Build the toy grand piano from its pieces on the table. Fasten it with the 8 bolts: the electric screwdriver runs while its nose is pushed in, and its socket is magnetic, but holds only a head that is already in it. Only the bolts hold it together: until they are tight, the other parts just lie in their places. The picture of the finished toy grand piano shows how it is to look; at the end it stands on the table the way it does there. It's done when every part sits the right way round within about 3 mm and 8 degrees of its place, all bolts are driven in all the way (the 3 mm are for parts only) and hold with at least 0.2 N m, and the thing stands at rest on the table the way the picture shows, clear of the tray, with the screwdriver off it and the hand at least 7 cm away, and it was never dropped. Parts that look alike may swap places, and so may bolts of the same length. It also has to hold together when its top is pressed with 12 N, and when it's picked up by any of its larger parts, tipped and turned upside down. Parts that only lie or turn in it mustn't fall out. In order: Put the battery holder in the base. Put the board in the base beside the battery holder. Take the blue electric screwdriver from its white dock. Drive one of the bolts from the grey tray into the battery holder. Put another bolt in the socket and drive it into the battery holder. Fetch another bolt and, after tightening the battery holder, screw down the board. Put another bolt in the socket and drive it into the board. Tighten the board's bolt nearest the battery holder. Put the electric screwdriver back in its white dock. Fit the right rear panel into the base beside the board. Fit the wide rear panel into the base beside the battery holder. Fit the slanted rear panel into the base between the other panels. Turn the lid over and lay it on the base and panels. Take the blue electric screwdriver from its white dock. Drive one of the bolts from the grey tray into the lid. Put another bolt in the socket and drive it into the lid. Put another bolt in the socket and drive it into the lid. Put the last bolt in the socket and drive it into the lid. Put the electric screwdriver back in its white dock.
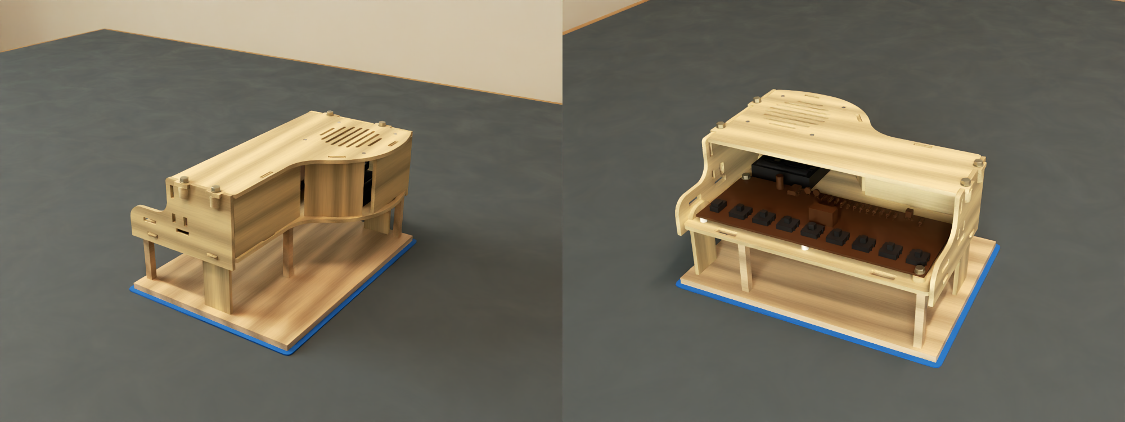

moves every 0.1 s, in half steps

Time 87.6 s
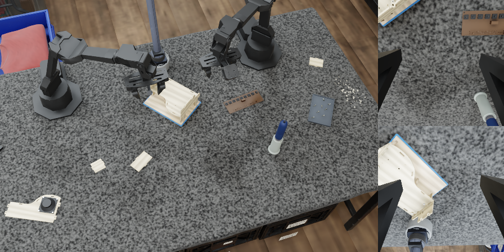C558 R468815478499600500405499470066 L529814501501600501596499529066

R499484502498500495500 L500486500496500503500
hold
hold
hold
hold
hold
hold
hold
hold
hold
hold
hold
hold
hold
hold
R497482501
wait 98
E493500
E470500
E438500
E410500
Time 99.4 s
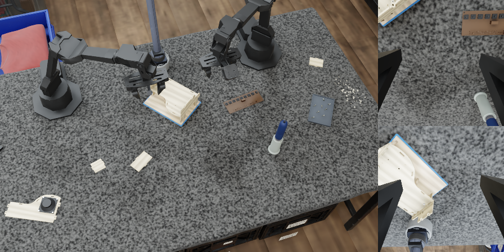C558 R468815478499600500405499470066 L529814501501600501596499529066

E398500
E406500
R498482502499500496500 E434500
hold
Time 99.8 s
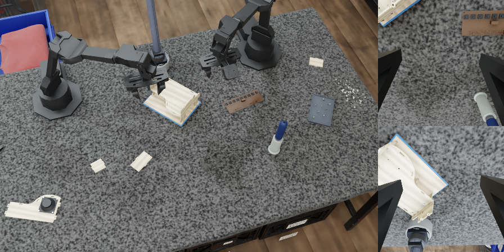C558 R468815478499600500405499470066 L529814501501600501596499529066

hold
hold
hold
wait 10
E501500
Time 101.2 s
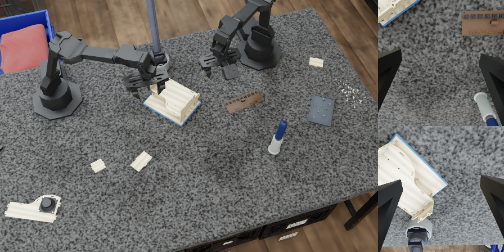C558 R468815478499600501405499470066 L529814501501600501596499529066

E515500
E542500
E575500
E597500
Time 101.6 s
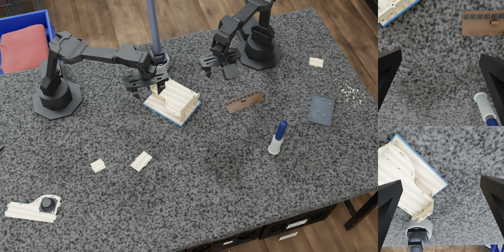C558 R468815478499600501405499470066 L529814501501600501596499529066

E602500
E584500
E552500
hold
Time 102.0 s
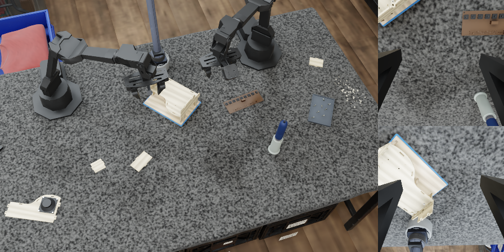C558 R468814478499600501405499470066 L529814501501600501596499529066

hold
hold
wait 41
R491476495497502494500
R479464488497504489500
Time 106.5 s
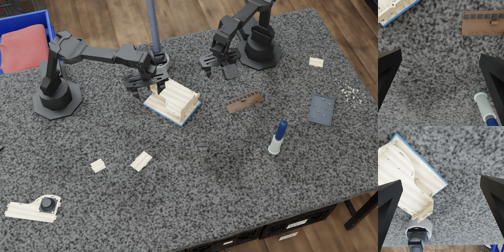C558 R467815478498600501404499470066 L529814501501600501596499529066

R453466474495508488500
R422474455495512488500
R400490440496516491500
R387506435497518494500
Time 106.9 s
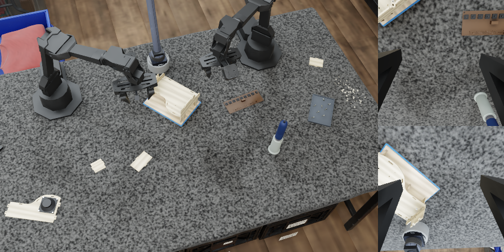C558 R456815471501600500403500477066 L529814501501600501596499529066

R380514436496520495500
R376516443496518495500
R376516447495518497500
R377516450495518497500
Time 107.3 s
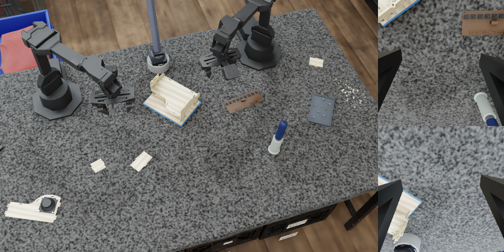C558 R437821461500600499401500487066 L529814501501600501596499529066

R377516455497518498500
R376514456497518498500
R373516462497518498500
R370518467495520497500
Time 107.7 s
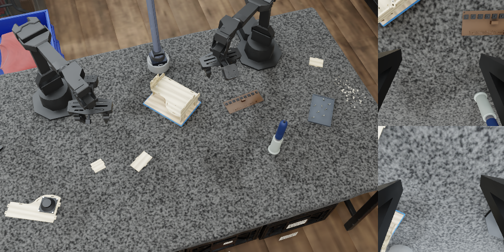C558 R419825455499600500400499495066 L529814501501600501596499529066

R368520470495520497500
R366520474494518499500
R366520478496518500500
R367520484496518500500
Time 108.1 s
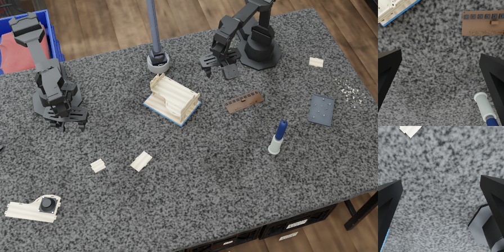C558 R395831450498600500400498506066 L529814501501600501596499529066

R370520487496520500500
R370522492496520500500
R369524496495520502500
R367524502495518502500
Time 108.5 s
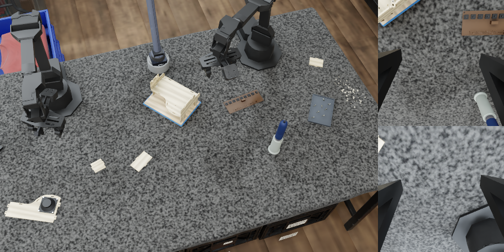C558 R374836448497600500401497517066 L529814501501600501596499529066

R367524504495518502500
R366524506495520502500
R369528510496520503500
R370530512497520501500
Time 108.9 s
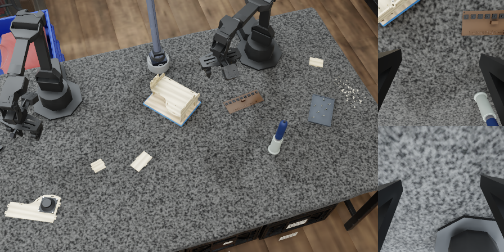C558 R355841449497600500403497526066 L529814501501600501596499529066

R370534515499520502500
R372538521499522502500
R372538525499522502500
R370536529499522502500
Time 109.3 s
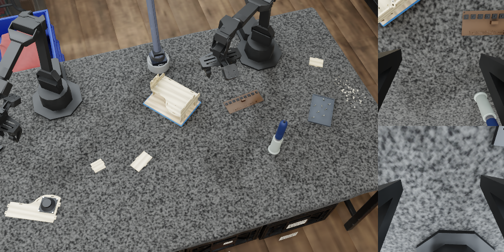C558 R331847453496600500407496537066 L529814501501600501596499529066

R372534529498522503500
R373532530498522503500
R392524525497518505500
R417516518495514504500
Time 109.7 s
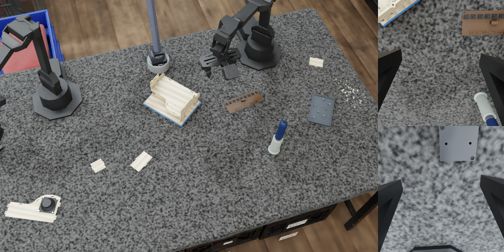C558 R313854459496600502412496548066 L529814501501600501596499529066

R446506507
hold
R483494493
hold
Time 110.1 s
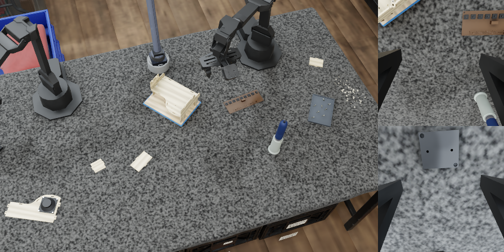C558 R309855460495600501413495550066 L529814501501600501596499529066

hold
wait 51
R494496494
R493504492
R495520488499500502500
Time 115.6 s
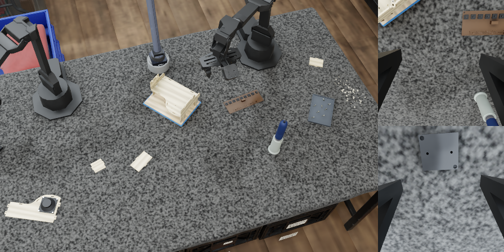C558 R308855460495600500413495550066 L529814501501600501596499529066

R494540485
R496556482501498503500
R495564481
R494564483
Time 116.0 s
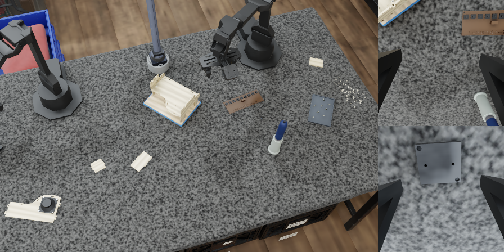C558 R307863458494600501413495549066 L529814501501600501596499529066

R494554485
R496544491500498500500
R498534495
R499530497
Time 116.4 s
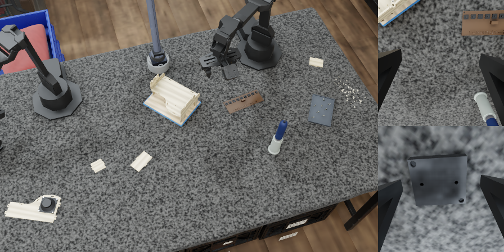C558 R307871456495600501413495549066 L529814501501600501596499529066

R499526497
R499522497
R499514497
R500506496
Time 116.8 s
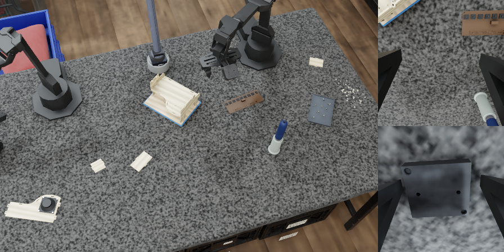C558 R307875456495600501413495549066 L529814501501600501596499529066

R499496497
R499490497
hold
R499490497499498502460
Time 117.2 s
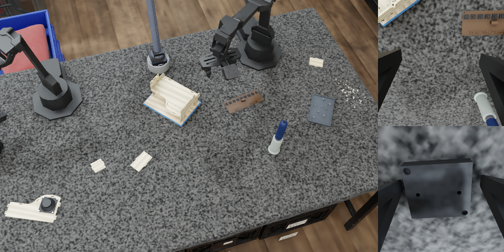C558 R307876456495600502413495549066 L529814501501600501596499529066

R498490495496498503460
R498490495496498503460
R498490495496500503460
R498490495496500503490
R498490495496500503490
R498490495496500503490
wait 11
R496486495
R494480494
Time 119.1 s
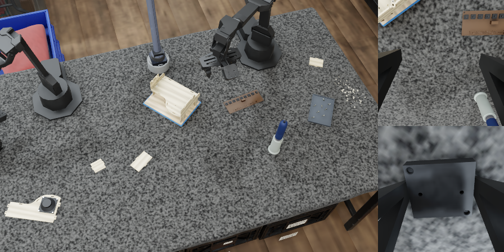C558 R307876456495600502413495548050 L529814501501600501596499529066

R492468493495500504500
R490452490494500506500
R486440488
R487436486
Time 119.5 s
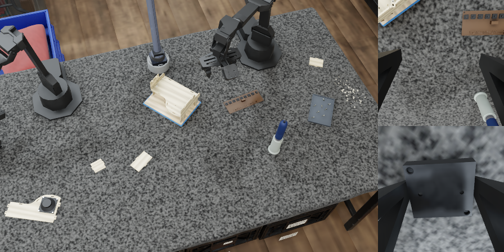C558 R307872456495600502413495548050 L529814501501600501596499529066

R490444490494502506500
R491454491
hold
R491472491
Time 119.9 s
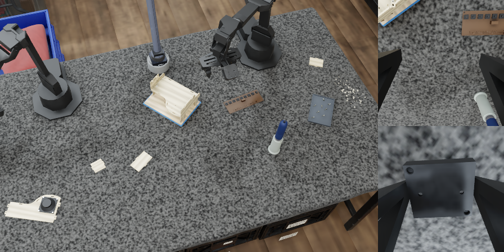C558 R307868456495600502413494549050 L529814501501600501596499529066

hold
hold
hold
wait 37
R499472490494500503500 L495488497494502506500
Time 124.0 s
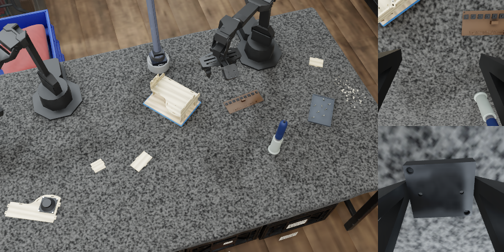C558 R307868456494600502413494549050 L529814501501600501596499529066

R509462491496500500500 L485492490491504509500
R536450497498500492500 L467502477485510515500
R566440505502500485500 L449516465481516522500
R595440509504498477500 L434528454476522528500
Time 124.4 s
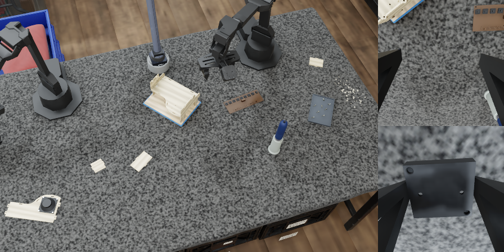C558 R312864457499600504413498549050 L526815498495600495597506525066

R619446516506498469500 L424536447474524531500
R636458518508498465500 L418536446471524532500
R645468519510500462500 L415534446470524534500
R645476519510500462500 L411528451470526534500
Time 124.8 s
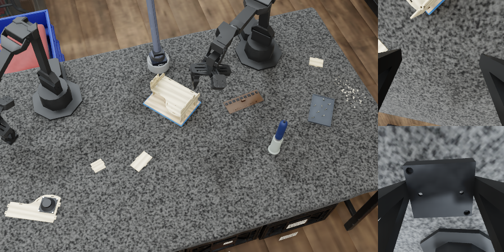C558 R332858460518598509414511549050 L514822489477596483597525509066

R643480522508498461500 L408524451469526535500
R642482524508498461500 L404518454470526538500
R641480521509498459500 L402514455469526540500
R644480520509500459500 L400508458467528539500
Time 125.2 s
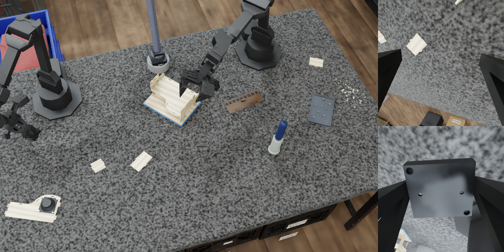C558 R355856463539591516417527550050 L499827481456586473590543488066

R644480520510500457500 L400502463466528541500
R646480521513500457500 L405498470469526540500
R645480523514500455500 L411494476470524538500
R644478525514498455500 L421492481473522536500
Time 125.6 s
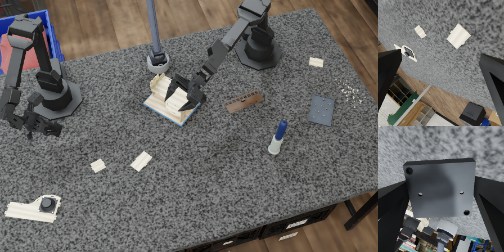C558 R378854467559578522425542552050 L485829475435569468576555465066

R644474525515500453500 L429488488474520534500
R643472522515500451500 L438486493478518531500
R644468520515500451500 L443484496481516531500
R642466519516500450500 L447482496482514529500
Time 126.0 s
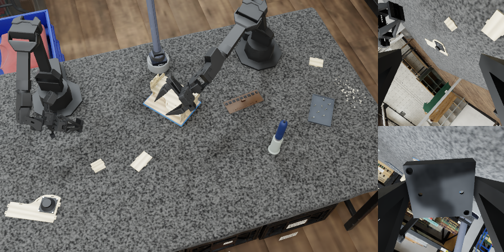C558 R401850471576558528437555556050 L474829473421553469561559448066

R642462517516500447500 L451478498482514529500
R638458510517500445500 L451476498483514527500
R639452506516500442500 L448474499484512525500
R637448505519500437500 L444476494488508521500
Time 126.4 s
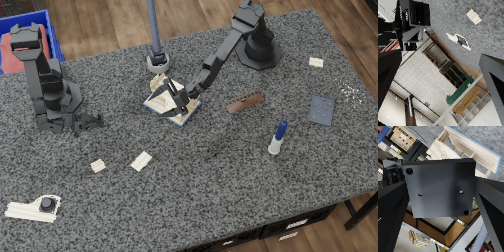C558 R423845473589531533455565560050 L467829473413540471549560437066

R636446502521500434500 L438482493491506516500
R633446498521500429500 L443486491
R627448497522502428500 L455486491
R605456496519502437500 L470480492
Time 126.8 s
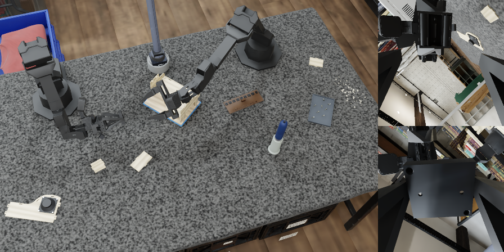C558 R444838475593492536479570568050 L459831472410535473544561434066

R575468493514502450500
R544478490509502468500
hold
R509488491501502489500 L495476497
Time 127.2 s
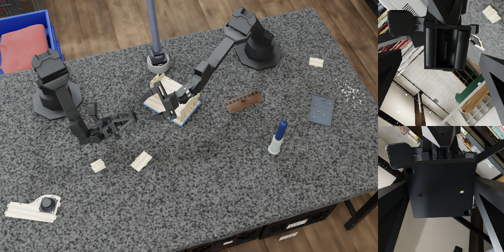C558 R454835475590472534493567574050 L457831472410535473544561434066

hold
hold
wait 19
L495476497
L493478496
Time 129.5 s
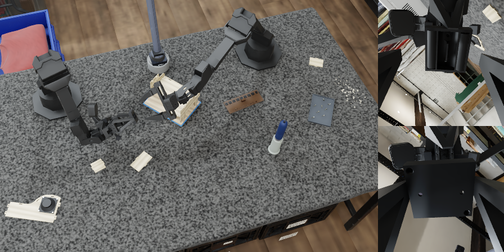C558 R454835474589470533495567574050 L457831471410535473544561434066

L488478493
L481482489
L474484485496498503500
L469486485
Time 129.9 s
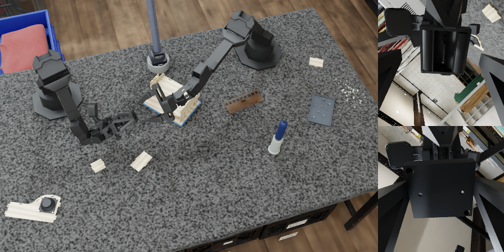C558 R454835474589470533495567574050 L455832469410535472544562435066

L467486486
L467486486496500503500
L470484488
L476482489496500503500
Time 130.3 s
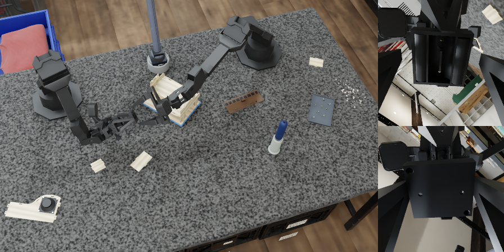C558 R454835474589470533495567574050 L451834468411535472545562436066

L483478493
L489476496496500503500
L492474498496500503460
L493472501496500503460
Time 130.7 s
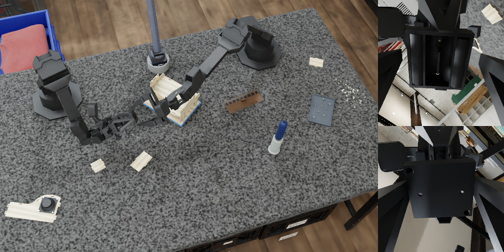C558 R454835474589470533495567574050 L450834466411536472546562436060

L495474502495502504460
L495474502495502504460
L496476500496500503460
L497476501496500503490
L497476501496500503490
L497476501496500503490
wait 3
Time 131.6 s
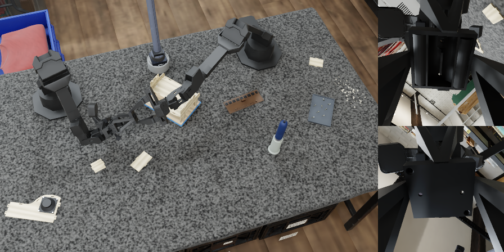C558 R454835474589470533495567574050 L449834467411536472545562436046

hold
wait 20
R503490499497500496516
R503490499499502497500 L496476500495500504500
R499490497501504498500 L495476497
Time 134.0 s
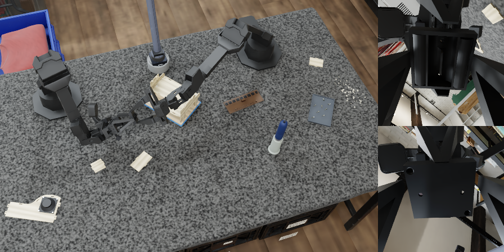C558 R454835474589469533495567574065 L449834467411536472545561435046

R491494495503504499500
R480500496503504502500
R463506489
R447512484
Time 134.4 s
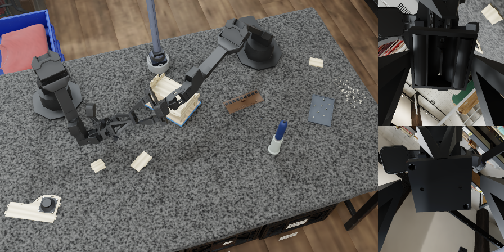C558 R451836473590470531495565576066 L449835467411536472545561436046

R438512484497498496500
R436510492491496495500 L496468500
R449490513472488493500 L502450501494500506500
R466468536450480491500 L511430504491500509500
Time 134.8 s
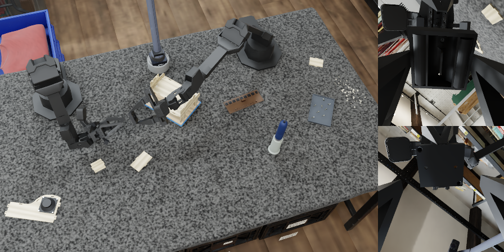C558 R443838471590471533495568573066 L449835467411536472545562436046

R480452560432470487500 L522424510490502506500
R487444573417464484500 L531420517487506502500
R485454576412462486500 L528426541483518493500
R482464574412462486500 L520442566475534479500
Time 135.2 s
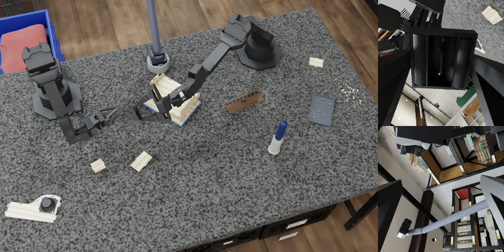C558 R439832483578486561490593534066 L453832470411539475544557431046

R478474565412464486500 L515454588468548466500
R473480556412464486500 L518460599463558459500
R470486545412464486500 L525464599461562455500
R468488537411464487500 L535466593459564454500
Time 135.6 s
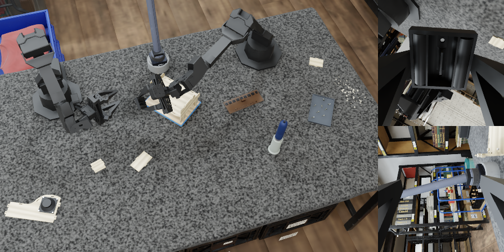C558 R435831493564514576495599487066 L456836485419559496531535412046

R467488527411464487500 L547464581459564454500
R465488517410464485500 L557462570459564454500
R464488507410464485500 L566462559459562454500
R463486498410464485500 L571462549459562454500
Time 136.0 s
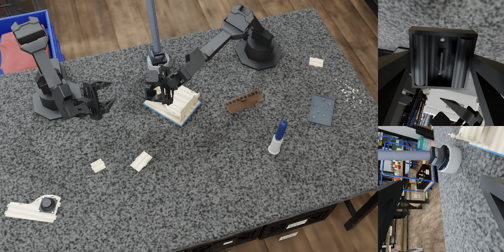C558 R429831496552542574506585448066 L464838495437578508506515401046

R463482489412464486500 L575462537462562454500
R463476480412464486500 L579462526462562454500
R463470472412464486500 L584464514462562454500
R464462466412464486500 L585464504462562454500
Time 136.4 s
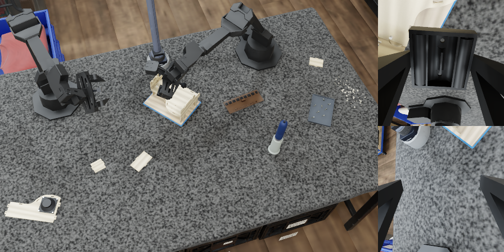C558 R422829494541573554528547416066 L479841500471595510468500405046

R466454463412466486500 L581468494462558456500
R471448461416468486500 L574476491466552458500
R477450467432474487500 L553498491474540469500
R485456473449480490500 L533524493482526479500
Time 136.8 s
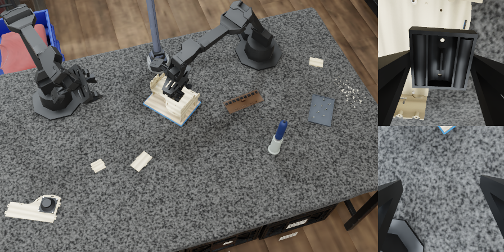C558 R417823488538588528545508411066 L490844499496600501442499419046

L515548497490514490500
R499476490482494495500 L505562496493508496500
L499564497497504498500
L497558498
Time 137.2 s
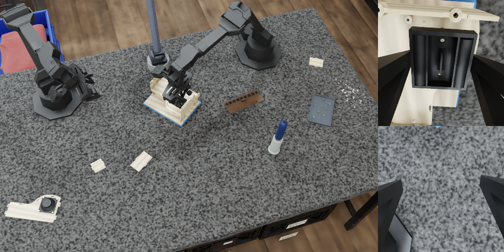C558 R416822487538590522548501412066 L492855499501600498438499421046

L496540500
R504484497494500494500 L496522500
hold
L496498500
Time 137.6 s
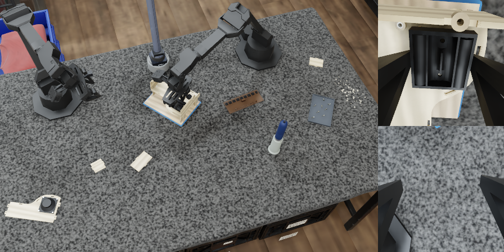C558 R416822487538590521548500412066 L492860499501600499438499421046

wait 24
L496492500
hold
L496496500
L498498499
L498502499
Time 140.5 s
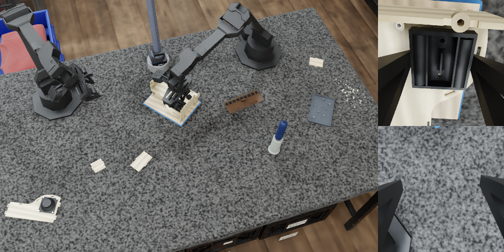C558 R416821487538590521548500412066 L492861499501600498438499421046

L498504499500502500500
L498504499
L497504498
hold
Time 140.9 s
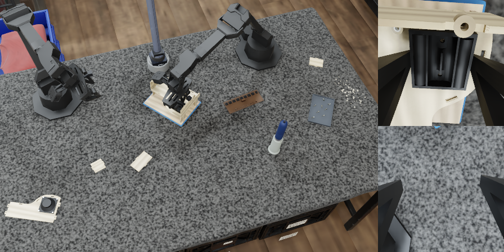C558 R416821487539590521548500412066 L492863499502600499438500422046

L497498496
L497498496500500500500
L497498498
hold
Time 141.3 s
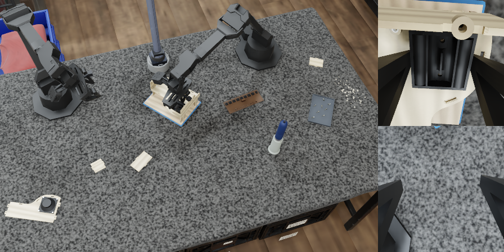C558 R416821487539590521548500412066 L492863499502600499438501422046

hold
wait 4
L497496498497500501514
L497496498497500501509
hold
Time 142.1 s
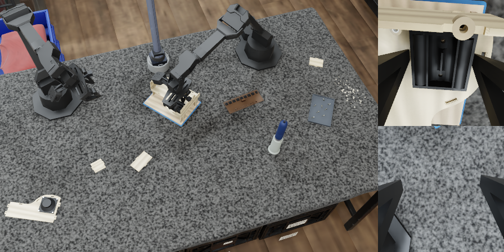C558 R416821487539590521548500412066 L492863499502600499438501422056

hold
L497494498499500502500
L497484498498500503500
L495470497497500505500
L491450495494500506500
L492428493493500508511
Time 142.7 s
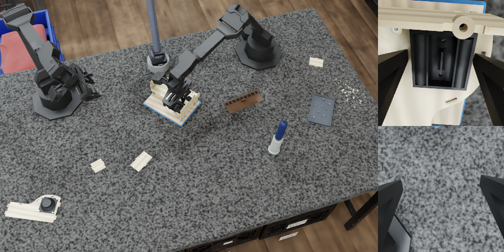C558 R416821487539590521548500412066 L492863499503600499438501422055

L490410492
L492398493
L494390494
L496388495
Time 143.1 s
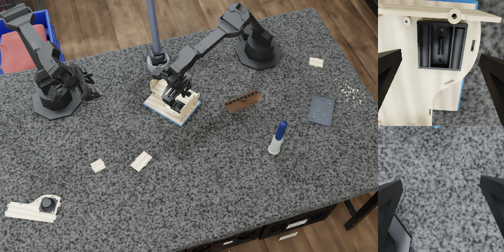C558 R416821487539590521548500412066 L492854498502600499438501422066

L496398495
L497412496
L497430496
hold
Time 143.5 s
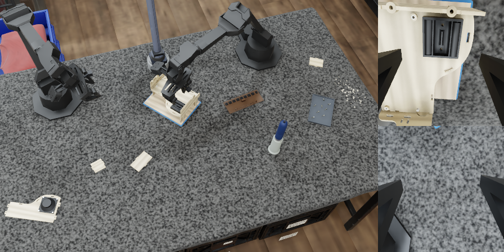C558 R416821487539590521548500412066 L491847498502600499438501422066

hold
hold
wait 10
L505452496
L517448498495502504500
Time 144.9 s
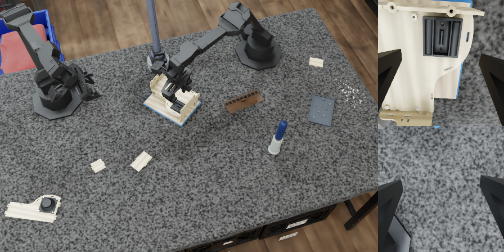C558 R416821487539590521548500412066 L491847498502600499438501422066

L543446501495508504500
L577448506496514503500
L603456509495518504500
L616464509495520504500
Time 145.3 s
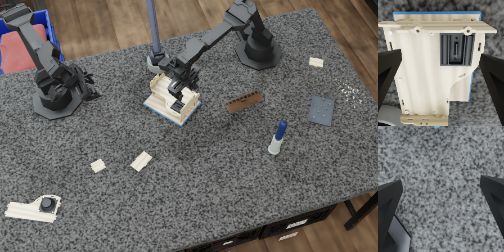C558 R416821487539590521548500412066 L498844500503600500433502426066

L623478513495522504500
L623490518494522503500
L624498520494522503500
L624500520494522503500
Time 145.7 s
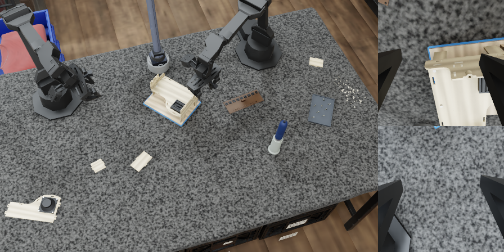C558 R416821487539590521548500412066 L521845503503600500423503437066

L625504519495524502500
L625510519495524502500
L625516519495524502500
L625518519495522502500
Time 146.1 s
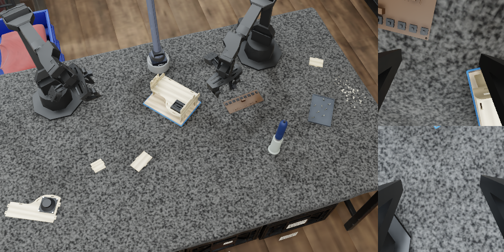C558 R416821487539590521548500412066 L541849506504600500414503449066

L621520517495520502500
L618520515495520502500
L596516512495518502500
L570510509495512502500
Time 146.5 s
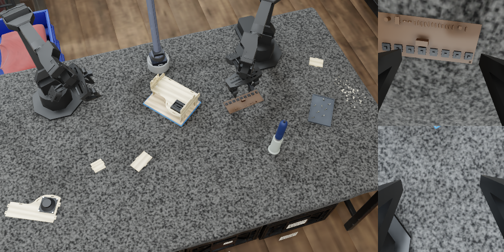C558 R416821487539590521548500412066 L560854509504600499408503461066

L541502504495506502500
L520494502
hold
hold
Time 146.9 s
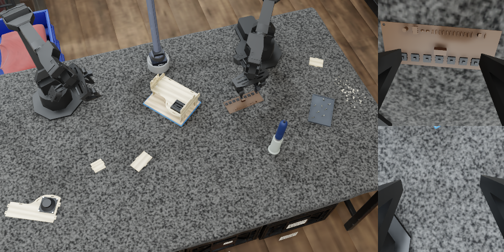C558 R416821487539590521548499412066 L565856511504600499407503463066

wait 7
L502488497495500502474
L500492496496500500500
L498498499498500499500
L495514504
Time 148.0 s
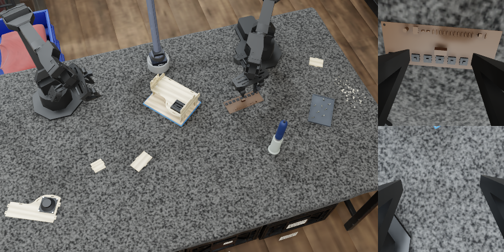C558 R416821487539590521548499412066 L565856511504600499407503463052

L489538512500502500500
L487556520502502501500
L485562524501502503500
L488556521
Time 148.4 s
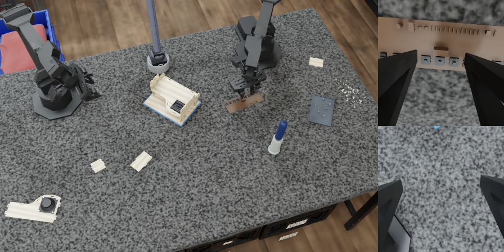C558 R416821487539590521548499412066 L564864513504600500407504464040

L489548517
L492538510499502502500
L494530506
L496526503
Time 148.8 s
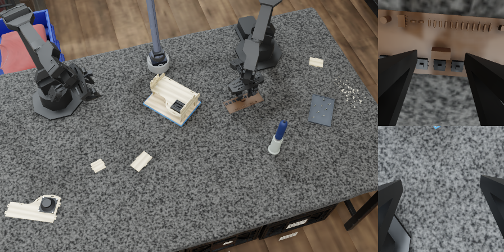C558 R416821487539590521548499412066 L563871516503600500407503464040

L497524501
L497518498
L497514498
hold
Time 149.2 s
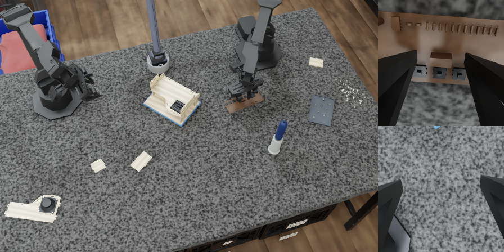C558 R416821487539590521548499412066 L563874516503600500407503464040

hold
hold
L497500498499500502460
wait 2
L498498499
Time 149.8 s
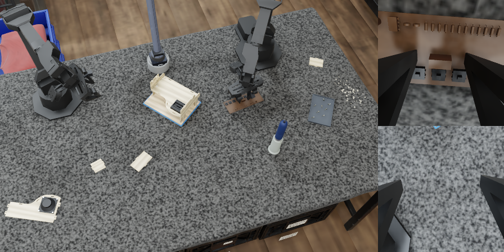C558 R416821487539590521548499412066 L563875516503600500407503464040

hold
hold
hold
hold
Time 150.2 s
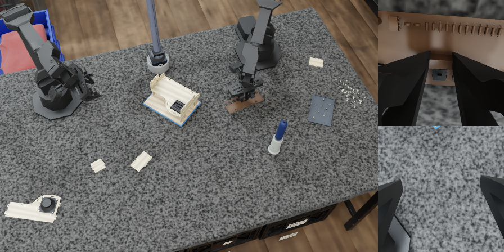C558 R416821487539590521548499412066 L563875516503600500407503464017

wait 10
L497490496498500499500
L497482494499500497500
L496470491497500498500
L494456485
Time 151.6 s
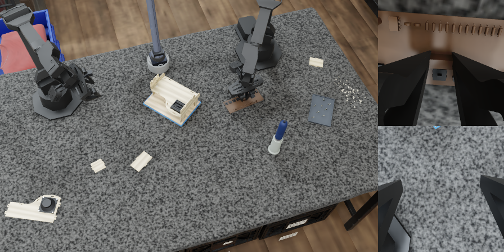C558 R416821487539590521548499412066 L563875516504600502407504464016

L494446485
L496442486492500502500
L495448488
L494456490
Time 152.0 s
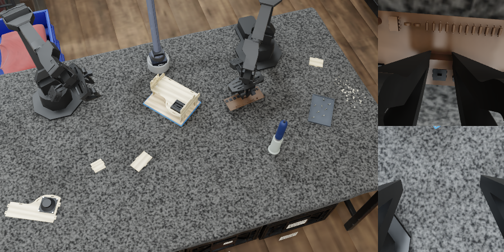C558 R416821487539590521548499412066 L563869516504600501407504464016

hold
hold
hold
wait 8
L492478489
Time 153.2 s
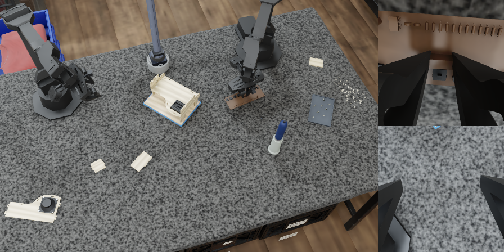C558 R416821487539590521548499412066 L563867516504600501407504464016

L483470490495506502500
L467456493496512500500
L442434498496524500500
L418418500495534502500
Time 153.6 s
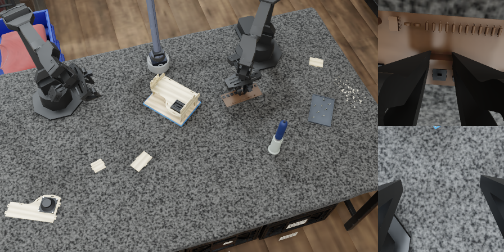C558 R416821487539590520548499412066 L558862516505600502404506471016

L397408505495542502500
L386410508495546502500
L379416513496550503500
L375424515497552501500
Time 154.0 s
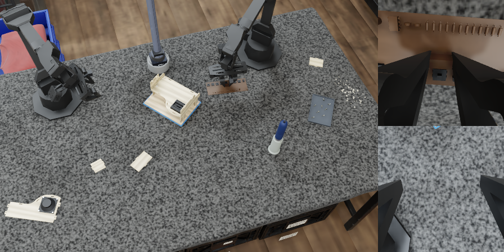C558 R416821487539590520548499412066 L540850518506600500400506497016

L372434516498552499500
L372442516498552499500
L370448515497554501500
L369456514496554503500
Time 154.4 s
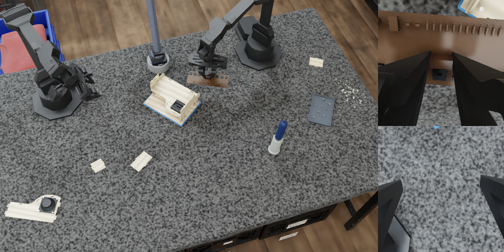C558 R416821487539590520548499412066 L520843521506600498404507527016

L365468517496556503500
L365480517496554503500
L375498515497550501500
L397516512497540501500
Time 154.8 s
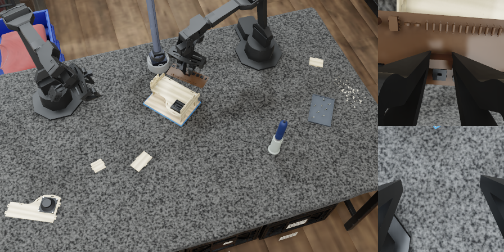C558 R416821487539590520548499412066 L499842524506600496416507554016

L434536507499528502500
L465550501499516502500
L482558495
L489560491
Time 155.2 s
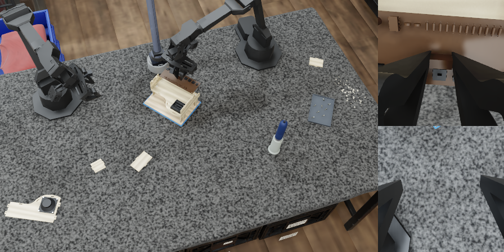C558 R416821487539590520548499412066 L494849525506600496422507562016

L485546485498500503500
L481530476
L480518470
L480508466
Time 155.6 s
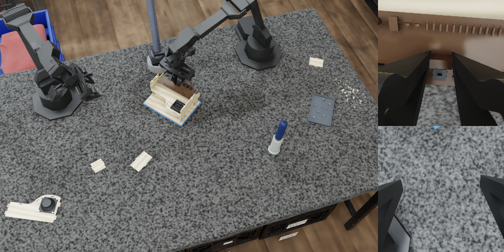C558 R416821487539590520548499412066 L491858523506600496422507562016

L482500470
L485494478
L488490484
hold
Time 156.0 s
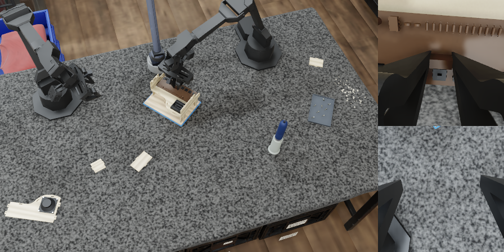C558 R416821487539590520548499412066 L490859520506600496422507562016

hold
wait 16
L492488493
L491490495
L493494496498500503500
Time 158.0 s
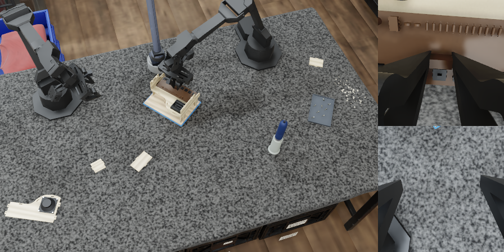C558 R416821487539590520548499412066 L490860520506600496422507562016

L492496498501500503500
L491498500
L491500500
L491496500
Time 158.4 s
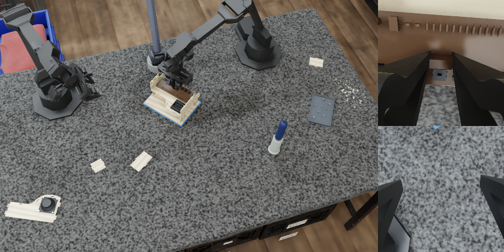C558 R416821487539590520548499412066 L490861520506600497422507562016

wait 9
L491494500499502502500
L493496501
hold
L495498502502502501500
L495500502
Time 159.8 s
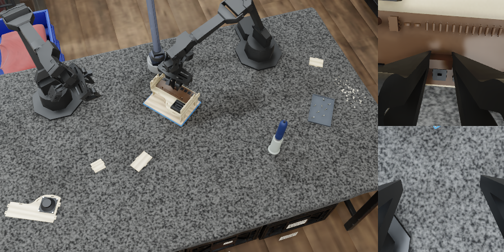C558 R416821487539590520548499412066 L490861520506600497422506562017

L495500502
hold
hold
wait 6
L495496502500502500515
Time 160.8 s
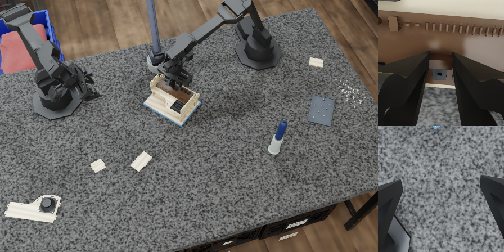C558 R416821487539590520548499412066 L490862520506600498422506562017

L495496502500502500506
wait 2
L495490502
L493482501498502503500
L493470501497502505500
L493452501496502507500
L491432500495502509540
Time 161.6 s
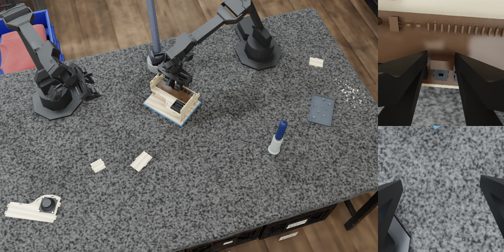C558 R416821487539590520548499412066 L490862520507600499422506562023

L489414499493500508540
L488400498492500510540
L489396499
L492398498
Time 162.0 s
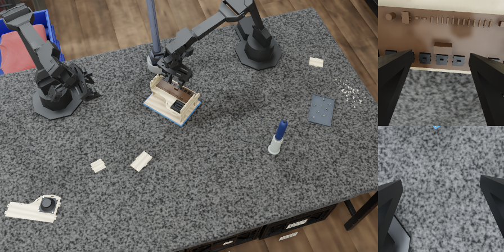C558 R416821487539590520548499412066 L489853521507600498422507562052

L492410498
L495426497
hold
L495454497496502507500
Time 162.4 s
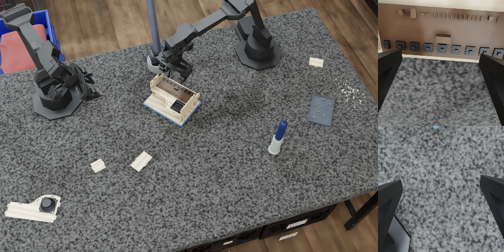C558 R416821487539590520548499412066 L489847520507600498422507562065

hold
hold
hold
hold
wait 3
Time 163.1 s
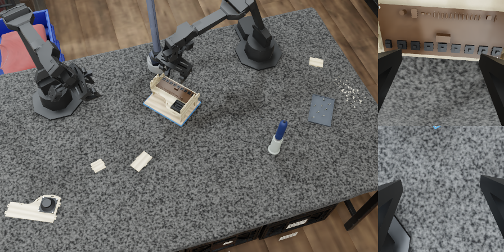C558 R416821487539590520548499412066 L489845520506600498422506562065

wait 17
L495466497495498509500
L485456490492494514500
L474446481489484524500
L457440467488470539500
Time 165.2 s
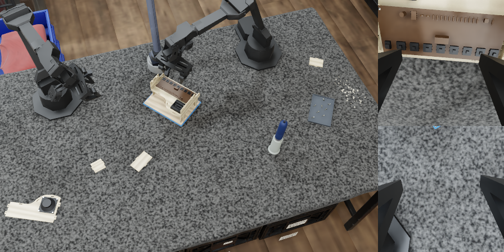C558 R416821487539590520548499412066 L488844520504600497420505560065

L447440455487456552500
L446440445488446562500
L451442441493438567500
L460446441497436567500
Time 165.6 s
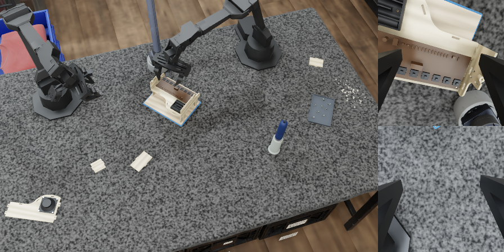C558 R416821487539590520548499412066 L480841512479597490408484535065

L465448439500434566500
L475446438503432565500
L484444438505432565500
L496442436505432565500
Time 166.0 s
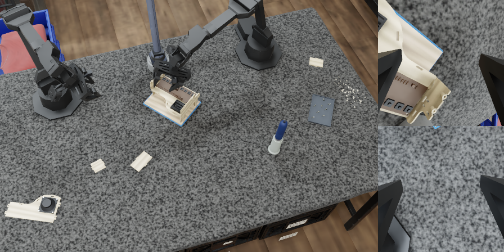C558 R416821487539590520548499412066 L475838503454587480412453498065

L507440433508432564500
L515442431508432564500
L524442431509432562500
L532444433508436559500
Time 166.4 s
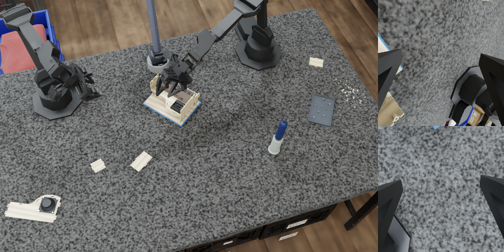C558 R416821487539590520548499412066 L476835492440572465438430464065

L538444436506440556500
L540446444503448548500
L540448453502456542500
L538450460499462538500
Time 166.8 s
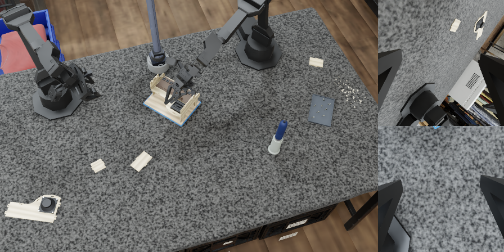C558 R416821487539590520548499412066 L482833484437560451468422446065

L541452463500464537500
L544454465500464537500
L546454466500464537500
L548454467499466534500
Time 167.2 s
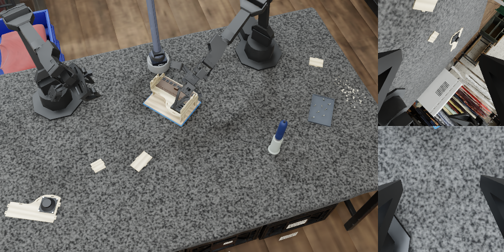C558 R416821487539590520548499412066 L488832477439550439496421439065

L547456469499466531500
L548456472499468531500
L551456474498468533500
L558458473497466535500
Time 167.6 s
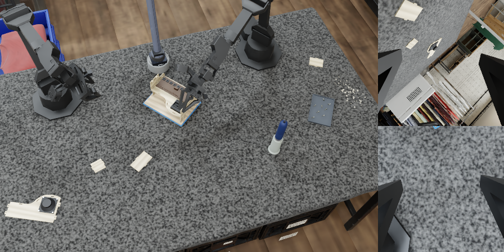C558 R416821487539590520548499412066 L494831474443544430516423438065

L567460471495464534500
L569460470493464533500
L573460472491464534500
L587460471491456541500
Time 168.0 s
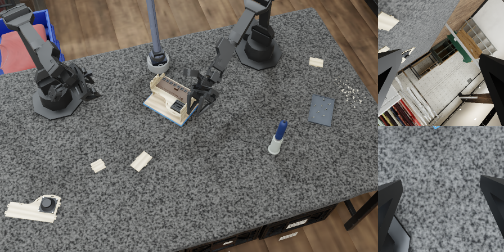C558 R416821487539590520548499412066 L505830469453535419544430444065

L604462469490450547500
L624462470488444551500
L637464475486440554500
L646466485483438552500
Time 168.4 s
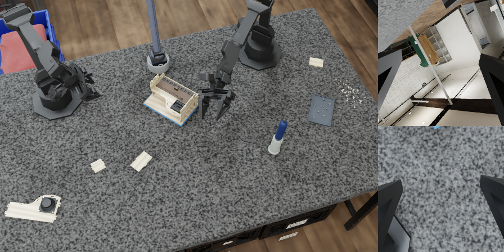C558 R416821487539590520548499412066 L523830464472524407574444463065

L649468496481438551500
L649470507478440547500
L648472518476442544500
L647474527474442538500
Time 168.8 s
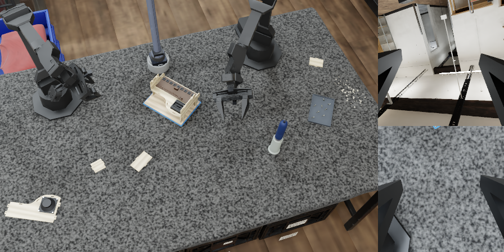C558 R416821487539590520548499412066 L546830464500512401594465496065

L646476538471442536500
L641478546469446531500
L636480552468448528500
L616482551472456521500
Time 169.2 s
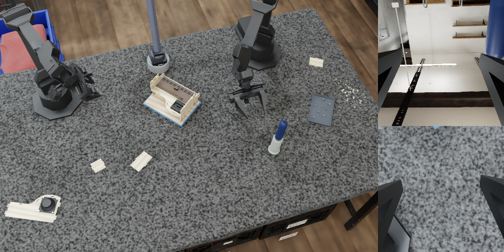C558 R416821487539590520548499412066 L568830470529502404595485528065

L589484542478466515500
L555486528483478509500
hold
L514486508
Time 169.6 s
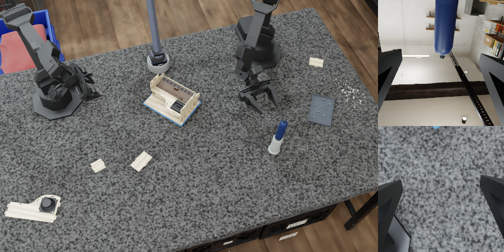C558 R416821487539590520548499412066 L579830475543496410590494543065

hold
hold
hold
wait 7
L504488500497498501481
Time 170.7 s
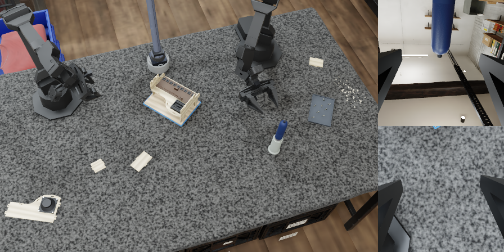C558 R416821487539590520548499412066 L580830475543496410590494543065

L505490496496500500500
L503494486496502500500
L509494471
L516492454
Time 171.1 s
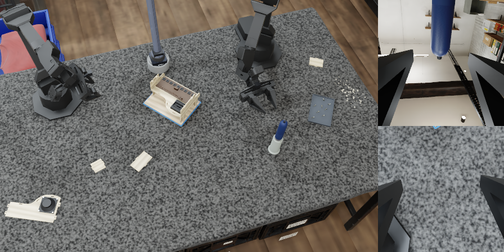C558 R416821487539590520548499412066 L580830474543495410590494543046

L526488441
L531488435497500501500
L533486432
L534486430498500499500
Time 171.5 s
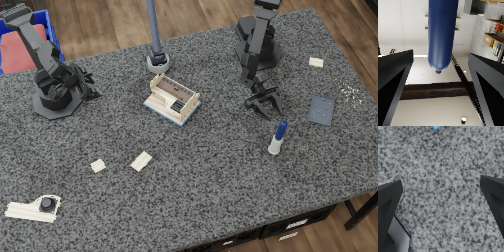C558 R416821487539590520548499412066 L584831466543495410590494543046

L533486429498500499500
L534486430
L528486440498500499500
L522486453
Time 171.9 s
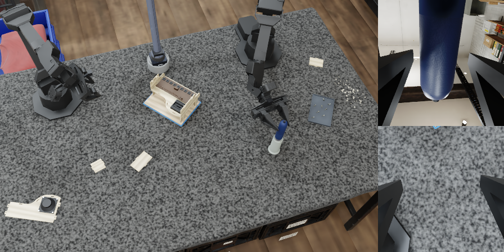C558 R416821487539590520548499412066 L590831455543496410590493543046

L513486468
L504486480497500501500
hold
L499484493497500501460
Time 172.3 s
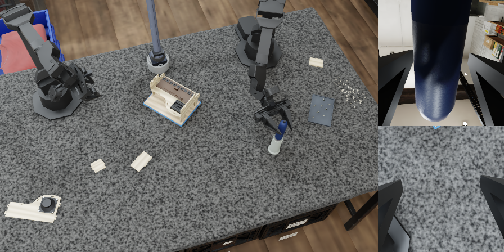C558 R416821487539590520548499412066 L592831452543497410590493543046

L500484496496500500460
L500484496496500500460
L500484496496500500464
hold
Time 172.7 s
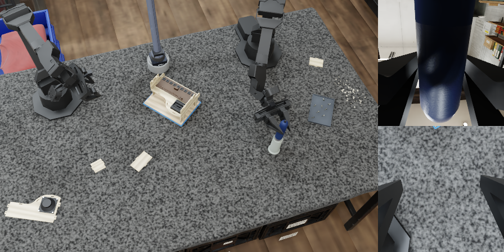C558 R416821487539590520548499412066 L592831451543497410590493543029

hold
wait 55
R508490498 L502474497493500501500
R520488493501500494500 L503452499488500500500
R541484484500502488500 L504432500486502501500
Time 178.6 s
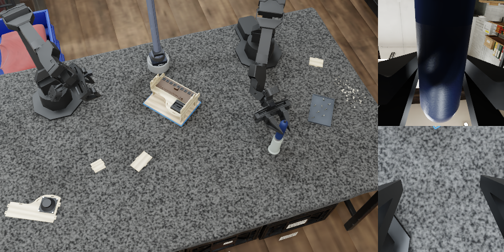C558 R416821487539590521548499412066 L592831451543497410590492543029

R571480475496506479500 L505416498
R595478468490510472500 L507396499
R610474467486512467500 L507384499487500499500
R617470466487514465500 L504374500
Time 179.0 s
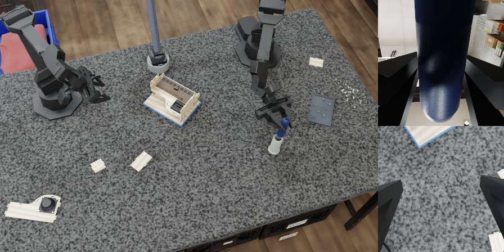C558 R428820482550585516544491410066 L592824451542496409590492542029

R621466467488514464500 L503364504487498502500
R623466468489516462500 L499356502487500502500
R624462470490518460500 L489354499487504502500
R624458475490520460500 L468368484489516503500
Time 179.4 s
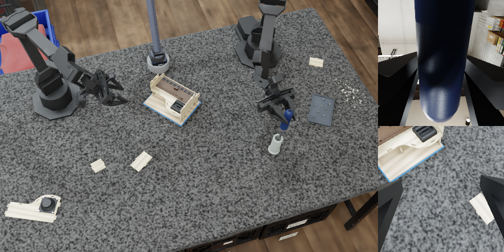C558 R447817477565576506533479408066 L592810451542496410590491543029

R624456479493520459500 L435398464492532502500
R622454483493520459500 L403424448493548501500
R621452485495522459500 L380436445492560498500
R617450487496526457500 L371444449493566496500
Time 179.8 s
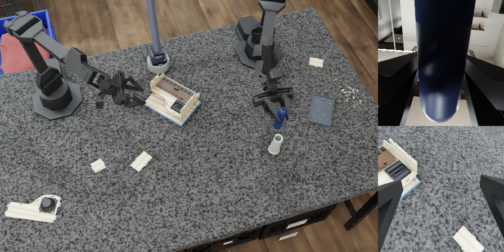C558 R465813474579561496518471406066 L580801444522496403597493523029

R614450492498528458500 L372456459497564494500
R606452495500528459500 L381458471495558493500
R597456499501526462500 L394458480496550491500
R587458500501526462500 L404460488493546492500
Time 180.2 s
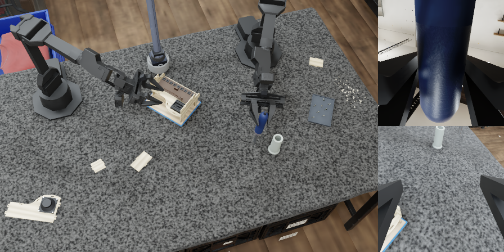C558 R482809473588544483497470405066 L561799438489497401599494489029

R580460501500526463500 L411460492493542492500
R574458507500524463500 L415462496490542492500
R566462509502524464500 L418462500490542492500
R561462513502524464500 L416460508490544492500
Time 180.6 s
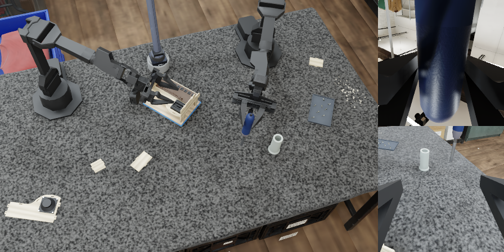C558 R494806474591529471479472406066 L548798437466498406594493466029

R555468512502528467500 L409460516490548494500
R548474513503530465500 L396462527490556494500
R545476525503532461500 L382466540490566494500
R542478535505536457500 L373470556490578492500
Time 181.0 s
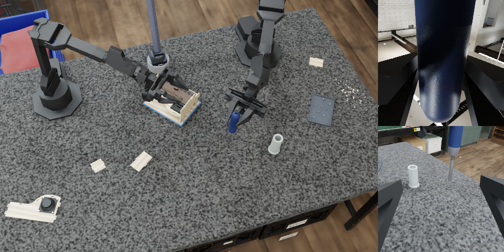C558 R502805476589514457460480411066 L533797439441498419581493441029

R533482543501538457500 L371474575492586493500
R520486546501536462500 L383478591492590493500
R508488539501528469500 L399482604494592494500
R502486526499520477500 L419484613494592494500
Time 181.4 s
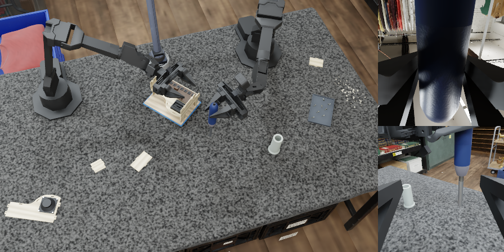C558 R506806484580499440441491420066 L514798452410500456544491411029

R500482512500512484500 L441486618495590497500
L461488608497580498500
L478486586496562500500
R501478498 L490484559495542502500
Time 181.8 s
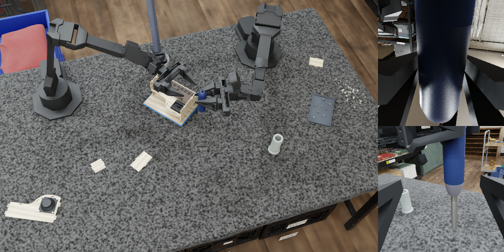C558 R506807485577496436436493423066 L506800468400503500500492400029

hold
L500476516
hold
hold
hold
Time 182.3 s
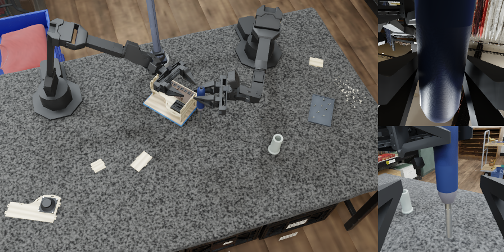C558 R506807485577496436436493423066 L506800472400503509490492401029

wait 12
R501478498500500496480
R506480494
R512480486500498496500
R525478475
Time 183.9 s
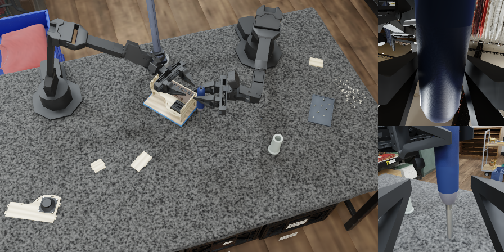C558 R507807485577496437437494423046 L506800472400503509490492401029

R535478462498500495500
R541476454
R546476450496502495500
R547476448
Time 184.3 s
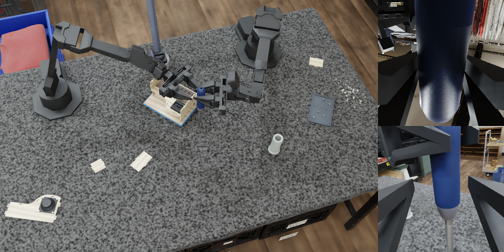C558 R513807478577496437436494423046 L506800472400503509490492401029

R547478448497502496500
R544478449498502495500
R539478455498504495500
R528478465
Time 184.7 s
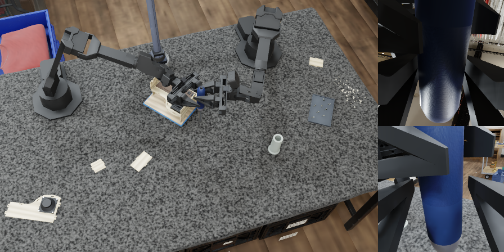C558 R520807470576495436435493424046 L506800472400503509490492401029

R520476477
hold
R506476494
hold
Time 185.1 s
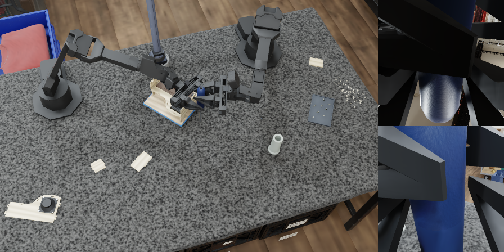C558 R522807468576495435435493425046 L506800472400503509490492401029

R501476498498500495460
R501476498498500495460
R501476498498500495460
R501476498498500495464
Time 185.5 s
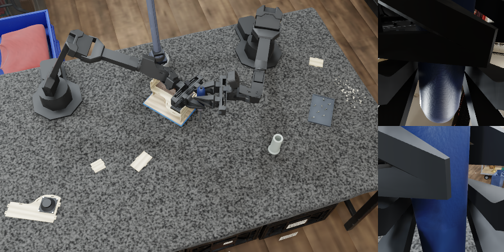C558 R522807468576495435435493424030 L506801472401503509490492401029

hold
hold
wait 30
L500474504495500504525
L500476504495502504500
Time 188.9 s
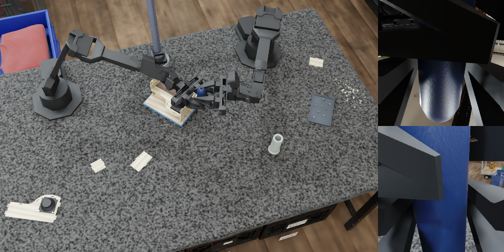C558 R523808468576495435435493424030 L506800472400503509490492401039

L502478505
R497470496 L510474506494502503500
L526470507
L550464505492500502500
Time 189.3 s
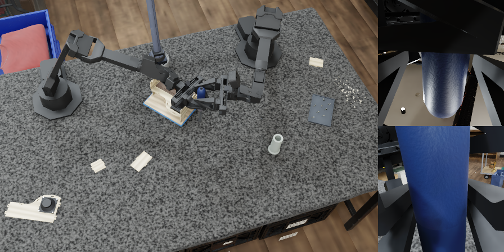C558 R523808468576495435435493424030 L506800473401503511489491401054

L571460503
L587460505
L586460509
L569464511
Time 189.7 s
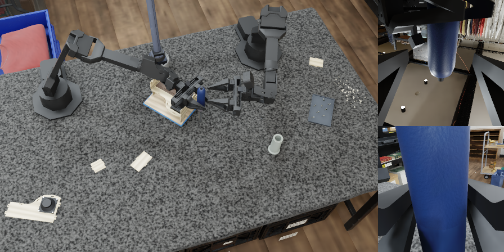C558 R523808468576495435435493425030 L520800471401503510490492401054

L546466512
L523466513
hold
L504466514
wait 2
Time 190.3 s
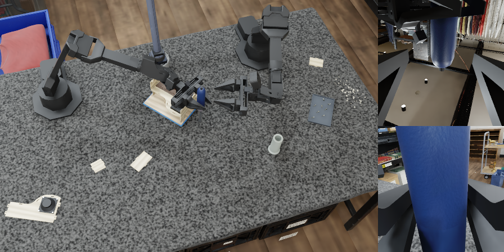C558 R523808468576495435435493424030 L524800471401503510490492401054

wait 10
L503466511490500501512
L509462500491494504500
L516458484489486508500
L531446453489468512500
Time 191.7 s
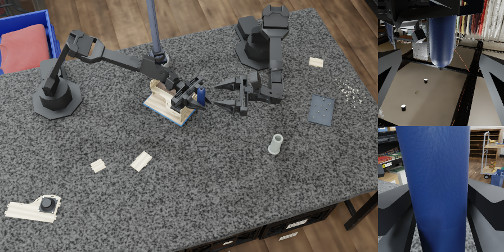C558 R523808468576495435435493424030 L524799470400502508491491401066

L548438421489452517500
L568432403489440519500
L580430396489434519500
L592430400490434517500
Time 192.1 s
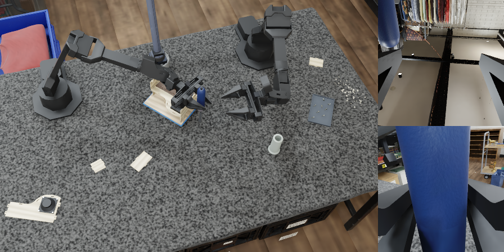C558 R523808468576495435435493424030 L531796457401495484516489402066

L600432407493434517500
L607436415493436517500
L613440421496436516500
L618446428498438515500
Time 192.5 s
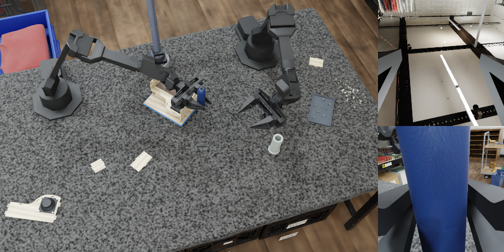C558 R523808468576495435435493424030 L546792440414488451551492414066

L625448435500438516500
L631452445501440514500
L636456452501440514500
L640462461504442514500
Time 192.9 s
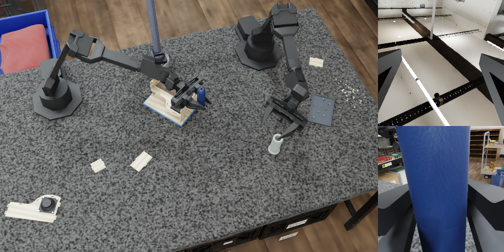C558 R523808468576495435435493424030 L568792426440485422579501439066

L643466469505442512500
L643470481507444513500
L643472490508444514500
L641478501510446515500
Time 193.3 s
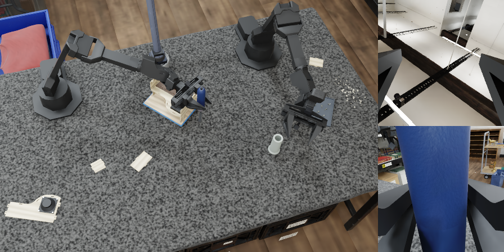C558 R523808468576495435435493424030 L591795420468489406594511467066

L638486508515448515500
L635492516515450515500
L632496523516452516500
L624496528515454515500
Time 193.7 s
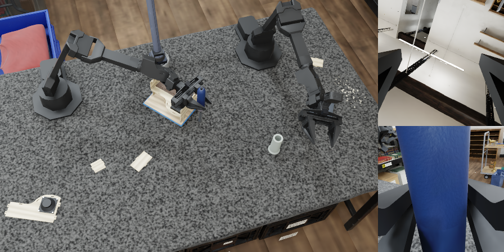C558 R523808468576495435435493424030 L613801420496500400598521497066

L614496533516458513500
L605496538516460513500
L598498543516462513500
L593500547516464513500
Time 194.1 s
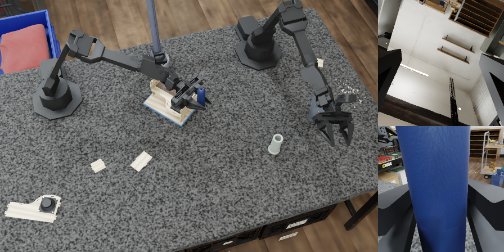C558 R523808468576495435435493424030 L629807423516513402594527519066

L589502554515464515500
L584504558515466515500
L579506560517466514500
L573508563519468515500
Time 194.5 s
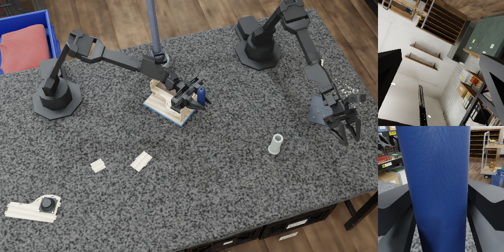C558 R523808468576495435435493424030 L643816430533527410586532541066

L569510566518468517500
L563512572518468521500
L559516576517468523500
L556522584521468523500
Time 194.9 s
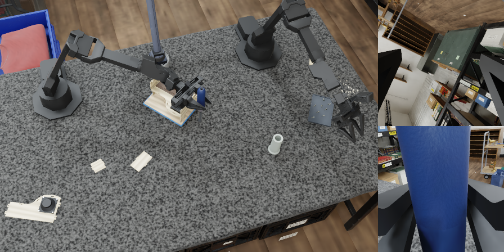C558 R523808468576495435435493424030 L656826441545546424571532562066

L553528594525466525500
L547534606528464532500
L538536617532464536500
L522538622534466542500
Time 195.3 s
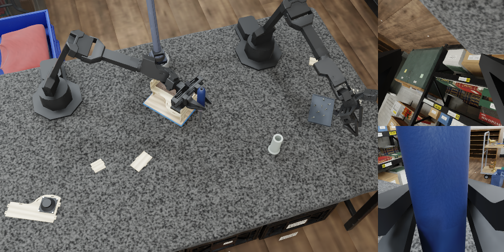C558 R523808468576495435435493424030 L663838457548568444552530580066

L506540625535468544500
L488536626535470549500
L471532626534472553500
L454522625533476560500
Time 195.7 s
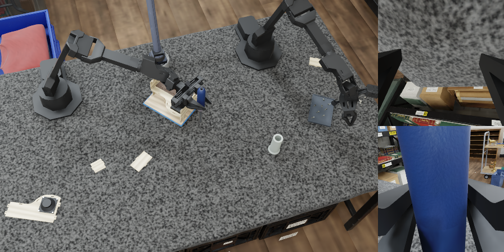C558 R523808468576495435435493424030 L663850477533590470529520593066

L440510620531478563500
L428494613529482567500
L420480602525486566500
L429472582517490555500
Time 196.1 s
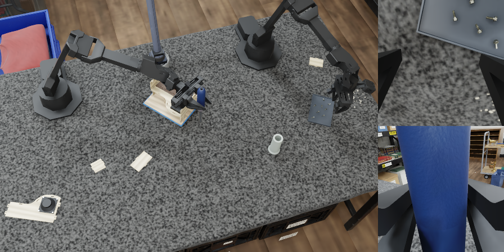C558 R523808468576495435435493424030 L654855494503599490514509599066

L446468560510494540500
L468468533504496523500
hold
hold
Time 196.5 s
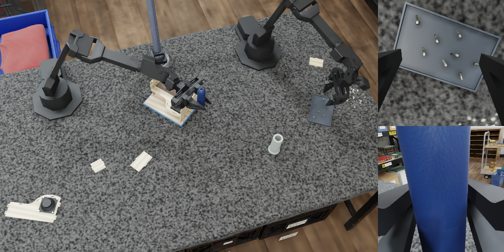C558 R523808468576495435435493424030 L645854504479598499509503600066

hold
L500476500
hold
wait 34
L501476498493504496460
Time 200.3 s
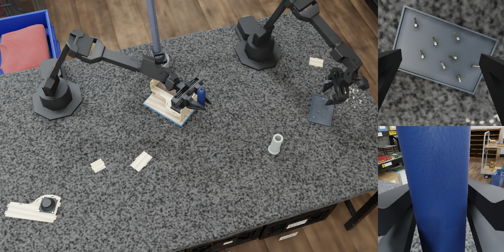C558 R523808468576495435435493424030 L645854504479598499509503600066

L503478499492510493460
L502480501489524491460
L498484503487546490463
L494486506487566490500
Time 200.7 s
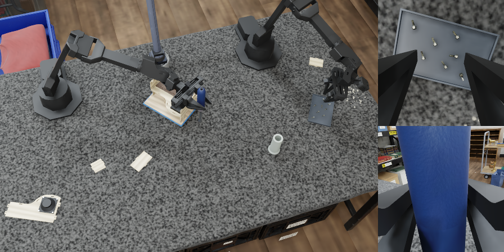C558 R523808468576495435435493424030 L645854505480598499521505598035

L492488507487578490500
L493490505487582490500
L494490503487584490500
L496490503489584491500
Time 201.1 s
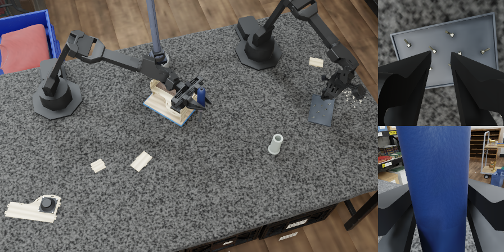C558 R523808468576495435435493424030 L643856506482598503564509577016

L496490503490586490500
L498490499487586490500
L499492497487586490500
L501490494487584490500
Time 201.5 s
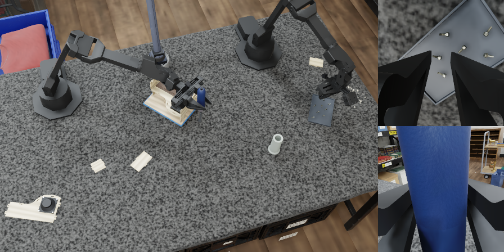C558 R523808468576495435435493424030 L643858507487599506593510535016

L502490492487584490500
L501490489487586490500
L502490488487586490500
L502490485487586490500
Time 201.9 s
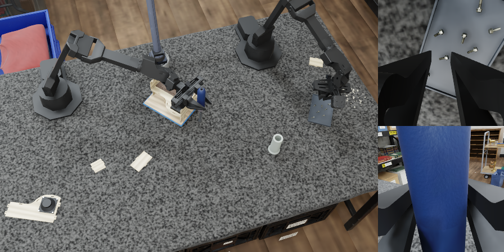C558 R523808468576495435435493424030 L643860507492599507599509486016

L501490482489586491500
L498490478487586490500
L496490477487584490500
L495490477487584490500
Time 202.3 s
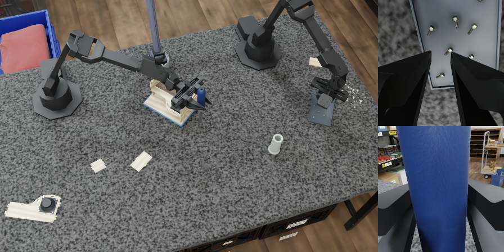C558 R523808468576495435435493424030 L642862504497600505579505439016

L493490476489582491500
L492496477488576493500
L493512480491560495500
L494526483495540497500
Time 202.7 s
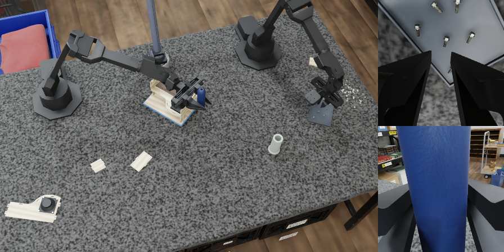C558 R523808468576495435435493424030 L641865502500600501545501411016

L495528488497522498500
L495524493
L497512496
hold
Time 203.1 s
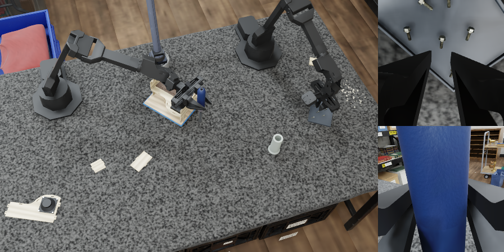C558 R523808468576495435435493424030 L641869501501600501536500407016

hold
hold
hold
L498496495
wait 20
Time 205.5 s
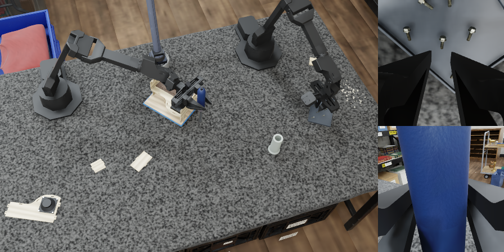C558 R523808468576495435435493424030 L640869501501600501536500407016

L500494496498500499496
L500496496
L501500494
L503506495498502499500
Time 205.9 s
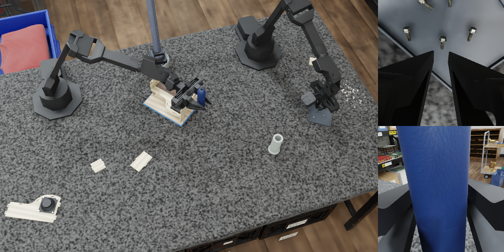C558 R523808468576495435435493424030 L640870501501600501536501407012

L503514495498504499500
L503518495497506498500
L500522496
L500522496
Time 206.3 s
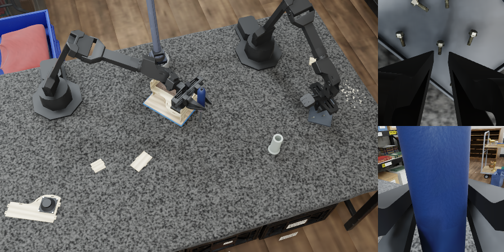C558 R523808468576495435435493424030 L641873500501600500534500406012

L501518498
L501514498
L499508497
L501500498
L501494498498502499488
L501492498
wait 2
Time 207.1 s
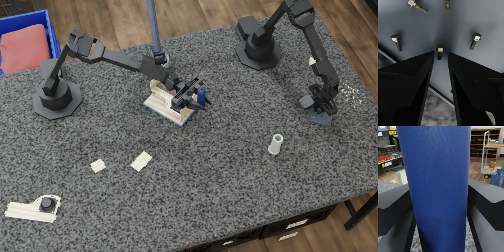C558 R523808468576496435435493424030 L641875500501600500534500406012

hold
hold
hold
hold
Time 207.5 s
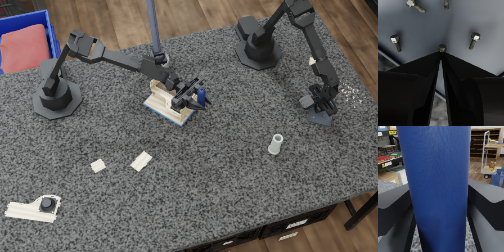C558 R523808468576496435435493424030 L641875500501600500533499406002

hold
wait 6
L502484497
L505470491497500498500
L507454488495500497500
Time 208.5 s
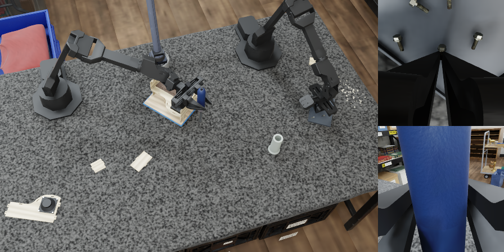C558 R523808468576496435435493424030 L640875501501600501533501406001

L510442483
L510434483
L509438484
L507446488
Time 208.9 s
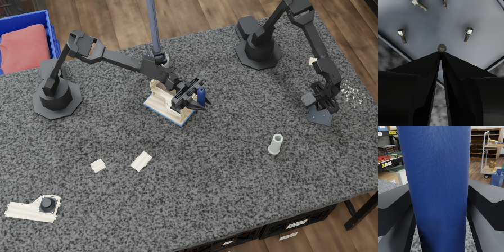C558 R523808468576496435435493424030 L641871500501600501533501406001

hold
hold
hold
hold
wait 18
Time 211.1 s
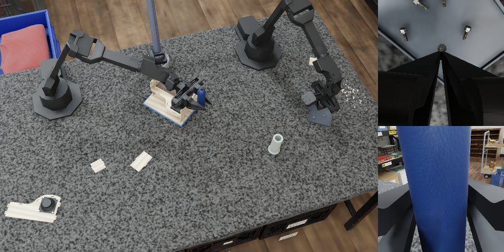C558 R523808468576496435435493424030 L641869500501600501533500406001

hold
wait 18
R494450503498498492500 L502470492496498495500
R490422510498496487500 L492468498501490498500
R486394524499494486500 L472464510512480500500
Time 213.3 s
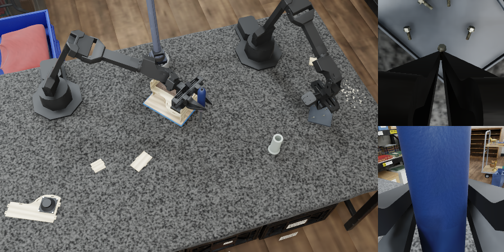C558 R523809468576496436436493424030 L640869501500600503537503407001

R484366541499492486500 L443458525524464502500
R484348558499492486500 L416452536534454501500
R489346569499490486500 L396446543541446500500
R490366568499490486500 L386446544545446502500
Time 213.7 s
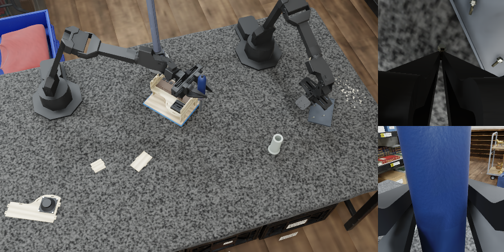C558 R523798476579497439439492421030 L626865507494597524561523424001

R488402551501492487500 L380448543546444503500
R485432526 L376452539546446503500
R486450508500498488500 L372454529545446505500
R487458499 L369456521545448505500
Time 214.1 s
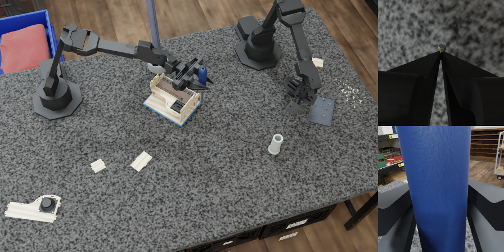C558 R524796481581497441441494419030 L606859514481587546581541458001

L369458514544448506500
L368460507544450506500
L367460497542452507500
L364460489540452506500
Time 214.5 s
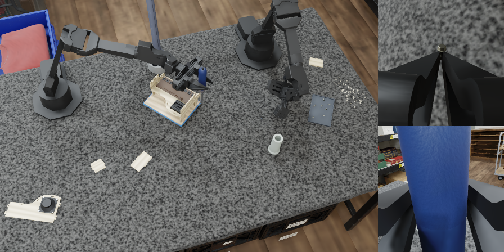C558 R524796481581496441441494419030 L588854516465574558587548491001

L363458479540452506500
L362460472540452506500
L362460465537452507500
L364462457537452507500
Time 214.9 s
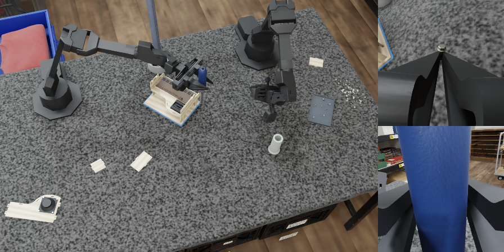C558 R524796481581496441441494419030 L566849513447558562584546528001

L365464450536452509500
L369466443536452509500
L372470438535452508500
L373476432535452508500
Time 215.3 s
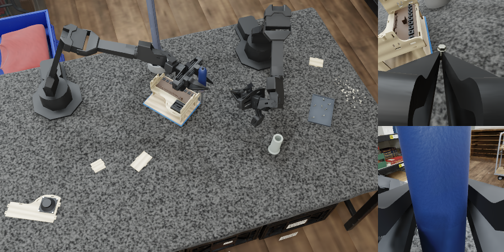C558 R524796481581496441441494419030 L543845504428542555569535564001

L376478427535452508500
L377482421535452508500
L383486414535452508500
L393488413533454507500
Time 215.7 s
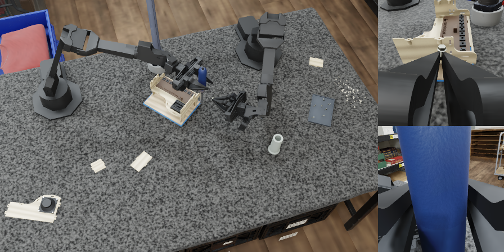C558 R524796481581496441441494419030 L524844492414529541547518586001

L408488419528458507500
L429474433519466506500
L454448454506478506500
L474434472
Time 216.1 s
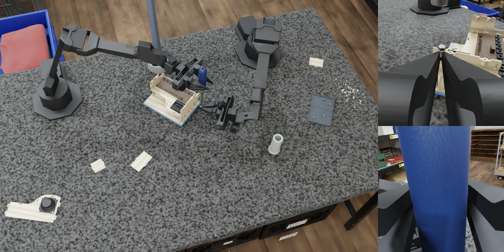C558 R524796481581496441441494419030 L513843483407523529532506595001

L488436484
L495442493
L496448495
hold
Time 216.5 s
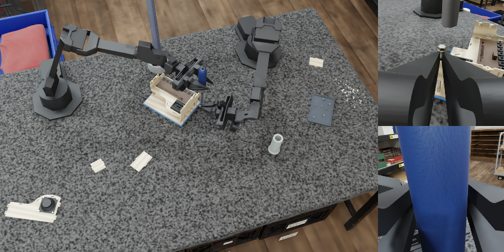C558 R524796481581496441441494419030 L513840482407523528530506595001

hold
hold
hold
hold
L497458498
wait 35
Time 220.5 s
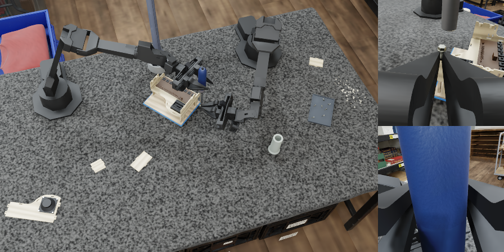C558 R523796481581496441441494419030 L513840482407523528530506595001

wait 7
R488452498498500492500
L498460499
L498458499
L501456498
L503450499492498502500
L504446500
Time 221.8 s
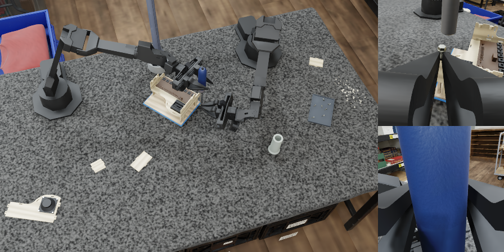C558 R523796481581496441441494419030 L513839482407523528530506595001

L507444499493498501500
L509446500
L509448500
L508448502493500501500
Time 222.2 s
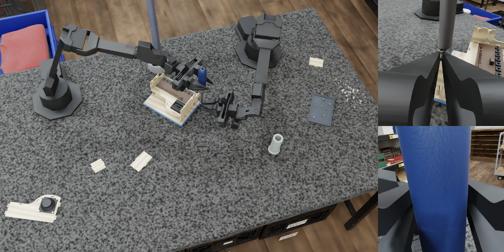C558 R523796481581496441441494419030 L513836482407524528530505595001

L506452501
hold
hold
hold
hold
L503454499491498504500
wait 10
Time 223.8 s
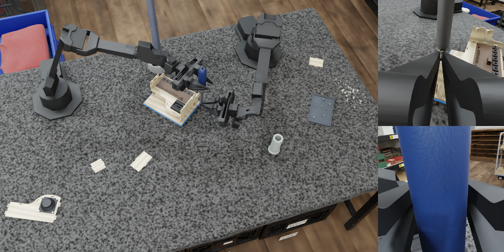C558 R523796481581496441441494419030 L514836483407525528530503595001

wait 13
R490452497 L501454498
R491450500496500491500 L502452501492500507500
R491448500496498491500 L502448501
R493448501 L502448501491500509500
R491450500
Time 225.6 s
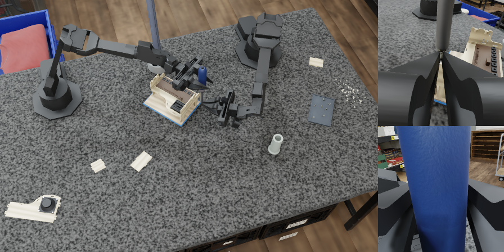C558 R524796481581495442442494419030 L514835483407524529530503595001

R489454499498500492500 L501452498490498506500
R489458496498502495500 L501458498489498503500
R489462496500502496500 L502460497
L502460497490498501500
R489458499 L504456497491498504500
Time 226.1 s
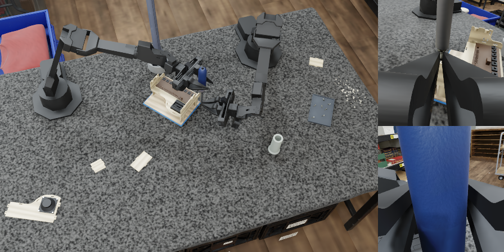C558 R524796481581497442442494419030 L514836483408525529531503595001

R492452502495498493500 L504452497492498507500
R493450505 L504448497
R493448505494496490500 L503448499491498509500
R492452502496498491500
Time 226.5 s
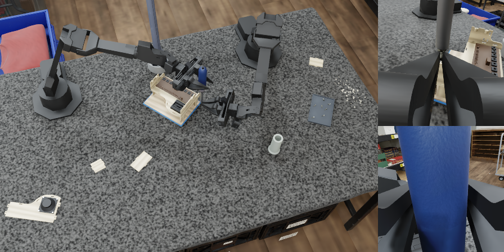C558 R524796481582496442442493419030 L514835483407525529530503595001

R491458500499500493500 L502456501
R492470498500504496500 L502460501491496504500
R493480496502508497500 L503462502492492502500
R496482495499512497500 L503460499492488502500
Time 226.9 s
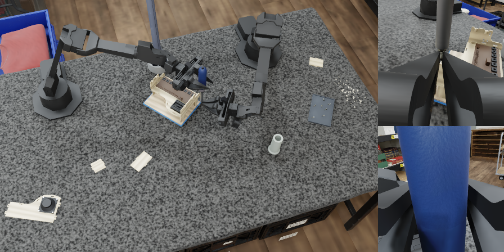C558 R524796481581496442441494419030 L514835483407525528529503595001

R497482496497514496500 L505458496491484504500
R496480495496516495500 L505456496492482507500
R494476494497518494500 L503454495492480507500
R493476496497520494500 L502452497492478507500
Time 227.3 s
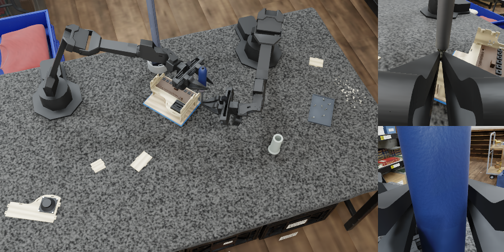C558 R523796481576496435435494424030 L514836484405525521522503598001

R494478494497520496500 L502454497490478506500
R494480494499520497500 L502456497490480506500
R492482493499520497500 L500456496490480506500
R491482495499520497500 L500456496491480504500
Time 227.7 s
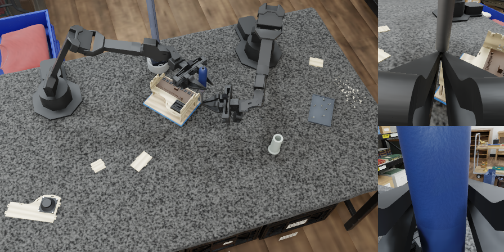C558 R523796480569495428427494432030 L514836483404525511512503599001

R490478497500518496500 L501458498491480504500
R492478498500516496500 L501456498491482504500
R494478499 L501456498492486507500
R496478500497508496500
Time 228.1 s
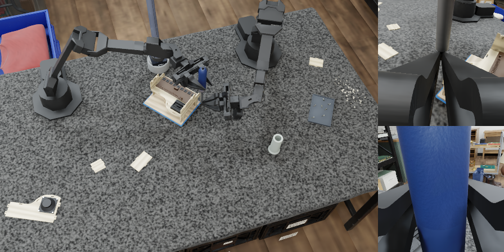C558 R522796479562495422422495438030 L514836484403526502503504600001

hold
hold
hold
hold
hold
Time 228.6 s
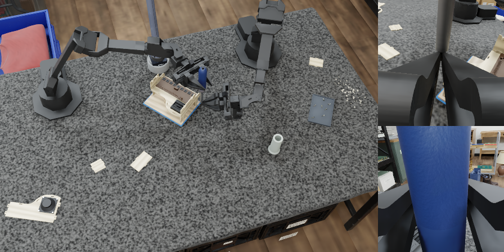C558 R522796479561495421421495440030 L514835483403525501502503600001

hold
hold
hold
hold
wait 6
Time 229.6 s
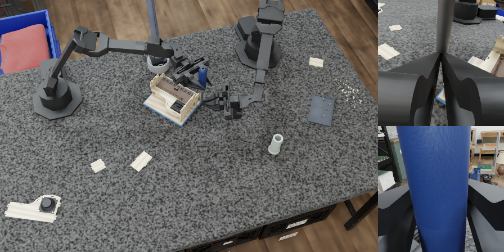C558 R522796479561495421421495440030 L514835483403525501502503600001

hold
hold
hold
hold
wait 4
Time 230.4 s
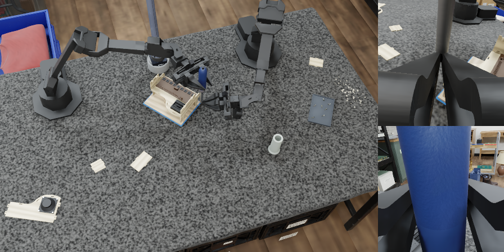C558 R522796479561495421421495440030 L514835483403525501502503600001

hold
L501460498491498504515
R497474501 L501460498491498504514
R497470501498498495500
R497466501
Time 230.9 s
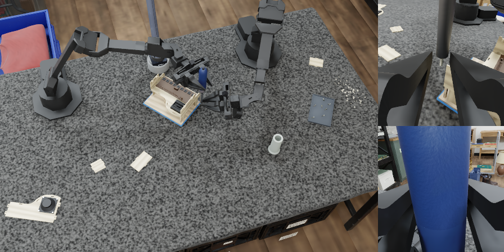C558 R522796479561495421421494440030 L514834483403524500501504600015

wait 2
R494462499
R492450498498500492500
R488438498499500490500
R485420498
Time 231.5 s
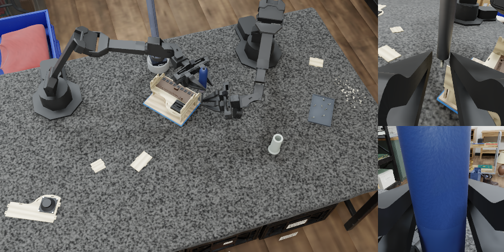C558 R522796480561496421421493439030 L514834483403524500501504600015

R480404498499500486500
R479396497
R476396498
R476402498
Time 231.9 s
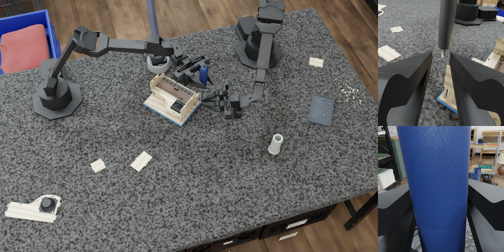C558 R522793480561496421421493439030 L514834483403524500501504600015

hold
hold
hold
hold
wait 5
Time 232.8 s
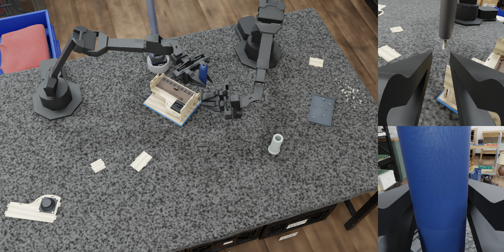C558 R522792480561496421421493439030 L514834483403524500501504600015

hold
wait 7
R480424498
hold
hold
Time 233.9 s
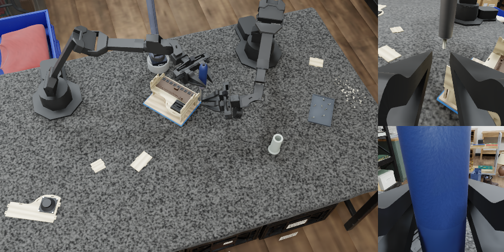C558 R522792480561496421421493439030 L514834483403524500501504600015

hold
hold
hold
hold
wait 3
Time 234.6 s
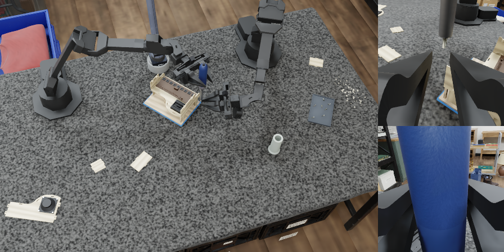C558 R522792480561496421421494439030 L514834483403524500501504600015

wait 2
R477428501 L503468499492498502500
R470434504 L511472501491496500500
R457444515 L525476505490496497500
R440462531498502487500 L546482507488500498500
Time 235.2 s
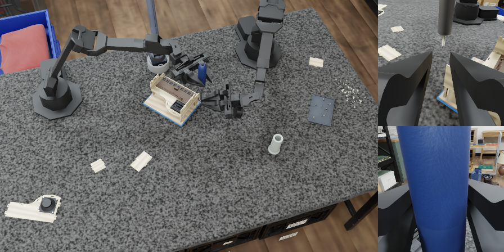C558 R520792480561496421421495439030 L515834484403525500501505600015

R423478549497504489500 L565486520483510497504
R408490563495504488500 L580488545472528496500
R399500570496504486500 L588490572462544495500
R397504566496504486500 L595494594453556494497
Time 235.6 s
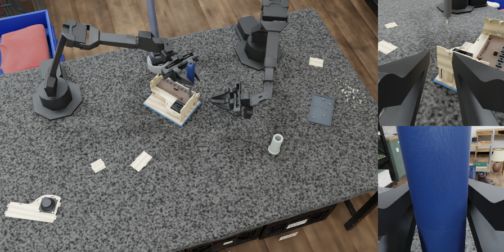C558 R509799488559495419419496441030 L526836489404528508513516598019

R406512558497504489500 L602502600449562492500
R427522544495504493500 L610508598448564492500
R451532530 L617512590449564490500
R472534517496500495500 L622516581451564489500
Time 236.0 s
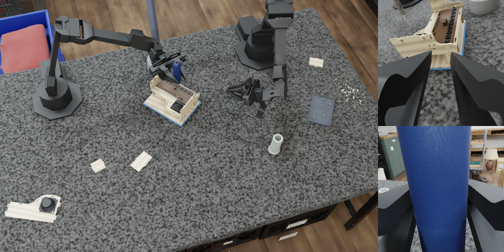C558 R499808496558494418418496443030 L541840503411536529542538582016

R489536508 L627520572451564489500
R498542503 L630526563451562489500
R501538503 L632528550451562489500
R501524503 L634528538452560487500
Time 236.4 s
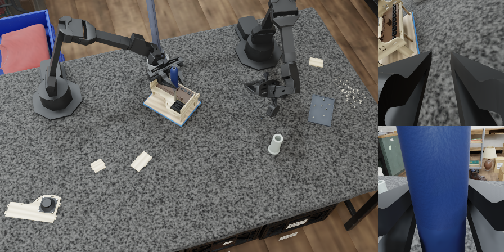C558 R497818497557494418418496443030 L564846515430553548571555544016

R501510503 L639528526450560486500
L642526512449560485500
L645526503446560486500
L646526492447560484500
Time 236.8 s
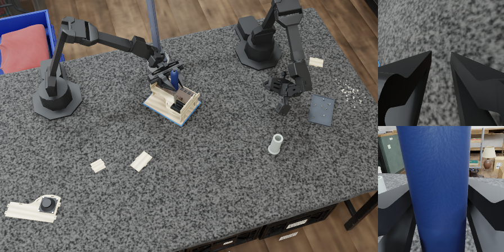C558 R497821497557494418418496443030 L585853520451569554582558501016

L647526483447560484500
L646528471449562485500
L645530461448562487500
L643530453448564487500
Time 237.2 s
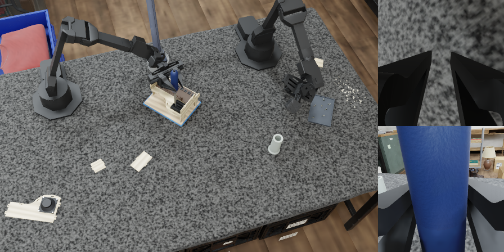C558 R497821497557494418418496443030 L608860517473585545577548457016

L640530445449564488500
L637520434448564487500
L633512425446566486500
L626502417444566485500
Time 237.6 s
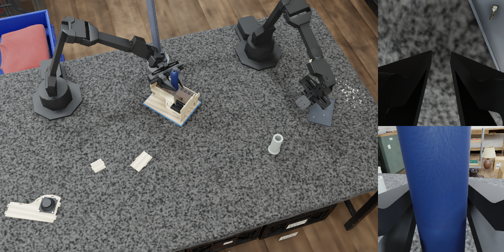C558 R497821497557494418418496443030 L629865508491596526554527420016

L612500418448560487500
L588504428457548487500
L560510446468532491500
L532514467
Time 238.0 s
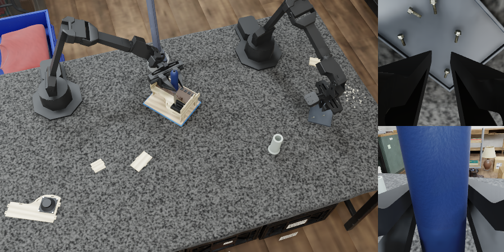C558 R497821497557494418418496443030 L644867498501600504527504404016

L514512483
L507506492496502500500
hold
hold
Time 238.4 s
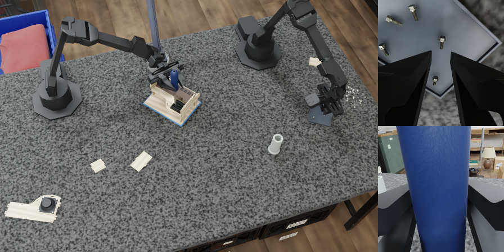C558 R497821497557494418418496443030 L645870496501600501523500403016

hold
L504494497
hold
hold
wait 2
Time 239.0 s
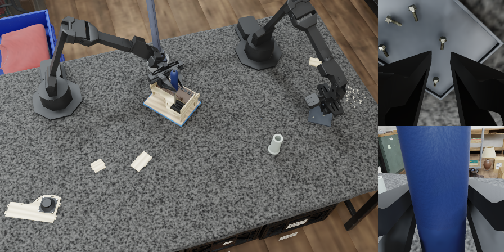C558 R497821497557494418418496443030 L645870496501600501523500403016

hold
hold
hold
hold
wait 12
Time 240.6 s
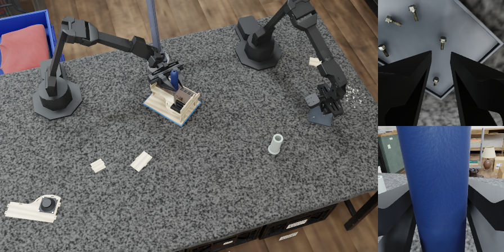C558 R497821497557494418418496443030 L645870496501600501523501403016

hold
hold
hold
hold
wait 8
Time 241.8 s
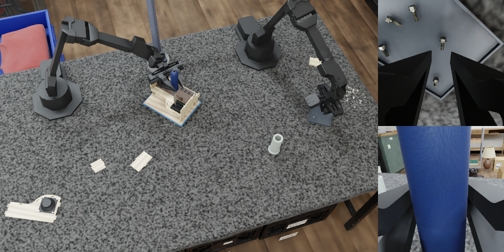C558 R497821497557494418418496443030 L645870496501600501523501403016

hold
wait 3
R501482503 L504494497497500498496
R501484503 L504500497498500499500
R503488504497498496500 L505508496498502499500
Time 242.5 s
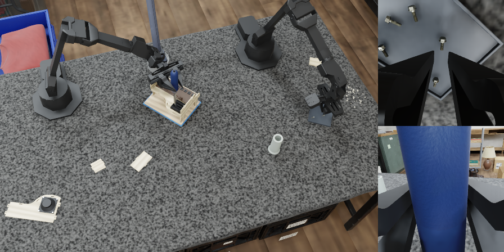C558 R497821497557494418418496443030 L645870496501600501523500403012

R504492505 L505518496498504499500
R504494505 L505522496497504498500
R504496505 L504524497
R504496505 L503520499
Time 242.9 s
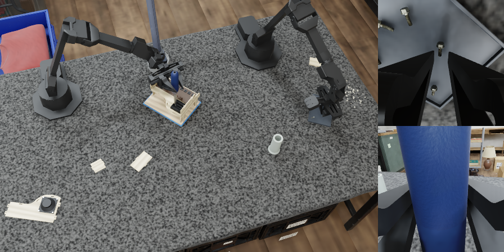C558 R497823497558494419418495443030 L646874496501600500522500402012

R503494502 L503514499
R503490502 L503504499
R502490501500500496500 L503492499
R500492500 L503488499
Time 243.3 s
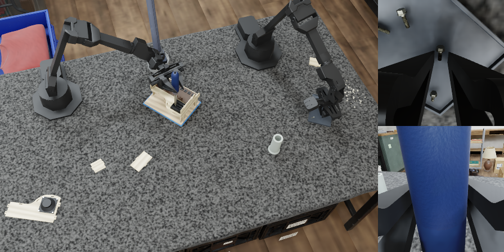C558 R497824498558493419419495442030 L646875496502600500521500402011

hold
L503488499498502499488
hold
hold
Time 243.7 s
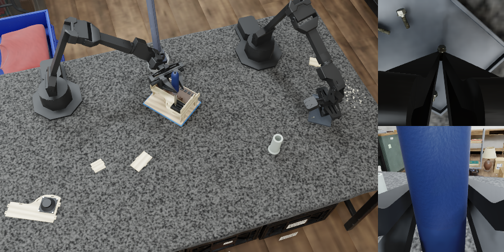C558 R497824498558493419418495442030 L646875496502600500521500402002

hold
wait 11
R500488500 L505482496
R497478501501500494500 L507466492495500497500
R497466501502500492500 L509450489
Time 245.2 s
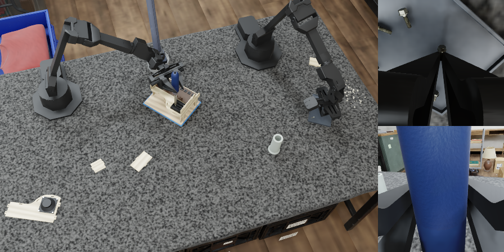C558 R497824498558493419418495442030 L645875496501600501521501402001

R496454503503498490500 L512436486491500495500
R495446502 L513428484
R496444503 L512434486
R497452501 L509444489
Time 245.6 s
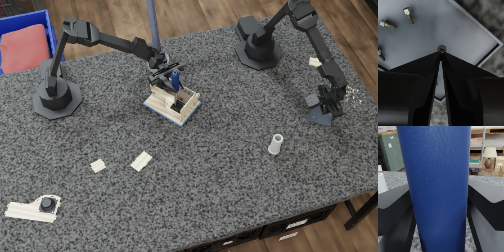C558 R497823498558494419419495442030 L646870496501600500520500402001

R501468503502498492500
R503482502501498494500
R503492502500500496500
R503498502499500497500
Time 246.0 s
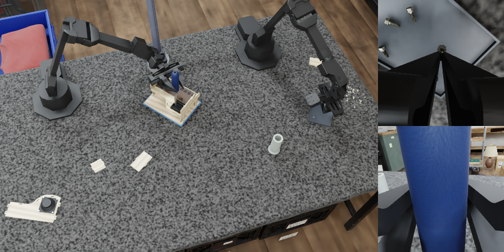C558 R497823498558495419419496442030 L646869496501600500520500402001

R501500503
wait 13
R500488500502500497500
R500474500501500494500
R497462501502500492500
R496450500
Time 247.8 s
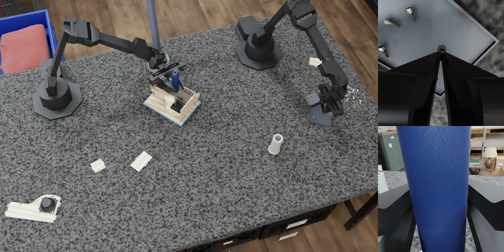C558 R497824498558494419419495442030 L646869496501600500520500402001

R494448499501500489500
R496454500499500490500
R498466499499500490500
R500482500498500495500
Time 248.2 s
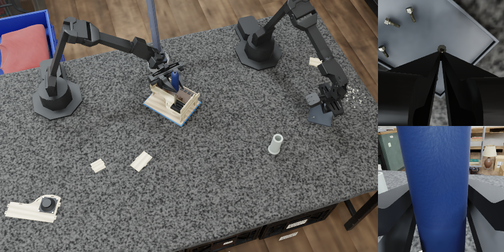C558 R497824498558495419418496442030 L646869496501600500520500402001

R503490499
R503492499
R503492499
R502486501
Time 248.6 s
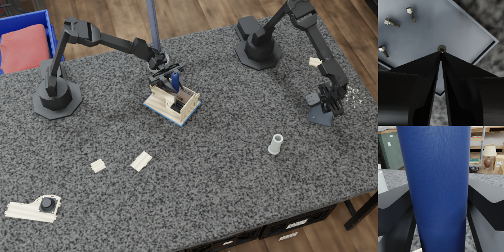C558 R497825498558495419418495442030 L646869496501600500520500402001

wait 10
R500478500
R498474499498502495500
R495474497
R496476495
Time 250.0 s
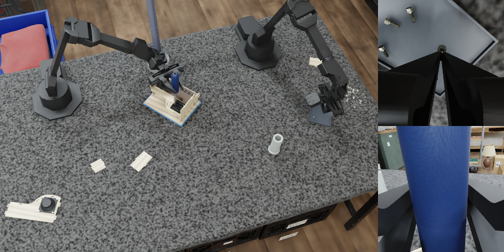C558 R497825498557495418418495443030 L646869496501600500520500402001

R497482496500502496500
R499484497499500497500
R503484499
R505484503499498497500
R505484503499496497500
hold
R502484501497498496500
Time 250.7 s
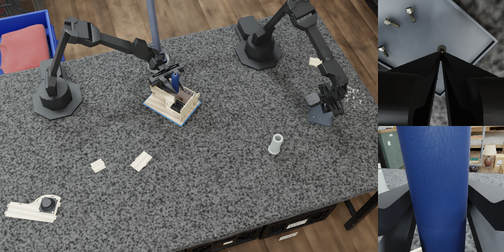C558 R497826498558496419419495442030 L646869496501600500520500402001

R497484501497502496500
R496486500496502495500
R497486501
R502486501497500496500
R505486503499496497500
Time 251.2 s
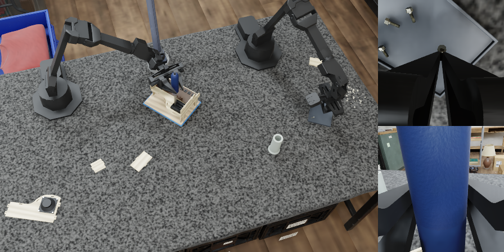C558 R497826498557495418418496443030 L646869496501600500521500402001

hold
R506486501499496497500
R503488499
R499488497498500495500
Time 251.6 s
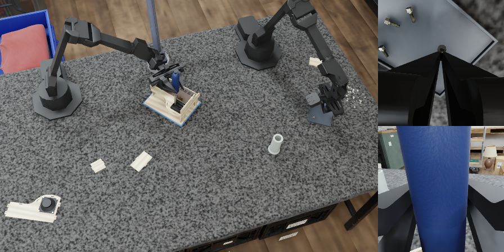C558 R498826498558495419419494442030 L646869496501600500521500402001

R497488496498502495500
hold
hold
hold
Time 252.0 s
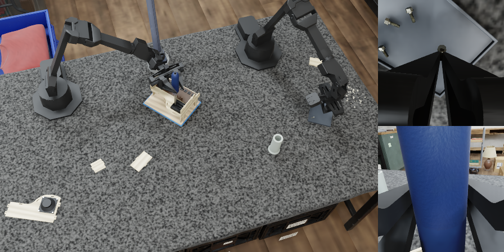C558 R497826498558494419419495442030 L646869496501600500521500402001

hold
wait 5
R500490496
R500492496
R500496496
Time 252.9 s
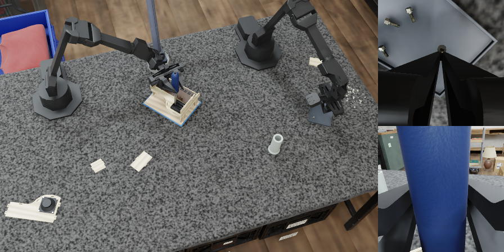C558 R497826498558494419419495442030 L646868496501600500521500402001

R499500493501502498500
R499504493503502499500
R499508493
R499512493503502502500
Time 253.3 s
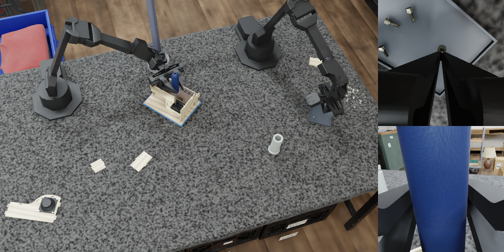C558 R497826498558494419419495442030 L646868496501600500521500402001

hold
R499510493
R501510494
hold
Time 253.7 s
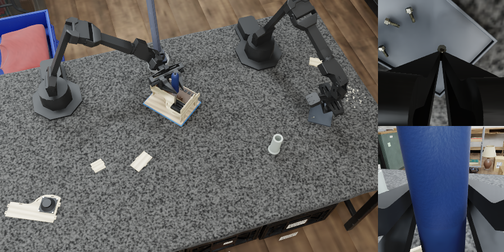C558 R497826498558494419418495442030 L646868496501600500521500402001

hold
R498510495
hold
hold
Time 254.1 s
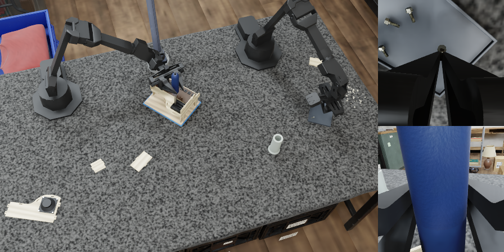C558 R497826498558494419418495442030 L646868496501600500521500402001

hold
hold
hold
hold
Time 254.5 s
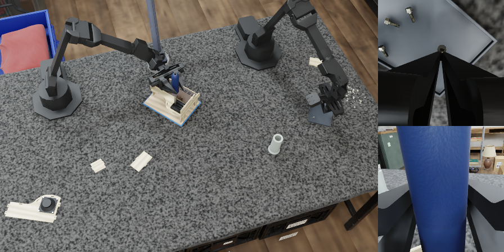C558 R497827498558494419418495442030 L646868496501600500521500402001

hold
hold
hold
R503500495
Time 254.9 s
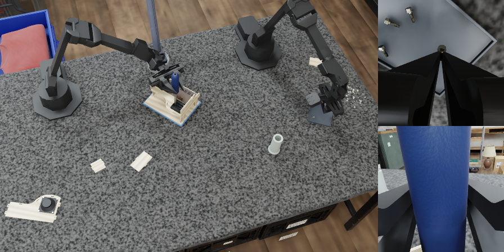C558 R497827498558494419418495442030 L646868496501600500521500402001

R506488494
R507482495
hold
hold
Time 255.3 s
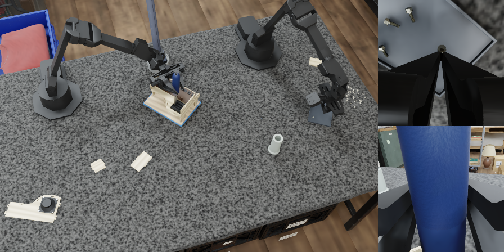C558 R498826498558496418418493443030 L646868496502600500521500402001

R501484494502500497500
hold
hold
hold
R500482496
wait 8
R499478497501500494500
R498468499499498493500
R496458503499496490500
R493450501501494487500
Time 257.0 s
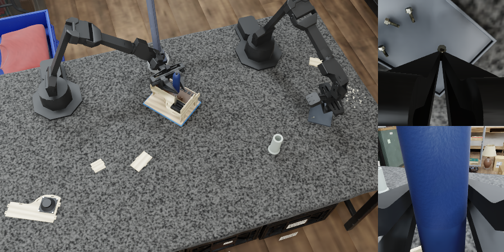C558 R498826498558496419419492442030 L646868496502600500521500402001

R492444498502492485500
R490438497502492485500
R492432498
R492424498499494486500
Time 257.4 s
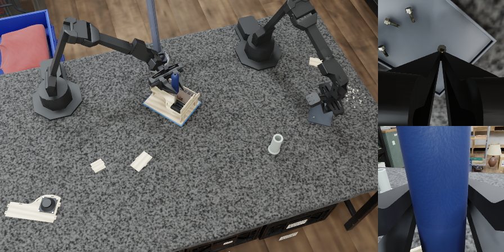C558 R497826498561496421421495439030 L646868496502600500521500402001

R494422499
R495434497500498488500
R496442495
hold
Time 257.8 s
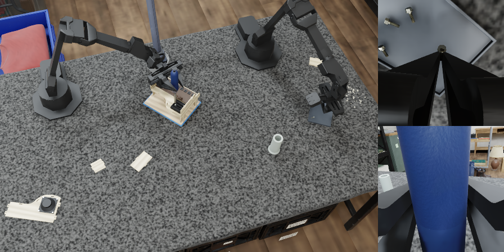C558 R497822498562494422421496438030 L646868496502600500521500402001

R497448498
hold
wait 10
R497444498 L500472496497496496500
R495432497 L489470503502490497500
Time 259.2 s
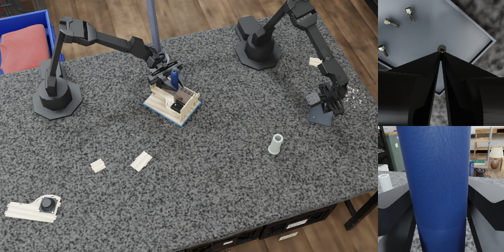C558 R497821498562494422421495438030 L646868496502600500521500402001

R496414495501500487500 L471464516513478498500
R494392494 L444458531526464498500
R495376493 L417454546538450498500
R497368489 L397450555545444497500
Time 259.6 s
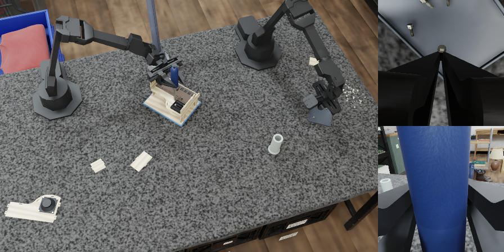C558 R497815497562494422421495438030 L639866501499599515540514410001

R512378482501496489500 L382448556547442498500
R541400468499488493500 L374446554547442498500
R568414451499482497500 L369446551546442500500
R588412437497476496500 L364450543547444501500
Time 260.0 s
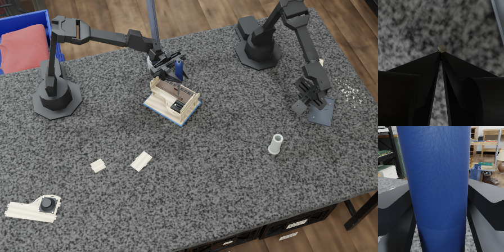C558 R501805495565495424424494435030 L622862509491592538566534433001

R596416430497474498500 L364452535546446503500
R600422432498472499500 L363452525545446502500
R587432443497474496500 L362454517544446504500
R566450459498478495500 L360456509544448504500
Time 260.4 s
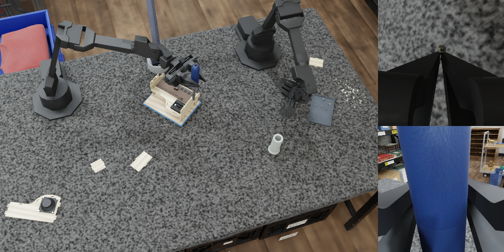C558 R518796483576497435435492424030 L597854514473578557584548474001

R541470475498484495500 L358456501543450505500
R521484491 L358454492541450504500
R507486499 L359454482539450503500
R501482503 L361458471538450505500
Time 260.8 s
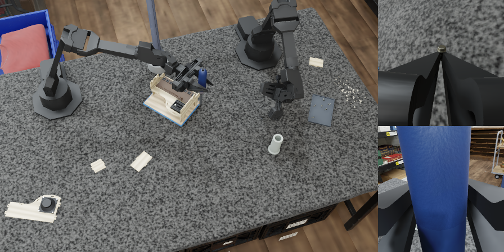C558 R524797480580497440440493420030 L575848515454562564586549514001

L363464463538450505500
L365468455537450507500
L367472447536450506500
L367474438536450506500
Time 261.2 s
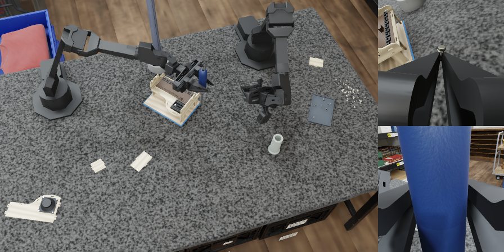C558 R524797480580497441441493420030 L553844509436546561576541549001

L368478429536450506500
L371482424537448504500
L374486419535448503500
L378488414535448503500
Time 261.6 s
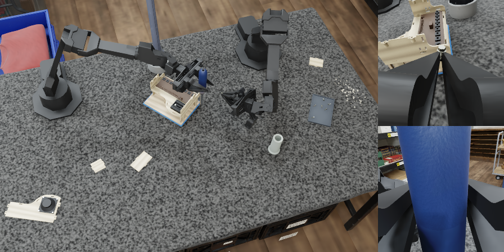C558 R524797480580497441441493420030 L533843498419533549558526577001

L387490415534450505500
L400492417529456505500
R496476500497500496500 L420480430522464505500
L447456450509476505500
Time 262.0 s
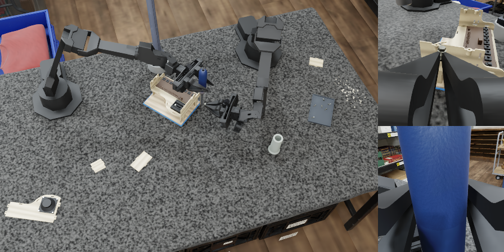C558 R524797480580497441441493420030 L518844487410526534538510592001

L471440470499486506500
L486440483
L492444489
L494448494
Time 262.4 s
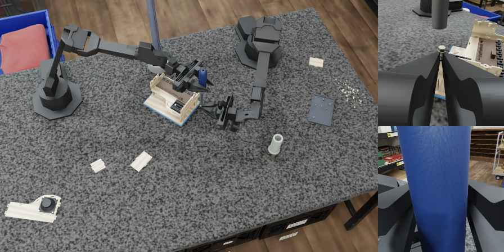C558 R524798480580497441441492420030 L513841483407523528530505595001

hold
hold
hold
hold
R496476500
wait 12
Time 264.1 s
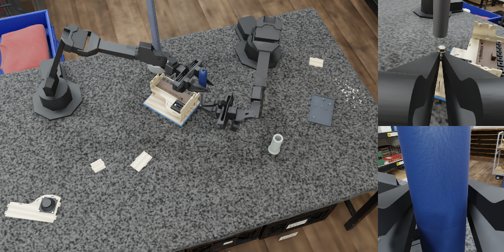C558 R524798480580497441441492420030 L513840483407523528530506595001

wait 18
L497460496
L497458496492498502500
L497452494
L497446494492496502500
L498444492
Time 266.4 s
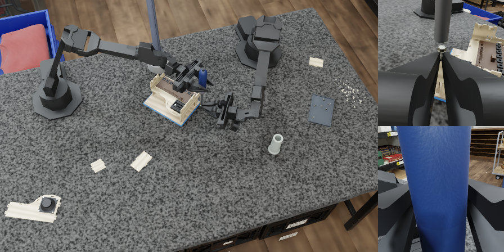C558 R524798480580497441441492420030 L513839482407523528530505595001

L499442493490496501500
L499446493489496503500
L500448496
L500450496
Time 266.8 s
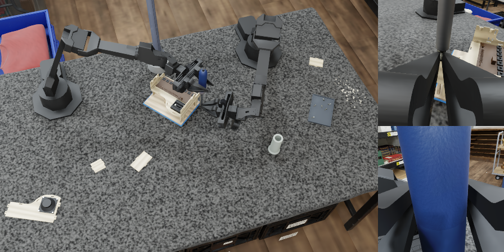C558 R524798480580497441441492420030 L513837482407524527528504596001

L500450496491498504500
hold
hold
hold
L500450496488498505500
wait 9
R496474500
hold
hold
hold
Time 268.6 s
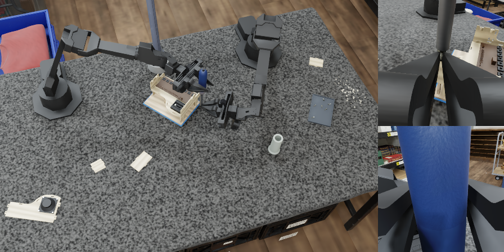C558 R524798480580497441441492420030 L513837482407524526528504596001

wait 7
R496474500500500496500
R495476497
R493478496501502498500 L500452496
R494480494 L500454496489498503500
R494480494501502498500
hold
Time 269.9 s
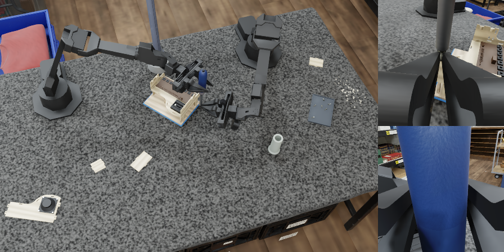C558 R524798480580498440440492420030 L513838482407525527528503596001

R497472498 L502448497489498508500
R498470503498498495500 L502444497
R500468504497496494500 L503442499491500509500
hold
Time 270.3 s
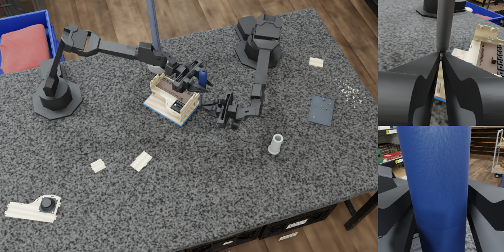C558 R524798480580498440441492420030 L513838482407525527528504596001

R497474501498498495500 L501448498490498506500
R495480497501502498500 L500454496
R493482496 L499456493487498502500
R493484496503502499500 L501456494
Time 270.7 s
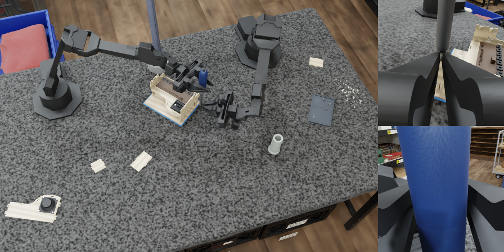C558 R524799480580499441441492420030 L513838482407525527529503596001

R497480498
R497480501499500497500 L504450493490496506500
R499476502497502496500 L504450493492494507500
R499476502496506495500 L504450493492490507500
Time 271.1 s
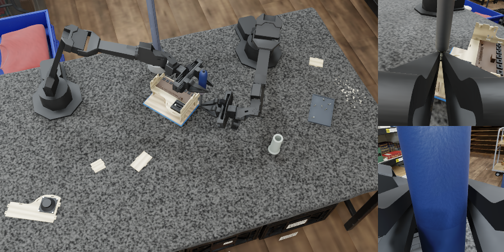C558 R524799480580500440440492420030 L513838482407526527529503596001

R497476501497510494500 L503448495492484507500
R498476499497514494500 L505448496492482507500
R497476498499516493500 L502448497489480508500
R497478498499518493500 L502450497489480508500
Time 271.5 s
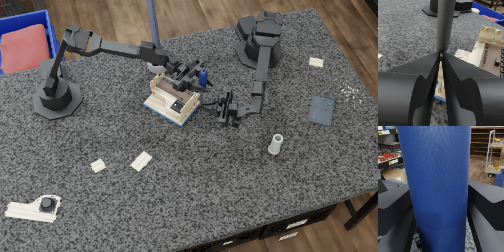C558 R524798479576498435435492424030 L513838482405525520521503598001

R496478500499518493500 L499452497489480508500
R494480499500518496500 L499452497492480507500
R492482498500518496500 L497452498490480506500
R492482498502518497500 L497454498490480506500
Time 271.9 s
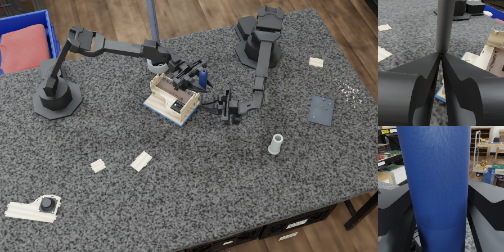C558 R523798479569497428428492431030 L513837482404525510512504599001

R492482498500518496500 L499456497490480506500
R494482499500518496500 L499454497492480507500
R494482499500514496500 L499454497492484507500
R495480502500510496500 L499454497492488507500
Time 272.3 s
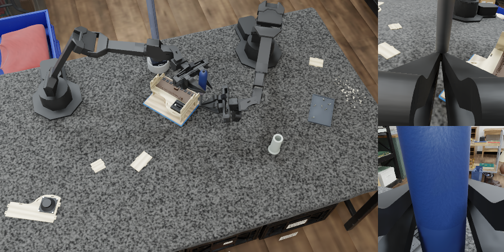C558 R522798478562497421422493438030 L513837482403525501502504600001

R496480503500506496500
L500454496
L500454496491496504500
hold
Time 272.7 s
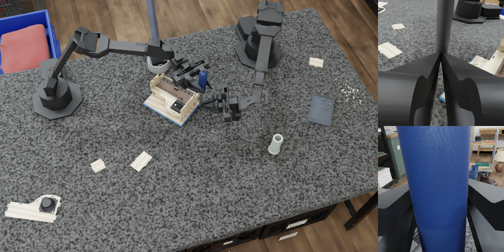C558 R522798477560497420420493441030 L513837482403525499500504600001

hold
hold
hold
hold
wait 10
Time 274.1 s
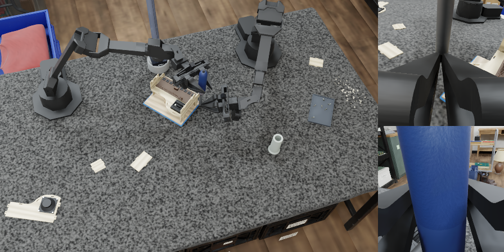C558 R522798477560498420420493441030 L513837482403525499500504600001

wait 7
L502456497490498506514
R498474503498500495500
R497470501
hold
R497470501
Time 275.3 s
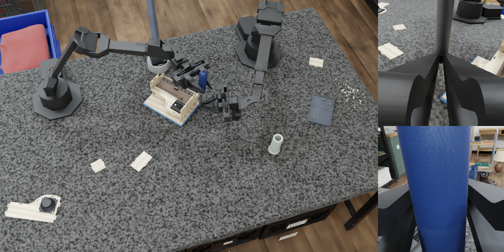C558 R522798477560498420420493441030 L513837482403525498499505600007

R497468501 L501458498493498505500
R496462500 L500460500
R492450498498500492500
R489434499497500489500
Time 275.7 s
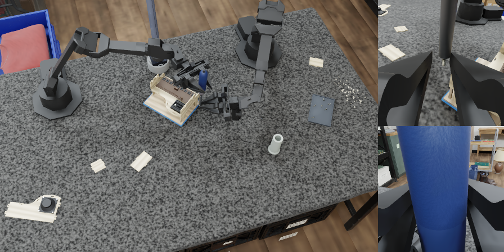C558 R522798478560498420420492441030 L513836482403524498499505600015

R485416498498500487500
R480400498499500486500
R479396500
R478396499
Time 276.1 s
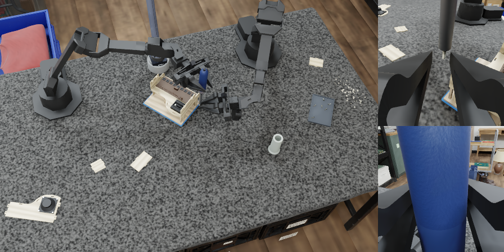C558 R522796478559498420420491441030 L513836482403524498499505600015

hold
hold
hold
hold
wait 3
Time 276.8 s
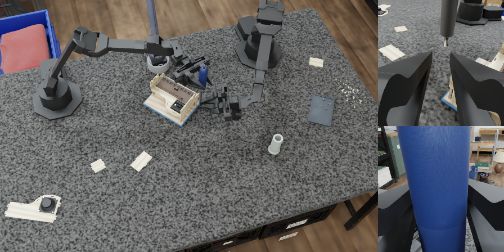C558 R521793478559498420420492441030 L513836482403524498499505600015

hold
hold
hold
hold
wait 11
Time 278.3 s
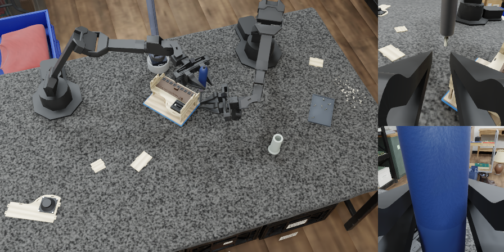C558 R521793478559498420420492441030 L513836482403524498499505600015

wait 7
R478426502 L502468501494498503500
R471434507 L511470501491496500500
R460446519 L523474504490496497500
R441468536497502485500 L543478505488500498500
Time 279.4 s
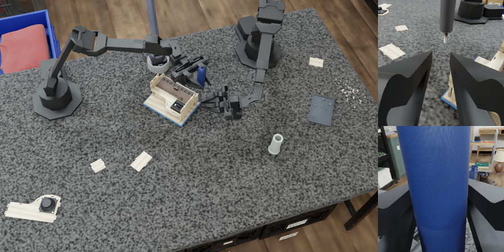C558 R520793478559498420420493441030 L514836482403525497498506600015

R426486555495504484500 L562482516484508496504
R414500569 L577484538476522494500
R410506571494504485500 L586484564465536490497
R421506559494502485500 L595488585457548487500
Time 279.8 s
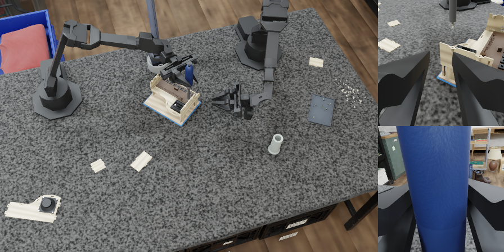C558 R508803489557496418418496443030 L527837489405530506512518598016

R440512542 L601492595454556484500
R467532523495500493500 L610500595452558483500
R486544508495500497500 L616506592453560481500
R498548503 L621512583455558482500
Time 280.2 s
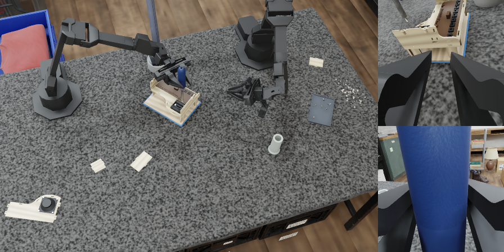C558 R503812493557494418418497443030 L544840503414543527545539581016

R503548502 L626516574455558482500
R501530503 L630520567456556480500
R501512503 L632522559456556480500
L637524551456554480500
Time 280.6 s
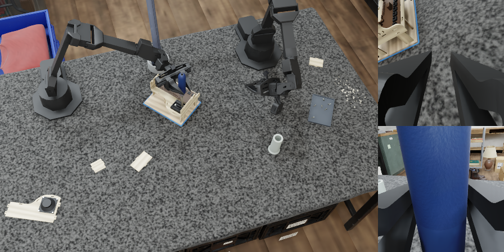C558 R504821493557494418418495443030 L565846514430559540571550550016

L640524541456554480500
R500482504497498496500 L646522530456554480500
L647520520455554478500
L646518505454554477500
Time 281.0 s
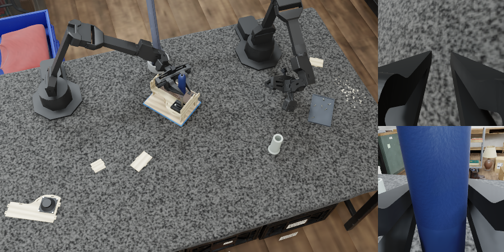C558 R504821493557494418418495443030 L587852519449574544585550513016

L646518492452554476500
L647522486453554478500
L651524479454554479500
L653526471454554479500
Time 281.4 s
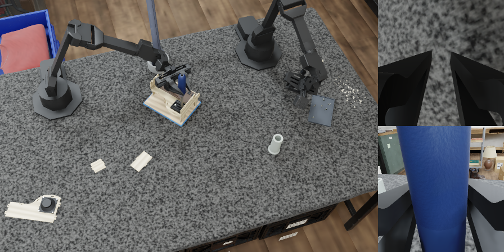C558 R504821493557494418418495443030 L610857518470588537587540473016

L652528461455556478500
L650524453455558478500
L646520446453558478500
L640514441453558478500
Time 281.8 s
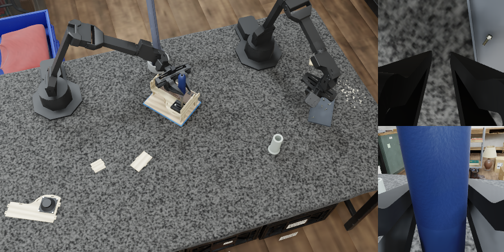C558 R504821493557494418418495443030 L633862511489597520574521437016

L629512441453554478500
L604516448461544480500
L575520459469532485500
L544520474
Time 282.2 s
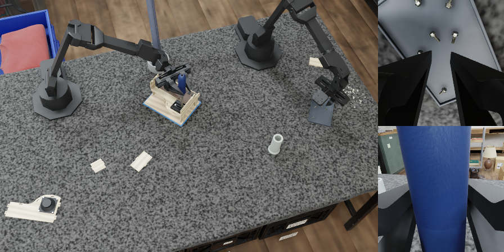C558 R504821493557494418418495443030 L648867505500600502557501418016

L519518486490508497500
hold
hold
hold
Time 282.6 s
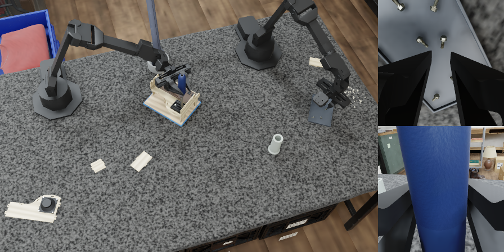C558 R504821493557494418418495443030 L650869504501600500555499416016

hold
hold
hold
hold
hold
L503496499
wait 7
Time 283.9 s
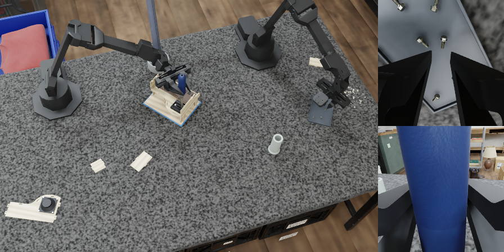C558 R504822493557494418418495443030 L650869504501600500555499416016

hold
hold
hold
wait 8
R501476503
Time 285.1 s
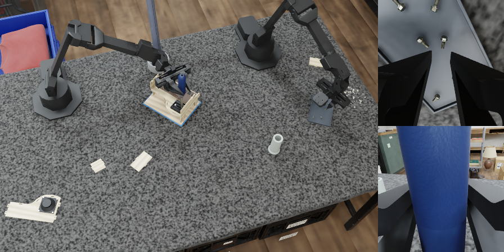C558 R504822493557495418418495443030 L650869504501600500555500416016

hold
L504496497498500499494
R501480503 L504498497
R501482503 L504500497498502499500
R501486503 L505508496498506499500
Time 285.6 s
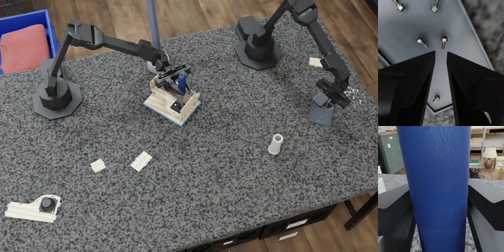C558 R504822493557494418418495443030 L650869504501600500555500416010

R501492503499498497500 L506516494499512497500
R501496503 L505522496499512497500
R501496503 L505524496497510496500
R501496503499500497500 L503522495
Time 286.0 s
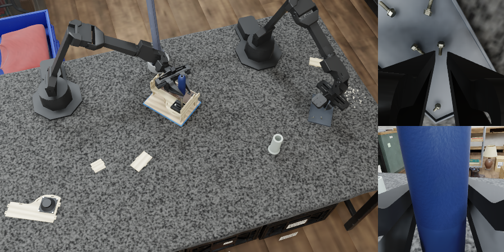C558 R504823493557495418418495443030 L650873504501600500550499413010

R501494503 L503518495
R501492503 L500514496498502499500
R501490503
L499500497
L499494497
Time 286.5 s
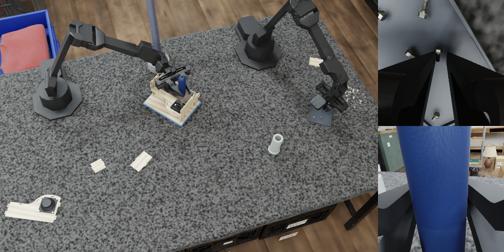C558 R504824493557495418418495443030 L650875503502600500549499413009

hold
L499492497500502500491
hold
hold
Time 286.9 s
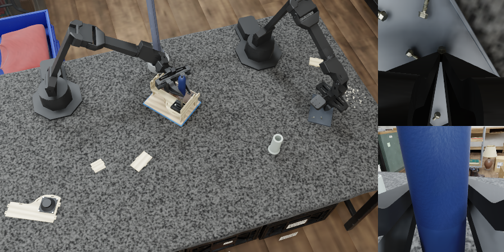C558 R504824493557495418418494443030 L650875504502600500549499413001

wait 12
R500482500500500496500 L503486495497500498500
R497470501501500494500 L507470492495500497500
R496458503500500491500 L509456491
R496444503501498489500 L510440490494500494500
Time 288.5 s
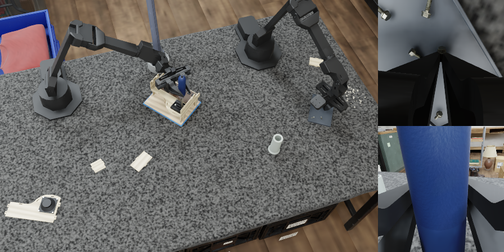C558 R504824493557495418418494443030 L650875504501600501548501413001

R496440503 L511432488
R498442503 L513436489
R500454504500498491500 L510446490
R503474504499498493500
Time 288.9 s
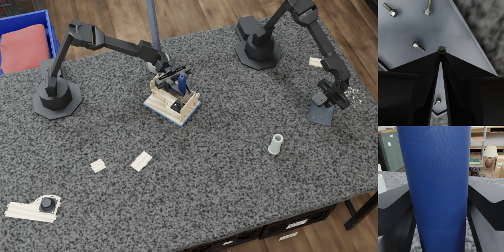C558 R504824493558495418418494443030 L650870504501600500548500413001

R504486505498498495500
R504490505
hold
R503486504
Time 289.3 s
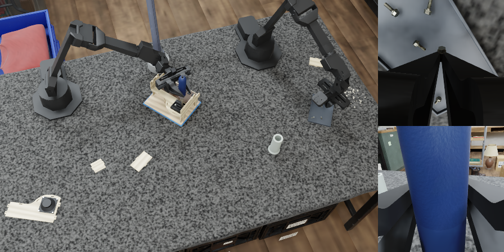C558 R504825493558495419418494442030 L650869504501600500548500413001

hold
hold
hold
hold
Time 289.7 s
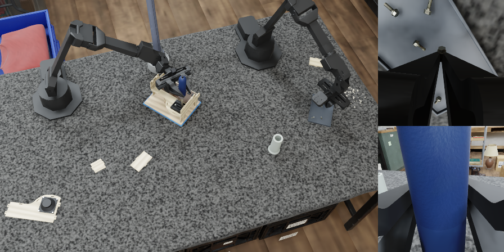C558 R504825493558495419419494442030 L650869504501600500548500413001

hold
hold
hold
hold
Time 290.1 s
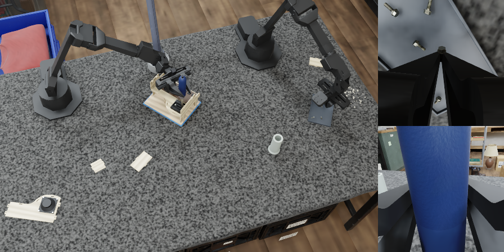C558 R504825493558495419419494442030 L650869504501600500548500413001

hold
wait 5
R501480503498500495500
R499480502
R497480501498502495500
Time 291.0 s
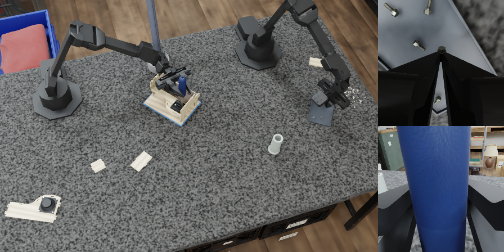C558 R504825493558495419418494442030 L650869504502600500548500413001

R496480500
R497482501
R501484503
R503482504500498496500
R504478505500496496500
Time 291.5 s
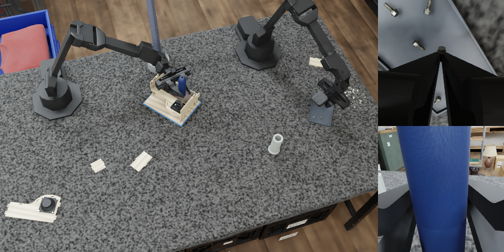C558 R504825493557495418418495443030 L650869504502600500548500413001

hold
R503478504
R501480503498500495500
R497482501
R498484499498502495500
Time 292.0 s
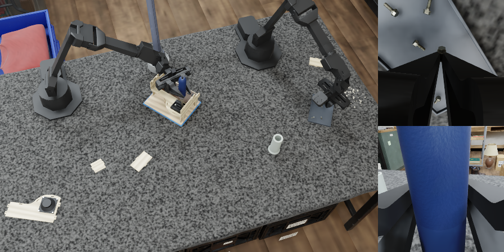C558 R504826493558496418418495442030 L650869504502600500548500413001

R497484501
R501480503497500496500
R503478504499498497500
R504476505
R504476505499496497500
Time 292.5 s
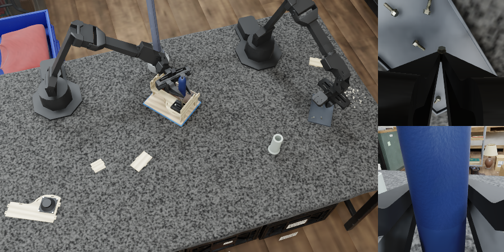C558 R504826493558495418418495443030 L650869504502600500548499413001

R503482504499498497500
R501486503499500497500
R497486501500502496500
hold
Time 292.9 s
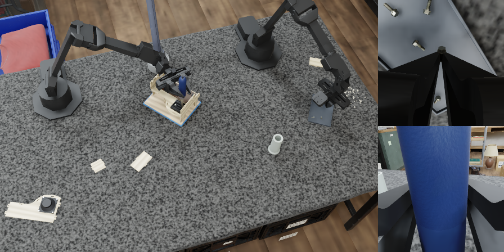C558 R504826493558495419418494442030 L650869504502600500548499413001

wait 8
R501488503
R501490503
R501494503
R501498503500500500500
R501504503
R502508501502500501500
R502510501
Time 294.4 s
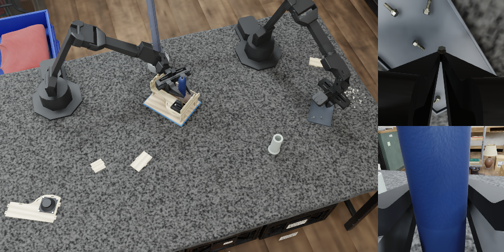C558 R504826493557495418418495443030 L650869503502600500548499413001

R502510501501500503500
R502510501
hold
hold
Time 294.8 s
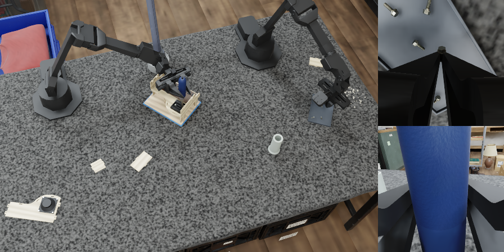C558 R504826493558495418418494443030 L650869503502600500548499413001

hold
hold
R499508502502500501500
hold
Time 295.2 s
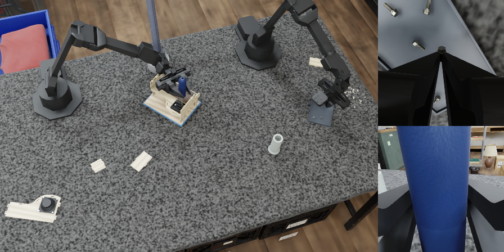C558 R504827493558495418418494443030 L650869503502600500548499413001

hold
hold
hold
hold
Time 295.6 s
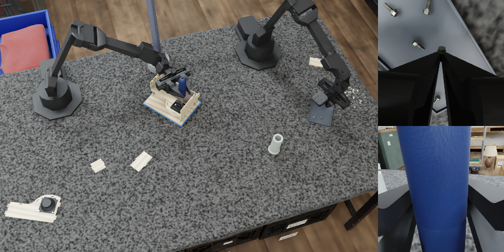C558 R504827493558495418418494443030 L651869503502600500548499413001

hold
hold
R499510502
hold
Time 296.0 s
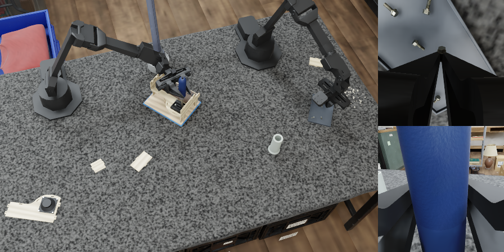C558 R504827493558495418418494443030 L651869503502600500548499413001

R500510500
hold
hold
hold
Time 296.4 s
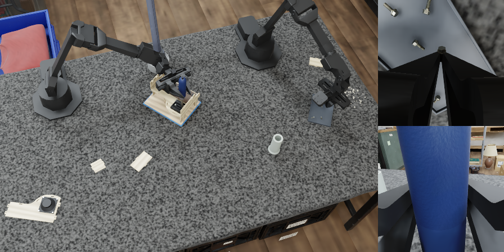C558 R504827493558495418418494443030 L651869503502600500548499413001

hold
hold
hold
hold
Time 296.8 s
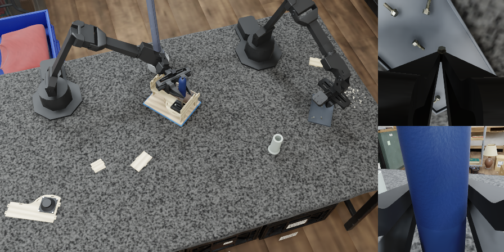C558 R504827493558495418418494443030 L651869503502600500548499413001

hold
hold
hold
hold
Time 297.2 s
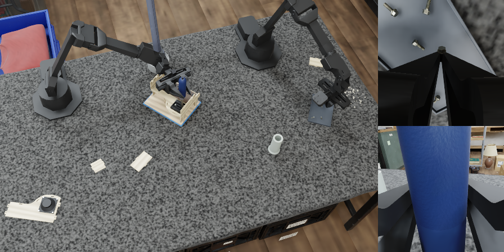C558 R504827493558495418418494443030 L651869503502600500548499413001

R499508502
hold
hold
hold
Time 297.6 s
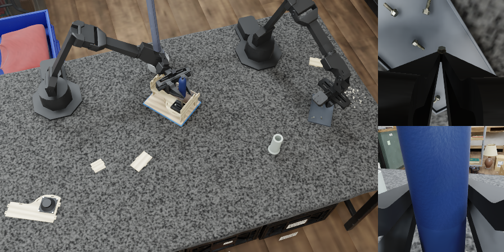C558 R504827493558495418418494443030 L651869503502600500548499413001

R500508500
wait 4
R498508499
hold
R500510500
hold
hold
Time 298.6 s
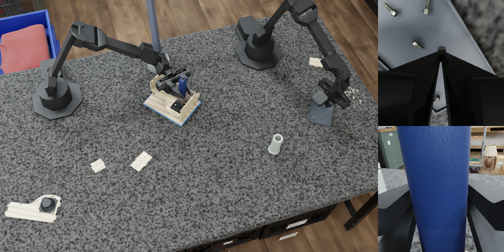C558 R504828493558495418418494443030 L651869503502600500548499413001

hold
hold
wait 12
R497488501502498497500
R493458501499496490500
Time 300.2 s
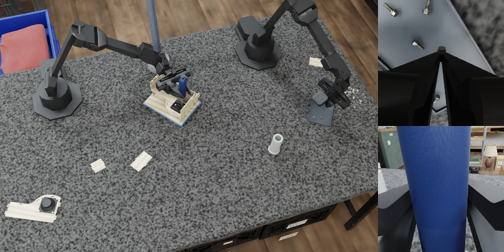C558 R504827493558495419418494443030 L651869503502600500548499413001

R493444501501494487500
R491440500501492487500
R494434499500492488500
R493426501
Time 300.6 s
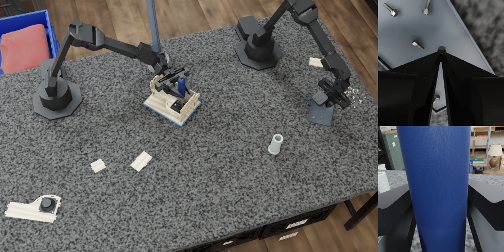C558 R504827493561495421420496440030 L651869503502600500548499413001

R495420502497496489500
R495418502
R496432503
hold
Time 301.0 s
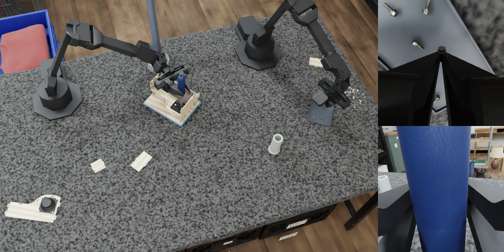C558 R503823493561494421421495439030 L651869503502600500548499413001

hold
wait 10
R497444501500498488500
R496444503500492488500
R493444505500486488500
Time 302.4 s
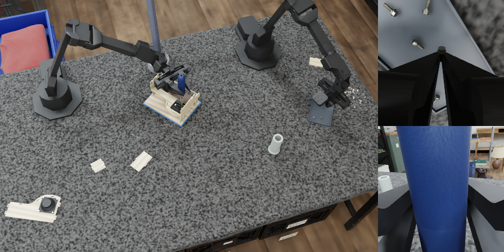C558 R504823494563494422422496437030 L651869503502600500548499413001

R487446511499480490500
R480450516498478492500
R471454523
R467458527499490490500
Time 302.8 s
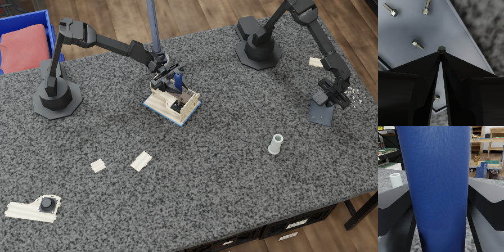C558 R501822496570495429428495430030 L651869503502600500548499413001

R469458526
R476458523
hold
hold
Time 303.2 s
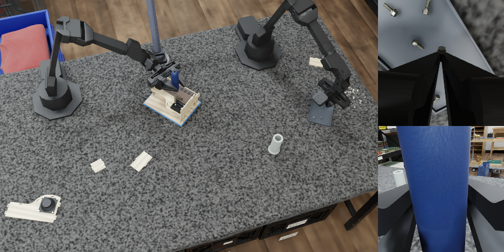C558 R498823499571495430430495429030 L651869503502600500548499413001

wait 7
R494452499
R492454498
R493458496500502491500
R495472497499502493500
R497488498499502497500
R499496497
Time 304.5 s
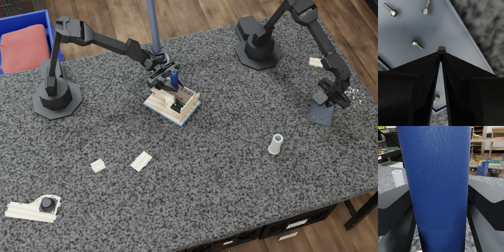C558 R498823499571495429429495430030 L651868503502600500548499413001

R501502498499502497500
R502502501499500497500
R503496502
R504490505499496497500
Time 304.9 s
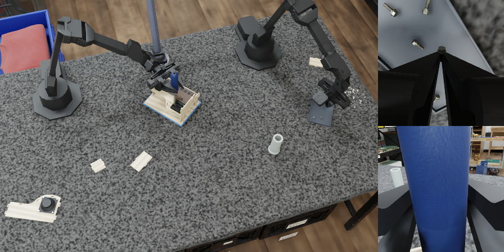C558 R498825499570495429429495430030 L651868503502600500548499413001

R508486507
R508484507
R506486506499496497500
R503486504497498496500
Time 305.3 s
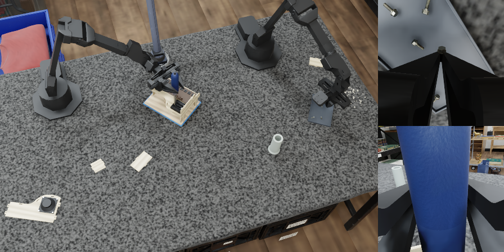C558 R498826499571496430430495429030 L651868503502600500548499413001

R500484500497500496500
hold
R498484499497502494500
R500484500498500495500
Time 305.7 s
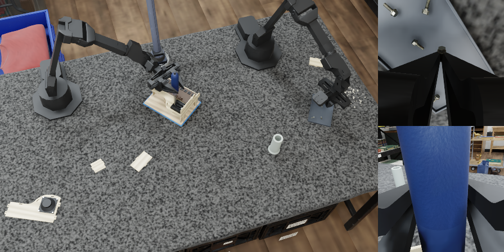C558 R498826499571496430430494429030 L651868503502600500548499413001

R503484504497498496500
R506484506
R506486506499496497500
hold
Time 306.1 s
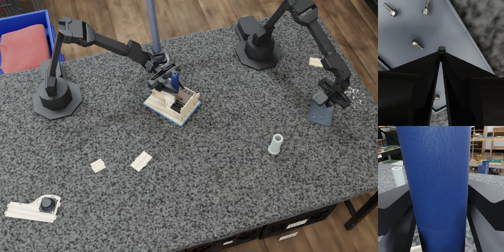C558 R498826499571495430430494429030 L651868503502600500548499413001

R503486504497498496500
R499486502497500496500
hold
R498486499
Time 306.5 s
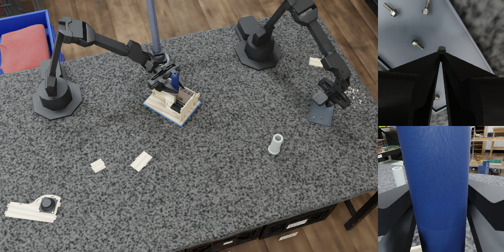C558 R498826499571495430430494429030 L651868503502600500548499413001

hold
R498486499497500496500
hold
hold
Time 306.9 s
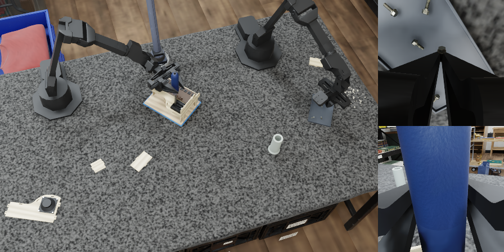C558 R498826499571495430430495429030 L651868503502600500548499413001

hold
hold
hold
R500488500
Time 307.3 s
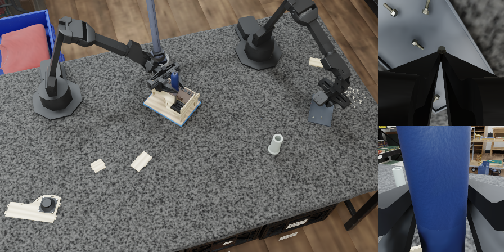C558 R498826499571495430430495429030 L651868503502600500548499413001

R500490500
R500494500
R501498498500500500500
R501504498
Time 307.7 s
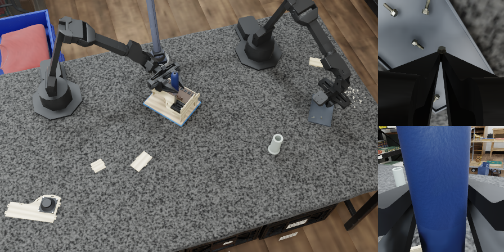C558 R498826500571494430430494429030 L651868503502600500548499413001

R501508498502500501500
R501510498
R501512498
hold
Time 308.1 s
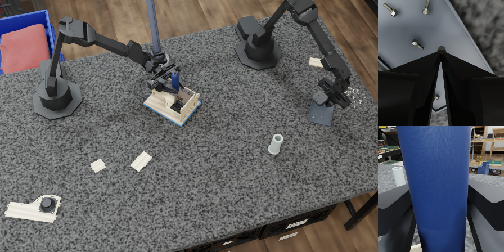C558 R498827500571495430430494429030 L651868503502600500548499413001

R499510497503500502500
hold
hold
R499506497502502501500
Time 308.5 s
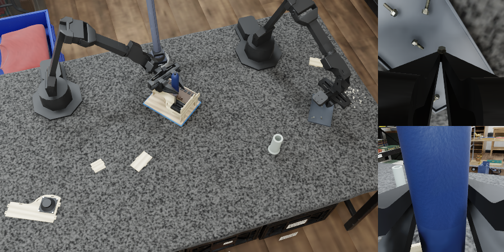C558 R498827499571495430430494429030 L651868503502600500548499413001

hold
R498506499
hold
hold
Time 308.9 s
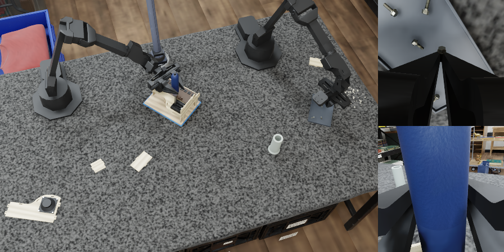C558 R498827499571495430430495429030 L651868503502600500548499413001

R500508500
hold
hold
hold
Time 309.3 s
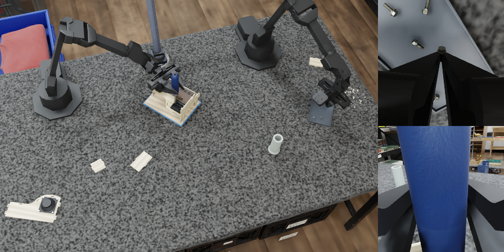C558 R498828499571495430430495429030 L651868503502600500548499413001

R501506498
hold
R501504498
hold
R501506498
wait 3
R501508498
hold
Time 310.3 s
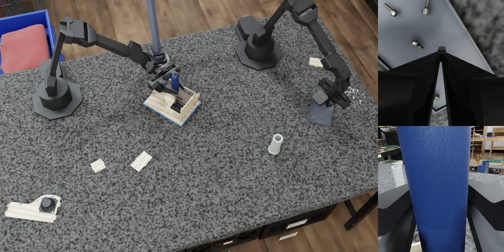C558 R498828499571495430430494429030 L651868503502600500548499413001

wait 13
R500498500500500500500
R497476501500498496500
R497456501500494491500
R496448500501492489500
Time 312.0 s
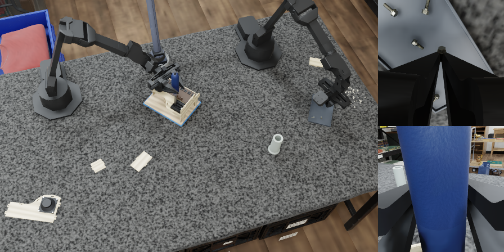C558 R498827500572495431431494428030 L651868503502600500548499413001

R495446497501492489500
R495434497
R496426500499496490500
R496422500
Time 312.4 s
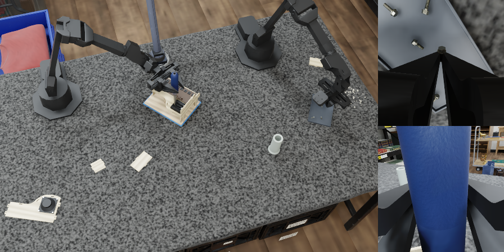C558 R498825499574495433433494426030 L651868503502600500548499413001

R497430498500498488500
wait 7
R498450499
hold
hold
hold
hold
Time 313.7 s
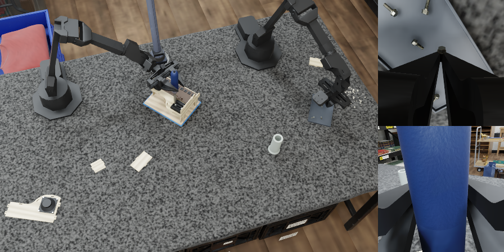C558 R498823499574495433433495426030 L651868503502600500548499413001

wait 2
R497442498 L497476498498496499500
R497428498501500487500 L485472506502490501500
R497410498 L459466521511476504500
R497390496 L429462534521464507500
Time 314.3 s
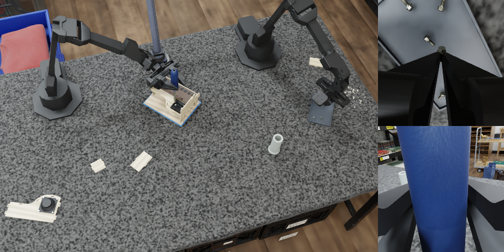C558 R498820499574495433433494426030 L647867506499600505557504418001

R498376495501502487500 L399460547530456512500
R499370490501504487500 L381460550533452514500
R510382478500510488500 L374458554535450515500
R530400462500518491500 L373456551535450515500
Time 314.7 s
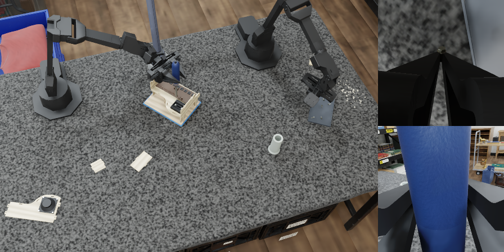C558 R499809499573494432432494427030 L631864513489597522574523437001

R547410444501526494500 L371454543534450517500
R563422427501532494500 L369454535534450517500
R567426420501536494500 L365454528534450517500
R563420419500538491500 L364454523534452517500
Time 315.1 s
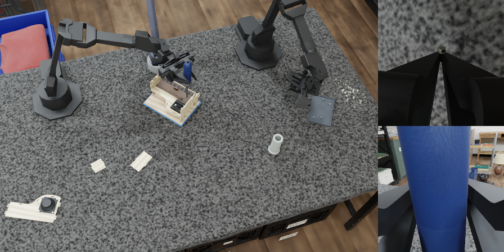C558 R510798488560494420420493441030 L608859520469587538587542474001

R554424427500536491500 L363452516533452518500
R545432440501530489500 L363450509533452518500
R530452457501522489500 L362452501533452518500
R520470472501514489500 L361452496533452518500
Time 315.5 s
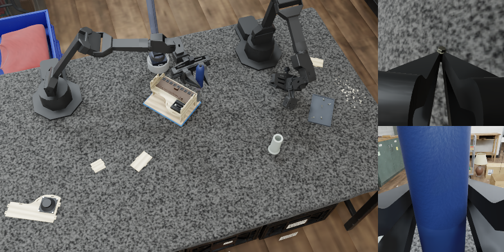C558 R518793478546494411411494454030 L586853522449574543585552510001

R508486486500508491500 L360456489535450519500
R501492494498504495500 L359458479535450519500
R495488497 L361460471535450519500
R495480497 L365462464537448520500
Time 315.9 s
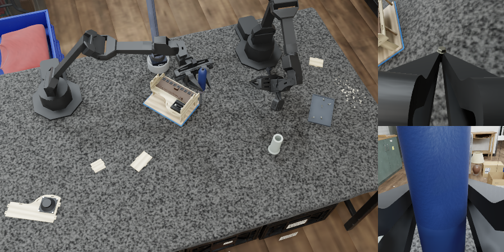C558 R519796477544494410410494456030 L564848518431560540572553545001

L368468454537446520500
L372472447537446520500
L372474438537444520500
L376474431537444520500
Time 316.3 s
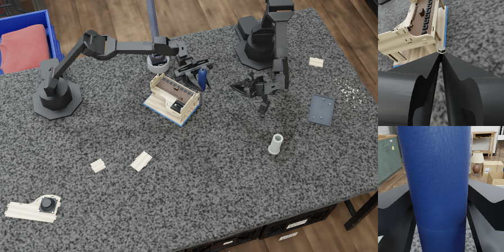C558 R519796477544494410410494456030 L543844510415544528548545576001

L382476421538442521500
L386480412538442521500
L394486402538440521500
L401492395538440521500
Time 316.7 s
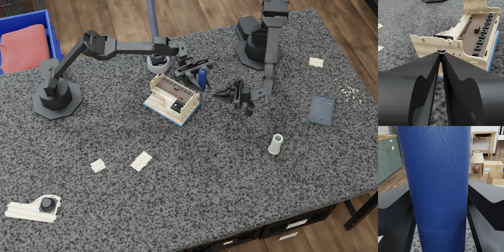C558 R519796477544494410410494456030 L525843497405531507516527595001

L412494399535442519500
L428494407531448517500
L447474430522462514500
L469450453508476511500
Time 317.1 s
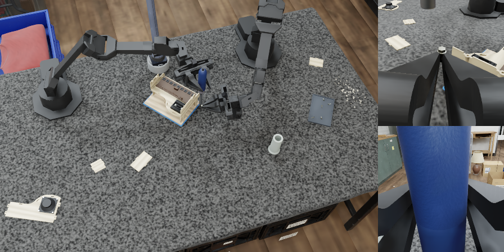C558 R519796477544494410410494456030 L514843484404524487488508599001

L486440472
L494444485
L496446491
hold
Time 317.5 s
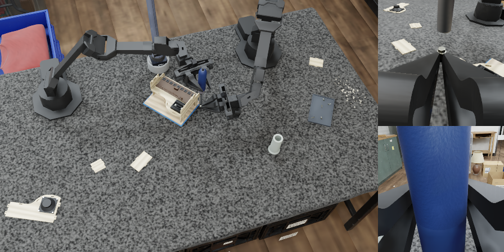C558 R519796477544494410410494456030 L514840482404523484485506599001

hold
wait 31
L497464496
L497462496
L497458498493500505500
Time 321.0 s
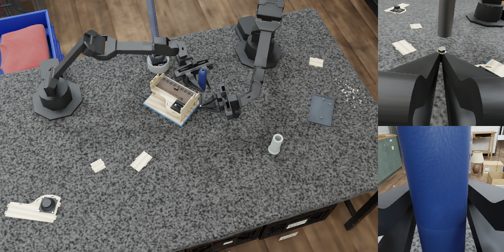C558 R520796477544494410410494456030 L513840482404523484485506599001

L497452498493498505500
L495448497
L496444500492498507500
L496448500
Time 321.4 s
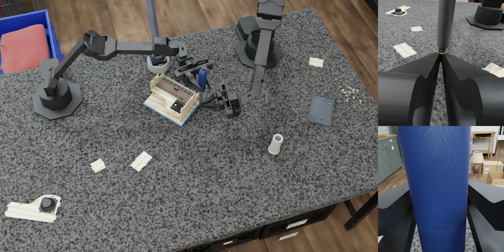C558 R520796477544494410410494456030 L513837482404522483484506598001

L496452500
L495454502
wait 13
L495456502
hold
hold
hold
hold
hold
hold
hold
hold
hold
hold
hold
hold
R495476497
R497476498500500496500 L494454503
R498476499501498494500 L494454503492502507500
R501476498 L493452505
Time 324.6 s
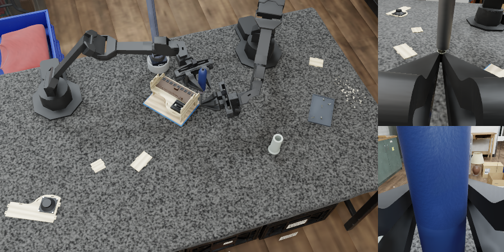C558 R520796477544494411410494456030 L513837482404522483483505598001

hold
R495478497500500496500 L494454503
R491480495498502495500 L495456502
R491480495498504495500 L496456500
hold
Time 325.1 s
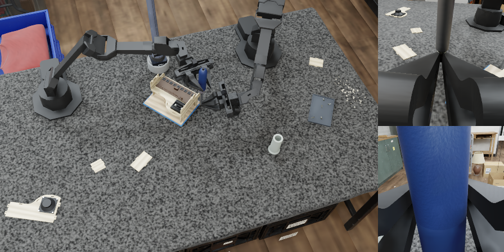C558 R520796478544494411410494456030 L513836482404522483484505599001

R493480496499502497500
R499480497499500497500 L495456502
R501480498499498497500
hold
R499482497
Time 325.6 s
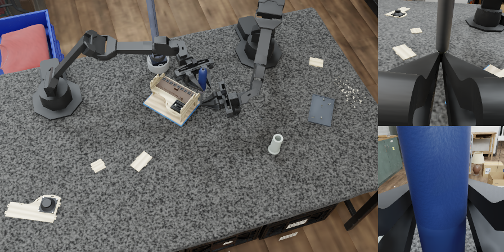C558 R520796478545494411411494456030 L513836483404521483484505599001

R497484496
R496484495498504495500 L496458503493498505500
R494484494499508493500 L496460503493494505500
R493484496499510493500 L496460503493492505500
hold
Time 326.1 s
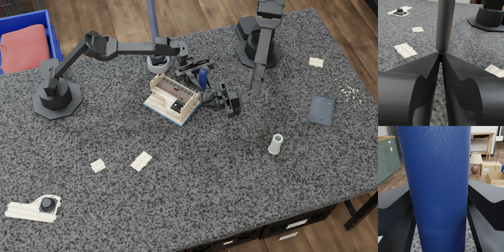C558 R520796477542494410409495458030 L514837482404522481481505598001

R490466497499500493500 L495460502493500505500
R489446496499492490500 L494468499495508504500
R489440496499488490500 L495470497495514504500
R488438493499484490500 L494470494494516506500
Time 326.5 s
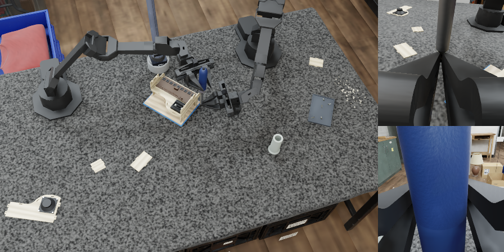C558 R520795478544493411410494456030 L514836483404522483483504598001

R486444492500486488500 L496478495495514504500
R485446494500490488500 L497480498495512504500
R484446496499494490500
L495480497
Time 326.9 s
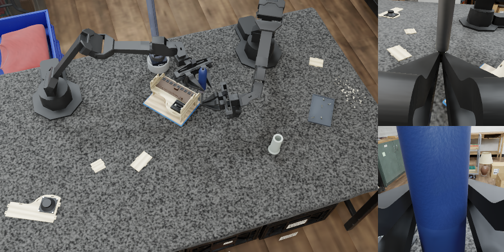C558 R520795478550494414413495450030 L514836483403521489490504599001

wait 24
L497480496496500503500
R482446492498502492500
R480446491498504492500 L497482494495500502500
hold
hold
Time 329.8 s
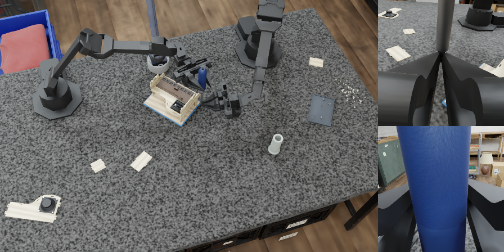C558 R520795478550494414413495450030 L513836483403521490490504599001

R483444493498500492500 L496482495
R485444494499498490500 L497480496
R487444495
R484444496 L497480498
R482444495499500490500 L495480497
R479446493499502490500 L496480495
R477446492498504492500
L497480494495498502500
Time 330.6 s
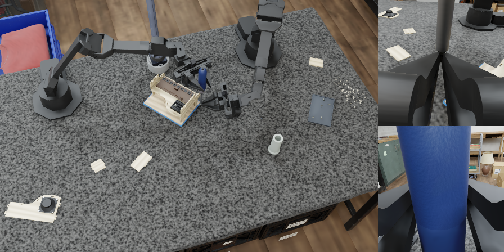C558 R520796478551494414414495450030 L513836482403521489490505599001

R481450494 L498478495
R487456495 L497476496
R493468496499504493500 L498470499494496503500
R497480498498508495500 L496462503493492505500
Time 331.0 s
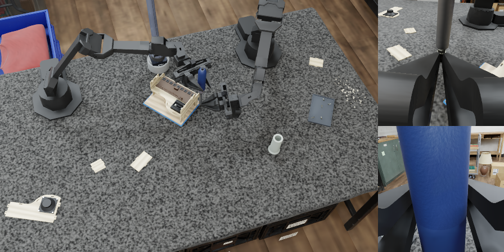C558 R520795477550494413413494451030 L513836482403522489489505599001

R498486499497514496500 L495460504491488504500
R496486500497518496500 L494460506491484504500
R493484501498518495500 L493456505491484504500
R491482500499518493500 L492454502490484506500
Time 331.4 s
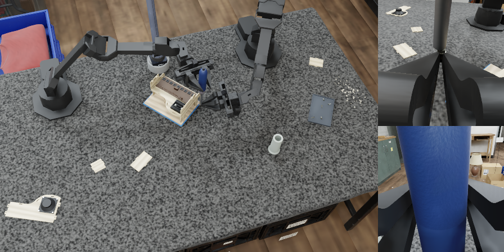C558 R520796477543493410410493457030 L514837482404522482483505598001

R491482500502514492500 L492454502492486507500
L495456502
R491470500502502492500 L497460498493498505500
R488450500500494488500 L498468495495506504500
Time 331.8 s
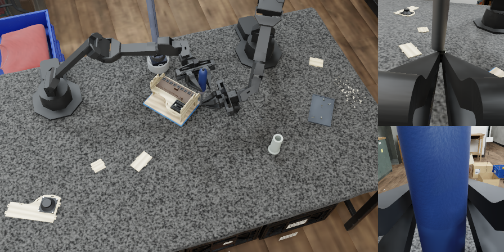C558 R519796477537493407407494464030 L513836483405522476477505597001

R488444500500488488500 L499470493495512504500
R488442500499484490500 L500470491495516504500
R489446499500482491500 L500476491495518504500
R491450500499480493500 L501478494495518504500
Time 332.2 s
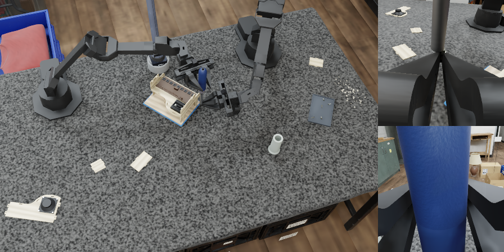C558 R520795477543493410410495457030 L513836483404522484484504599001

R491450500498482492500 L501478494494514503500
R489450499498486492500 L502478492494510503500
R488450498498490492500
R486450497 L501478494496504503500
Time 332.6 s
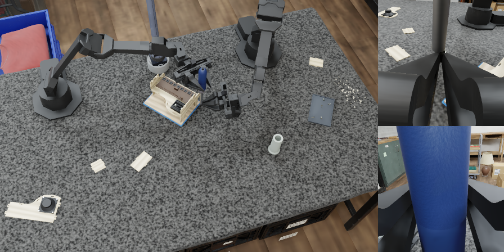C558 R520795478551494414414495449030 L513836483403522490491505599001

hold
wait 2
L500478491
hold
hold
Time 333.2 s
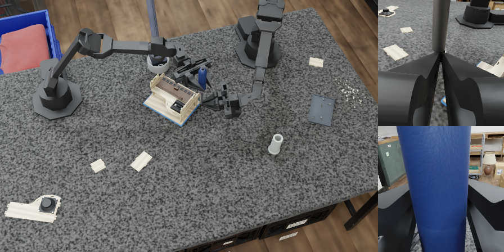C558 R520795478552494415415495448030 L513836483403522492492504600001

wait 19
L500478491495498504500
R482450495498502492500 L501480489
R481450494 L501480489495496504500
R479452493498504495500 L501482487
L502482485495494502500
hold
R485450498500500491500
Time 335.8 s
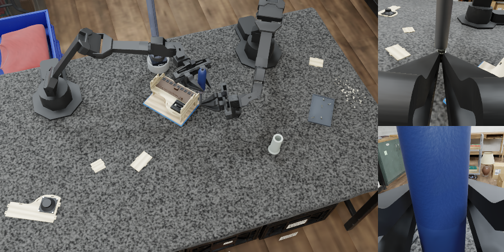C558 R520796477551494414414494449030 L513836482403523490491505599001

R487448499500498488500 L499480493496498503500
R488448500
hold
R483448497499500490500 L499480493
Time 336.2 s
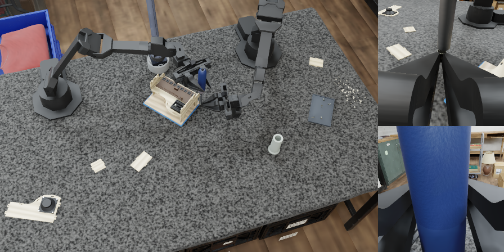C558 R520796477552494415414494449030 L513836482403523490491505599001

R481448497498502492500 L500480491
R480448496498504492500
hold
R483448497498502492500
R487448499499498490500 L499478493
R488450500499494490500 L501478494495502504500
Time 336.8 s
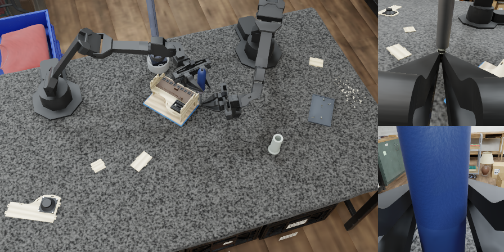C558 R520796477551494414414494449030 L513836482403523490491505599001

R490450501498490492500 L501478494495508504500
R490450501499488490500 L499476493495512504500
R491450500498486492500 L499476493496516503500
R492450502499484490500 L498476495496516503500
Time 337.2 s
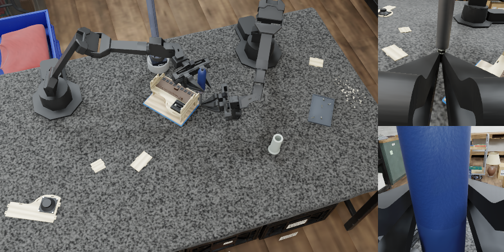C558 R520796478556494417417494445030 L513836482403523495496504600001

R492452502499482493500 L500478496495518504500
R492452502499482493500 L500478496495518504500
R492452502499482493500 L500478496495518504500
R492452502498482492500 L501480494496518503500
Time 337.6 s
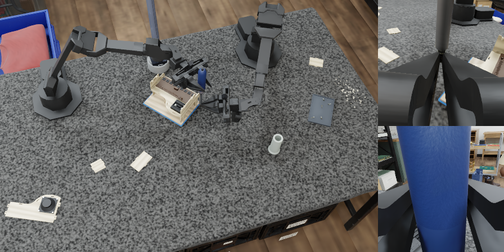C558 R521796478563495422422494438030 L513836482403522504505504600001

R492452502498482492500 L501480494495518502500
R492452502497480494500 L501480494495518502500
R491452504497480494500 L500480496496516503500
R489452503497484494500 L500478496496512503500
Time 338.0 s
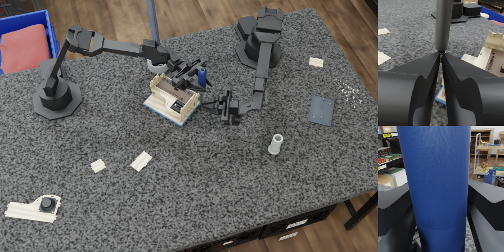C558 R522797479571495430430493429030 L513836482404523515516504599001

R490452501498490492500 L500478496495508504500
R488450500498494492500
L500480496495502504500
hold
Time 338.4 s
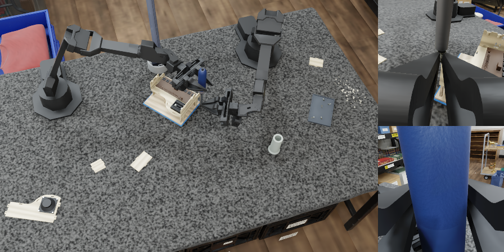C558 R523797479575495434433493426030 L514836482404523518520504598001

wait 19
R486450497
hold
hold
hold
hold
hold
R487448499499498490500 L500478496
R488448500
hold
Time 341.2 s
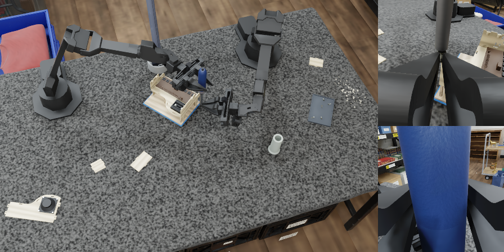C558 R523797480575495434434493425030 L514836482404523518520504598001

R488448500499498490500
R485450498499500490500 L498478495
R482452495499502493500 L500480491495498502500
R481452494498504495500
L500482488
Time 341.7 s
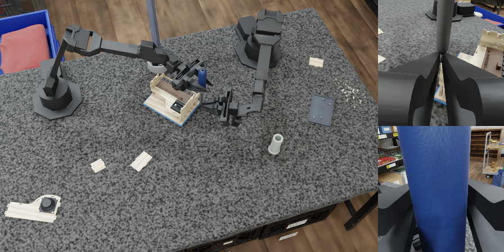C558 R523797479575496434434494425030 L513836482405523519520504598001

L501480489
R487448499495500493500 L502478492
R489446503496498491500 L503476495495500504500
R491444504496496491500
R489446503
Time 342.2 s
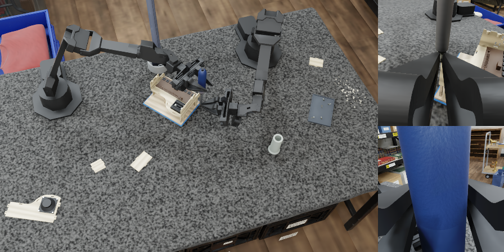C558 R523797479575496434434494425030 L513836482405523519520504598001

R487448499498500492500
R486450497498500492500 L501478494495500502500
R486452497499498493500 L501478494495504502500
R486452497499492493500 L501480494495508502500
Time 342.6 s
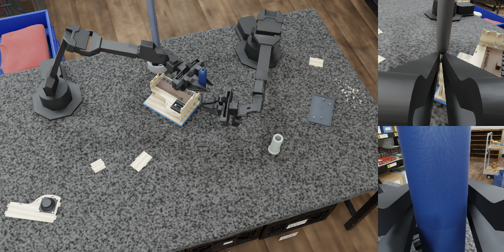C558 R523797480576496435435493424030 L514836482405524519521504598001

R487454499497488494500 L501480494496512503500
R488454500497484494500 L501480494496516503500
R489454503497484494500 L501480494496516503500
R489454503497486494500 L500478496495514504500
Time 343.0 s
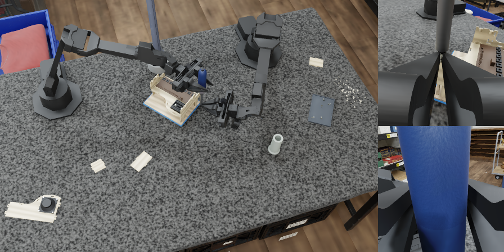C558 R523798480581497441441493420030 L513837482407524527529503596001

R487452502497488494500 L502478497495512504500
R487452502
hold
hold
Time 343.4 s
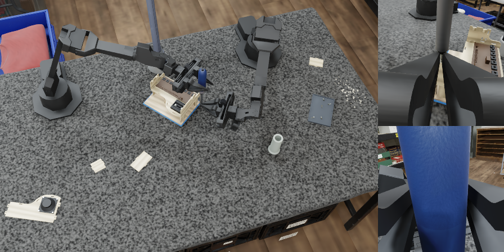C558 R524798481584497445445493417030 L513836483408524532534504594001

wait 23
R488456498 L503476495
R490462497497502494500 L502466497494496503500
R493472496497506496500 L503460499491494504500
R497482496497510496500 L504458497491490504500
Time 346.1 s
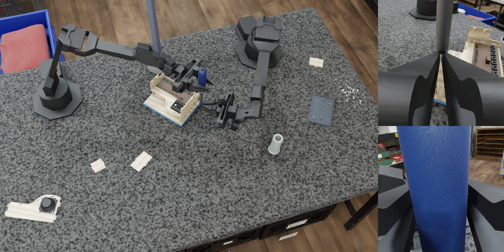C558 R523798481583497444444493417030 L513837483408524531533503594001

R500488496497514498500 L504456497489486503500
R501488498497514496500 L503454495490482506500
R499484497498516495500 L500450496489480508500
R497480498499516493500 L498448495491480509500
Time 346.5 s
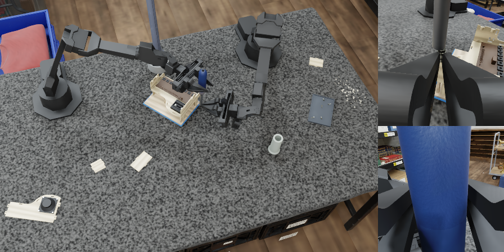C558 R523798480578496438438492422030 L514837482406524523525504597001

R497480498499518493500 L497446496491480509500
R497482498500518496500 L499448497492482507500
R497484498500518496500 L498450499490482506500
R496486500502516497500 L497452496490482506500
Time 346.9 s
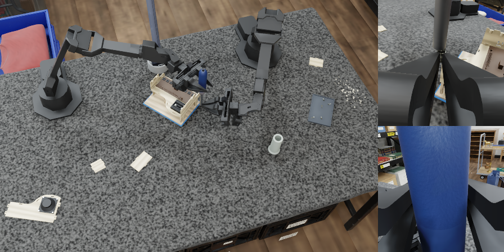C558 R523798479572495431430492429030 L514837482404524515516504599001

R496486500502516497500 L497452496490482506500
R496486500502516497500 L495452497490482506500
R495484502500514496500 L497450498489484508500
R496484503498510495500 L497448498489486508500
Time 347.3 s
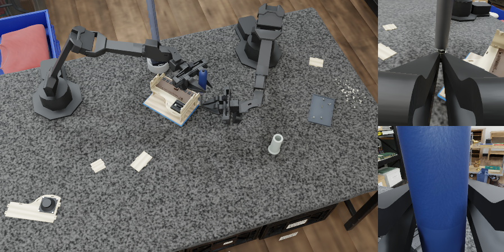C558 R522798478566496425425492434030 L514838482403525507508504600001

R498482503
R499484502500504496500
hold
L496450500
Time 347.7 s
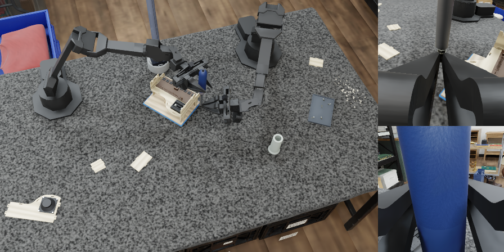C558 R522797478564495423423493437030 L514837482403524504505504600001

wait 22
R500484504
R500484504500498496500 L496448500
R503482506 L495448502492500507500
R504482509498496495500 L495448504
R506480510499494493500
R506480510
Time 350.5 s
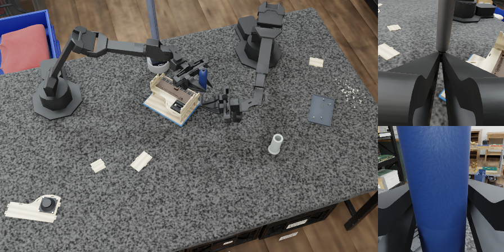C558 R522797479565494424424493436030 L514837482403524504505504600001

R503482506500498496500 L496452503
R496486503502500497500 L496454500
R495486502501502498500 L496456500491498504500
L495456497
R496486503 L496456500
R502482505500498496500 L497454501492500507500
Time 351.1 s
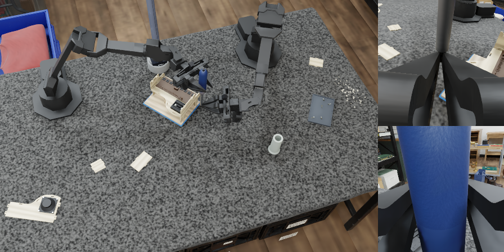C558 R522797478564495424423493436030 L514837482403525503505504600001

R502482508 L499452502
R506482510501496494500 L498452503492502507500
R504482509
R502484505500498496500 L497454501492500507500
R498484503500502496500 L497454498490496506500
R496486500500506496500 L495454497490492506500
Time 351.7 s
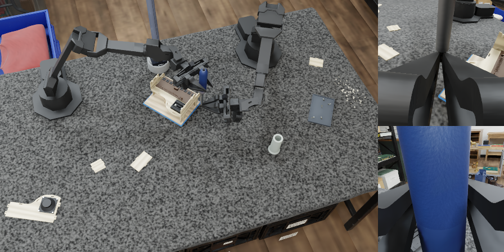C558 R523797479565495424424493436030 L514837482403524504505504600001

R494486499500512496500 L495454497490488506500
R494484499500516496500 L495450497490484506500
R493484501500518496500 L496450500492482507500
R493484501501518494500 L495450502492482507500
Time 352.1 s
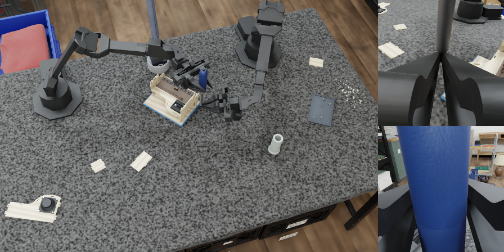C558 R522797478559494419419493442030 L514837482403524497498504600001

R493484501501520494500 L495450502492482507500
R493484501501520494500 L496450500490482506500
R493486501501520494500 L494450499489480508500
R491486500501520494500 L495450497489480508500
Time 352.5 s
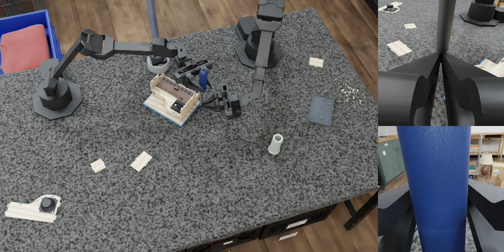C558 R521797478549494413413493451030 L514837482404524488488504599001

R491488500501518494500 L495452497490480506500
R492488502501516494500 L496452500492482507500
R494488503502512497500 L496452500492484507500
R494488506502510497500 L496450500492488507500
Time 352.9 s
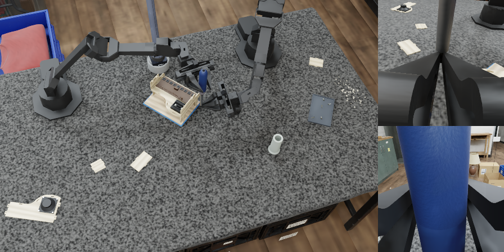C558 R520797477541493409409494460030 L514837482406524478479504598001

hold
hold
hold
hold
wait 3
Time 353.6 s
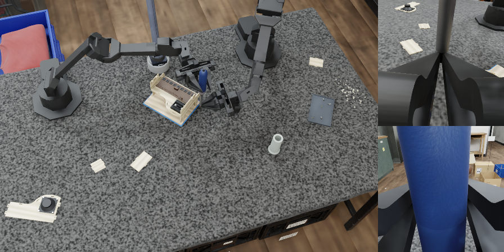C558 R519797477538494408408494462030 L513837482406525476476504597001

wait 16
R499488506
hold
hold
hold
hold
R497488505500500496500
R494486506 L497452498
hold
R495486504 L497452498490498506500
R497486505
R501486507500498496500 L499452497
hold
R502486508501496494500
R501486507500498496500
R497486505
R495484504500500496500
R494486503499502497500
R493482505 L497454498
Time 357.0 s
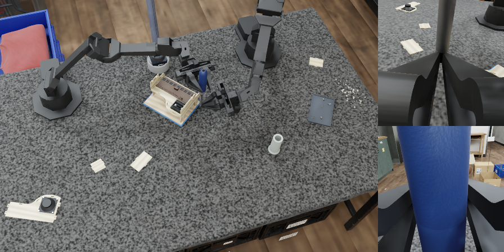C558 R519797477538493408407494463030 L513837482406525476476504597001

R493478505500500496500
R494468503501496494500 L498458495492500507500
R489452503500492491500 L500464491493502505500
R487444502499488490500 L500466491494508506500
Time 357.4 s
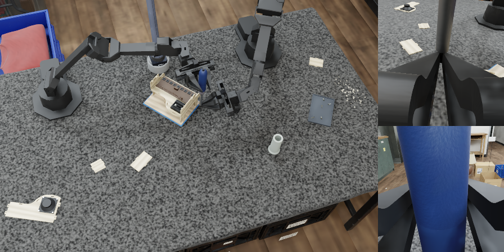C558 R519797477539493408408494461030 L513837482406525477477505597001

R487444499500486488500 L501466489494512506500
R489450499500486491500 L501472489494514506500
R493454501500484491500 L503474490495516504500
R494454503499484493500 L503476490495516504500
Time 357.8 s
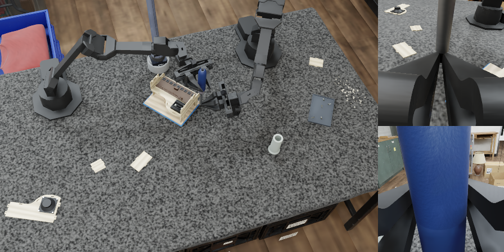C558 R520796477546494412411495454030 L513836482404524485485504599001

R494454503498482492500 L503474490495518504500
R493452505498482492500 L502476492494518503500
R493452505498480492500 L502476492494518503500
R491454504498480495500 L502476492496516503500
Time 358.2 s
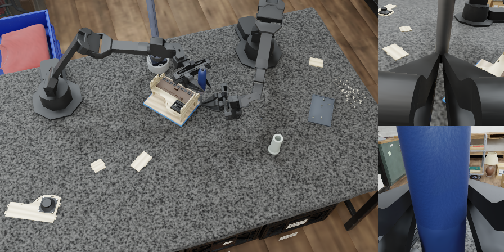C558 R521796478555494417416494445030 L513836482403524495496505600001

R493454505498480495500 L502478492496516503500
R491456504498480495500 L502478492496514503500
R491456504499484493500 L505478491495510504500
L505476491495506504500
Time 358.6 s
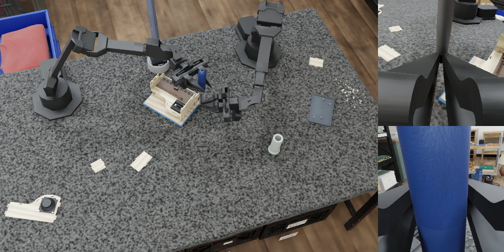C558 R521797478562495422422494438030 L513836482403524502503504600001

R487454502498494492500
hold
hold
hold
hold
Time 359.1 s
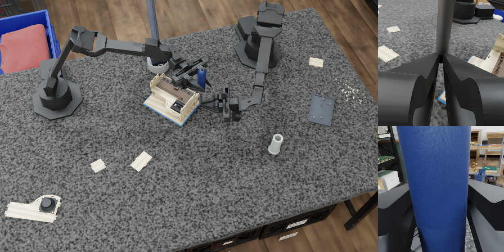C558 R521797479564494424423494436030 L513836482403524504505505600001

R488454498
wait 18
L504478489496498503514
R485446498498500492500
R483434497498500487500
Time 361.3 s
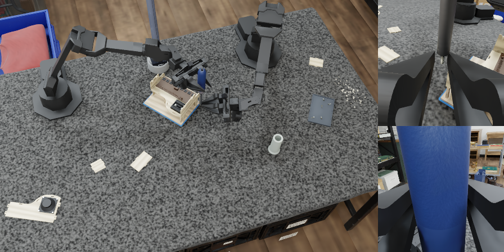C558 R521797479564494424423494436030 L514836482403524503505504600015

R480430498
hold
R480428498
R481426497
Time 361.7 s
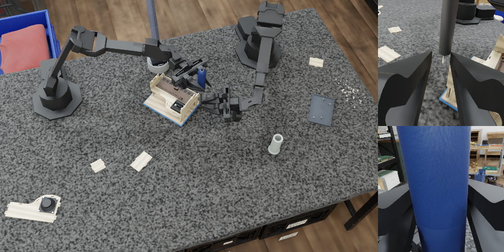C558 R521797479564494424423494436030 L514835482403524503504504600015

R481418497
R481408497497500485500
R480398496
R478392495
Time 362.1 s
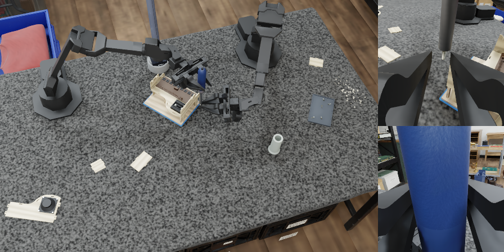C558 R521795479564494424423494436030 L514835482403524503504504600015

R478394495
R478402495
R478410495
hold
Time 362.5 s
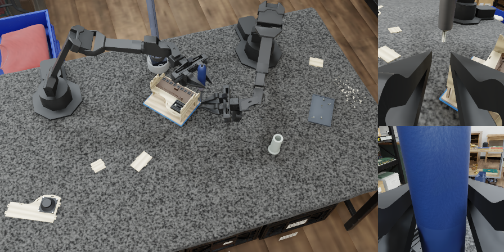C558 R521791479564494424423494436030 L514835482403524503504504600015

R479420497
hold
R479422497
hold
hold
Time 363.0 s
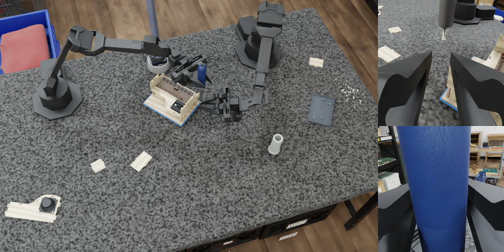C558 R521791478564494424423494436030 L514835482403524503504505600015

hold
hold
hold
hold
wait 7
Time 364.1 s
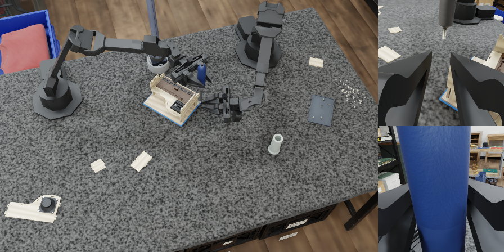C558 R521791478564494424423494436030 L514835482403524503504505600015

hold
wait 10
R479428500 L503482495
R475440511498502487500 L508488498496498500500
R469454526498504487500 L519490499495496497500
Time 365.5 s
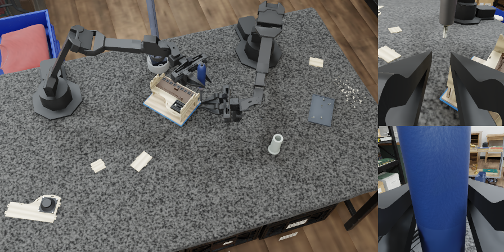C558 R521790478564493424423494436030 L514835481403524503504505600015

R457478554500506488500 L539488503491498495500
R447498578500508488500 L559482510487502495500
R440510597499510490500 L578476529477512492500
R439520599499510490500 L589480549471524486500
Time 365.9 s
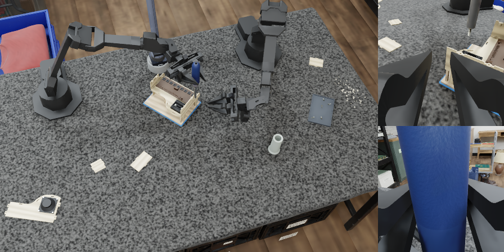C558 R515800490560494420420495441030 L523838484404529505508509599015

R447532583497510494500 L599492569466534479500
R461540558497508494500 L605502579463540475500
R476542530496506495500 L610512582463542472500
R489548512 L614516579463544472500
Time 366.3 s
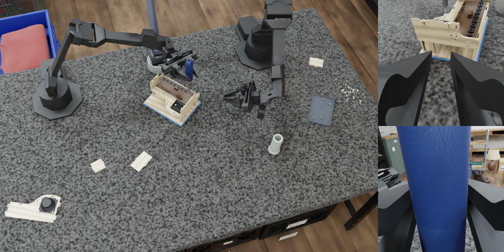C558 R510809500557494418418496443030 L537841494411541517528523593015

R495542504497500498500 L616518571464542471500
R498532503 L620516564464542471500
R500520504 L625518555464542471500
R500508504 L630518549464542471500
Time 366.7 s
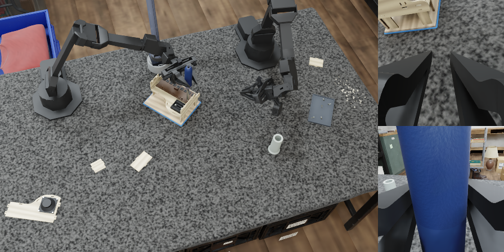C558 R509819500556494418417495444030 L559847506426561528557534575015

R500496504 L634522542466540470500
L637522537466540470500
L636524532466540470500
L635522525465540469500
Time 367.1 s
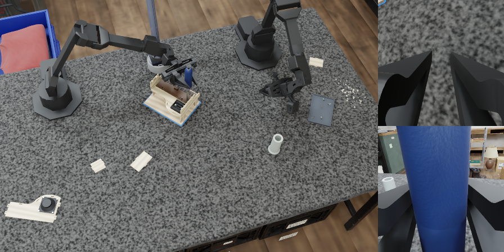C558 R509820500556494418417495444030 L581853512444576532577535552015

L638520515465538469500
L640518507465538469500
L643514502463538468500
L645510494461540467500
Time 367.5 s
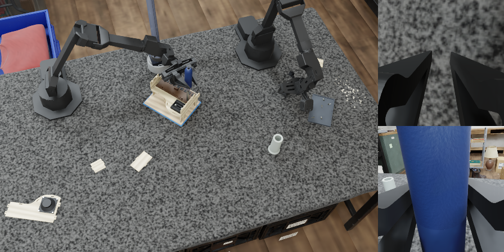C558 R509820500556494418417495444030 L602858514463589528592530527015

L646510487460540469500
L648512481463540468500
L648512477465540469500
L646512471465540469500
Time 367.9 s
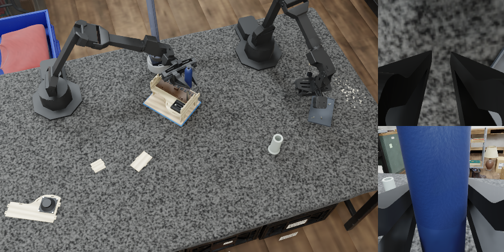C558 R509820500556494418417495444030 L625862512483597516598518498015

L642510467465540469500
L632508464466538470500
L607512468472530476500
L577520476480522482500
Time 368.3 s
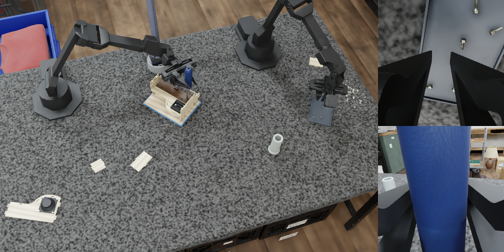C558 R509820500556494418417495444030 L644865508498600502597502476015

L545522484
L525518489
hold
hold
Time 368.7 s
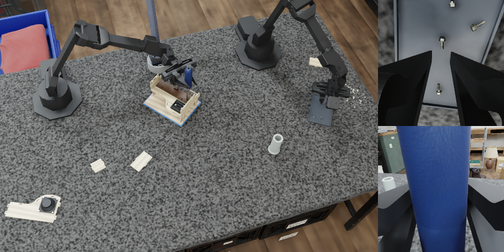C558 R509821500556494418417495444030 L648869507501600499596499473015

hold
hold
hold
hold
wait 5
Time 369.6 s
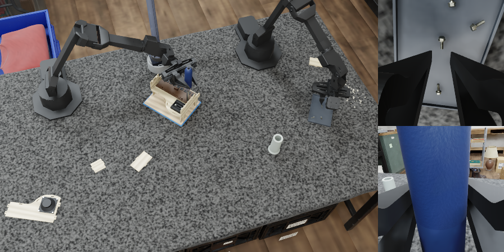C558 R509821500556494418417495444030 L648869507501600499596499473015

hold
hold
hold
hold
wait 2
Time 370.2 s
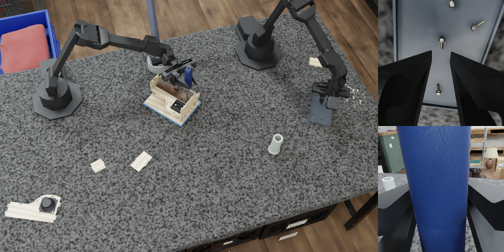C558 R509821500556494418417495444030 L648869507501600499596499473015

hold
hold
hold
hold
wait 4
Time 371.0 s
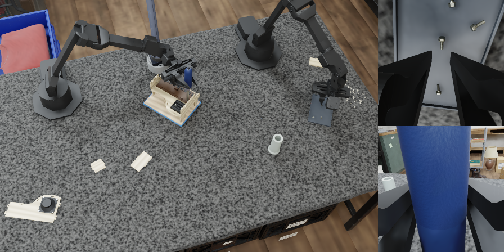C558 R509821500556494418417495444030 L648869507501600499596499473015

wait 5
L504496497499500497496
R500478504 L504498497497500498500
R500480504 L504502497
R500484504 L502508497
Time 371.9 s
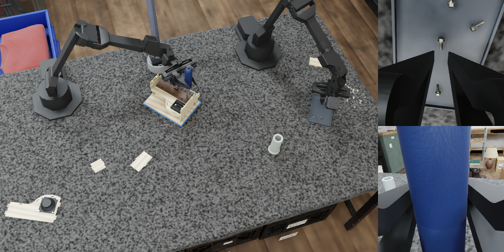C558 R509821500556494418417495444030 L648869507501600498596498472011

R501488503 L501514498498498499500
R501490503 L501522498
R501492503 L500524496
R499492502 L500524496
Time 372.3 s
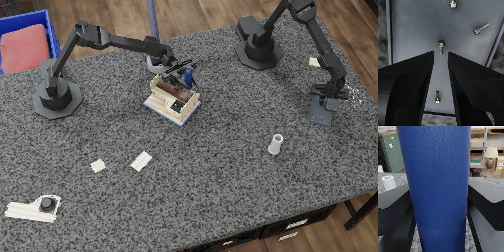C558 R509822500557494418418495444030 L648873507501600498596498473011

R499492502 L500520496
R499490502 L500516496
L500510496
R499484502 L500502496
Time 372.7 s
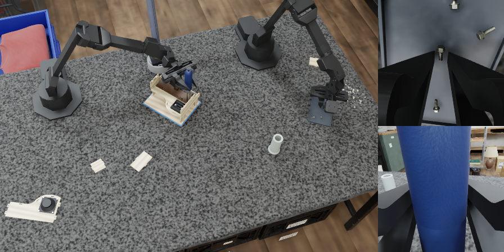C558 R509824500557494418418495444030 L648875507501600498596498474011

L500496496499502497489
L500494496
L499494497
L497494496500500500500
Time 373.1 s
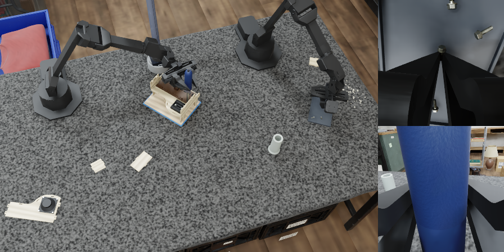C558 R509824500557494418418495444030 L648875507502600498596497473001

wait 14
L501486494497500498500
L505472491493500496500
R497480501496502495500 L508458490491500495500
L509442489
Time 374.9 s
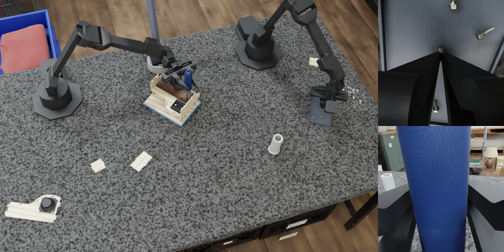C558 R509824500556494418417495444030 L648875507502600498596498473001

R497480501 L509436489
R499480502 L510440490
R503480504 L510450490
R504480505498498495500
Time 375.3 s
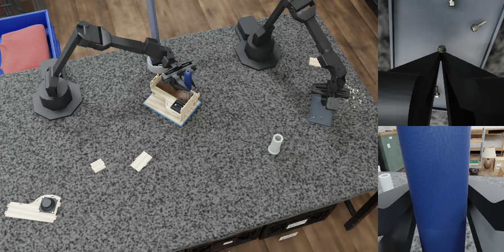C558 R509824500556493417417495445030 L648870507502600498596498473001

R506480506498496495500
R506482506500496496500
hold
R501484503498500495500
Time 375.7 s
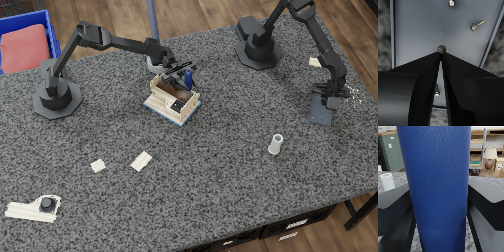C558 R509825500556493418417494444030 L648870507502600498596498473001

R498484499
R498484499497502494500
hold
R502484501497498496500
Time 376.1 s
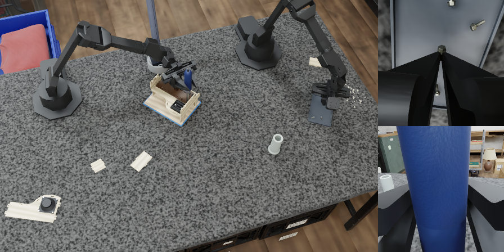C558 R509824500556492417417495444030 L648870507502600498596498473001

R506484501
R506484501499496497500
hold
R501488498500500496500
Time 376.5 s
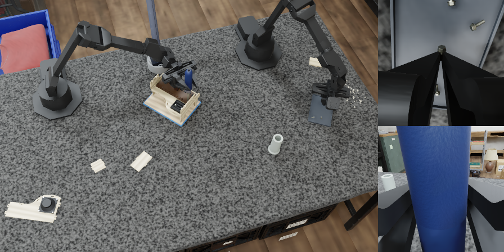C558 R510824501557492418418494443030 L648870507502600498596498473001

hold
R497486496498502495500
hold
hold
hold
hold
hold
L509472491
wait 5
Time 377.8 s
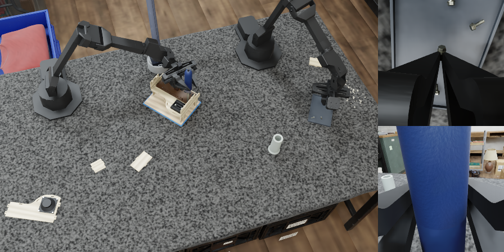C558 R509825501557492418417494444030 L648869507502600498596498473001

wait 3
R500488496
R500492496499502497500
R500496496501502498500
R500502496
R500506496502500501500
R500510496
R500510496503500502500
R500512496
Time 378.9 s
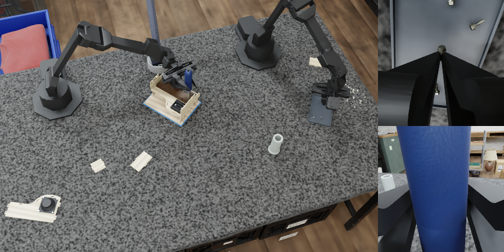C558 R509825501557492418418494444030 L648869507502600498596498473001

hold
hold
hold
hold
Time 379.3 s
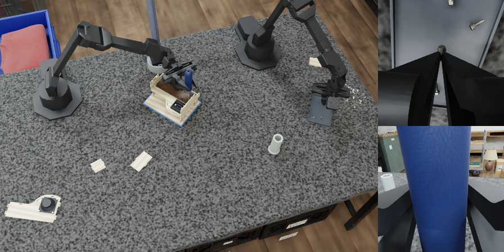C558 R509825501557492418418494444030 L648869507502600498596498473001

hold
R499512497
hold
hold
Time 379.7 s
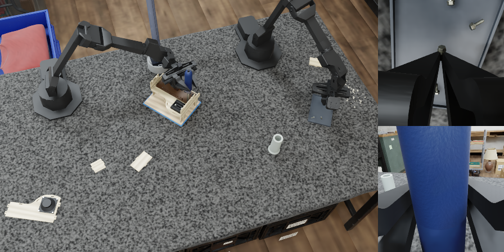C558 R509825500557492418418494444030 L648869507502600498596497473001

hold
hold
hold
hold
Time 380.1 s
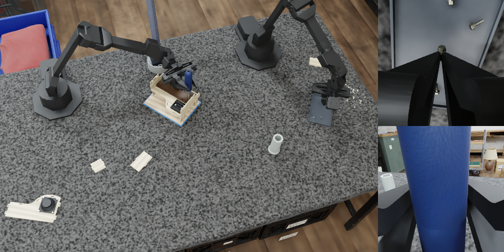C558 R509825500557492418418494444030 L648869507502600498596497473001

R499512497
R501508498
R504494497
R506482497
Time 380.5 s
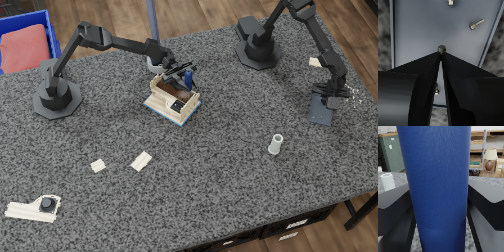C558 R510826500557492418418494444030 L648869507502600498596497473001

R506480497
hold
R502482497
hold
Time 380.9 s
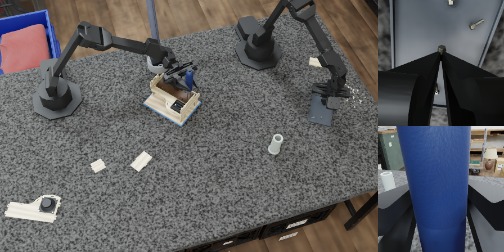C558 R510825500557494418418493444030 L648869506502600498596497473001

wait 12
R499472497501500494500
R496452500501498489500
R494440499501494487500
R492436498502492485500
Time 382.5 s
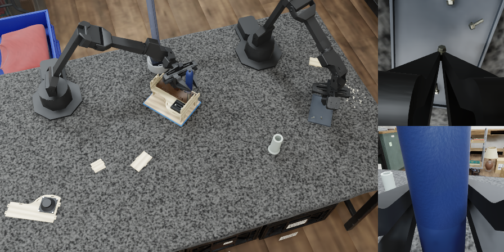C558 R510825500557494418418493443030 L648869506502600498596497473001

R490428497502490485500
R490420497
R490412497501496487500
R492410498
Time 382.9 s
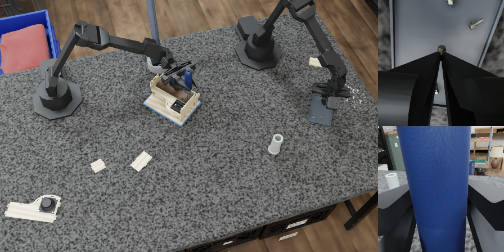C558 R510823500560494420420495440030 L648869506502600498596497473001

R494424499
hold
hold
hold
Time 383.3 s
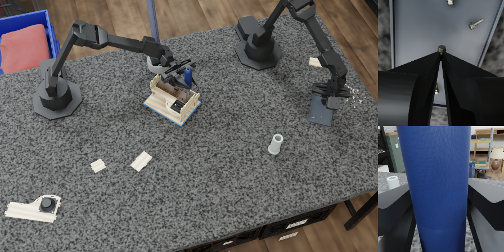C558 R509821500560494420420495440030 L648869506502600498596497473001

hold
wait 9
R495438497 L507474492
R494428499 L497470494497496498500
R492414498501500487500 L481464497499492502500
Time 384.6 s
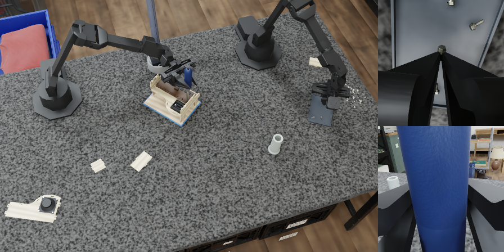C558 R509821500560494420420495440030 L648869507502600498596498474001

R489394496 L449454501506484506500
R490374494 L417446505514478512500
R493358487502498485500 L389442507523474517500
R501352478502494485500 L373444510528472520500
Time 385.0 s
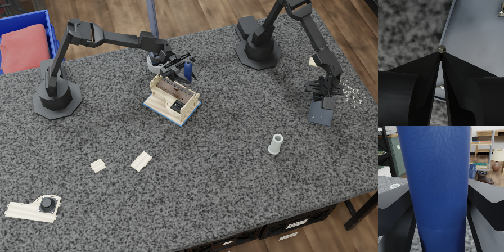C558 R509811500561494421421494440030 L635864509493599509599508489001

R516354454501486487500 L369444510528470520500
R534356430500476488500 L370444508528468520500
R545360411499468490500 L369446505528468520500
R548364401496466491500 L367448504530470521500
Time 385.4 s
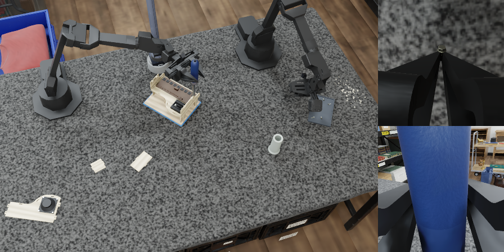C558 R516800492569495428428494431030 L616859511479595524598519509001

R541398418497468494500 L364450498530470521500
R534440443496474495500 L362454492530470524500
R521470475497482496500 L363456488530470524500
R511486497497490496500 L362460485530470524500
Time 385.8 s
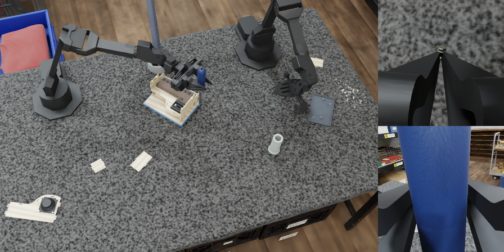C558 R522795480579497439439493421030 L594854511463585536591527531001

R506490506 L364460482530470524500
R502488505 L364458477530470524500
L365460471530470524500
L365462467529470525500
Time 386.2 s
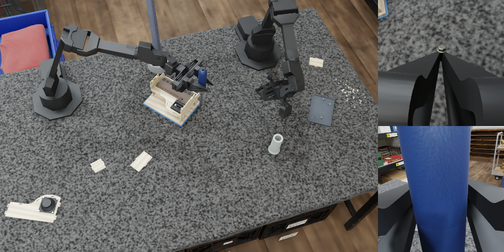C558 R523797480580497440440492420030 L572849509446572543580528553001

L364468461528470524500
L364470457528470524500
L365472450529468525500
L368472445529468525500
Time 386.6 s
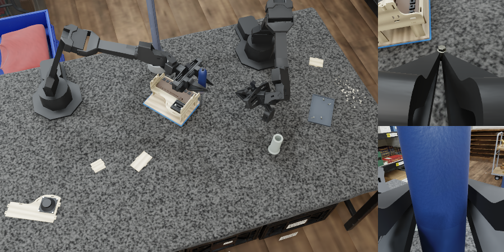C558 R523797480580497440440492420030 L551845503430556544565525571001

L372476438529466525500
L375480433528466524500
L376484427528466524500
L380488424528468524500
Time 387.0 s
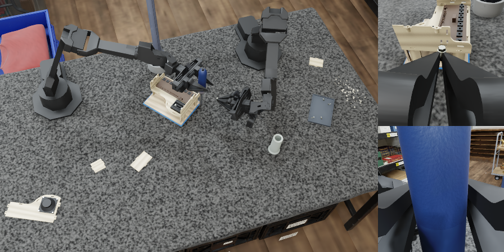C558 R523797480580497440440492420030 L528844492415537537545515588001

L392488427526470523500
L408484435521474521500
L434462450512480516500
L460440469500488512500
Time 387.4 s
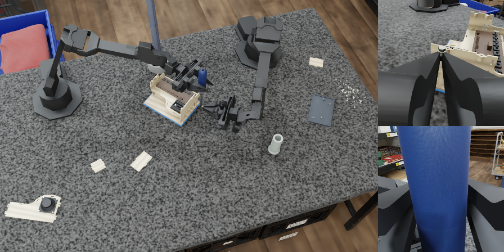C558 R523797480580497440440492420030 L515843484408525530532507595001

L480436482
L492442489
L495448493
hold
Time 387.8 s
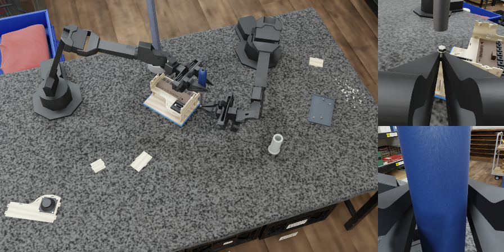C558 R523797480580497440440492420030 L514840482407523528530506595001

hold
hold
hold
hold
hold
hold
hold
R496476503
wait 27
L497460498
L497458498
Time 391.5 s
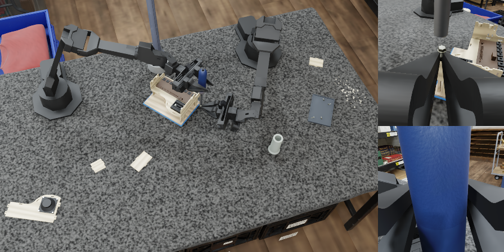C558 R523798480580497440440492420030 L513840482407523528530506595001

L496452500493498505500
L494446499492498507500
L494442499493498508500
L494444499
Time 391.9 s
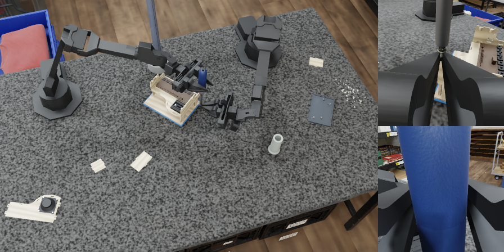C558 R523798480580497440440492420030 L513837482406522527529506595001

L495446502
L495448502492500507500
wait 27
R496476500
hold
R495478497499502497500 L496454500490498506500
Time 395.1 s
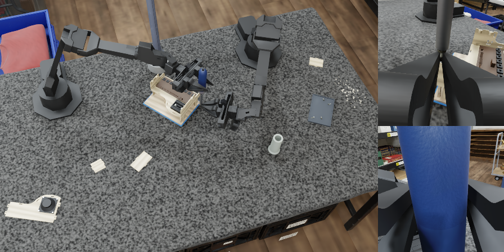C558 R524797480580497440440492420030 L513837482406521527529505596001

R493480496501502498500 L494456499491498504500
R495480497
L496452500
R497474501498500495500 L499448502492500507500
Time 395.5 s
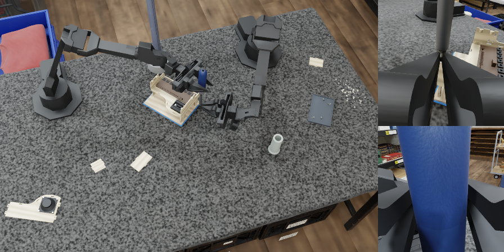C558 R523798480580498440440491420030 L513837482406522527529505596001

R500472504499498493500 L498444503491502509500
R501472507498496492500 L500444504
hold
R499478502500498496500 L496450503
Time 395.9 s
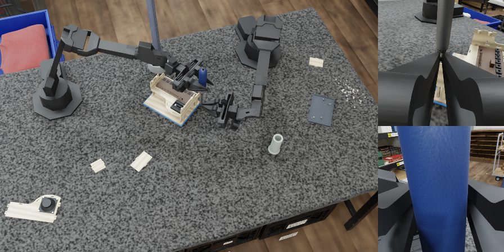C558 R524797480581496441441491420030 L513837482406521528529505596001

R497484498501500498500 L495456502489500503500
R495488497503502499500 L496458500
R494488494 L496460500489498503500
R495486497
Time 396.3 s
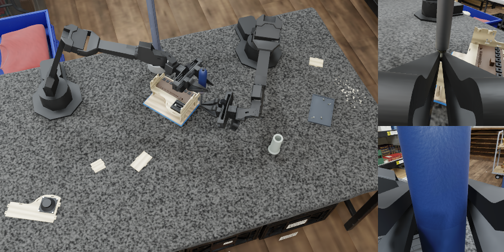C558 R524798480580498441441492420030 L513837482407522528529505595001

R498484499 L498454499
R500482500499502497500 L499454502492496507500
R499480502497506496500 L499452502492492507500
R497478501498510495500 L500452500492488507500
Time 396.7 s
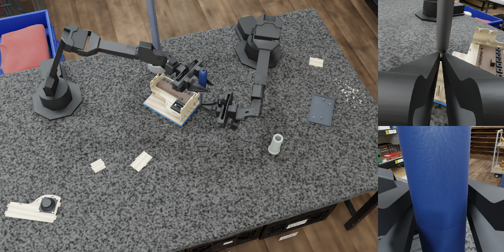C558 R524798480579498439439491421030 L513838483406522526528504596001

R495476497498514495500 L498450499492484507500
R496476495499518493500 L499448497492482507500
R496476495499518493500 L498448499489480508500
R496476495499518493500 L498450499489480508500
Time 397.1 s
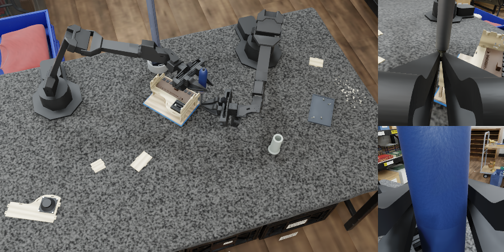C558 R523797480574497432433492427030 L513837483404522517519504598001

R494478494499518493500 L496450500489480508500
R494480494501520494500 L496452500490480506500
R492484493501520494500 L494454499490480506500
R493484496502520497500 L494454499491482504500
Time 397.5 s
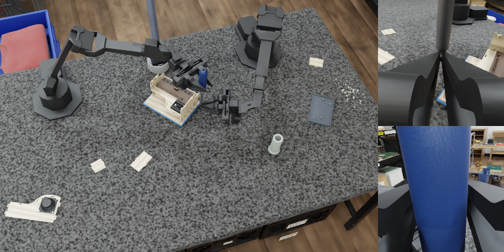C558 R522797479566496425425492434030 L513837482403522507508505600001

R493484496500518496500 L494454499493482505500
R494482499500514496500 L496452500492486507500
R496482500501510494500 L496452500490488506500
hold
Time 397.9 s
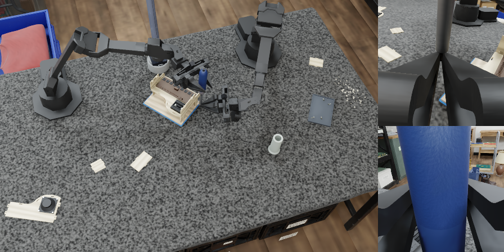C558 R522797478560496420420492440030 L513837482402522500501505600001

hold
L496452500492498507500
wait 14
R498482503
hold
hold
hold
hold
hold
hold
hold
hold
R498480503 L496454500492498507515
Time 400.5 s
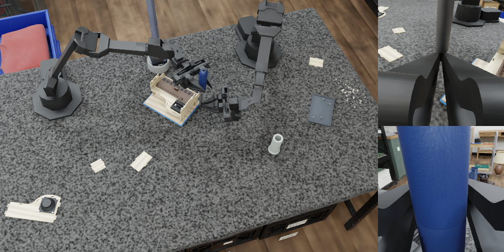C558 R522797478560496420420492441030 L513837482402522499500505600001

R498474503498500495500 L496454500492498507513
R498468503
R497466501497500494500
R497466498 L496460503491500504500
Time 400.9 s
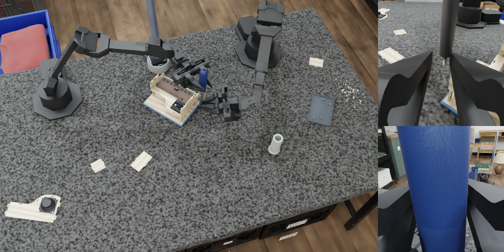C558 R522797479560496420420492441030 L513836482402521498499505600014

R496466500
R494462499
R491448500499500490500
R489432499
R485416498498500487500
R482402499499500486500
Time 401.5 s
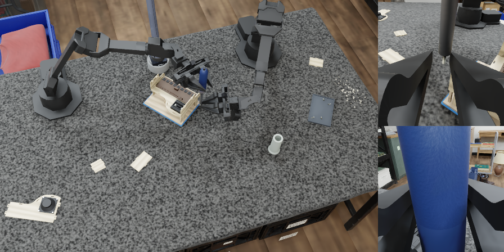C558 R522797478560496420420491441030 L513836482402521498499506600014

R479400500
R478400499500500484500
hold
hold
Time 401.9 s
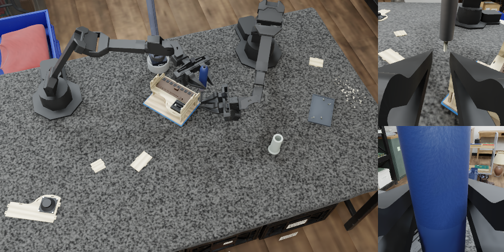C558 R522793478559497420420492441030 L513835482402521498499506600014

hold
hold
L496466503
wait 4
R479422500
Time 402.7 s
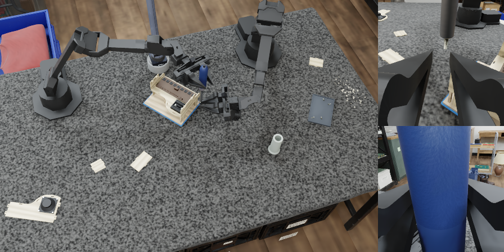C558 R522793478559497420420492441030 L513835482402521498499506600014

hold
hold
hold
hold
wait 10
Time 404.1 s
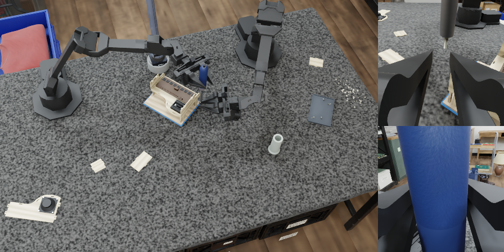C558 R522792478559496420420492441030 L513835482402521498499506600014

hold
hold
hold
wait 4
R477426505498498487500
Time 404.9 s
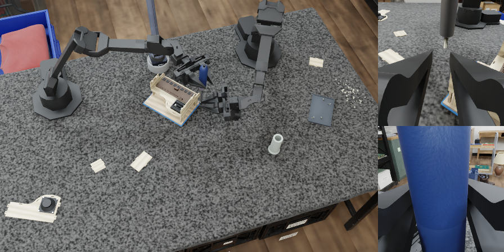C558 R522792478559496420420492441030 L513835482402521498499506600014

R472430510498496487500
R466434516498492487500
R461442524497486489500
R457446531497482489500
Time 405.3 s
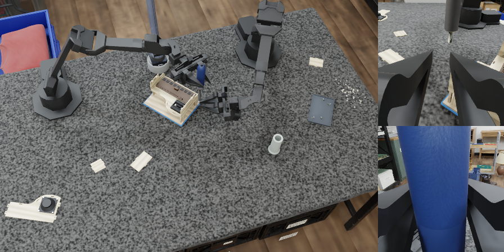C558 R519792480562496421421493439030 L513835482402521498499506600014

R451450539497476489500
R444456551497470489500
R436462565496464491500
R431470583495458493500
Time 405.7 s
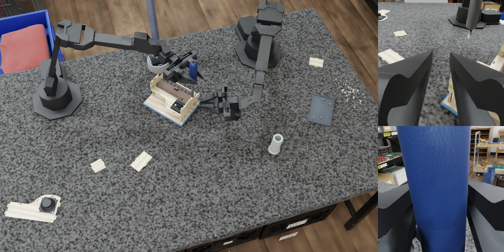C558 R513794486572496431431494428030 L513835482402521498499506600014

R427478599495452493500
R426484612495446493500
R427486620495444493500
R429488623495444493500
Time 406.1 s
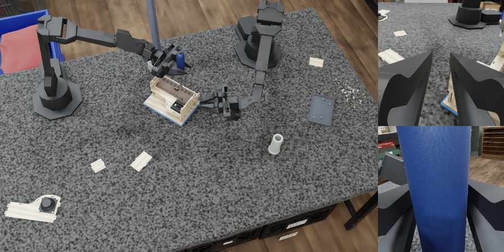C558 R503798503588496453453495412030 L513835482402521498499506600014

R432490627495444493500
R435492629495444493500
R437494630495446493500
R443494628495448493500
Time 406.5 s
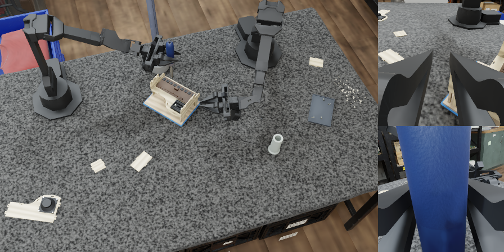C558 R494803523598497482482495402030 L513835482402521498500506600014

R448498622497450494500
R462512605496458495500
R474528579497468496500
R485534551
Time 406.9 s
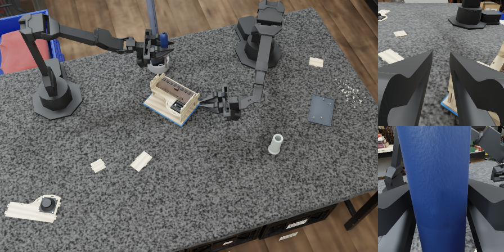C558 R488809541600497507506495400030 L513835482402521498500506600014

R493544528497490496500
R497546514
R498540508500496496500
R498528503
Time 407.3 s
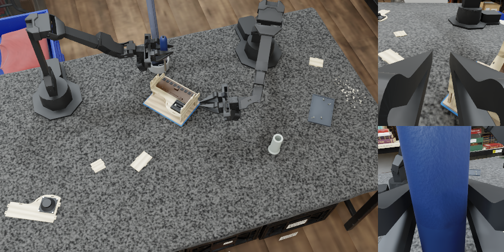C558 R487819544599498511511494401030 L513835482402521498500506600014

R498514503
R499502502
hold
hold
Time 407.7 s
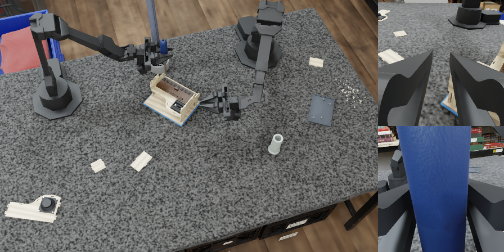C558 R487822544599498511511494401030 L513835482402521498500506600014

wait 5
R500486500
R501488498502500497500
R500492496501502498500
R501498494500502500500
R501504494
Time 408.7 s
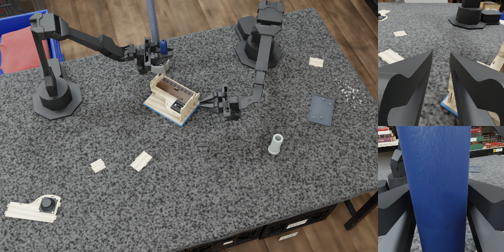C558 R487823544599498511511494401030 L513835482402521498500506600014

R503506495500502500500
R503504495500502500500
R503498495
R504496497501502498500
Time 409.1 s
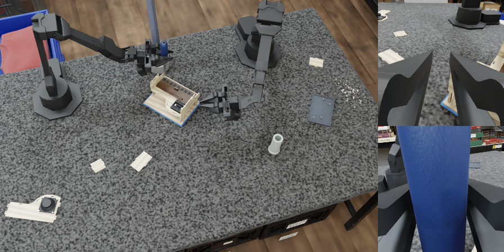C558 R487826544599500511511494401030 L513835482402521498500506600014

hold
hold
R503492499
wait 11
R501484498500500496500
R499472497501500494500
R497462496500500491500
R495454497
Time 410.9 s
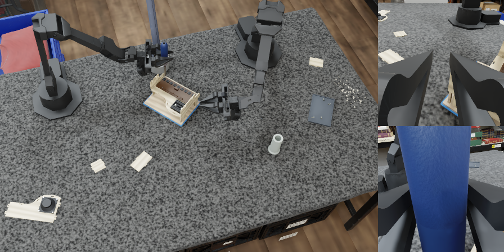C558 R487826544599501510510494401030 L513835482402521498500506600014

R496452495
R496456495
R497472496502502492500
R502488497502502497500
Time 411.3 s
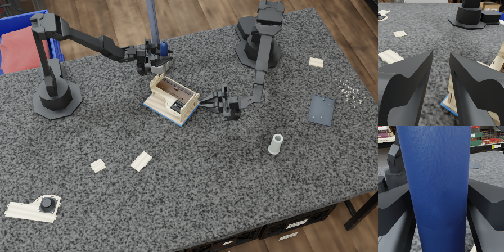C558 R487825543599500510510494401030 L513835482402521498500506600014

R501496498
R503498499
hold
R502490501
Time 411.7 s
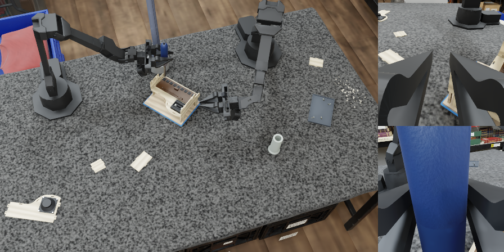C558 R487826543600501510510495401030 L513835482402521498500506600014

hold
hold
R500486500500500496500
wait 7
R502486501
R501486503
R502486505501498494500
R502486505
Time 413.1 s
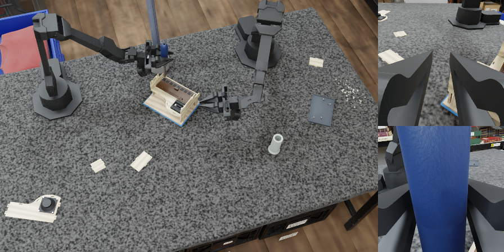C558 R488827543600501510510495401030 L513835482402521498500506600014

R502488505
R502484501
R501478498500500496500
R499474497500502496500
R498474495
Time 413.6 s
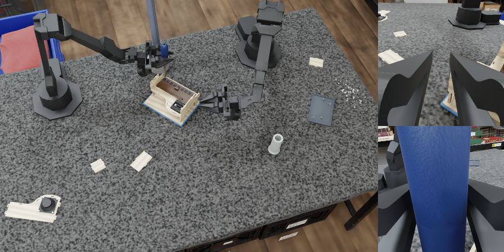C558 R488827543599501510510495401030 L513835482402521498500506600014

R499476497
R499484502501498494500
R501486503500498496500
hold
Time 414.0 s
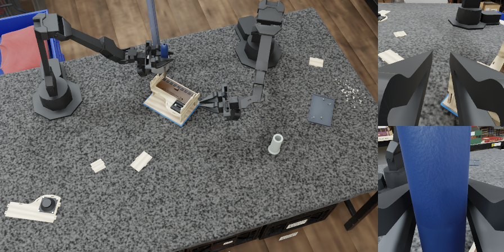C558 R487827543599501510510495401030 L513835482402521498500506600014

R501484498500502496500
R499478497
hold
R499484502500500496500
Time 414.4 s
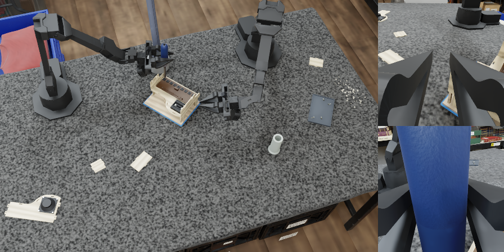C558 R488827543600501509509495401030 L513835482402521498500506600014

R501488503
R501490503499498497500
R501492503
hold
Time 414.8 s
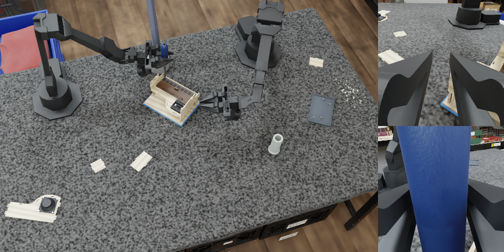C558 R487827543599501510510494401030 L513835482402521498500506600014

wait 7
R500494500
R500496500
R500502500500500500500
R500506500
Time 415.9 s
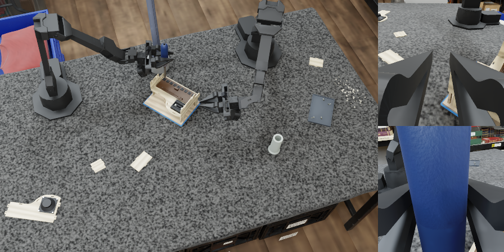C558 R487827543599501510510494401030 L513835482402521498500506600014

R499510497501500503500
R499512497
R499514497500502504500
hold
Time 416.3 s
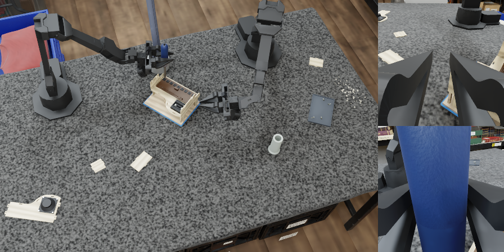C558 R488828543599501510510494401030 L513835482402521498500506600014

R498514499
hold
hold
hold
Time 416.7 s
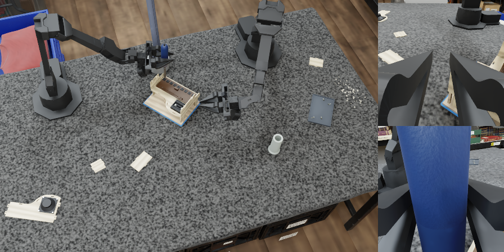C558 R488828543600502509510495401030 L513835482402521498500506600014

R500514500
hold
hold
hold
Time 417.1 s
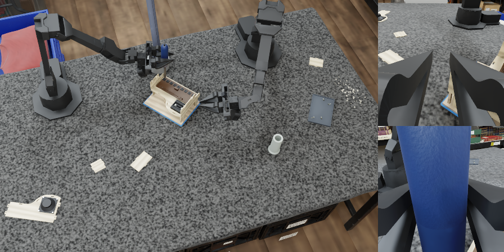C558 R488828543600502509510495401030 L513835482402521498500506600014

hold
hold
hold
hold
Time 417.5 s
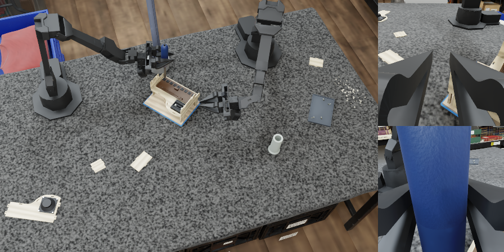C558 R488829543600502509510495401030 L513835482402521498500506600014

hold
R498512499
hold
hold
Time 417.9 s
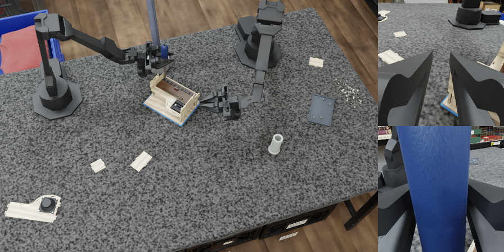C558 R488829543600502509510495401030 L513835482402521498500506600014

R498512499
hold
hold
R498512499
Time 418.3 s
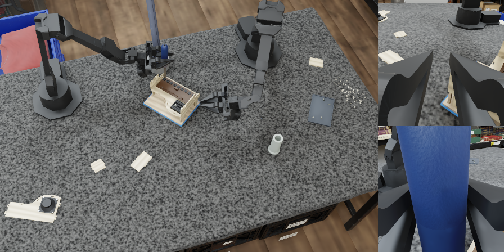C558 R488829543600502509510495401030 L513835482402521498500506600014

hold
hold
hold
hold
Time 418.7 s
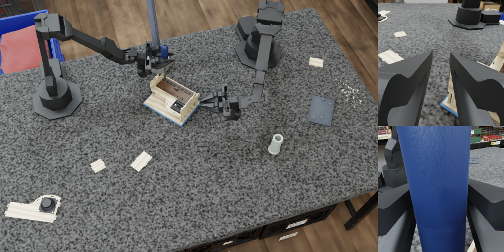C558 R488829543600502509510495401030 L513835482402521498500506600014

hold
hold
hold
R498512499
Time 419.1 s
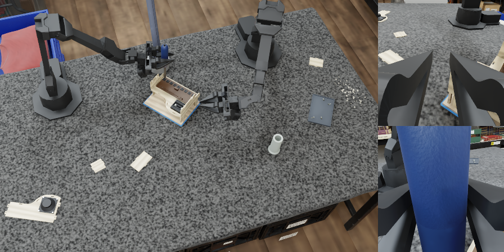C558 R488829543600502509510495401030 L513835482402521498500506600014

hold
hold
R499512497
hold
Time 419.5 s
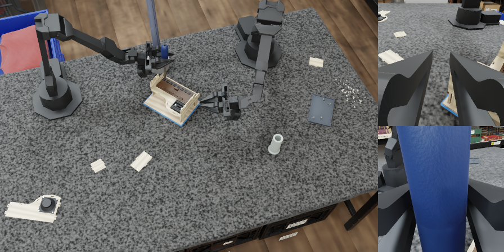C558 R488829543600502510510494401030 L513835482402521498500506600014

hold
hold
R499512497
hold
R498512499
hold
R498514499
hold
R499514497501500503500
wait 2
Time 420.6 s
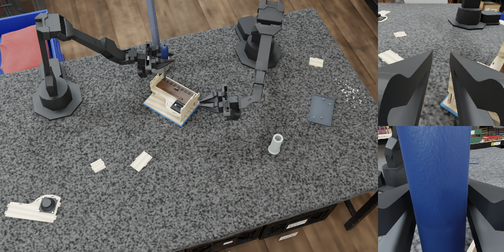C558 R488829544599502510510494401030 L513835482402521498500506600014

R499512497
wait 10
R499510497501500503500
R500498500501498498500
R499484502501498494500
R497474501503496490500
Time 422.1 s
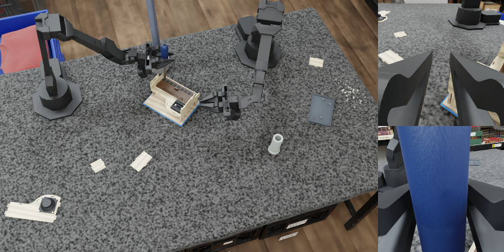C558 R488829544599501511511493401030 L513835482402521498500506600014

R494468499503494490500
R492462498505494491500
R492456498503494490500
R493444501501496489500
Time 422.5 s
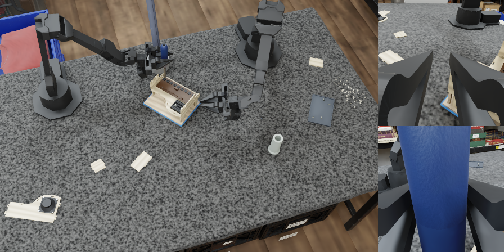C558 R487828544599500514514495401030 L513835482402521498500506600014

R495434502501496487500
R496428500
R498434499
R501444498
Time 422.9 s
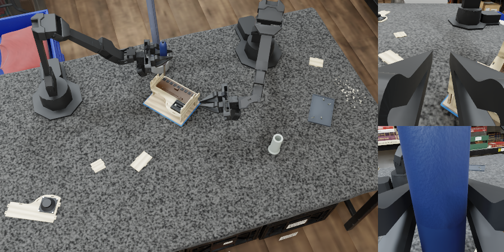C558 R486825544599499515515494401030 L513835482402521498500506600014

hold
hold
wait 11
R501446498
R501436498503500486500
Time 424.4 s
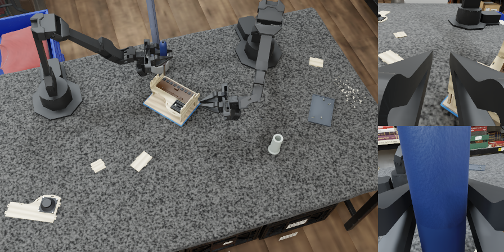C558 R486825544599499515515494401030 L513835482402521498500506600014

R499420497
R500398496503502486500
R498382492502504488500
R495370484502506488500
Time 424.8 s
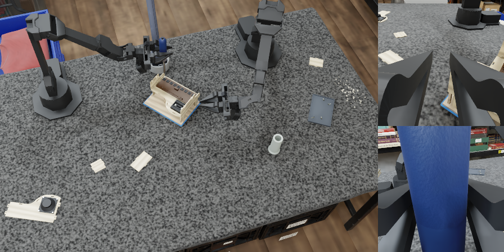C558 R486818544599498515514494401030 L513835482402521498500506600014

R492368466502512488500
R487372438502524488500
R491384408501536489500
R508406386503546490500
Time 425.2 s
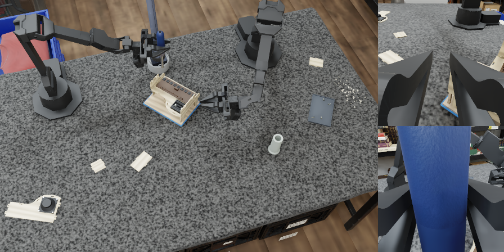C558 R485806538600497507507491401030 L513835482402521498500506600014

R529430377507552492500
R550448377507554492500
R570470386507554492500
R584492398505550491500
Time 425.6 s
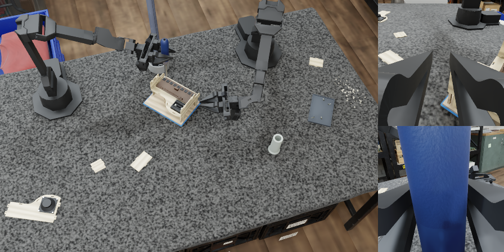C558 R492799518597497476476491403030 L513835482402521498500506600014

R592506412505546491500
R597518428502540492500
R588522448502532492500
R567526466500522491500
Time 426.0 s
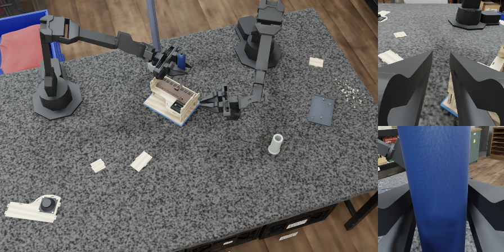C558 R507806505589497454454492411030 L513835482402521498500506600014

R542530482
R521536491499504493500
R509538496
R504536497498500495500
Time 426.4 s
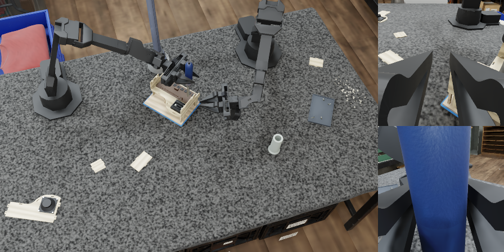C558 R512815504587496450450494413030 L513835482402521498500506600014

R501534498
R499520497
R498506499497500496500
hold
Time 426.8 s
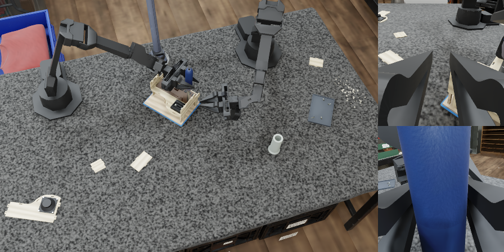C558 R513823503587497450450494413030 L513835482402521498500506600014

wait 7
R499480497
hold
R496480495498502495500
R495480493
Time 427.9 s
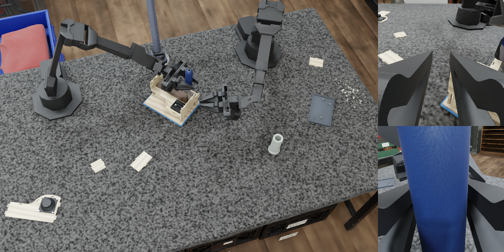C558 R512824503587497450450493414030 L513834482402521498500506600014

R496484491500504496500
R498488492
R499490493
R500492496499502497500
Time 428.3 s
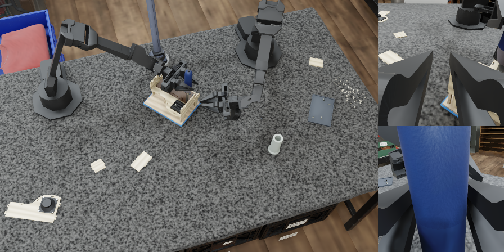C558 R512825503586497449449493414030 L513834482402521498500506600014

R503490499499500497500
R503488502499498497500
R504486505499496497500
R506486506
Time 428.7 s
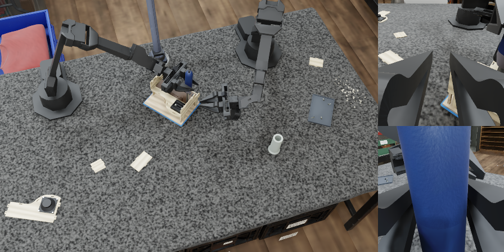C558 R512826503587498450450493414030 L513834482402521498500506600014

hold
R502484501
R499484497498500495500
R498484495498502495500
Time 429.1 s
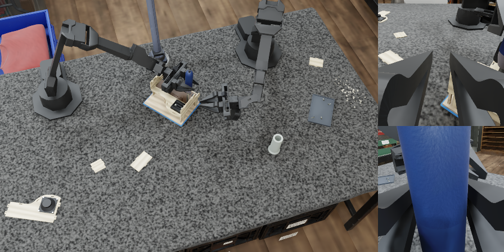C558 R513826504587498451451493413030 L513834482402521498500506600014

R498484492
hold
R499484497
R502486501499498497500
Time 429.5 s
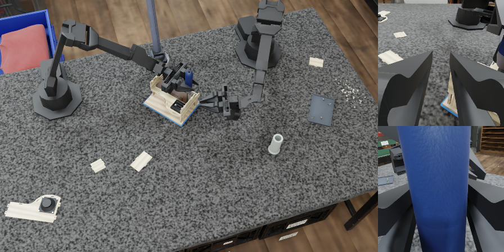C558 R512826503587498450450493413030 L513834482402521498500506600014

hold
R503486502
hold
R499486497500500496500
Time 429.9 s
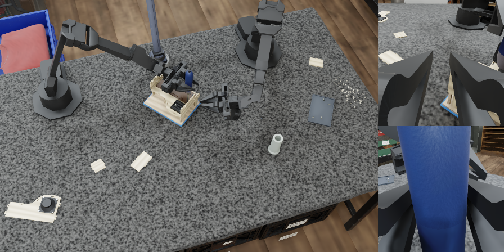C558 R513826503587498451451493413030 L513834482402521498500506600014

R498486495500502496500
hold
hold
hold
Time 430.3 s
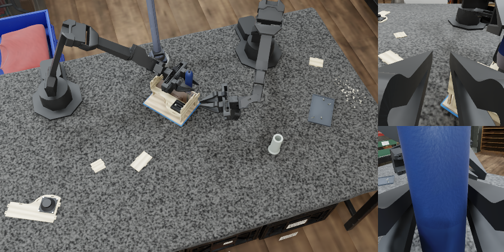C558 R513826503587498451451493413030 L513834482402521498500506600014

hold
hold
hold
hold
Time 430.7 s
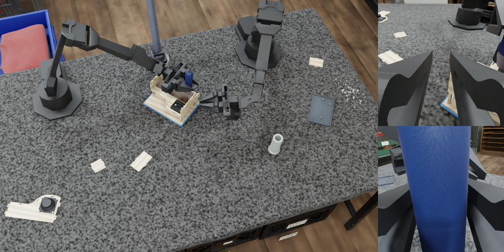C558 R513826503587498451451493413030 L513834482402521498500506600014

hold
hold
hold
R499488497
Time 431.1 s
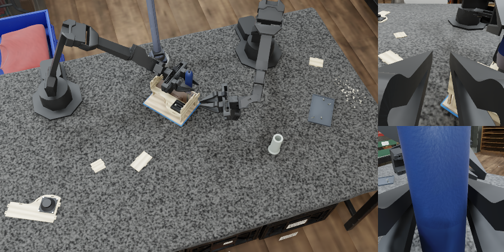C558 R513826503587497451451493413030 L513834482402521498500506600014

R499490497
R499494497
R499498497
R501502498500500500500
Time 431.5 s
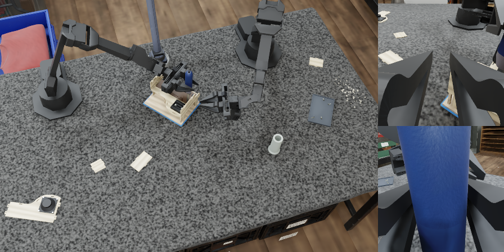C558 R512826503587497450450494414030 L513834482402521498500506600014

R500506500
R500510500501500503500
R500512500
R500514500500500504500
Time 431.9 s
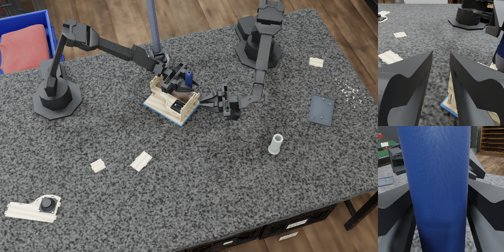C558 R512826503587497450450494414030 L513834482402521498500506600014

R500514500
hold
hold
hold
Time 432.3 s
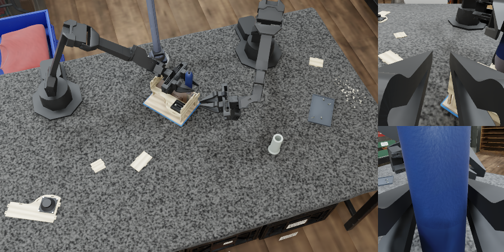C558 R513827503587497450450494414030 L513834482402521498500506600014

hold
hold
R499510502
hold
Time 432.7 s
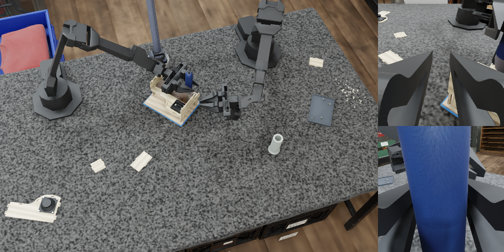C558 R513827503587497450450494414030 L513834482402521498500506600014

hold
R499512502
hold
hold
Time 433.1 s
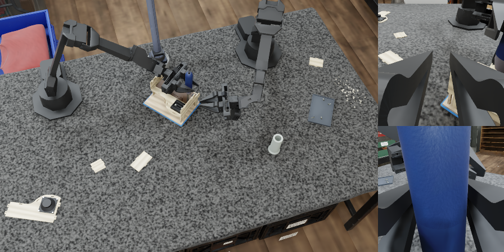C558 R513827503587497450450494414030 L513834482402521498500506600014

hold
hold
R501512503
hold
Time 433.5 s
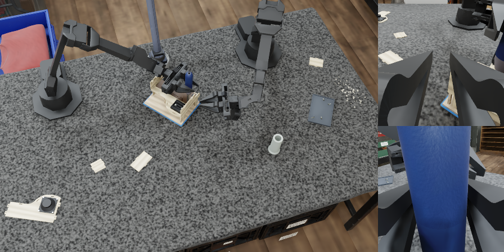C558 R513827503587497450450494414030 L513834482402521498500506600014

R501512503
hold
hold
hold
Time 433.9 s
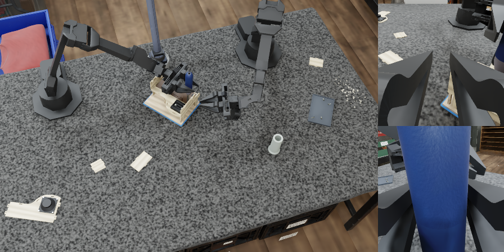C558 R513828503587498450450494414030 L513834482402521498500506600014

R501510503
hold
hold
R499510502
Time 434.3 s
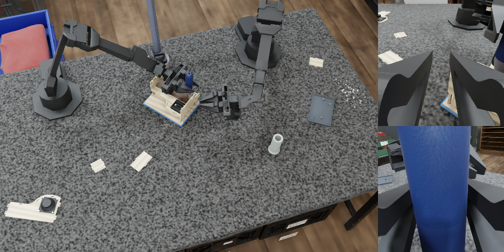C558 R513828503587498450450494413030 L513834482402521498500506600014

hold
hold
R498510499501500503500
hold
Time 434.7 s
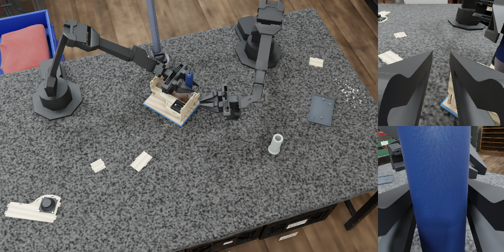C558 R513828503587497450450493413030 L513834482402521498500506600014

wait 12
R498492499501498498500
R497466501499498493500
R495450502499494490500
R493436501501492487500
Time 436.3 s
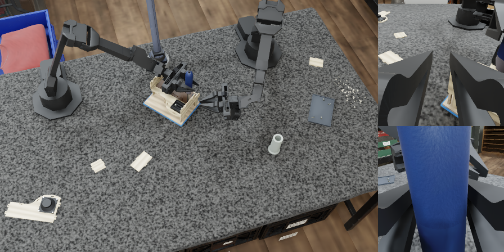C558 R513827504588497452452493413030 L513834482402521498500506600014

R491430500501492487500
R493418501
R495410502
R494410503496498486500
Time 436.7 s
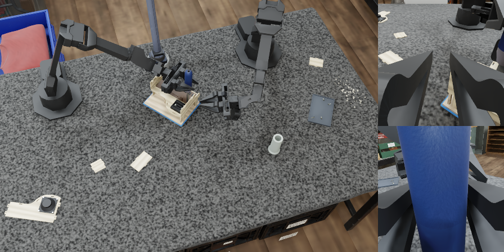C558 R512824503589496454454493411030 L513834482402521498500506600014

R495424502
hold
hold
hold
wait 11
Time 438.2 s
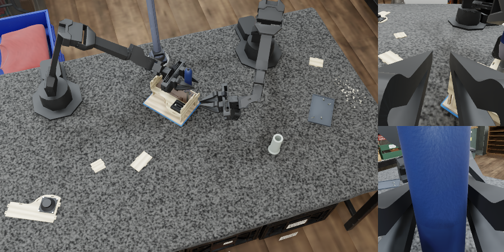C558 R512823504589496455455493411030 L513834482402520498500506600014

hold
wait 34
R496440500 L500476500
R494430499501500487500 L506474501493498501500
R493416496 L517474503491496500500
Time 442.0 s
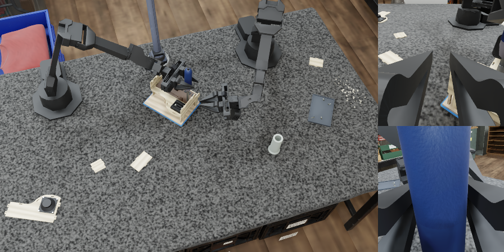C558 R512822504589496455455494411030 L513834483402521498500506600014

R493396496 L529478502488496498500
R492378493499502486500 L539482499484496496540
R491366491499500486500 L523490496475496491540
R488364489500496484500 L494494494463498484540
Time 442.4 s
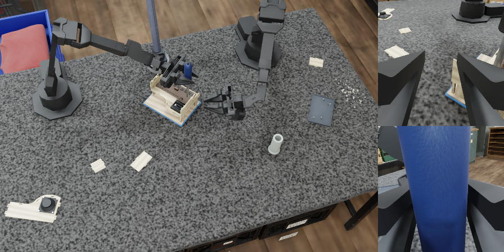C558 R512813503589495455455493411030 L517836482403524495498513599032

R480386487501484487500 L465492497448500478539
R472412484501472489500 L446488502441502474500
R466438483498464495500 L440484506436502471500
R461456483495462497500 L440482506436502471500
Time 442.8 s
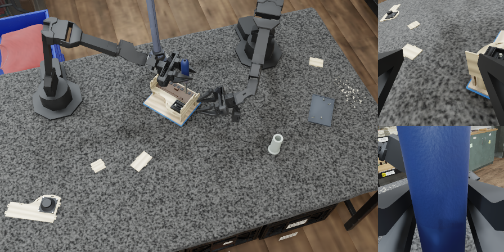C558 R509807501595496469469496405030 L509839482408537487504542590066

R458462488493464496500 L445476504435502473500
R457462495493464496500 L451472502435502473500
R457462499491466495500 L457464504435502473500
R455460498491466495500 L460458505435504473500
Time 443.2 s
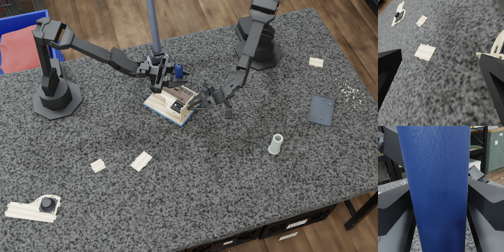C558 R504808500599498488488497401030 L502839483414545475515569571066

R451462498491466495500 L463452509435504473500
R446460498492466493500 L464450512435504473500
R440462497490464492500 L467446514437504474500
R433466497490460494500 L471444516438504472500
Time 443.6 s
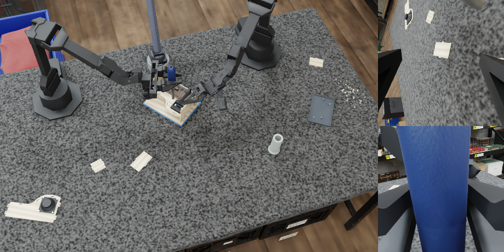C558 R497809499600500507507497400030 L496836484421548462531585543066

R420470497491454495500 L475440516439504473500
R406474496492448498500 L480438516441504474500
R389478494492442498500 L483438514446504477500
R381482491493442501500 L484438512453502481500
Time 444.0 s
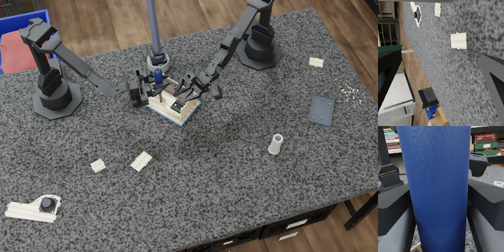C558 R483810497594502535535497406030 L492831486428548450546587516066

R394484494494452499500 L488440509460502485500
R420482497496464500500 L488442509461502488500
R450480504 L490442510463502489500
R474476506496488495500 L490442510463500489500
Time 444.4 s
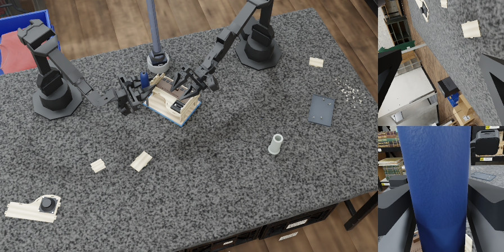C558 R471812495585505552552498414030 L490827488432544442555583499066

L490440510466500491500
L490438510467500489500
L490436510466500491500
L488432509465500490500
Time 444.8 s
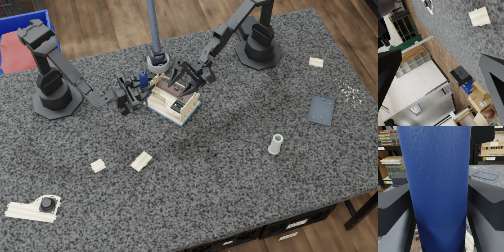C558 R470812496585506553553498415030 L488823489435541435562577486066

L488428509460500489500
L486424508460500489500
L488422509460500489500
L488420509460500489500
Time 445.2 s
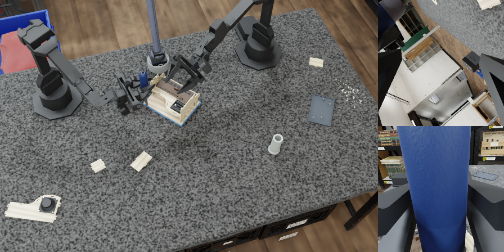C558 R470812496585506553553498415030 L486819490439535429570567473066

L487420511462498490500
L487422511463498489500
L482426515460498485500
L477430517457496483500
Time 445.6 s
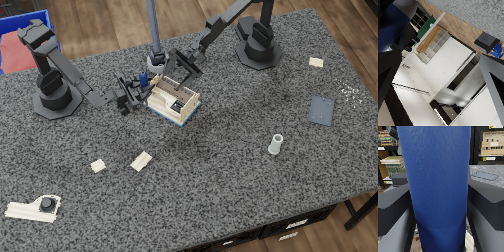C558 R470812496585506553553498415030 L484814492442529424576554463066

L470426522452494480500
L462422527446492474500
L457428531444490469500
L455432537443486466500
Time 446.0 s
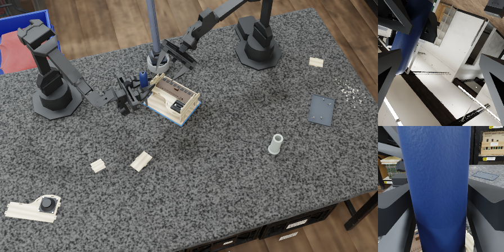C558 R470812496585506553553498415030 L479805495448516416584529454066

L452438537445484467500
L449444538449484467500
L452454533459486475500
L463462525470488484500
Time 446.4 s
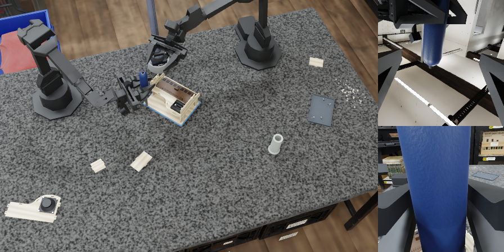C558 R470812496585506553553498415030 L470799502458500409591496458066

L478470515
hold
L497478501494498503500
hold
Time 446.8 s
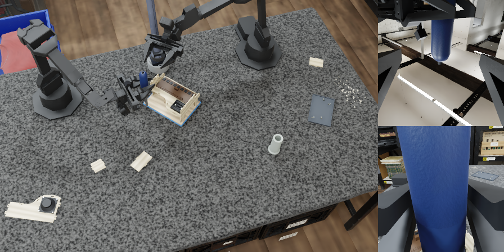C558 R470812496585506553553498415030 L469798503460497408591491460066

hold
hold
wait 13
L498480499498500503480
L498480495496500503500
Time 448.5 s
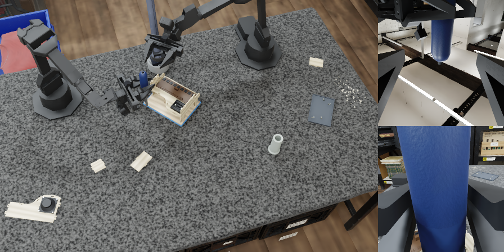C558 R470812496585506553553498415030 L469798503460497408591491460056

L495482488495502504500
L490480472
L484478455498500503500
L480476441
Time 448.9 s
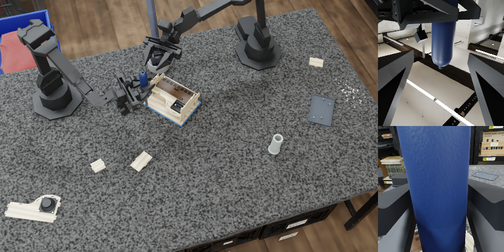C558 R470812496585506553553498415030 L467798499459497409591490460046

L477476435
L475478434500498504500
L475478434
L475478438500498504500
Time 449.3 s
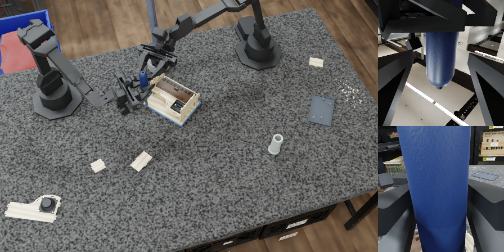C558 R470812496585506553553498415030 L462798489460497408591490461046

L477476442
L482476454
L488476468
L494476483
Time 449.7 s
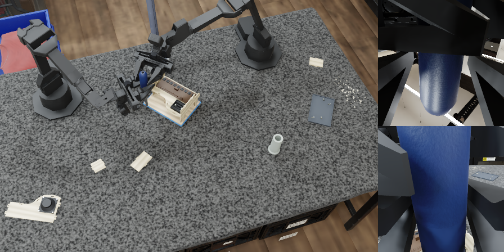C558 R470812496585506553553498415030 L460798482461498408592491461046

hold
L499476497
L501476498498500503460
L501476498498500503460
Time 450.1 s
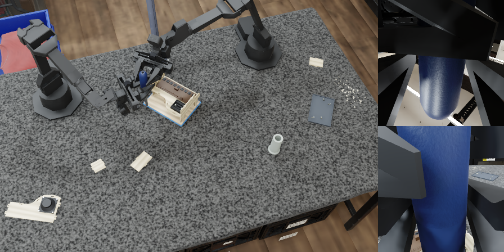C558 R470812496585506553553498415030 L459798481461498408592491461038

L501476498498500503460
L501476498497500505467
hold
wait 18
R497472501499500493524
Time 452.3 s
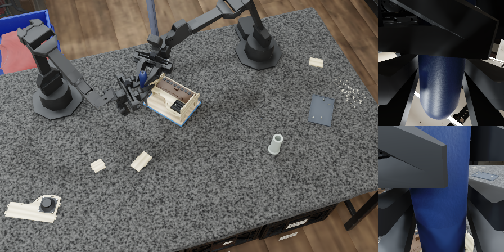C558 R470812496585506553553498415030 L459798481461498408592491461029

R497474501
R496478500498500495500
R490480497
R481482494
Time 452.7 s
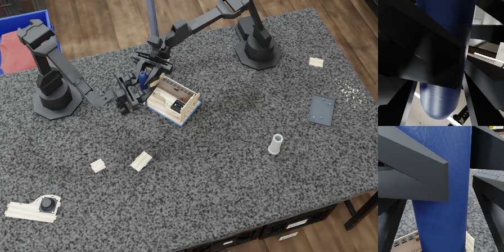C558 R470811496585505553553498415054 L459799481461499408592491461029

R461482483499498497500
R444482473
R432482467499500497500
R427484466
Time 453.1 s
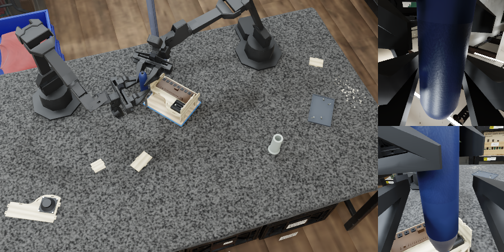C558 R463811492584505554554499416054 L459799481461499408592491461029

R436484476499500497500
R451484485
R471486495
hold
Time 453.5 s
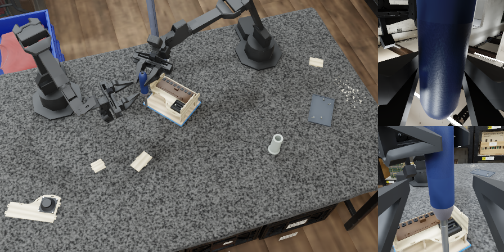C558 R455812488584505553553500415054 L459799481461499408592491461029

hold
hold
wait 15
R502482497497502496508 L513462498
R514480483497508496500 L531442497493496508500
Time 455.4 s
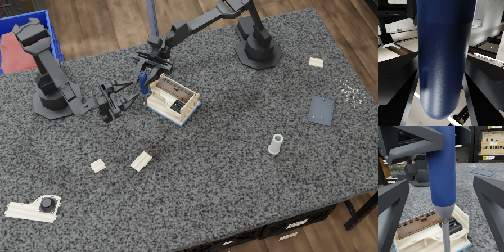C558 R455812488584505554554500416059 L459799481461499408592491461029

R532478458499520497500 L561430488491492509500
R558472429502534497500 L596422475490484510500
R573472405505546498500 L627416465489476512500
R578468388509554500500 L645424457490470510500
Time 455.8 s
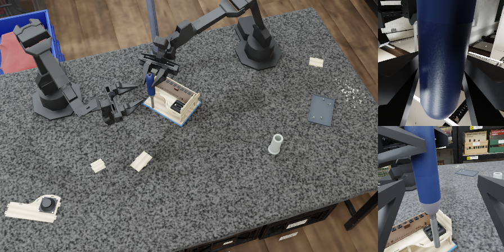C558 R461810479591505540540502408062 L468798478466498406594491466029

R576466375513560501500 L650436457491468509500
R569468367518564501500 L649442459492468507500
R560472362521566500500 L648444461492470507500
R554478361527568501500 L647446462492470507500
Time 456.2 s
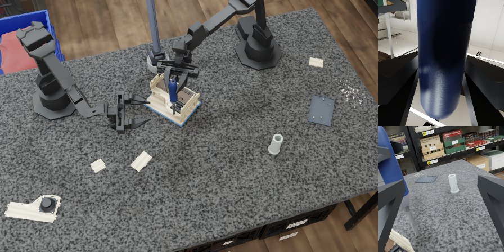C558 R472808459600506507507512401062 L490797470483498402598491483029

R547486361531570501500 L650448464492470507500
R534496364537572502500 L650450469490468506500
R522508373541570504500 L650452473491468504500
R512516388544566506500 L648454477491468504500
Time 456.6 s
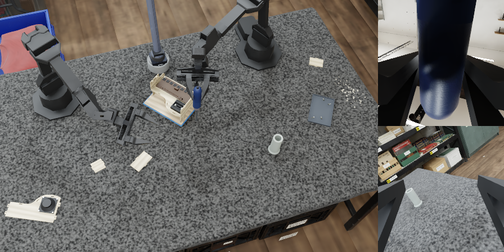C558 R478809439596511474472528408062 L509796464498498400600491498029

R506522407543558505500 L647454478491470504500
R503522429537548504500 L648458481490470506500
R501522445532540504500 L651460483490468506500
R498522458529536502500 L650462485491468504500
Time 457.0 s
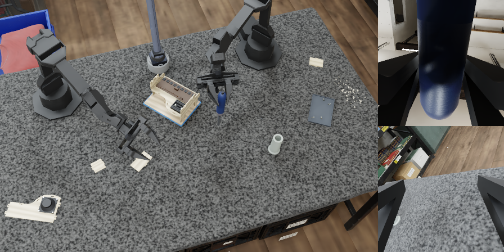C558 R478817423581526448442547434062 L534797458517498401598491517029

R496524466528534504500 L650464489490468501500
R496526470525532505500 L648466493490468501500
R496530479529532505500 L649470496490468501500
R495532484529530505500 L647476495490468501500
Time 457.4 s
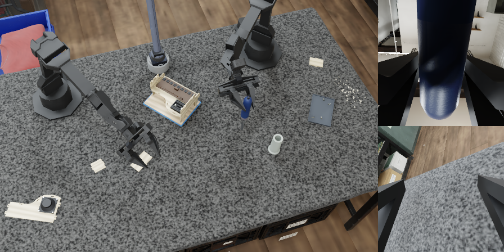C558 R477824418569539439429554455062 L557799455534498406594491534029

R492534489531532506500 L645484494492468502500
R491538495534532505500 L645496491494466499500
R488548505539536508500 L636506491497468498500
R485558515545542509500 L622516494497470496500
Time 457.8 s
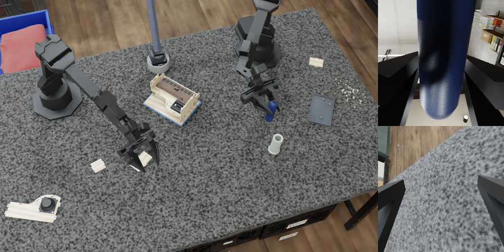C558 R474834417554555437420556480062 L580801453551497414586492551029

R479570530554546514500 L595522498497478498500
R477580549561548518500 L562520500495486497500
R478582572565546522500 L531522501
R478580593568544526500 L511524501
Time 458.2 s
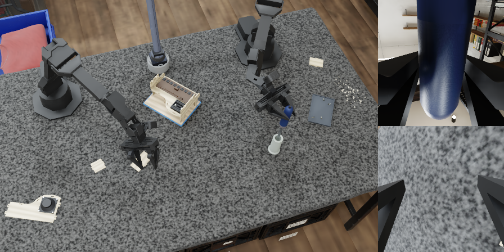C558 R469849423530580448414547521062 L593808452559497419580491559029

R480572610569540529500 L503532502
R481560617566536530500 L501542503
R486544609558530528500 L502552501
R492526585543522522500 L502560501
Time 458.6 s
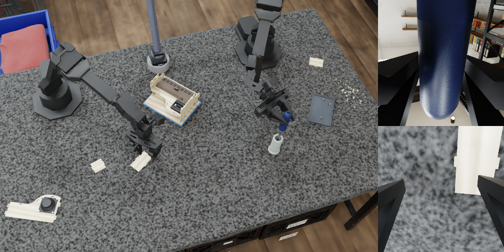C558 R465862442506597478416517552062 L593817452559497419580492559029

R499510556529512514500 L502558501
L500548500
L500534500
L501520498
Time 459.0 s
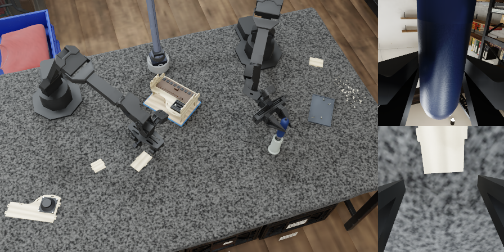C558 R464865449497600491419503558062 L593828452559497420580491559029

L501510498
L501510498
hold
L505510498497500505500
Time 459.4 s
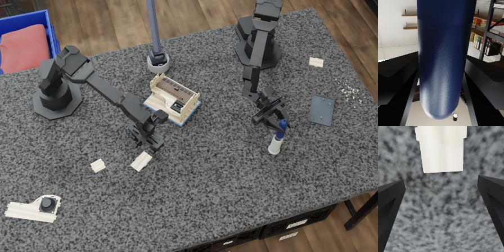C558 R464865449497600491419503558062 L592828452559494419580489559029

hold
hold
hold
hold
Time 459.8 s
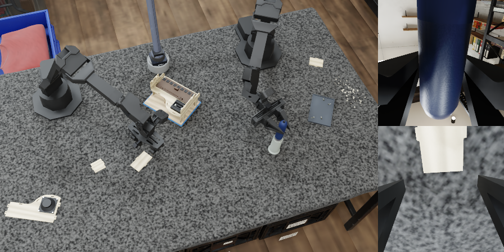C558 R464865449497600491419503558062 L592830452558496419581491559029

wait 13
R507484495497494496500
R505482491495486497500
R502476488497466498500
R498472483496446500500
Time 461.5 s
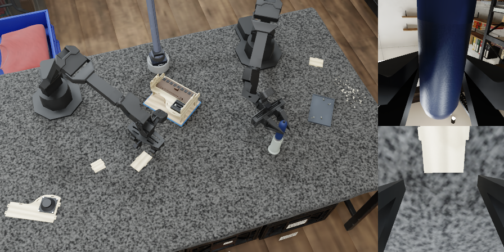C558 R464865449497600491414502551062 L592830452558496419581491559029

R493466480497428501500
R490462476497422501500
R488458477498420499500
R489454478497420498500
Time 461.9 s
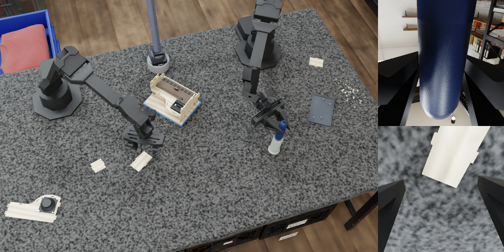C558 R462865446497600491400498509062 L592830452558496419581491559029

R490456481498418499500 L507492499
R490460481497418501500
R490462481497418501500
R490460481497418501500
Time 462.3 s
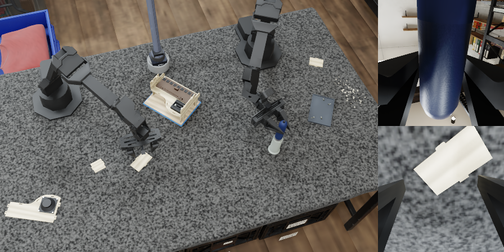C558 R460863444498600491409495460062 L592831452558496419581491559029

R490460481499418502500
R489460483499418502500
R493458480498418499500
R494458478498418499500
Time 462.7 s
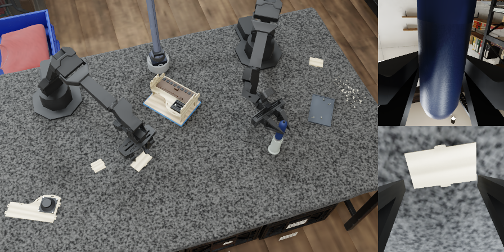C558 R457863442497600493440493420062 L592831452558496419581491559029

R495456477497418498500
R496454475497418498500
R497454476497418498500
R497454476496418500500
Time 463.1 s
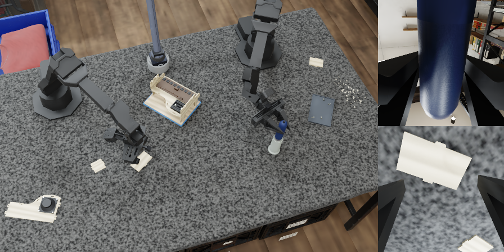C558 R455863440497600494480494402062 L592831452558496419581491559029

R496456475496418500500
R493460476497418501500
R491462475497418501500
R491464475497420501500
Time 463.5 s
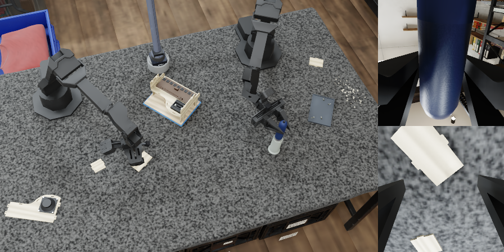C558 R453861437497600495536496407062 L592831452558496419581491559029

R493466476497420501500
R495468477497424501500
R496470479497438501500
R498474483497456501500
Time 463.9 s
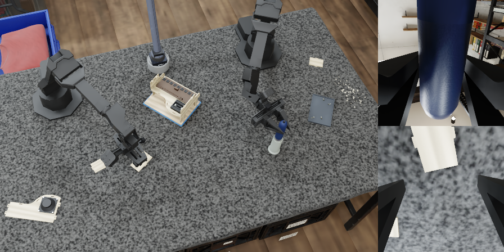C558 R451859434497600495573499432062 L592831452558496419581491559029

R501476487497474498500
R503480490497488498500
hold
hold
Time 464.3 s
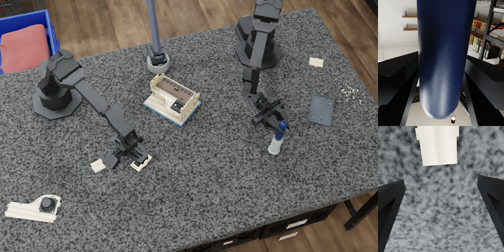C558 R451859433496600494580499441062 L592831452558496419581491559029

hold
R504482493
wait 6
R503486495497500496496
R501500498498500499500
R501518503500498500500
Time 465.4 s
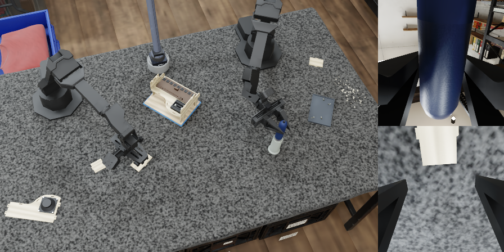C558 R451859433496600494580499441058 L592831452558496419581491559029

R503540506501498503500
R508556511
R512560516499496502500
R515556518
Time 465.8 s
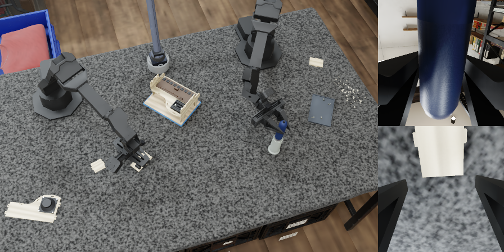C558 R451868435495600495581502441058 L592831452558496419581491559029

R514552517497496501500
R513546514498496499500
R509538509
R507530504
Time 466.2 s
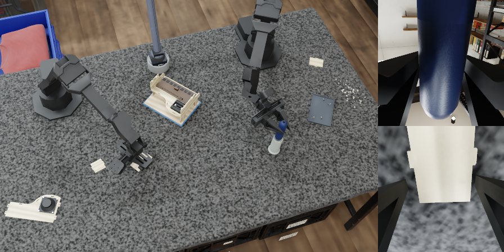C558 R453876437494600495582502443057 L592831452558496419581491559029

R506524501
R503526502
R501528503
hold
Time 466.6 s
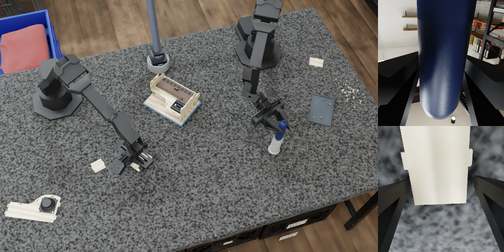C558 R453876437496600494582500443056 L592831452558496419581491559029

R499520506
R497512505503500504460
R497512505503500504460
R497512505503500504460
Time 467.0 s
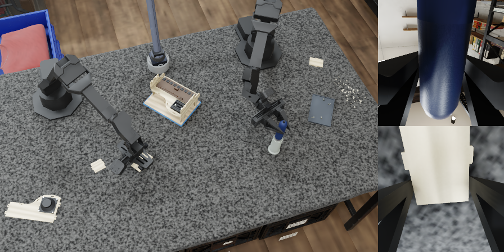C558 R454876437496600493582499443045 L592831452558496419581491559029

R496512507503500504460
R495512509503500504490
R495512509503498504490
R493512508503498504490
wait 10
R494510506
R496508503501500503500
R499502497
R503484495497500501500
R505464491495500497500
R507448492
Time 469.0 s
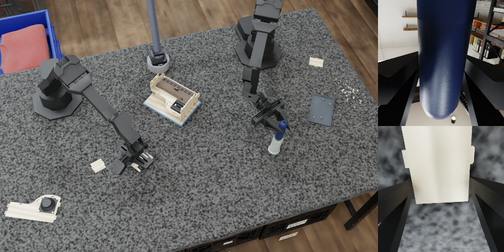C558 R454876437495600493582500443045 L592831452558496419581491558029

R508436490
R510430490
R511432488
hold
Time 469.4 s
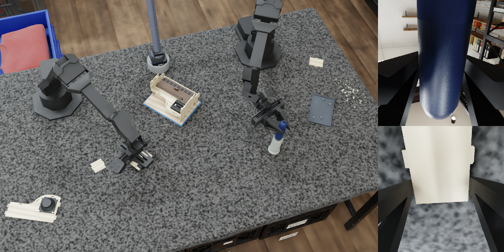C558 R453873437494600494582501443045 L592831452558496419581491558029

hold
R510456490
hold
hold
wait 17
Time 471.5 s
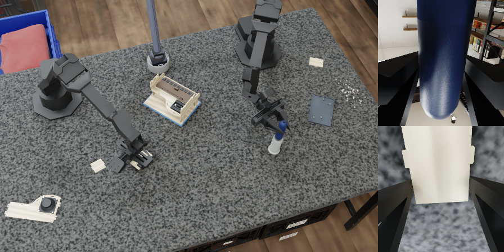C558 R453872437494600494582501443045 L592831452558496419581491558029

hold
hold
hold
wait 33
R513464493493498492500 L506492501498500499523
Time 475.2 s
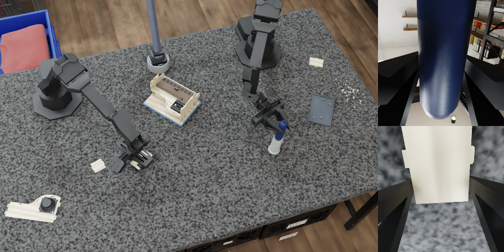C558 R453872437494600494582501443045 L592831452558496419581491558029

R520466502494494490500 L504492500495502497500
R540456511492488482500 L499486506
R568436526488480473500 L492474514492502498500
R593416538482474463500 L479468530491502500500
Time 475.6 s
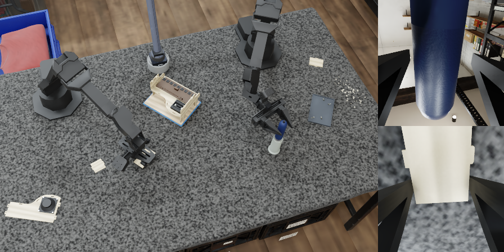C558 R459870438501600491585494448045 L592831453558495419581490558052

R609400547480470454500 L460462547
R615398552479468452500 L446460560491502504500
R614400554480468450500 L439468565494504506500
R612400558480470450500 L435480547499510513468
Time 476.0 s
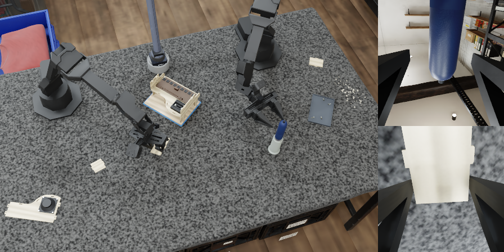C558 R476859447526595484589470466045 L584830462556495418582492557052

R610400566480470450500 L430494511504522525500
R607400571480470450500 L420508476513534539500
R601402574480470450500 L409518450520546550500
R587412566482474454500 L392514440524554556500
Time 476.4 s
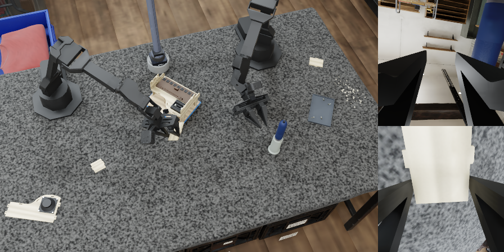C558 R491851456547586482585450483045 L573835460543511410590502543024

R566426550486482463500 L381506443525558557500
R542438532491490475500 L379496454525556555500
R522448514494496483500 L384488470526552549500
L395478483524546543500
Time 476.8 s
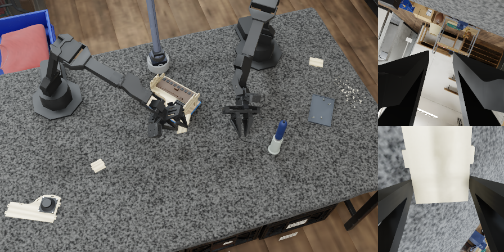C558 R499847463559579483579439493045 L552843452503540408595527515020

L409468495519542536500
R503456502 L419458501516536534500
L428452506513534530500
L432450511513532526500
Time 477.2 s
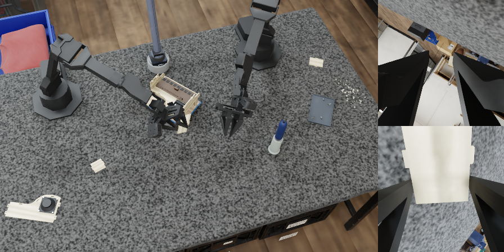C558 R499847463560578483579439493045 L539844454477551417590543501020

L437446515511532525500
L437440520511532525500
L436436524512534527500
L432430536515538531500
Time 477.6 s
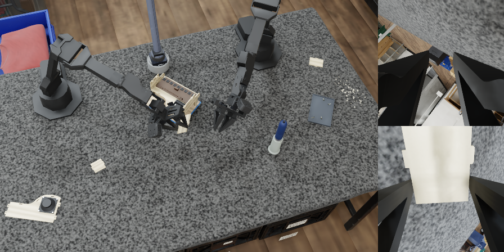C558 R499847463560578483579439493045 L528842458456556430584554491020

L424420551520546534500
L420424561523550533500
L422438562525550530500
L430458548521540523500
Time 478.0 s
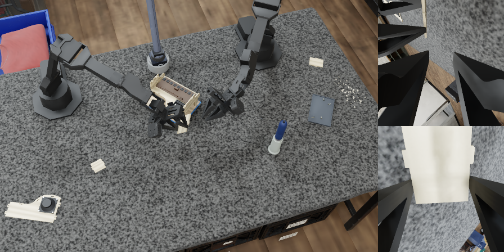C558 R499847463560578483579439493045 L516836468431556455570569480020

L437480522513526514500
L446498502507512508500
L454500493500506504500
L468494491
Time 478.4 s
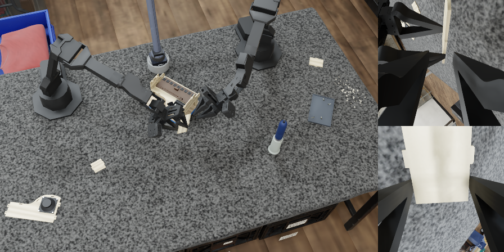C558 R499847463560578483579439493045 L508838470426556464565573479020

L483488490
L491482491
hold
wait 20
L494480494496500503493
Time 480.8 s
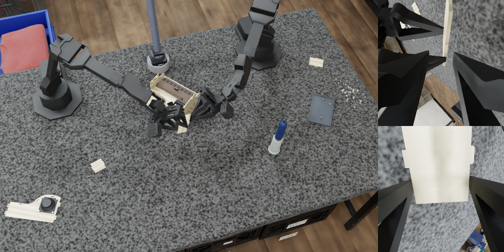C558 R499847463560578483579438493045 L507838469426556464565573479020

L492484493495500504500
L488486493494498503500
L483494490493498505500
L475502488
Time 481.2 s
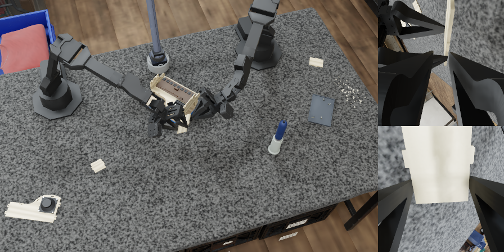C558 R499847463560578483579438493045 L507838469425555463565573478013

L468512487497500505500
L464514482
L463508480497500505500
L463506480497500505500
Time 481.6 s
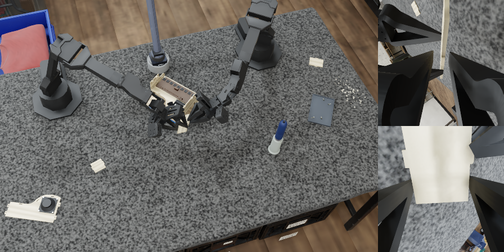C558 R499847463560578483578438493045 L502844467425555463564574479013

L469502483
L474496485
L482490488
hold
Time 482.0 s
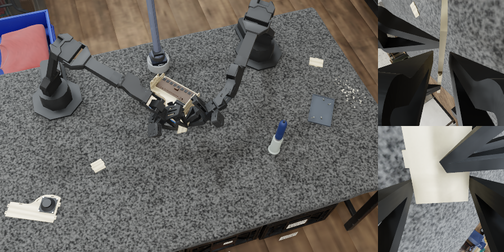C558 R499847463560578483578438493045 L499847466424554464563575480013

L490482492495500504500
L492480493495500504487
hold
hold
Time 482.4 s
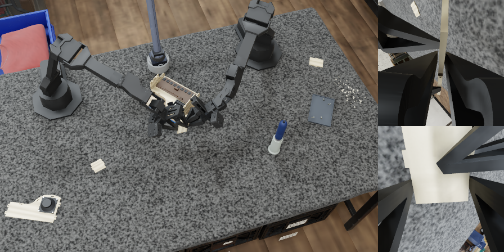C558 R499847463560578483578438493045 L498847465424554463563575479003

hold
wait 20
R503460502498500492515
R502464501 L494480494495498504500
R500470500497498496500 L496480495494498503500
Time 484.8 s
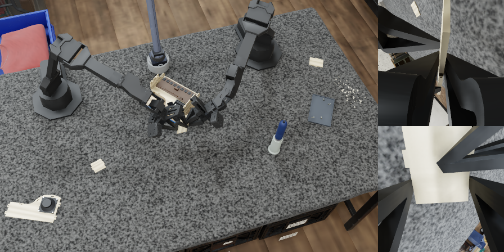C558 R499847463560578483578438493045 L498847465424553463563575479002

R496466500 L496478495
R489460503
R477444504497500496500
R464428503497502496500
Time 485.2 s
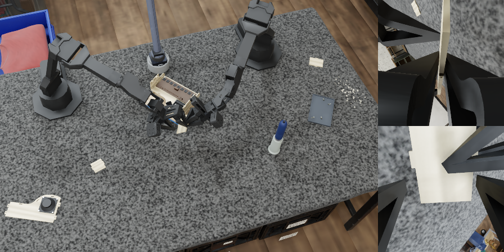C558 R497846464558579483580440494060 L498847465424553463563575479002

R445424499499504502500 L500474496494500503500
R425434495502508508500 L502470497
R401454489504512521500 L509460500493500505500
R380472482508516532500 L519448506493500505500
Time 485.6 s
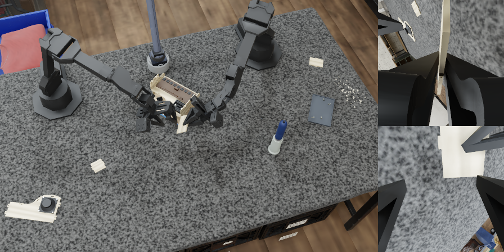C558 R485841464550585484585448489060 L498847466424553463563575478002

R366482478510518540500 L518432517491506504500
R359484479511520543500 L508416527487514502500
R356480484510520544500 L475408545480530498500
R357476489510520544500 L440404563475546495500
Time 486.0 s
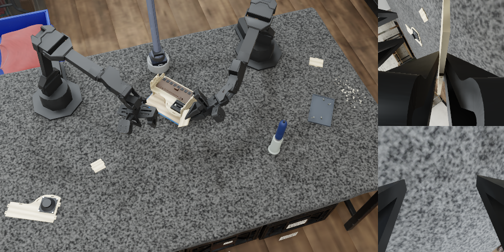C558 R465843461527595486593470478060 L499842469422553466562574473002

R361470496509518542500 L414412581473562492500
R368466500508516539500 L400422593470572488500
R390466501506514531500 L404432600468578487500
R419468501504510523500 L413442598469582485500
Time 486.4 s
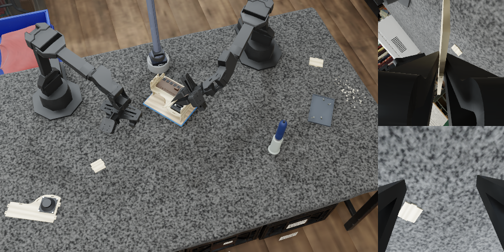C558 R442841461500600492595497468060 L484832485418556492548563439002

R452474501 L424458595469582485500
R475476500500504504500 L435468592469582485500
R488478500 L444476588469582485500
R494480499497502496500 L453484584469584485500
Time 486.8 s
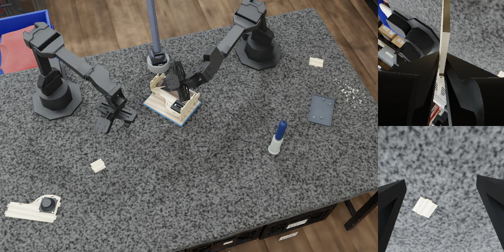C558 R438840461494600493594503466060 L474830500427565520519548414002

L464494578469584485500
L471502569469582485500
L480510557469582485500
L485518549469582485500
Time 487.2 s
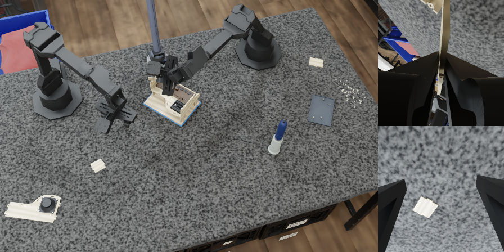C558 R438840461494600493594503466060 L469833511448576539479533408002

L489526537469580485500
L491534525471574486500
L494544515478558490500
L497552510483540493500
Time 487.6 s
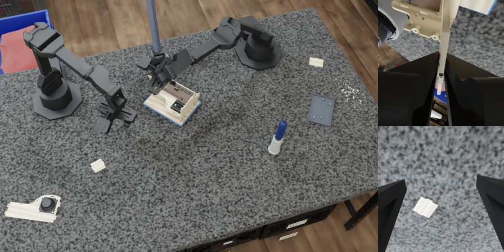C558 R438840461494600493594503466060 L468841515471585545446524419002

L499540506489522499500
L498522503489512503500
L498518503493504505500
L498512503
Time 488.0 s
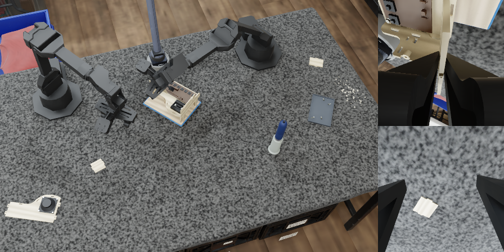C558 R438840461494600493594503466060 L469851516476586544441523423002

L497498505
L495480504
L494468503
hold
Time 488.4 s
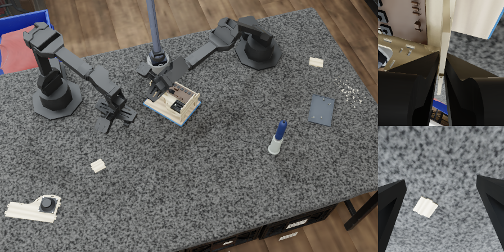C558 R438840461494600493594503466060 L469855516476586544442523422002

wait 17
L496460500
L494468499
L494478499497502505500
L491494500498502503500
L491506500499502502500
L493514501
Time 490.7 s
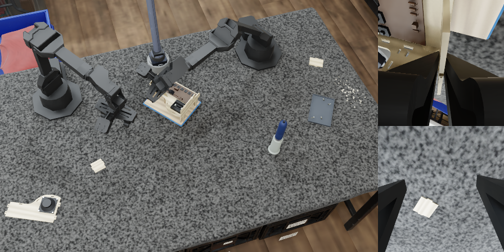C558 R438840461494600493594503466060 L469855516476587544441523422002

R501480498 L493508501499500502500
L493500501
hold
hold
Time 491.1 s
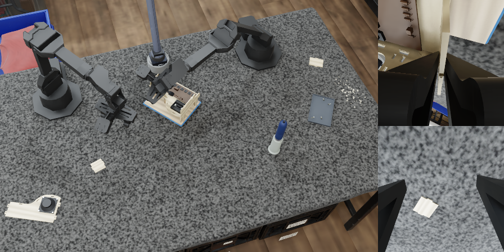C558 R438840461494600493594503466060 L468858516476586544442524422002

L495498502501502503500
hold
hold
L496498503499502502500
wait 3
L495498502
hold
L493496505
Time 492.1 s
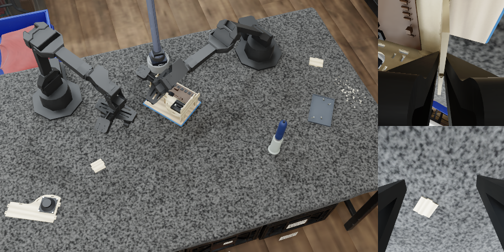C558 R438840461494600493594503466060 L468858516476586545442524422002

L490496506498502503500
L489496508500502504500
L486496508
L487496511
L487496511500504504500
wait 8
L489494508
L491494504501502503500
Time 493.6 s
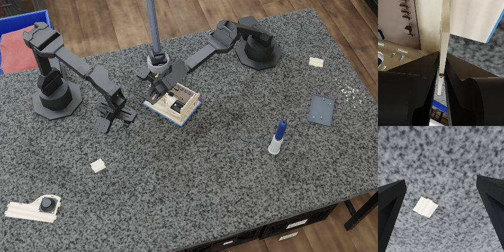C558 R438840461494600493594503466060 L468858516475586545442524423002

L494494503
L492498502501500503500
L492492502497502505500
L493478501492502510500
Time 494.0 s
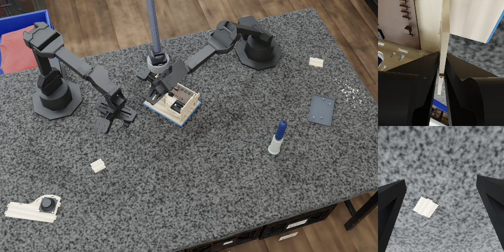C558 R438840461494600493594503466060 L468858516475585546442525423002

R501480498 L493468501489502512500
L493466501485502515500
L493466501482502515500
L495466502481502517500
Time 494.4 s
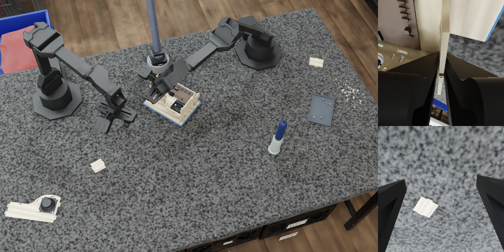C558 R438840461494600493594503466060 L468858516472586543441520422002

L495468502481502517500
L495468502481502517500
L495470502481502517500
L495470502481502517500
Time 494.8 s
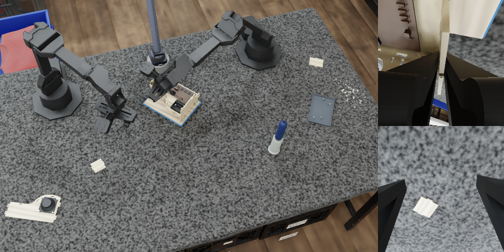C558 R438840461494600493594503466060 L469858516468587538440512421002

L494470503481502517500
L494470503483502518500
L494470503483502518500
L494470503484502516500
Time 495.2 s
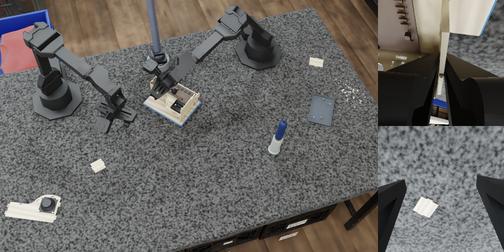C558 R438840461494600493594503466060 L469858517463587532439503421002

L494470503485502515500
L492470502488502514500
hold
hold
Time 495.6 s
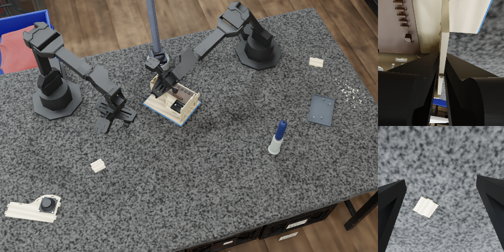C558 R438840461494600493594503466060 L469858517460587528439497421002

hold
hold
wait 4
L491472500493500508514
L491472500493500508505
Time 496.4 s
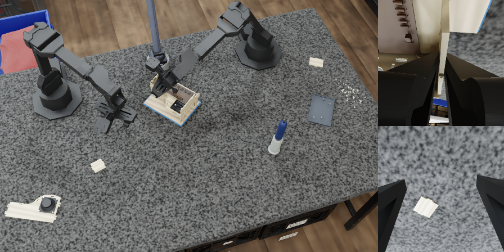C558 R438840461494600493594503466060 L469858517459587528439496421006

L492470502
hold
L493466501496502507511
L493464501
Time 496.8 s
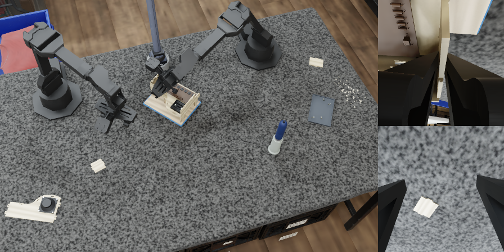C558 R438840461494600493594503466060 L469859517459587527439496421007

hold
hold
hold
L494458499496500507500
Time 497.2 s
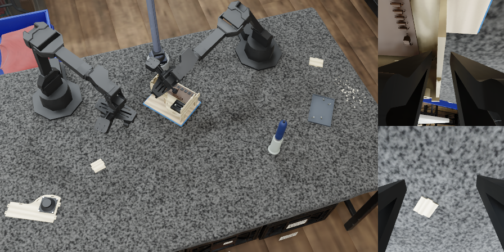C558 R438840461494600493594503466060 L469859517459587527439496421015

L492448498
L492432498
L490416497
L491404495
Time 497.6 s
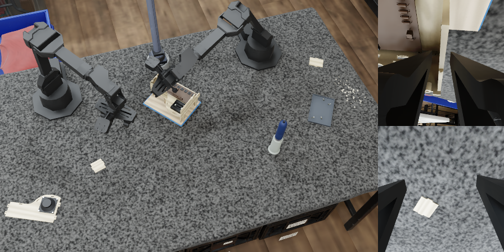C558 R438840461494600493594503466060 L469856518460587528439497421015

L493396496492500510500
L495402497
L495416497
L495430497
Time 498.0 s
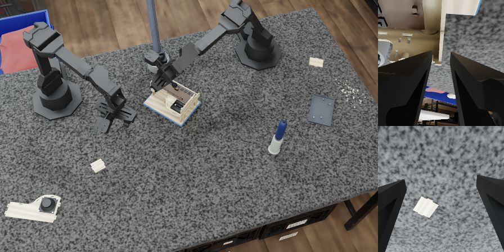C558 R438840461494600493594503466060 L469848518459587528439496421015

hold
hold
hold
hold
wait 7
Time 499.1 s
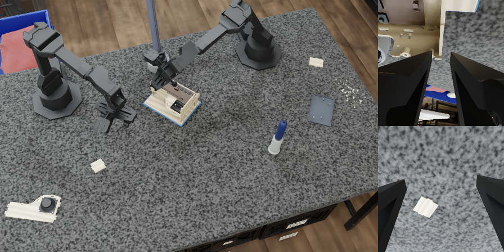C558 R438840461494600493594503466060 L469847518459587528439496421015

hold
hold
hold
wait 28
L497456498493500508540
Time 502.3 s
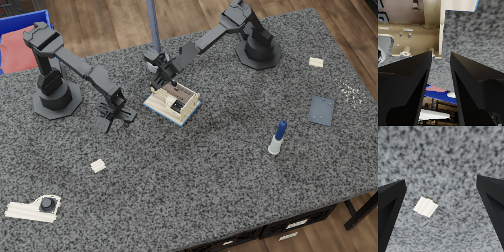C558 R438840461495600493594503466060 L469847517459587528439496421016

L504454493496496507540
L515450485498492503540
L536442468500480500533
L562434445499468497500
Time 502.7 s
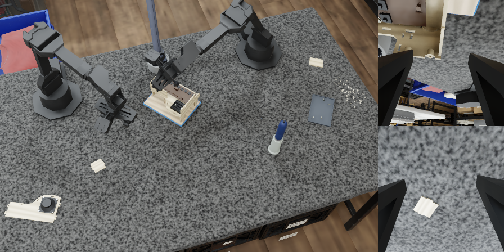C558 R438840461495600493594503466060 L471845516459587527443499418051

L587432429499458497500
L604438423497450496500
L616448427498448495500
L618456431498446495500
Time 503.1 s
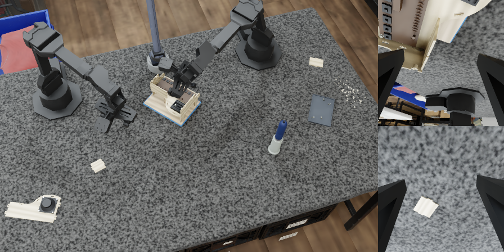C558 R438840461495600493594503466060 L488841504458589518468504405062

L625462439498448495500
L630468446498446495500
L634472453498446495500
L632476459498446495500
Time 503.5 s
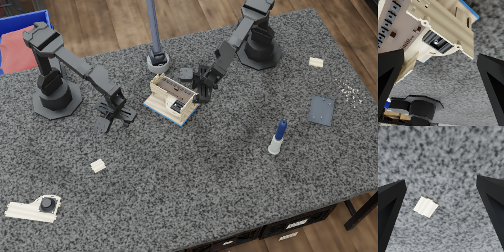C558 R438840461495600493594503466060 L509840495460591508498508400062

L631480465498448495500
L629482473500448496500
L632484480500446496500
L635484483501446494500
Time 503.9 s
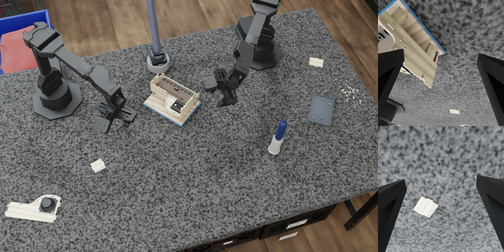C558 R438840461495600493594503466060 L530841491463593500529511405062

L637486489501446494500
L637486496501446494500
L639488504499446493500
L640488511499446493500
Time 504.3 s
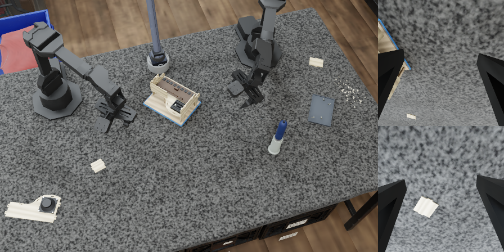C558 R438840461495600493594503466060 L552842491469595493557513419062

L639490518501446494500
L636492523500446496500
L634496531501446494500
L629498539501444494500
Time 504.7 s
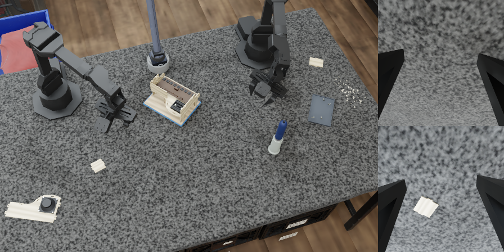C558 R438840461495600493594503466060 L575844495475596488579513441062

L628500546503444495500
L627502552503444495500
L627504556503444495500
L623508563501442494500
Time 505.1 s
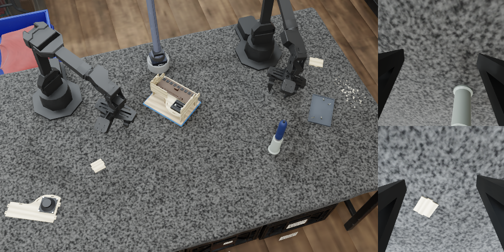C558 R438840461495600493594503466060 L595847504482597486594513469062

L617510569502442492500
L613510576504442493500
L606510581504442493500
L602510588503440495500
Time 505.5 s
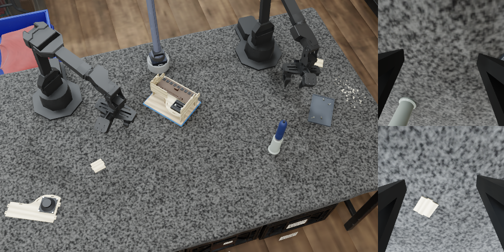C558 R438840461495600493594503466060 L613850516489598486599511503062

L596512594503438495500
L595516601506438494500
L589518604506438494500
L582518607506436494500
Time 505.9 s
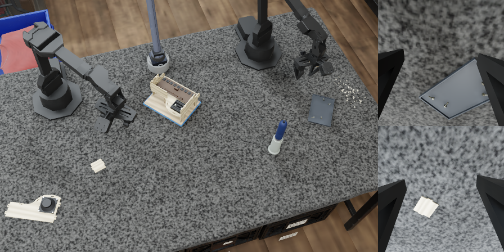C558 R438840461495600493594503466060 L628854533495599488592509538062

L575518612506434494500
L568520617506432494500
L558522622507432495500
L549524626507430495500
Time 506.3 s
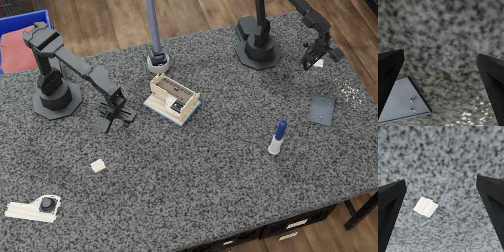C558 R438840461495600493594503466060 L638859552501600492571505570062

L539528624509428496500
L530534619508430498500
L521530598508440498500
L514526574505456498500
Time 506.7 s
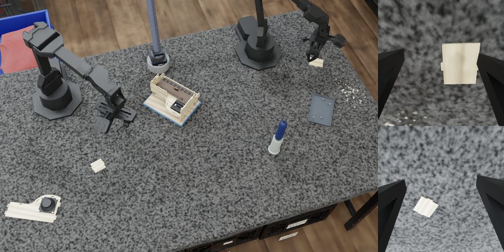C558 R438840461495600493594503466060 L643864571503600498539501592062

L507516545503474499500
L505508523501488498500
hold
hold
hold
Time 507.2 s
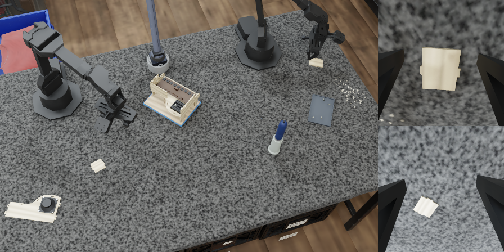C558 R438840461495600493594503466060 L643866575503600498532500595062

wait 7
L503500502501498498496
L508504502499498497500
L514510499498500495500
L523522496
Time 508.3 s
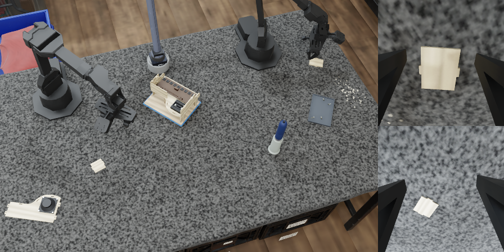C558 R438840461495600493594503466060 L644866575504600498532500595058

L530534491
L530540491501500498500
L528540490
L520534493501500498500
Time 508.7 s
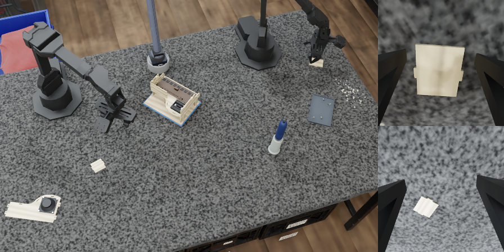C558 R438840461495600493594503466060 L647873574504600499532500595058

L512528495501502498500
L508520498
L505514498
L503506499
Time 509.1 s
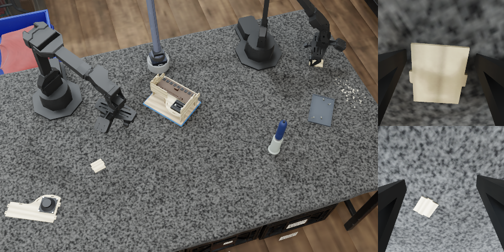C558 R438840461495600493594503466060 L648876573504600499531500595057

L501502498500504500500
L501500498
L501500498500504500460
L501500498500504500460
L500500496499504502460
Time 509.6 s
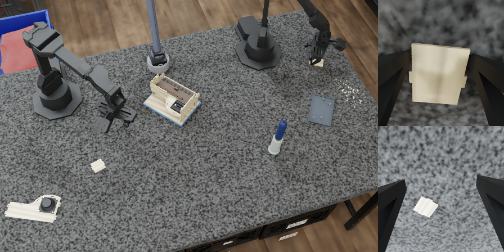C558 R438840461495600493594503466060 L649876575504600500532499595046

L500500491497502501460
L500500491497502501490
L500500491497500501490
L500500491497500501490
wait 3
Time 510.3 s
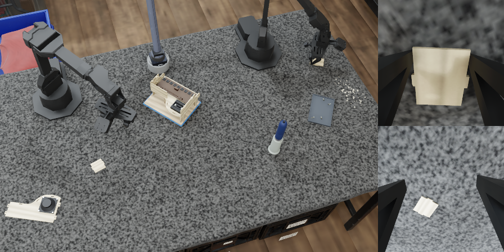C558 R438840461495600493594503466060 L649876574504600499532499595045

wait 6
L501498494498500499500
L505494498497500494500
L507486499
L512476500496500491500
L512464500
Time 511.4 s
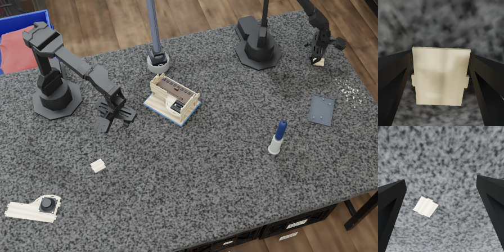C558 R438840461495600493594503466060 L649875574506600498532500595044

L511454501
L512454500
L513458498
hold
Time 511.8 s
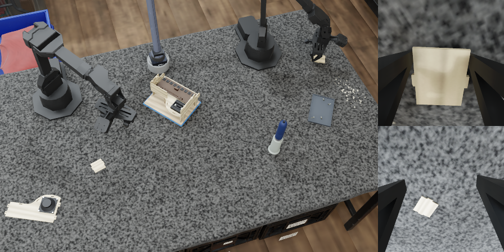C558 R438840461495600493594503466060 L649871575506600498532500595044

L511476497
hold
hold
hold
L513486498
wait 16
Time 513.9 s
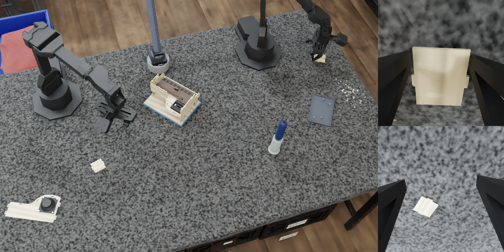C558 R438840461495600493594503466060 L649870575506600498532500595044

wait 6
R506486501497500494460 L508484493497500494500
R514492508 L503480483494504494500
R531496519495498488500 L489472462493512496500
R552498538495494481500 L468462434492524502500
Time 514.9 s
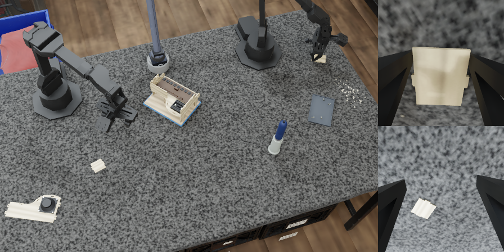C558 R440841462497600492594500466060 L648868572506600496535502594044

R573498554494492474500 L446458411491534509500
R587496566493492471500 L429458397489542512500
R595496571492492468500 L420460392488544514500
R600500571492490468500 L415462393485544515500
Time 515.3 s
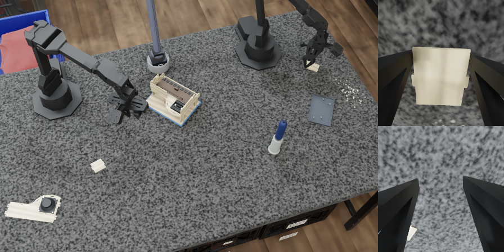C558 R453843472511599489594486470033 L635863556495599491554510583044

R601500570492490468500 L409464399487542516500
R603494566492490468500 L404466406487542516500
R602488568491492467500 L400468408487542516500
R604480569492490466500 L394468411485542515500
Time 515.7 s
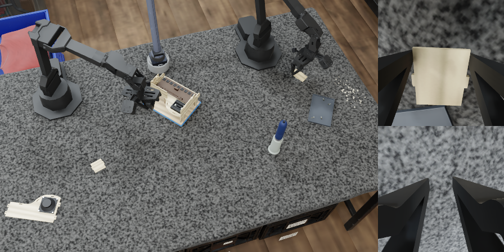C558 R469843483527595486592470475020 L619860542482598488571521567044

R604474572490490465500 L389470416485542515500
R603472571492490466500 L387468424485542515500
R602470572492492466500 L382468432486542517500
R602466572492490466500 L379470438488542518500
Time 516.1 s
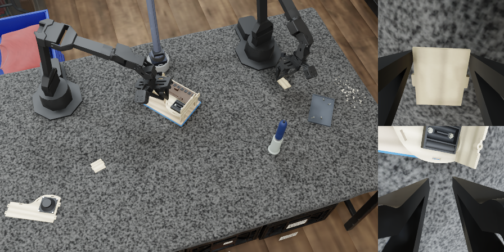C558 R484842495543589484587454481020 L600857531470595488582532548044

R601462574491490463500 L373470444488542518500
R599460578491490463500 L369472448488542518500
R595458580493490464500 L364470457488542518500
R594456582492490466500 L363470463487544520500
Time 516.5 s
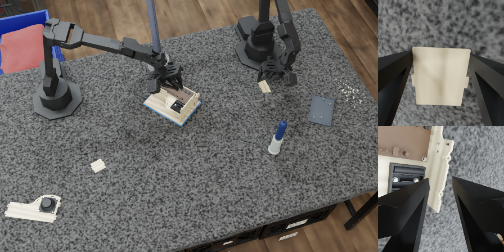C558 R498839507558579483578439487020 L578854524458590492587543525044

R591452583492490466500 L362468469487544520500
R589450583492490466500 L362468476487542520500
R586454580492490466500 L362468485487542520500
R582462571491490470500 L364466493487542520500
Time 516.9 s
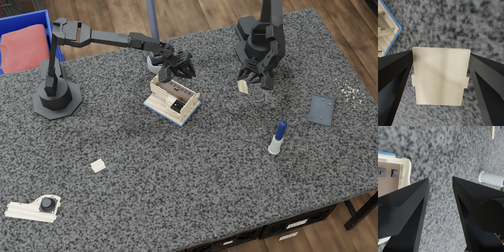C558 R511835520571568483568427492020 L556850522447585499585553501044

R575474551495492477500 L365466501487542520500
R565488527495494484500 L367466509487540520500
R555496508 L381470512488536518500
R540496497 L407476510490528515500
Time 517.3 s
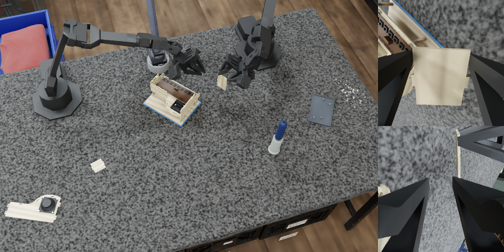C558 R520836525575564483564423496020 L536847524440580508577560480044

R528490495 L439480503491518511500
R519484495 L465484497
hold
hold
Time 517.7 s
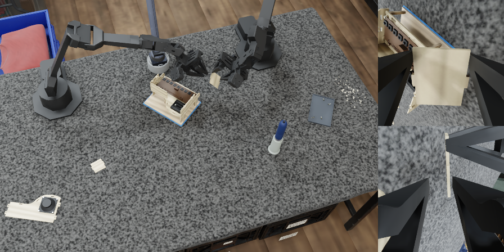C558 R522838524575564483564423496020 L531846525438578510574562475044

hold
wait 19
R507476499501500494493
R510482499
R514488499500498496500
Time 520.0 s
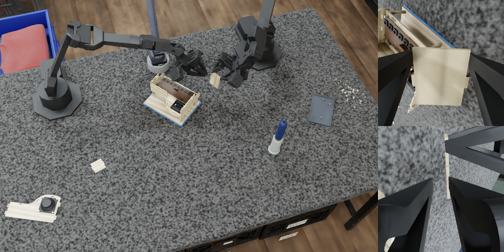C558 R522838524575563483564423496013 L531846525438578510574562475044

R520494497
R528496495
R534498492
R538498489
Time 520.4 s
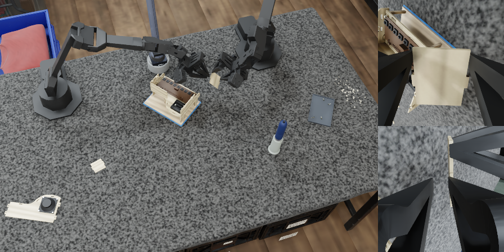C558 R525841524575564484565424497013 L531846525438578510574562475044

R541496488502500492500
R538500489
R533498493
R526498498501498494488
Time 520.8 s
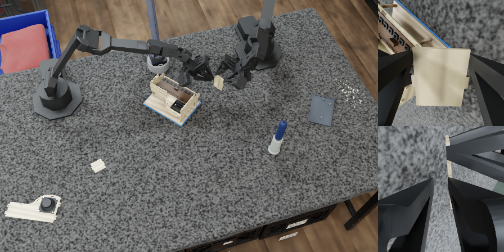C558 R530842522576563483564423497012 L535847523440580508577560478045

R520496502
hold
hold
hold
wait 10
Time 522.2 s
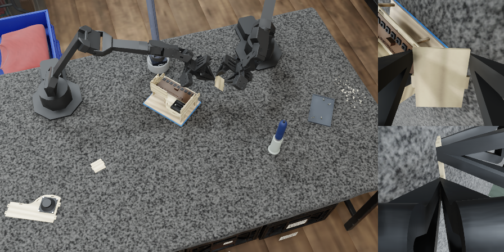C558 R531842521577562484562422497000 L536847523441580508578559479044

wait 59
L457474511
hold
hold
hold
hold
hold
hold
hold
hold
hold
hold
R502484501500500496500
R496464500501498494500
R491452500
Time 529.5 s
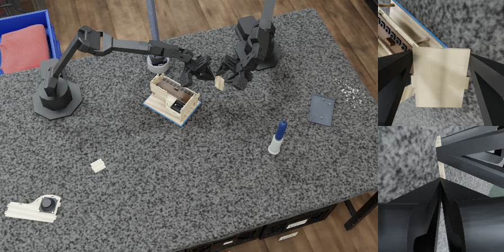C558 R531842522577562484563422498000 L535848523440580508577560479044

R486444501502498492526
R486440501
R483438502
R483436502
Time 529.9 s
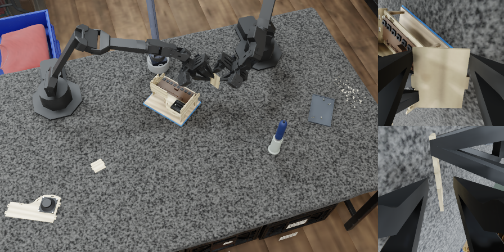C558 R528841522576563484563423498025 L531846525439578511575562475044

R485434503
hold
hold
hold
hold
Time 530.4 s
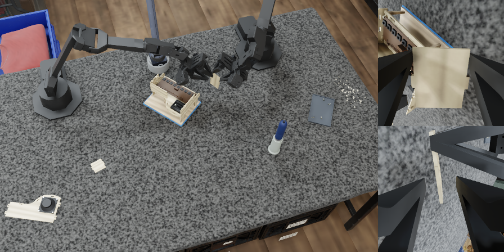C558 R527839522576563484563422498026 L531846525439578510574562475044

hold
hold
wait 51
R501454503500500491492
R505470503498498495500
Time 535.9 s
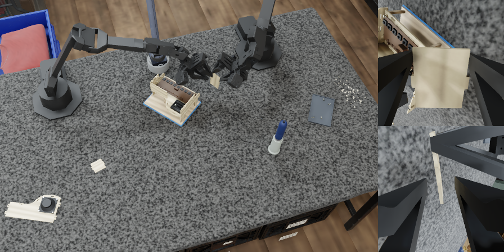C558 R527839522576563484563422498019 L531846525438578510574562475044

R511484501497498496500
R518494501497496498500
R525504500496496500500
R526506498496498500500
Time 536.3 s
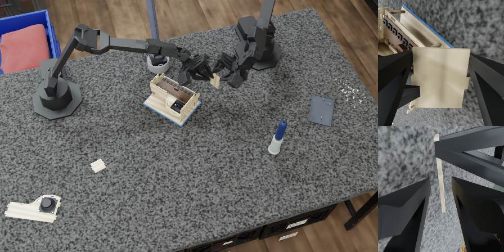C558 R529842522576563484564424502018 L531846525438578510574562475044

R525502496496498500500
R523496496497498498500
R518488496497498498482
hold
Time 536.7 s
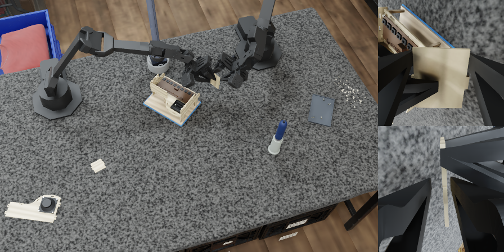C558 R531844522575564484565424504012 L531846525439578510575562475044

hold
hold
hold
hold
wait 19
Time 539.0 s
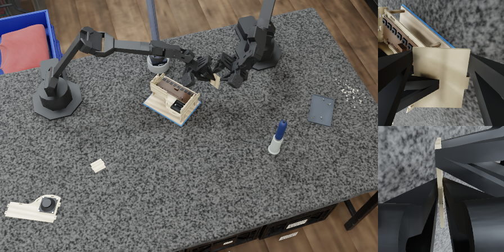C558 R532844522575564484565424504002 L531846525439578510575562475044

R504484500 L495488497496500503515
R503484502 L497492496495498504500
R503480502 L500488496
L506478494494498503500
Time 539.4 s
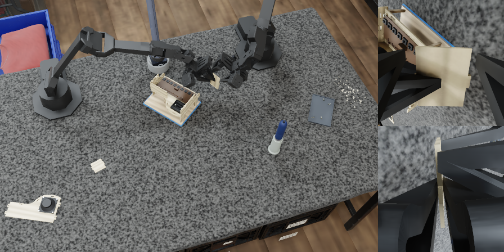C558 R532844522575565483566425504002 L531846525438578510574562475059

L517464491
L529448489
R503470504 L540444490487502499500
R500460504501500494500 L548448499479506493500
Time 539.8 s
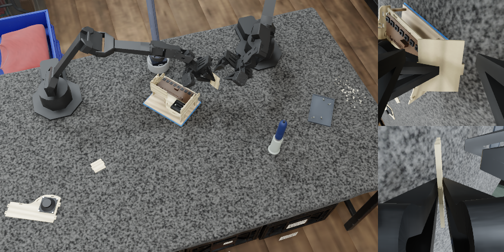C558 R531845522574565483566425504002 L536842524438578508575561474059

R494446506502500492500 L554460509465514485500
R484430507501498489500 L558472516449522476500
R473412499505504491500 L563486519437528470500
R464396482512516491500 L565492515430528466500
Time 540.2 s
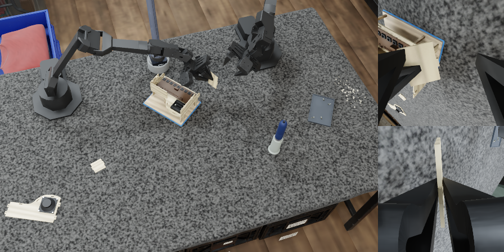C558 R529842522574565483567425503002 L546838527450586493577541451059

R454390459523532495500 L561492513428530465500
R447392430534550501500 L559490510431530464500
R439398409541562504500 L550488505440526469500
R434406400547572506500 L537488500454520477500
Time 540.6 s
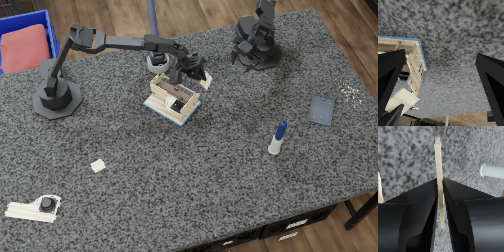C558 R520834512564573476567432471002 L555838529464588469571505430059

R432412405550574505500 L523490499469512485500
R430422416550574505500 L511492497482506492500
R428432428549572507500
R426440439549572507500
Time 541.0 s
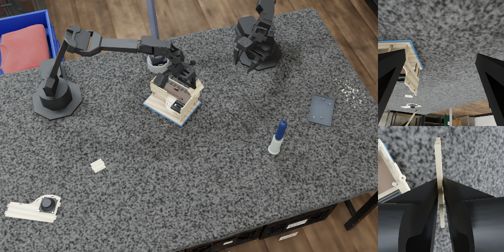C558 R509831498546585474550452428002 L557837528467586462569495428059

R429450451548572508500
R431464459548572508500
R437480470547572510500
R440500476548574513500
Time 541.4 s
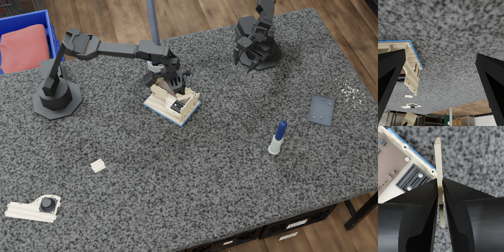C558 R498832492528595483517478404002 L557837528467586462569494428059

R445512483547574515500
R449522490549572515500
R455532495548572517500
R461538501548570517500
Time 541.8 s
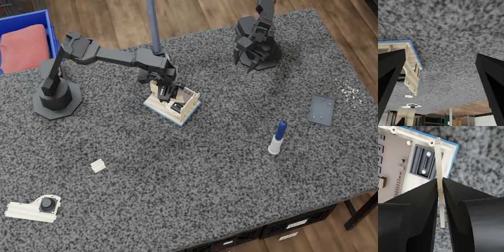C558 R490836490516599498480502402002 L557837528467586462569494428059

R469544503542562514500
R481552505534548509500
R492558507524532506500
R502564505
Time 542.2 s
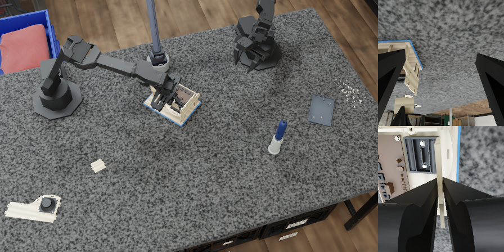C558 R486846490510598515449518416002 L557837528467586462569494428059

R504560505
R505552503502500497500
R506538501
R506524501 L498492499
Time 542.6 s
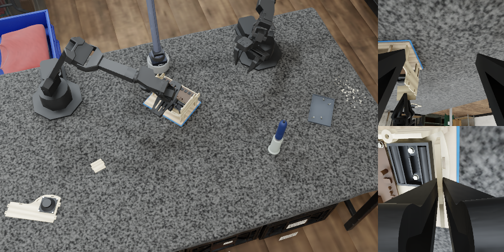C558 R486856491510598517448519417002 L557837528467586462569494428059

hold
hold
R503496502
hold
hold
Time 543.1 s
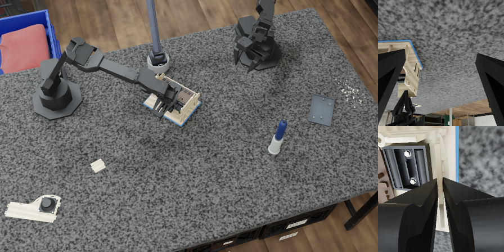C558 R487857491510598517448519417002 L557837529467586462569494428059

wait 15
R504494500
hold
R504496500
R504498500
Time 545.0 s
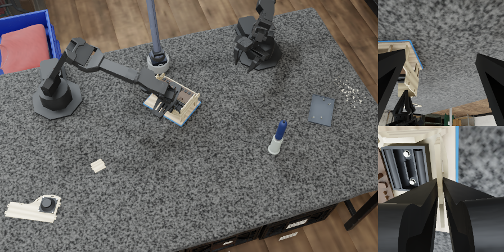C558 R487857491510598517448519417002 L557837529467586462569494428059

hold
R504498500
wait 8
R503494499
R502494497
R502494492498500499500
R501494487
R503494483497502498500
R504496480
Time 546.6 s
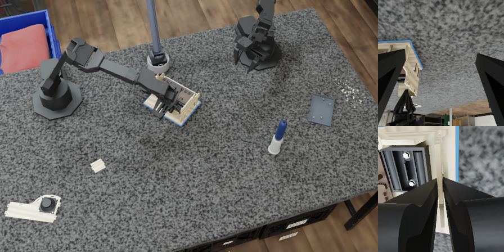C558 R487858491510598517449520416002 L557837529467586462569494428059

R505494478495502497500
hold
hold
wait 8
R501498489498502495500
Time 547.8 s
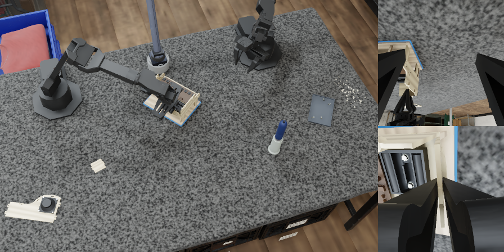C558 R487858490510598516449519416002 L557837529467586462569494428059

R500504496
R498510499
R501512498498500495500
R503510499497500498500
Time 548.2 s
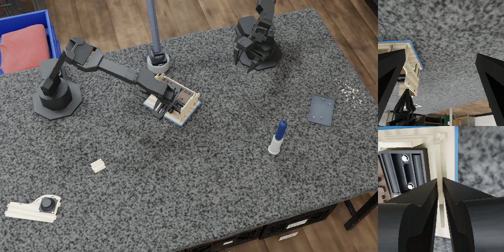C558 R487858490513598516449520416002 L557837529467586462569494428059

R507508499494500499500
R509506500490500501500
R509504500487500502500
R509504500485500503500
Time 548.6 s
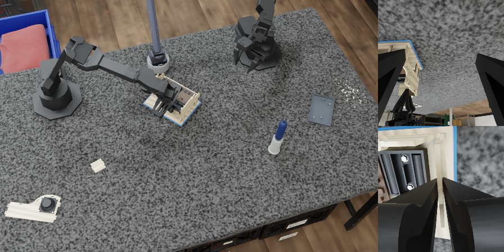C558 R487858490512599512449517416002 L557837529467586462569494428059

R509504500485500503500
R509504500485500503500
R511504501486500504500
R511504501486500504500
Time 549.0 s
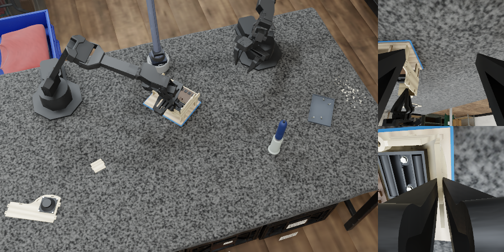C558 R488858491509599504448508415002 L557837529467586462569494428059

R511504501486500504500
R511504501486500504500
R511504501486500504500
R511504501486500504500
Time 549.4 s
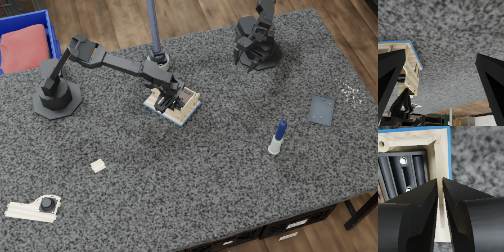C558 R488858491506600497447501415002 L557838529467586462569494428059

R510504503487500502500
R508506502490500501500
R508506502492500502500
hold
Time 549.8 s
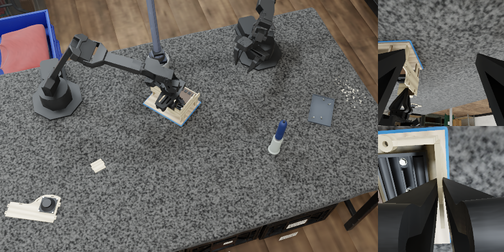C558 R489857491505600492447495415002 L557838529467586462569494428059

R506506501
R506506501498500499500
hold
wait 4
R504506500501500498514
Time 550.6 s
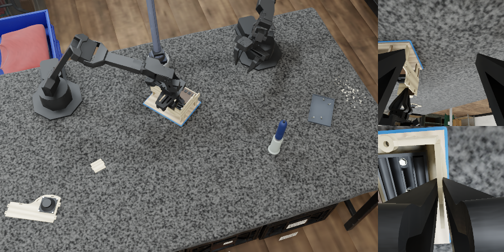C558 R489857491504599491447495415002 L557838529467586462569494428059

R504506500501500498505
R504504500
R504494500499500497500
R503494499499500497512
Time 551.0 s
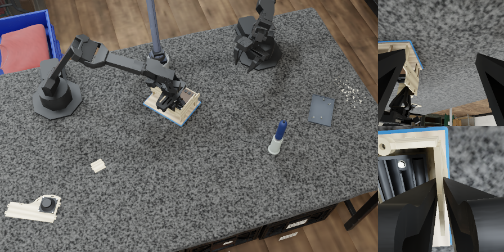C558 R489859491504600491447495415004 L557838529467586462569494428059

hold
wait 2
R503488499
R504476497
R504458497498500495500
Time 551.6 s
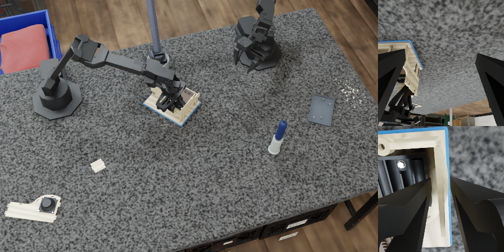C558 R489859491504600491447494415016 L557838529467586462569494428059

R505432498498500492500
R508408498497502489500
R507390499
R505388498
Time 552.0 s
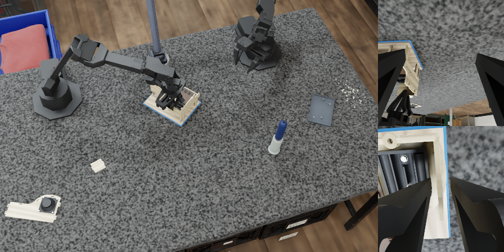C558 R488854491503600491447494416016 L557838529467586462569494428059

R504404500
R504422500
R504438500
hold
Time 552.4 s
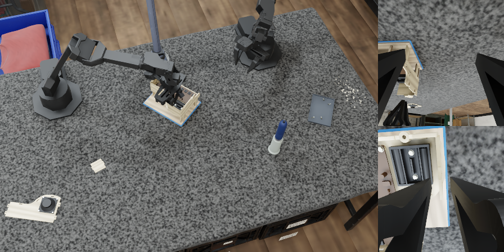C558 R488847491503600491446494416016 L557838529467586462569494428059

hold
hold
hold
hold
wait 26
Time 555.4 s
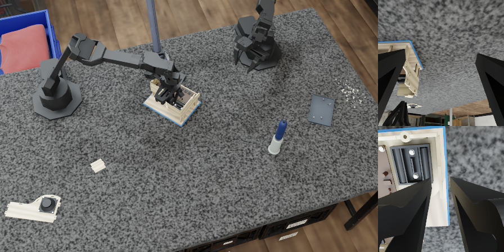C558 R488847491503600491446494416016 L557838529467586462569494428059

hold
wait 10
R501458498498500487540
R487462490498502487540
R466464479498504487540
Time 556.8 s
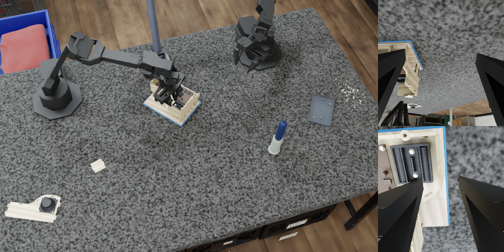C558 R487846491504599491446494416035 L557838529467586462569494428059

R438464459499508490500
R412462440499512493500
R396462428499514493500
R386466425500516496500
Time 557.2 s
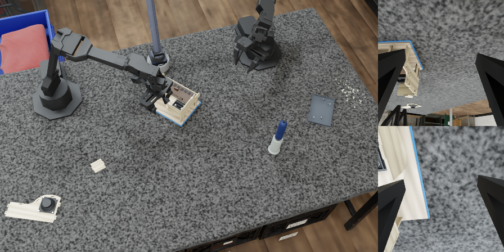C558 R476845484504599491442495419061 L557838529467586462569494428059

R383474426500516496500
R381482430500516496500
R381490430498516495500
R382498432498516495500
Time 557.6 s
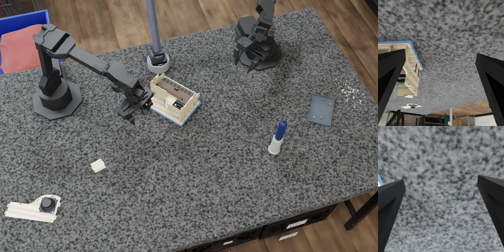C558 R454846471502600491434495425061 L557838529467586462569494428059

R384508433500516496500
R384518433499514497500
R385524434499514497500
R388528434497514496500
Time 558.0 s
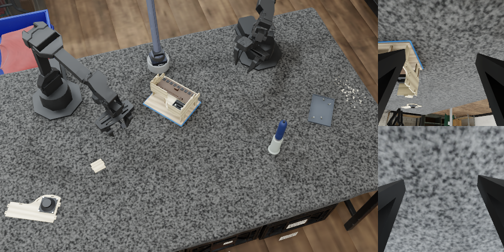C558 R434852460500600492429495430061 L557838529467586462569494428059

R391532433497516496500
R392540431497516498500
R394552435500514500500
R402558441500512500500
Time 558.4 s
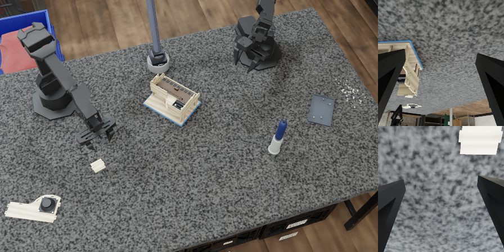C558 R417860449499600493424494436061 L557838529467586462569494428059

R422550455501510503500
R448538471
R472518484
hold
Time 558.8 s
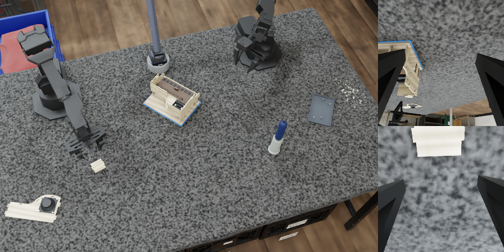C558 R408866445497600494421494439061 L557838529467586462569494428059

R496500495498500499500
hold
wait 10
R503502495497500496497
R507508488496502495507
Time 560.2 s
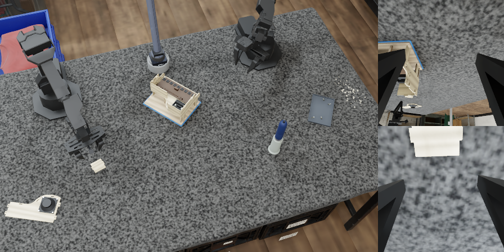C558 R408866445497600494421494439060 L557838529467586462569494428059

R512518482496502495500
R520530477
R523534474499504497500
R526532473
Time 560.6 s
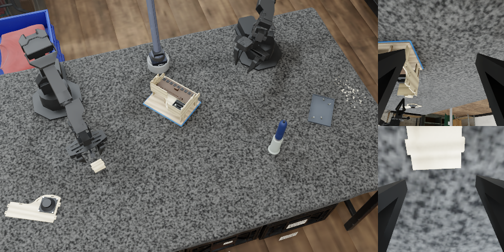C558 R409872443498600494421494440058 L557838529467586462569494428059

R522528480
R514526492498500499500
R509520496
R505514498
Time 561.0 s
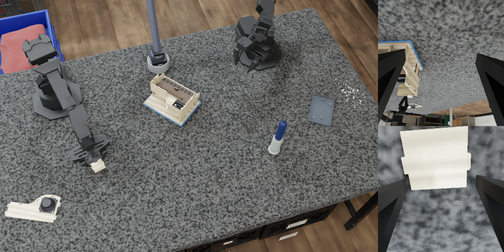C558 R411876441498600494419495441058 L557838529467586462569494428059

R505512498
R504506500
R504502500500494500460
R504502500500494500460
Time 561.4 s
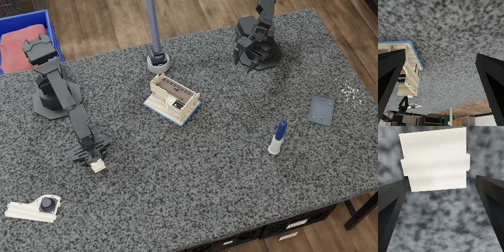C558 R411876441498600493418494442055 L557838529467586462569494428059

R506502501501494498460
R515502506501494498460
R515502506501496498490
R515502506501496498490
R515502506501496498490
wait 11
R510500503499498497500
R504496497496500495500
R504484493493500492500
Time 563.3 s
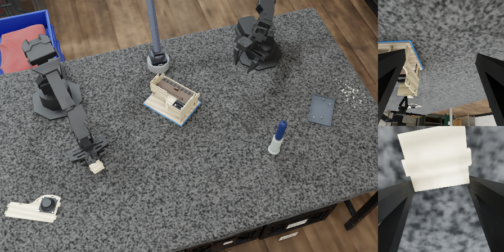C558 R410876440497600493419494442045 L557838529467586462569494428059

R507468488491500491500
R508456486492500493500
R507444488
R507444488
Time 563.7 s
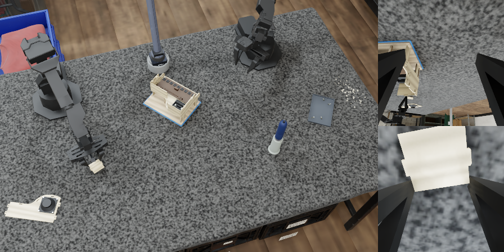C558 R410874440499600492419495442045 L557838529467586462569494428059

R507450488
R507460488
hold
hold
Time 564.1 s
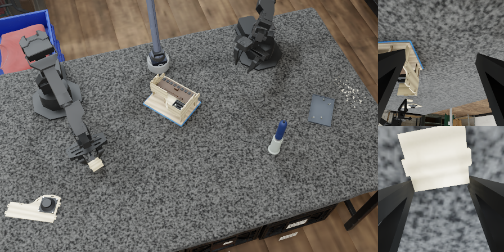C558 R410871440499600492419494442045 L557838529467586462569494428059

hold
hold
hold
hold
hold
hold
hold
R507474488
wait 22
R509476489491498495500 L495488493495504502460
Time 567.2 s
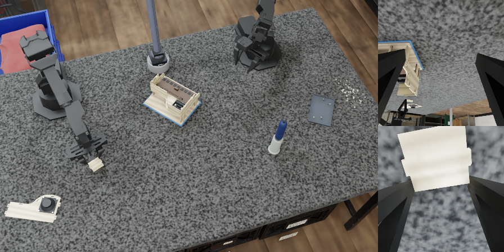C558 R410870440499600492419494442045 L557838529467586462569494428059

R511480492489490491500 L487482482491510500500
R518478496484474491500 L474470465484520496500
R530468503480454491500 L454450438473536492500
R546452507475438491500 L433434422462550486500
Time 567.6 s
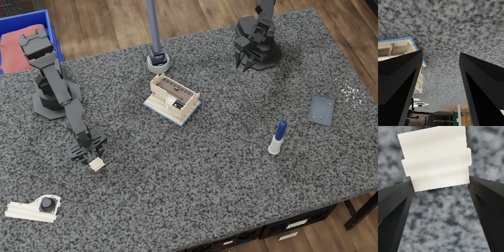C558 R411870440503599487426493433045 L554835525465585460561488422026

R559438512472426489500 L418424413454560484500
R566430516470422488500 L403420414452562483500
R568428522470422488500 L394420419452564483500
R571426528469422490500 L385422427452564483500
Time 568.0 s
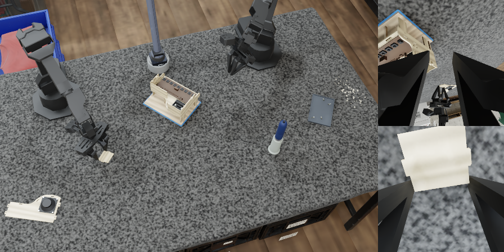C558 R420862443514596478462485409045 L541825512459579454527463411019

R575424534469422490500 L377424437452564483500
R577422543470420488500 L373428445452562483500
R579420548470420488500 L368434454452562483500
R580418554470420488500 L365440464452564483500
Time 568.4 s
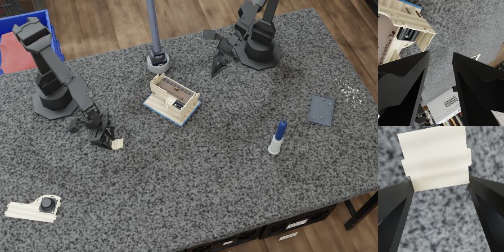C558 R432853449529592474507471405045 L521816503451573452490440420019

R582414559468422487500 L361446474451564485500
R582408566469420485500 L358450483451564485500
R579406571470420484500 L357454494453562485500
R573408579470420484500 L356458505453562485500
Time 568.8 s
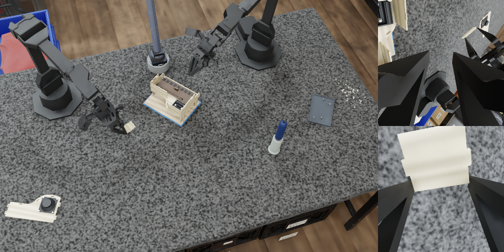C558 R444843460544587478548456424045 L500811500441567455456427448019

R568410588471422486500 L357462515455562486500
R565412593471422486500 L362470522458560486500
R558414601473422487500 L373480523461552488500
R550418603473422487500 L391494520470542492500
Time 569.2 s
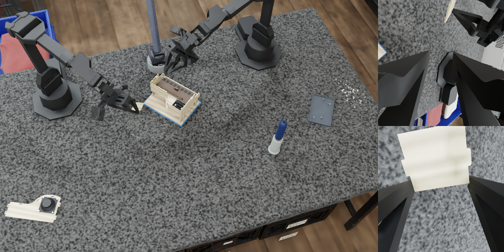C558 R453833474555583489574445460045 L478809503434564461436425486019

R540422605474424485500 L415504505479526497500
R531428597477430487500 L438508493487514502500
R522438576482446488500 L458502486
R515448552488466489500 L472494489
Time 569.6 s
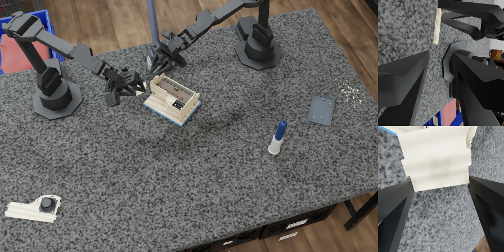C558 R459826490560580502580440500045 L467814503431563464432426499019

R511458526494482490500
L488480498
hold
hold
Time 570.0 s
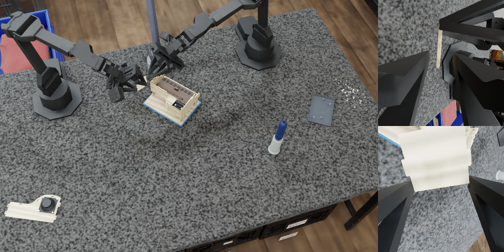C558 R459824493560579506579439507045 L465815502431563464432426500019

hold
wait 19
L493480501498500503500
L492486502499500502500
L488492500
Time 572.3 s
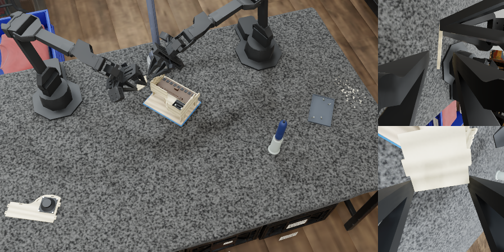C558 R459824493561579506579439507045 L465815502432564464432427499019

L484498500497500505503
L478498495495500509500
L473494492494500510496
L471500491
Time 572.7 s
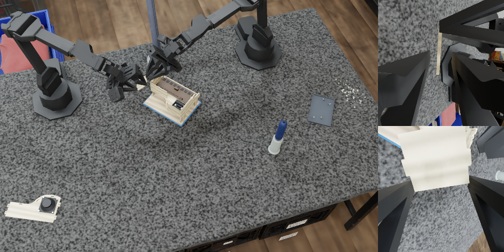C558 R459824493561579506579439507045 L463817502431562464433426500018

L469502490
L467498489
L469496490
L474492490
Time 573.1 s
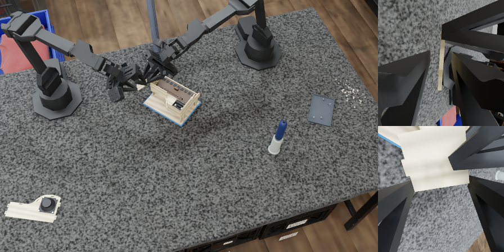C558 R459824493561579506579439507045 L458822500431562464433426500018

L478488490
L483482493496498507500
hold
hold
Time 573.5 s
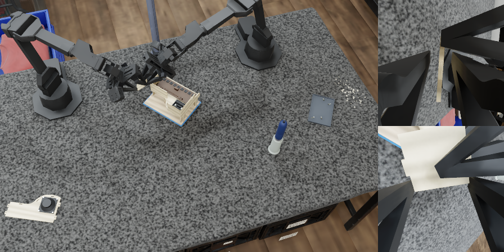C558 R459824493561579506579439507045 L457823499431562463434425500018

L493478501497500505482
hold
hold
hold
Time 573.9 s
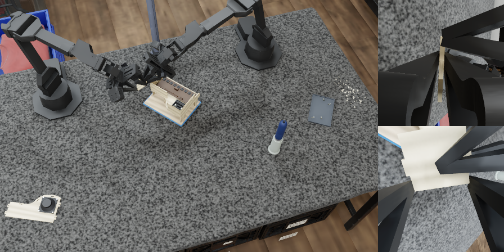C558 R459824493561579506579439508045 L457823499430562463434425499002

hold
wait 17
R503476502498500495515
R502478501 L494476499498500503500
R500478500496500495500 L494476499499500502500
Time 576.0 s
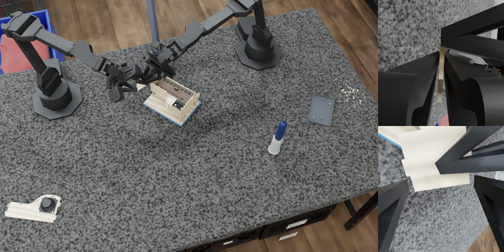C558 R459824493561579506579439508059 L457823499430562463434425499002

R495470497
R487460495
R474444493498502495500
R462436481498506495506 L496476500
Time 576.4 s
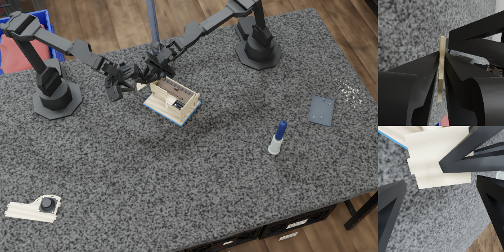C558 R457822493560580505580440508060 L457823498431563464433426499002

R452442462499512497500 L497470501
R446462440502520501500 L501464503
R440494419507530508500 L512450507497500505500
R435518402509540512500 L521442512495500504500
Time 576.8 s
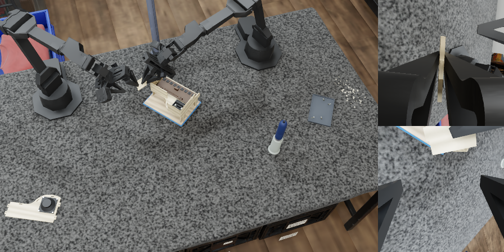C558 R449819485557582502582443500066 L457823499432564464432426498002

R433532394511544513500 L528440516493502496500
R432540391513546514500 L530456516494502483500
R429542390513546514500 L526504515495504456500
R425540388513546514500 L522536510495504435500
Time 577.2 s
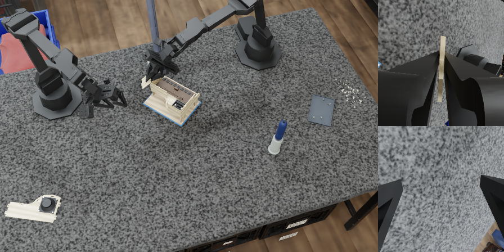C558 R438825468550586494583450475066 L462822501439571464425434500002

R422538386511546513500 L524556506494506419500
R420536385511548513500 L536554502495506415500
R420530385509548512500 L548534497493504414500
R418528388508548514500 L554522493493504414500
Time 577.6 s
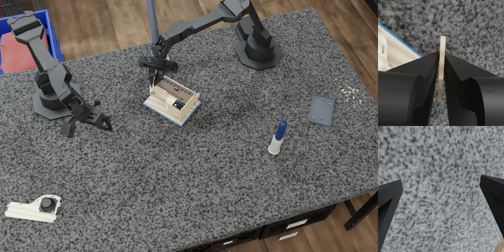C558 R426832452541590489578458453066 L466832502471589465404471503002

R414528391508548514500 L555522496494502416500
R411530392508548514500 L550526500493502425500
R408532394510550515500 L539538503495502443500
R406532398510550515500 L527540506495502463500
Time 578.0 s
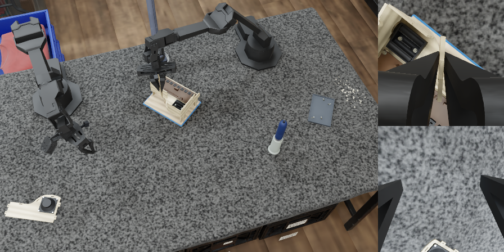C558 R410840433528595485563470428066 L475841501518591463403521506002

R403532398510550515500 L514530503494500485500
R400530399510550515500 L508518502494500499500
R398528400509552517500 L503516502
R396526403509554517500 L501504503
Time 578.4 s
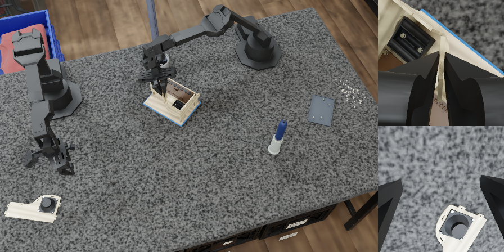C558 R394847418515598487541481411066 L478850502526589463405530506002

R395526405511554517500 L499488502
R394526407511554517500 L497476501
R394526411511556517500
R402522421509552517500
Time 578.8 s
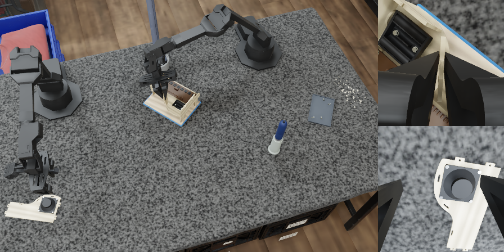C558 R377853404502600492512492401066 L478855502526589463405530506002

R423514437507542516500
R446504454503528511500
R473496471
R487490482
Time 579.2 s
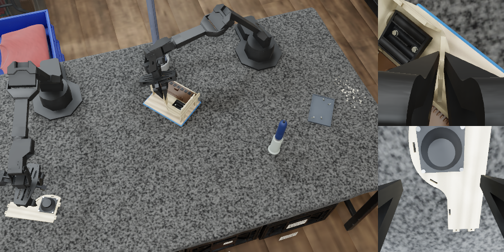C558 R367857397494600497492497400066 L478855502526589463405530506002

R495486488497502501500
hold
hold
hold
hold
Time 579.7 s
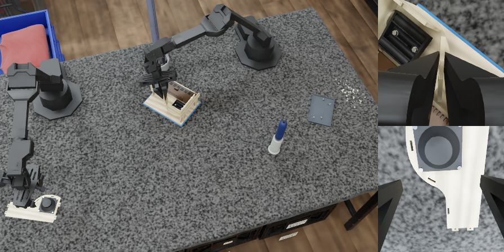C558 R367857396494600498492498400066 L478855502526589463405530506002

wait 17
R498488495 L496460500
R500500496498502499500 L493464501
R505516498 L493472501497502505500
R513534498498500499500 L493484501498502503500
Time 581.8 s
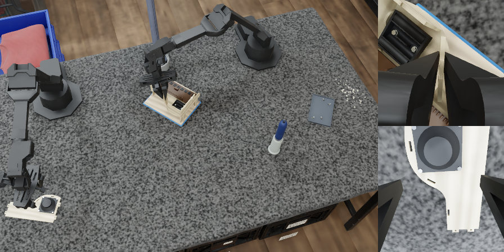C558 R367859396494600498491498400066 L478855502526589463405530506002

R522548498 L495500502499502502500
R529554498 L495506502500500500500
R531554497 L496510503
R523546496 L496506503500500500500
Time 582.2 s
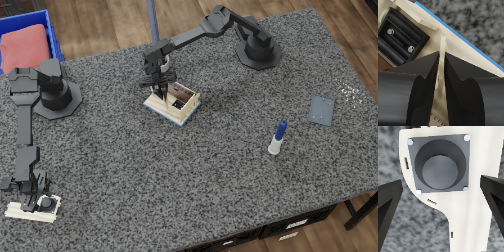C558 R370868396494600498492498400066 L478857502527589464405531506002

R514536496 L496498503
R507526495497498501500
R505522496
R504520497
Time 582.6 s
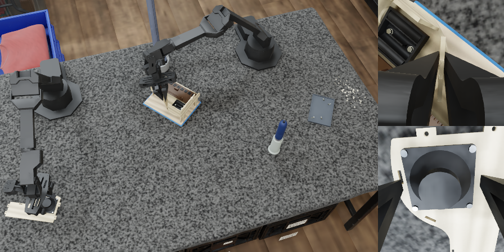C558 R372874396494600498492498400066 L478857502527589464405531506002

R504518497
R504514497
R502506497498500499500
R503500499
R503492499498498499460
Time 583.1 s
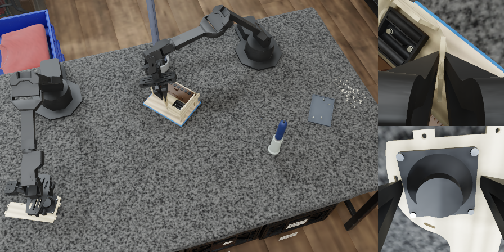C558 R372875396494600498492497400065 L478857502527589464405531506002

R503490499498498499460
R503490499498498499460
R503490499498498499490
R503490499498500499490
R503490499498500499490
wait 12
R501488498
R500486496497500498500 L494492503
R500472491495500497500 L492490507500502504500
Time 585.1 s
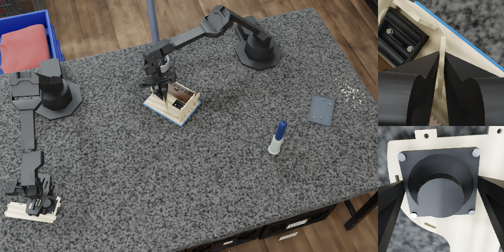C558 R372875396494600497493497400059 L478857502527589463405531506002

R501450487492502498500 L488488509
R502432485490502497500 L486488513502502505500
R501416482 L486490517
R499414481 L485490519503502506500
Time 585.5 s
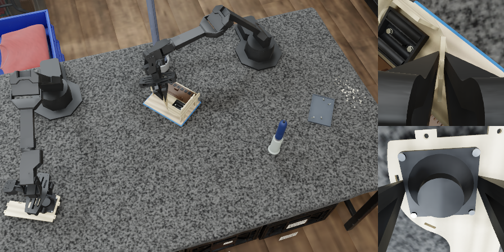C558 R372871396494600498492498400059 L478857502527589463405531506002

R498422483 L484490521
R497436485 L484490521504504505500
hold
hold
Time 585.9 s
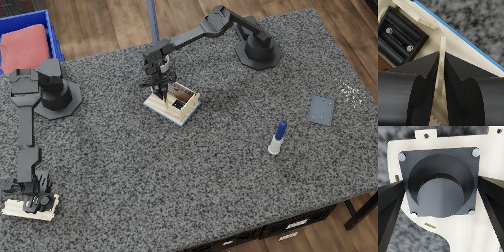C558 R372868395494600498492497400059 L478857502527589464405531506002

hold
hold
hold
hold
hold
L486490517
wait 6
L488490514501502503500
L492494507500500500500
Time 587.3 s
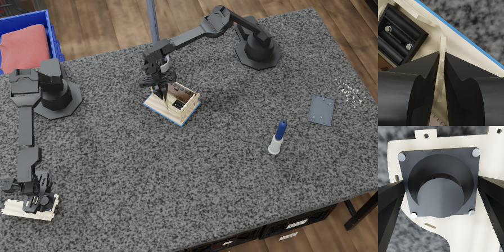C558 R372868395494600498492497400059 L478858503527590465405531507002

L494496503500498500500
L494500503
L495494502500498504500
L494480499499498511500
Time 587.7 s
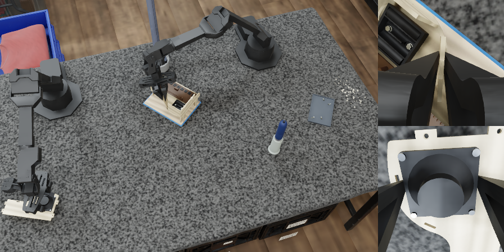C558 R372868395494600498492497400059 L478858503528590465405531506002

L495470497500498516500
L497468496500498521500
L499468497500500525500
L499468497500500525500
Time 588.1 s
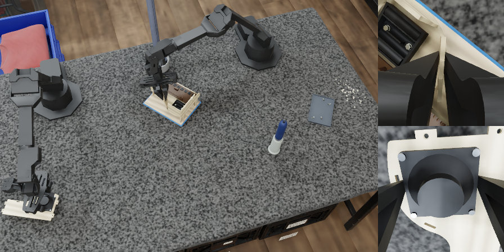C558 R372868395494600498492497400059 L478858503523592467404526506002

L499470497502500526500
L499470497502500526500
L499470497501500523500
L497470496501500523500
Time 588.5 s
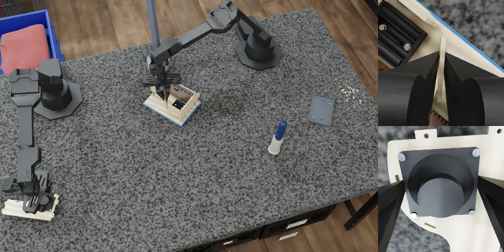C558 R372868395494600498492497400059 L479858503513594469402516507002

L497470496501500523500
L497470496501500523500
L497470496499500522500
L497470498498500520500
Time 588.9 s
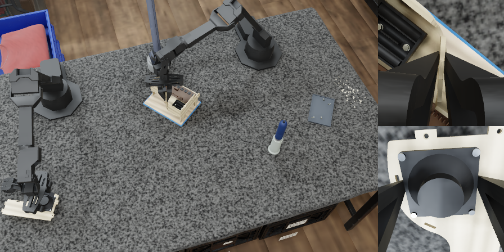C558 R372868395494600498492497400059 L479858503506596471401508507002

L497470498
hold
hold
L495470497498500508500
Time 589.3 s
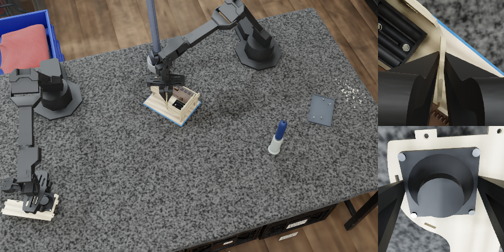C558 R372868395494600498492497400059 L480858503502596472400504507002

hold
hold
hold
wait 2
L495470497496500507514
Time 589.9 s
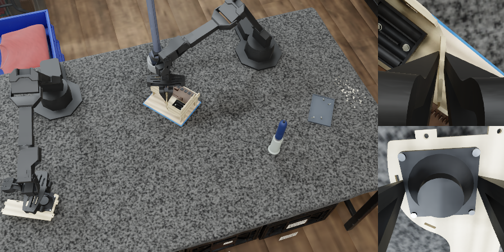C558 R372868395494600498492497400059 L480858503501596472400504507002

L495470497496500507505
hold
hold
L495470497496500507511
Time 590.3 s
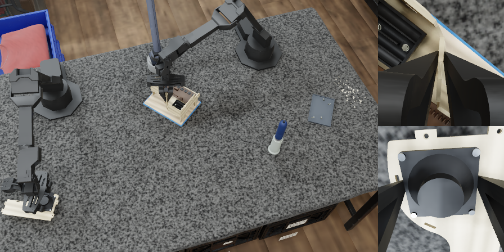C558 R372868395494600498492497400059 L480858502501596472400503507004

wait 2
L497470498
L497468498
L495460497
L494448494
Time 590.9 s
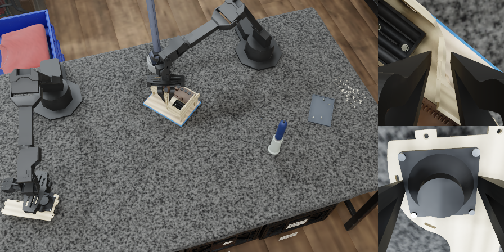C558 R372868395494600498492497400059 L480858503501596472400503507016

L494430494
L492414493
L494404494
L495400493
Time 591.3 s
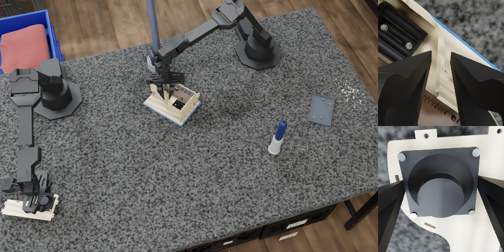C558 R372868395494600497492497400059 L479853503502596473400504507016

R500460488 L497408494
L497420496
L497434496
hold
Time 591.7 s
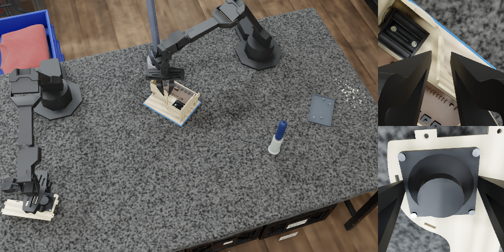C558 R372867395495600497492497400059 L479847502502596473400504507016

hold
hold
hold
hold
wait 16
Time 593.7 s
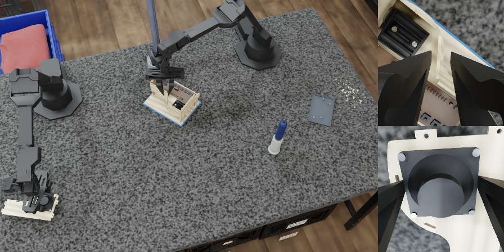C558 R372867395495600497492497400059 L479846502502596473400504507016

hold
hold
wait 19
R500460491 L497456496495500509540
R506448497493502496500 L497454498495496509540
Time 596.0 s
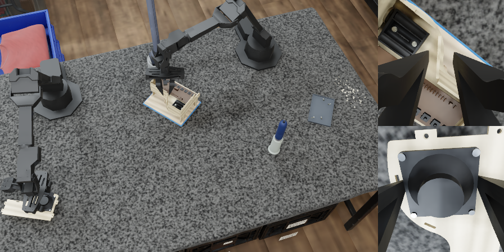C558 R372867395495600497492497400059 L479846502502596473400504507025

R514432508498502492500 L495450502498494512540
R529408530504504489500 L488438505496490520536
R546394553510506485500 L484428507495488529500
R565398577519506483500 L481420505494486536500
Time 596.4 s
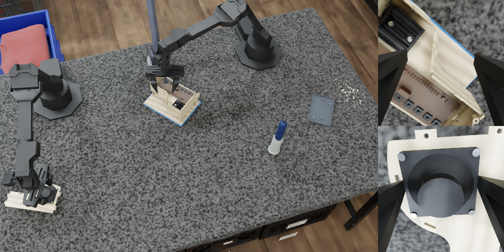C558 R376859402500600506489505401059 L478843503496596473400497502061

R581414597525506480500 L481422505493486537500
R589434608533506477500 L482424504493486537500
R592444610534508475500 L485424503493484537500
R592448610536508476500 L486424504495484538500
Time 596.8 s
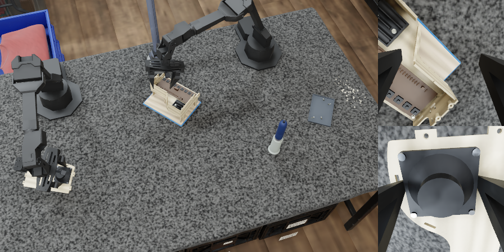C558 R389853418512596526486527405059 L475837505483594471402480493065

R594450611537508475500 L486424504495484538500
R597450613537508475500 L487424502495486538500
R598450612538508473500 L488424500495486538500
R601448611538508473500 L491424500493486537500
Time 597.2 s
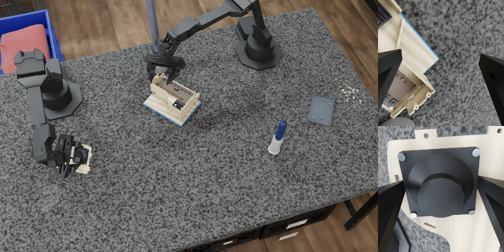C558 R402849434523587544485548413059 L472831505471590468407466487065

R601446611539508471500 L491426500493484537500
R601446611540508469500 L493426501493484537500
R602446609543508469500 L495426502495486538500
R602446605545510468500 L496428500495486538500
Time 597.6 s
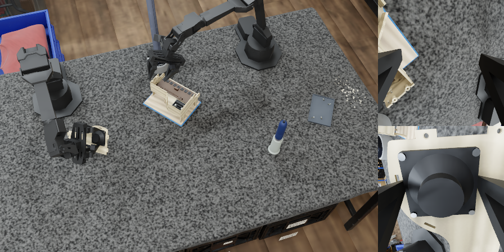C558 R420843454539566564490572432059 L470825505458583464417449479065

R604444601547510469500 L499428497495486538500
R606446598551512469500 L500428496495484538500
R609446592557512467500 L503428495493484537500
R610444586561512465500 L505428496493484537500
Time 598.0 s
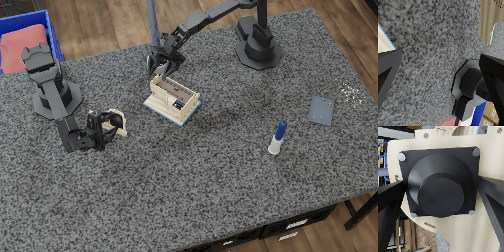C558 R437837469552537577500590456059 L470819505448575459429435472065

R611444580566514463500 L505430496493486537500
R612438571570516461500 L502438492492488535500
R610434561573516458500 L496452486493488528500
R605434546576518458500 L482480479496492520500
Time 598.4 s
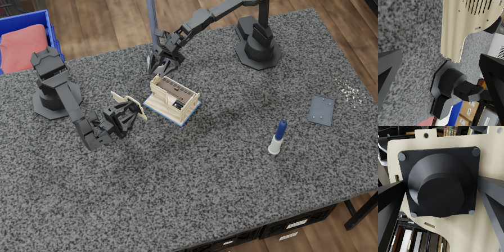C558 R455828480562495578517598493059 L469815503440566454441425469065

R596440528579518457500 L472500473
R586448509576518458500 L469512474
R573460497569518458500 L474506477
R553474491553516466500
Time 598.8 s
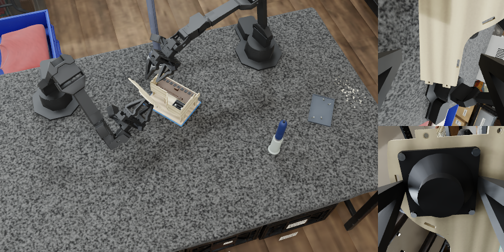C558 R469822483563452561539587530059 L465819500439565454443424469065

R536482488537512475500
hold
R508486490509504489500
hold
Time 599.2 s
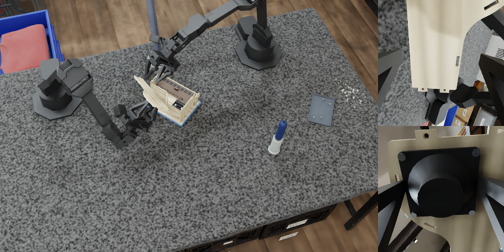C558 R472822482562440552546580538059 L465820500439565454443424469065

hold
hold
hold
hold
L497478494
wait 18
L497478494500500504500
L492480493
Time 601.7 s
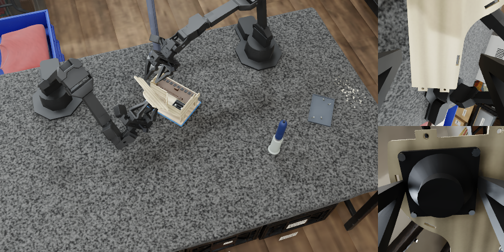C558 R472822482561440551546580539059 L464820500439564453443424469065

L490486490499500502500
L486494488
L484500484498500503500
L483502481
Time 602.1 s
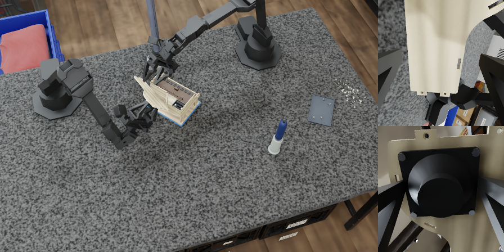C558 R472822482561440551546580539059 L463822499440566454442425468065

L481500480
L483498481
L484494484
L487490486
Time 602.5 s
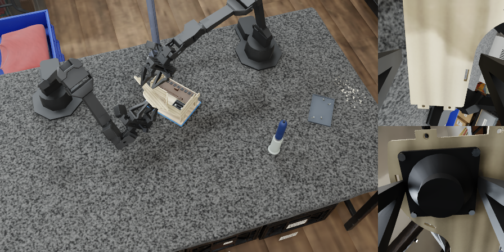C558 R472822482561440551546580539059 L461825497440566455442425468065

hold
hold
L495476493
L495476493497500505460
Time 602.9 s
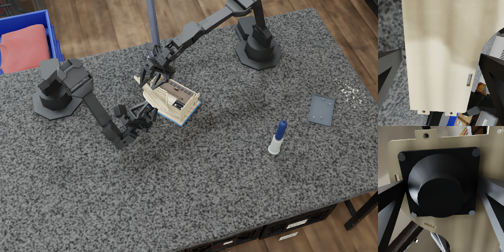C558 R472822482561440551546580539059 L460827496440566455442425468065

L497476494497500505460
L497476494497500505460
L497476494497500505490
L497476494497500505490
L497476494497500505490
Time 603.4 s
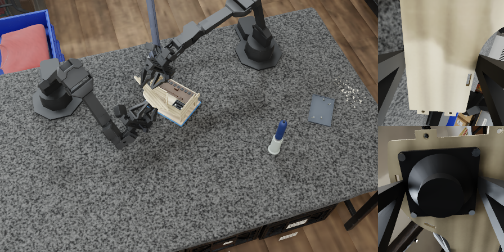C558 R472822482561440551546580538059 L460826496439566455442425468055

hold
hold
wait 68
R501490503497500496514
R499492502498502495500 L496474495498500503500
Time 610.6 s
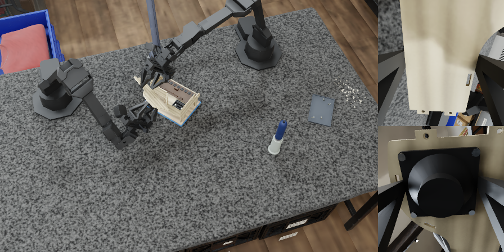C558 R472822481561440551546580539060 L460827496439566455442425468055

R496498500498504495500
R490506497500502496500 L495474497
R480516491
R469528481503500499500
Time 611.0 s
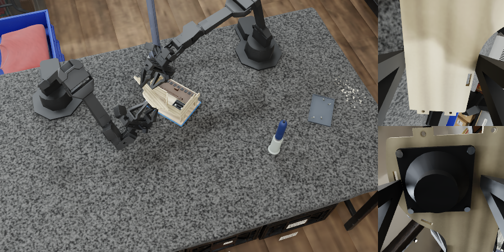C558 R471823481561439551548579538066 L460826496440566455442425468055

R461534471
R456536469498500499500
R458520486485500498500 L498468499
R464490512464496498500 L503452502496500507500
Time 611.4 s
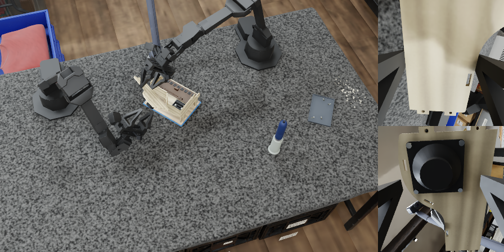C558 R465829477561440551547580537066 L460826496440566455442425468055

R469466540444494499500 L510444508
R472446562427490500500 L517442514498498503500
R467446571415490501500 L526458523506494497500
R463458571411490503500 L531494531520488484500
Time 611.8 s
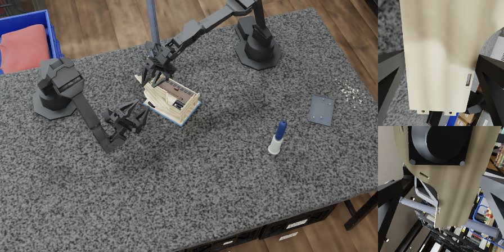C558 R461826485560462571544589511066 L462825497442568456441427465055

R454470562411490503500 L534524542533480470500
R449478552411490503500 L540536552543474460500
R441486540411490503500 L541544562549470454500
R436492529409490502500 L547538572550470450500
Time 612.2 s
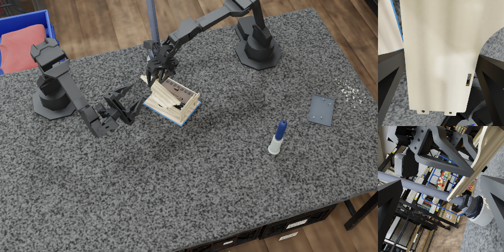C558 R454824494555502583542586471066 L468834505464588468435452442055

R429496518409492502500 L544528573547472453500
R423498507409492504500 L539522570541476459500
R417500497410492505500 L528526557532482472500
R414500487410490505500 L515534538519490483500
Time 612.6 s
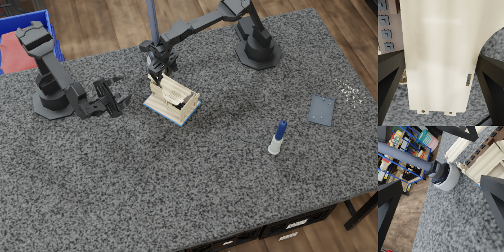C558 R442825496550543575542564435066 L476841516492599489437486424055

R411498476410490505500 L505538519508494493500
R408494467411490503500 L501538510504498497500
R407488462413492504500 L500530504
R407482458416492504500 L496516503
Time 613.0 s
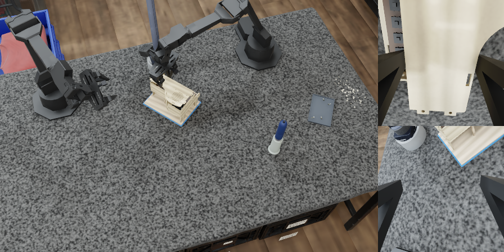C558 R428825492543576549545529415066 L477848518496600493438492422055

R419478460426492505500
R441480467443494503500 L497498501
R462486479462498502500
hold
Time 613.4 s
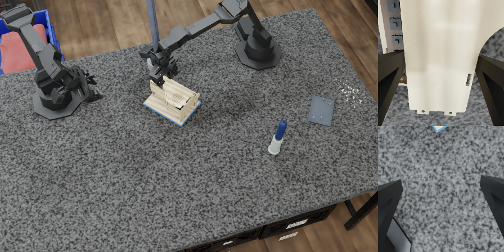C558 R417823487539589522548500412066 L477850519496600493438492422055

R491492495489500499500
L496490500
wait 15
L496490500
L496494500499500502500
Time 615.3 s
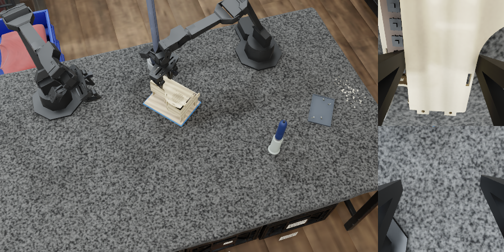C558 R416823486539590519548498412066 L477850519496600493438492422055

L496498500
L498502499498500499500
L498502499
L498502499
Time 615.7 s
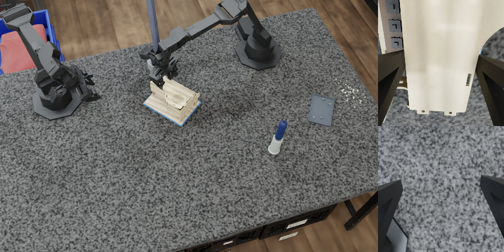C558 R416823486539590519548498412066 L478852518497600494438493422055

L497498498
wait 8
L496494500
L495494502
L494494503500502500500
L494494506
L493496508502502501500
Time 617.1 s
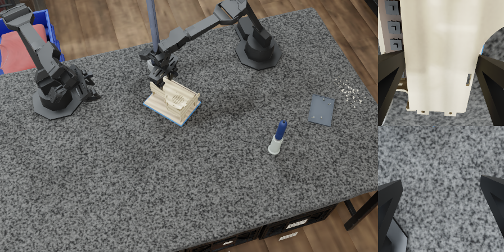C558 R416823486539590519548498412066 L478852518498600494438494422055

L494496510
L494496510502502501500
hold
hold
L493492508
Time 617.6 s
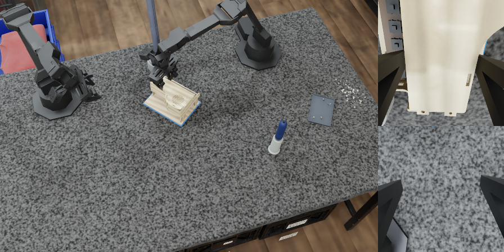C558 R416823486539590519548498412066 L478853519498600495438495422055

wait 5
L494488506
L493478505499500506500
L492468502498500508500
L493466501497500510500
hold
L494478499499500506500
L494488499503500504500
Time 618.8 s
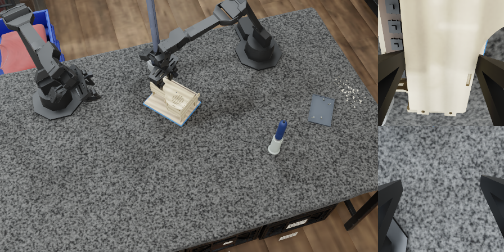C558 R416823486539590519548498412066 L478853519498600495438495422055

L495490497503500502500
L495490497504500500500
L495490497504500500500
L496490495504500500500
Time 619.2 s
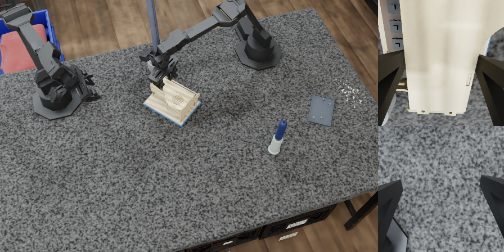C558 R416823486539590519548498412066 L478853519499600498438498422055

hold
L495490497502500501500
hold
hold
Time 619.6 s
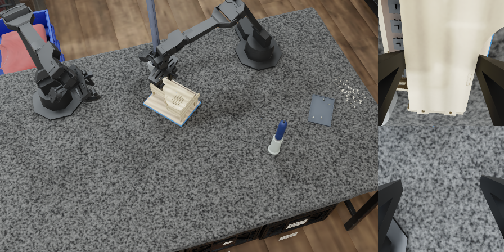C558 R416823486539590519548498412066 L478853519500600499438500422055

hold
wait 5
L495490497501500503514
hold
hold
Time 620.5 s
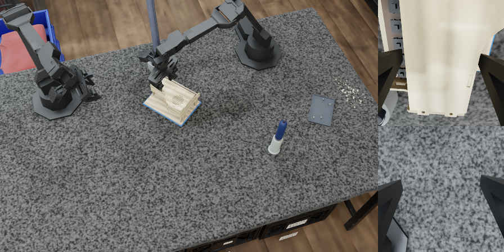C558 R416823486539590519548498412066 L478854519501600500438501422064

hold
L495482493
L495476493497500505500
L497464494
L499442493495498509500
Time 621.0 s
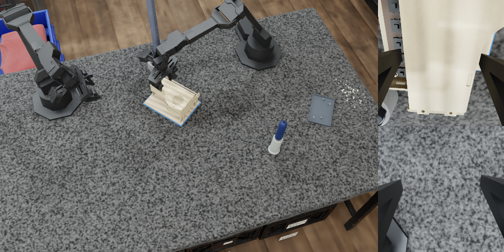C558 R416823486539590519548498412066 L477854519501600500438501422066

L503422490494496510500
L516408484492490510500
L534400475492480510500
L559402464492470507500
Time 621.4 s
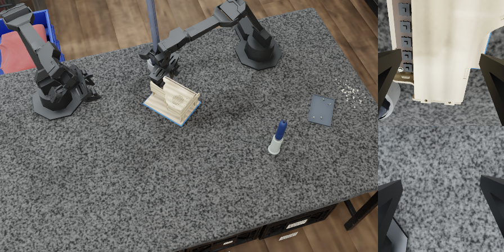C558 R416823486539590519548498412066 L480847518501600500441500419066

L579410452492462507500
L592418446493458505500
L589428446493458505500
L572438460493468505500
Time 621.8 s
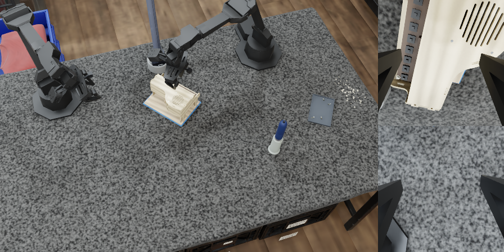C558 R416823486539590519548498412066 L492838510500600498460498408066

L550448475493478505500
hold
hold
hold
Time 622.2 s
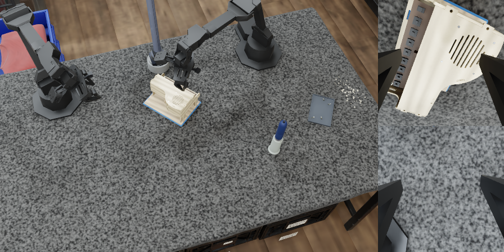C558 R416823486539590519548498412066 L498836507501600497469497405066

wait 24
L499472497495498509500
L489474491495494518500
L471480477491488534500
L453482458485480551500
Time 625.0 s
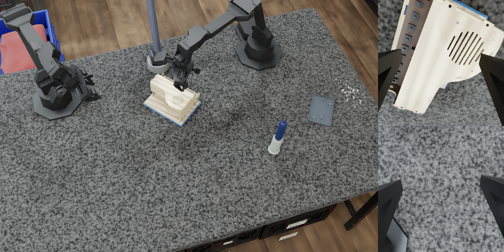C558 R416823486539590519548498412066 L496837506496600496471495404066

L442480440479472566500
L440472430477464574500
L450462422475456578500
L466454417475452578500
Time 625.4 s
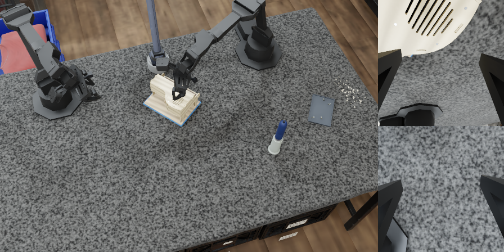C558 R416823486539590519548498412066 L487839496464592483493480402066

L488446414474448575500
L511440410475442571500
L531438412474440563500
L545440420475442557500
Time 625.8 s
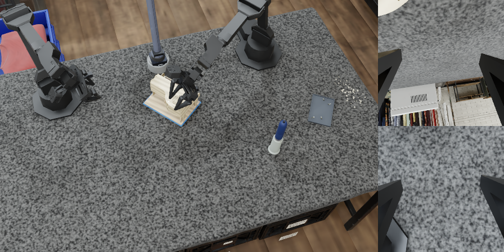C558 R416823486539590519548498412066 L486836482442571459532473409066

L552442431476448548500
L557446442479454541500
L559448451480458537500
L563450457480462532500
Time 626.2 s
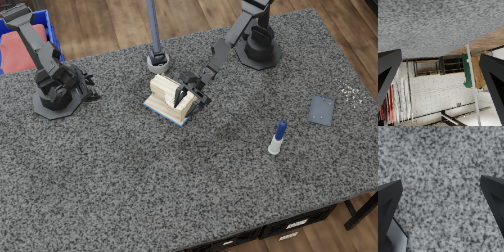C558 R416823486539590519548498412066 L495833472443553438560475424066

L565452461481462531500
L568450464480462528500
L573450467481462526500
L588456464480460523500
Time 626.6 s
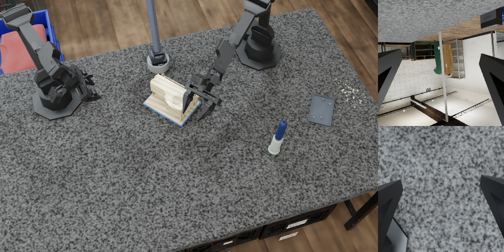C558 R416823486539590519548498412066 L504832466451541423577479440066

L594458467479458525500
L601458471477456524500
L613458478475454525500
L627460486471450523500
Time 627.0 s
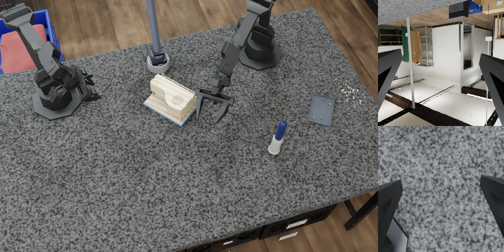C558 R416823486539590519548498412066 L517831462465531412589483458066

L640462495472446521500
L644468504472446517500
L641470514472446514500
L640472523471446511500
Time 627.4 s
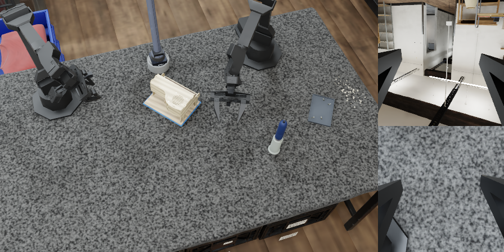C558 R416823486539590519548498412066 L541831461493516402599490491066

L640474532473446508500
L640474541474446506500
L636474548474448502500
L630476554475450500500
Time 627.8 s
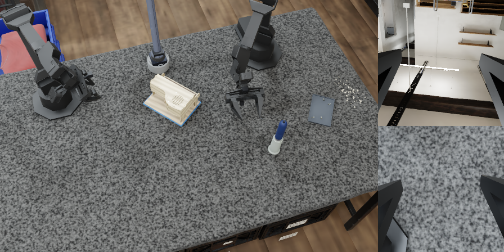C558 R416823486539590519548498412066 L563831467522505403597492522066

L611478555479456497500
L586478547481466497500
L556478535485478498500
hold
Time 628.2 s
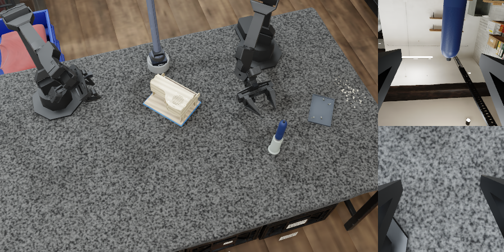C558 R415823486539590519548498412066 L578830474541496409591492541066

L515480510493494501500
L509482505
hold
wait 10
L504482500495498502480
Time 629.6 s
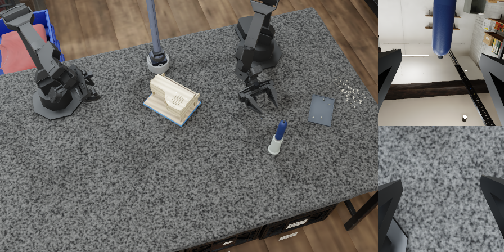C558 R415823486539590519548498412066 L579830475543495410590493543066

L505486491496500500500
L504488480494502499500
L514488462
L522490448496502500500
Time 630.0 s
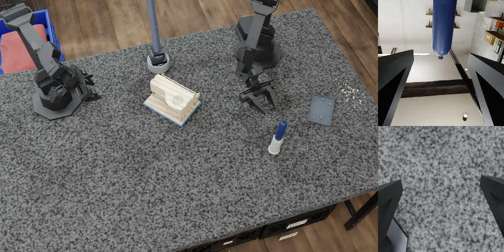C558 R415823486539590519548498412066 L580830473542494410590492543046

L530488437498500499500
L535488433
L534486430
L533486429498500499500
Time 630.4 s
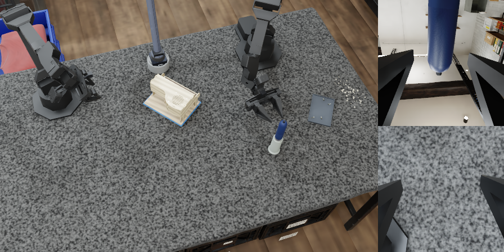C558 R415823486539590519548498412066 L585830464543495410590492543046

L530486430500500500500
L529486436
L522486448
L516486463
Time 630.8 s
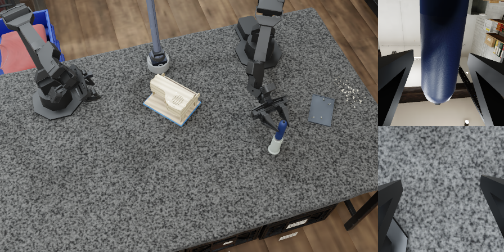C558 R415823486539590519548498412066 L590830455543496410590491543046

L508486477496500500500
L502484485
hold
L499484493496500500460
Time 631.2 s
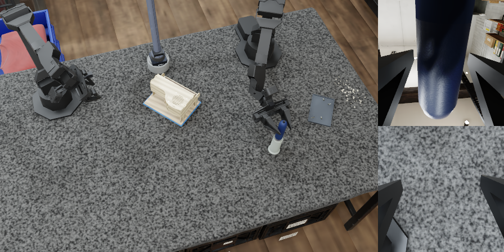C558 R415823486539590519548498412066 L591831452543496410590491543046

L500484496497500501460
L500484496497500501460
hold
hold
hold
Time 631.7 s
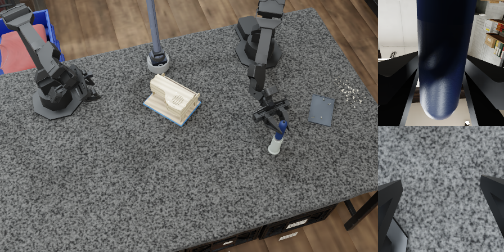C558 R415823486539590519548498412066 L591831451543496410590491543029

hold
hold
hold
hold
hold
hold
hold
hold
hold
hold
hold
hold
hold
hold
hold
L500484496496500500500
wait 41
R510492494497500494500 L503468499491500500500
R525490489496502491500 L505448503487500499500
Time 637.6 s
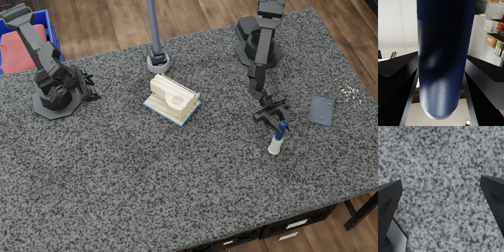C558 R416823486540590518548497412066 L591831451543496410590490543029

R550488480494504483500 L504428505484502500500
R577484472490508476500 L506412506
R599476466487510470500 L506394506
R612470464486512467500 L506388506489498499500
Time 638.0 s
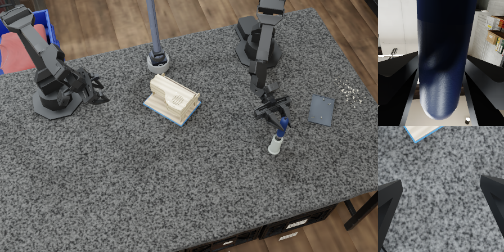C558 R427822482550586513544488411066 L591824452542494410590491543029

R618468465488512464500 L506376506
R620466468489514462500 L506362506
R621462471489516462500 L499356502487502502500
R622458474490518460500 L490360497489508503500
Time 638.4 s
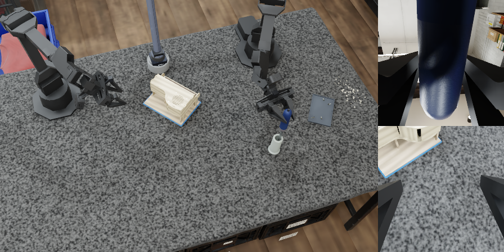C558 R445819477565576503533476409066 L591811452542494410590489543029

R622456478490518460500 L464382478491522504500
R623452481493520459500 L435410457494536503500
R622452483495522459500 L403430444493550501500
R621452485496524457500 L382436441492560498500
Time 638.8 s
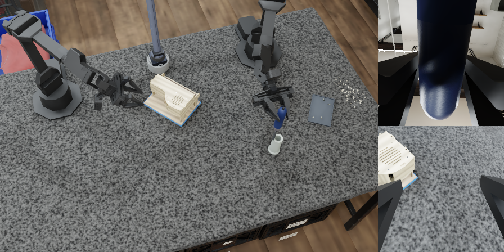C558 R464815474579561493517468407066 L581801445524495403597492524029

R616454484496526457500 L373446448495564497500
R609456485497528460500 L374452460496562495500
R602456490499528461500 L385456473497556494500
R593456497501526462500 L398458482495550493500
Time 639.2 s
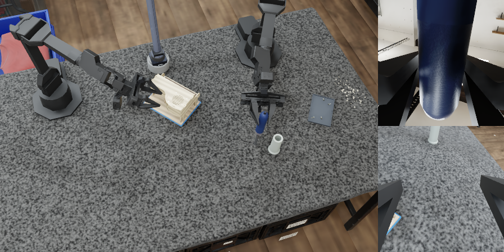C558 R479812472586547482499466406066 L564799439494496400600493494029

R586456502500524463500 L407460490493546492500
R577458506502524464500 L415460496493542492500
R570460507502524464500 L418460500493540492500
R565460511502524464500 L418462503492542493500
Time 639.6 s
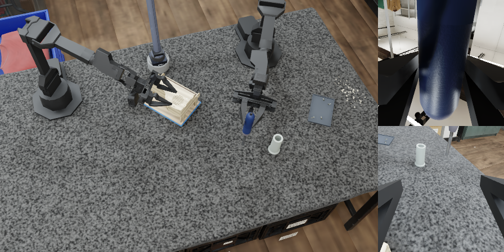C558 R493808473590529469478469407066 L548797437467498406594493467029

R558464514502524464500 L413462509492546493500
R552470513502526464500 L408460518490550494500
R551466524502528460500 L397462530490560494500
R551464535502530455500 L387464543491570495500
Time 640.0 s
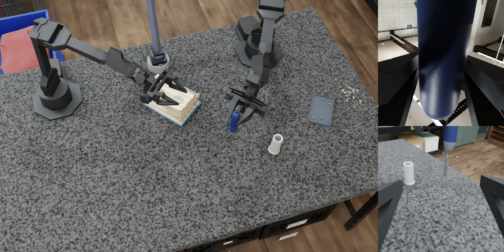C558 R501807476589514456460476412066 L534796440442498419581493442029

R544468545503532454500 L381470562494580494500
R534474551503534454500 L383476579494586494500
R519480545502532460500 L395482595494590494500
R508482534501526469500 L410486605496592495500
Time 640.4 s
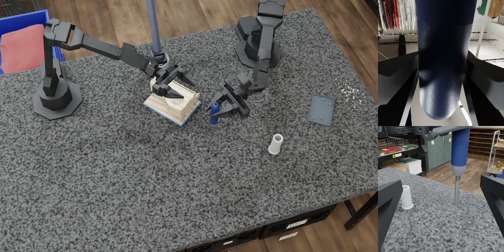C558 R506806482581498442442488419066 L518797450414500449551493414029

R503482520501516478500 L430490614497590498500
R501482507501510487500 L449492616497588498500
L469490602496574500500
L481486579496556500500
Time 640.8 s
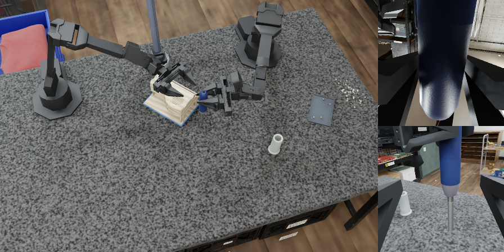C558 R506807485577493436436492424066 L508800468400503499501494400029

L492482551495534502500
hold
L498476512495508504500
hold
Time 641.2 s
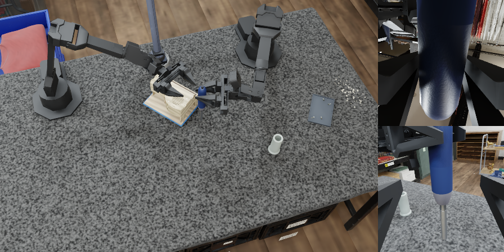C558 R506807485577493436436493424066 L507801473400503509491494401029

hold
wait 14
R502478501498500495480
R504480500
R509482496497498494500
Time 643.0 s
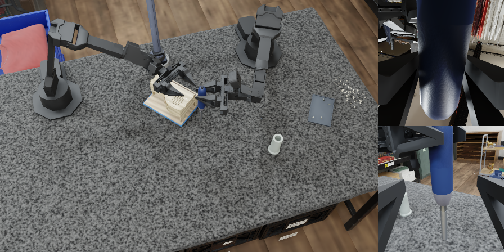C558 R506807485577493436436493424056 L507801473400503509491494401029

R518484485
R527482472
R537482459
R544480454498502495500
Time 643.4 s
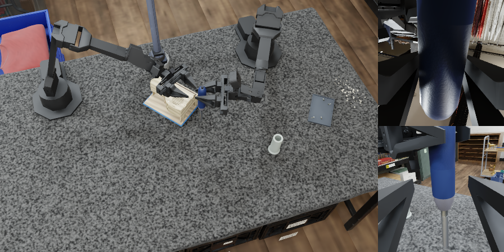C558 R510808482577492437436492423046 L507801473400503509491494401029

R549480452
R551480453
R549478452500502496500
R547476453
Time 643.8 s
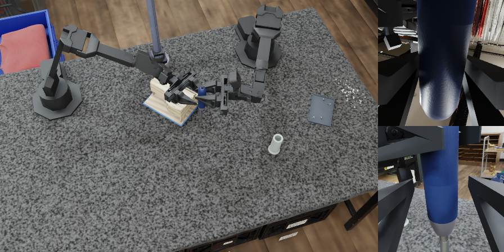C558 R518808474576492436436493424046 L507801473400503509490494401029

R538476460
R528476470
R517476482
R509476491
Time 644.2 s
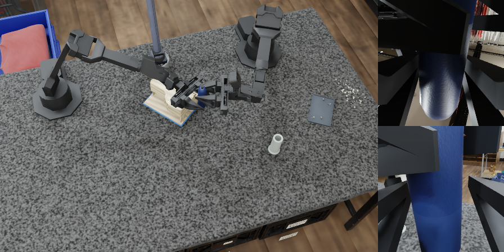C558 R523808469576492435435493424046 L507801473400503509490494401029

hold
R504478497498500495460
R501478498498500495460
R501476498498500495460
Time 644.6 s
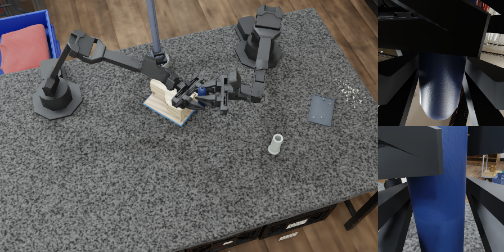C558 R523808469576492436435493424034 L507801473400503509490494401029

R499474497498500495466
hold
hold
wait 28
L500474504495502504524
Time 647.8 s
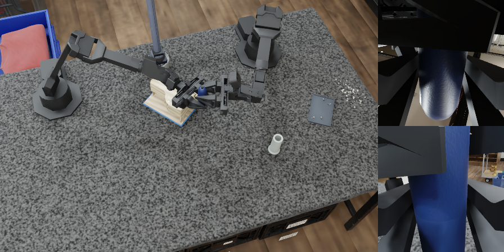C558 R523808469576492436435493424030 L507801473400503509490494401029

L499476506
L502478505494502503500
L510478508
L521474507
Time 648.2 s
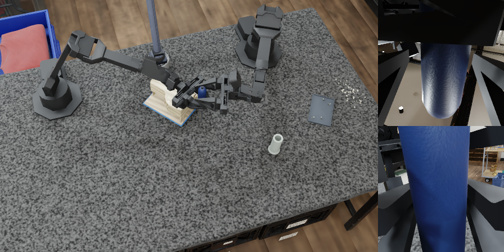C558 R523808469576492436435493424030 L507800473401503510489493401053

L542470507
L562464507492500502500
L577460506
L581456506490500501500
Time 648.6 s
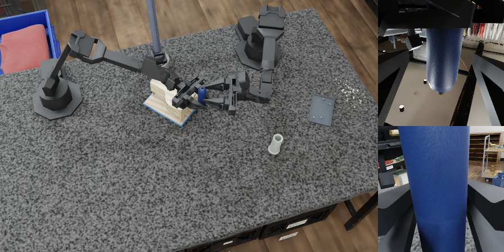C558 R523808469576492436435493424030 L516800472401503511489493401053

L570460507
L552464508
L530464512
hold
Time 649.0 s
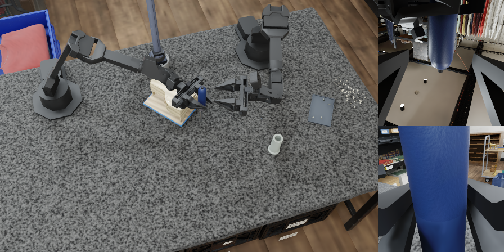C558 R523808469576492436435493424030 L524800472401503510489493401053

hold
hold
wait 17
L502466513493500501462
L504464505494496503500
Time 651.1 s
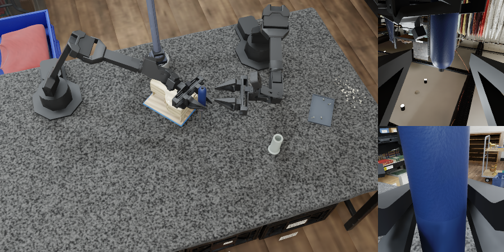C558 R524808469576492436435493424030 L524800472401503511489493401044

L508458490497490505500
L520450463501474510500
L538442432509456517500
L561438406514442519500
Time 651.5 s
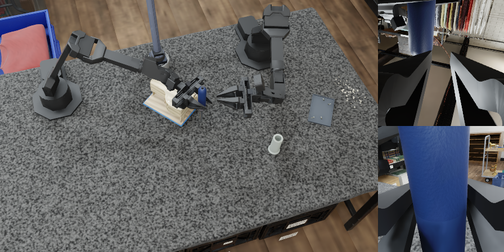C558 R524808469576492436435493424030 L527798464400498496504499400015

L578436392519434524500
L591440393520432525500
L597444398521434528500
L605448410523436529500
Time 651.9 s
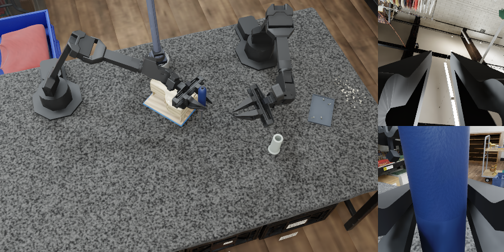C558 R524808469576492436435493424030 L538795448407491464535515407015

L610450417522438530500
L619454426522438530500
L625460432522440530500
L629464441522442530500
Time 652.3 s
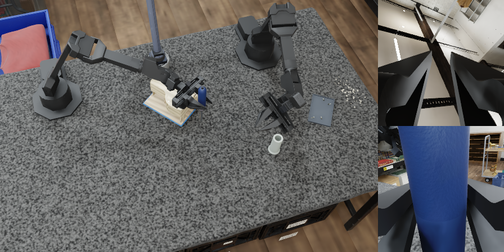C558 R524808469576492436435493424030 L559795431430487430561540432015

L631466449521444532500
L636470461521444532500
L638476469522444535500
L642480478522444535500
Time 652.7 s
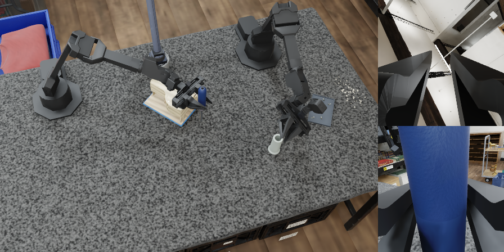C558 R524808469576492436435493424030 L580798423458490410569561461015

L642486487521446537500
L643490497519446536500
L642492508516446536500
L634494515516448534500
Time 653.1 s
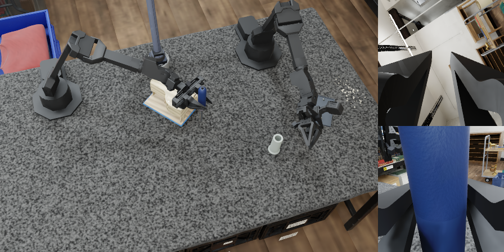C558 R524809469576492436435493424030 L600803420484498401563576488015

L621496521514452533500
L605496526513456530500
L591494530511462529500
L582494534510466528500
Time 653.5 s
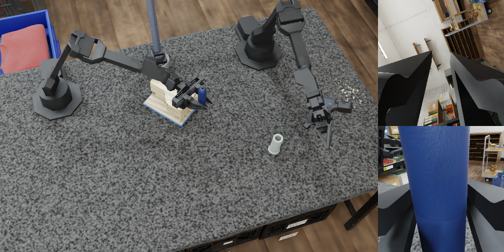C558 R524809469576492436435493424030 L620811423511512401546587515015

L576494535508466527500
L574494539507468524500
L567494540507470524500
L561490538505472523500
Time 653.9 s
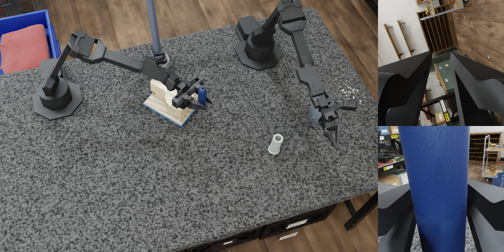C558 R524809469576492436435493424030 L630817427524521405532590528015

L548484533503476520500
L537480528500480516500
L528476524497482517500
L524474523496484516500
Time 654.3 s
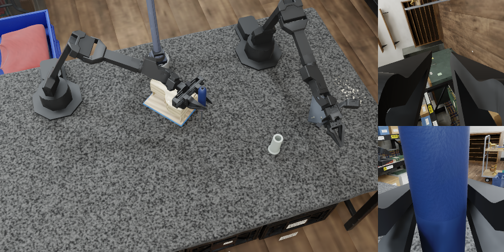C558 R524809469576492436435493424030 L638823431532530410522590537015

L527474522496482516500
L529474525497480517500
L530476528499478518500
L531478531499476522500
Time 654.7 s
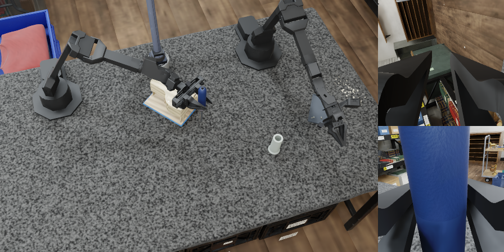C558 R524809469576493436435493424030 L642826434537534414515589542015

L533482535499474527500
L539492542500470532500
L544502552503466536500
L546510562505462537500
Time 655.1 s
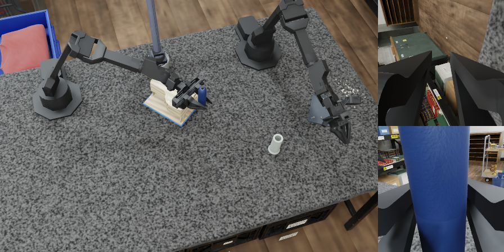C558 R524809469576493436435493424030 L647832440544546423495587549015

L544518570506460538500
L542526581512456541500
L538536592517452544500
L534542603521448548500
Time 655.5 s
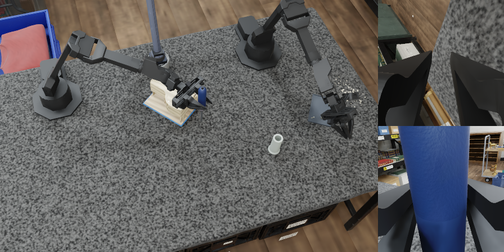C558 R524809469576493436435493424030 L654843453547565440462576553015

L525544612522446551500
L513540617523444554500
L498536620525444555500
L482532623526442556500
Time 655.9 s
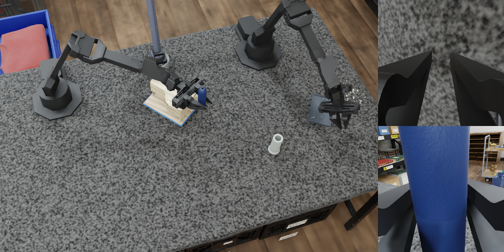C558 R524809469576493436435493424030 L656855472538587468426550545015

L469528622526442556500
L460524617527444554500
L456522604526450549500
L459528582523460538500
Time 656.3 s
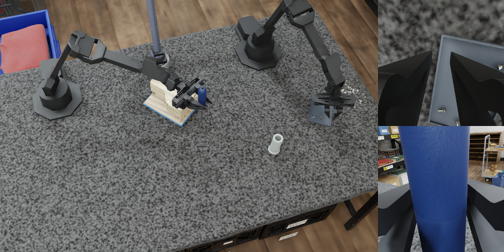C558 R524809469576493436435493424030 L649864491516599493405517525015

L469530556519472524500
L481526531
L490522515506494506500
hold
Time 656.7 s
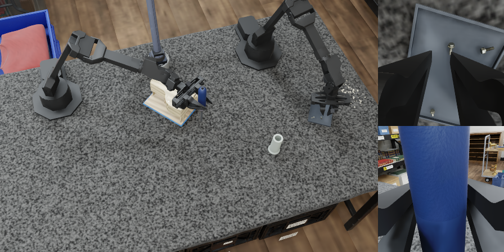C558 R524809469576493436435493424030 L646868496508600501402508517015

hold
hold
hold
hold
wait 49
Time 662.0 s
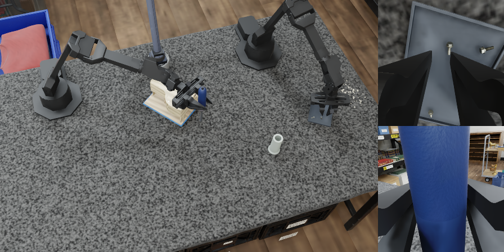C558 R524809469576493436435493424030 L646869497508600502402507517015

hold
hold
hold
hold
hold
hold
hold
hold
hold
hold
hold
hold
hold
hold
hold
hold
hold
hold
hold
hold
hold
hold
hold
hold
hold
hold
hold
hold
hold
hold
hold
hold
hold
hold
hold
hold
hold
R497466498
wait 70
L507490495497498498500
L520488493495496488500
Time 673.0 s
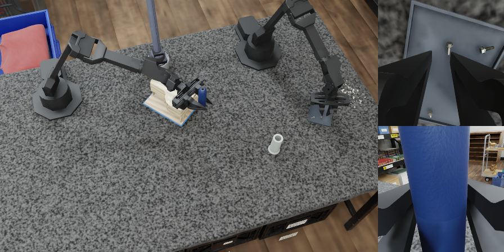C558 R524809469576493436435493424030 L646870497508600502402507517015

L541482488494490474500
L573472479486486456500
L597458465476484444500
L612438450467486436500
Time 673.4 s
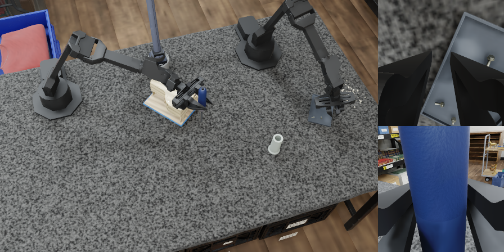C558 R524809469576493436435493424030 L657867494530595497405530505015

L616420439457488433500
L609400423450494433500
L596384409444502437500
L575372398439512445500
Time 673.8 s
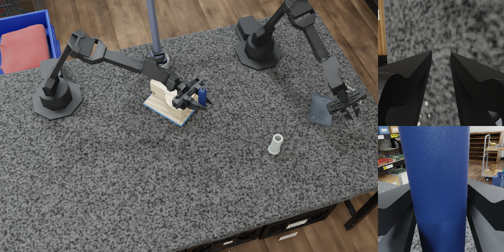C558 R524809469576493436435493424030 L673857483560577478420559488015

L552368389438522452500
L524372390439530462500
L502380398445536472500
L480394411453540481500
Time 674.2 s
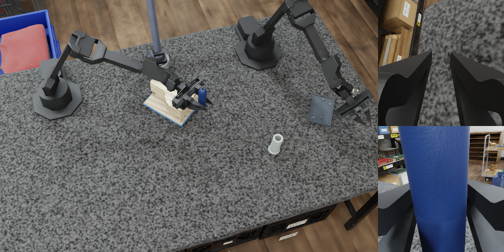C558 R524809469576493436435493424030 L677844467566554448428566478015

L466402424460540489500
L458412436466540495500
L449426444472540501500
L441442454481540505500
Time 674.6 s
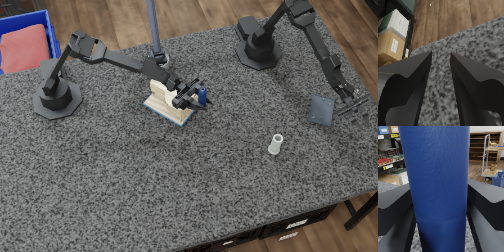C558 R524809469576493436435493424030 L670838456552546428423562484015

L434452463485540510500
L429462475492538514500
L425474486501536519500
L421494502512538523500
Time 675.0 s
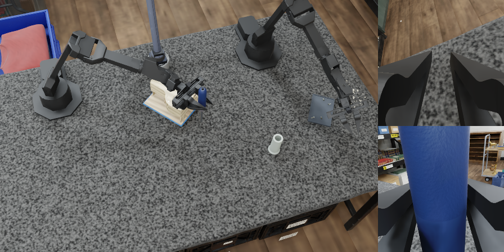C558 R524809469576493436435493424030 L658839452530550419413550498015

L419510519524538523500
L422526541537534528500
L432538565551526528500
L451544589561514527500
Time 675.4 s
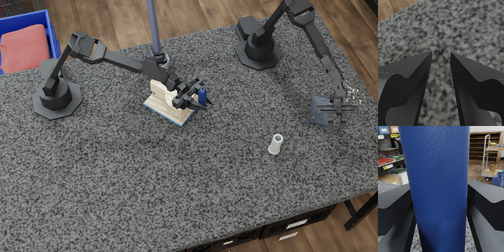C558 R524809469576493436435493424030 L645848457507569428407531521015

L473542606565504518500
L494532618569492508500
L512524623570484502500
L526512626569478495500
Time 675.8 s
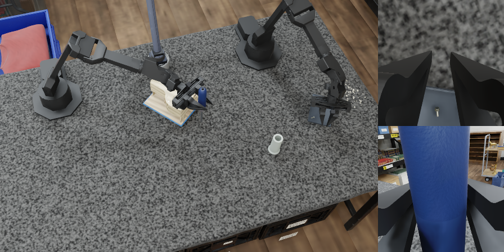C558 R524809469576493436435493424030 L641861476497592462404508526015

L535506622563476489500
L535514602552478488500
L528526577540484490500
L516528545524490493500
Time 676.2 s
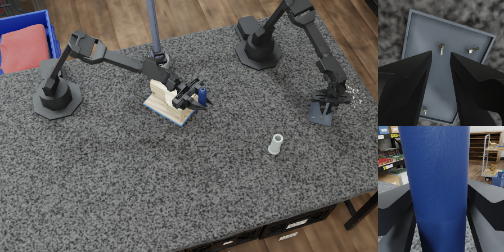C558 R524809469576493436435493424030 L645866494504600496401505515015

L508526523
L505512507
hold
hold
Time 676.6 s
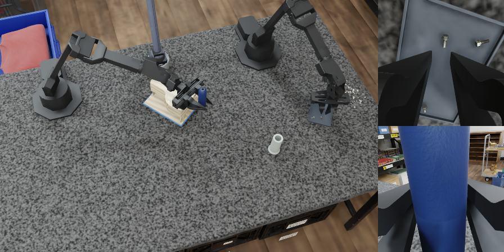C558 R524809469576493436435493424030 L646869496505600500401505514015

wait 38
L502494497
L499492493497502501500
L499490490496502503500
L498488487
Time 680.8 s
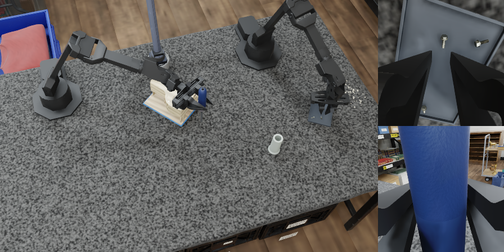C558 R524810469576493436435493424030 L645869496504600500401504514015

L501486487495502502500
hold
L503486490
L505486491496500500500
L505486491
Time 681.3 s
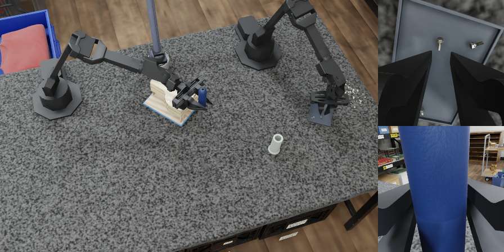C558 R524810469576493436435493424030 L645869496502600499401503515015

hold
hold
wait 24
L507488492497500498496
L507492492
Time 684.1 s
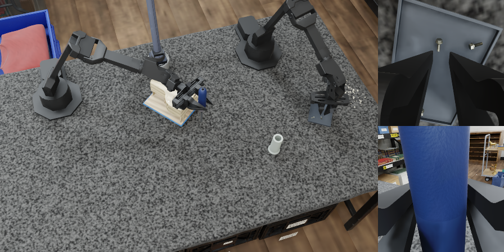C558 R524810469576493436435493424030 L645869496502600499401502515012

L507498492497502498500
L506508494498504499500
L506516497498506499500
L505520498
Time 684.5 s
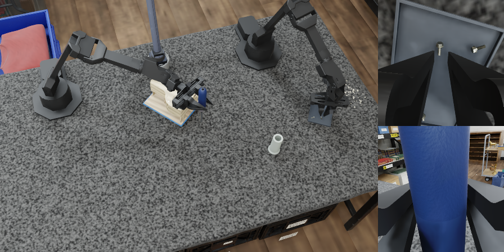C558 R524810469576493436435493424030 L645871495502600499402502518011

L504520500
L506518501498502499500
L504516500
L504510500
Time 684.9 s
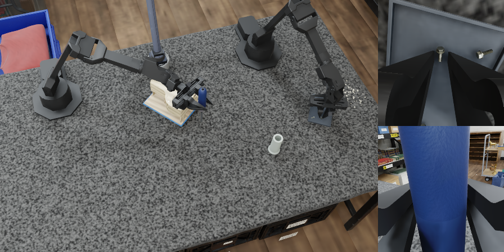C558 R524810469576493436435493424030 L645875495502600499402502519011

hold
L504494500
L503488499498500499489
hold
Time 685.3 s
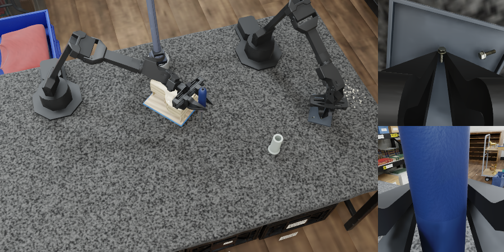C558 R524810469576493436435493424030 L645875496502600499402502519002

L501488498
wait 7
L502486497
L504474493495500497500
L506460490493500496500
L507444488491500495500
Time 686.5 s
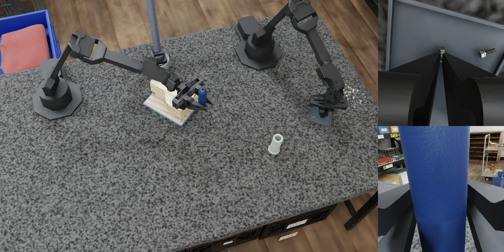C558 R524810469576493436435493424030 L645875496502600500402502519001

L506430485
L507428483
L506438485
L505450487
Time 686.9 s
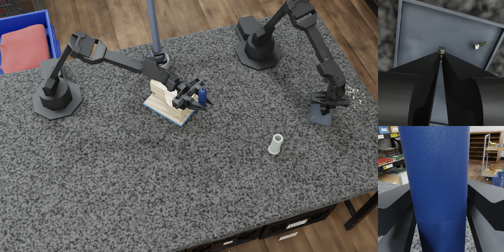C558 R524810469576493436435493424030 L645870496502600499402502519001

hold
hold
hold
hold
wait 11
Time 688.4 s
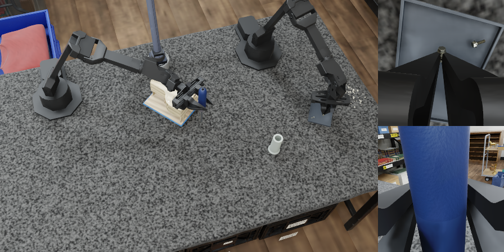C558 R524810469576493436435493424030 L645869496502600499402502519001

hold
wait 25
R495458504496504491500 L492470486492504498500
R495454509494506490500 L476470482490508501500
R493432521492516489500 L444464469483514509500
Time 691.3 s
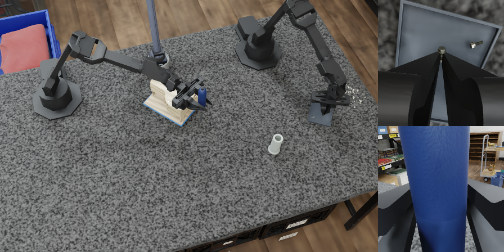C558 R523810468576493435435493425030 L645868495502600499402502520001

R491408536495528488500 L414458457478522515500
R486392550497536489500 L390454446472526521500
R484396558502538488500 L374452442469530524500
R484422550504530489500 L366452444468530525500
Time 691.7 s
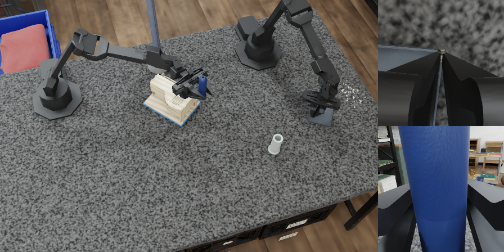C558 R522799474563489423422491438030 L629865489489599489406493534001

R484452532505522491500 L364452448468530525500
R488474514 L364454452467528527500
R490484501 L362454456468528528500
R492482498498504495500 L362454460468528528500
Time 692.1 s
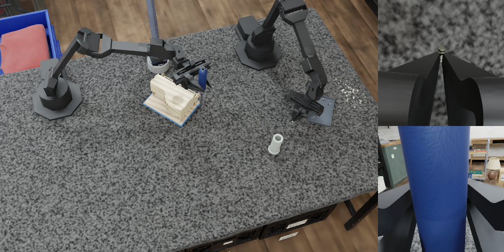C558 R521798479555490417417493445030 L607862482470593478415485551001

R494478499 L363450463468530528500
L363448467467530530500
L363446470467530530500
L360450475469528531500
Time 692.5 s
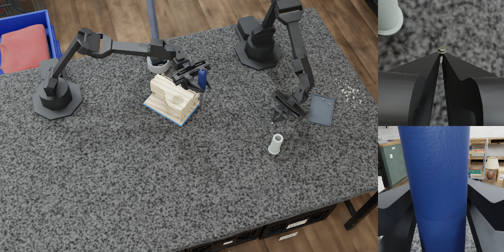C558 R521798479555490417416493446030 L585858477451583473429481568001

L358458481471530532500
L356462487470530534500
L357464494472532535500
L359466499473532536500
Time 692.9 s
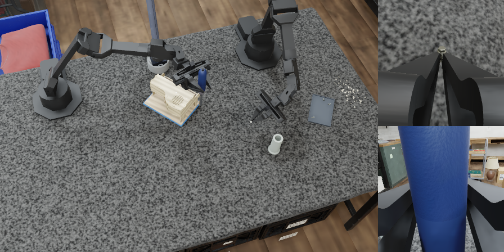C558 R521798479555490417416493446030 L562853474433568471447483583001

L358464504472534537500
L358460508470536538500
L358458513468536537500
L359458520467536539500
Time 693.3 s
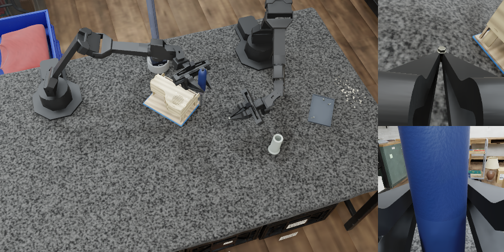C558 R521798479555490417416493446030 L543849475418552476466488593001

L360460525466538541500
L371462527469536540500
L385460526470534538500
L417448518475524529500
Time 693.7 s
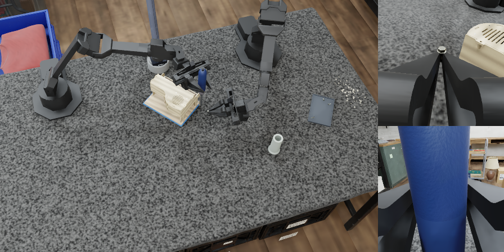C558 R521798479555490417416493446030 L519845481405528490490502599001

L450434509479514521500
L478434499
L491442495
L496448495
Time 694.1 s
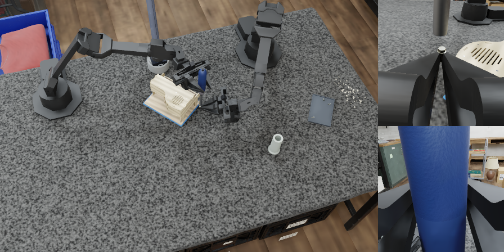C558 R521798479555491417416493446030 L513841483402521495496507600001

hold
hold
L497460498
hold
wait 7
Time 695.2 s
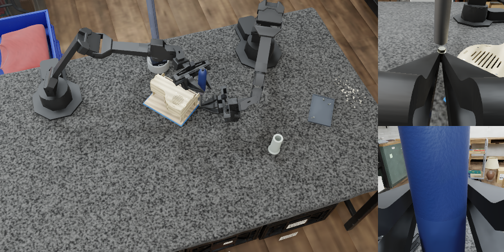C558 R521798479555491417416493446030 L513839482402520494496507600001

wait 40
L497464498
L497464498492500502500
L497462496
L497458496491498500500
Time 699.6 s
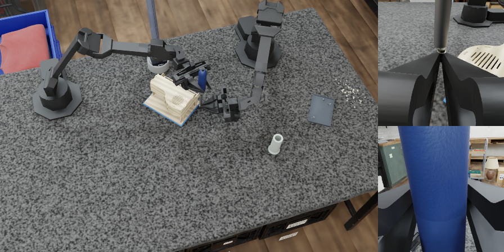C558 R521798479555491417416493446030 L513839482402520494496507600001

L500456496
L500454496489498499500
hold
hold
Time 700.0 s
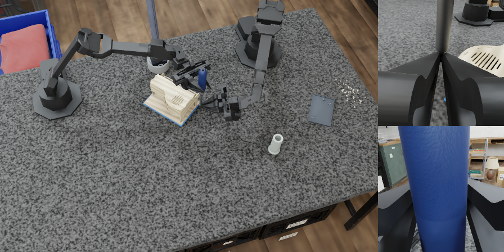C558 R521798479555491417416493446030 L513838482403522493495508600001

L497460496
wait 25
R496470500 L498464495
R496468500497500494500 L498464495492498502500
R496466500 L498466495
L501468494491498500500
R496464500495500493500
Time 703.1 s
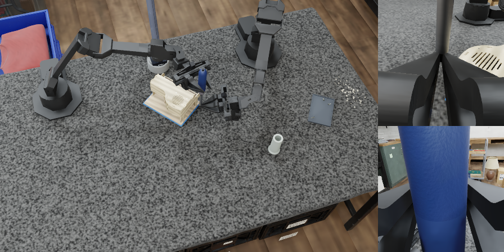C558 R521798479555490417416493446030 L513838482403523493495508600001

R497464501 L501470494
hold
hold
R496464500
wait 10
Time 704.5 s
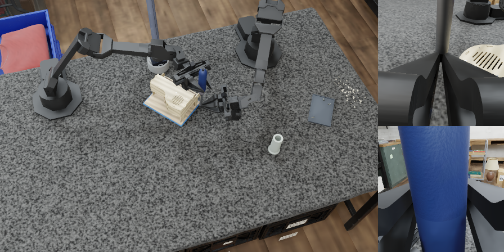C558 R521798479555490417416492446030 L513838482403523493495509599001

hold
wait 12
R495466502 L500470496493500501514
R495470502495498493500
R494472503
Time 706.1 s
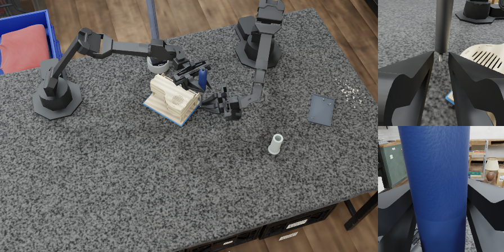C558 R521798479555489417416493446030 L513838482403524493495508600015

L498468495492498502500
R492468502
R493462501 L498468495
R488448500496500491500
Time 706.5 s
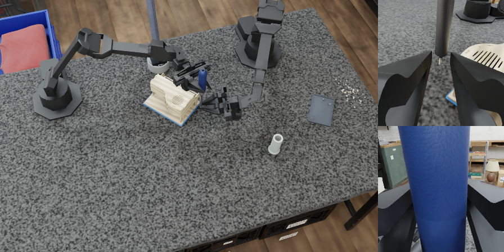C558 R521799479555489418417492445030 L513838482403524493495508599015

R486428501497500489500
R482410499498500487500
R478394499499500486500
R478386499499500481500
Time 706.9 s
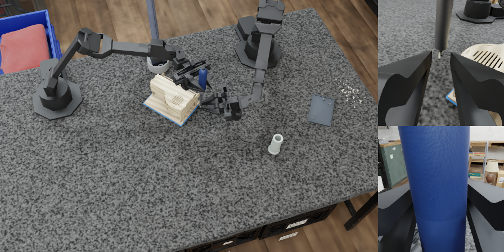C558 R521797479555489417417491445030 L513838482403524493495508599015

R475388500
R478402499
hold
hold
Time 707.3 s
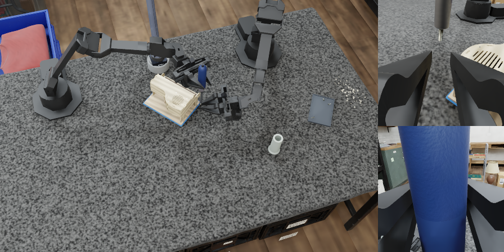C558 R521793479555488417416492446030 L513838482403524493495508599015

R479422500
hold
hold
hold
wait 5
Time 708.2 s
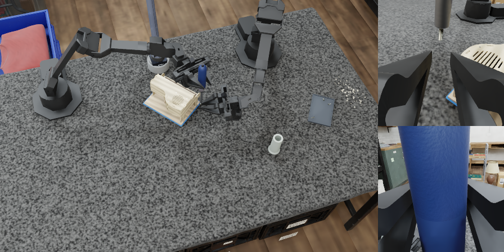C558 R521793479555488417416492446030 L513838482403524493494508599015

hold
hold
hold
hold
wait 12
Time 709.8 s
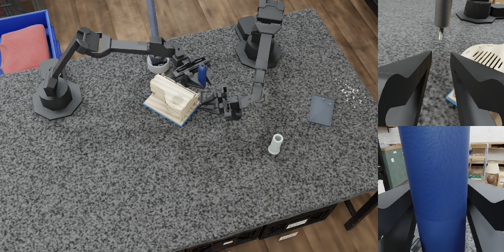C558 R520793479555488417416493446030 L513838482403524493494509599015

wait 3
R475436504 L505470498
R469448510496500486500 L513470501491498504500
R454466520496502486500 L534474501494496503500
R440484531498504487500 L556478499496494500500
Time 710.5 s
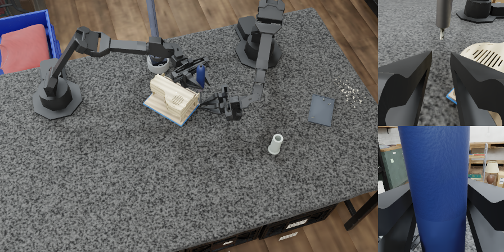C558 R519795480554487417416493446030 L515838482403524492494509599015

R428498540500506488500 L584484494505484491500
R421504548502508488500 L605494492514474483500
R427502544501508489500 L621502492523466476500
R439498535501506489500 L630508492526460469500
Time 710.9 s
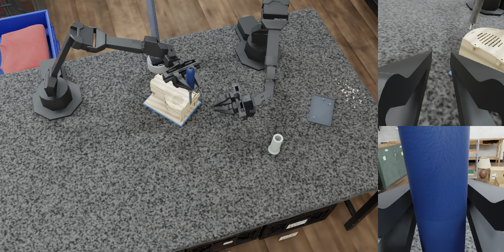C558 R510803485551488415414495449030 L527840481406530486486502599015

R458494522 L635514495527458467500
R474488511500502491500 L638518499526458466500
R483476502 L639520504526460466500
R488468500 L639520509526460466500
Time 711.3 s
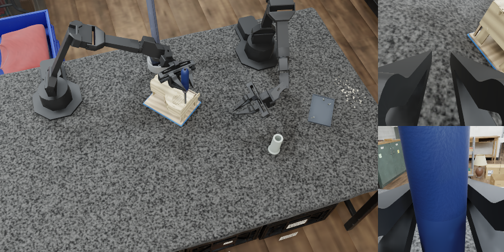C558 R505810489550489414413495450030 L551846481420553472460486590015

L638518515525462468500
L639516522523464467500
L640516527522464469500
L640516532522466469500
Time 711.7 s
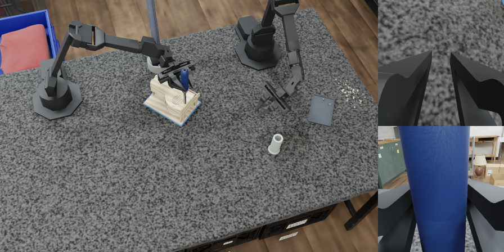C558 R505810489550489414413496450030 L574852484437571468439480576015

L638516535522466469500
L637512542522466469500
L635506541522466469500
L635502541519468469500
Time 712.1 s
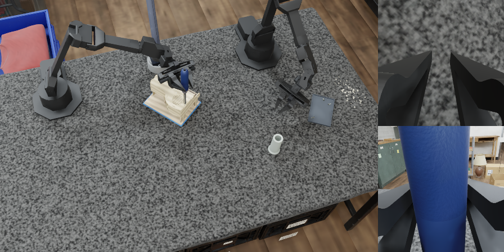C558 R505810489550489414413496450030 L595857491456584470422480559015

L638504544521468470500
L641502546521468470500
L640506552523468471500
L637510558524470472500
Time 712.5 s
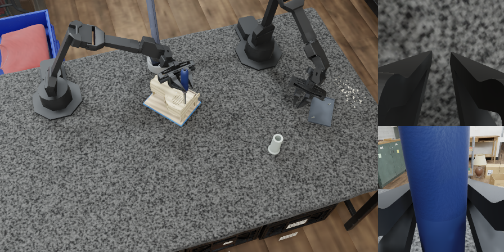C558 R505810489550489414413496450030 L617860499474594477410485541015

L634512560524470472500
L631508561526470473500
L627504564524470472500
L621500567524472472500
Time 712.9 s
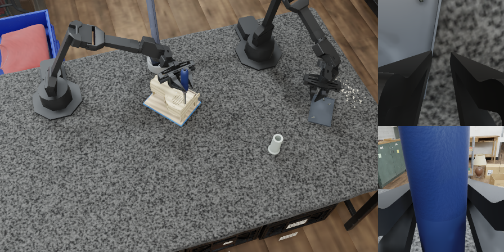C558 R505810489550489414413496450030 L637863510490599489403493522015

L600508560520476477500
L577520547515482481500
L550524530509490489500
L529522514504496493500
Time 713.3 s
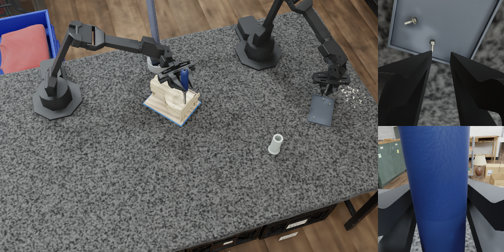C558 R505810489550489414413496450030 L650867519501600499401501510015

L515514506
hold
hold
hold
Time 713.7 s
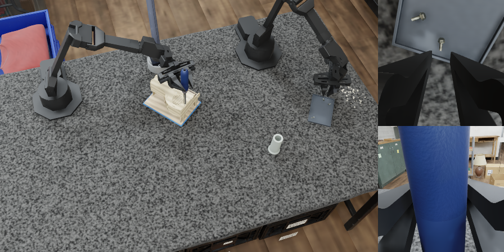C558 R505810489550489414413496450030 L652869520502600500401502510015

hold
hold
hold
hold
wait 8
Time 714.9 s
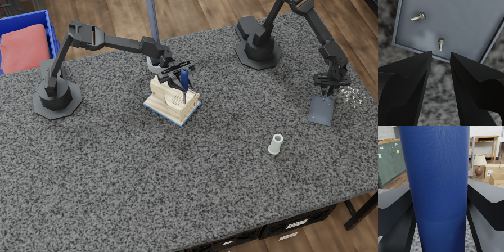C558 R505810489550489414413496450030 L652869520502600500401502510015

hold
hold
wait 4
R495464502 L504498497499500497497
R495470502498500495500 L503500495499502497500
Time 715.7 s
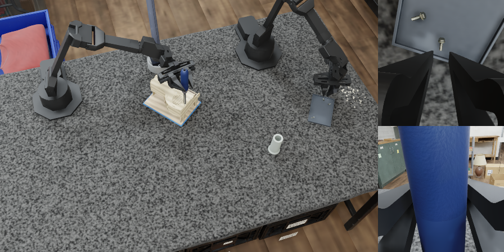C558 R505810489550489414413496450030 L652869520502600500401502510013

R496478503 L502504488499506497500
R499490502499502497500 L502512480498512499500
R499498502 L501516478497514498500
R501502503 L503520479497512498500
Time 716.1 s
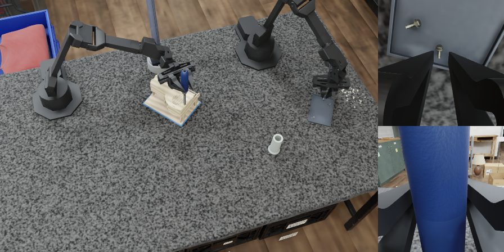C558 R505812489549490414413495451030 L651872519502600501401502515012

R501496503499500497500 L504518484
R501492503 L502518488
R501492503 L502514492
R500492500 L498512495
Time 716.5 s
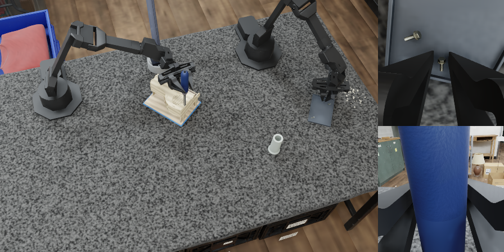C558 R505813489549490413413495451030 L652875517502600500402502517012

R500492500500500496500 L498504495
L498494495
L498492495498500499487
hold
hold
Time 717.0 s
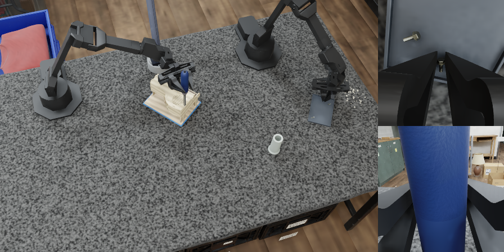C558 R505813489549490413413495451030 L651875517502600500402502517006

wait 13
R500490500 L500490496
R498478499501500494500 L501484494497502496500
R494464499 L502476492
R494450499500498491500 L503466486496500495500
R491440500501498489500 L503462481494500494500
R493440501 L504470477494500494500
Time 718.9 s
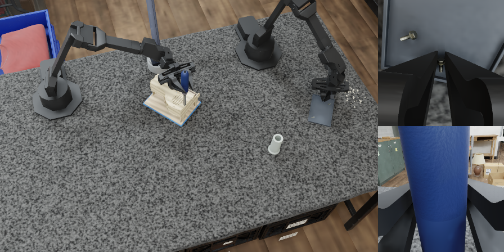C558 R505813489549490414413495451030 L651875517502600500402502517006

R496448500500498488500 L501484478495500497500
R500466500499498493500 L501496482497500498500
R502482501498498495500 L500502488
R503488502 L500506491
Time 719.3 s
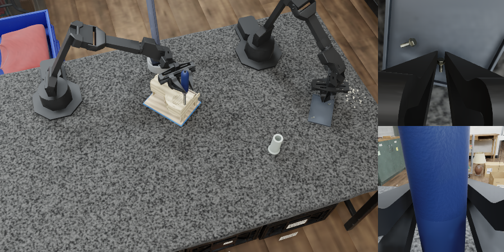C558 R505813489550491414413495451030 L650875516502600500402502517006

R503490502 L502504492
R502488501497500496500 L500502496498500499500
hold
hold
R501488498
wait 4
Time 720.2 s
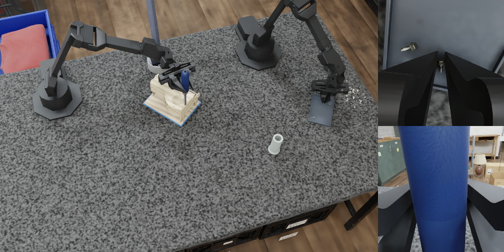C558 R506813489550490414413495450030 L651875515503600499402503517006

R501486498 L500498496498500499514
R498476499500500496500 L500496496498500499507
R497464498499500493500 L500492496
R494450499500500491500 L498484492498502499500
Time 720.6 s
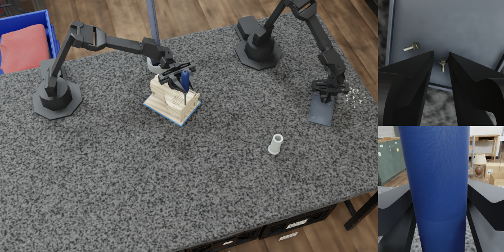C558 R506813489550490414413495450030 L651875515503600499402503517012

R489438499500500488500 L500472491497502496500
R488436498 L503458490496500495500
R489440499 L509446491494500494503
R494456499500500491500 L512440500
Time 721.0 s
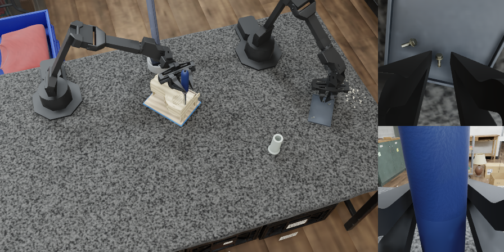C558 R506812489550490414413495450030 L650873515503600500402503517016

R497476501499500493500 L509444509496500495500
R498486499500502496500 L508454514
R500494500 L508464514
R500496500499502497500 L506474510
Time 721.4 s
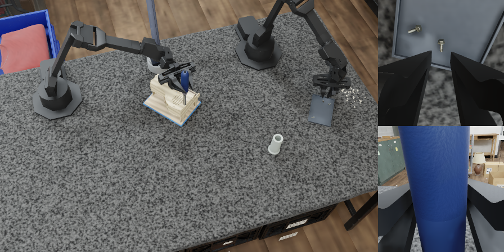C558 R505814489549491413413495451030 L651869518503600499402503517016

R500490500
L503480502
hold
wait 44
R500480500 L505482498497500498496
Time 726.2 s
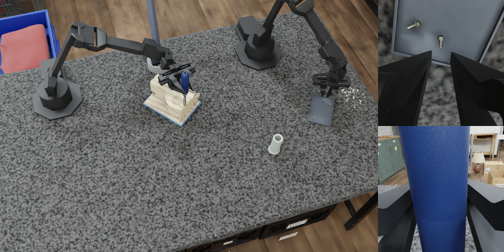C558 R505815489549491413413495451030 L651869518503600500402503517016

R500482500 L505490498
R500484500 L503500499498498499500
R500488500499500497500 L504512497
R501492498 L502522497500496500500
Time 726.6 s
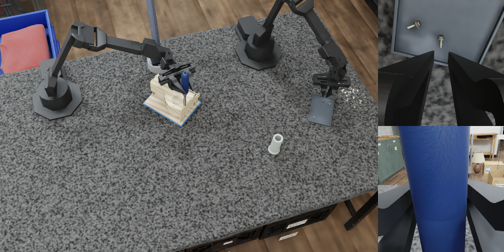C558 R505815489549491413413495451030 L651869518503600499402503517012

R501496498 L502528497
R501500498500500500500 L502528497
R499506497 L500524496
R499508497 L500518496498500499500
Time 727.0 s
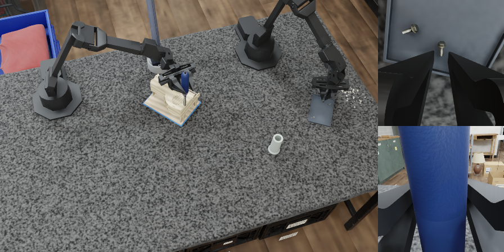C558 R506815489549491413413495451030 L651874518502600500401502516012

R499510497502500501500 L500512496
R499510497
L500498496
R498510499 L499494497498500499488
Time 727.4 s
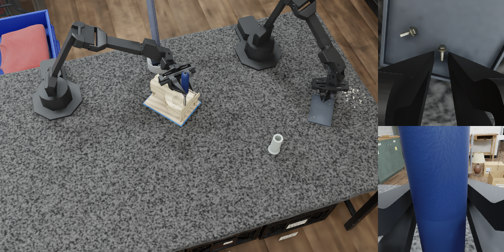C558 R506815489549491413413495451030 L651875518502600500401502516012

hold
L499492497
R498510499
hold
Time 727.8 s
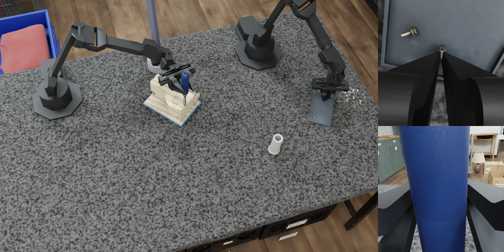C558 R506815489549491413413495451030 L651875518502600500401502516001

hold
R500510500
hold
R500510500
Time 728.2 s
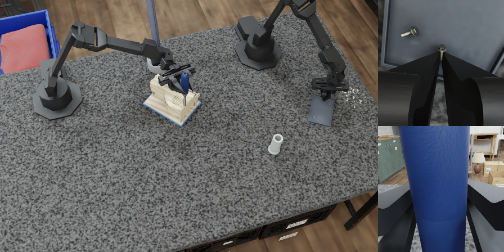C558 R506815489549491413413495451030 L651875518502600500401502516001

hold
R500510500
hold
hold
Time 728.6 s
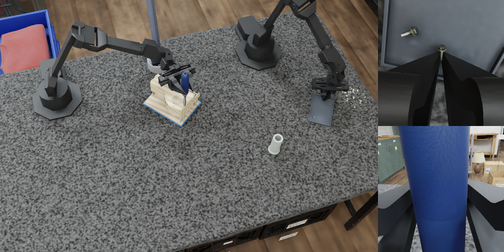C558 R506816489549491413413495451030 L651875518502600500401502516001

hold
hold
R500510500
hold
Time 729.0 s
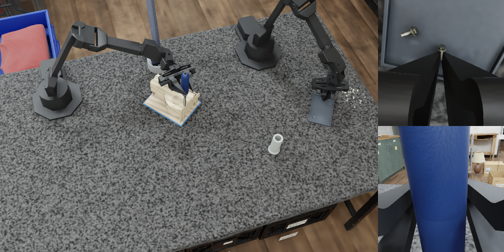C558 R506816489549491413413495451030 L651875518502600500401502516001

hold
hold
R500510500
hold
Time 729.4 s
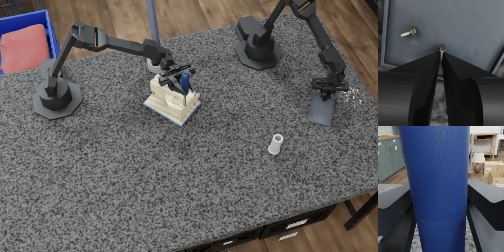C558 R506816489549491413413495451030 L651875518502600500401502516001

hold
hold
R499508497
hold
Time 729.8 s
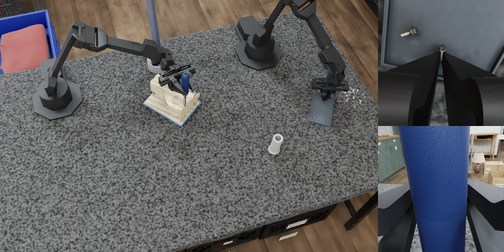C558 R506816489549491413413494451030 L651875518502600500401502516001

hold
R499510497
hold
hold
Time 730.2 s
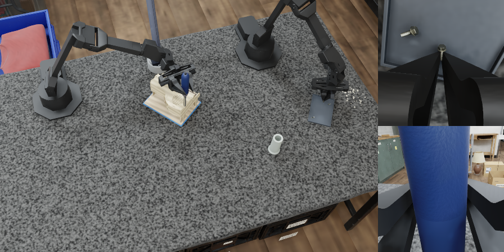C558 R506816489549491413413494451030 L651875518502600500401502516001

hold
hold
hold
R499512497
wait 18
R499510497
R497490498500500496500 L503484495
R496460500499496490500 L505472491496500495500
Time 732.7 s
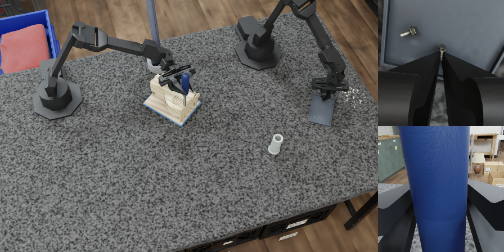C558 R506816489549491414413494451030 L651875518502600500401502516001

R494444499498492487500 L509458489
R493442496499490486500 L512444486492498493500
R492438493501492487500 L512438486
R490428492501494487500 L510442490
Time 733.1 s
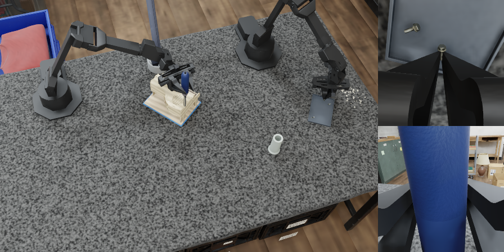C558 R506816490553490416415494448030 L651872518502600500401502515001

R488420493 L509454491
R488414493500498484500
R487416495 L509470491
hold
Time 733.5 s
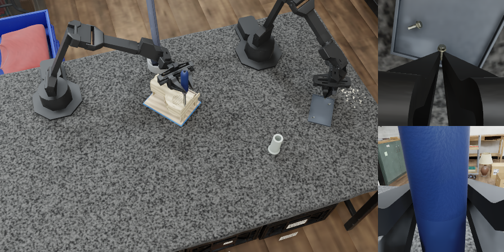C558 R506812489554490416416496446030 L651870518502600500401502515001

hold
hold
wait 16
R492438498 L504474489495502497500
R490432497498500487500 L490474481494504499500
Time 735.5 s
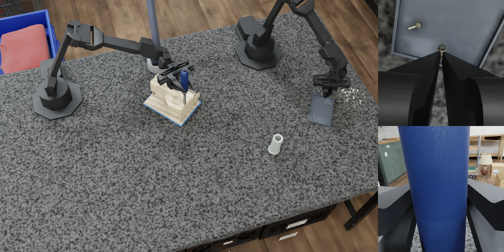C558 R505812489554490416416495446030 L651869518502600500401502515001

R490420497497498485500 L469474469491510504500
R494398494497496485500 L438472452485518510500
R504380489498490487500 L410468439481526517500
R526366473497480489500 L388466434478530522500
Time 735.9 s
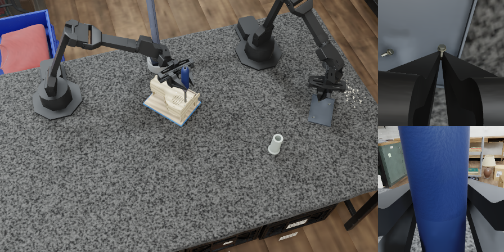C558 R507806489557490418418495444030 L641868511494600495403495525001

R549364461496468491500 L378464432477532524500
R568376451497458494500 L374460435477532526500
R572396453496456495500 L372458438477532526500
R558428466497462496500 L371458440476532528500
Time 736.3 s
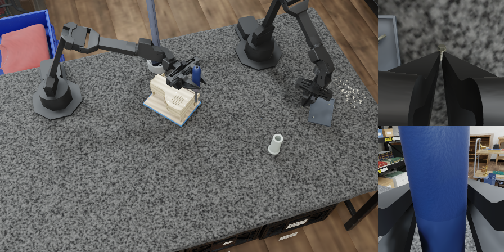C558 R519797482573492432432493427030 L621865501477596487411485544001

R540460481497472498500 L371460440477532529500
R523484496 L368464441477532529500
R511494504497490498500 L367464442478532531500
R504488505 L366464444476534530500
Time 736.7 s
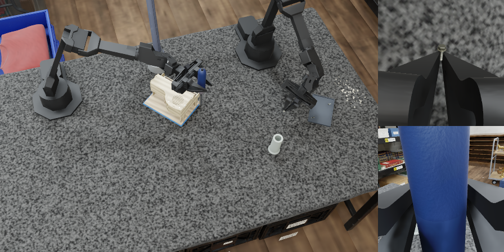C558 R523798480579492440439492421030 L600861493458589483425477562001

L367464447478534531500
L367464451477534533500
L367462456477534533500
L363460458476536535500
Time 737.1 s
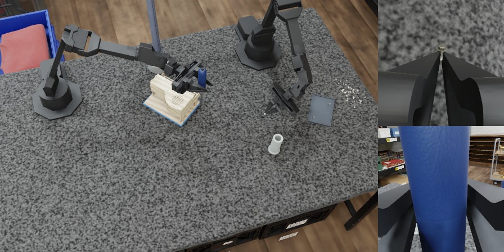C558 R523798481580492440440492421030 L578857487440578484444473578001

L361458462474536534500
L357456464473538536500
L359454470475540537500
L359452474474542538500
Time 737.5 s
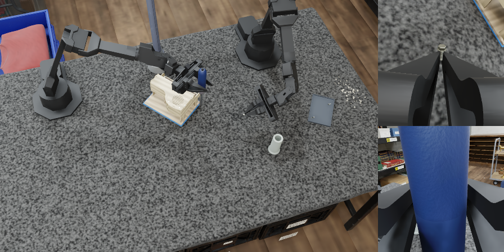C558 R523798481580492440440492421030 L556852482423564490468476592001

L360452477473542540500
L358454483471544544500
L360456489470548545500
L361458496469550547500
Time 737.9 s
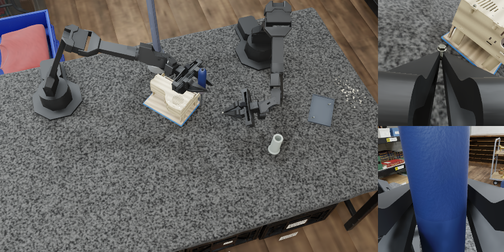C558 R523798481580492440440492421030 L534847480410544504498487599001

L367462502468552549500
L381464505469548547500
L402458508473542540500
L435440505477528529500
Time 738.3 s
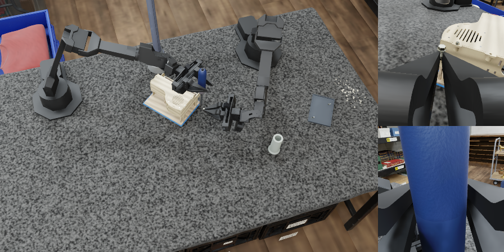C558 R523798481580492440440492421030 L515844482406524524525504597001

L467430502483514518500
L488436498
L497448496
hold
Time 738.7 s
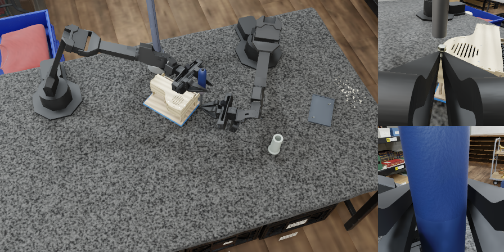C558 R523798481580493440440492421030 L513840482406521527529507596001

hold
hold
hold
hold
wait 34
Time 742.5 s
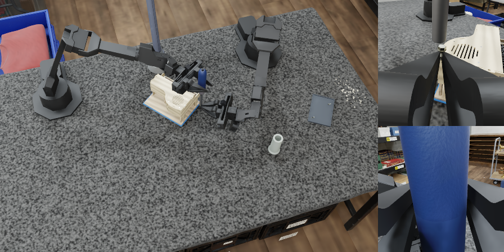C558 R523799481580493440440491421030 L513839482406521527529508595001

L499458497
L497456496490500501500
L498452495490498501500
L501450494489496499500
L502448492
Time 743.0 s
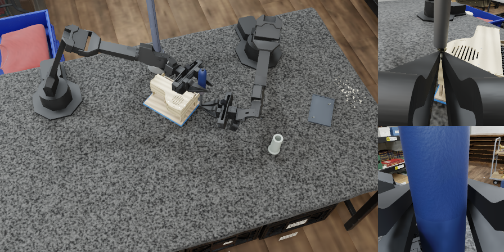C558 R523799481580493440440491421030 L513838482406522526528507596001

L502450492489496496500
L502450492489496499500
L502448492488496500500
hold
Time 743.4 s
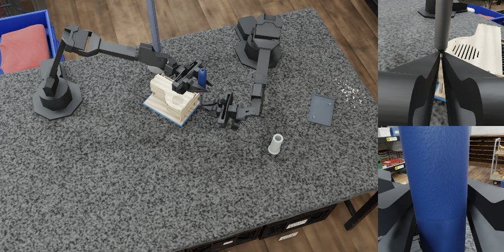C558 R523799481580493440440491421030 L513838482406525525527506596001

hold
hold
hold
hold
hold
L501450494
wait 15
L501450494
hold
hold
hold
R496476500
R496478500499502497500
R496480500 L501452494489496503500
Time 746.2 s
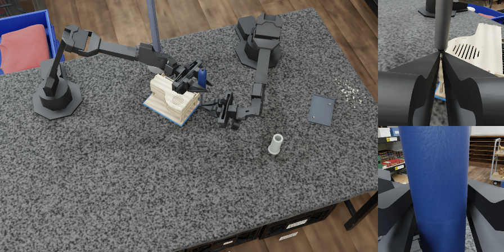C558 R523799481580492440440491421030 L513838482406525525527506596001

R496482500501502498500 L500452491
R496482500
L501454494
R498478503 L503452495490498506500
R500474504498498495500 L502448497491498509500
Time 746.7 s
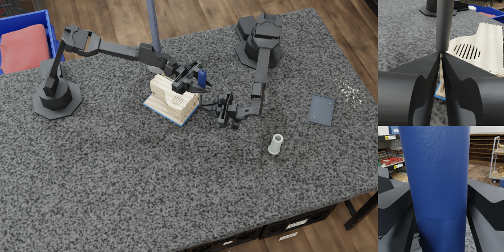C558 R523799480579494440439491421030 L513838481406526524527507596001

R502472505 L503446499491500509500
R503472506497496494500
R502474505498498495500
R501480503499498497500 L500454496490498506500
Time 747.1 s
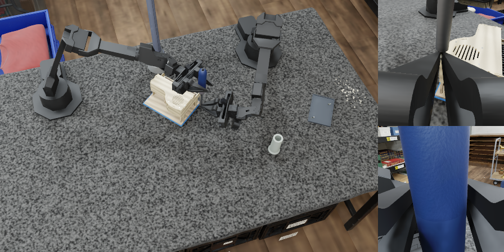C558 R523799481580493440440491421030 L513837482406525525527506596001

R497484501501500498500 L500458496489498503500
R498486499503502499500 L501460494487496502500
R497486501 L501460494
R498482503499500497500 L503458495491498504500
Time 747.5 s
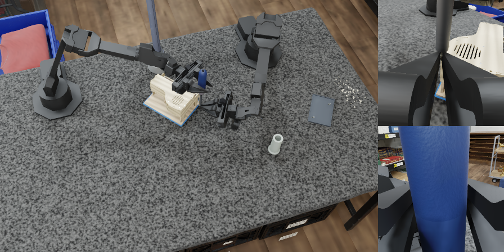C558 R523799480580495440439491421030 L513838481406526524527507596001

R497470505498496495500 L505460496493500505500
R492454507499494490500 L505468496495504504500
R490446506497492489500 L503472495495506504500
R486446504499492490500
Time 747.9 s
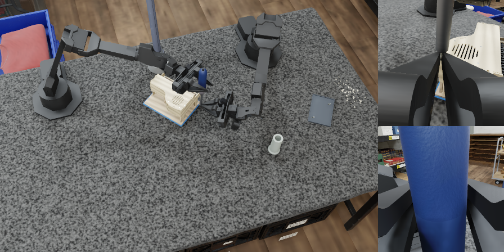C558 R524799481581493442442491419030 L513837482407526526529507595001

R490458501499496490500 L500472496
R496474503499504493500 L499462497494494506500
R499484502500510496500 L501458498493488505500
R499488502500514496500 L501458498493484505500
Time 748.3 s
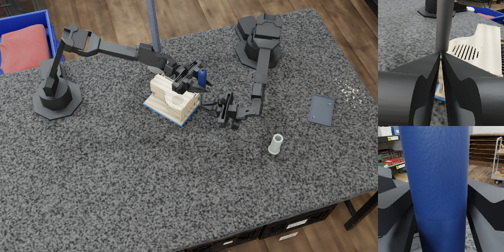C558 R523799481580493440440491421030 L513837482406525524527506596001

R499486502499514497500 L503456499490484506500
R497482501500512496500 L502452497490486506500
R497482501 L503452495490488506500
R499482502500504496500
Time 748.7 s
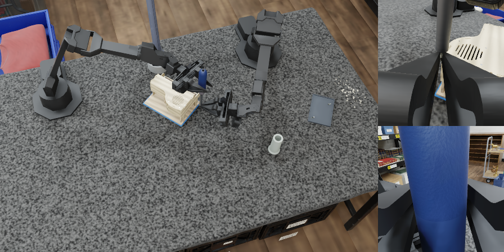C558 R523799480576493436435491424030 L513838482405526519522506597001

hold
hold
hold
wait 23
R498480503 L503450495492498507514
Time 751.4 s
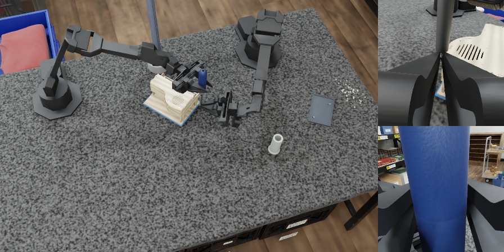C558 R523799480576493435435491425030 L513838482405526518520506598001

R498476503497500494500
R496470503495498493500 L502454497
hold
hold
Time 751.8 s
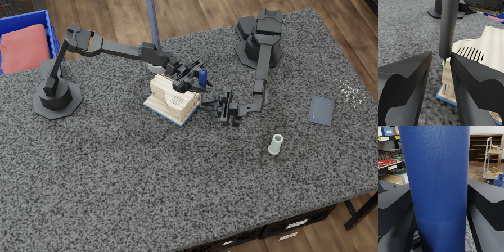C558 R523800481576492436435491424030 L514837482405525517520506598015

R494468499497500494500
R492458498
R485438498497500489500
R480418498
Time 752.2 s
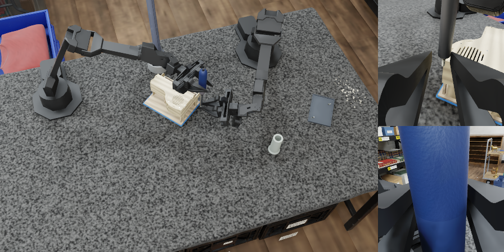C558 R523799481576492436436491424030 L514837482405525517520506598015

R478402499499500486500
R478390499
R478390499
R480398498
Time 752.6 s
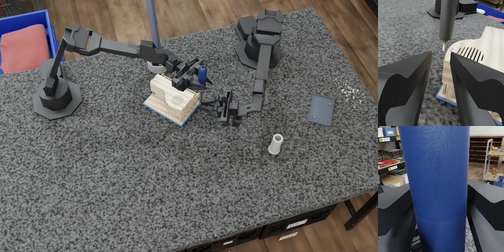C558 R523795481576492436436490424030 L514837482405525517520506598015

hold
hold
hold
hold
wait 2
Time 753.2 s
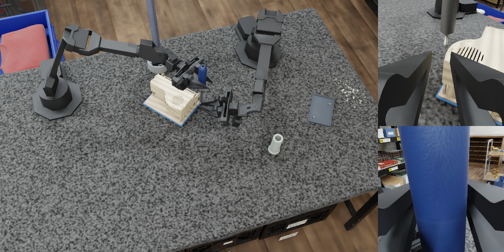C558 R523794481576492436436491424030 L514837482405525517520506598015

hold
hold
hold
hold
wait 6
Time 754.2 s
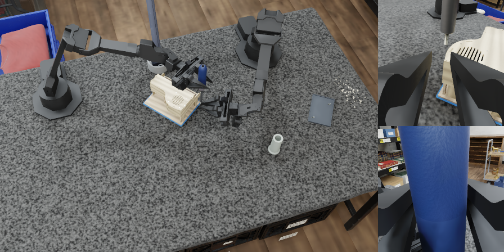C558 R523794481576492436436491424030 L514836481405525517520507598015

hold
hold
hold
hold
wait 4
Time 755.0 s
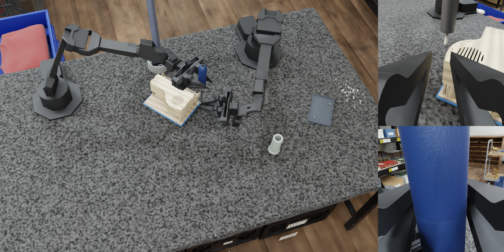C558 R523794481576492436436491424030 L514836481405525517520507598015

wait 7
R482428499 L501464498
R477438508 L506468497491498504500
R473450519496502486500 L516476495
R463468541496504486500 L538478494492496502500
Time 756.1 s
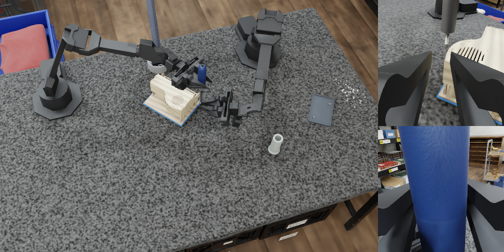C558 R522794481576492436435492424030 L514836481405525517519508598015

R460486565498506487500 L561482493492496498500
R460514585500508488500 L586490497493494487500
R462536593499510493500 L605498504494490474500
R465542584501510494500 L621508512496486466500
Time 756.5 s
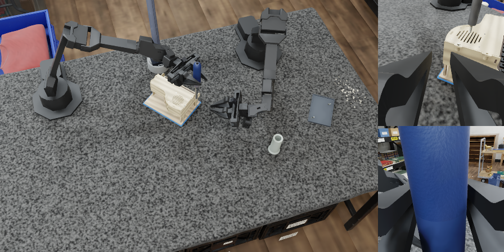C558 R518802492573490432432493427030 L525839481406531514517507598015

R473544565500508496500 L631516520497484460500
R480532539 L634520526496484457500
R488510518 L634520531496484454500
R493494505497504496500 L632518530496486454500
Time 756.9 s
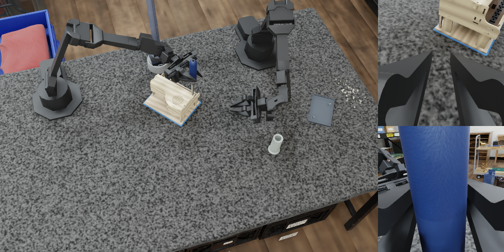C558 R514811501571491430430494429030 L547846485415551508510502600015

L634518526496486457500
L638520524496486457500
L640520523497486460500
L641518526497486460500
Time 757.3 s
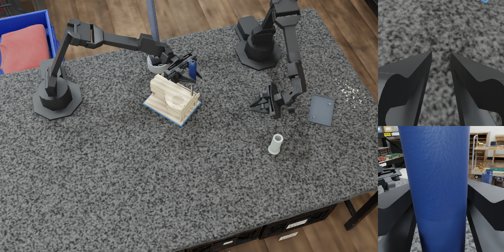C558 R514812501570491429429493430030 L568852489429570503503499600015

L641516526497486460500
L642512528495486459500
L643508531495488459500
L643506531497488460500
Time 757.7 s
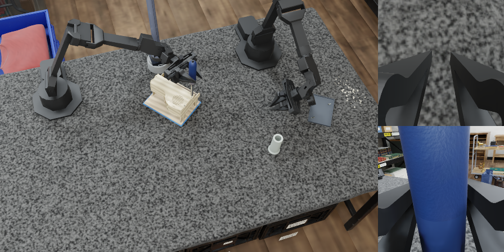C558 R514812501570491429429493430030 L591857494445584499495498600015

L645504532497488460500
L646504530495488460500
L647502527495488460500
L647504529496490461500
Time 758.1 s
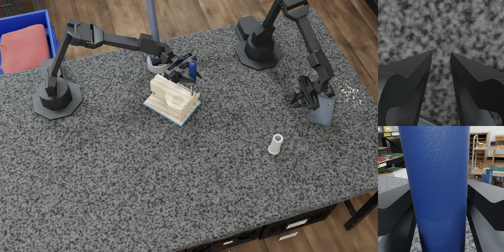C558 R514812501570491429429493430030 L614861499464593497488499599015

L646504530499490461500
L647502529499490461500
L647500531500488463500
L646500533500488463500
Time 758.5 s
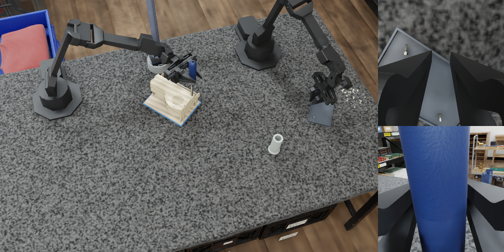C558 R514812501570491429429493430030 L636863505483598497482500598015

L644500534500488463500
L621508528499492470500
L592516524499494477500
L558520514
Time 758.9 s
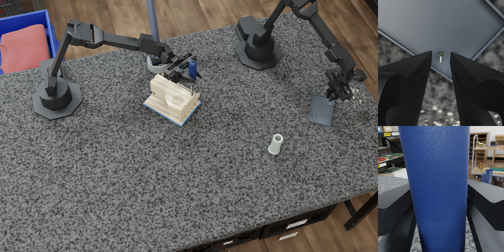C558 R514812501570491429429493430030 L655866512499600498477502597015

L531518506
L515512502498500495500
hold
L504500500
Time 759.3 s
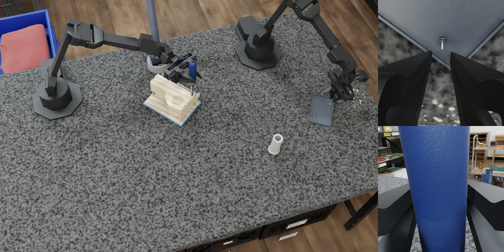C558 R514812501570491429429493430030 L659869512502600498477503597015

hold
hold
hold
hold
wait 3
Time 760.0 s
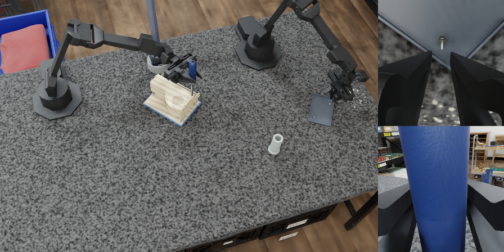C558 R514812501570491429429493430030 L659869512502600498477503597015

hold
hold
hold
hold
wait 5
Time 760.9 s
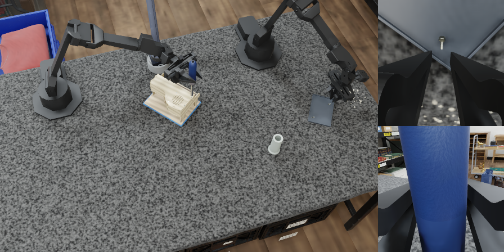C558 R514812501570491429429493430030 L659869513502600498477503597015

hold
hold
hold
hold
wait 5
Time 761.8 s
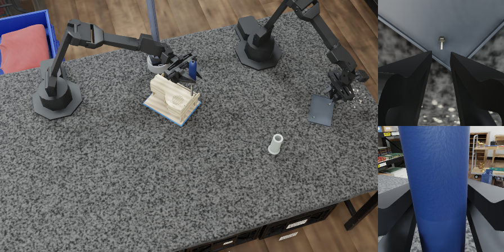C558 R514812501570491429429493430030 L659869513502600498477503597015

hold
hold
hold
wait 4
R499478502 L502496497498500499497
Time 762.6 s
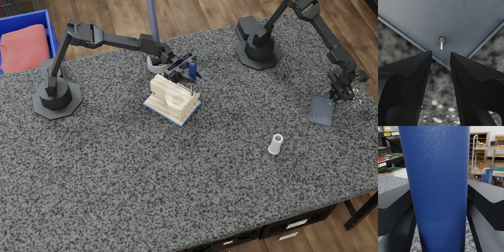C558 R514812501570491429429493430030 L659869513502600498477503597015

R500480504500498496500 L498498495497502498500
R501484503 L495504493
R503488504 L488512489498504499500
R503492504 L486516488
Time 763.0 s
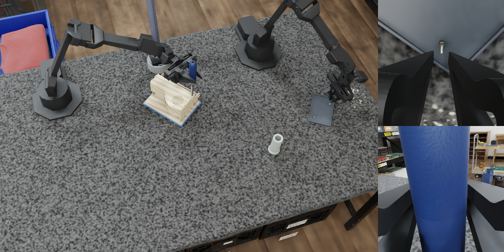C558 R514813501570491429429494430030 L658870512502600497478503597012

R503494504499500497500 L483522489501504498500
R501492503499500497500 L489522491
R499488502 L494522494
L499518497498502499500
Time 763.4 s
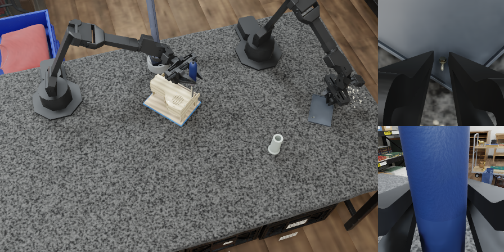C558 R515813501570492429429494430030 L656875511502600498479502598012

R499490502 L501512498
L501502498
L501494498
L501490498498500499487
hold
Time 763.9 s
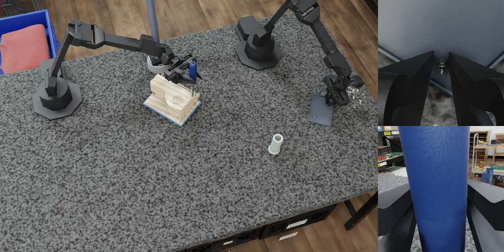C558 R514813501570492429429494430030 L656875512502600498479502598008

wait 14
R500488500
R497476501500500496500 L502482492495502497500
R494462499499500493500 L502474492493502496500
R491448500500500491500 L498468492
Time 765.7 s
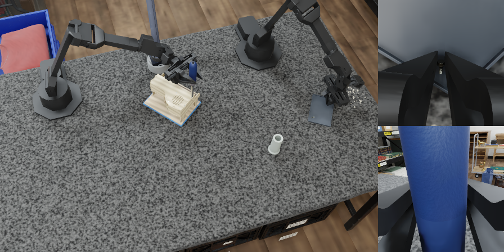C558 R514813501570491429429494430030 L656875512501600498479502598006

R489436499501500489500 L493462492
R489440499 L491464491494500494500
R490446497500500491500 L489474491
R494464499499500493500 L492492493497500496500
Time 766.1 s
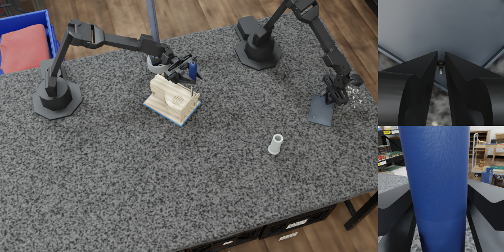C558 R514813501570492429429493430030 L654874511502600497479503598006

R498482499498500495500 L496506495499500497500
R500488500 L500508496
L499508497
R500488500499502497500 L499506497
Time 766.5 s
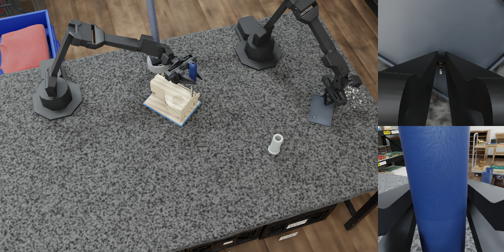C558 R514814501570492429429493430030 L653875511502600497479503598006

hold
hold
R500476500498500495500
hold
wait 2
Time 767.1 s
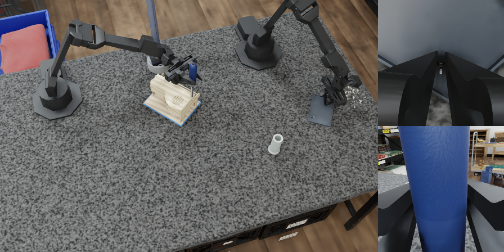C558 R514815501570493429429493430030 L653875511502600497479503598006

hold
hold
hold
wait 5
R500478500 L500498496498502499515
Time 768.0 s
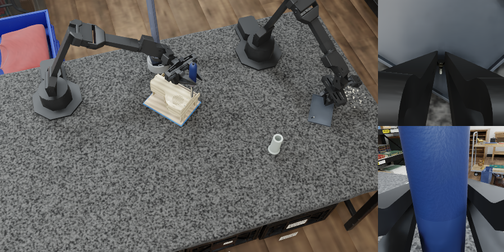C558 R514815501570493429429494430030 L653875511502600497479503598006

L500496496496502500507
R500482500497500496500 L500490496494502499500
R499486502499500497500 L502478497
R499490502 L505466496495498497500
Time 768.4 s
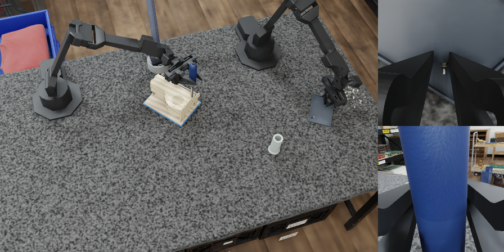C558 R514815501570493429429494430030 L654875511502600496480505598013

R499496502498500499500 L508450493494498494500
R500500500500500500500 L516440493494498494503
R500506500 L525434496495498493500
R500508500 L530442499497498494500
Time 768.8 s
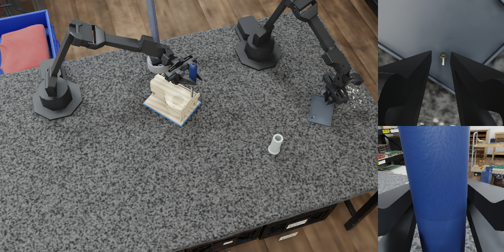C558 R515815501570492429429493430030 L654871511502600496479504598016

R498510499501500503500 L529452502
L523462499498500495500
hold
R498508499 L513470493
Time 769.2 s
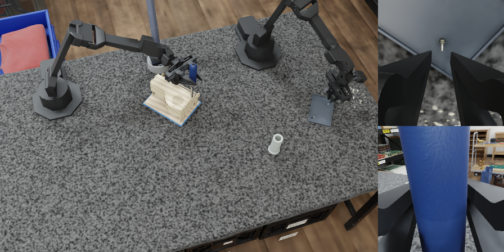C558 R515815501570493429429493430030 L656869512502600498479503598016

hold
hold
R498510499
hold
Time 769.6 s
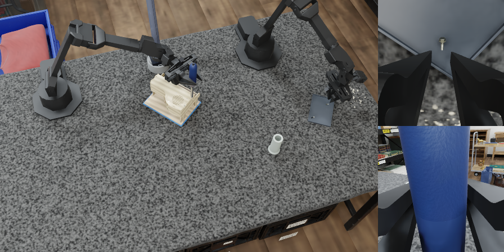C558 R515816501570493429429493430030 L656869512502600498479502598016

hold
hold
hold
hold
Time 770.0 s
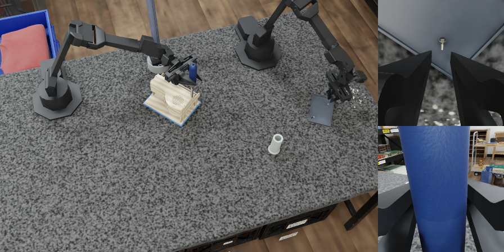C558 R514816501570493429429494430030 L656868512502600498479502598016

R500510500
hold
hold
hold
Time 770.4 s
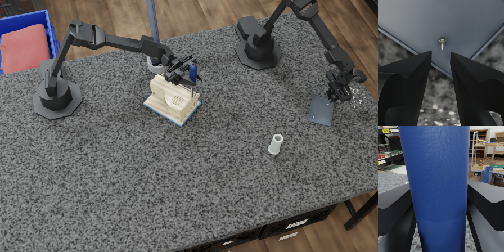C558 R514816501570493429429494430030 L656868512502600498479502598016

hold
R500510500
hold
hold
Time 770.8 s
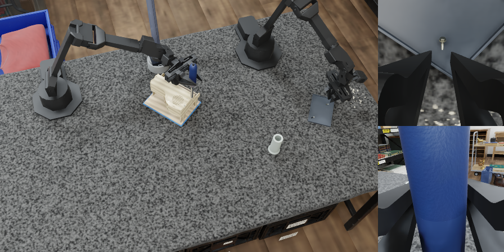C558 R515816501570493429429494430030 L656868512502600498479502598016

R500510500
hold
hold
hold
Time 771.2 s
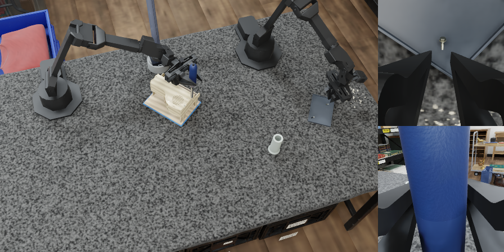C558 R515816501570493429429493430030 L656868512502600498479503598016

R500510500
hold
hold
hold
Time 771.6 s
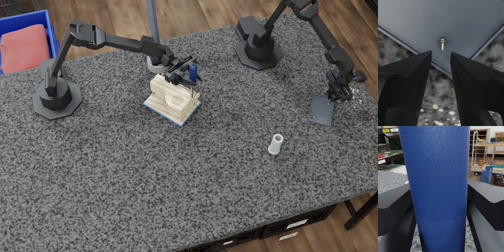C558 R515816501570493429429493430030 L656868512502600498479503598016

hold
R500510500
hold
hold
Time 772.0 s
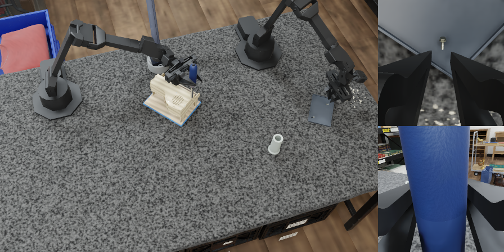C558 R515817501570493429429493430030 L656868512502600498479503598016

R498510499
hold
hold
hold
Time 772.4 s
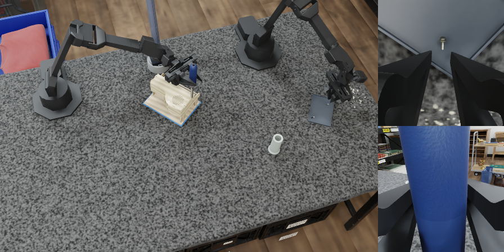C558 R515817501570493429429493430030 L656868512502600498479503598016

hold
hold
hold
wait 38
R498498499500500500500 L507482495496500495496
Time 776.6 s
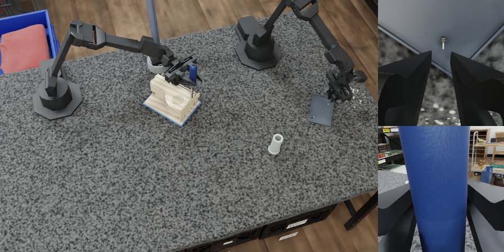C558 R515817501570493429429493430030 L656868512502600498479503598016

R496470500499498493500 L505490496495502497500
R493446501498494487500 L504502497497502498500
R491438500499492486500 L501514498498504499500
R489434496502492485500 L499524502500504500500
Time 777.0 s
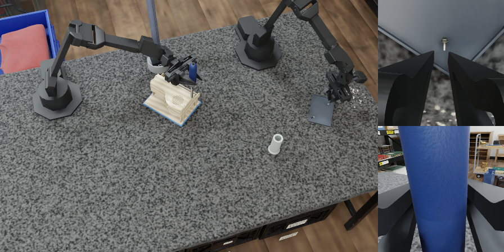C558 R515816502572491431431492428030 L656870512503600497480503598012

R490424494 L499530502
R490414494502496485500 L502528501500502500500
R490408497 L503524499
R489406496 L504518497
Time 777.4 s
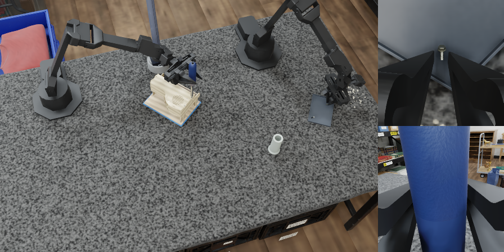C558 R514813502573491433432494427030 L656875512502600498482502598012

L504512500
hold
L504496500
L504490500498502499488
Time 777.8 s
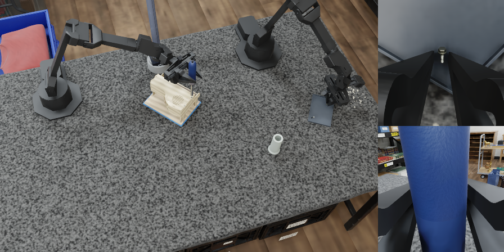C558 R514812502574491433432494427030 L656875512502600498482502598012

hold
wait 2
L506490494497500496500
hold
hold
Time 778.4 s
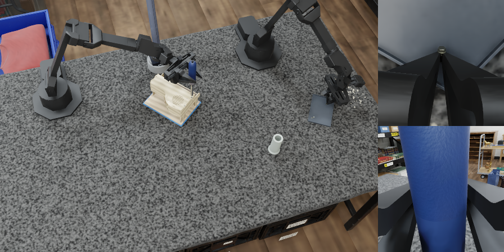C558 R514812502574491433432494427030 L656875513501600499482502598001

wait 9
L506486494
L507472492493500496500
L509458491491502495500
L509442491
L509432491492500493500
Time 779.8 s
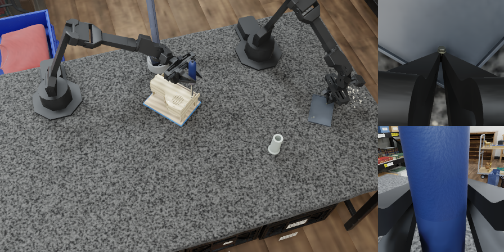C558 R514812502574491433432494427030 L656875513501600498483502598001

L510436490
L510446490
hold
hold
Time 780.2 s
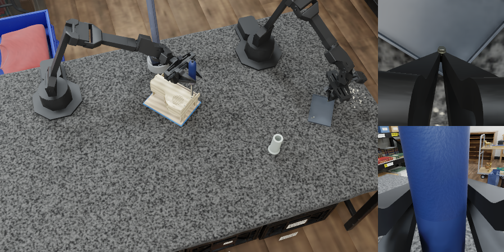C558 R514812502574491433432494427030 L656869513501600497483503598001

hold
hold
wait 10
R490432497499500486500 L495470488492500498500
R489424496 L477472487492502502500
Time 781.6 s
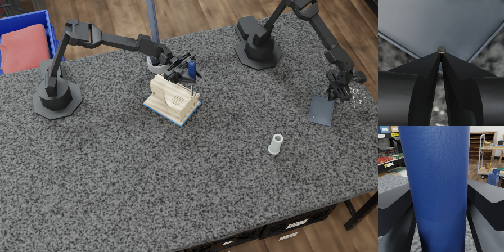C558 R514812502574491433432494427030 L656869512501600497482503598001

R488406493 L444470481490502510500
R488388489499502486500 L411468476492504518500
R497390473500510488500 L383464467491504525500
R508406452500520491500 L366462465491504529500
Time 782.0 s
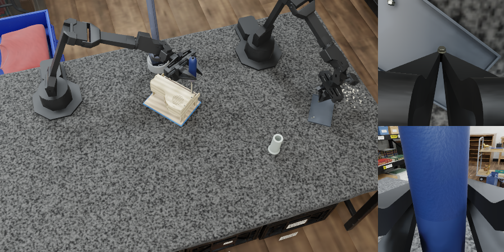C558 R515805500572490431431493428029 L642867509489599494483504599001

R516412426500530491500 L362462465490502531500
R521422404500538491500 L361462466490502531500
R519432396502542492500 L363462467490502531500
R514432400502542492500 L363464467490504531500
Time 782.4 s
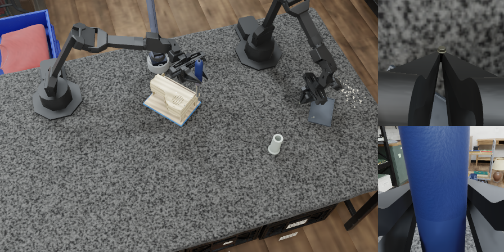C558 R518797489559490420420493441029 L622864505473596492484504599001

R506448423502532492500 L362464469490504531500
R502468451502522492500 L361464471489504533500
R499484477 L358462472491502534500
R499492490 L358460472490502535500
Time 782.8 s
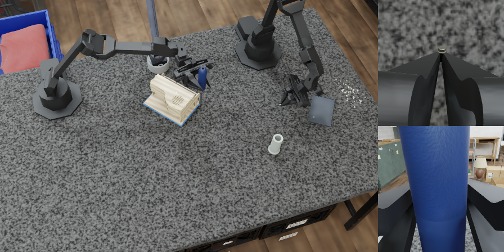C558 R520796478547491412412493454029 L597861500454588489485504599001

R495488497498502495500 L360460473491502536500
L361462474491502536500
L363464475491502536500
L363468475491502536500
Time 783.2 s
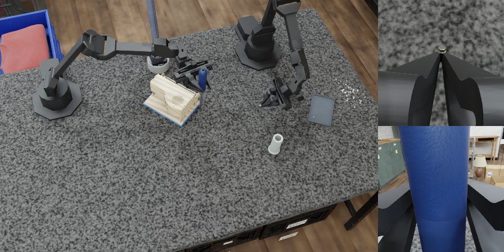C558 R520798478546491412411494454029 L575857496437577487486504599001

L362466472491504536500
L362466469492504539500
L361464466492502539500
L362460465489502540500
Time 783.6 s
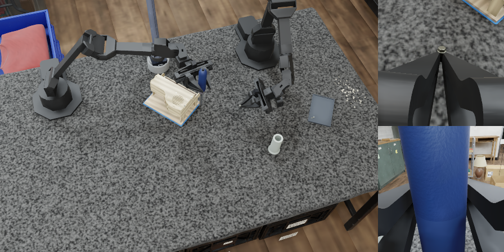C558 R520798478546491412411494454029 L553852492422561487487504599001

L364458461488502542500
L366458460488502542500
L366458460489502544500
L366458462491502545500
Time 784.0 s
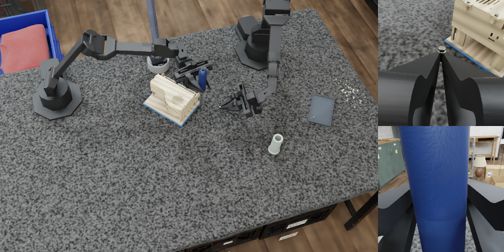C558 R520798478546491412411494454029 L532848487410542486488507599001

L373456466492502544500
L386456471493502542500
L416444479491502532500
L447432484490500522500
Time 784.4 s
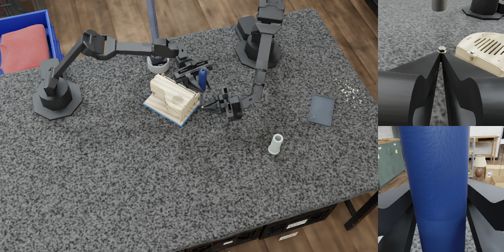C558 R520798478546491412411494454029 L514843484404523487488507599001

L475432488
L490442490
hold
L497454494
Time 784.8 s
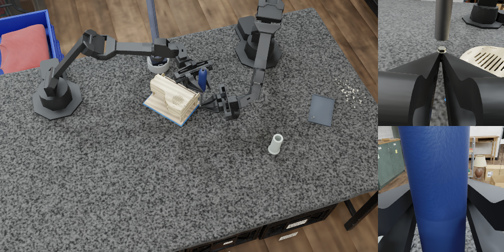C558 R520798478546491412411494454029 L513840483403521486487506599001

hold
hold
hold
hold
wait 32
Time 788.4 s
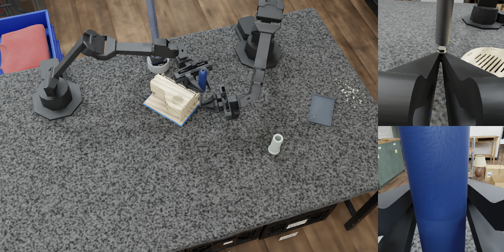C558 R520798478546491412411494454029 L513839483403520486487506599001

hold
R494470499 L499464497
L499462497
L500458496490500501500
L502454497491498500500
L502452497
L503452495489496499500
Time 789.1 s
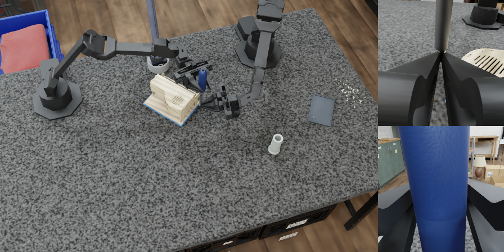C558 R520798478546491412411494454029 L513838483403521486487506599001

L503454495
L503454495491498500500
hold
hold
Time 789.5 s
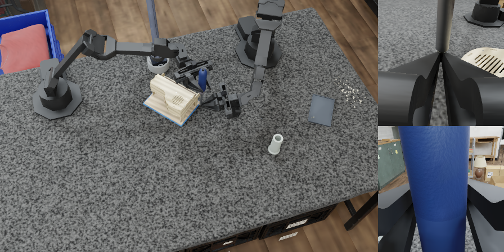C558 R520798478546491412411494454029 L513838482404523485486506599001

L500456496
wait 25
R495472497498500495500 L500456496
hold
R497472498 L499454497
R497472498498498495500 L499454497490500506500
hold
R495474497498500495500 L499452497
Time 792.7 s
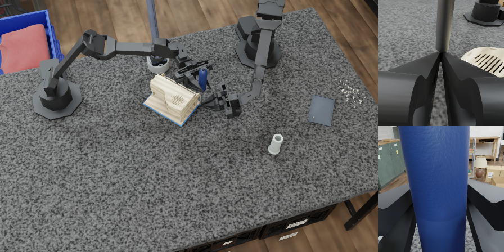C558 R520798478547491412412494454029 L514838482404524485487506599001

R491474495498502495500 L499452497
R487476495500504496500 L498452495490498506500
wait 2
R491476495499500497500 L500452496
R495476497 L499452497
R497476498498498495500
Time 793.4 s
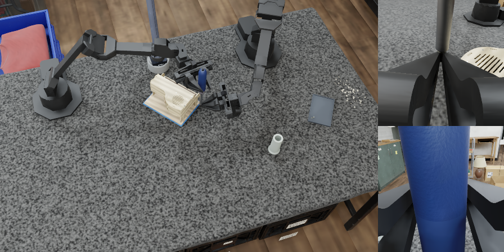C558 R520798478546491412411494454029 L513838483404524485487506599001

L499452497490500506500
R497478498500500496500
R495480497499502497500 L499454497492498507500
R493482496499506497500 L501456498492496507500
R490482497500508496500 L501456498493492505500
R492484498499508497500 L500456500493492505500
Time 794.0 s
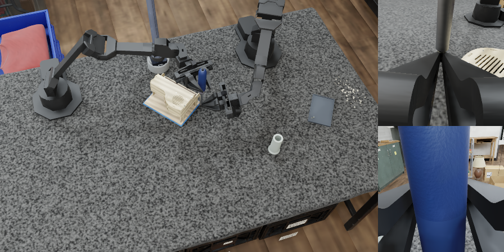C558 R520798478545490411411495455029 L514837483404524484485506599001

R492480498499506497500 L499456497
R490464497497500496500 L500462496493500505500
R488448498498492492500 L502468492493506505500
R489444499498486492500 L503470490494512506500
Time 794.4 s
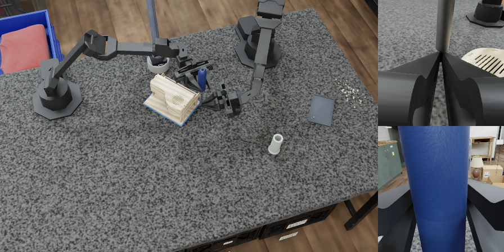C558 R520798479545490411411495456029 L514837483404524484485506599001

R489444496497484494500 L501472489494514506500
R490450494497488494500 L504476489495512504500
R489448496497490494500
hold
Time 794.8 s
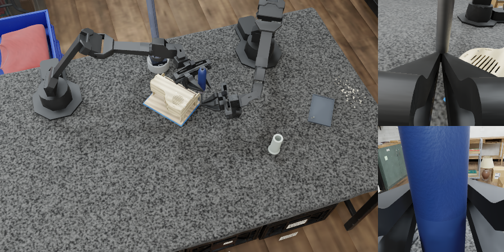C558 R520797479552490415414495449029 L514837483403523491492506599001

hold
L503480490496500503500
hold
hold
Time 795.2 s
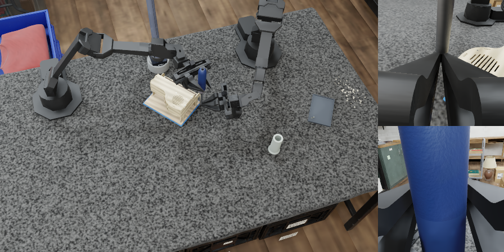C558 R520797479553490416415495447029 L514836483403524492493507600001

hold
hold
hold
hold
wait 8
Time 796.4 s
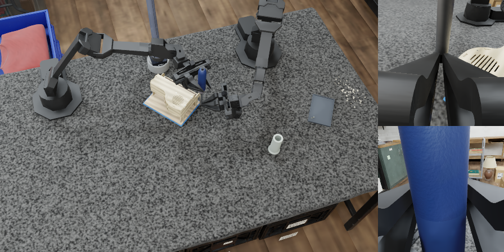C558 R520797479553490416415495447029 L514836482403523492493507600001

hold
hold
hold
hold
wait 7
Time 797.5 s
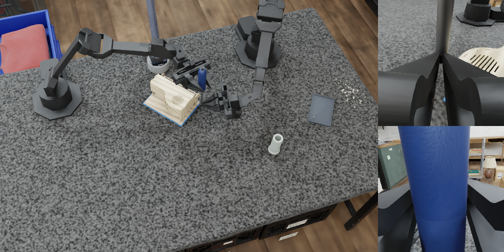C558 R520797479553490416415495447029 L514836482403523492493507600001

R483442497 L502480492496498503514
R480436498495500488500
R479432500496498486500
hold
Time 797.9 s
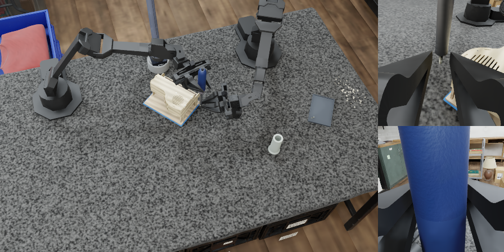C558 R520798479553490416415494447029 L514836482403523492493506600015

R479426500
R480424498496500486500
R480422498
R480414498497500485500
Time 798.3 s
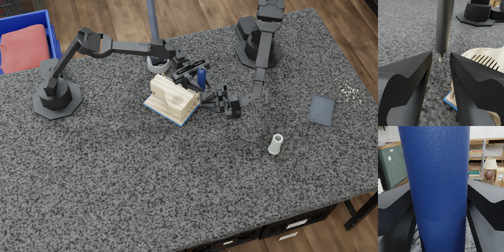C558 R520797479553489416415495447029 L514836482403523492493506600015

R479404497
R479396497
R479394497500502484500
R479400497
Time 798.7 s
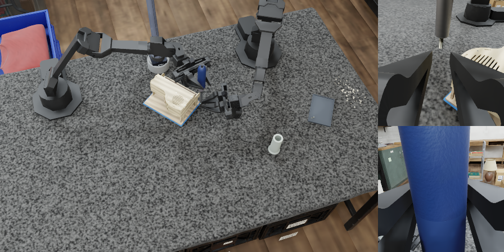C558 R520793479553489416415494447029 L514836482403523492493506600015

R479408497
hold
hold
hold
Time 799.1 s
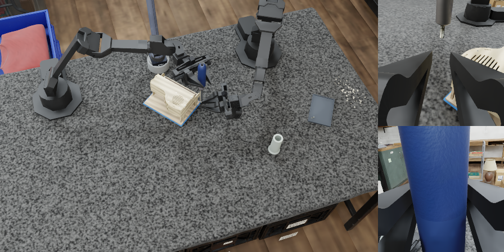C558 R520791479553489416415495448029 L514836482403523492493506600015

hold
hold
hold
hold
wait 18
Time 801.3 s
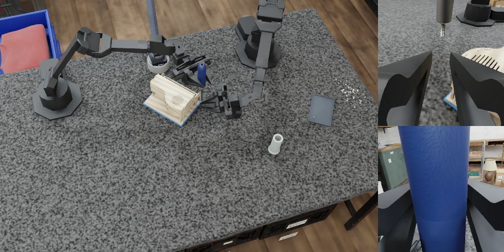C558 R520791479553489416415495448029 L514836482403523492493507600015

R479430500498500487500
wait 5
R479432500 L503482495
R477436504498498487500 L509484496
R473440508495496488500 L516486500
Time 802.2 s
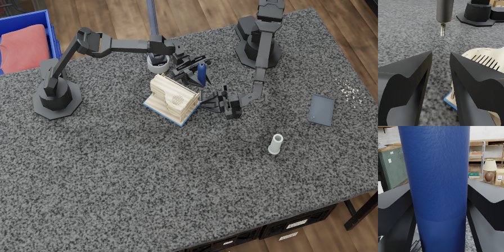C558 R520791479553489416415495448029 L514836482403523491493507600015

R467446518495494488500 L533482507492500502500
R460448531497490489500 L550478516487506502504
R453452543497486489500 L561470538475520500500
R447456555497484489500 L569466561463536498497
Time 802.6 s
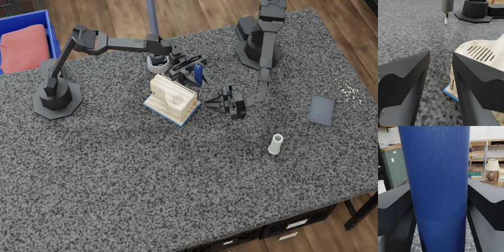C558 R517793482556489418417495445029 L520837484403523494496510599019

R438462566497480489500 L574468585453550494500
R431470576498478492500 L579474596448560492500
R421476584498476492500 L589482600446566491500
R416482590498474492500 L597490597444570490500
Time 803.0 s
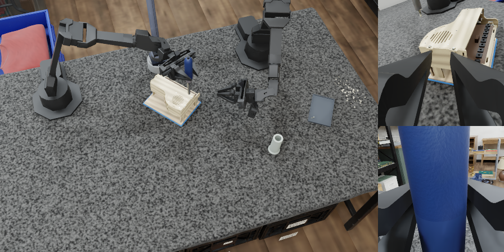C558 R508797493565489424424496436029 L532836498406529517527535590015

R411486595498472492500 L606500589444570490500
R407486597498472492500 L613506576441570490500
R406488596499474493500 L620510564440568489500
R405490598499474493500 L628514555441566488500
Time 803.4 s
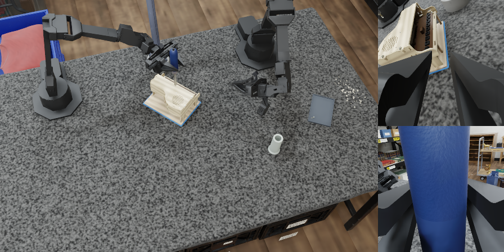C558 R496802508575490435434495425029 L550840512419542542559557557015

R409494598499474493500 L632520543442566486500
R414496594499474493500 L636526532443564487500
R425498582499476493500 L637530521444564485500
R437500564499482493500 L638530510444564485500
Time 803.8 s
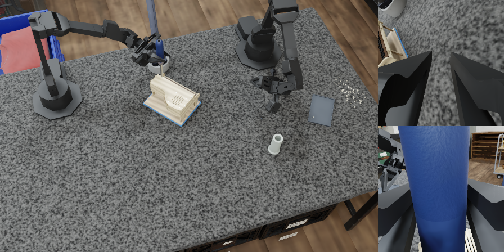C558 R483807524584491447446495416029 L571846519440560553575565512015

R458502543499488493500 L639532497444562485500
R475502525500494496500 L638532483442562484500
R487492511 L640534470444562485500
L640536458444564485500
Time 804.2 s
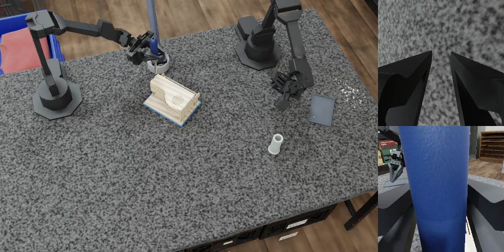C558 R478811530587491451451494413029 L592854518463578550574557465015

L636534448444564485500
L633532441446564486500
R497482501 L630528430443566487500
L626522421443566487500
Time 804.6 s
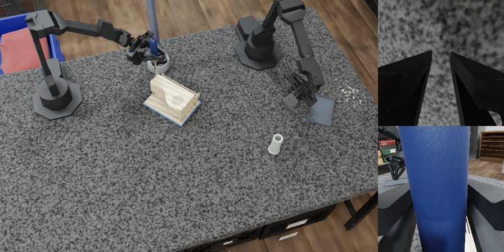C558 R478811530587491451451494413029 L613860510484593534555537425015

L616518414443564487500
L603514409445560488500
L582516422454550488500
L559520439464536491500
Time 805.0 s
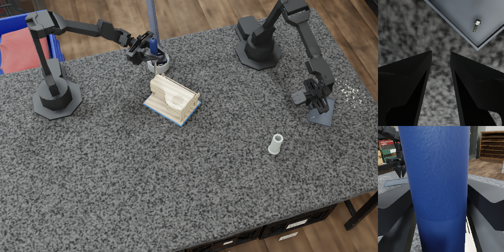C558 R478811530587491451451494413029 L630864498497600509524510403015

L535520462478520495500
L519516478
L510510490
hold
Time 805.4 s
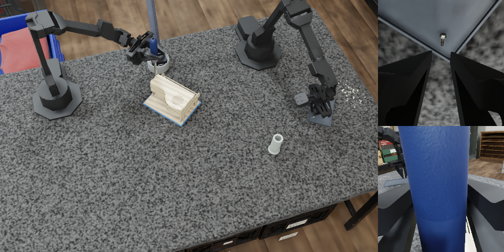C558 R478811530587491451451494413029 L634868494499600501515501401015

hold
hold
hold
hold
R497482501
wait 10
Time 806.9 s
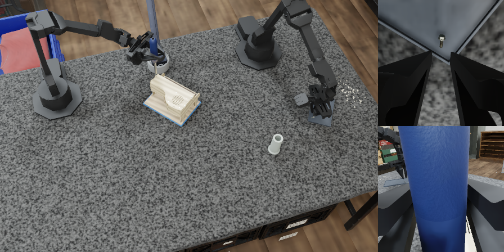C558 R478811530587492451451494413029 L634869494499600501515501401015

hold
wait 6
R497484501 L504494497497502501497
R499488502500498496500 L505496498499502502500
R501492503 L510500499
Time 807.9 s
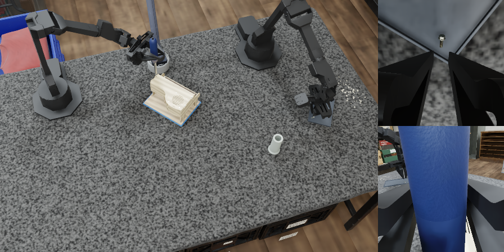C558 R478811530587492451451495413029 L634869494499600500514501401012

R502496505499500497500 L516508500
R503498504 L520512497497502498500
R503500504 L521516496496502495500
R502498501502500497500 L516518495
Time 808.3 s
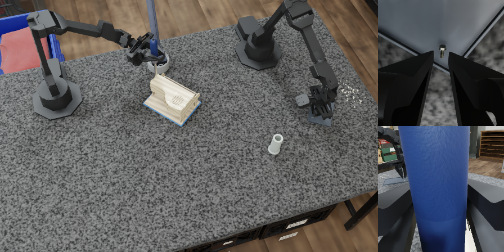C558 R478813530587492451451494413029 L636872494499600501513501401012

R502498501502500497500 L511520497
R502496501 L507518499
R502496501 L505514498
R503498499501502498500 L504506500
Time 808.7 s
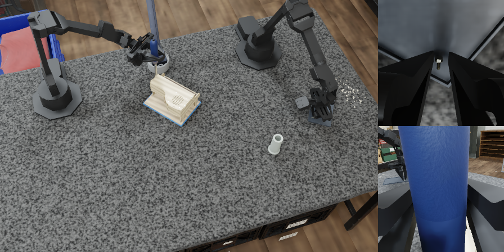C558 R478814530587492451451494413029 L637875494499600500513500401012

L504494500
L504488500
hold
L504488500498500499487
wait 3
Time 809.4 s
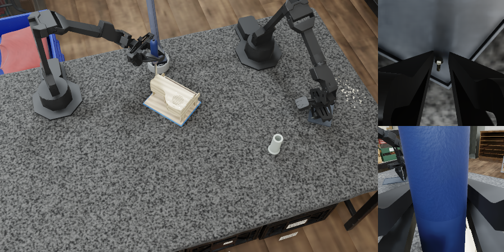C558 R478814531587492451450494413029 L637875494499600500513500401013

hold
hold
hold
hold
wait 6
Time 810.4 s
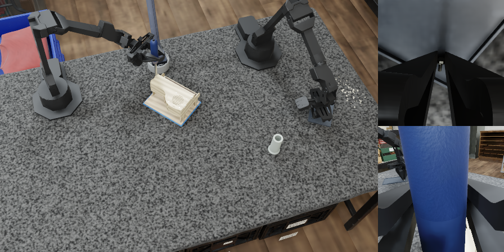C558 R478814531587492451450494413029 L637875494499600501513501401006

hold
hold
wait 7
R500484500 L505486498
R500476500501498494500 L505482496497500501500
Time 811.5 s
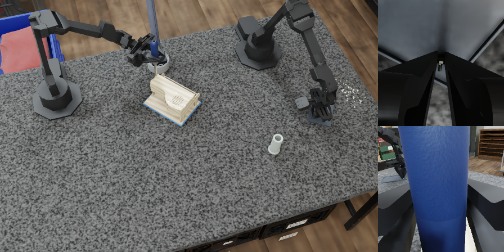C558 R478815530586493450450494414029 L637875494499600501513501401006

R498466499502498492500 L506474494498500503500
R496458500 L509464491496500503500
R496452500501498489500 L515458490494500499500
R496454500 L522464494492500493500
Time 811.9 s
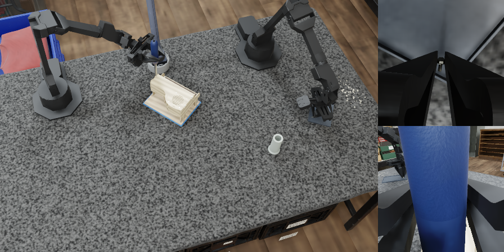C558 R478814530587493451450494413029 L637874494497600502512502401006

R498464499 L524470497
R500478500499500493500 L523480496
R500486500 L519492499
R500490500 L512500500496498495500
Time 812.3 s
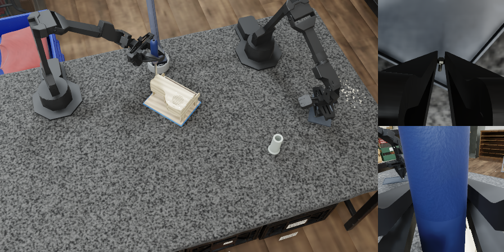C558 R478814530587492451450494413029 L639874495499600501512501401006

R502492501500500496500 L507504499
L505504498
L504504497498500499500
hold
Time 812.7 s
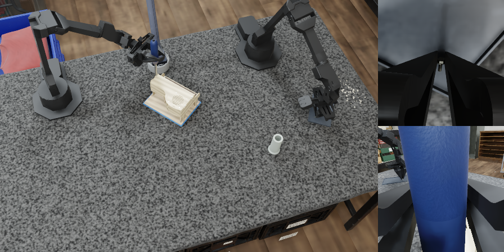C558 R478814530587492451450494414029 L640875495500600500513500401006

hold
hold
L504496497
hold
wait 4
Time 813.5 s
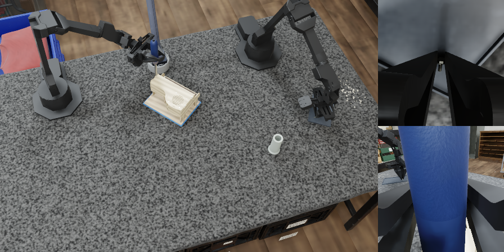C558 R478814531587492451450494414029 L640875495500600500512500401006

hold
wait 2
L504496497498500499514
R500488500 L504494497499500502507
L505492496500500504500
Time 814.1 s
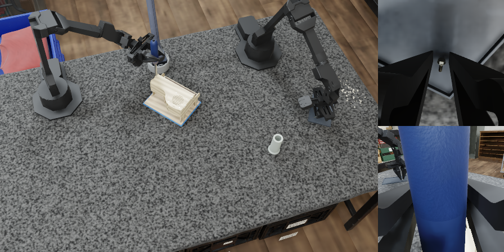C558 R478814531587492451450494414029 L640875495499600500513501401017

R501492498 L505484491
R501496498502500497500 L505472491497500501500
R502500497501502498500 L505458487495500497500
R502502497 L505446482491500495503
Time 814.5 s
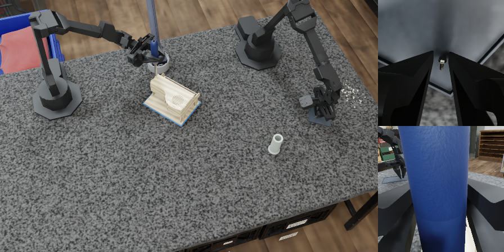C558 R478815531587492451450494414029 L640875495497600502512502401013

R502506497502502501500 L498440483
R503508495 L487440486490500492500
R503508495 L483448489
R503510495 L483456490
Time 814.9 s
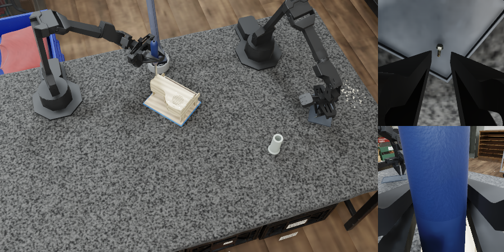C558 R478816531586492450450493414029 L638870494499600500513500401016

L490466494494500494500
hold
hold
hold
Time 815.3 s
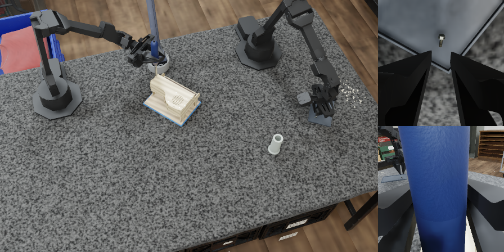C558 R478816531587492451450493414029 L637869494499600500513500401016

R501508494
hold
hold
hold
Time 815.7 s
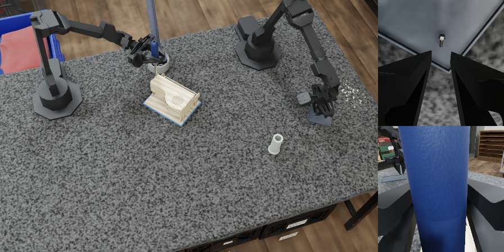C558 R478816531587492450450493414029 L637869494499600500513500401016

R501508494
hold
hold
hold
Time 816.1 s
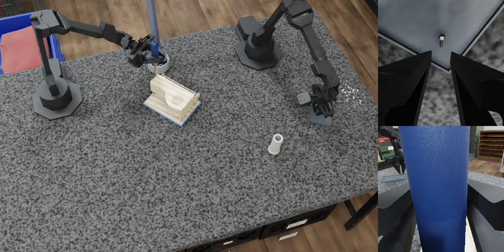C558 R478816531587492450450493414029 L637869494499600500513500401016

R500508496
hold
R500508496
hold
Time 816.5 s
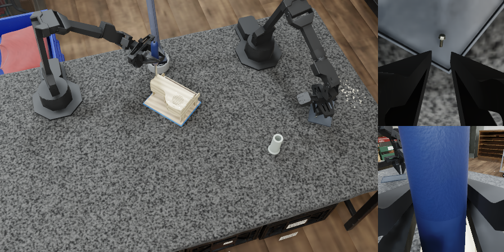C558 R478816531586492450450493414029 L637869494499600500513500401016

R500508496
hold
hold
R500510496
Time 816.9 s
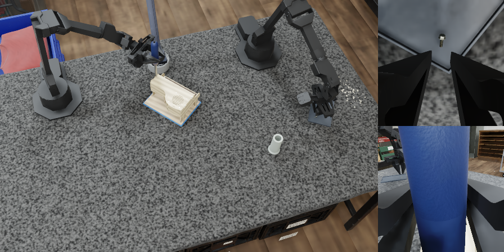C558 R478816531586492450450493414029 L637869494499600500513500401016

hold
hold
hold
hold
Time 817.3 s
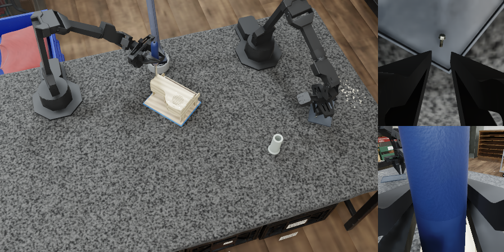C558 R478817531586492450450493414029 L637869494499600500513500401016

hold
hold
R500510496
hold
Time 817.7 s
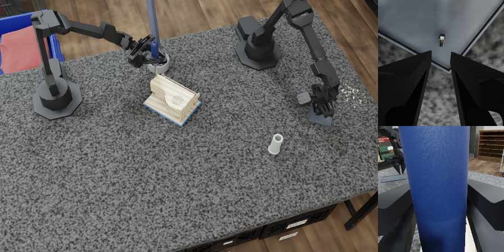C558 R478817531586492450450493414029 L637869494499600500513500401016

hold
hold
hold
hold
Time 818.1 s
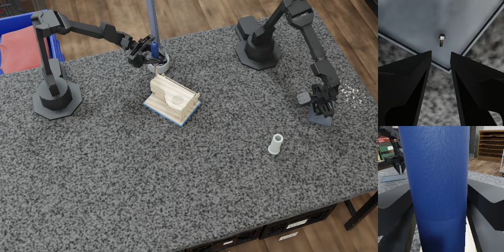C558 R478817531586492450450493414029 L637869494499600500513500401016

hold
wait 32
R499502497 L502478492495500497496
R497486498503498495500 L502482492496502500500
R496470500501496489500 L502492492497504501500
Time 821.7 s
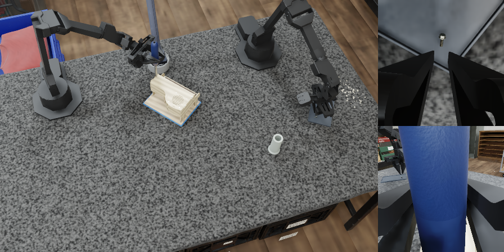C558 R478816531587492451450493414029 L636869495499600500512500401012

R494464499503492490500 L503506495497506501500
R495462497504492489500 L503520495498506499500
R496454495506492490500 L505526496499506497500
R497444496 L504528497499504497500
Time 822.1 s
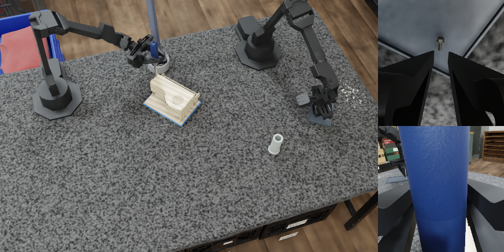C558 R478816531588492454453494412029 L637872494499600500509501400012

R497438496504498489500 L502522497
R497438496 L502518497
L500512496
hold
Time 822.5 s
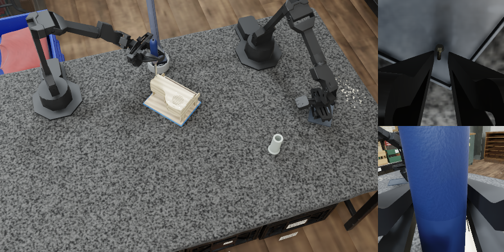C558 R478813531588491454454495412029 L637875494500600500509500400012

L499494497
L499488497498502499488
hold
hold
L501488498
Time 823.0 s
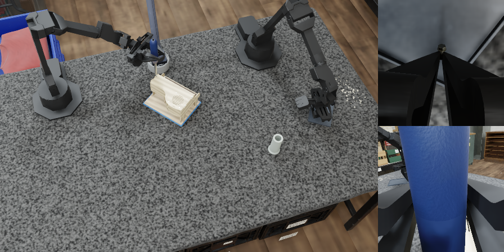C558 R478813531588491454454495412029 L637875494500600500508500400002

hold
hold
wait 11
L502478492
L502464488496502500500
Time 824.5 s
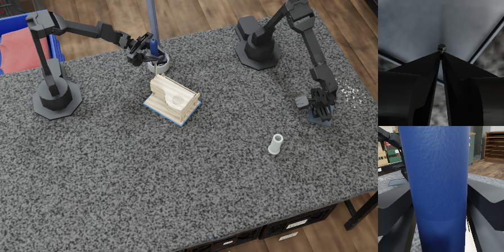C558 R478813531588491454454495412029 L637875494499600501508501400001

L504450484495502502500
L508438482
L509434484492500498500
L510438487
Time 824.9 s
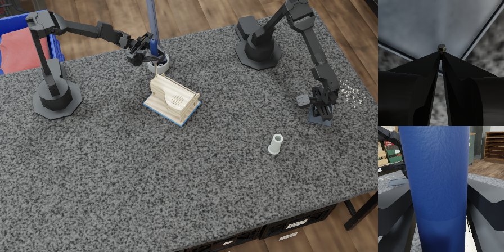C558 R478813531588491454454495412029 L636872494497600502507502400001

L508448490
L508458490
hold
hold
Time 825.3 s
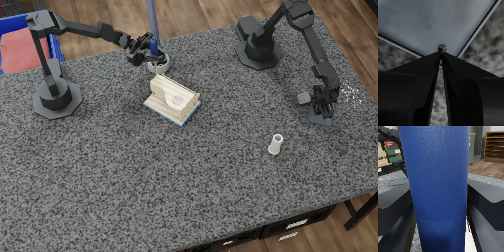C558 R478813531588491454454495412029 L636869494497600502507502400001

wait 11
L508468490493498496500
R497456498 L499466497498494499500
R497446496501500489500 L484464507506488501500
R499426493 L462460527520472502500
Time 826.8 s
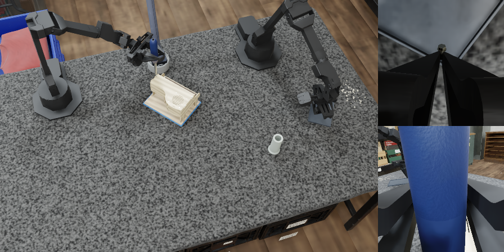C558 R478812531588491454454494412029 L636869495496600504510505401001

R508408486502502488500 L440456542531458501500
R527412467503506490500 L417452555541448500500
R548426447501512494500 L403450563548444499500
R566438422501514494500 L393448564551442499500
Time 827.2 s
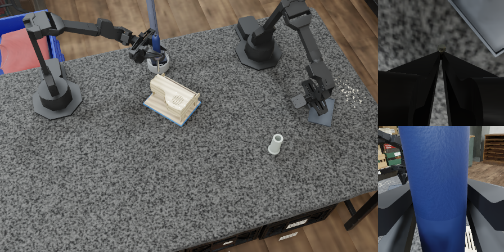C558 R482804527587490452452494413029 L624865503490596526538528412001

R579448407500518496500 L388442562551442499500
R587456397500518496500 L382438556550442500500
R589456396500518496500 L376438550547442501500
R589456396500518496500 L370442540547444501500
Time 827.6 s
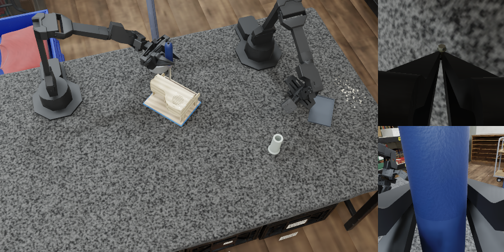C558 R495800512582491444443494418029 L606858513477584549565551443001

R591454397498518495500 L367444529549444502500
R589452396498518495500 L364446518549446502500
R587450397498518495500 L363448511548446504500
R584448398501518494500 L362452501548446504500
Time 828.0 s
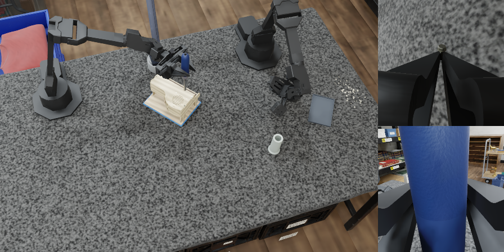C558 R510797495576491435435492425029 L584851517459569560578560484001

R580448405501516494500 L362456492547446506500
R564460421499514493500 L363458479547446506500
R544476445 L364460468544446506500
R524490470499504493500 L366462458544446506500
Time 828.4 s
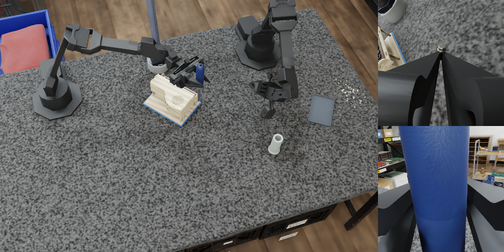C558 R521795481570491429429492431029 L563845515439551561576559527001

R511494488 L368464445543446505500
R504486497498500495500 L369470435542444503500
L373474428542444503500
R497470501 L379482421541444504500
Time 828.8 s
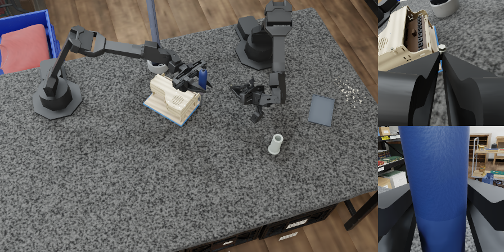C558 R523799479570492429428492431029 L545842508424538552564547560001

L384488417543442505500
L388494408543442505500
L393498404544442504500
L405498406539448503500
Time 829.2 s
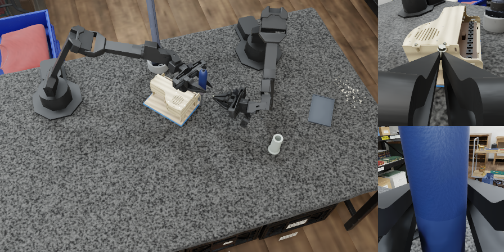C558 R523799479570492429428492431029 L524842493408525531537524590001

L420492417532454504500
L444470439519468503500
L467446461504480505500
L483440477
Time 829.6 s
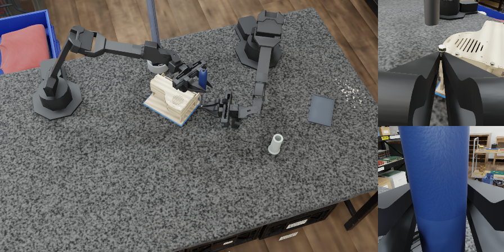C558 R523799479570492429428492431029 L514842483403521515517507598001

L493442487
hold
hold
L496458495
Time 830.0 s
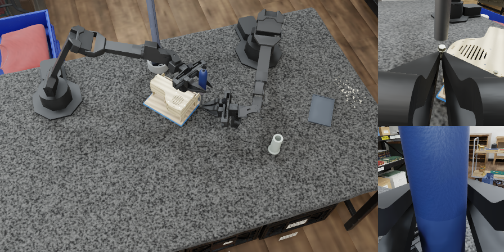C558 R523799479570492429428492431029 L514840482403520514516507599001

hold
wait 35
L496460495
L497458496492498502500
L496454495
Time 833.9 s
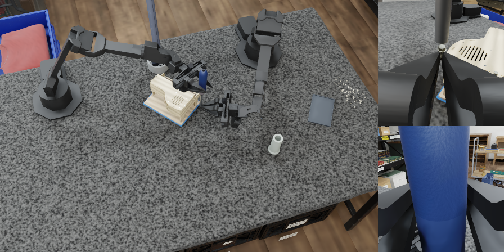C558 R523799479570492429428492431029 L513839482403521514515507599001

L496450495492496502500
L496448495
L497450496
L497450498
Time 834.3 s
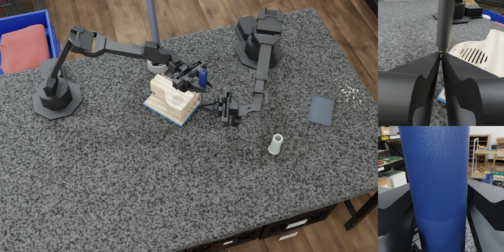C558 R523799480570492429428491431029 L513838482403521513514506599001

hold
L497452498488498505500
hold
hold
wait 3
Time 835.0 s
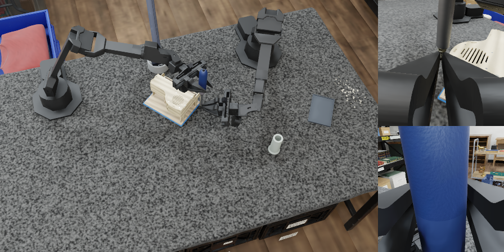C558 R523799479570492429428491431029 L513838482403521512514506599001

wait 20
L497452501490500506500
R496470503499498493500
R498470503 L496450503492502507500
R497470505499496493500 L497448505
hold
R496472503
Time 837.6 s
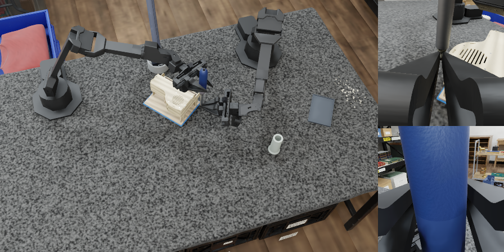C558 R523798480570491430429491430029 L514838482403521513514506599001

R492476498501502494500 L495452502490500506500
R489476496503504495500 L494454499490498506500
R489478496 L493454496
hold
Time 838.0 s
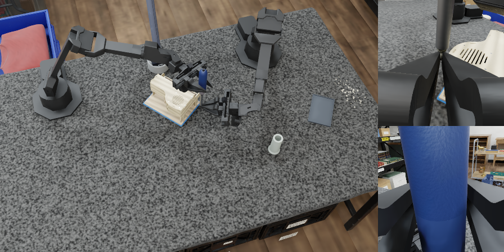C558 R523798479569491429428492431029 L513838482403521512514506599001

R495474502500500496500 L496450500490500506500
R498474503498498495500 L496450503
R500472504498496495500 L497450505490502506500
hold
L495452504
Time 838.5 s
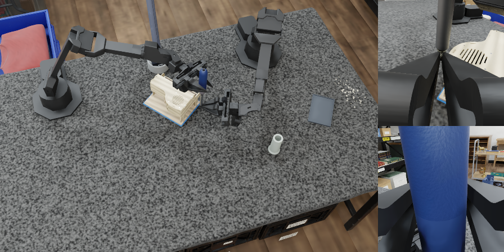C558 R523798480570491429429491430029 L514838482403521512514506599001

R492472498501500494500 L495456502
R488460498500498491500 L496466500493504505500
R483446497501496489500 L495474497495506504500
R481444497 L495474497
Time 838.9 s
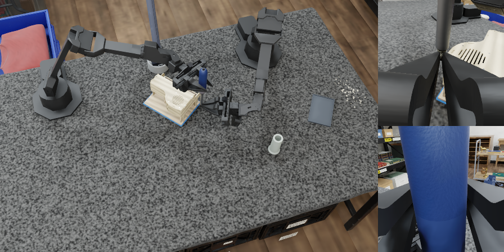C558 R523798480571491430430492429029 L514837482403521514516506599001

R483450497 L493474496
R491466500499502493500 L496470500494498503500
R497480501497506496500 L497462501493492505500
R498484499497512496500 L497462501493488505500
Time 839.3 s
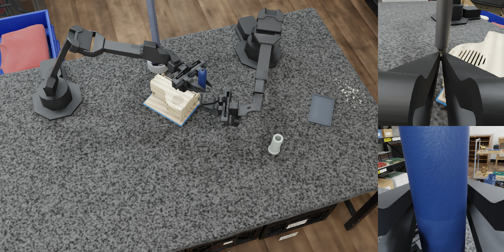C558 R522798480570491429429493430029 L513837482403521513514506599001

R497484501497514496500 L499460502491484504500
R497482498500514496500 L497458501491486504500
R495482497500512496500
L497454498490494506500
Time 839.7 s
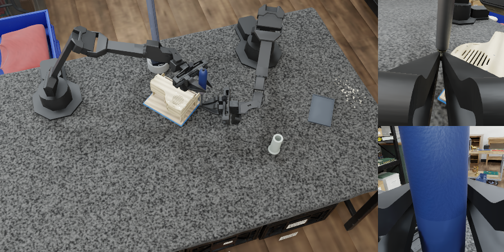C558 R522798479565491425424492435029 L513838482403521507508505600001

L497454498490496506500
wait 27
R496482500
R495482497500502496500 L497454496491496504500
R493482496499504497500
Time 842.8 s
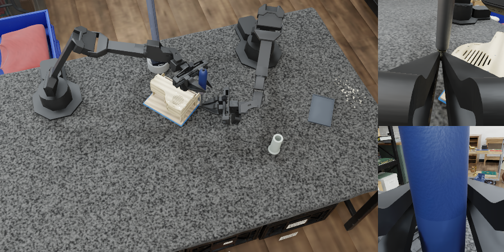C558 R522798479564491424423492436029 L513838482403521506507506600001

L497456496
R497482498499502497500
R499480502497498496500 L500454500
R503480504 L501452503492500507500
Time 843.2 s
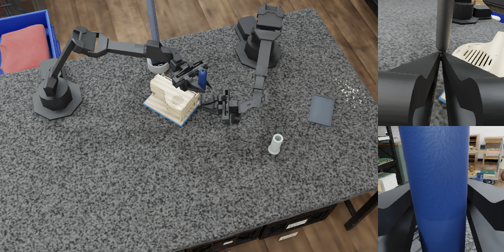C558 R522798479564491423423493437029 L513838482403522505507506600001

R503480504498496495500
hold
R498484499499500497500 L498454499
R495486497501502498500 L497456496491498504500
R493486496501504498500
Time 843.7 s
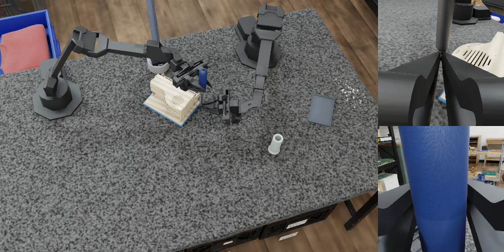C558 R522798479564491424424492436029 L513838482403522506507506600001

L497456494
R494480499499502497500 L498456495
R496474500497498496500 L498458495490500506500
R491462500498494495500 L498462492493504505500
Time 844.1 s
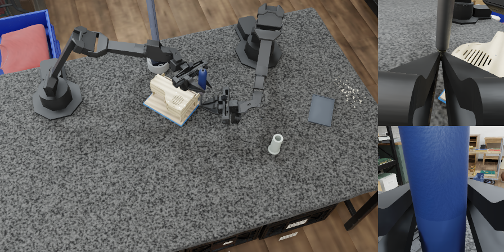C558 R522798479564491424423492437029 L513838482403522506507506600001

R487450499498490492500 L499468490494508506500
R485446498498488492500 L497470489495512504500
R487452499499486493500 L499476490495514504500
R491454504498482495500 L501476494495516504500
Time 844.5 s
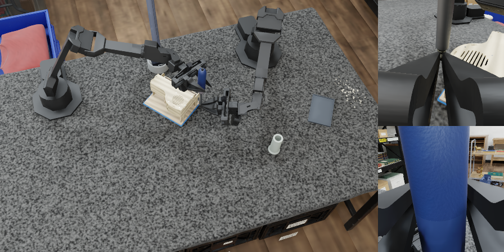C558 R522798479568491427427492432029 L513837482403522511513506599001

R493456505498482495500 L503478495495518504500
R493454505498484492500
R492456502498490492500
R493468501498500495500 L501470494494498503500
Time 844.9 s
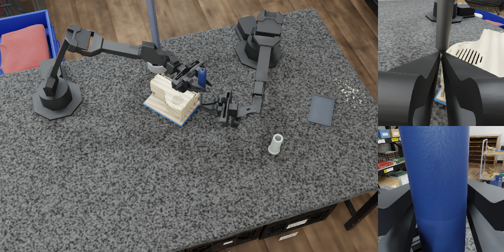C558 R523798480574491434433492426029 L513837482404522519520506598001

R497484498499510497500 L500460496491490504500
R496488495499516497500 L500460496491484504500
R497488496497518496500 L502458497490480506500
R497486498497518496500 L502456497490480506500
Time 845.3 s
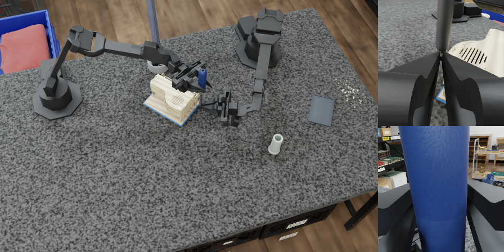C558 R522799480569491428428491431029 L513838482403522512514506599001

R495484497500518496500 L501454498490480506500
R495484497500516496500 L501452498490484506500
L499450497490488506500
R497484498 L499450497492492507500
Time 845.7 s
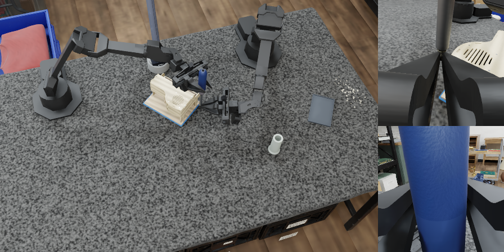C558 R522799479564491423423492437029 L513838482403522505507506600001

R498484499499504497500
R498484499
hold
hold
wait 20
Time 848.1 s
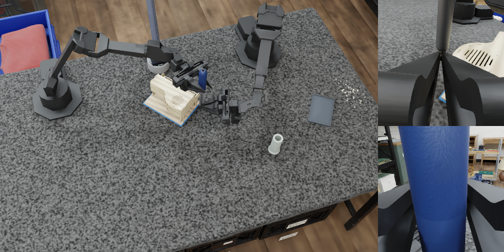C558 R522799479563491423422492438029 L513838482403522504505505600001

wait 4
L499452497490496506500
R497486498499504497500
R495486497499506497500 L499452497490492506500
R495484497499512497500 L499450497490488506500
R493484496499514497500 L499450497490484506500
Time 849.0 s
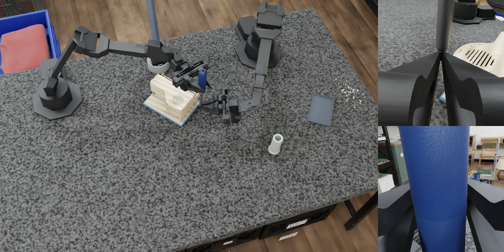C558 R521799479561491422421493439029 L513839482403522502504505600001

R493484496499518497500 L499450497490484506500
R493486496500518496500 L499450497490482506500
R493486496500518496500 L499452497491482509500
R493486496500518496500 L499450497491482509500
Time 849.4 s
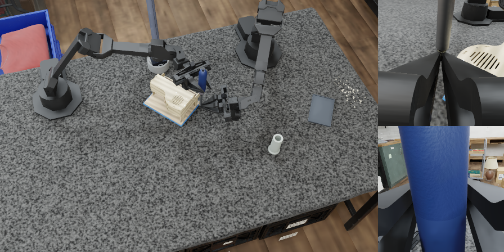C558 R521798478553490416415493447029 L513838482403522493494506600001

R493488496502518497500 L499450497491482509500
R490488497501520498500 L497450496490482506500
R489490499501520498500 L497450496490480506500
R489490499501518498500 L498450495490480506500
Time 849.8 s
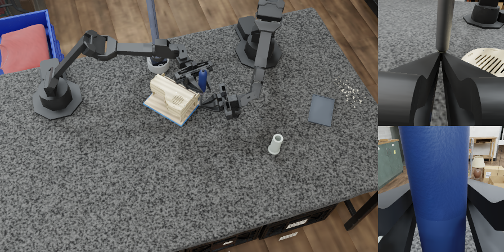C558 R520798478544491411410493456029 L513838482404522484485506599001

R491490500501516498500 L500452496492482507500
R493490501501512498500 L502452497492484507500
R495490502499508497500 L502450497
L503450495490492506500
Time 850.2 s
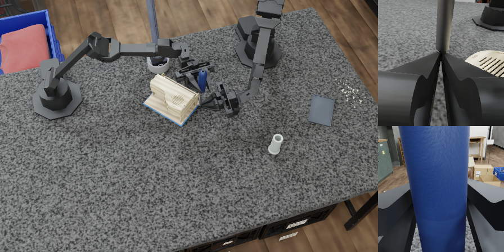C558 R519799477538491408407494463029 L513839482405522477478505597001

R497488501
R497484501499502497500
hold
R497486501
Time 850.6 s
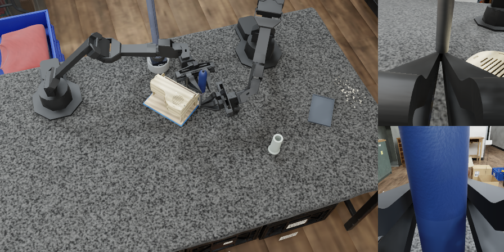C558 R519799477537490408407494464029 L513838482405522476477506597001

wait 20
R497486501 L501452494490496506500
L503454495
R497484501499500497500
R496482503497500496500 L503458495491496504500
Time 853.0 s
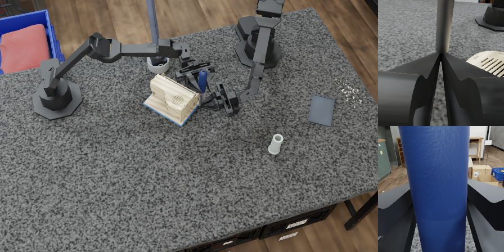C558 R519799477537490407407493464029 L513838482406522476477506597001

R496480503
L503460495490496501500
hold
hold
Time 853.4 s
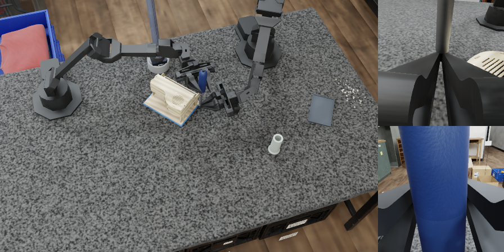C558 R519799477537490407407493464029 L513838482406523475476507597001

hold
hold
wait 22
R496478503497500496500 L502460497493498505514
R495474504496500495500
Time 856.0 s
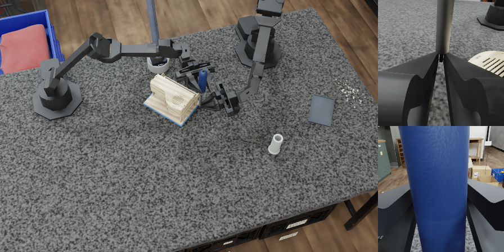C558 R519799477537490407407493464029 L513838482406523474475507597009

R495472504
L502466497
R494470503497498494500 L502468497494500503500
hold
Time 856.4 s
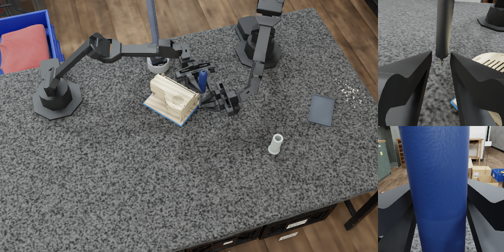C558 R519799477537490408407493464029 L513837482406523474475507597015

R494464503
R492452502497500494500
R490442501
R490434501
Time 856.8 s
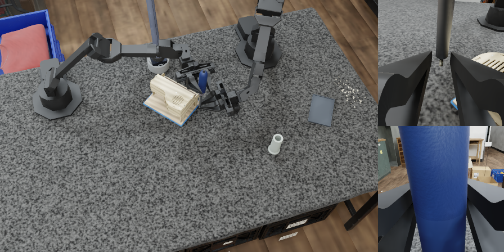C558 R519799478537490408407491464029 L513837482406523474475507597015

R490432501
R490434501
R490440501
hold
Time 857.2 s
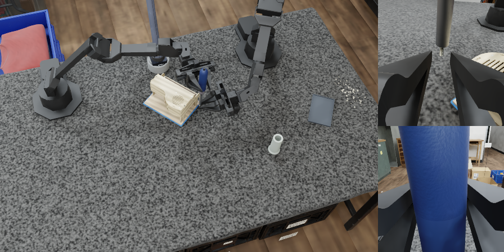C558 R519797477537490408407491464029 L513837482406523474475507597015

hold
hold
hold
hold
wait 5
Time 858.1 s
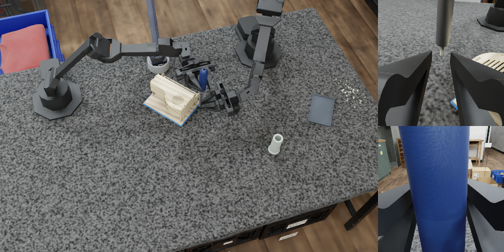C558 R519797477537490408407492464029 L513837482406523474475507597015

hold
hold
hold
hold
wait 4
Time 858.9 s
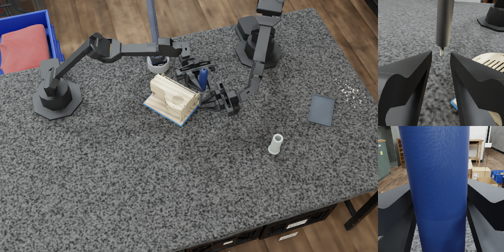C558 R519796478537490408407492464029 L513837482406523474475507597015

hold
hold
hold
hold
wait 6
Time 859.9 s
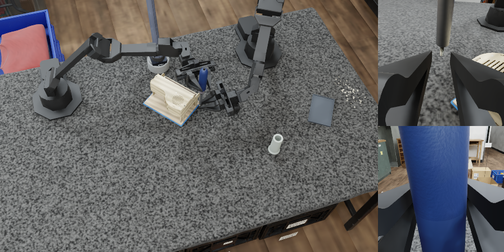C558 R519796478537490408407492464029 L513837482406523474475507597015

hold
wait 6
R486442501499500490500
R476424503499500486500
R469412503498500483500
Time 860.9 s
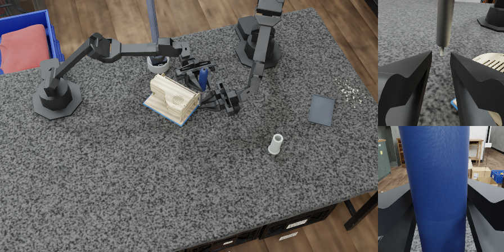C558 R519796478537490408407491464029 L513837482406523474475507597015

R460412505
R454418509497498485500
R452430512
R453438515498496487500
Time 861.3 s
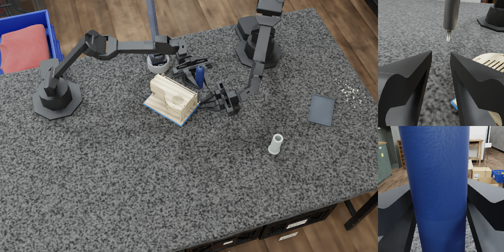C558 R516794478537489408407494463029 L513837482406523474475507597015

R450442516
R446444518498496487500
R442448523497496489500
R435452526497494489500
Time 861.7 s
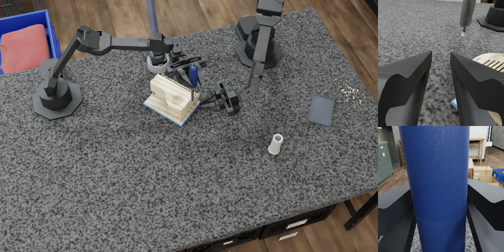C558 R510795481539490408408494461029 L513837482406522474475507597015

R429456534497492489500
R419458540498490487500
R408464547498488487500
R396470556499484490500
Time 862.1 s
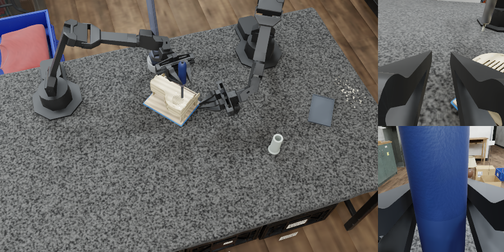C558 R500797486543490410410496457029 L513837482406522474475507597015

R389476569499482490500
R387482579499480490500
R392486589500480488500
R401488596501480489500
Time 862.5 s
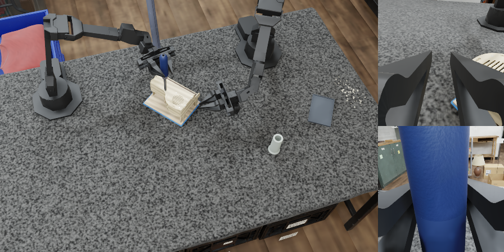C558 R486799496551490414414497449029 L513837482406522474475507597015

R413490603501478489500
R429500603500480491500
R450514594501482494500
R468520574499488497500
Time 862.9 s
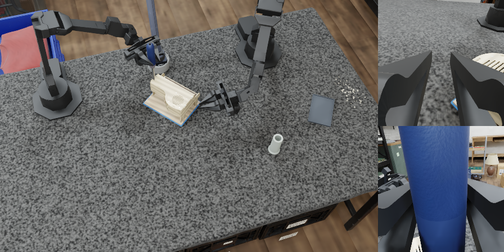C558 R474804515562489422421498438029 L513837482406522474475507597015

R482512545
R490508522
R496502507
hold
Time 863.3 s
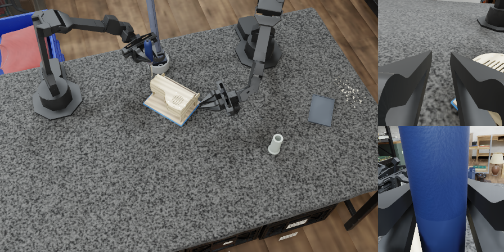C558 R472807521564490424423498436029 L513837482406522474475507597015

hold
hold
hold
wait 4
R499492502
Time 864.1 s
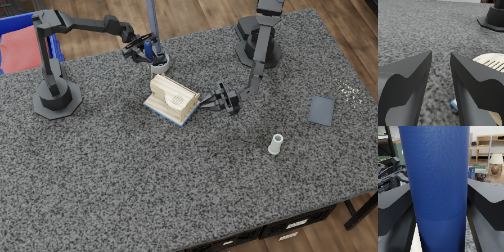C558 R472808521564489423423498436029 L513837482406522474475507597015

R500496500
R502502501
R502506501500502496500
R502508501
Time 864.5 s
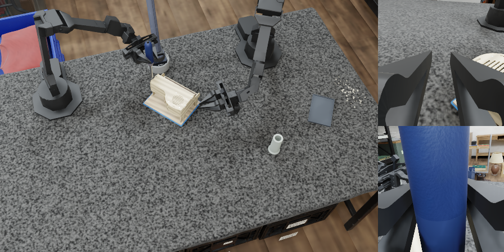C558 R472810521563490423423498437029 L513837482406522474475507597015

R500508500
R500506500499502497500
R498504499
R498504499499502497500
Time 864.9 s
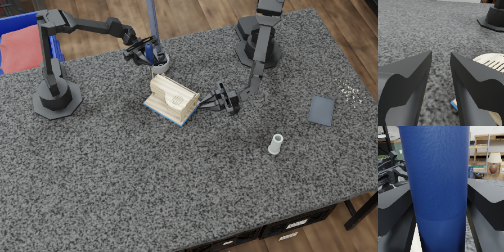C558 R472812521563490423422498437029 L513837482406522474475507597015

R498502499
R498498499499502497500
R498496499499502497500
hold
hold
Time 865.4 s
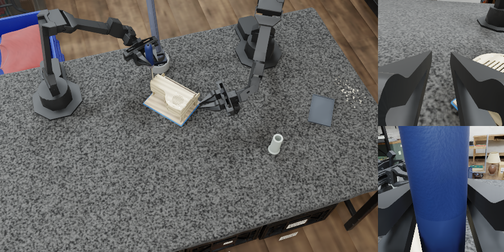C558 R472813521562489422422499438029 L513837482406522474475507597015

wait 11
R499488497501500498500
R499478497502500497500
R497472498
R497466498501500494500
R495468497501500494500
R495472497
R497482498501500494500
R497490496500502496500
R499494497
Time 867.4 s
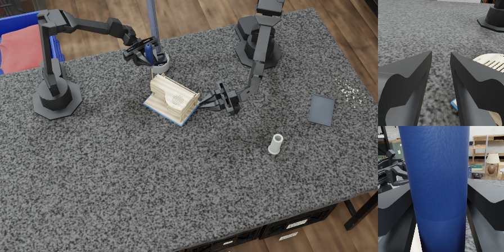C558 R472813521562489422421498438029 L513837482406522474475507597015

R499496497
hold
hold
hold
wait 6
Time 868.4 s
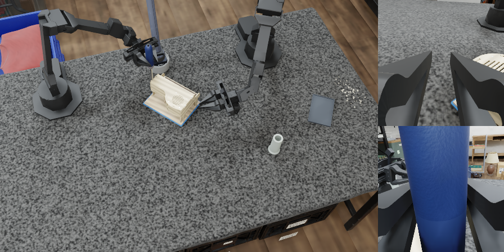C558 R472814521561489422421498438029 L513837482406522474475507597015

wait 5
R499490497
R499492497
R499496497501502498500
R499500497
R499502497
R499504497500502500500
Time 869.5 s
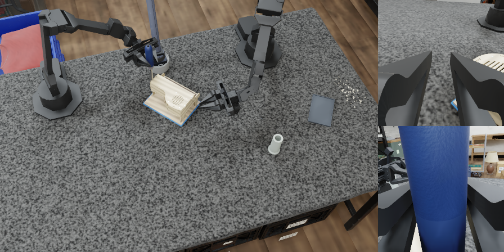C558 R472814521561490422421498439029 L513837482406522474475507597015

hold
R499504497
R499504497
hold
hold
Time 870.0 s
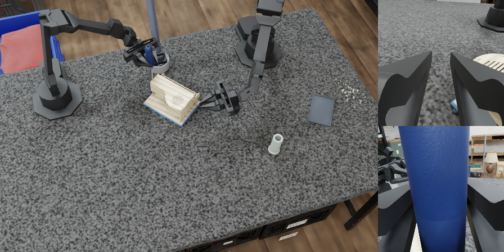C558 R472815521561489421421498439029 L513837482406522474475507597015

R499504497
hold
hold
R500506496
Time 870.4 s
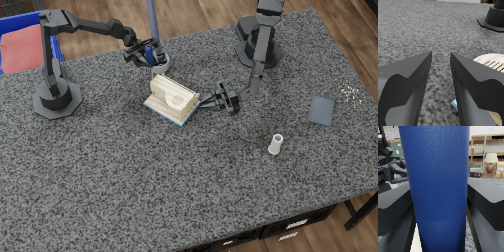C558 R472815521561489421421498439029 L513837482406522474475508597015

hold
hold
R500506496
hold
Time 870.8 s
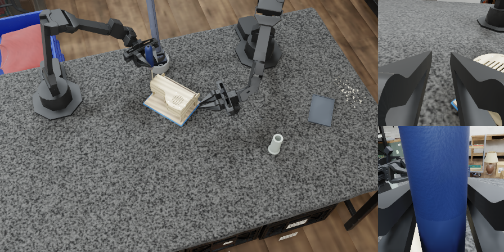C558 R472815521561489421421498439029 L513837482406522474475508597015

hold
hold
hold
hold
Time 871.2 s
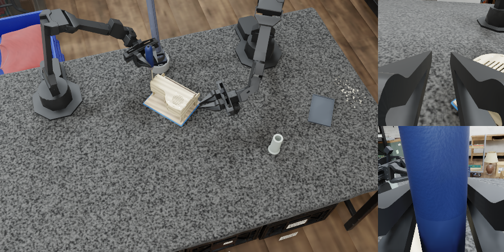C558 R472815521561489421421498439029 L513837482406522474475508597015

hold
hold
R500506496
hold
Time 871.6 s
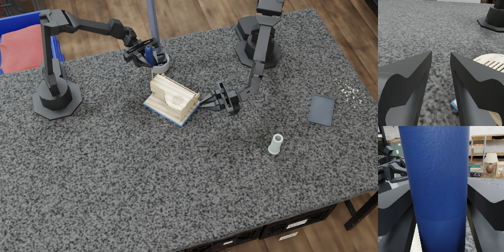C558 R472815521561489421421498439029 L513837482406522474475508597015

hold
hold
hold
hold
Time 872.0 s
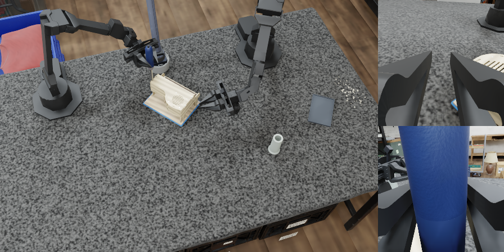C558 R472815521561489421421498439029 L513837482406522474475508597015

hold
R497506496
hold
R498506495
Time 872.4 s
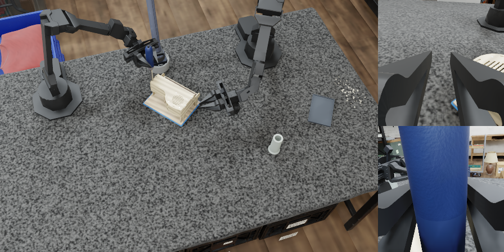C558 R472816521561489421421498439029 L513837482406522474475508597015

hold
hold
R498506495
hold
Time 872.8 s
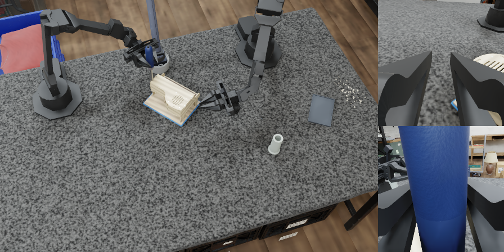C558 R472816521561489421421498439029 L513837482406522474475508597015

hold
hold
hold
hold
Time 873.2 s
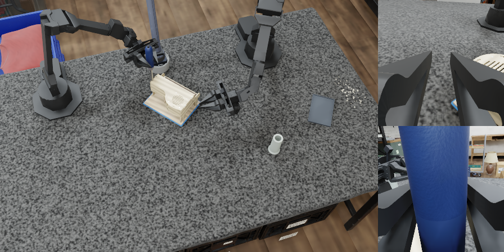C558 R472816521561489422421498439029 L513837482406522474475508597015

hold
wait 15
R497490496501500498500
R497470498501498494500
R497460498502494492500
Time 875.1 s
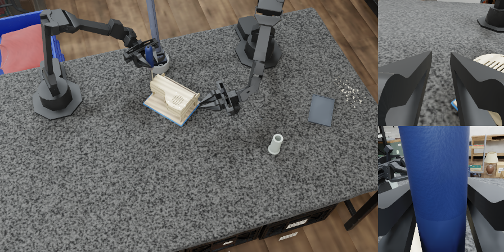C558 R472815522561489422421498439029 L513837482406522474475508597015

R497458498502492492500
R498448499502492492500
R500438500
R500438500
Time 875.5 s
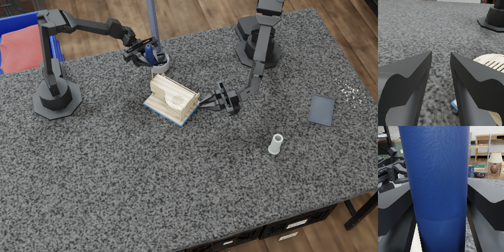C558 R472813521564490424423498436029 L513836482406522474475508597015

R500444500503496490500
R500448500504498489500
hold
hold
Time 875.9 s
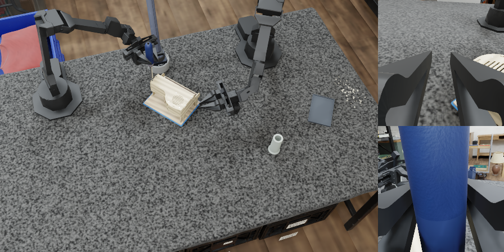C558 R472811522564490424424497436029 L513836482406522474475508597015

hold
hold
hold
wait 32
R498458499 L504474500
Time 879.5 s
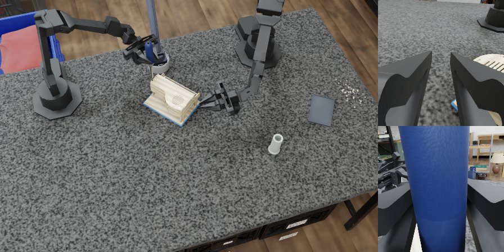C558 R472810522564490424424498436029 L513836482406522474475508597015

R496450500 L511474501494498503500
R495432497 L522474505492498502500
R497416494504496489500 L536476509488498500500
R507414483504486489500 L529474509476502494540
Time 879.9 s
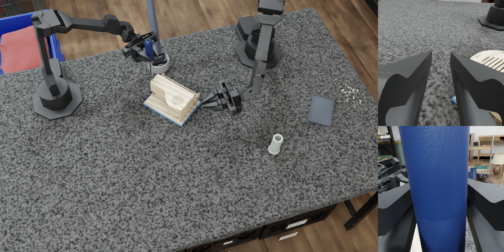C558 R472806522565490425424497435029 L516837483406522473475510596015

R520426468501468489500 L504470505461504480540
R531446453499452493500 L473466503446508470540
R534468448497438496500 L448464503433510460538
R528480454497432498500 L435460503426512457500
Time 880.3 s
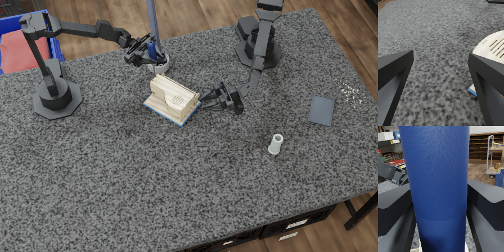C558 R478801515582490444444499417029 L513837483410532470484539591051

R518486464494434499500 L429456500420512454500
R506488476493440501500 L433450497420512455500
R498488483490448501500 L434444495419512457500
R491488488490454501500 L437440497420512458500
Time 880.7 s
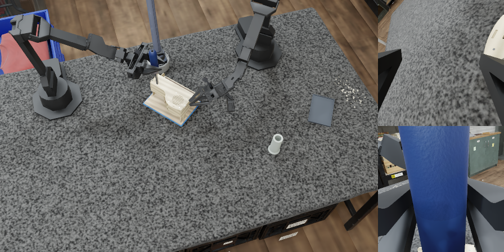C558 R480804510596492474474499404029 L503835484417541462507574566066

R487486490491460500500 L441440499423512457500
R484484491491464500500 L445440504427512458500
R483482493490466497500 L451438505433510460500
R479482493490468497500 L459434505437508465500
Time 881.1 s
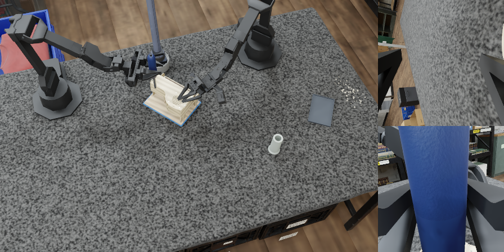C558 R479806508600495494494498400029 L494833485426547452532588535066

R476482494490468494500 L466432504444508473500
R474484493491466495500 L470432501448508478500
R473490492490462497500 L472430501452506480500
R470496488491458500500 L473430503452506483500
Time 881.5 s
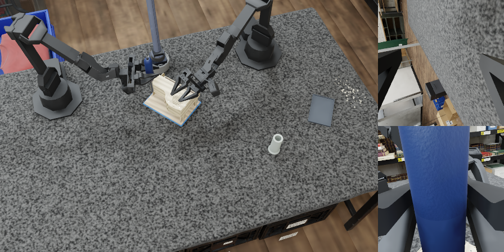C558 R476808506599496513513497401029 L489829485431545444548587511066

R464498487491456500500 L471426507452506483500
R464498487493458501500 L471424511452506483500
R469492490494464499500 L471422511456504485500
R476488494495474497500 L472422514454504484500
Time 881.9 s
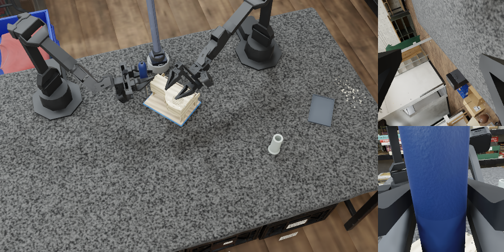C558 R470810504594500534534496406029 L485824487434541437560580490066

R488486498 L475422516454504484500
L476424519452504483500
L478422520454504484500
L477420521452504483500
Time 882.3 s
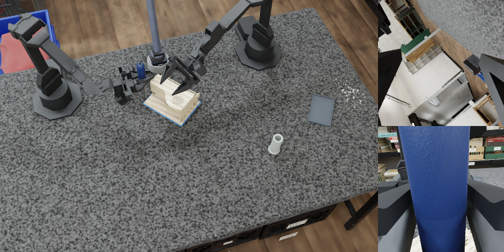C558 R468811504593500538538495408029 L481820490438535430569567472066

L476420523452504483500
L474414527451504485500
L471408532447502484500
L469396544439502482500
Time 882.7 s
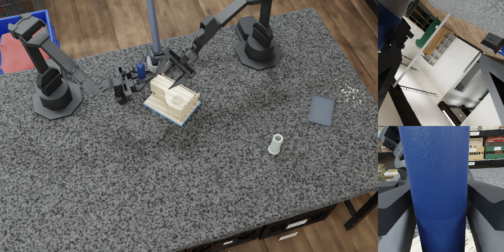C558 R468811504593500538538495408029 L477814494440526424576547456066

L465384559428502478500
L464382574422500475500
R504478497498500495500 L465390584422498471500
L472410580433496472500
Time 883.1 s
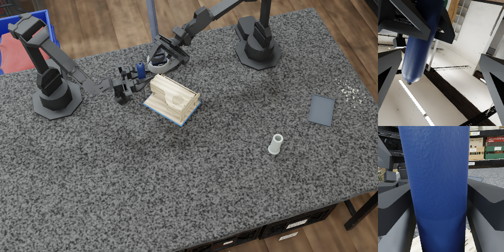C558 R468811504592500538538495408029 L470803505442506419581510443066

L484432562450494479500
L495450538466494491500
L501464519481496497500
hold
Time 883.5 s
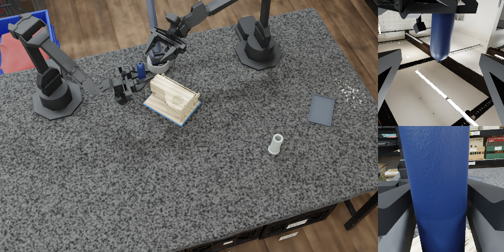C558 R468811504592500538538495408029 L468797511444496417583493444066

hold
L503482502
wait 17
L502482501497500505480
L497480494496502507500
L491480483
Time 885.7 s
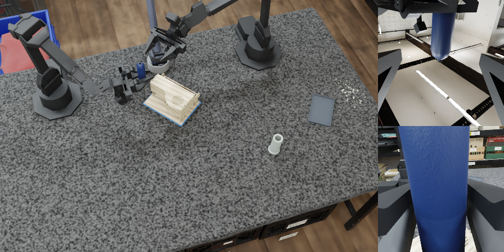C558 R468811504592500538538495408029 L468797511444496417583493444066

L482482467
L474478456
L467478448
L465476444499498502500
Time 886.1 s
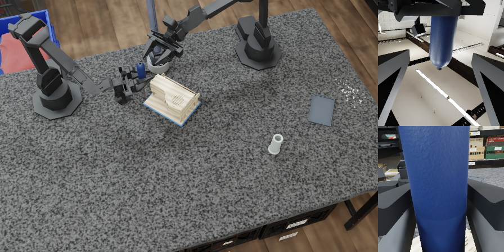C558 R468811504592500538538495408029 L465797506444495418583494444048

L464476441498498499500
L467476440
L466478442499498502500
L470480447
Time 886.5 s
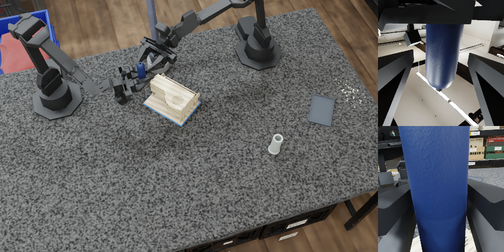C558 R468811504592500538538495408029 L459797497444496417583492445046

L478478458499498502500
L486476472
hold
hold
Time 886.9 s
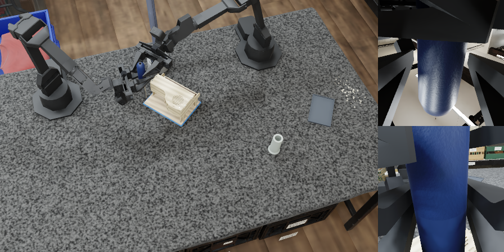C558 R468811504592500538538495408029 L456797491445497417583491445046

hold
L502478497498500503460
L502478497498500503460
L502478497497500505460
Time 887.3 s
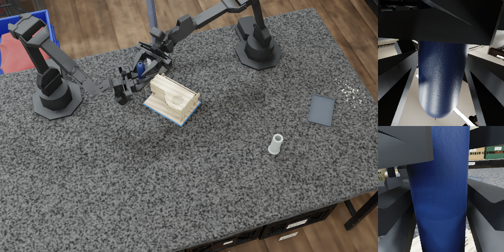C558 R468811504592500538538495408029 L455797491445498417583491445033

L502476497497500505467
hold
hold
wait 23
R503480499498500495525
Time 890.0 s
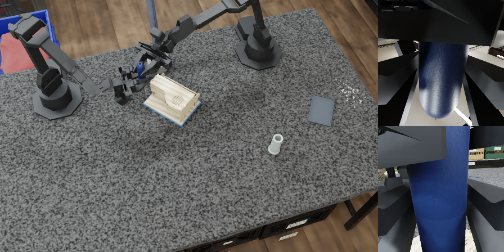C558 R468811504593500538538495408029 L455797491445497417583491445030

R503482499
R497482498
R488482498
R472484493
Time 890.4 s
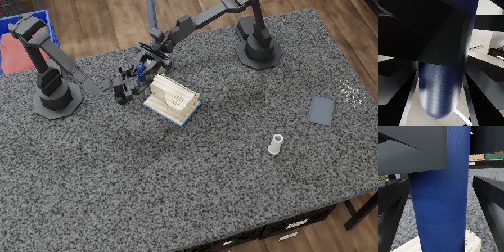C558 R468811504592500538538495408054 L455798491445498417583491445030

R449488485500500496500
R431488480
R423490478501500498500
R428490481
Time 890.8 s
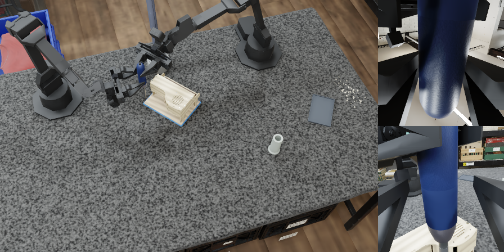C558 R459812501593500538538496408054 L455798491445498417583491445030

R443492487
R462492495
R478490499
hold
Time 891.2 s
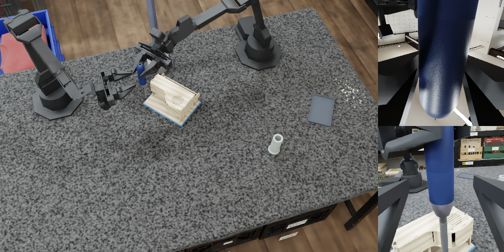C558 R452812499593500538538496408054 L455798491445498417583491445030

hold
hold
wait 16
R502484488497506496500 L519458495495498509500
R512482470495516497500 L541440488492496514500
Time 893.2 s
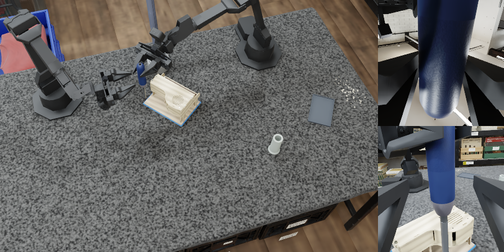C558 R452812499593501537537496407054 L455798491445498417583492445030

R521478434491534500500 L575438473490488513500
R527474398490554501500 L611434456489478512500
R522474370490568506500 L637434443489470512500
R512476351492576510500 L649444438490468510500
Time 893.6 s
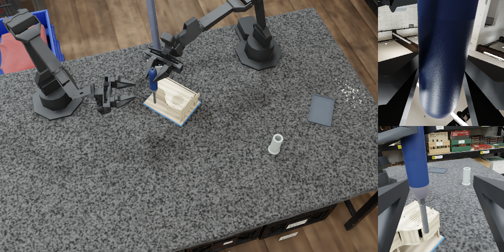C558 R456813483599507510510494401054 L469797484454496411589493454030

R492482345495580513500 L649452441491466509500
R476486345500582516500 L647454444492466507500
R460488357504578518500 L644454450492466507500
R449488373506572517500 L643456451492468510500
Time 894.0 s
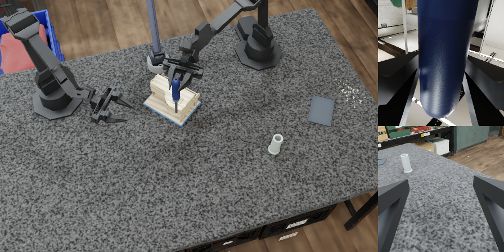C558 R453815459592519467467494406054 L491798474471495405595493471030

R443488397507562516500 L648458456491468509500
R442490420509554512500 L651460458491466509500
R443492438512548511500 L653458463490466506500
R444496448514544512500 L651456467490466506500
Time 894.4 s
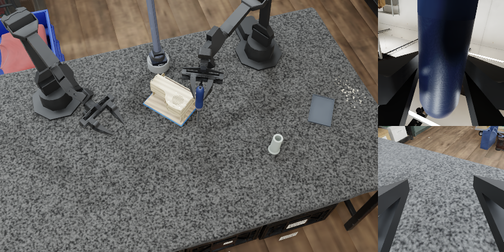C558 R443818446575532443441495420054 L513800465489495401599493489030

R443498459514540512500 L649456470492466507500
R442500468516538513500 L649458475492466507500
R442502477518536512500 L650462478492466507500
R438500479518536512500 L650464478491466504500
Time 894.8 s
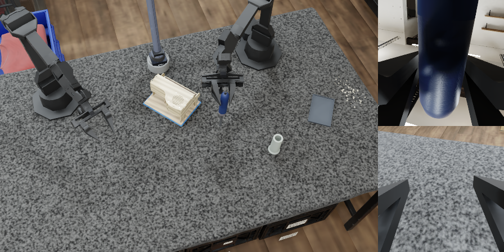C558 R433823441558547433426496433054 L536800460507494400600494507030

R429510488525540516500 L650466480491466504500
R419520501533544518500 L650466480491466504500
R409528520544546524500 L648468484491466504500
R404532541549544527500 L646474485491464504500
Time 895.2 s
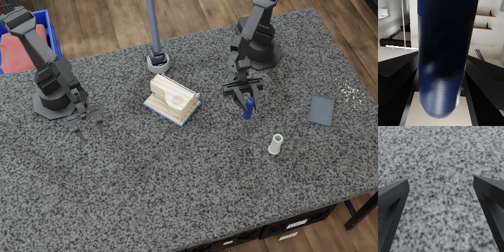C558 R419830442533567434412496453054 L559801455525494403596494526030

R418524548545536522500 L647480483492464502500
R441510545535526515500 L645486482494464503500
R467496530521516507500 L640492482495466502500
L632492484495468502500
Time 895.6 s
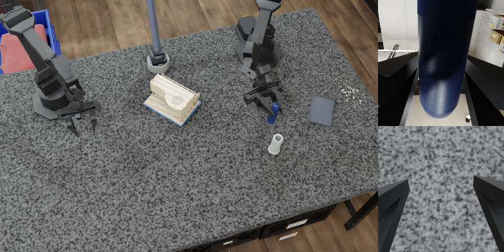C558 R409835449515583446407494465054 L582803452544495410590494544030

L602494490493474501500
L566504496
L530516499494492499500
L509524500
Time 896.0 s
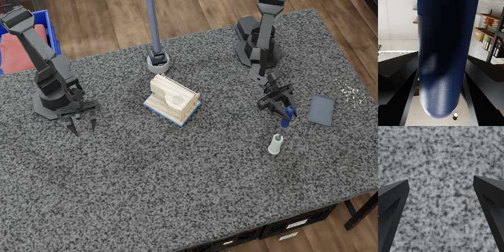C558 R409836450514584447406494466054 L593807451552494415585496552030

L502540501
L499548502
L497556501495502497500
L496558500
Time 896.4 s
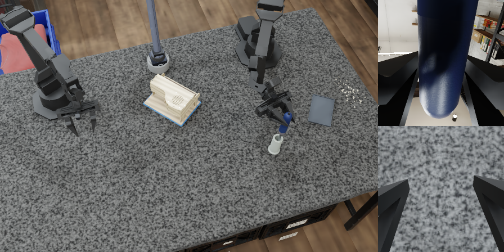C558 R409835450514584447406494466054 L593818451552494415585496552030

L496552500
L497544498
L497530498
L496518500
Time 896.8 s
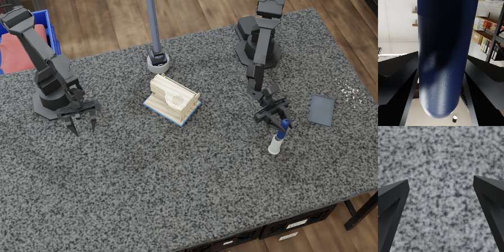C558 R409835450514584447406494466054 L593827451552494415585496552030

L497506501
L497502501
hold
hold
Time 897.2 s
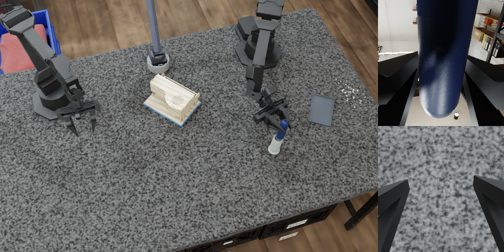C558 R409835450514584447406494466054 L592827451551492415585494552030

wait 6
L500498500
L501488503495502504500
L503476504494502503500
L502466505
L502458505493502505500
L499458506495500504500
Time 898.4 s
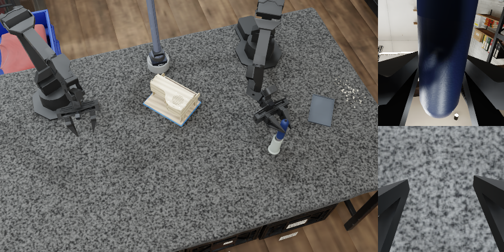C558 R409835450514584447406494466054 L592827451551493414586495551030

L496462507495500504500
L497480505498500503500
L494494503499500502500
L495498502
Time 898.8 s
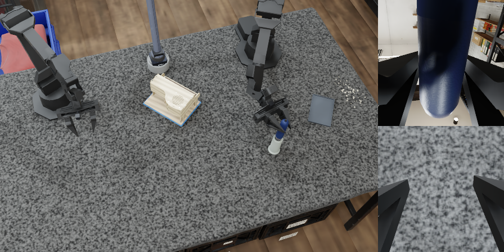C558 R409835450514584447406494466054 L593828452551495414586495551030

L496498500497500501500
L497500498
hold
L497494501
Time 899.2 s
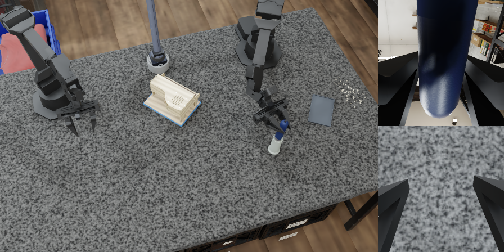C558 R409835450514584447406494466054 L593830452551496414586496552030

hold
L496492500
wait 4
L496492500498500499522
L498490499496502500500
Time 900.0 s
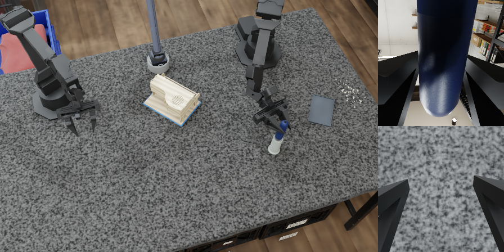C558 R409835450514584447406494466054 L593830452552496414585496552036

L498488499495504502500
L494478506492504502500
L493468517492502502500
L481464535
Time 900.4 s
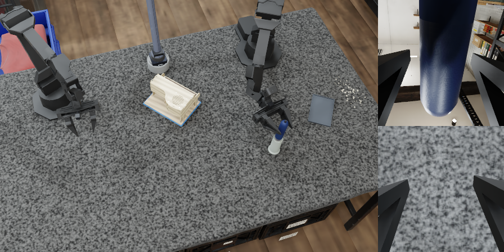C558 R409835450514584447406494466054 L592830453550496414586497551052

L466458557
L454462571
L453468577
L463472566
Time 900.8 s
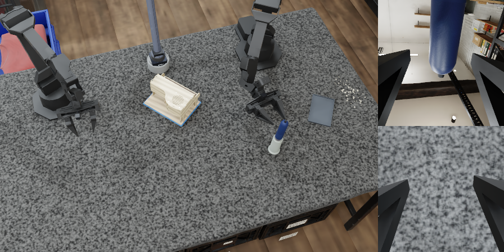C558 R409835450514584447406494466054 L586829462550495413587498550052

L476474551
L489474533
hold
hold
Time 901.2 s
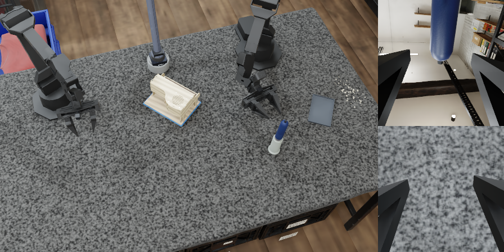C558 R409835450514584447406494466054 L583828468550495414586498550052

hold
hold
hold
hold
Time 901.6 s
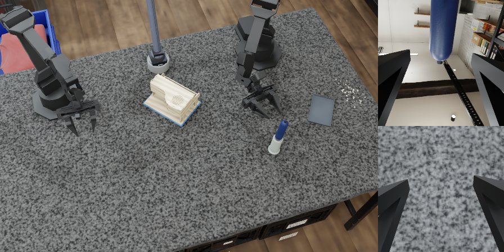C558 R409835450514584447406494466054 L583828468550495414586498550052

hold
hold
hold
hold
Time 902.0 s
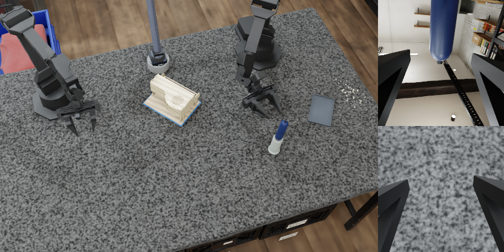C558 R409835450514584447406494466054 L583828468550495414586498550052

done
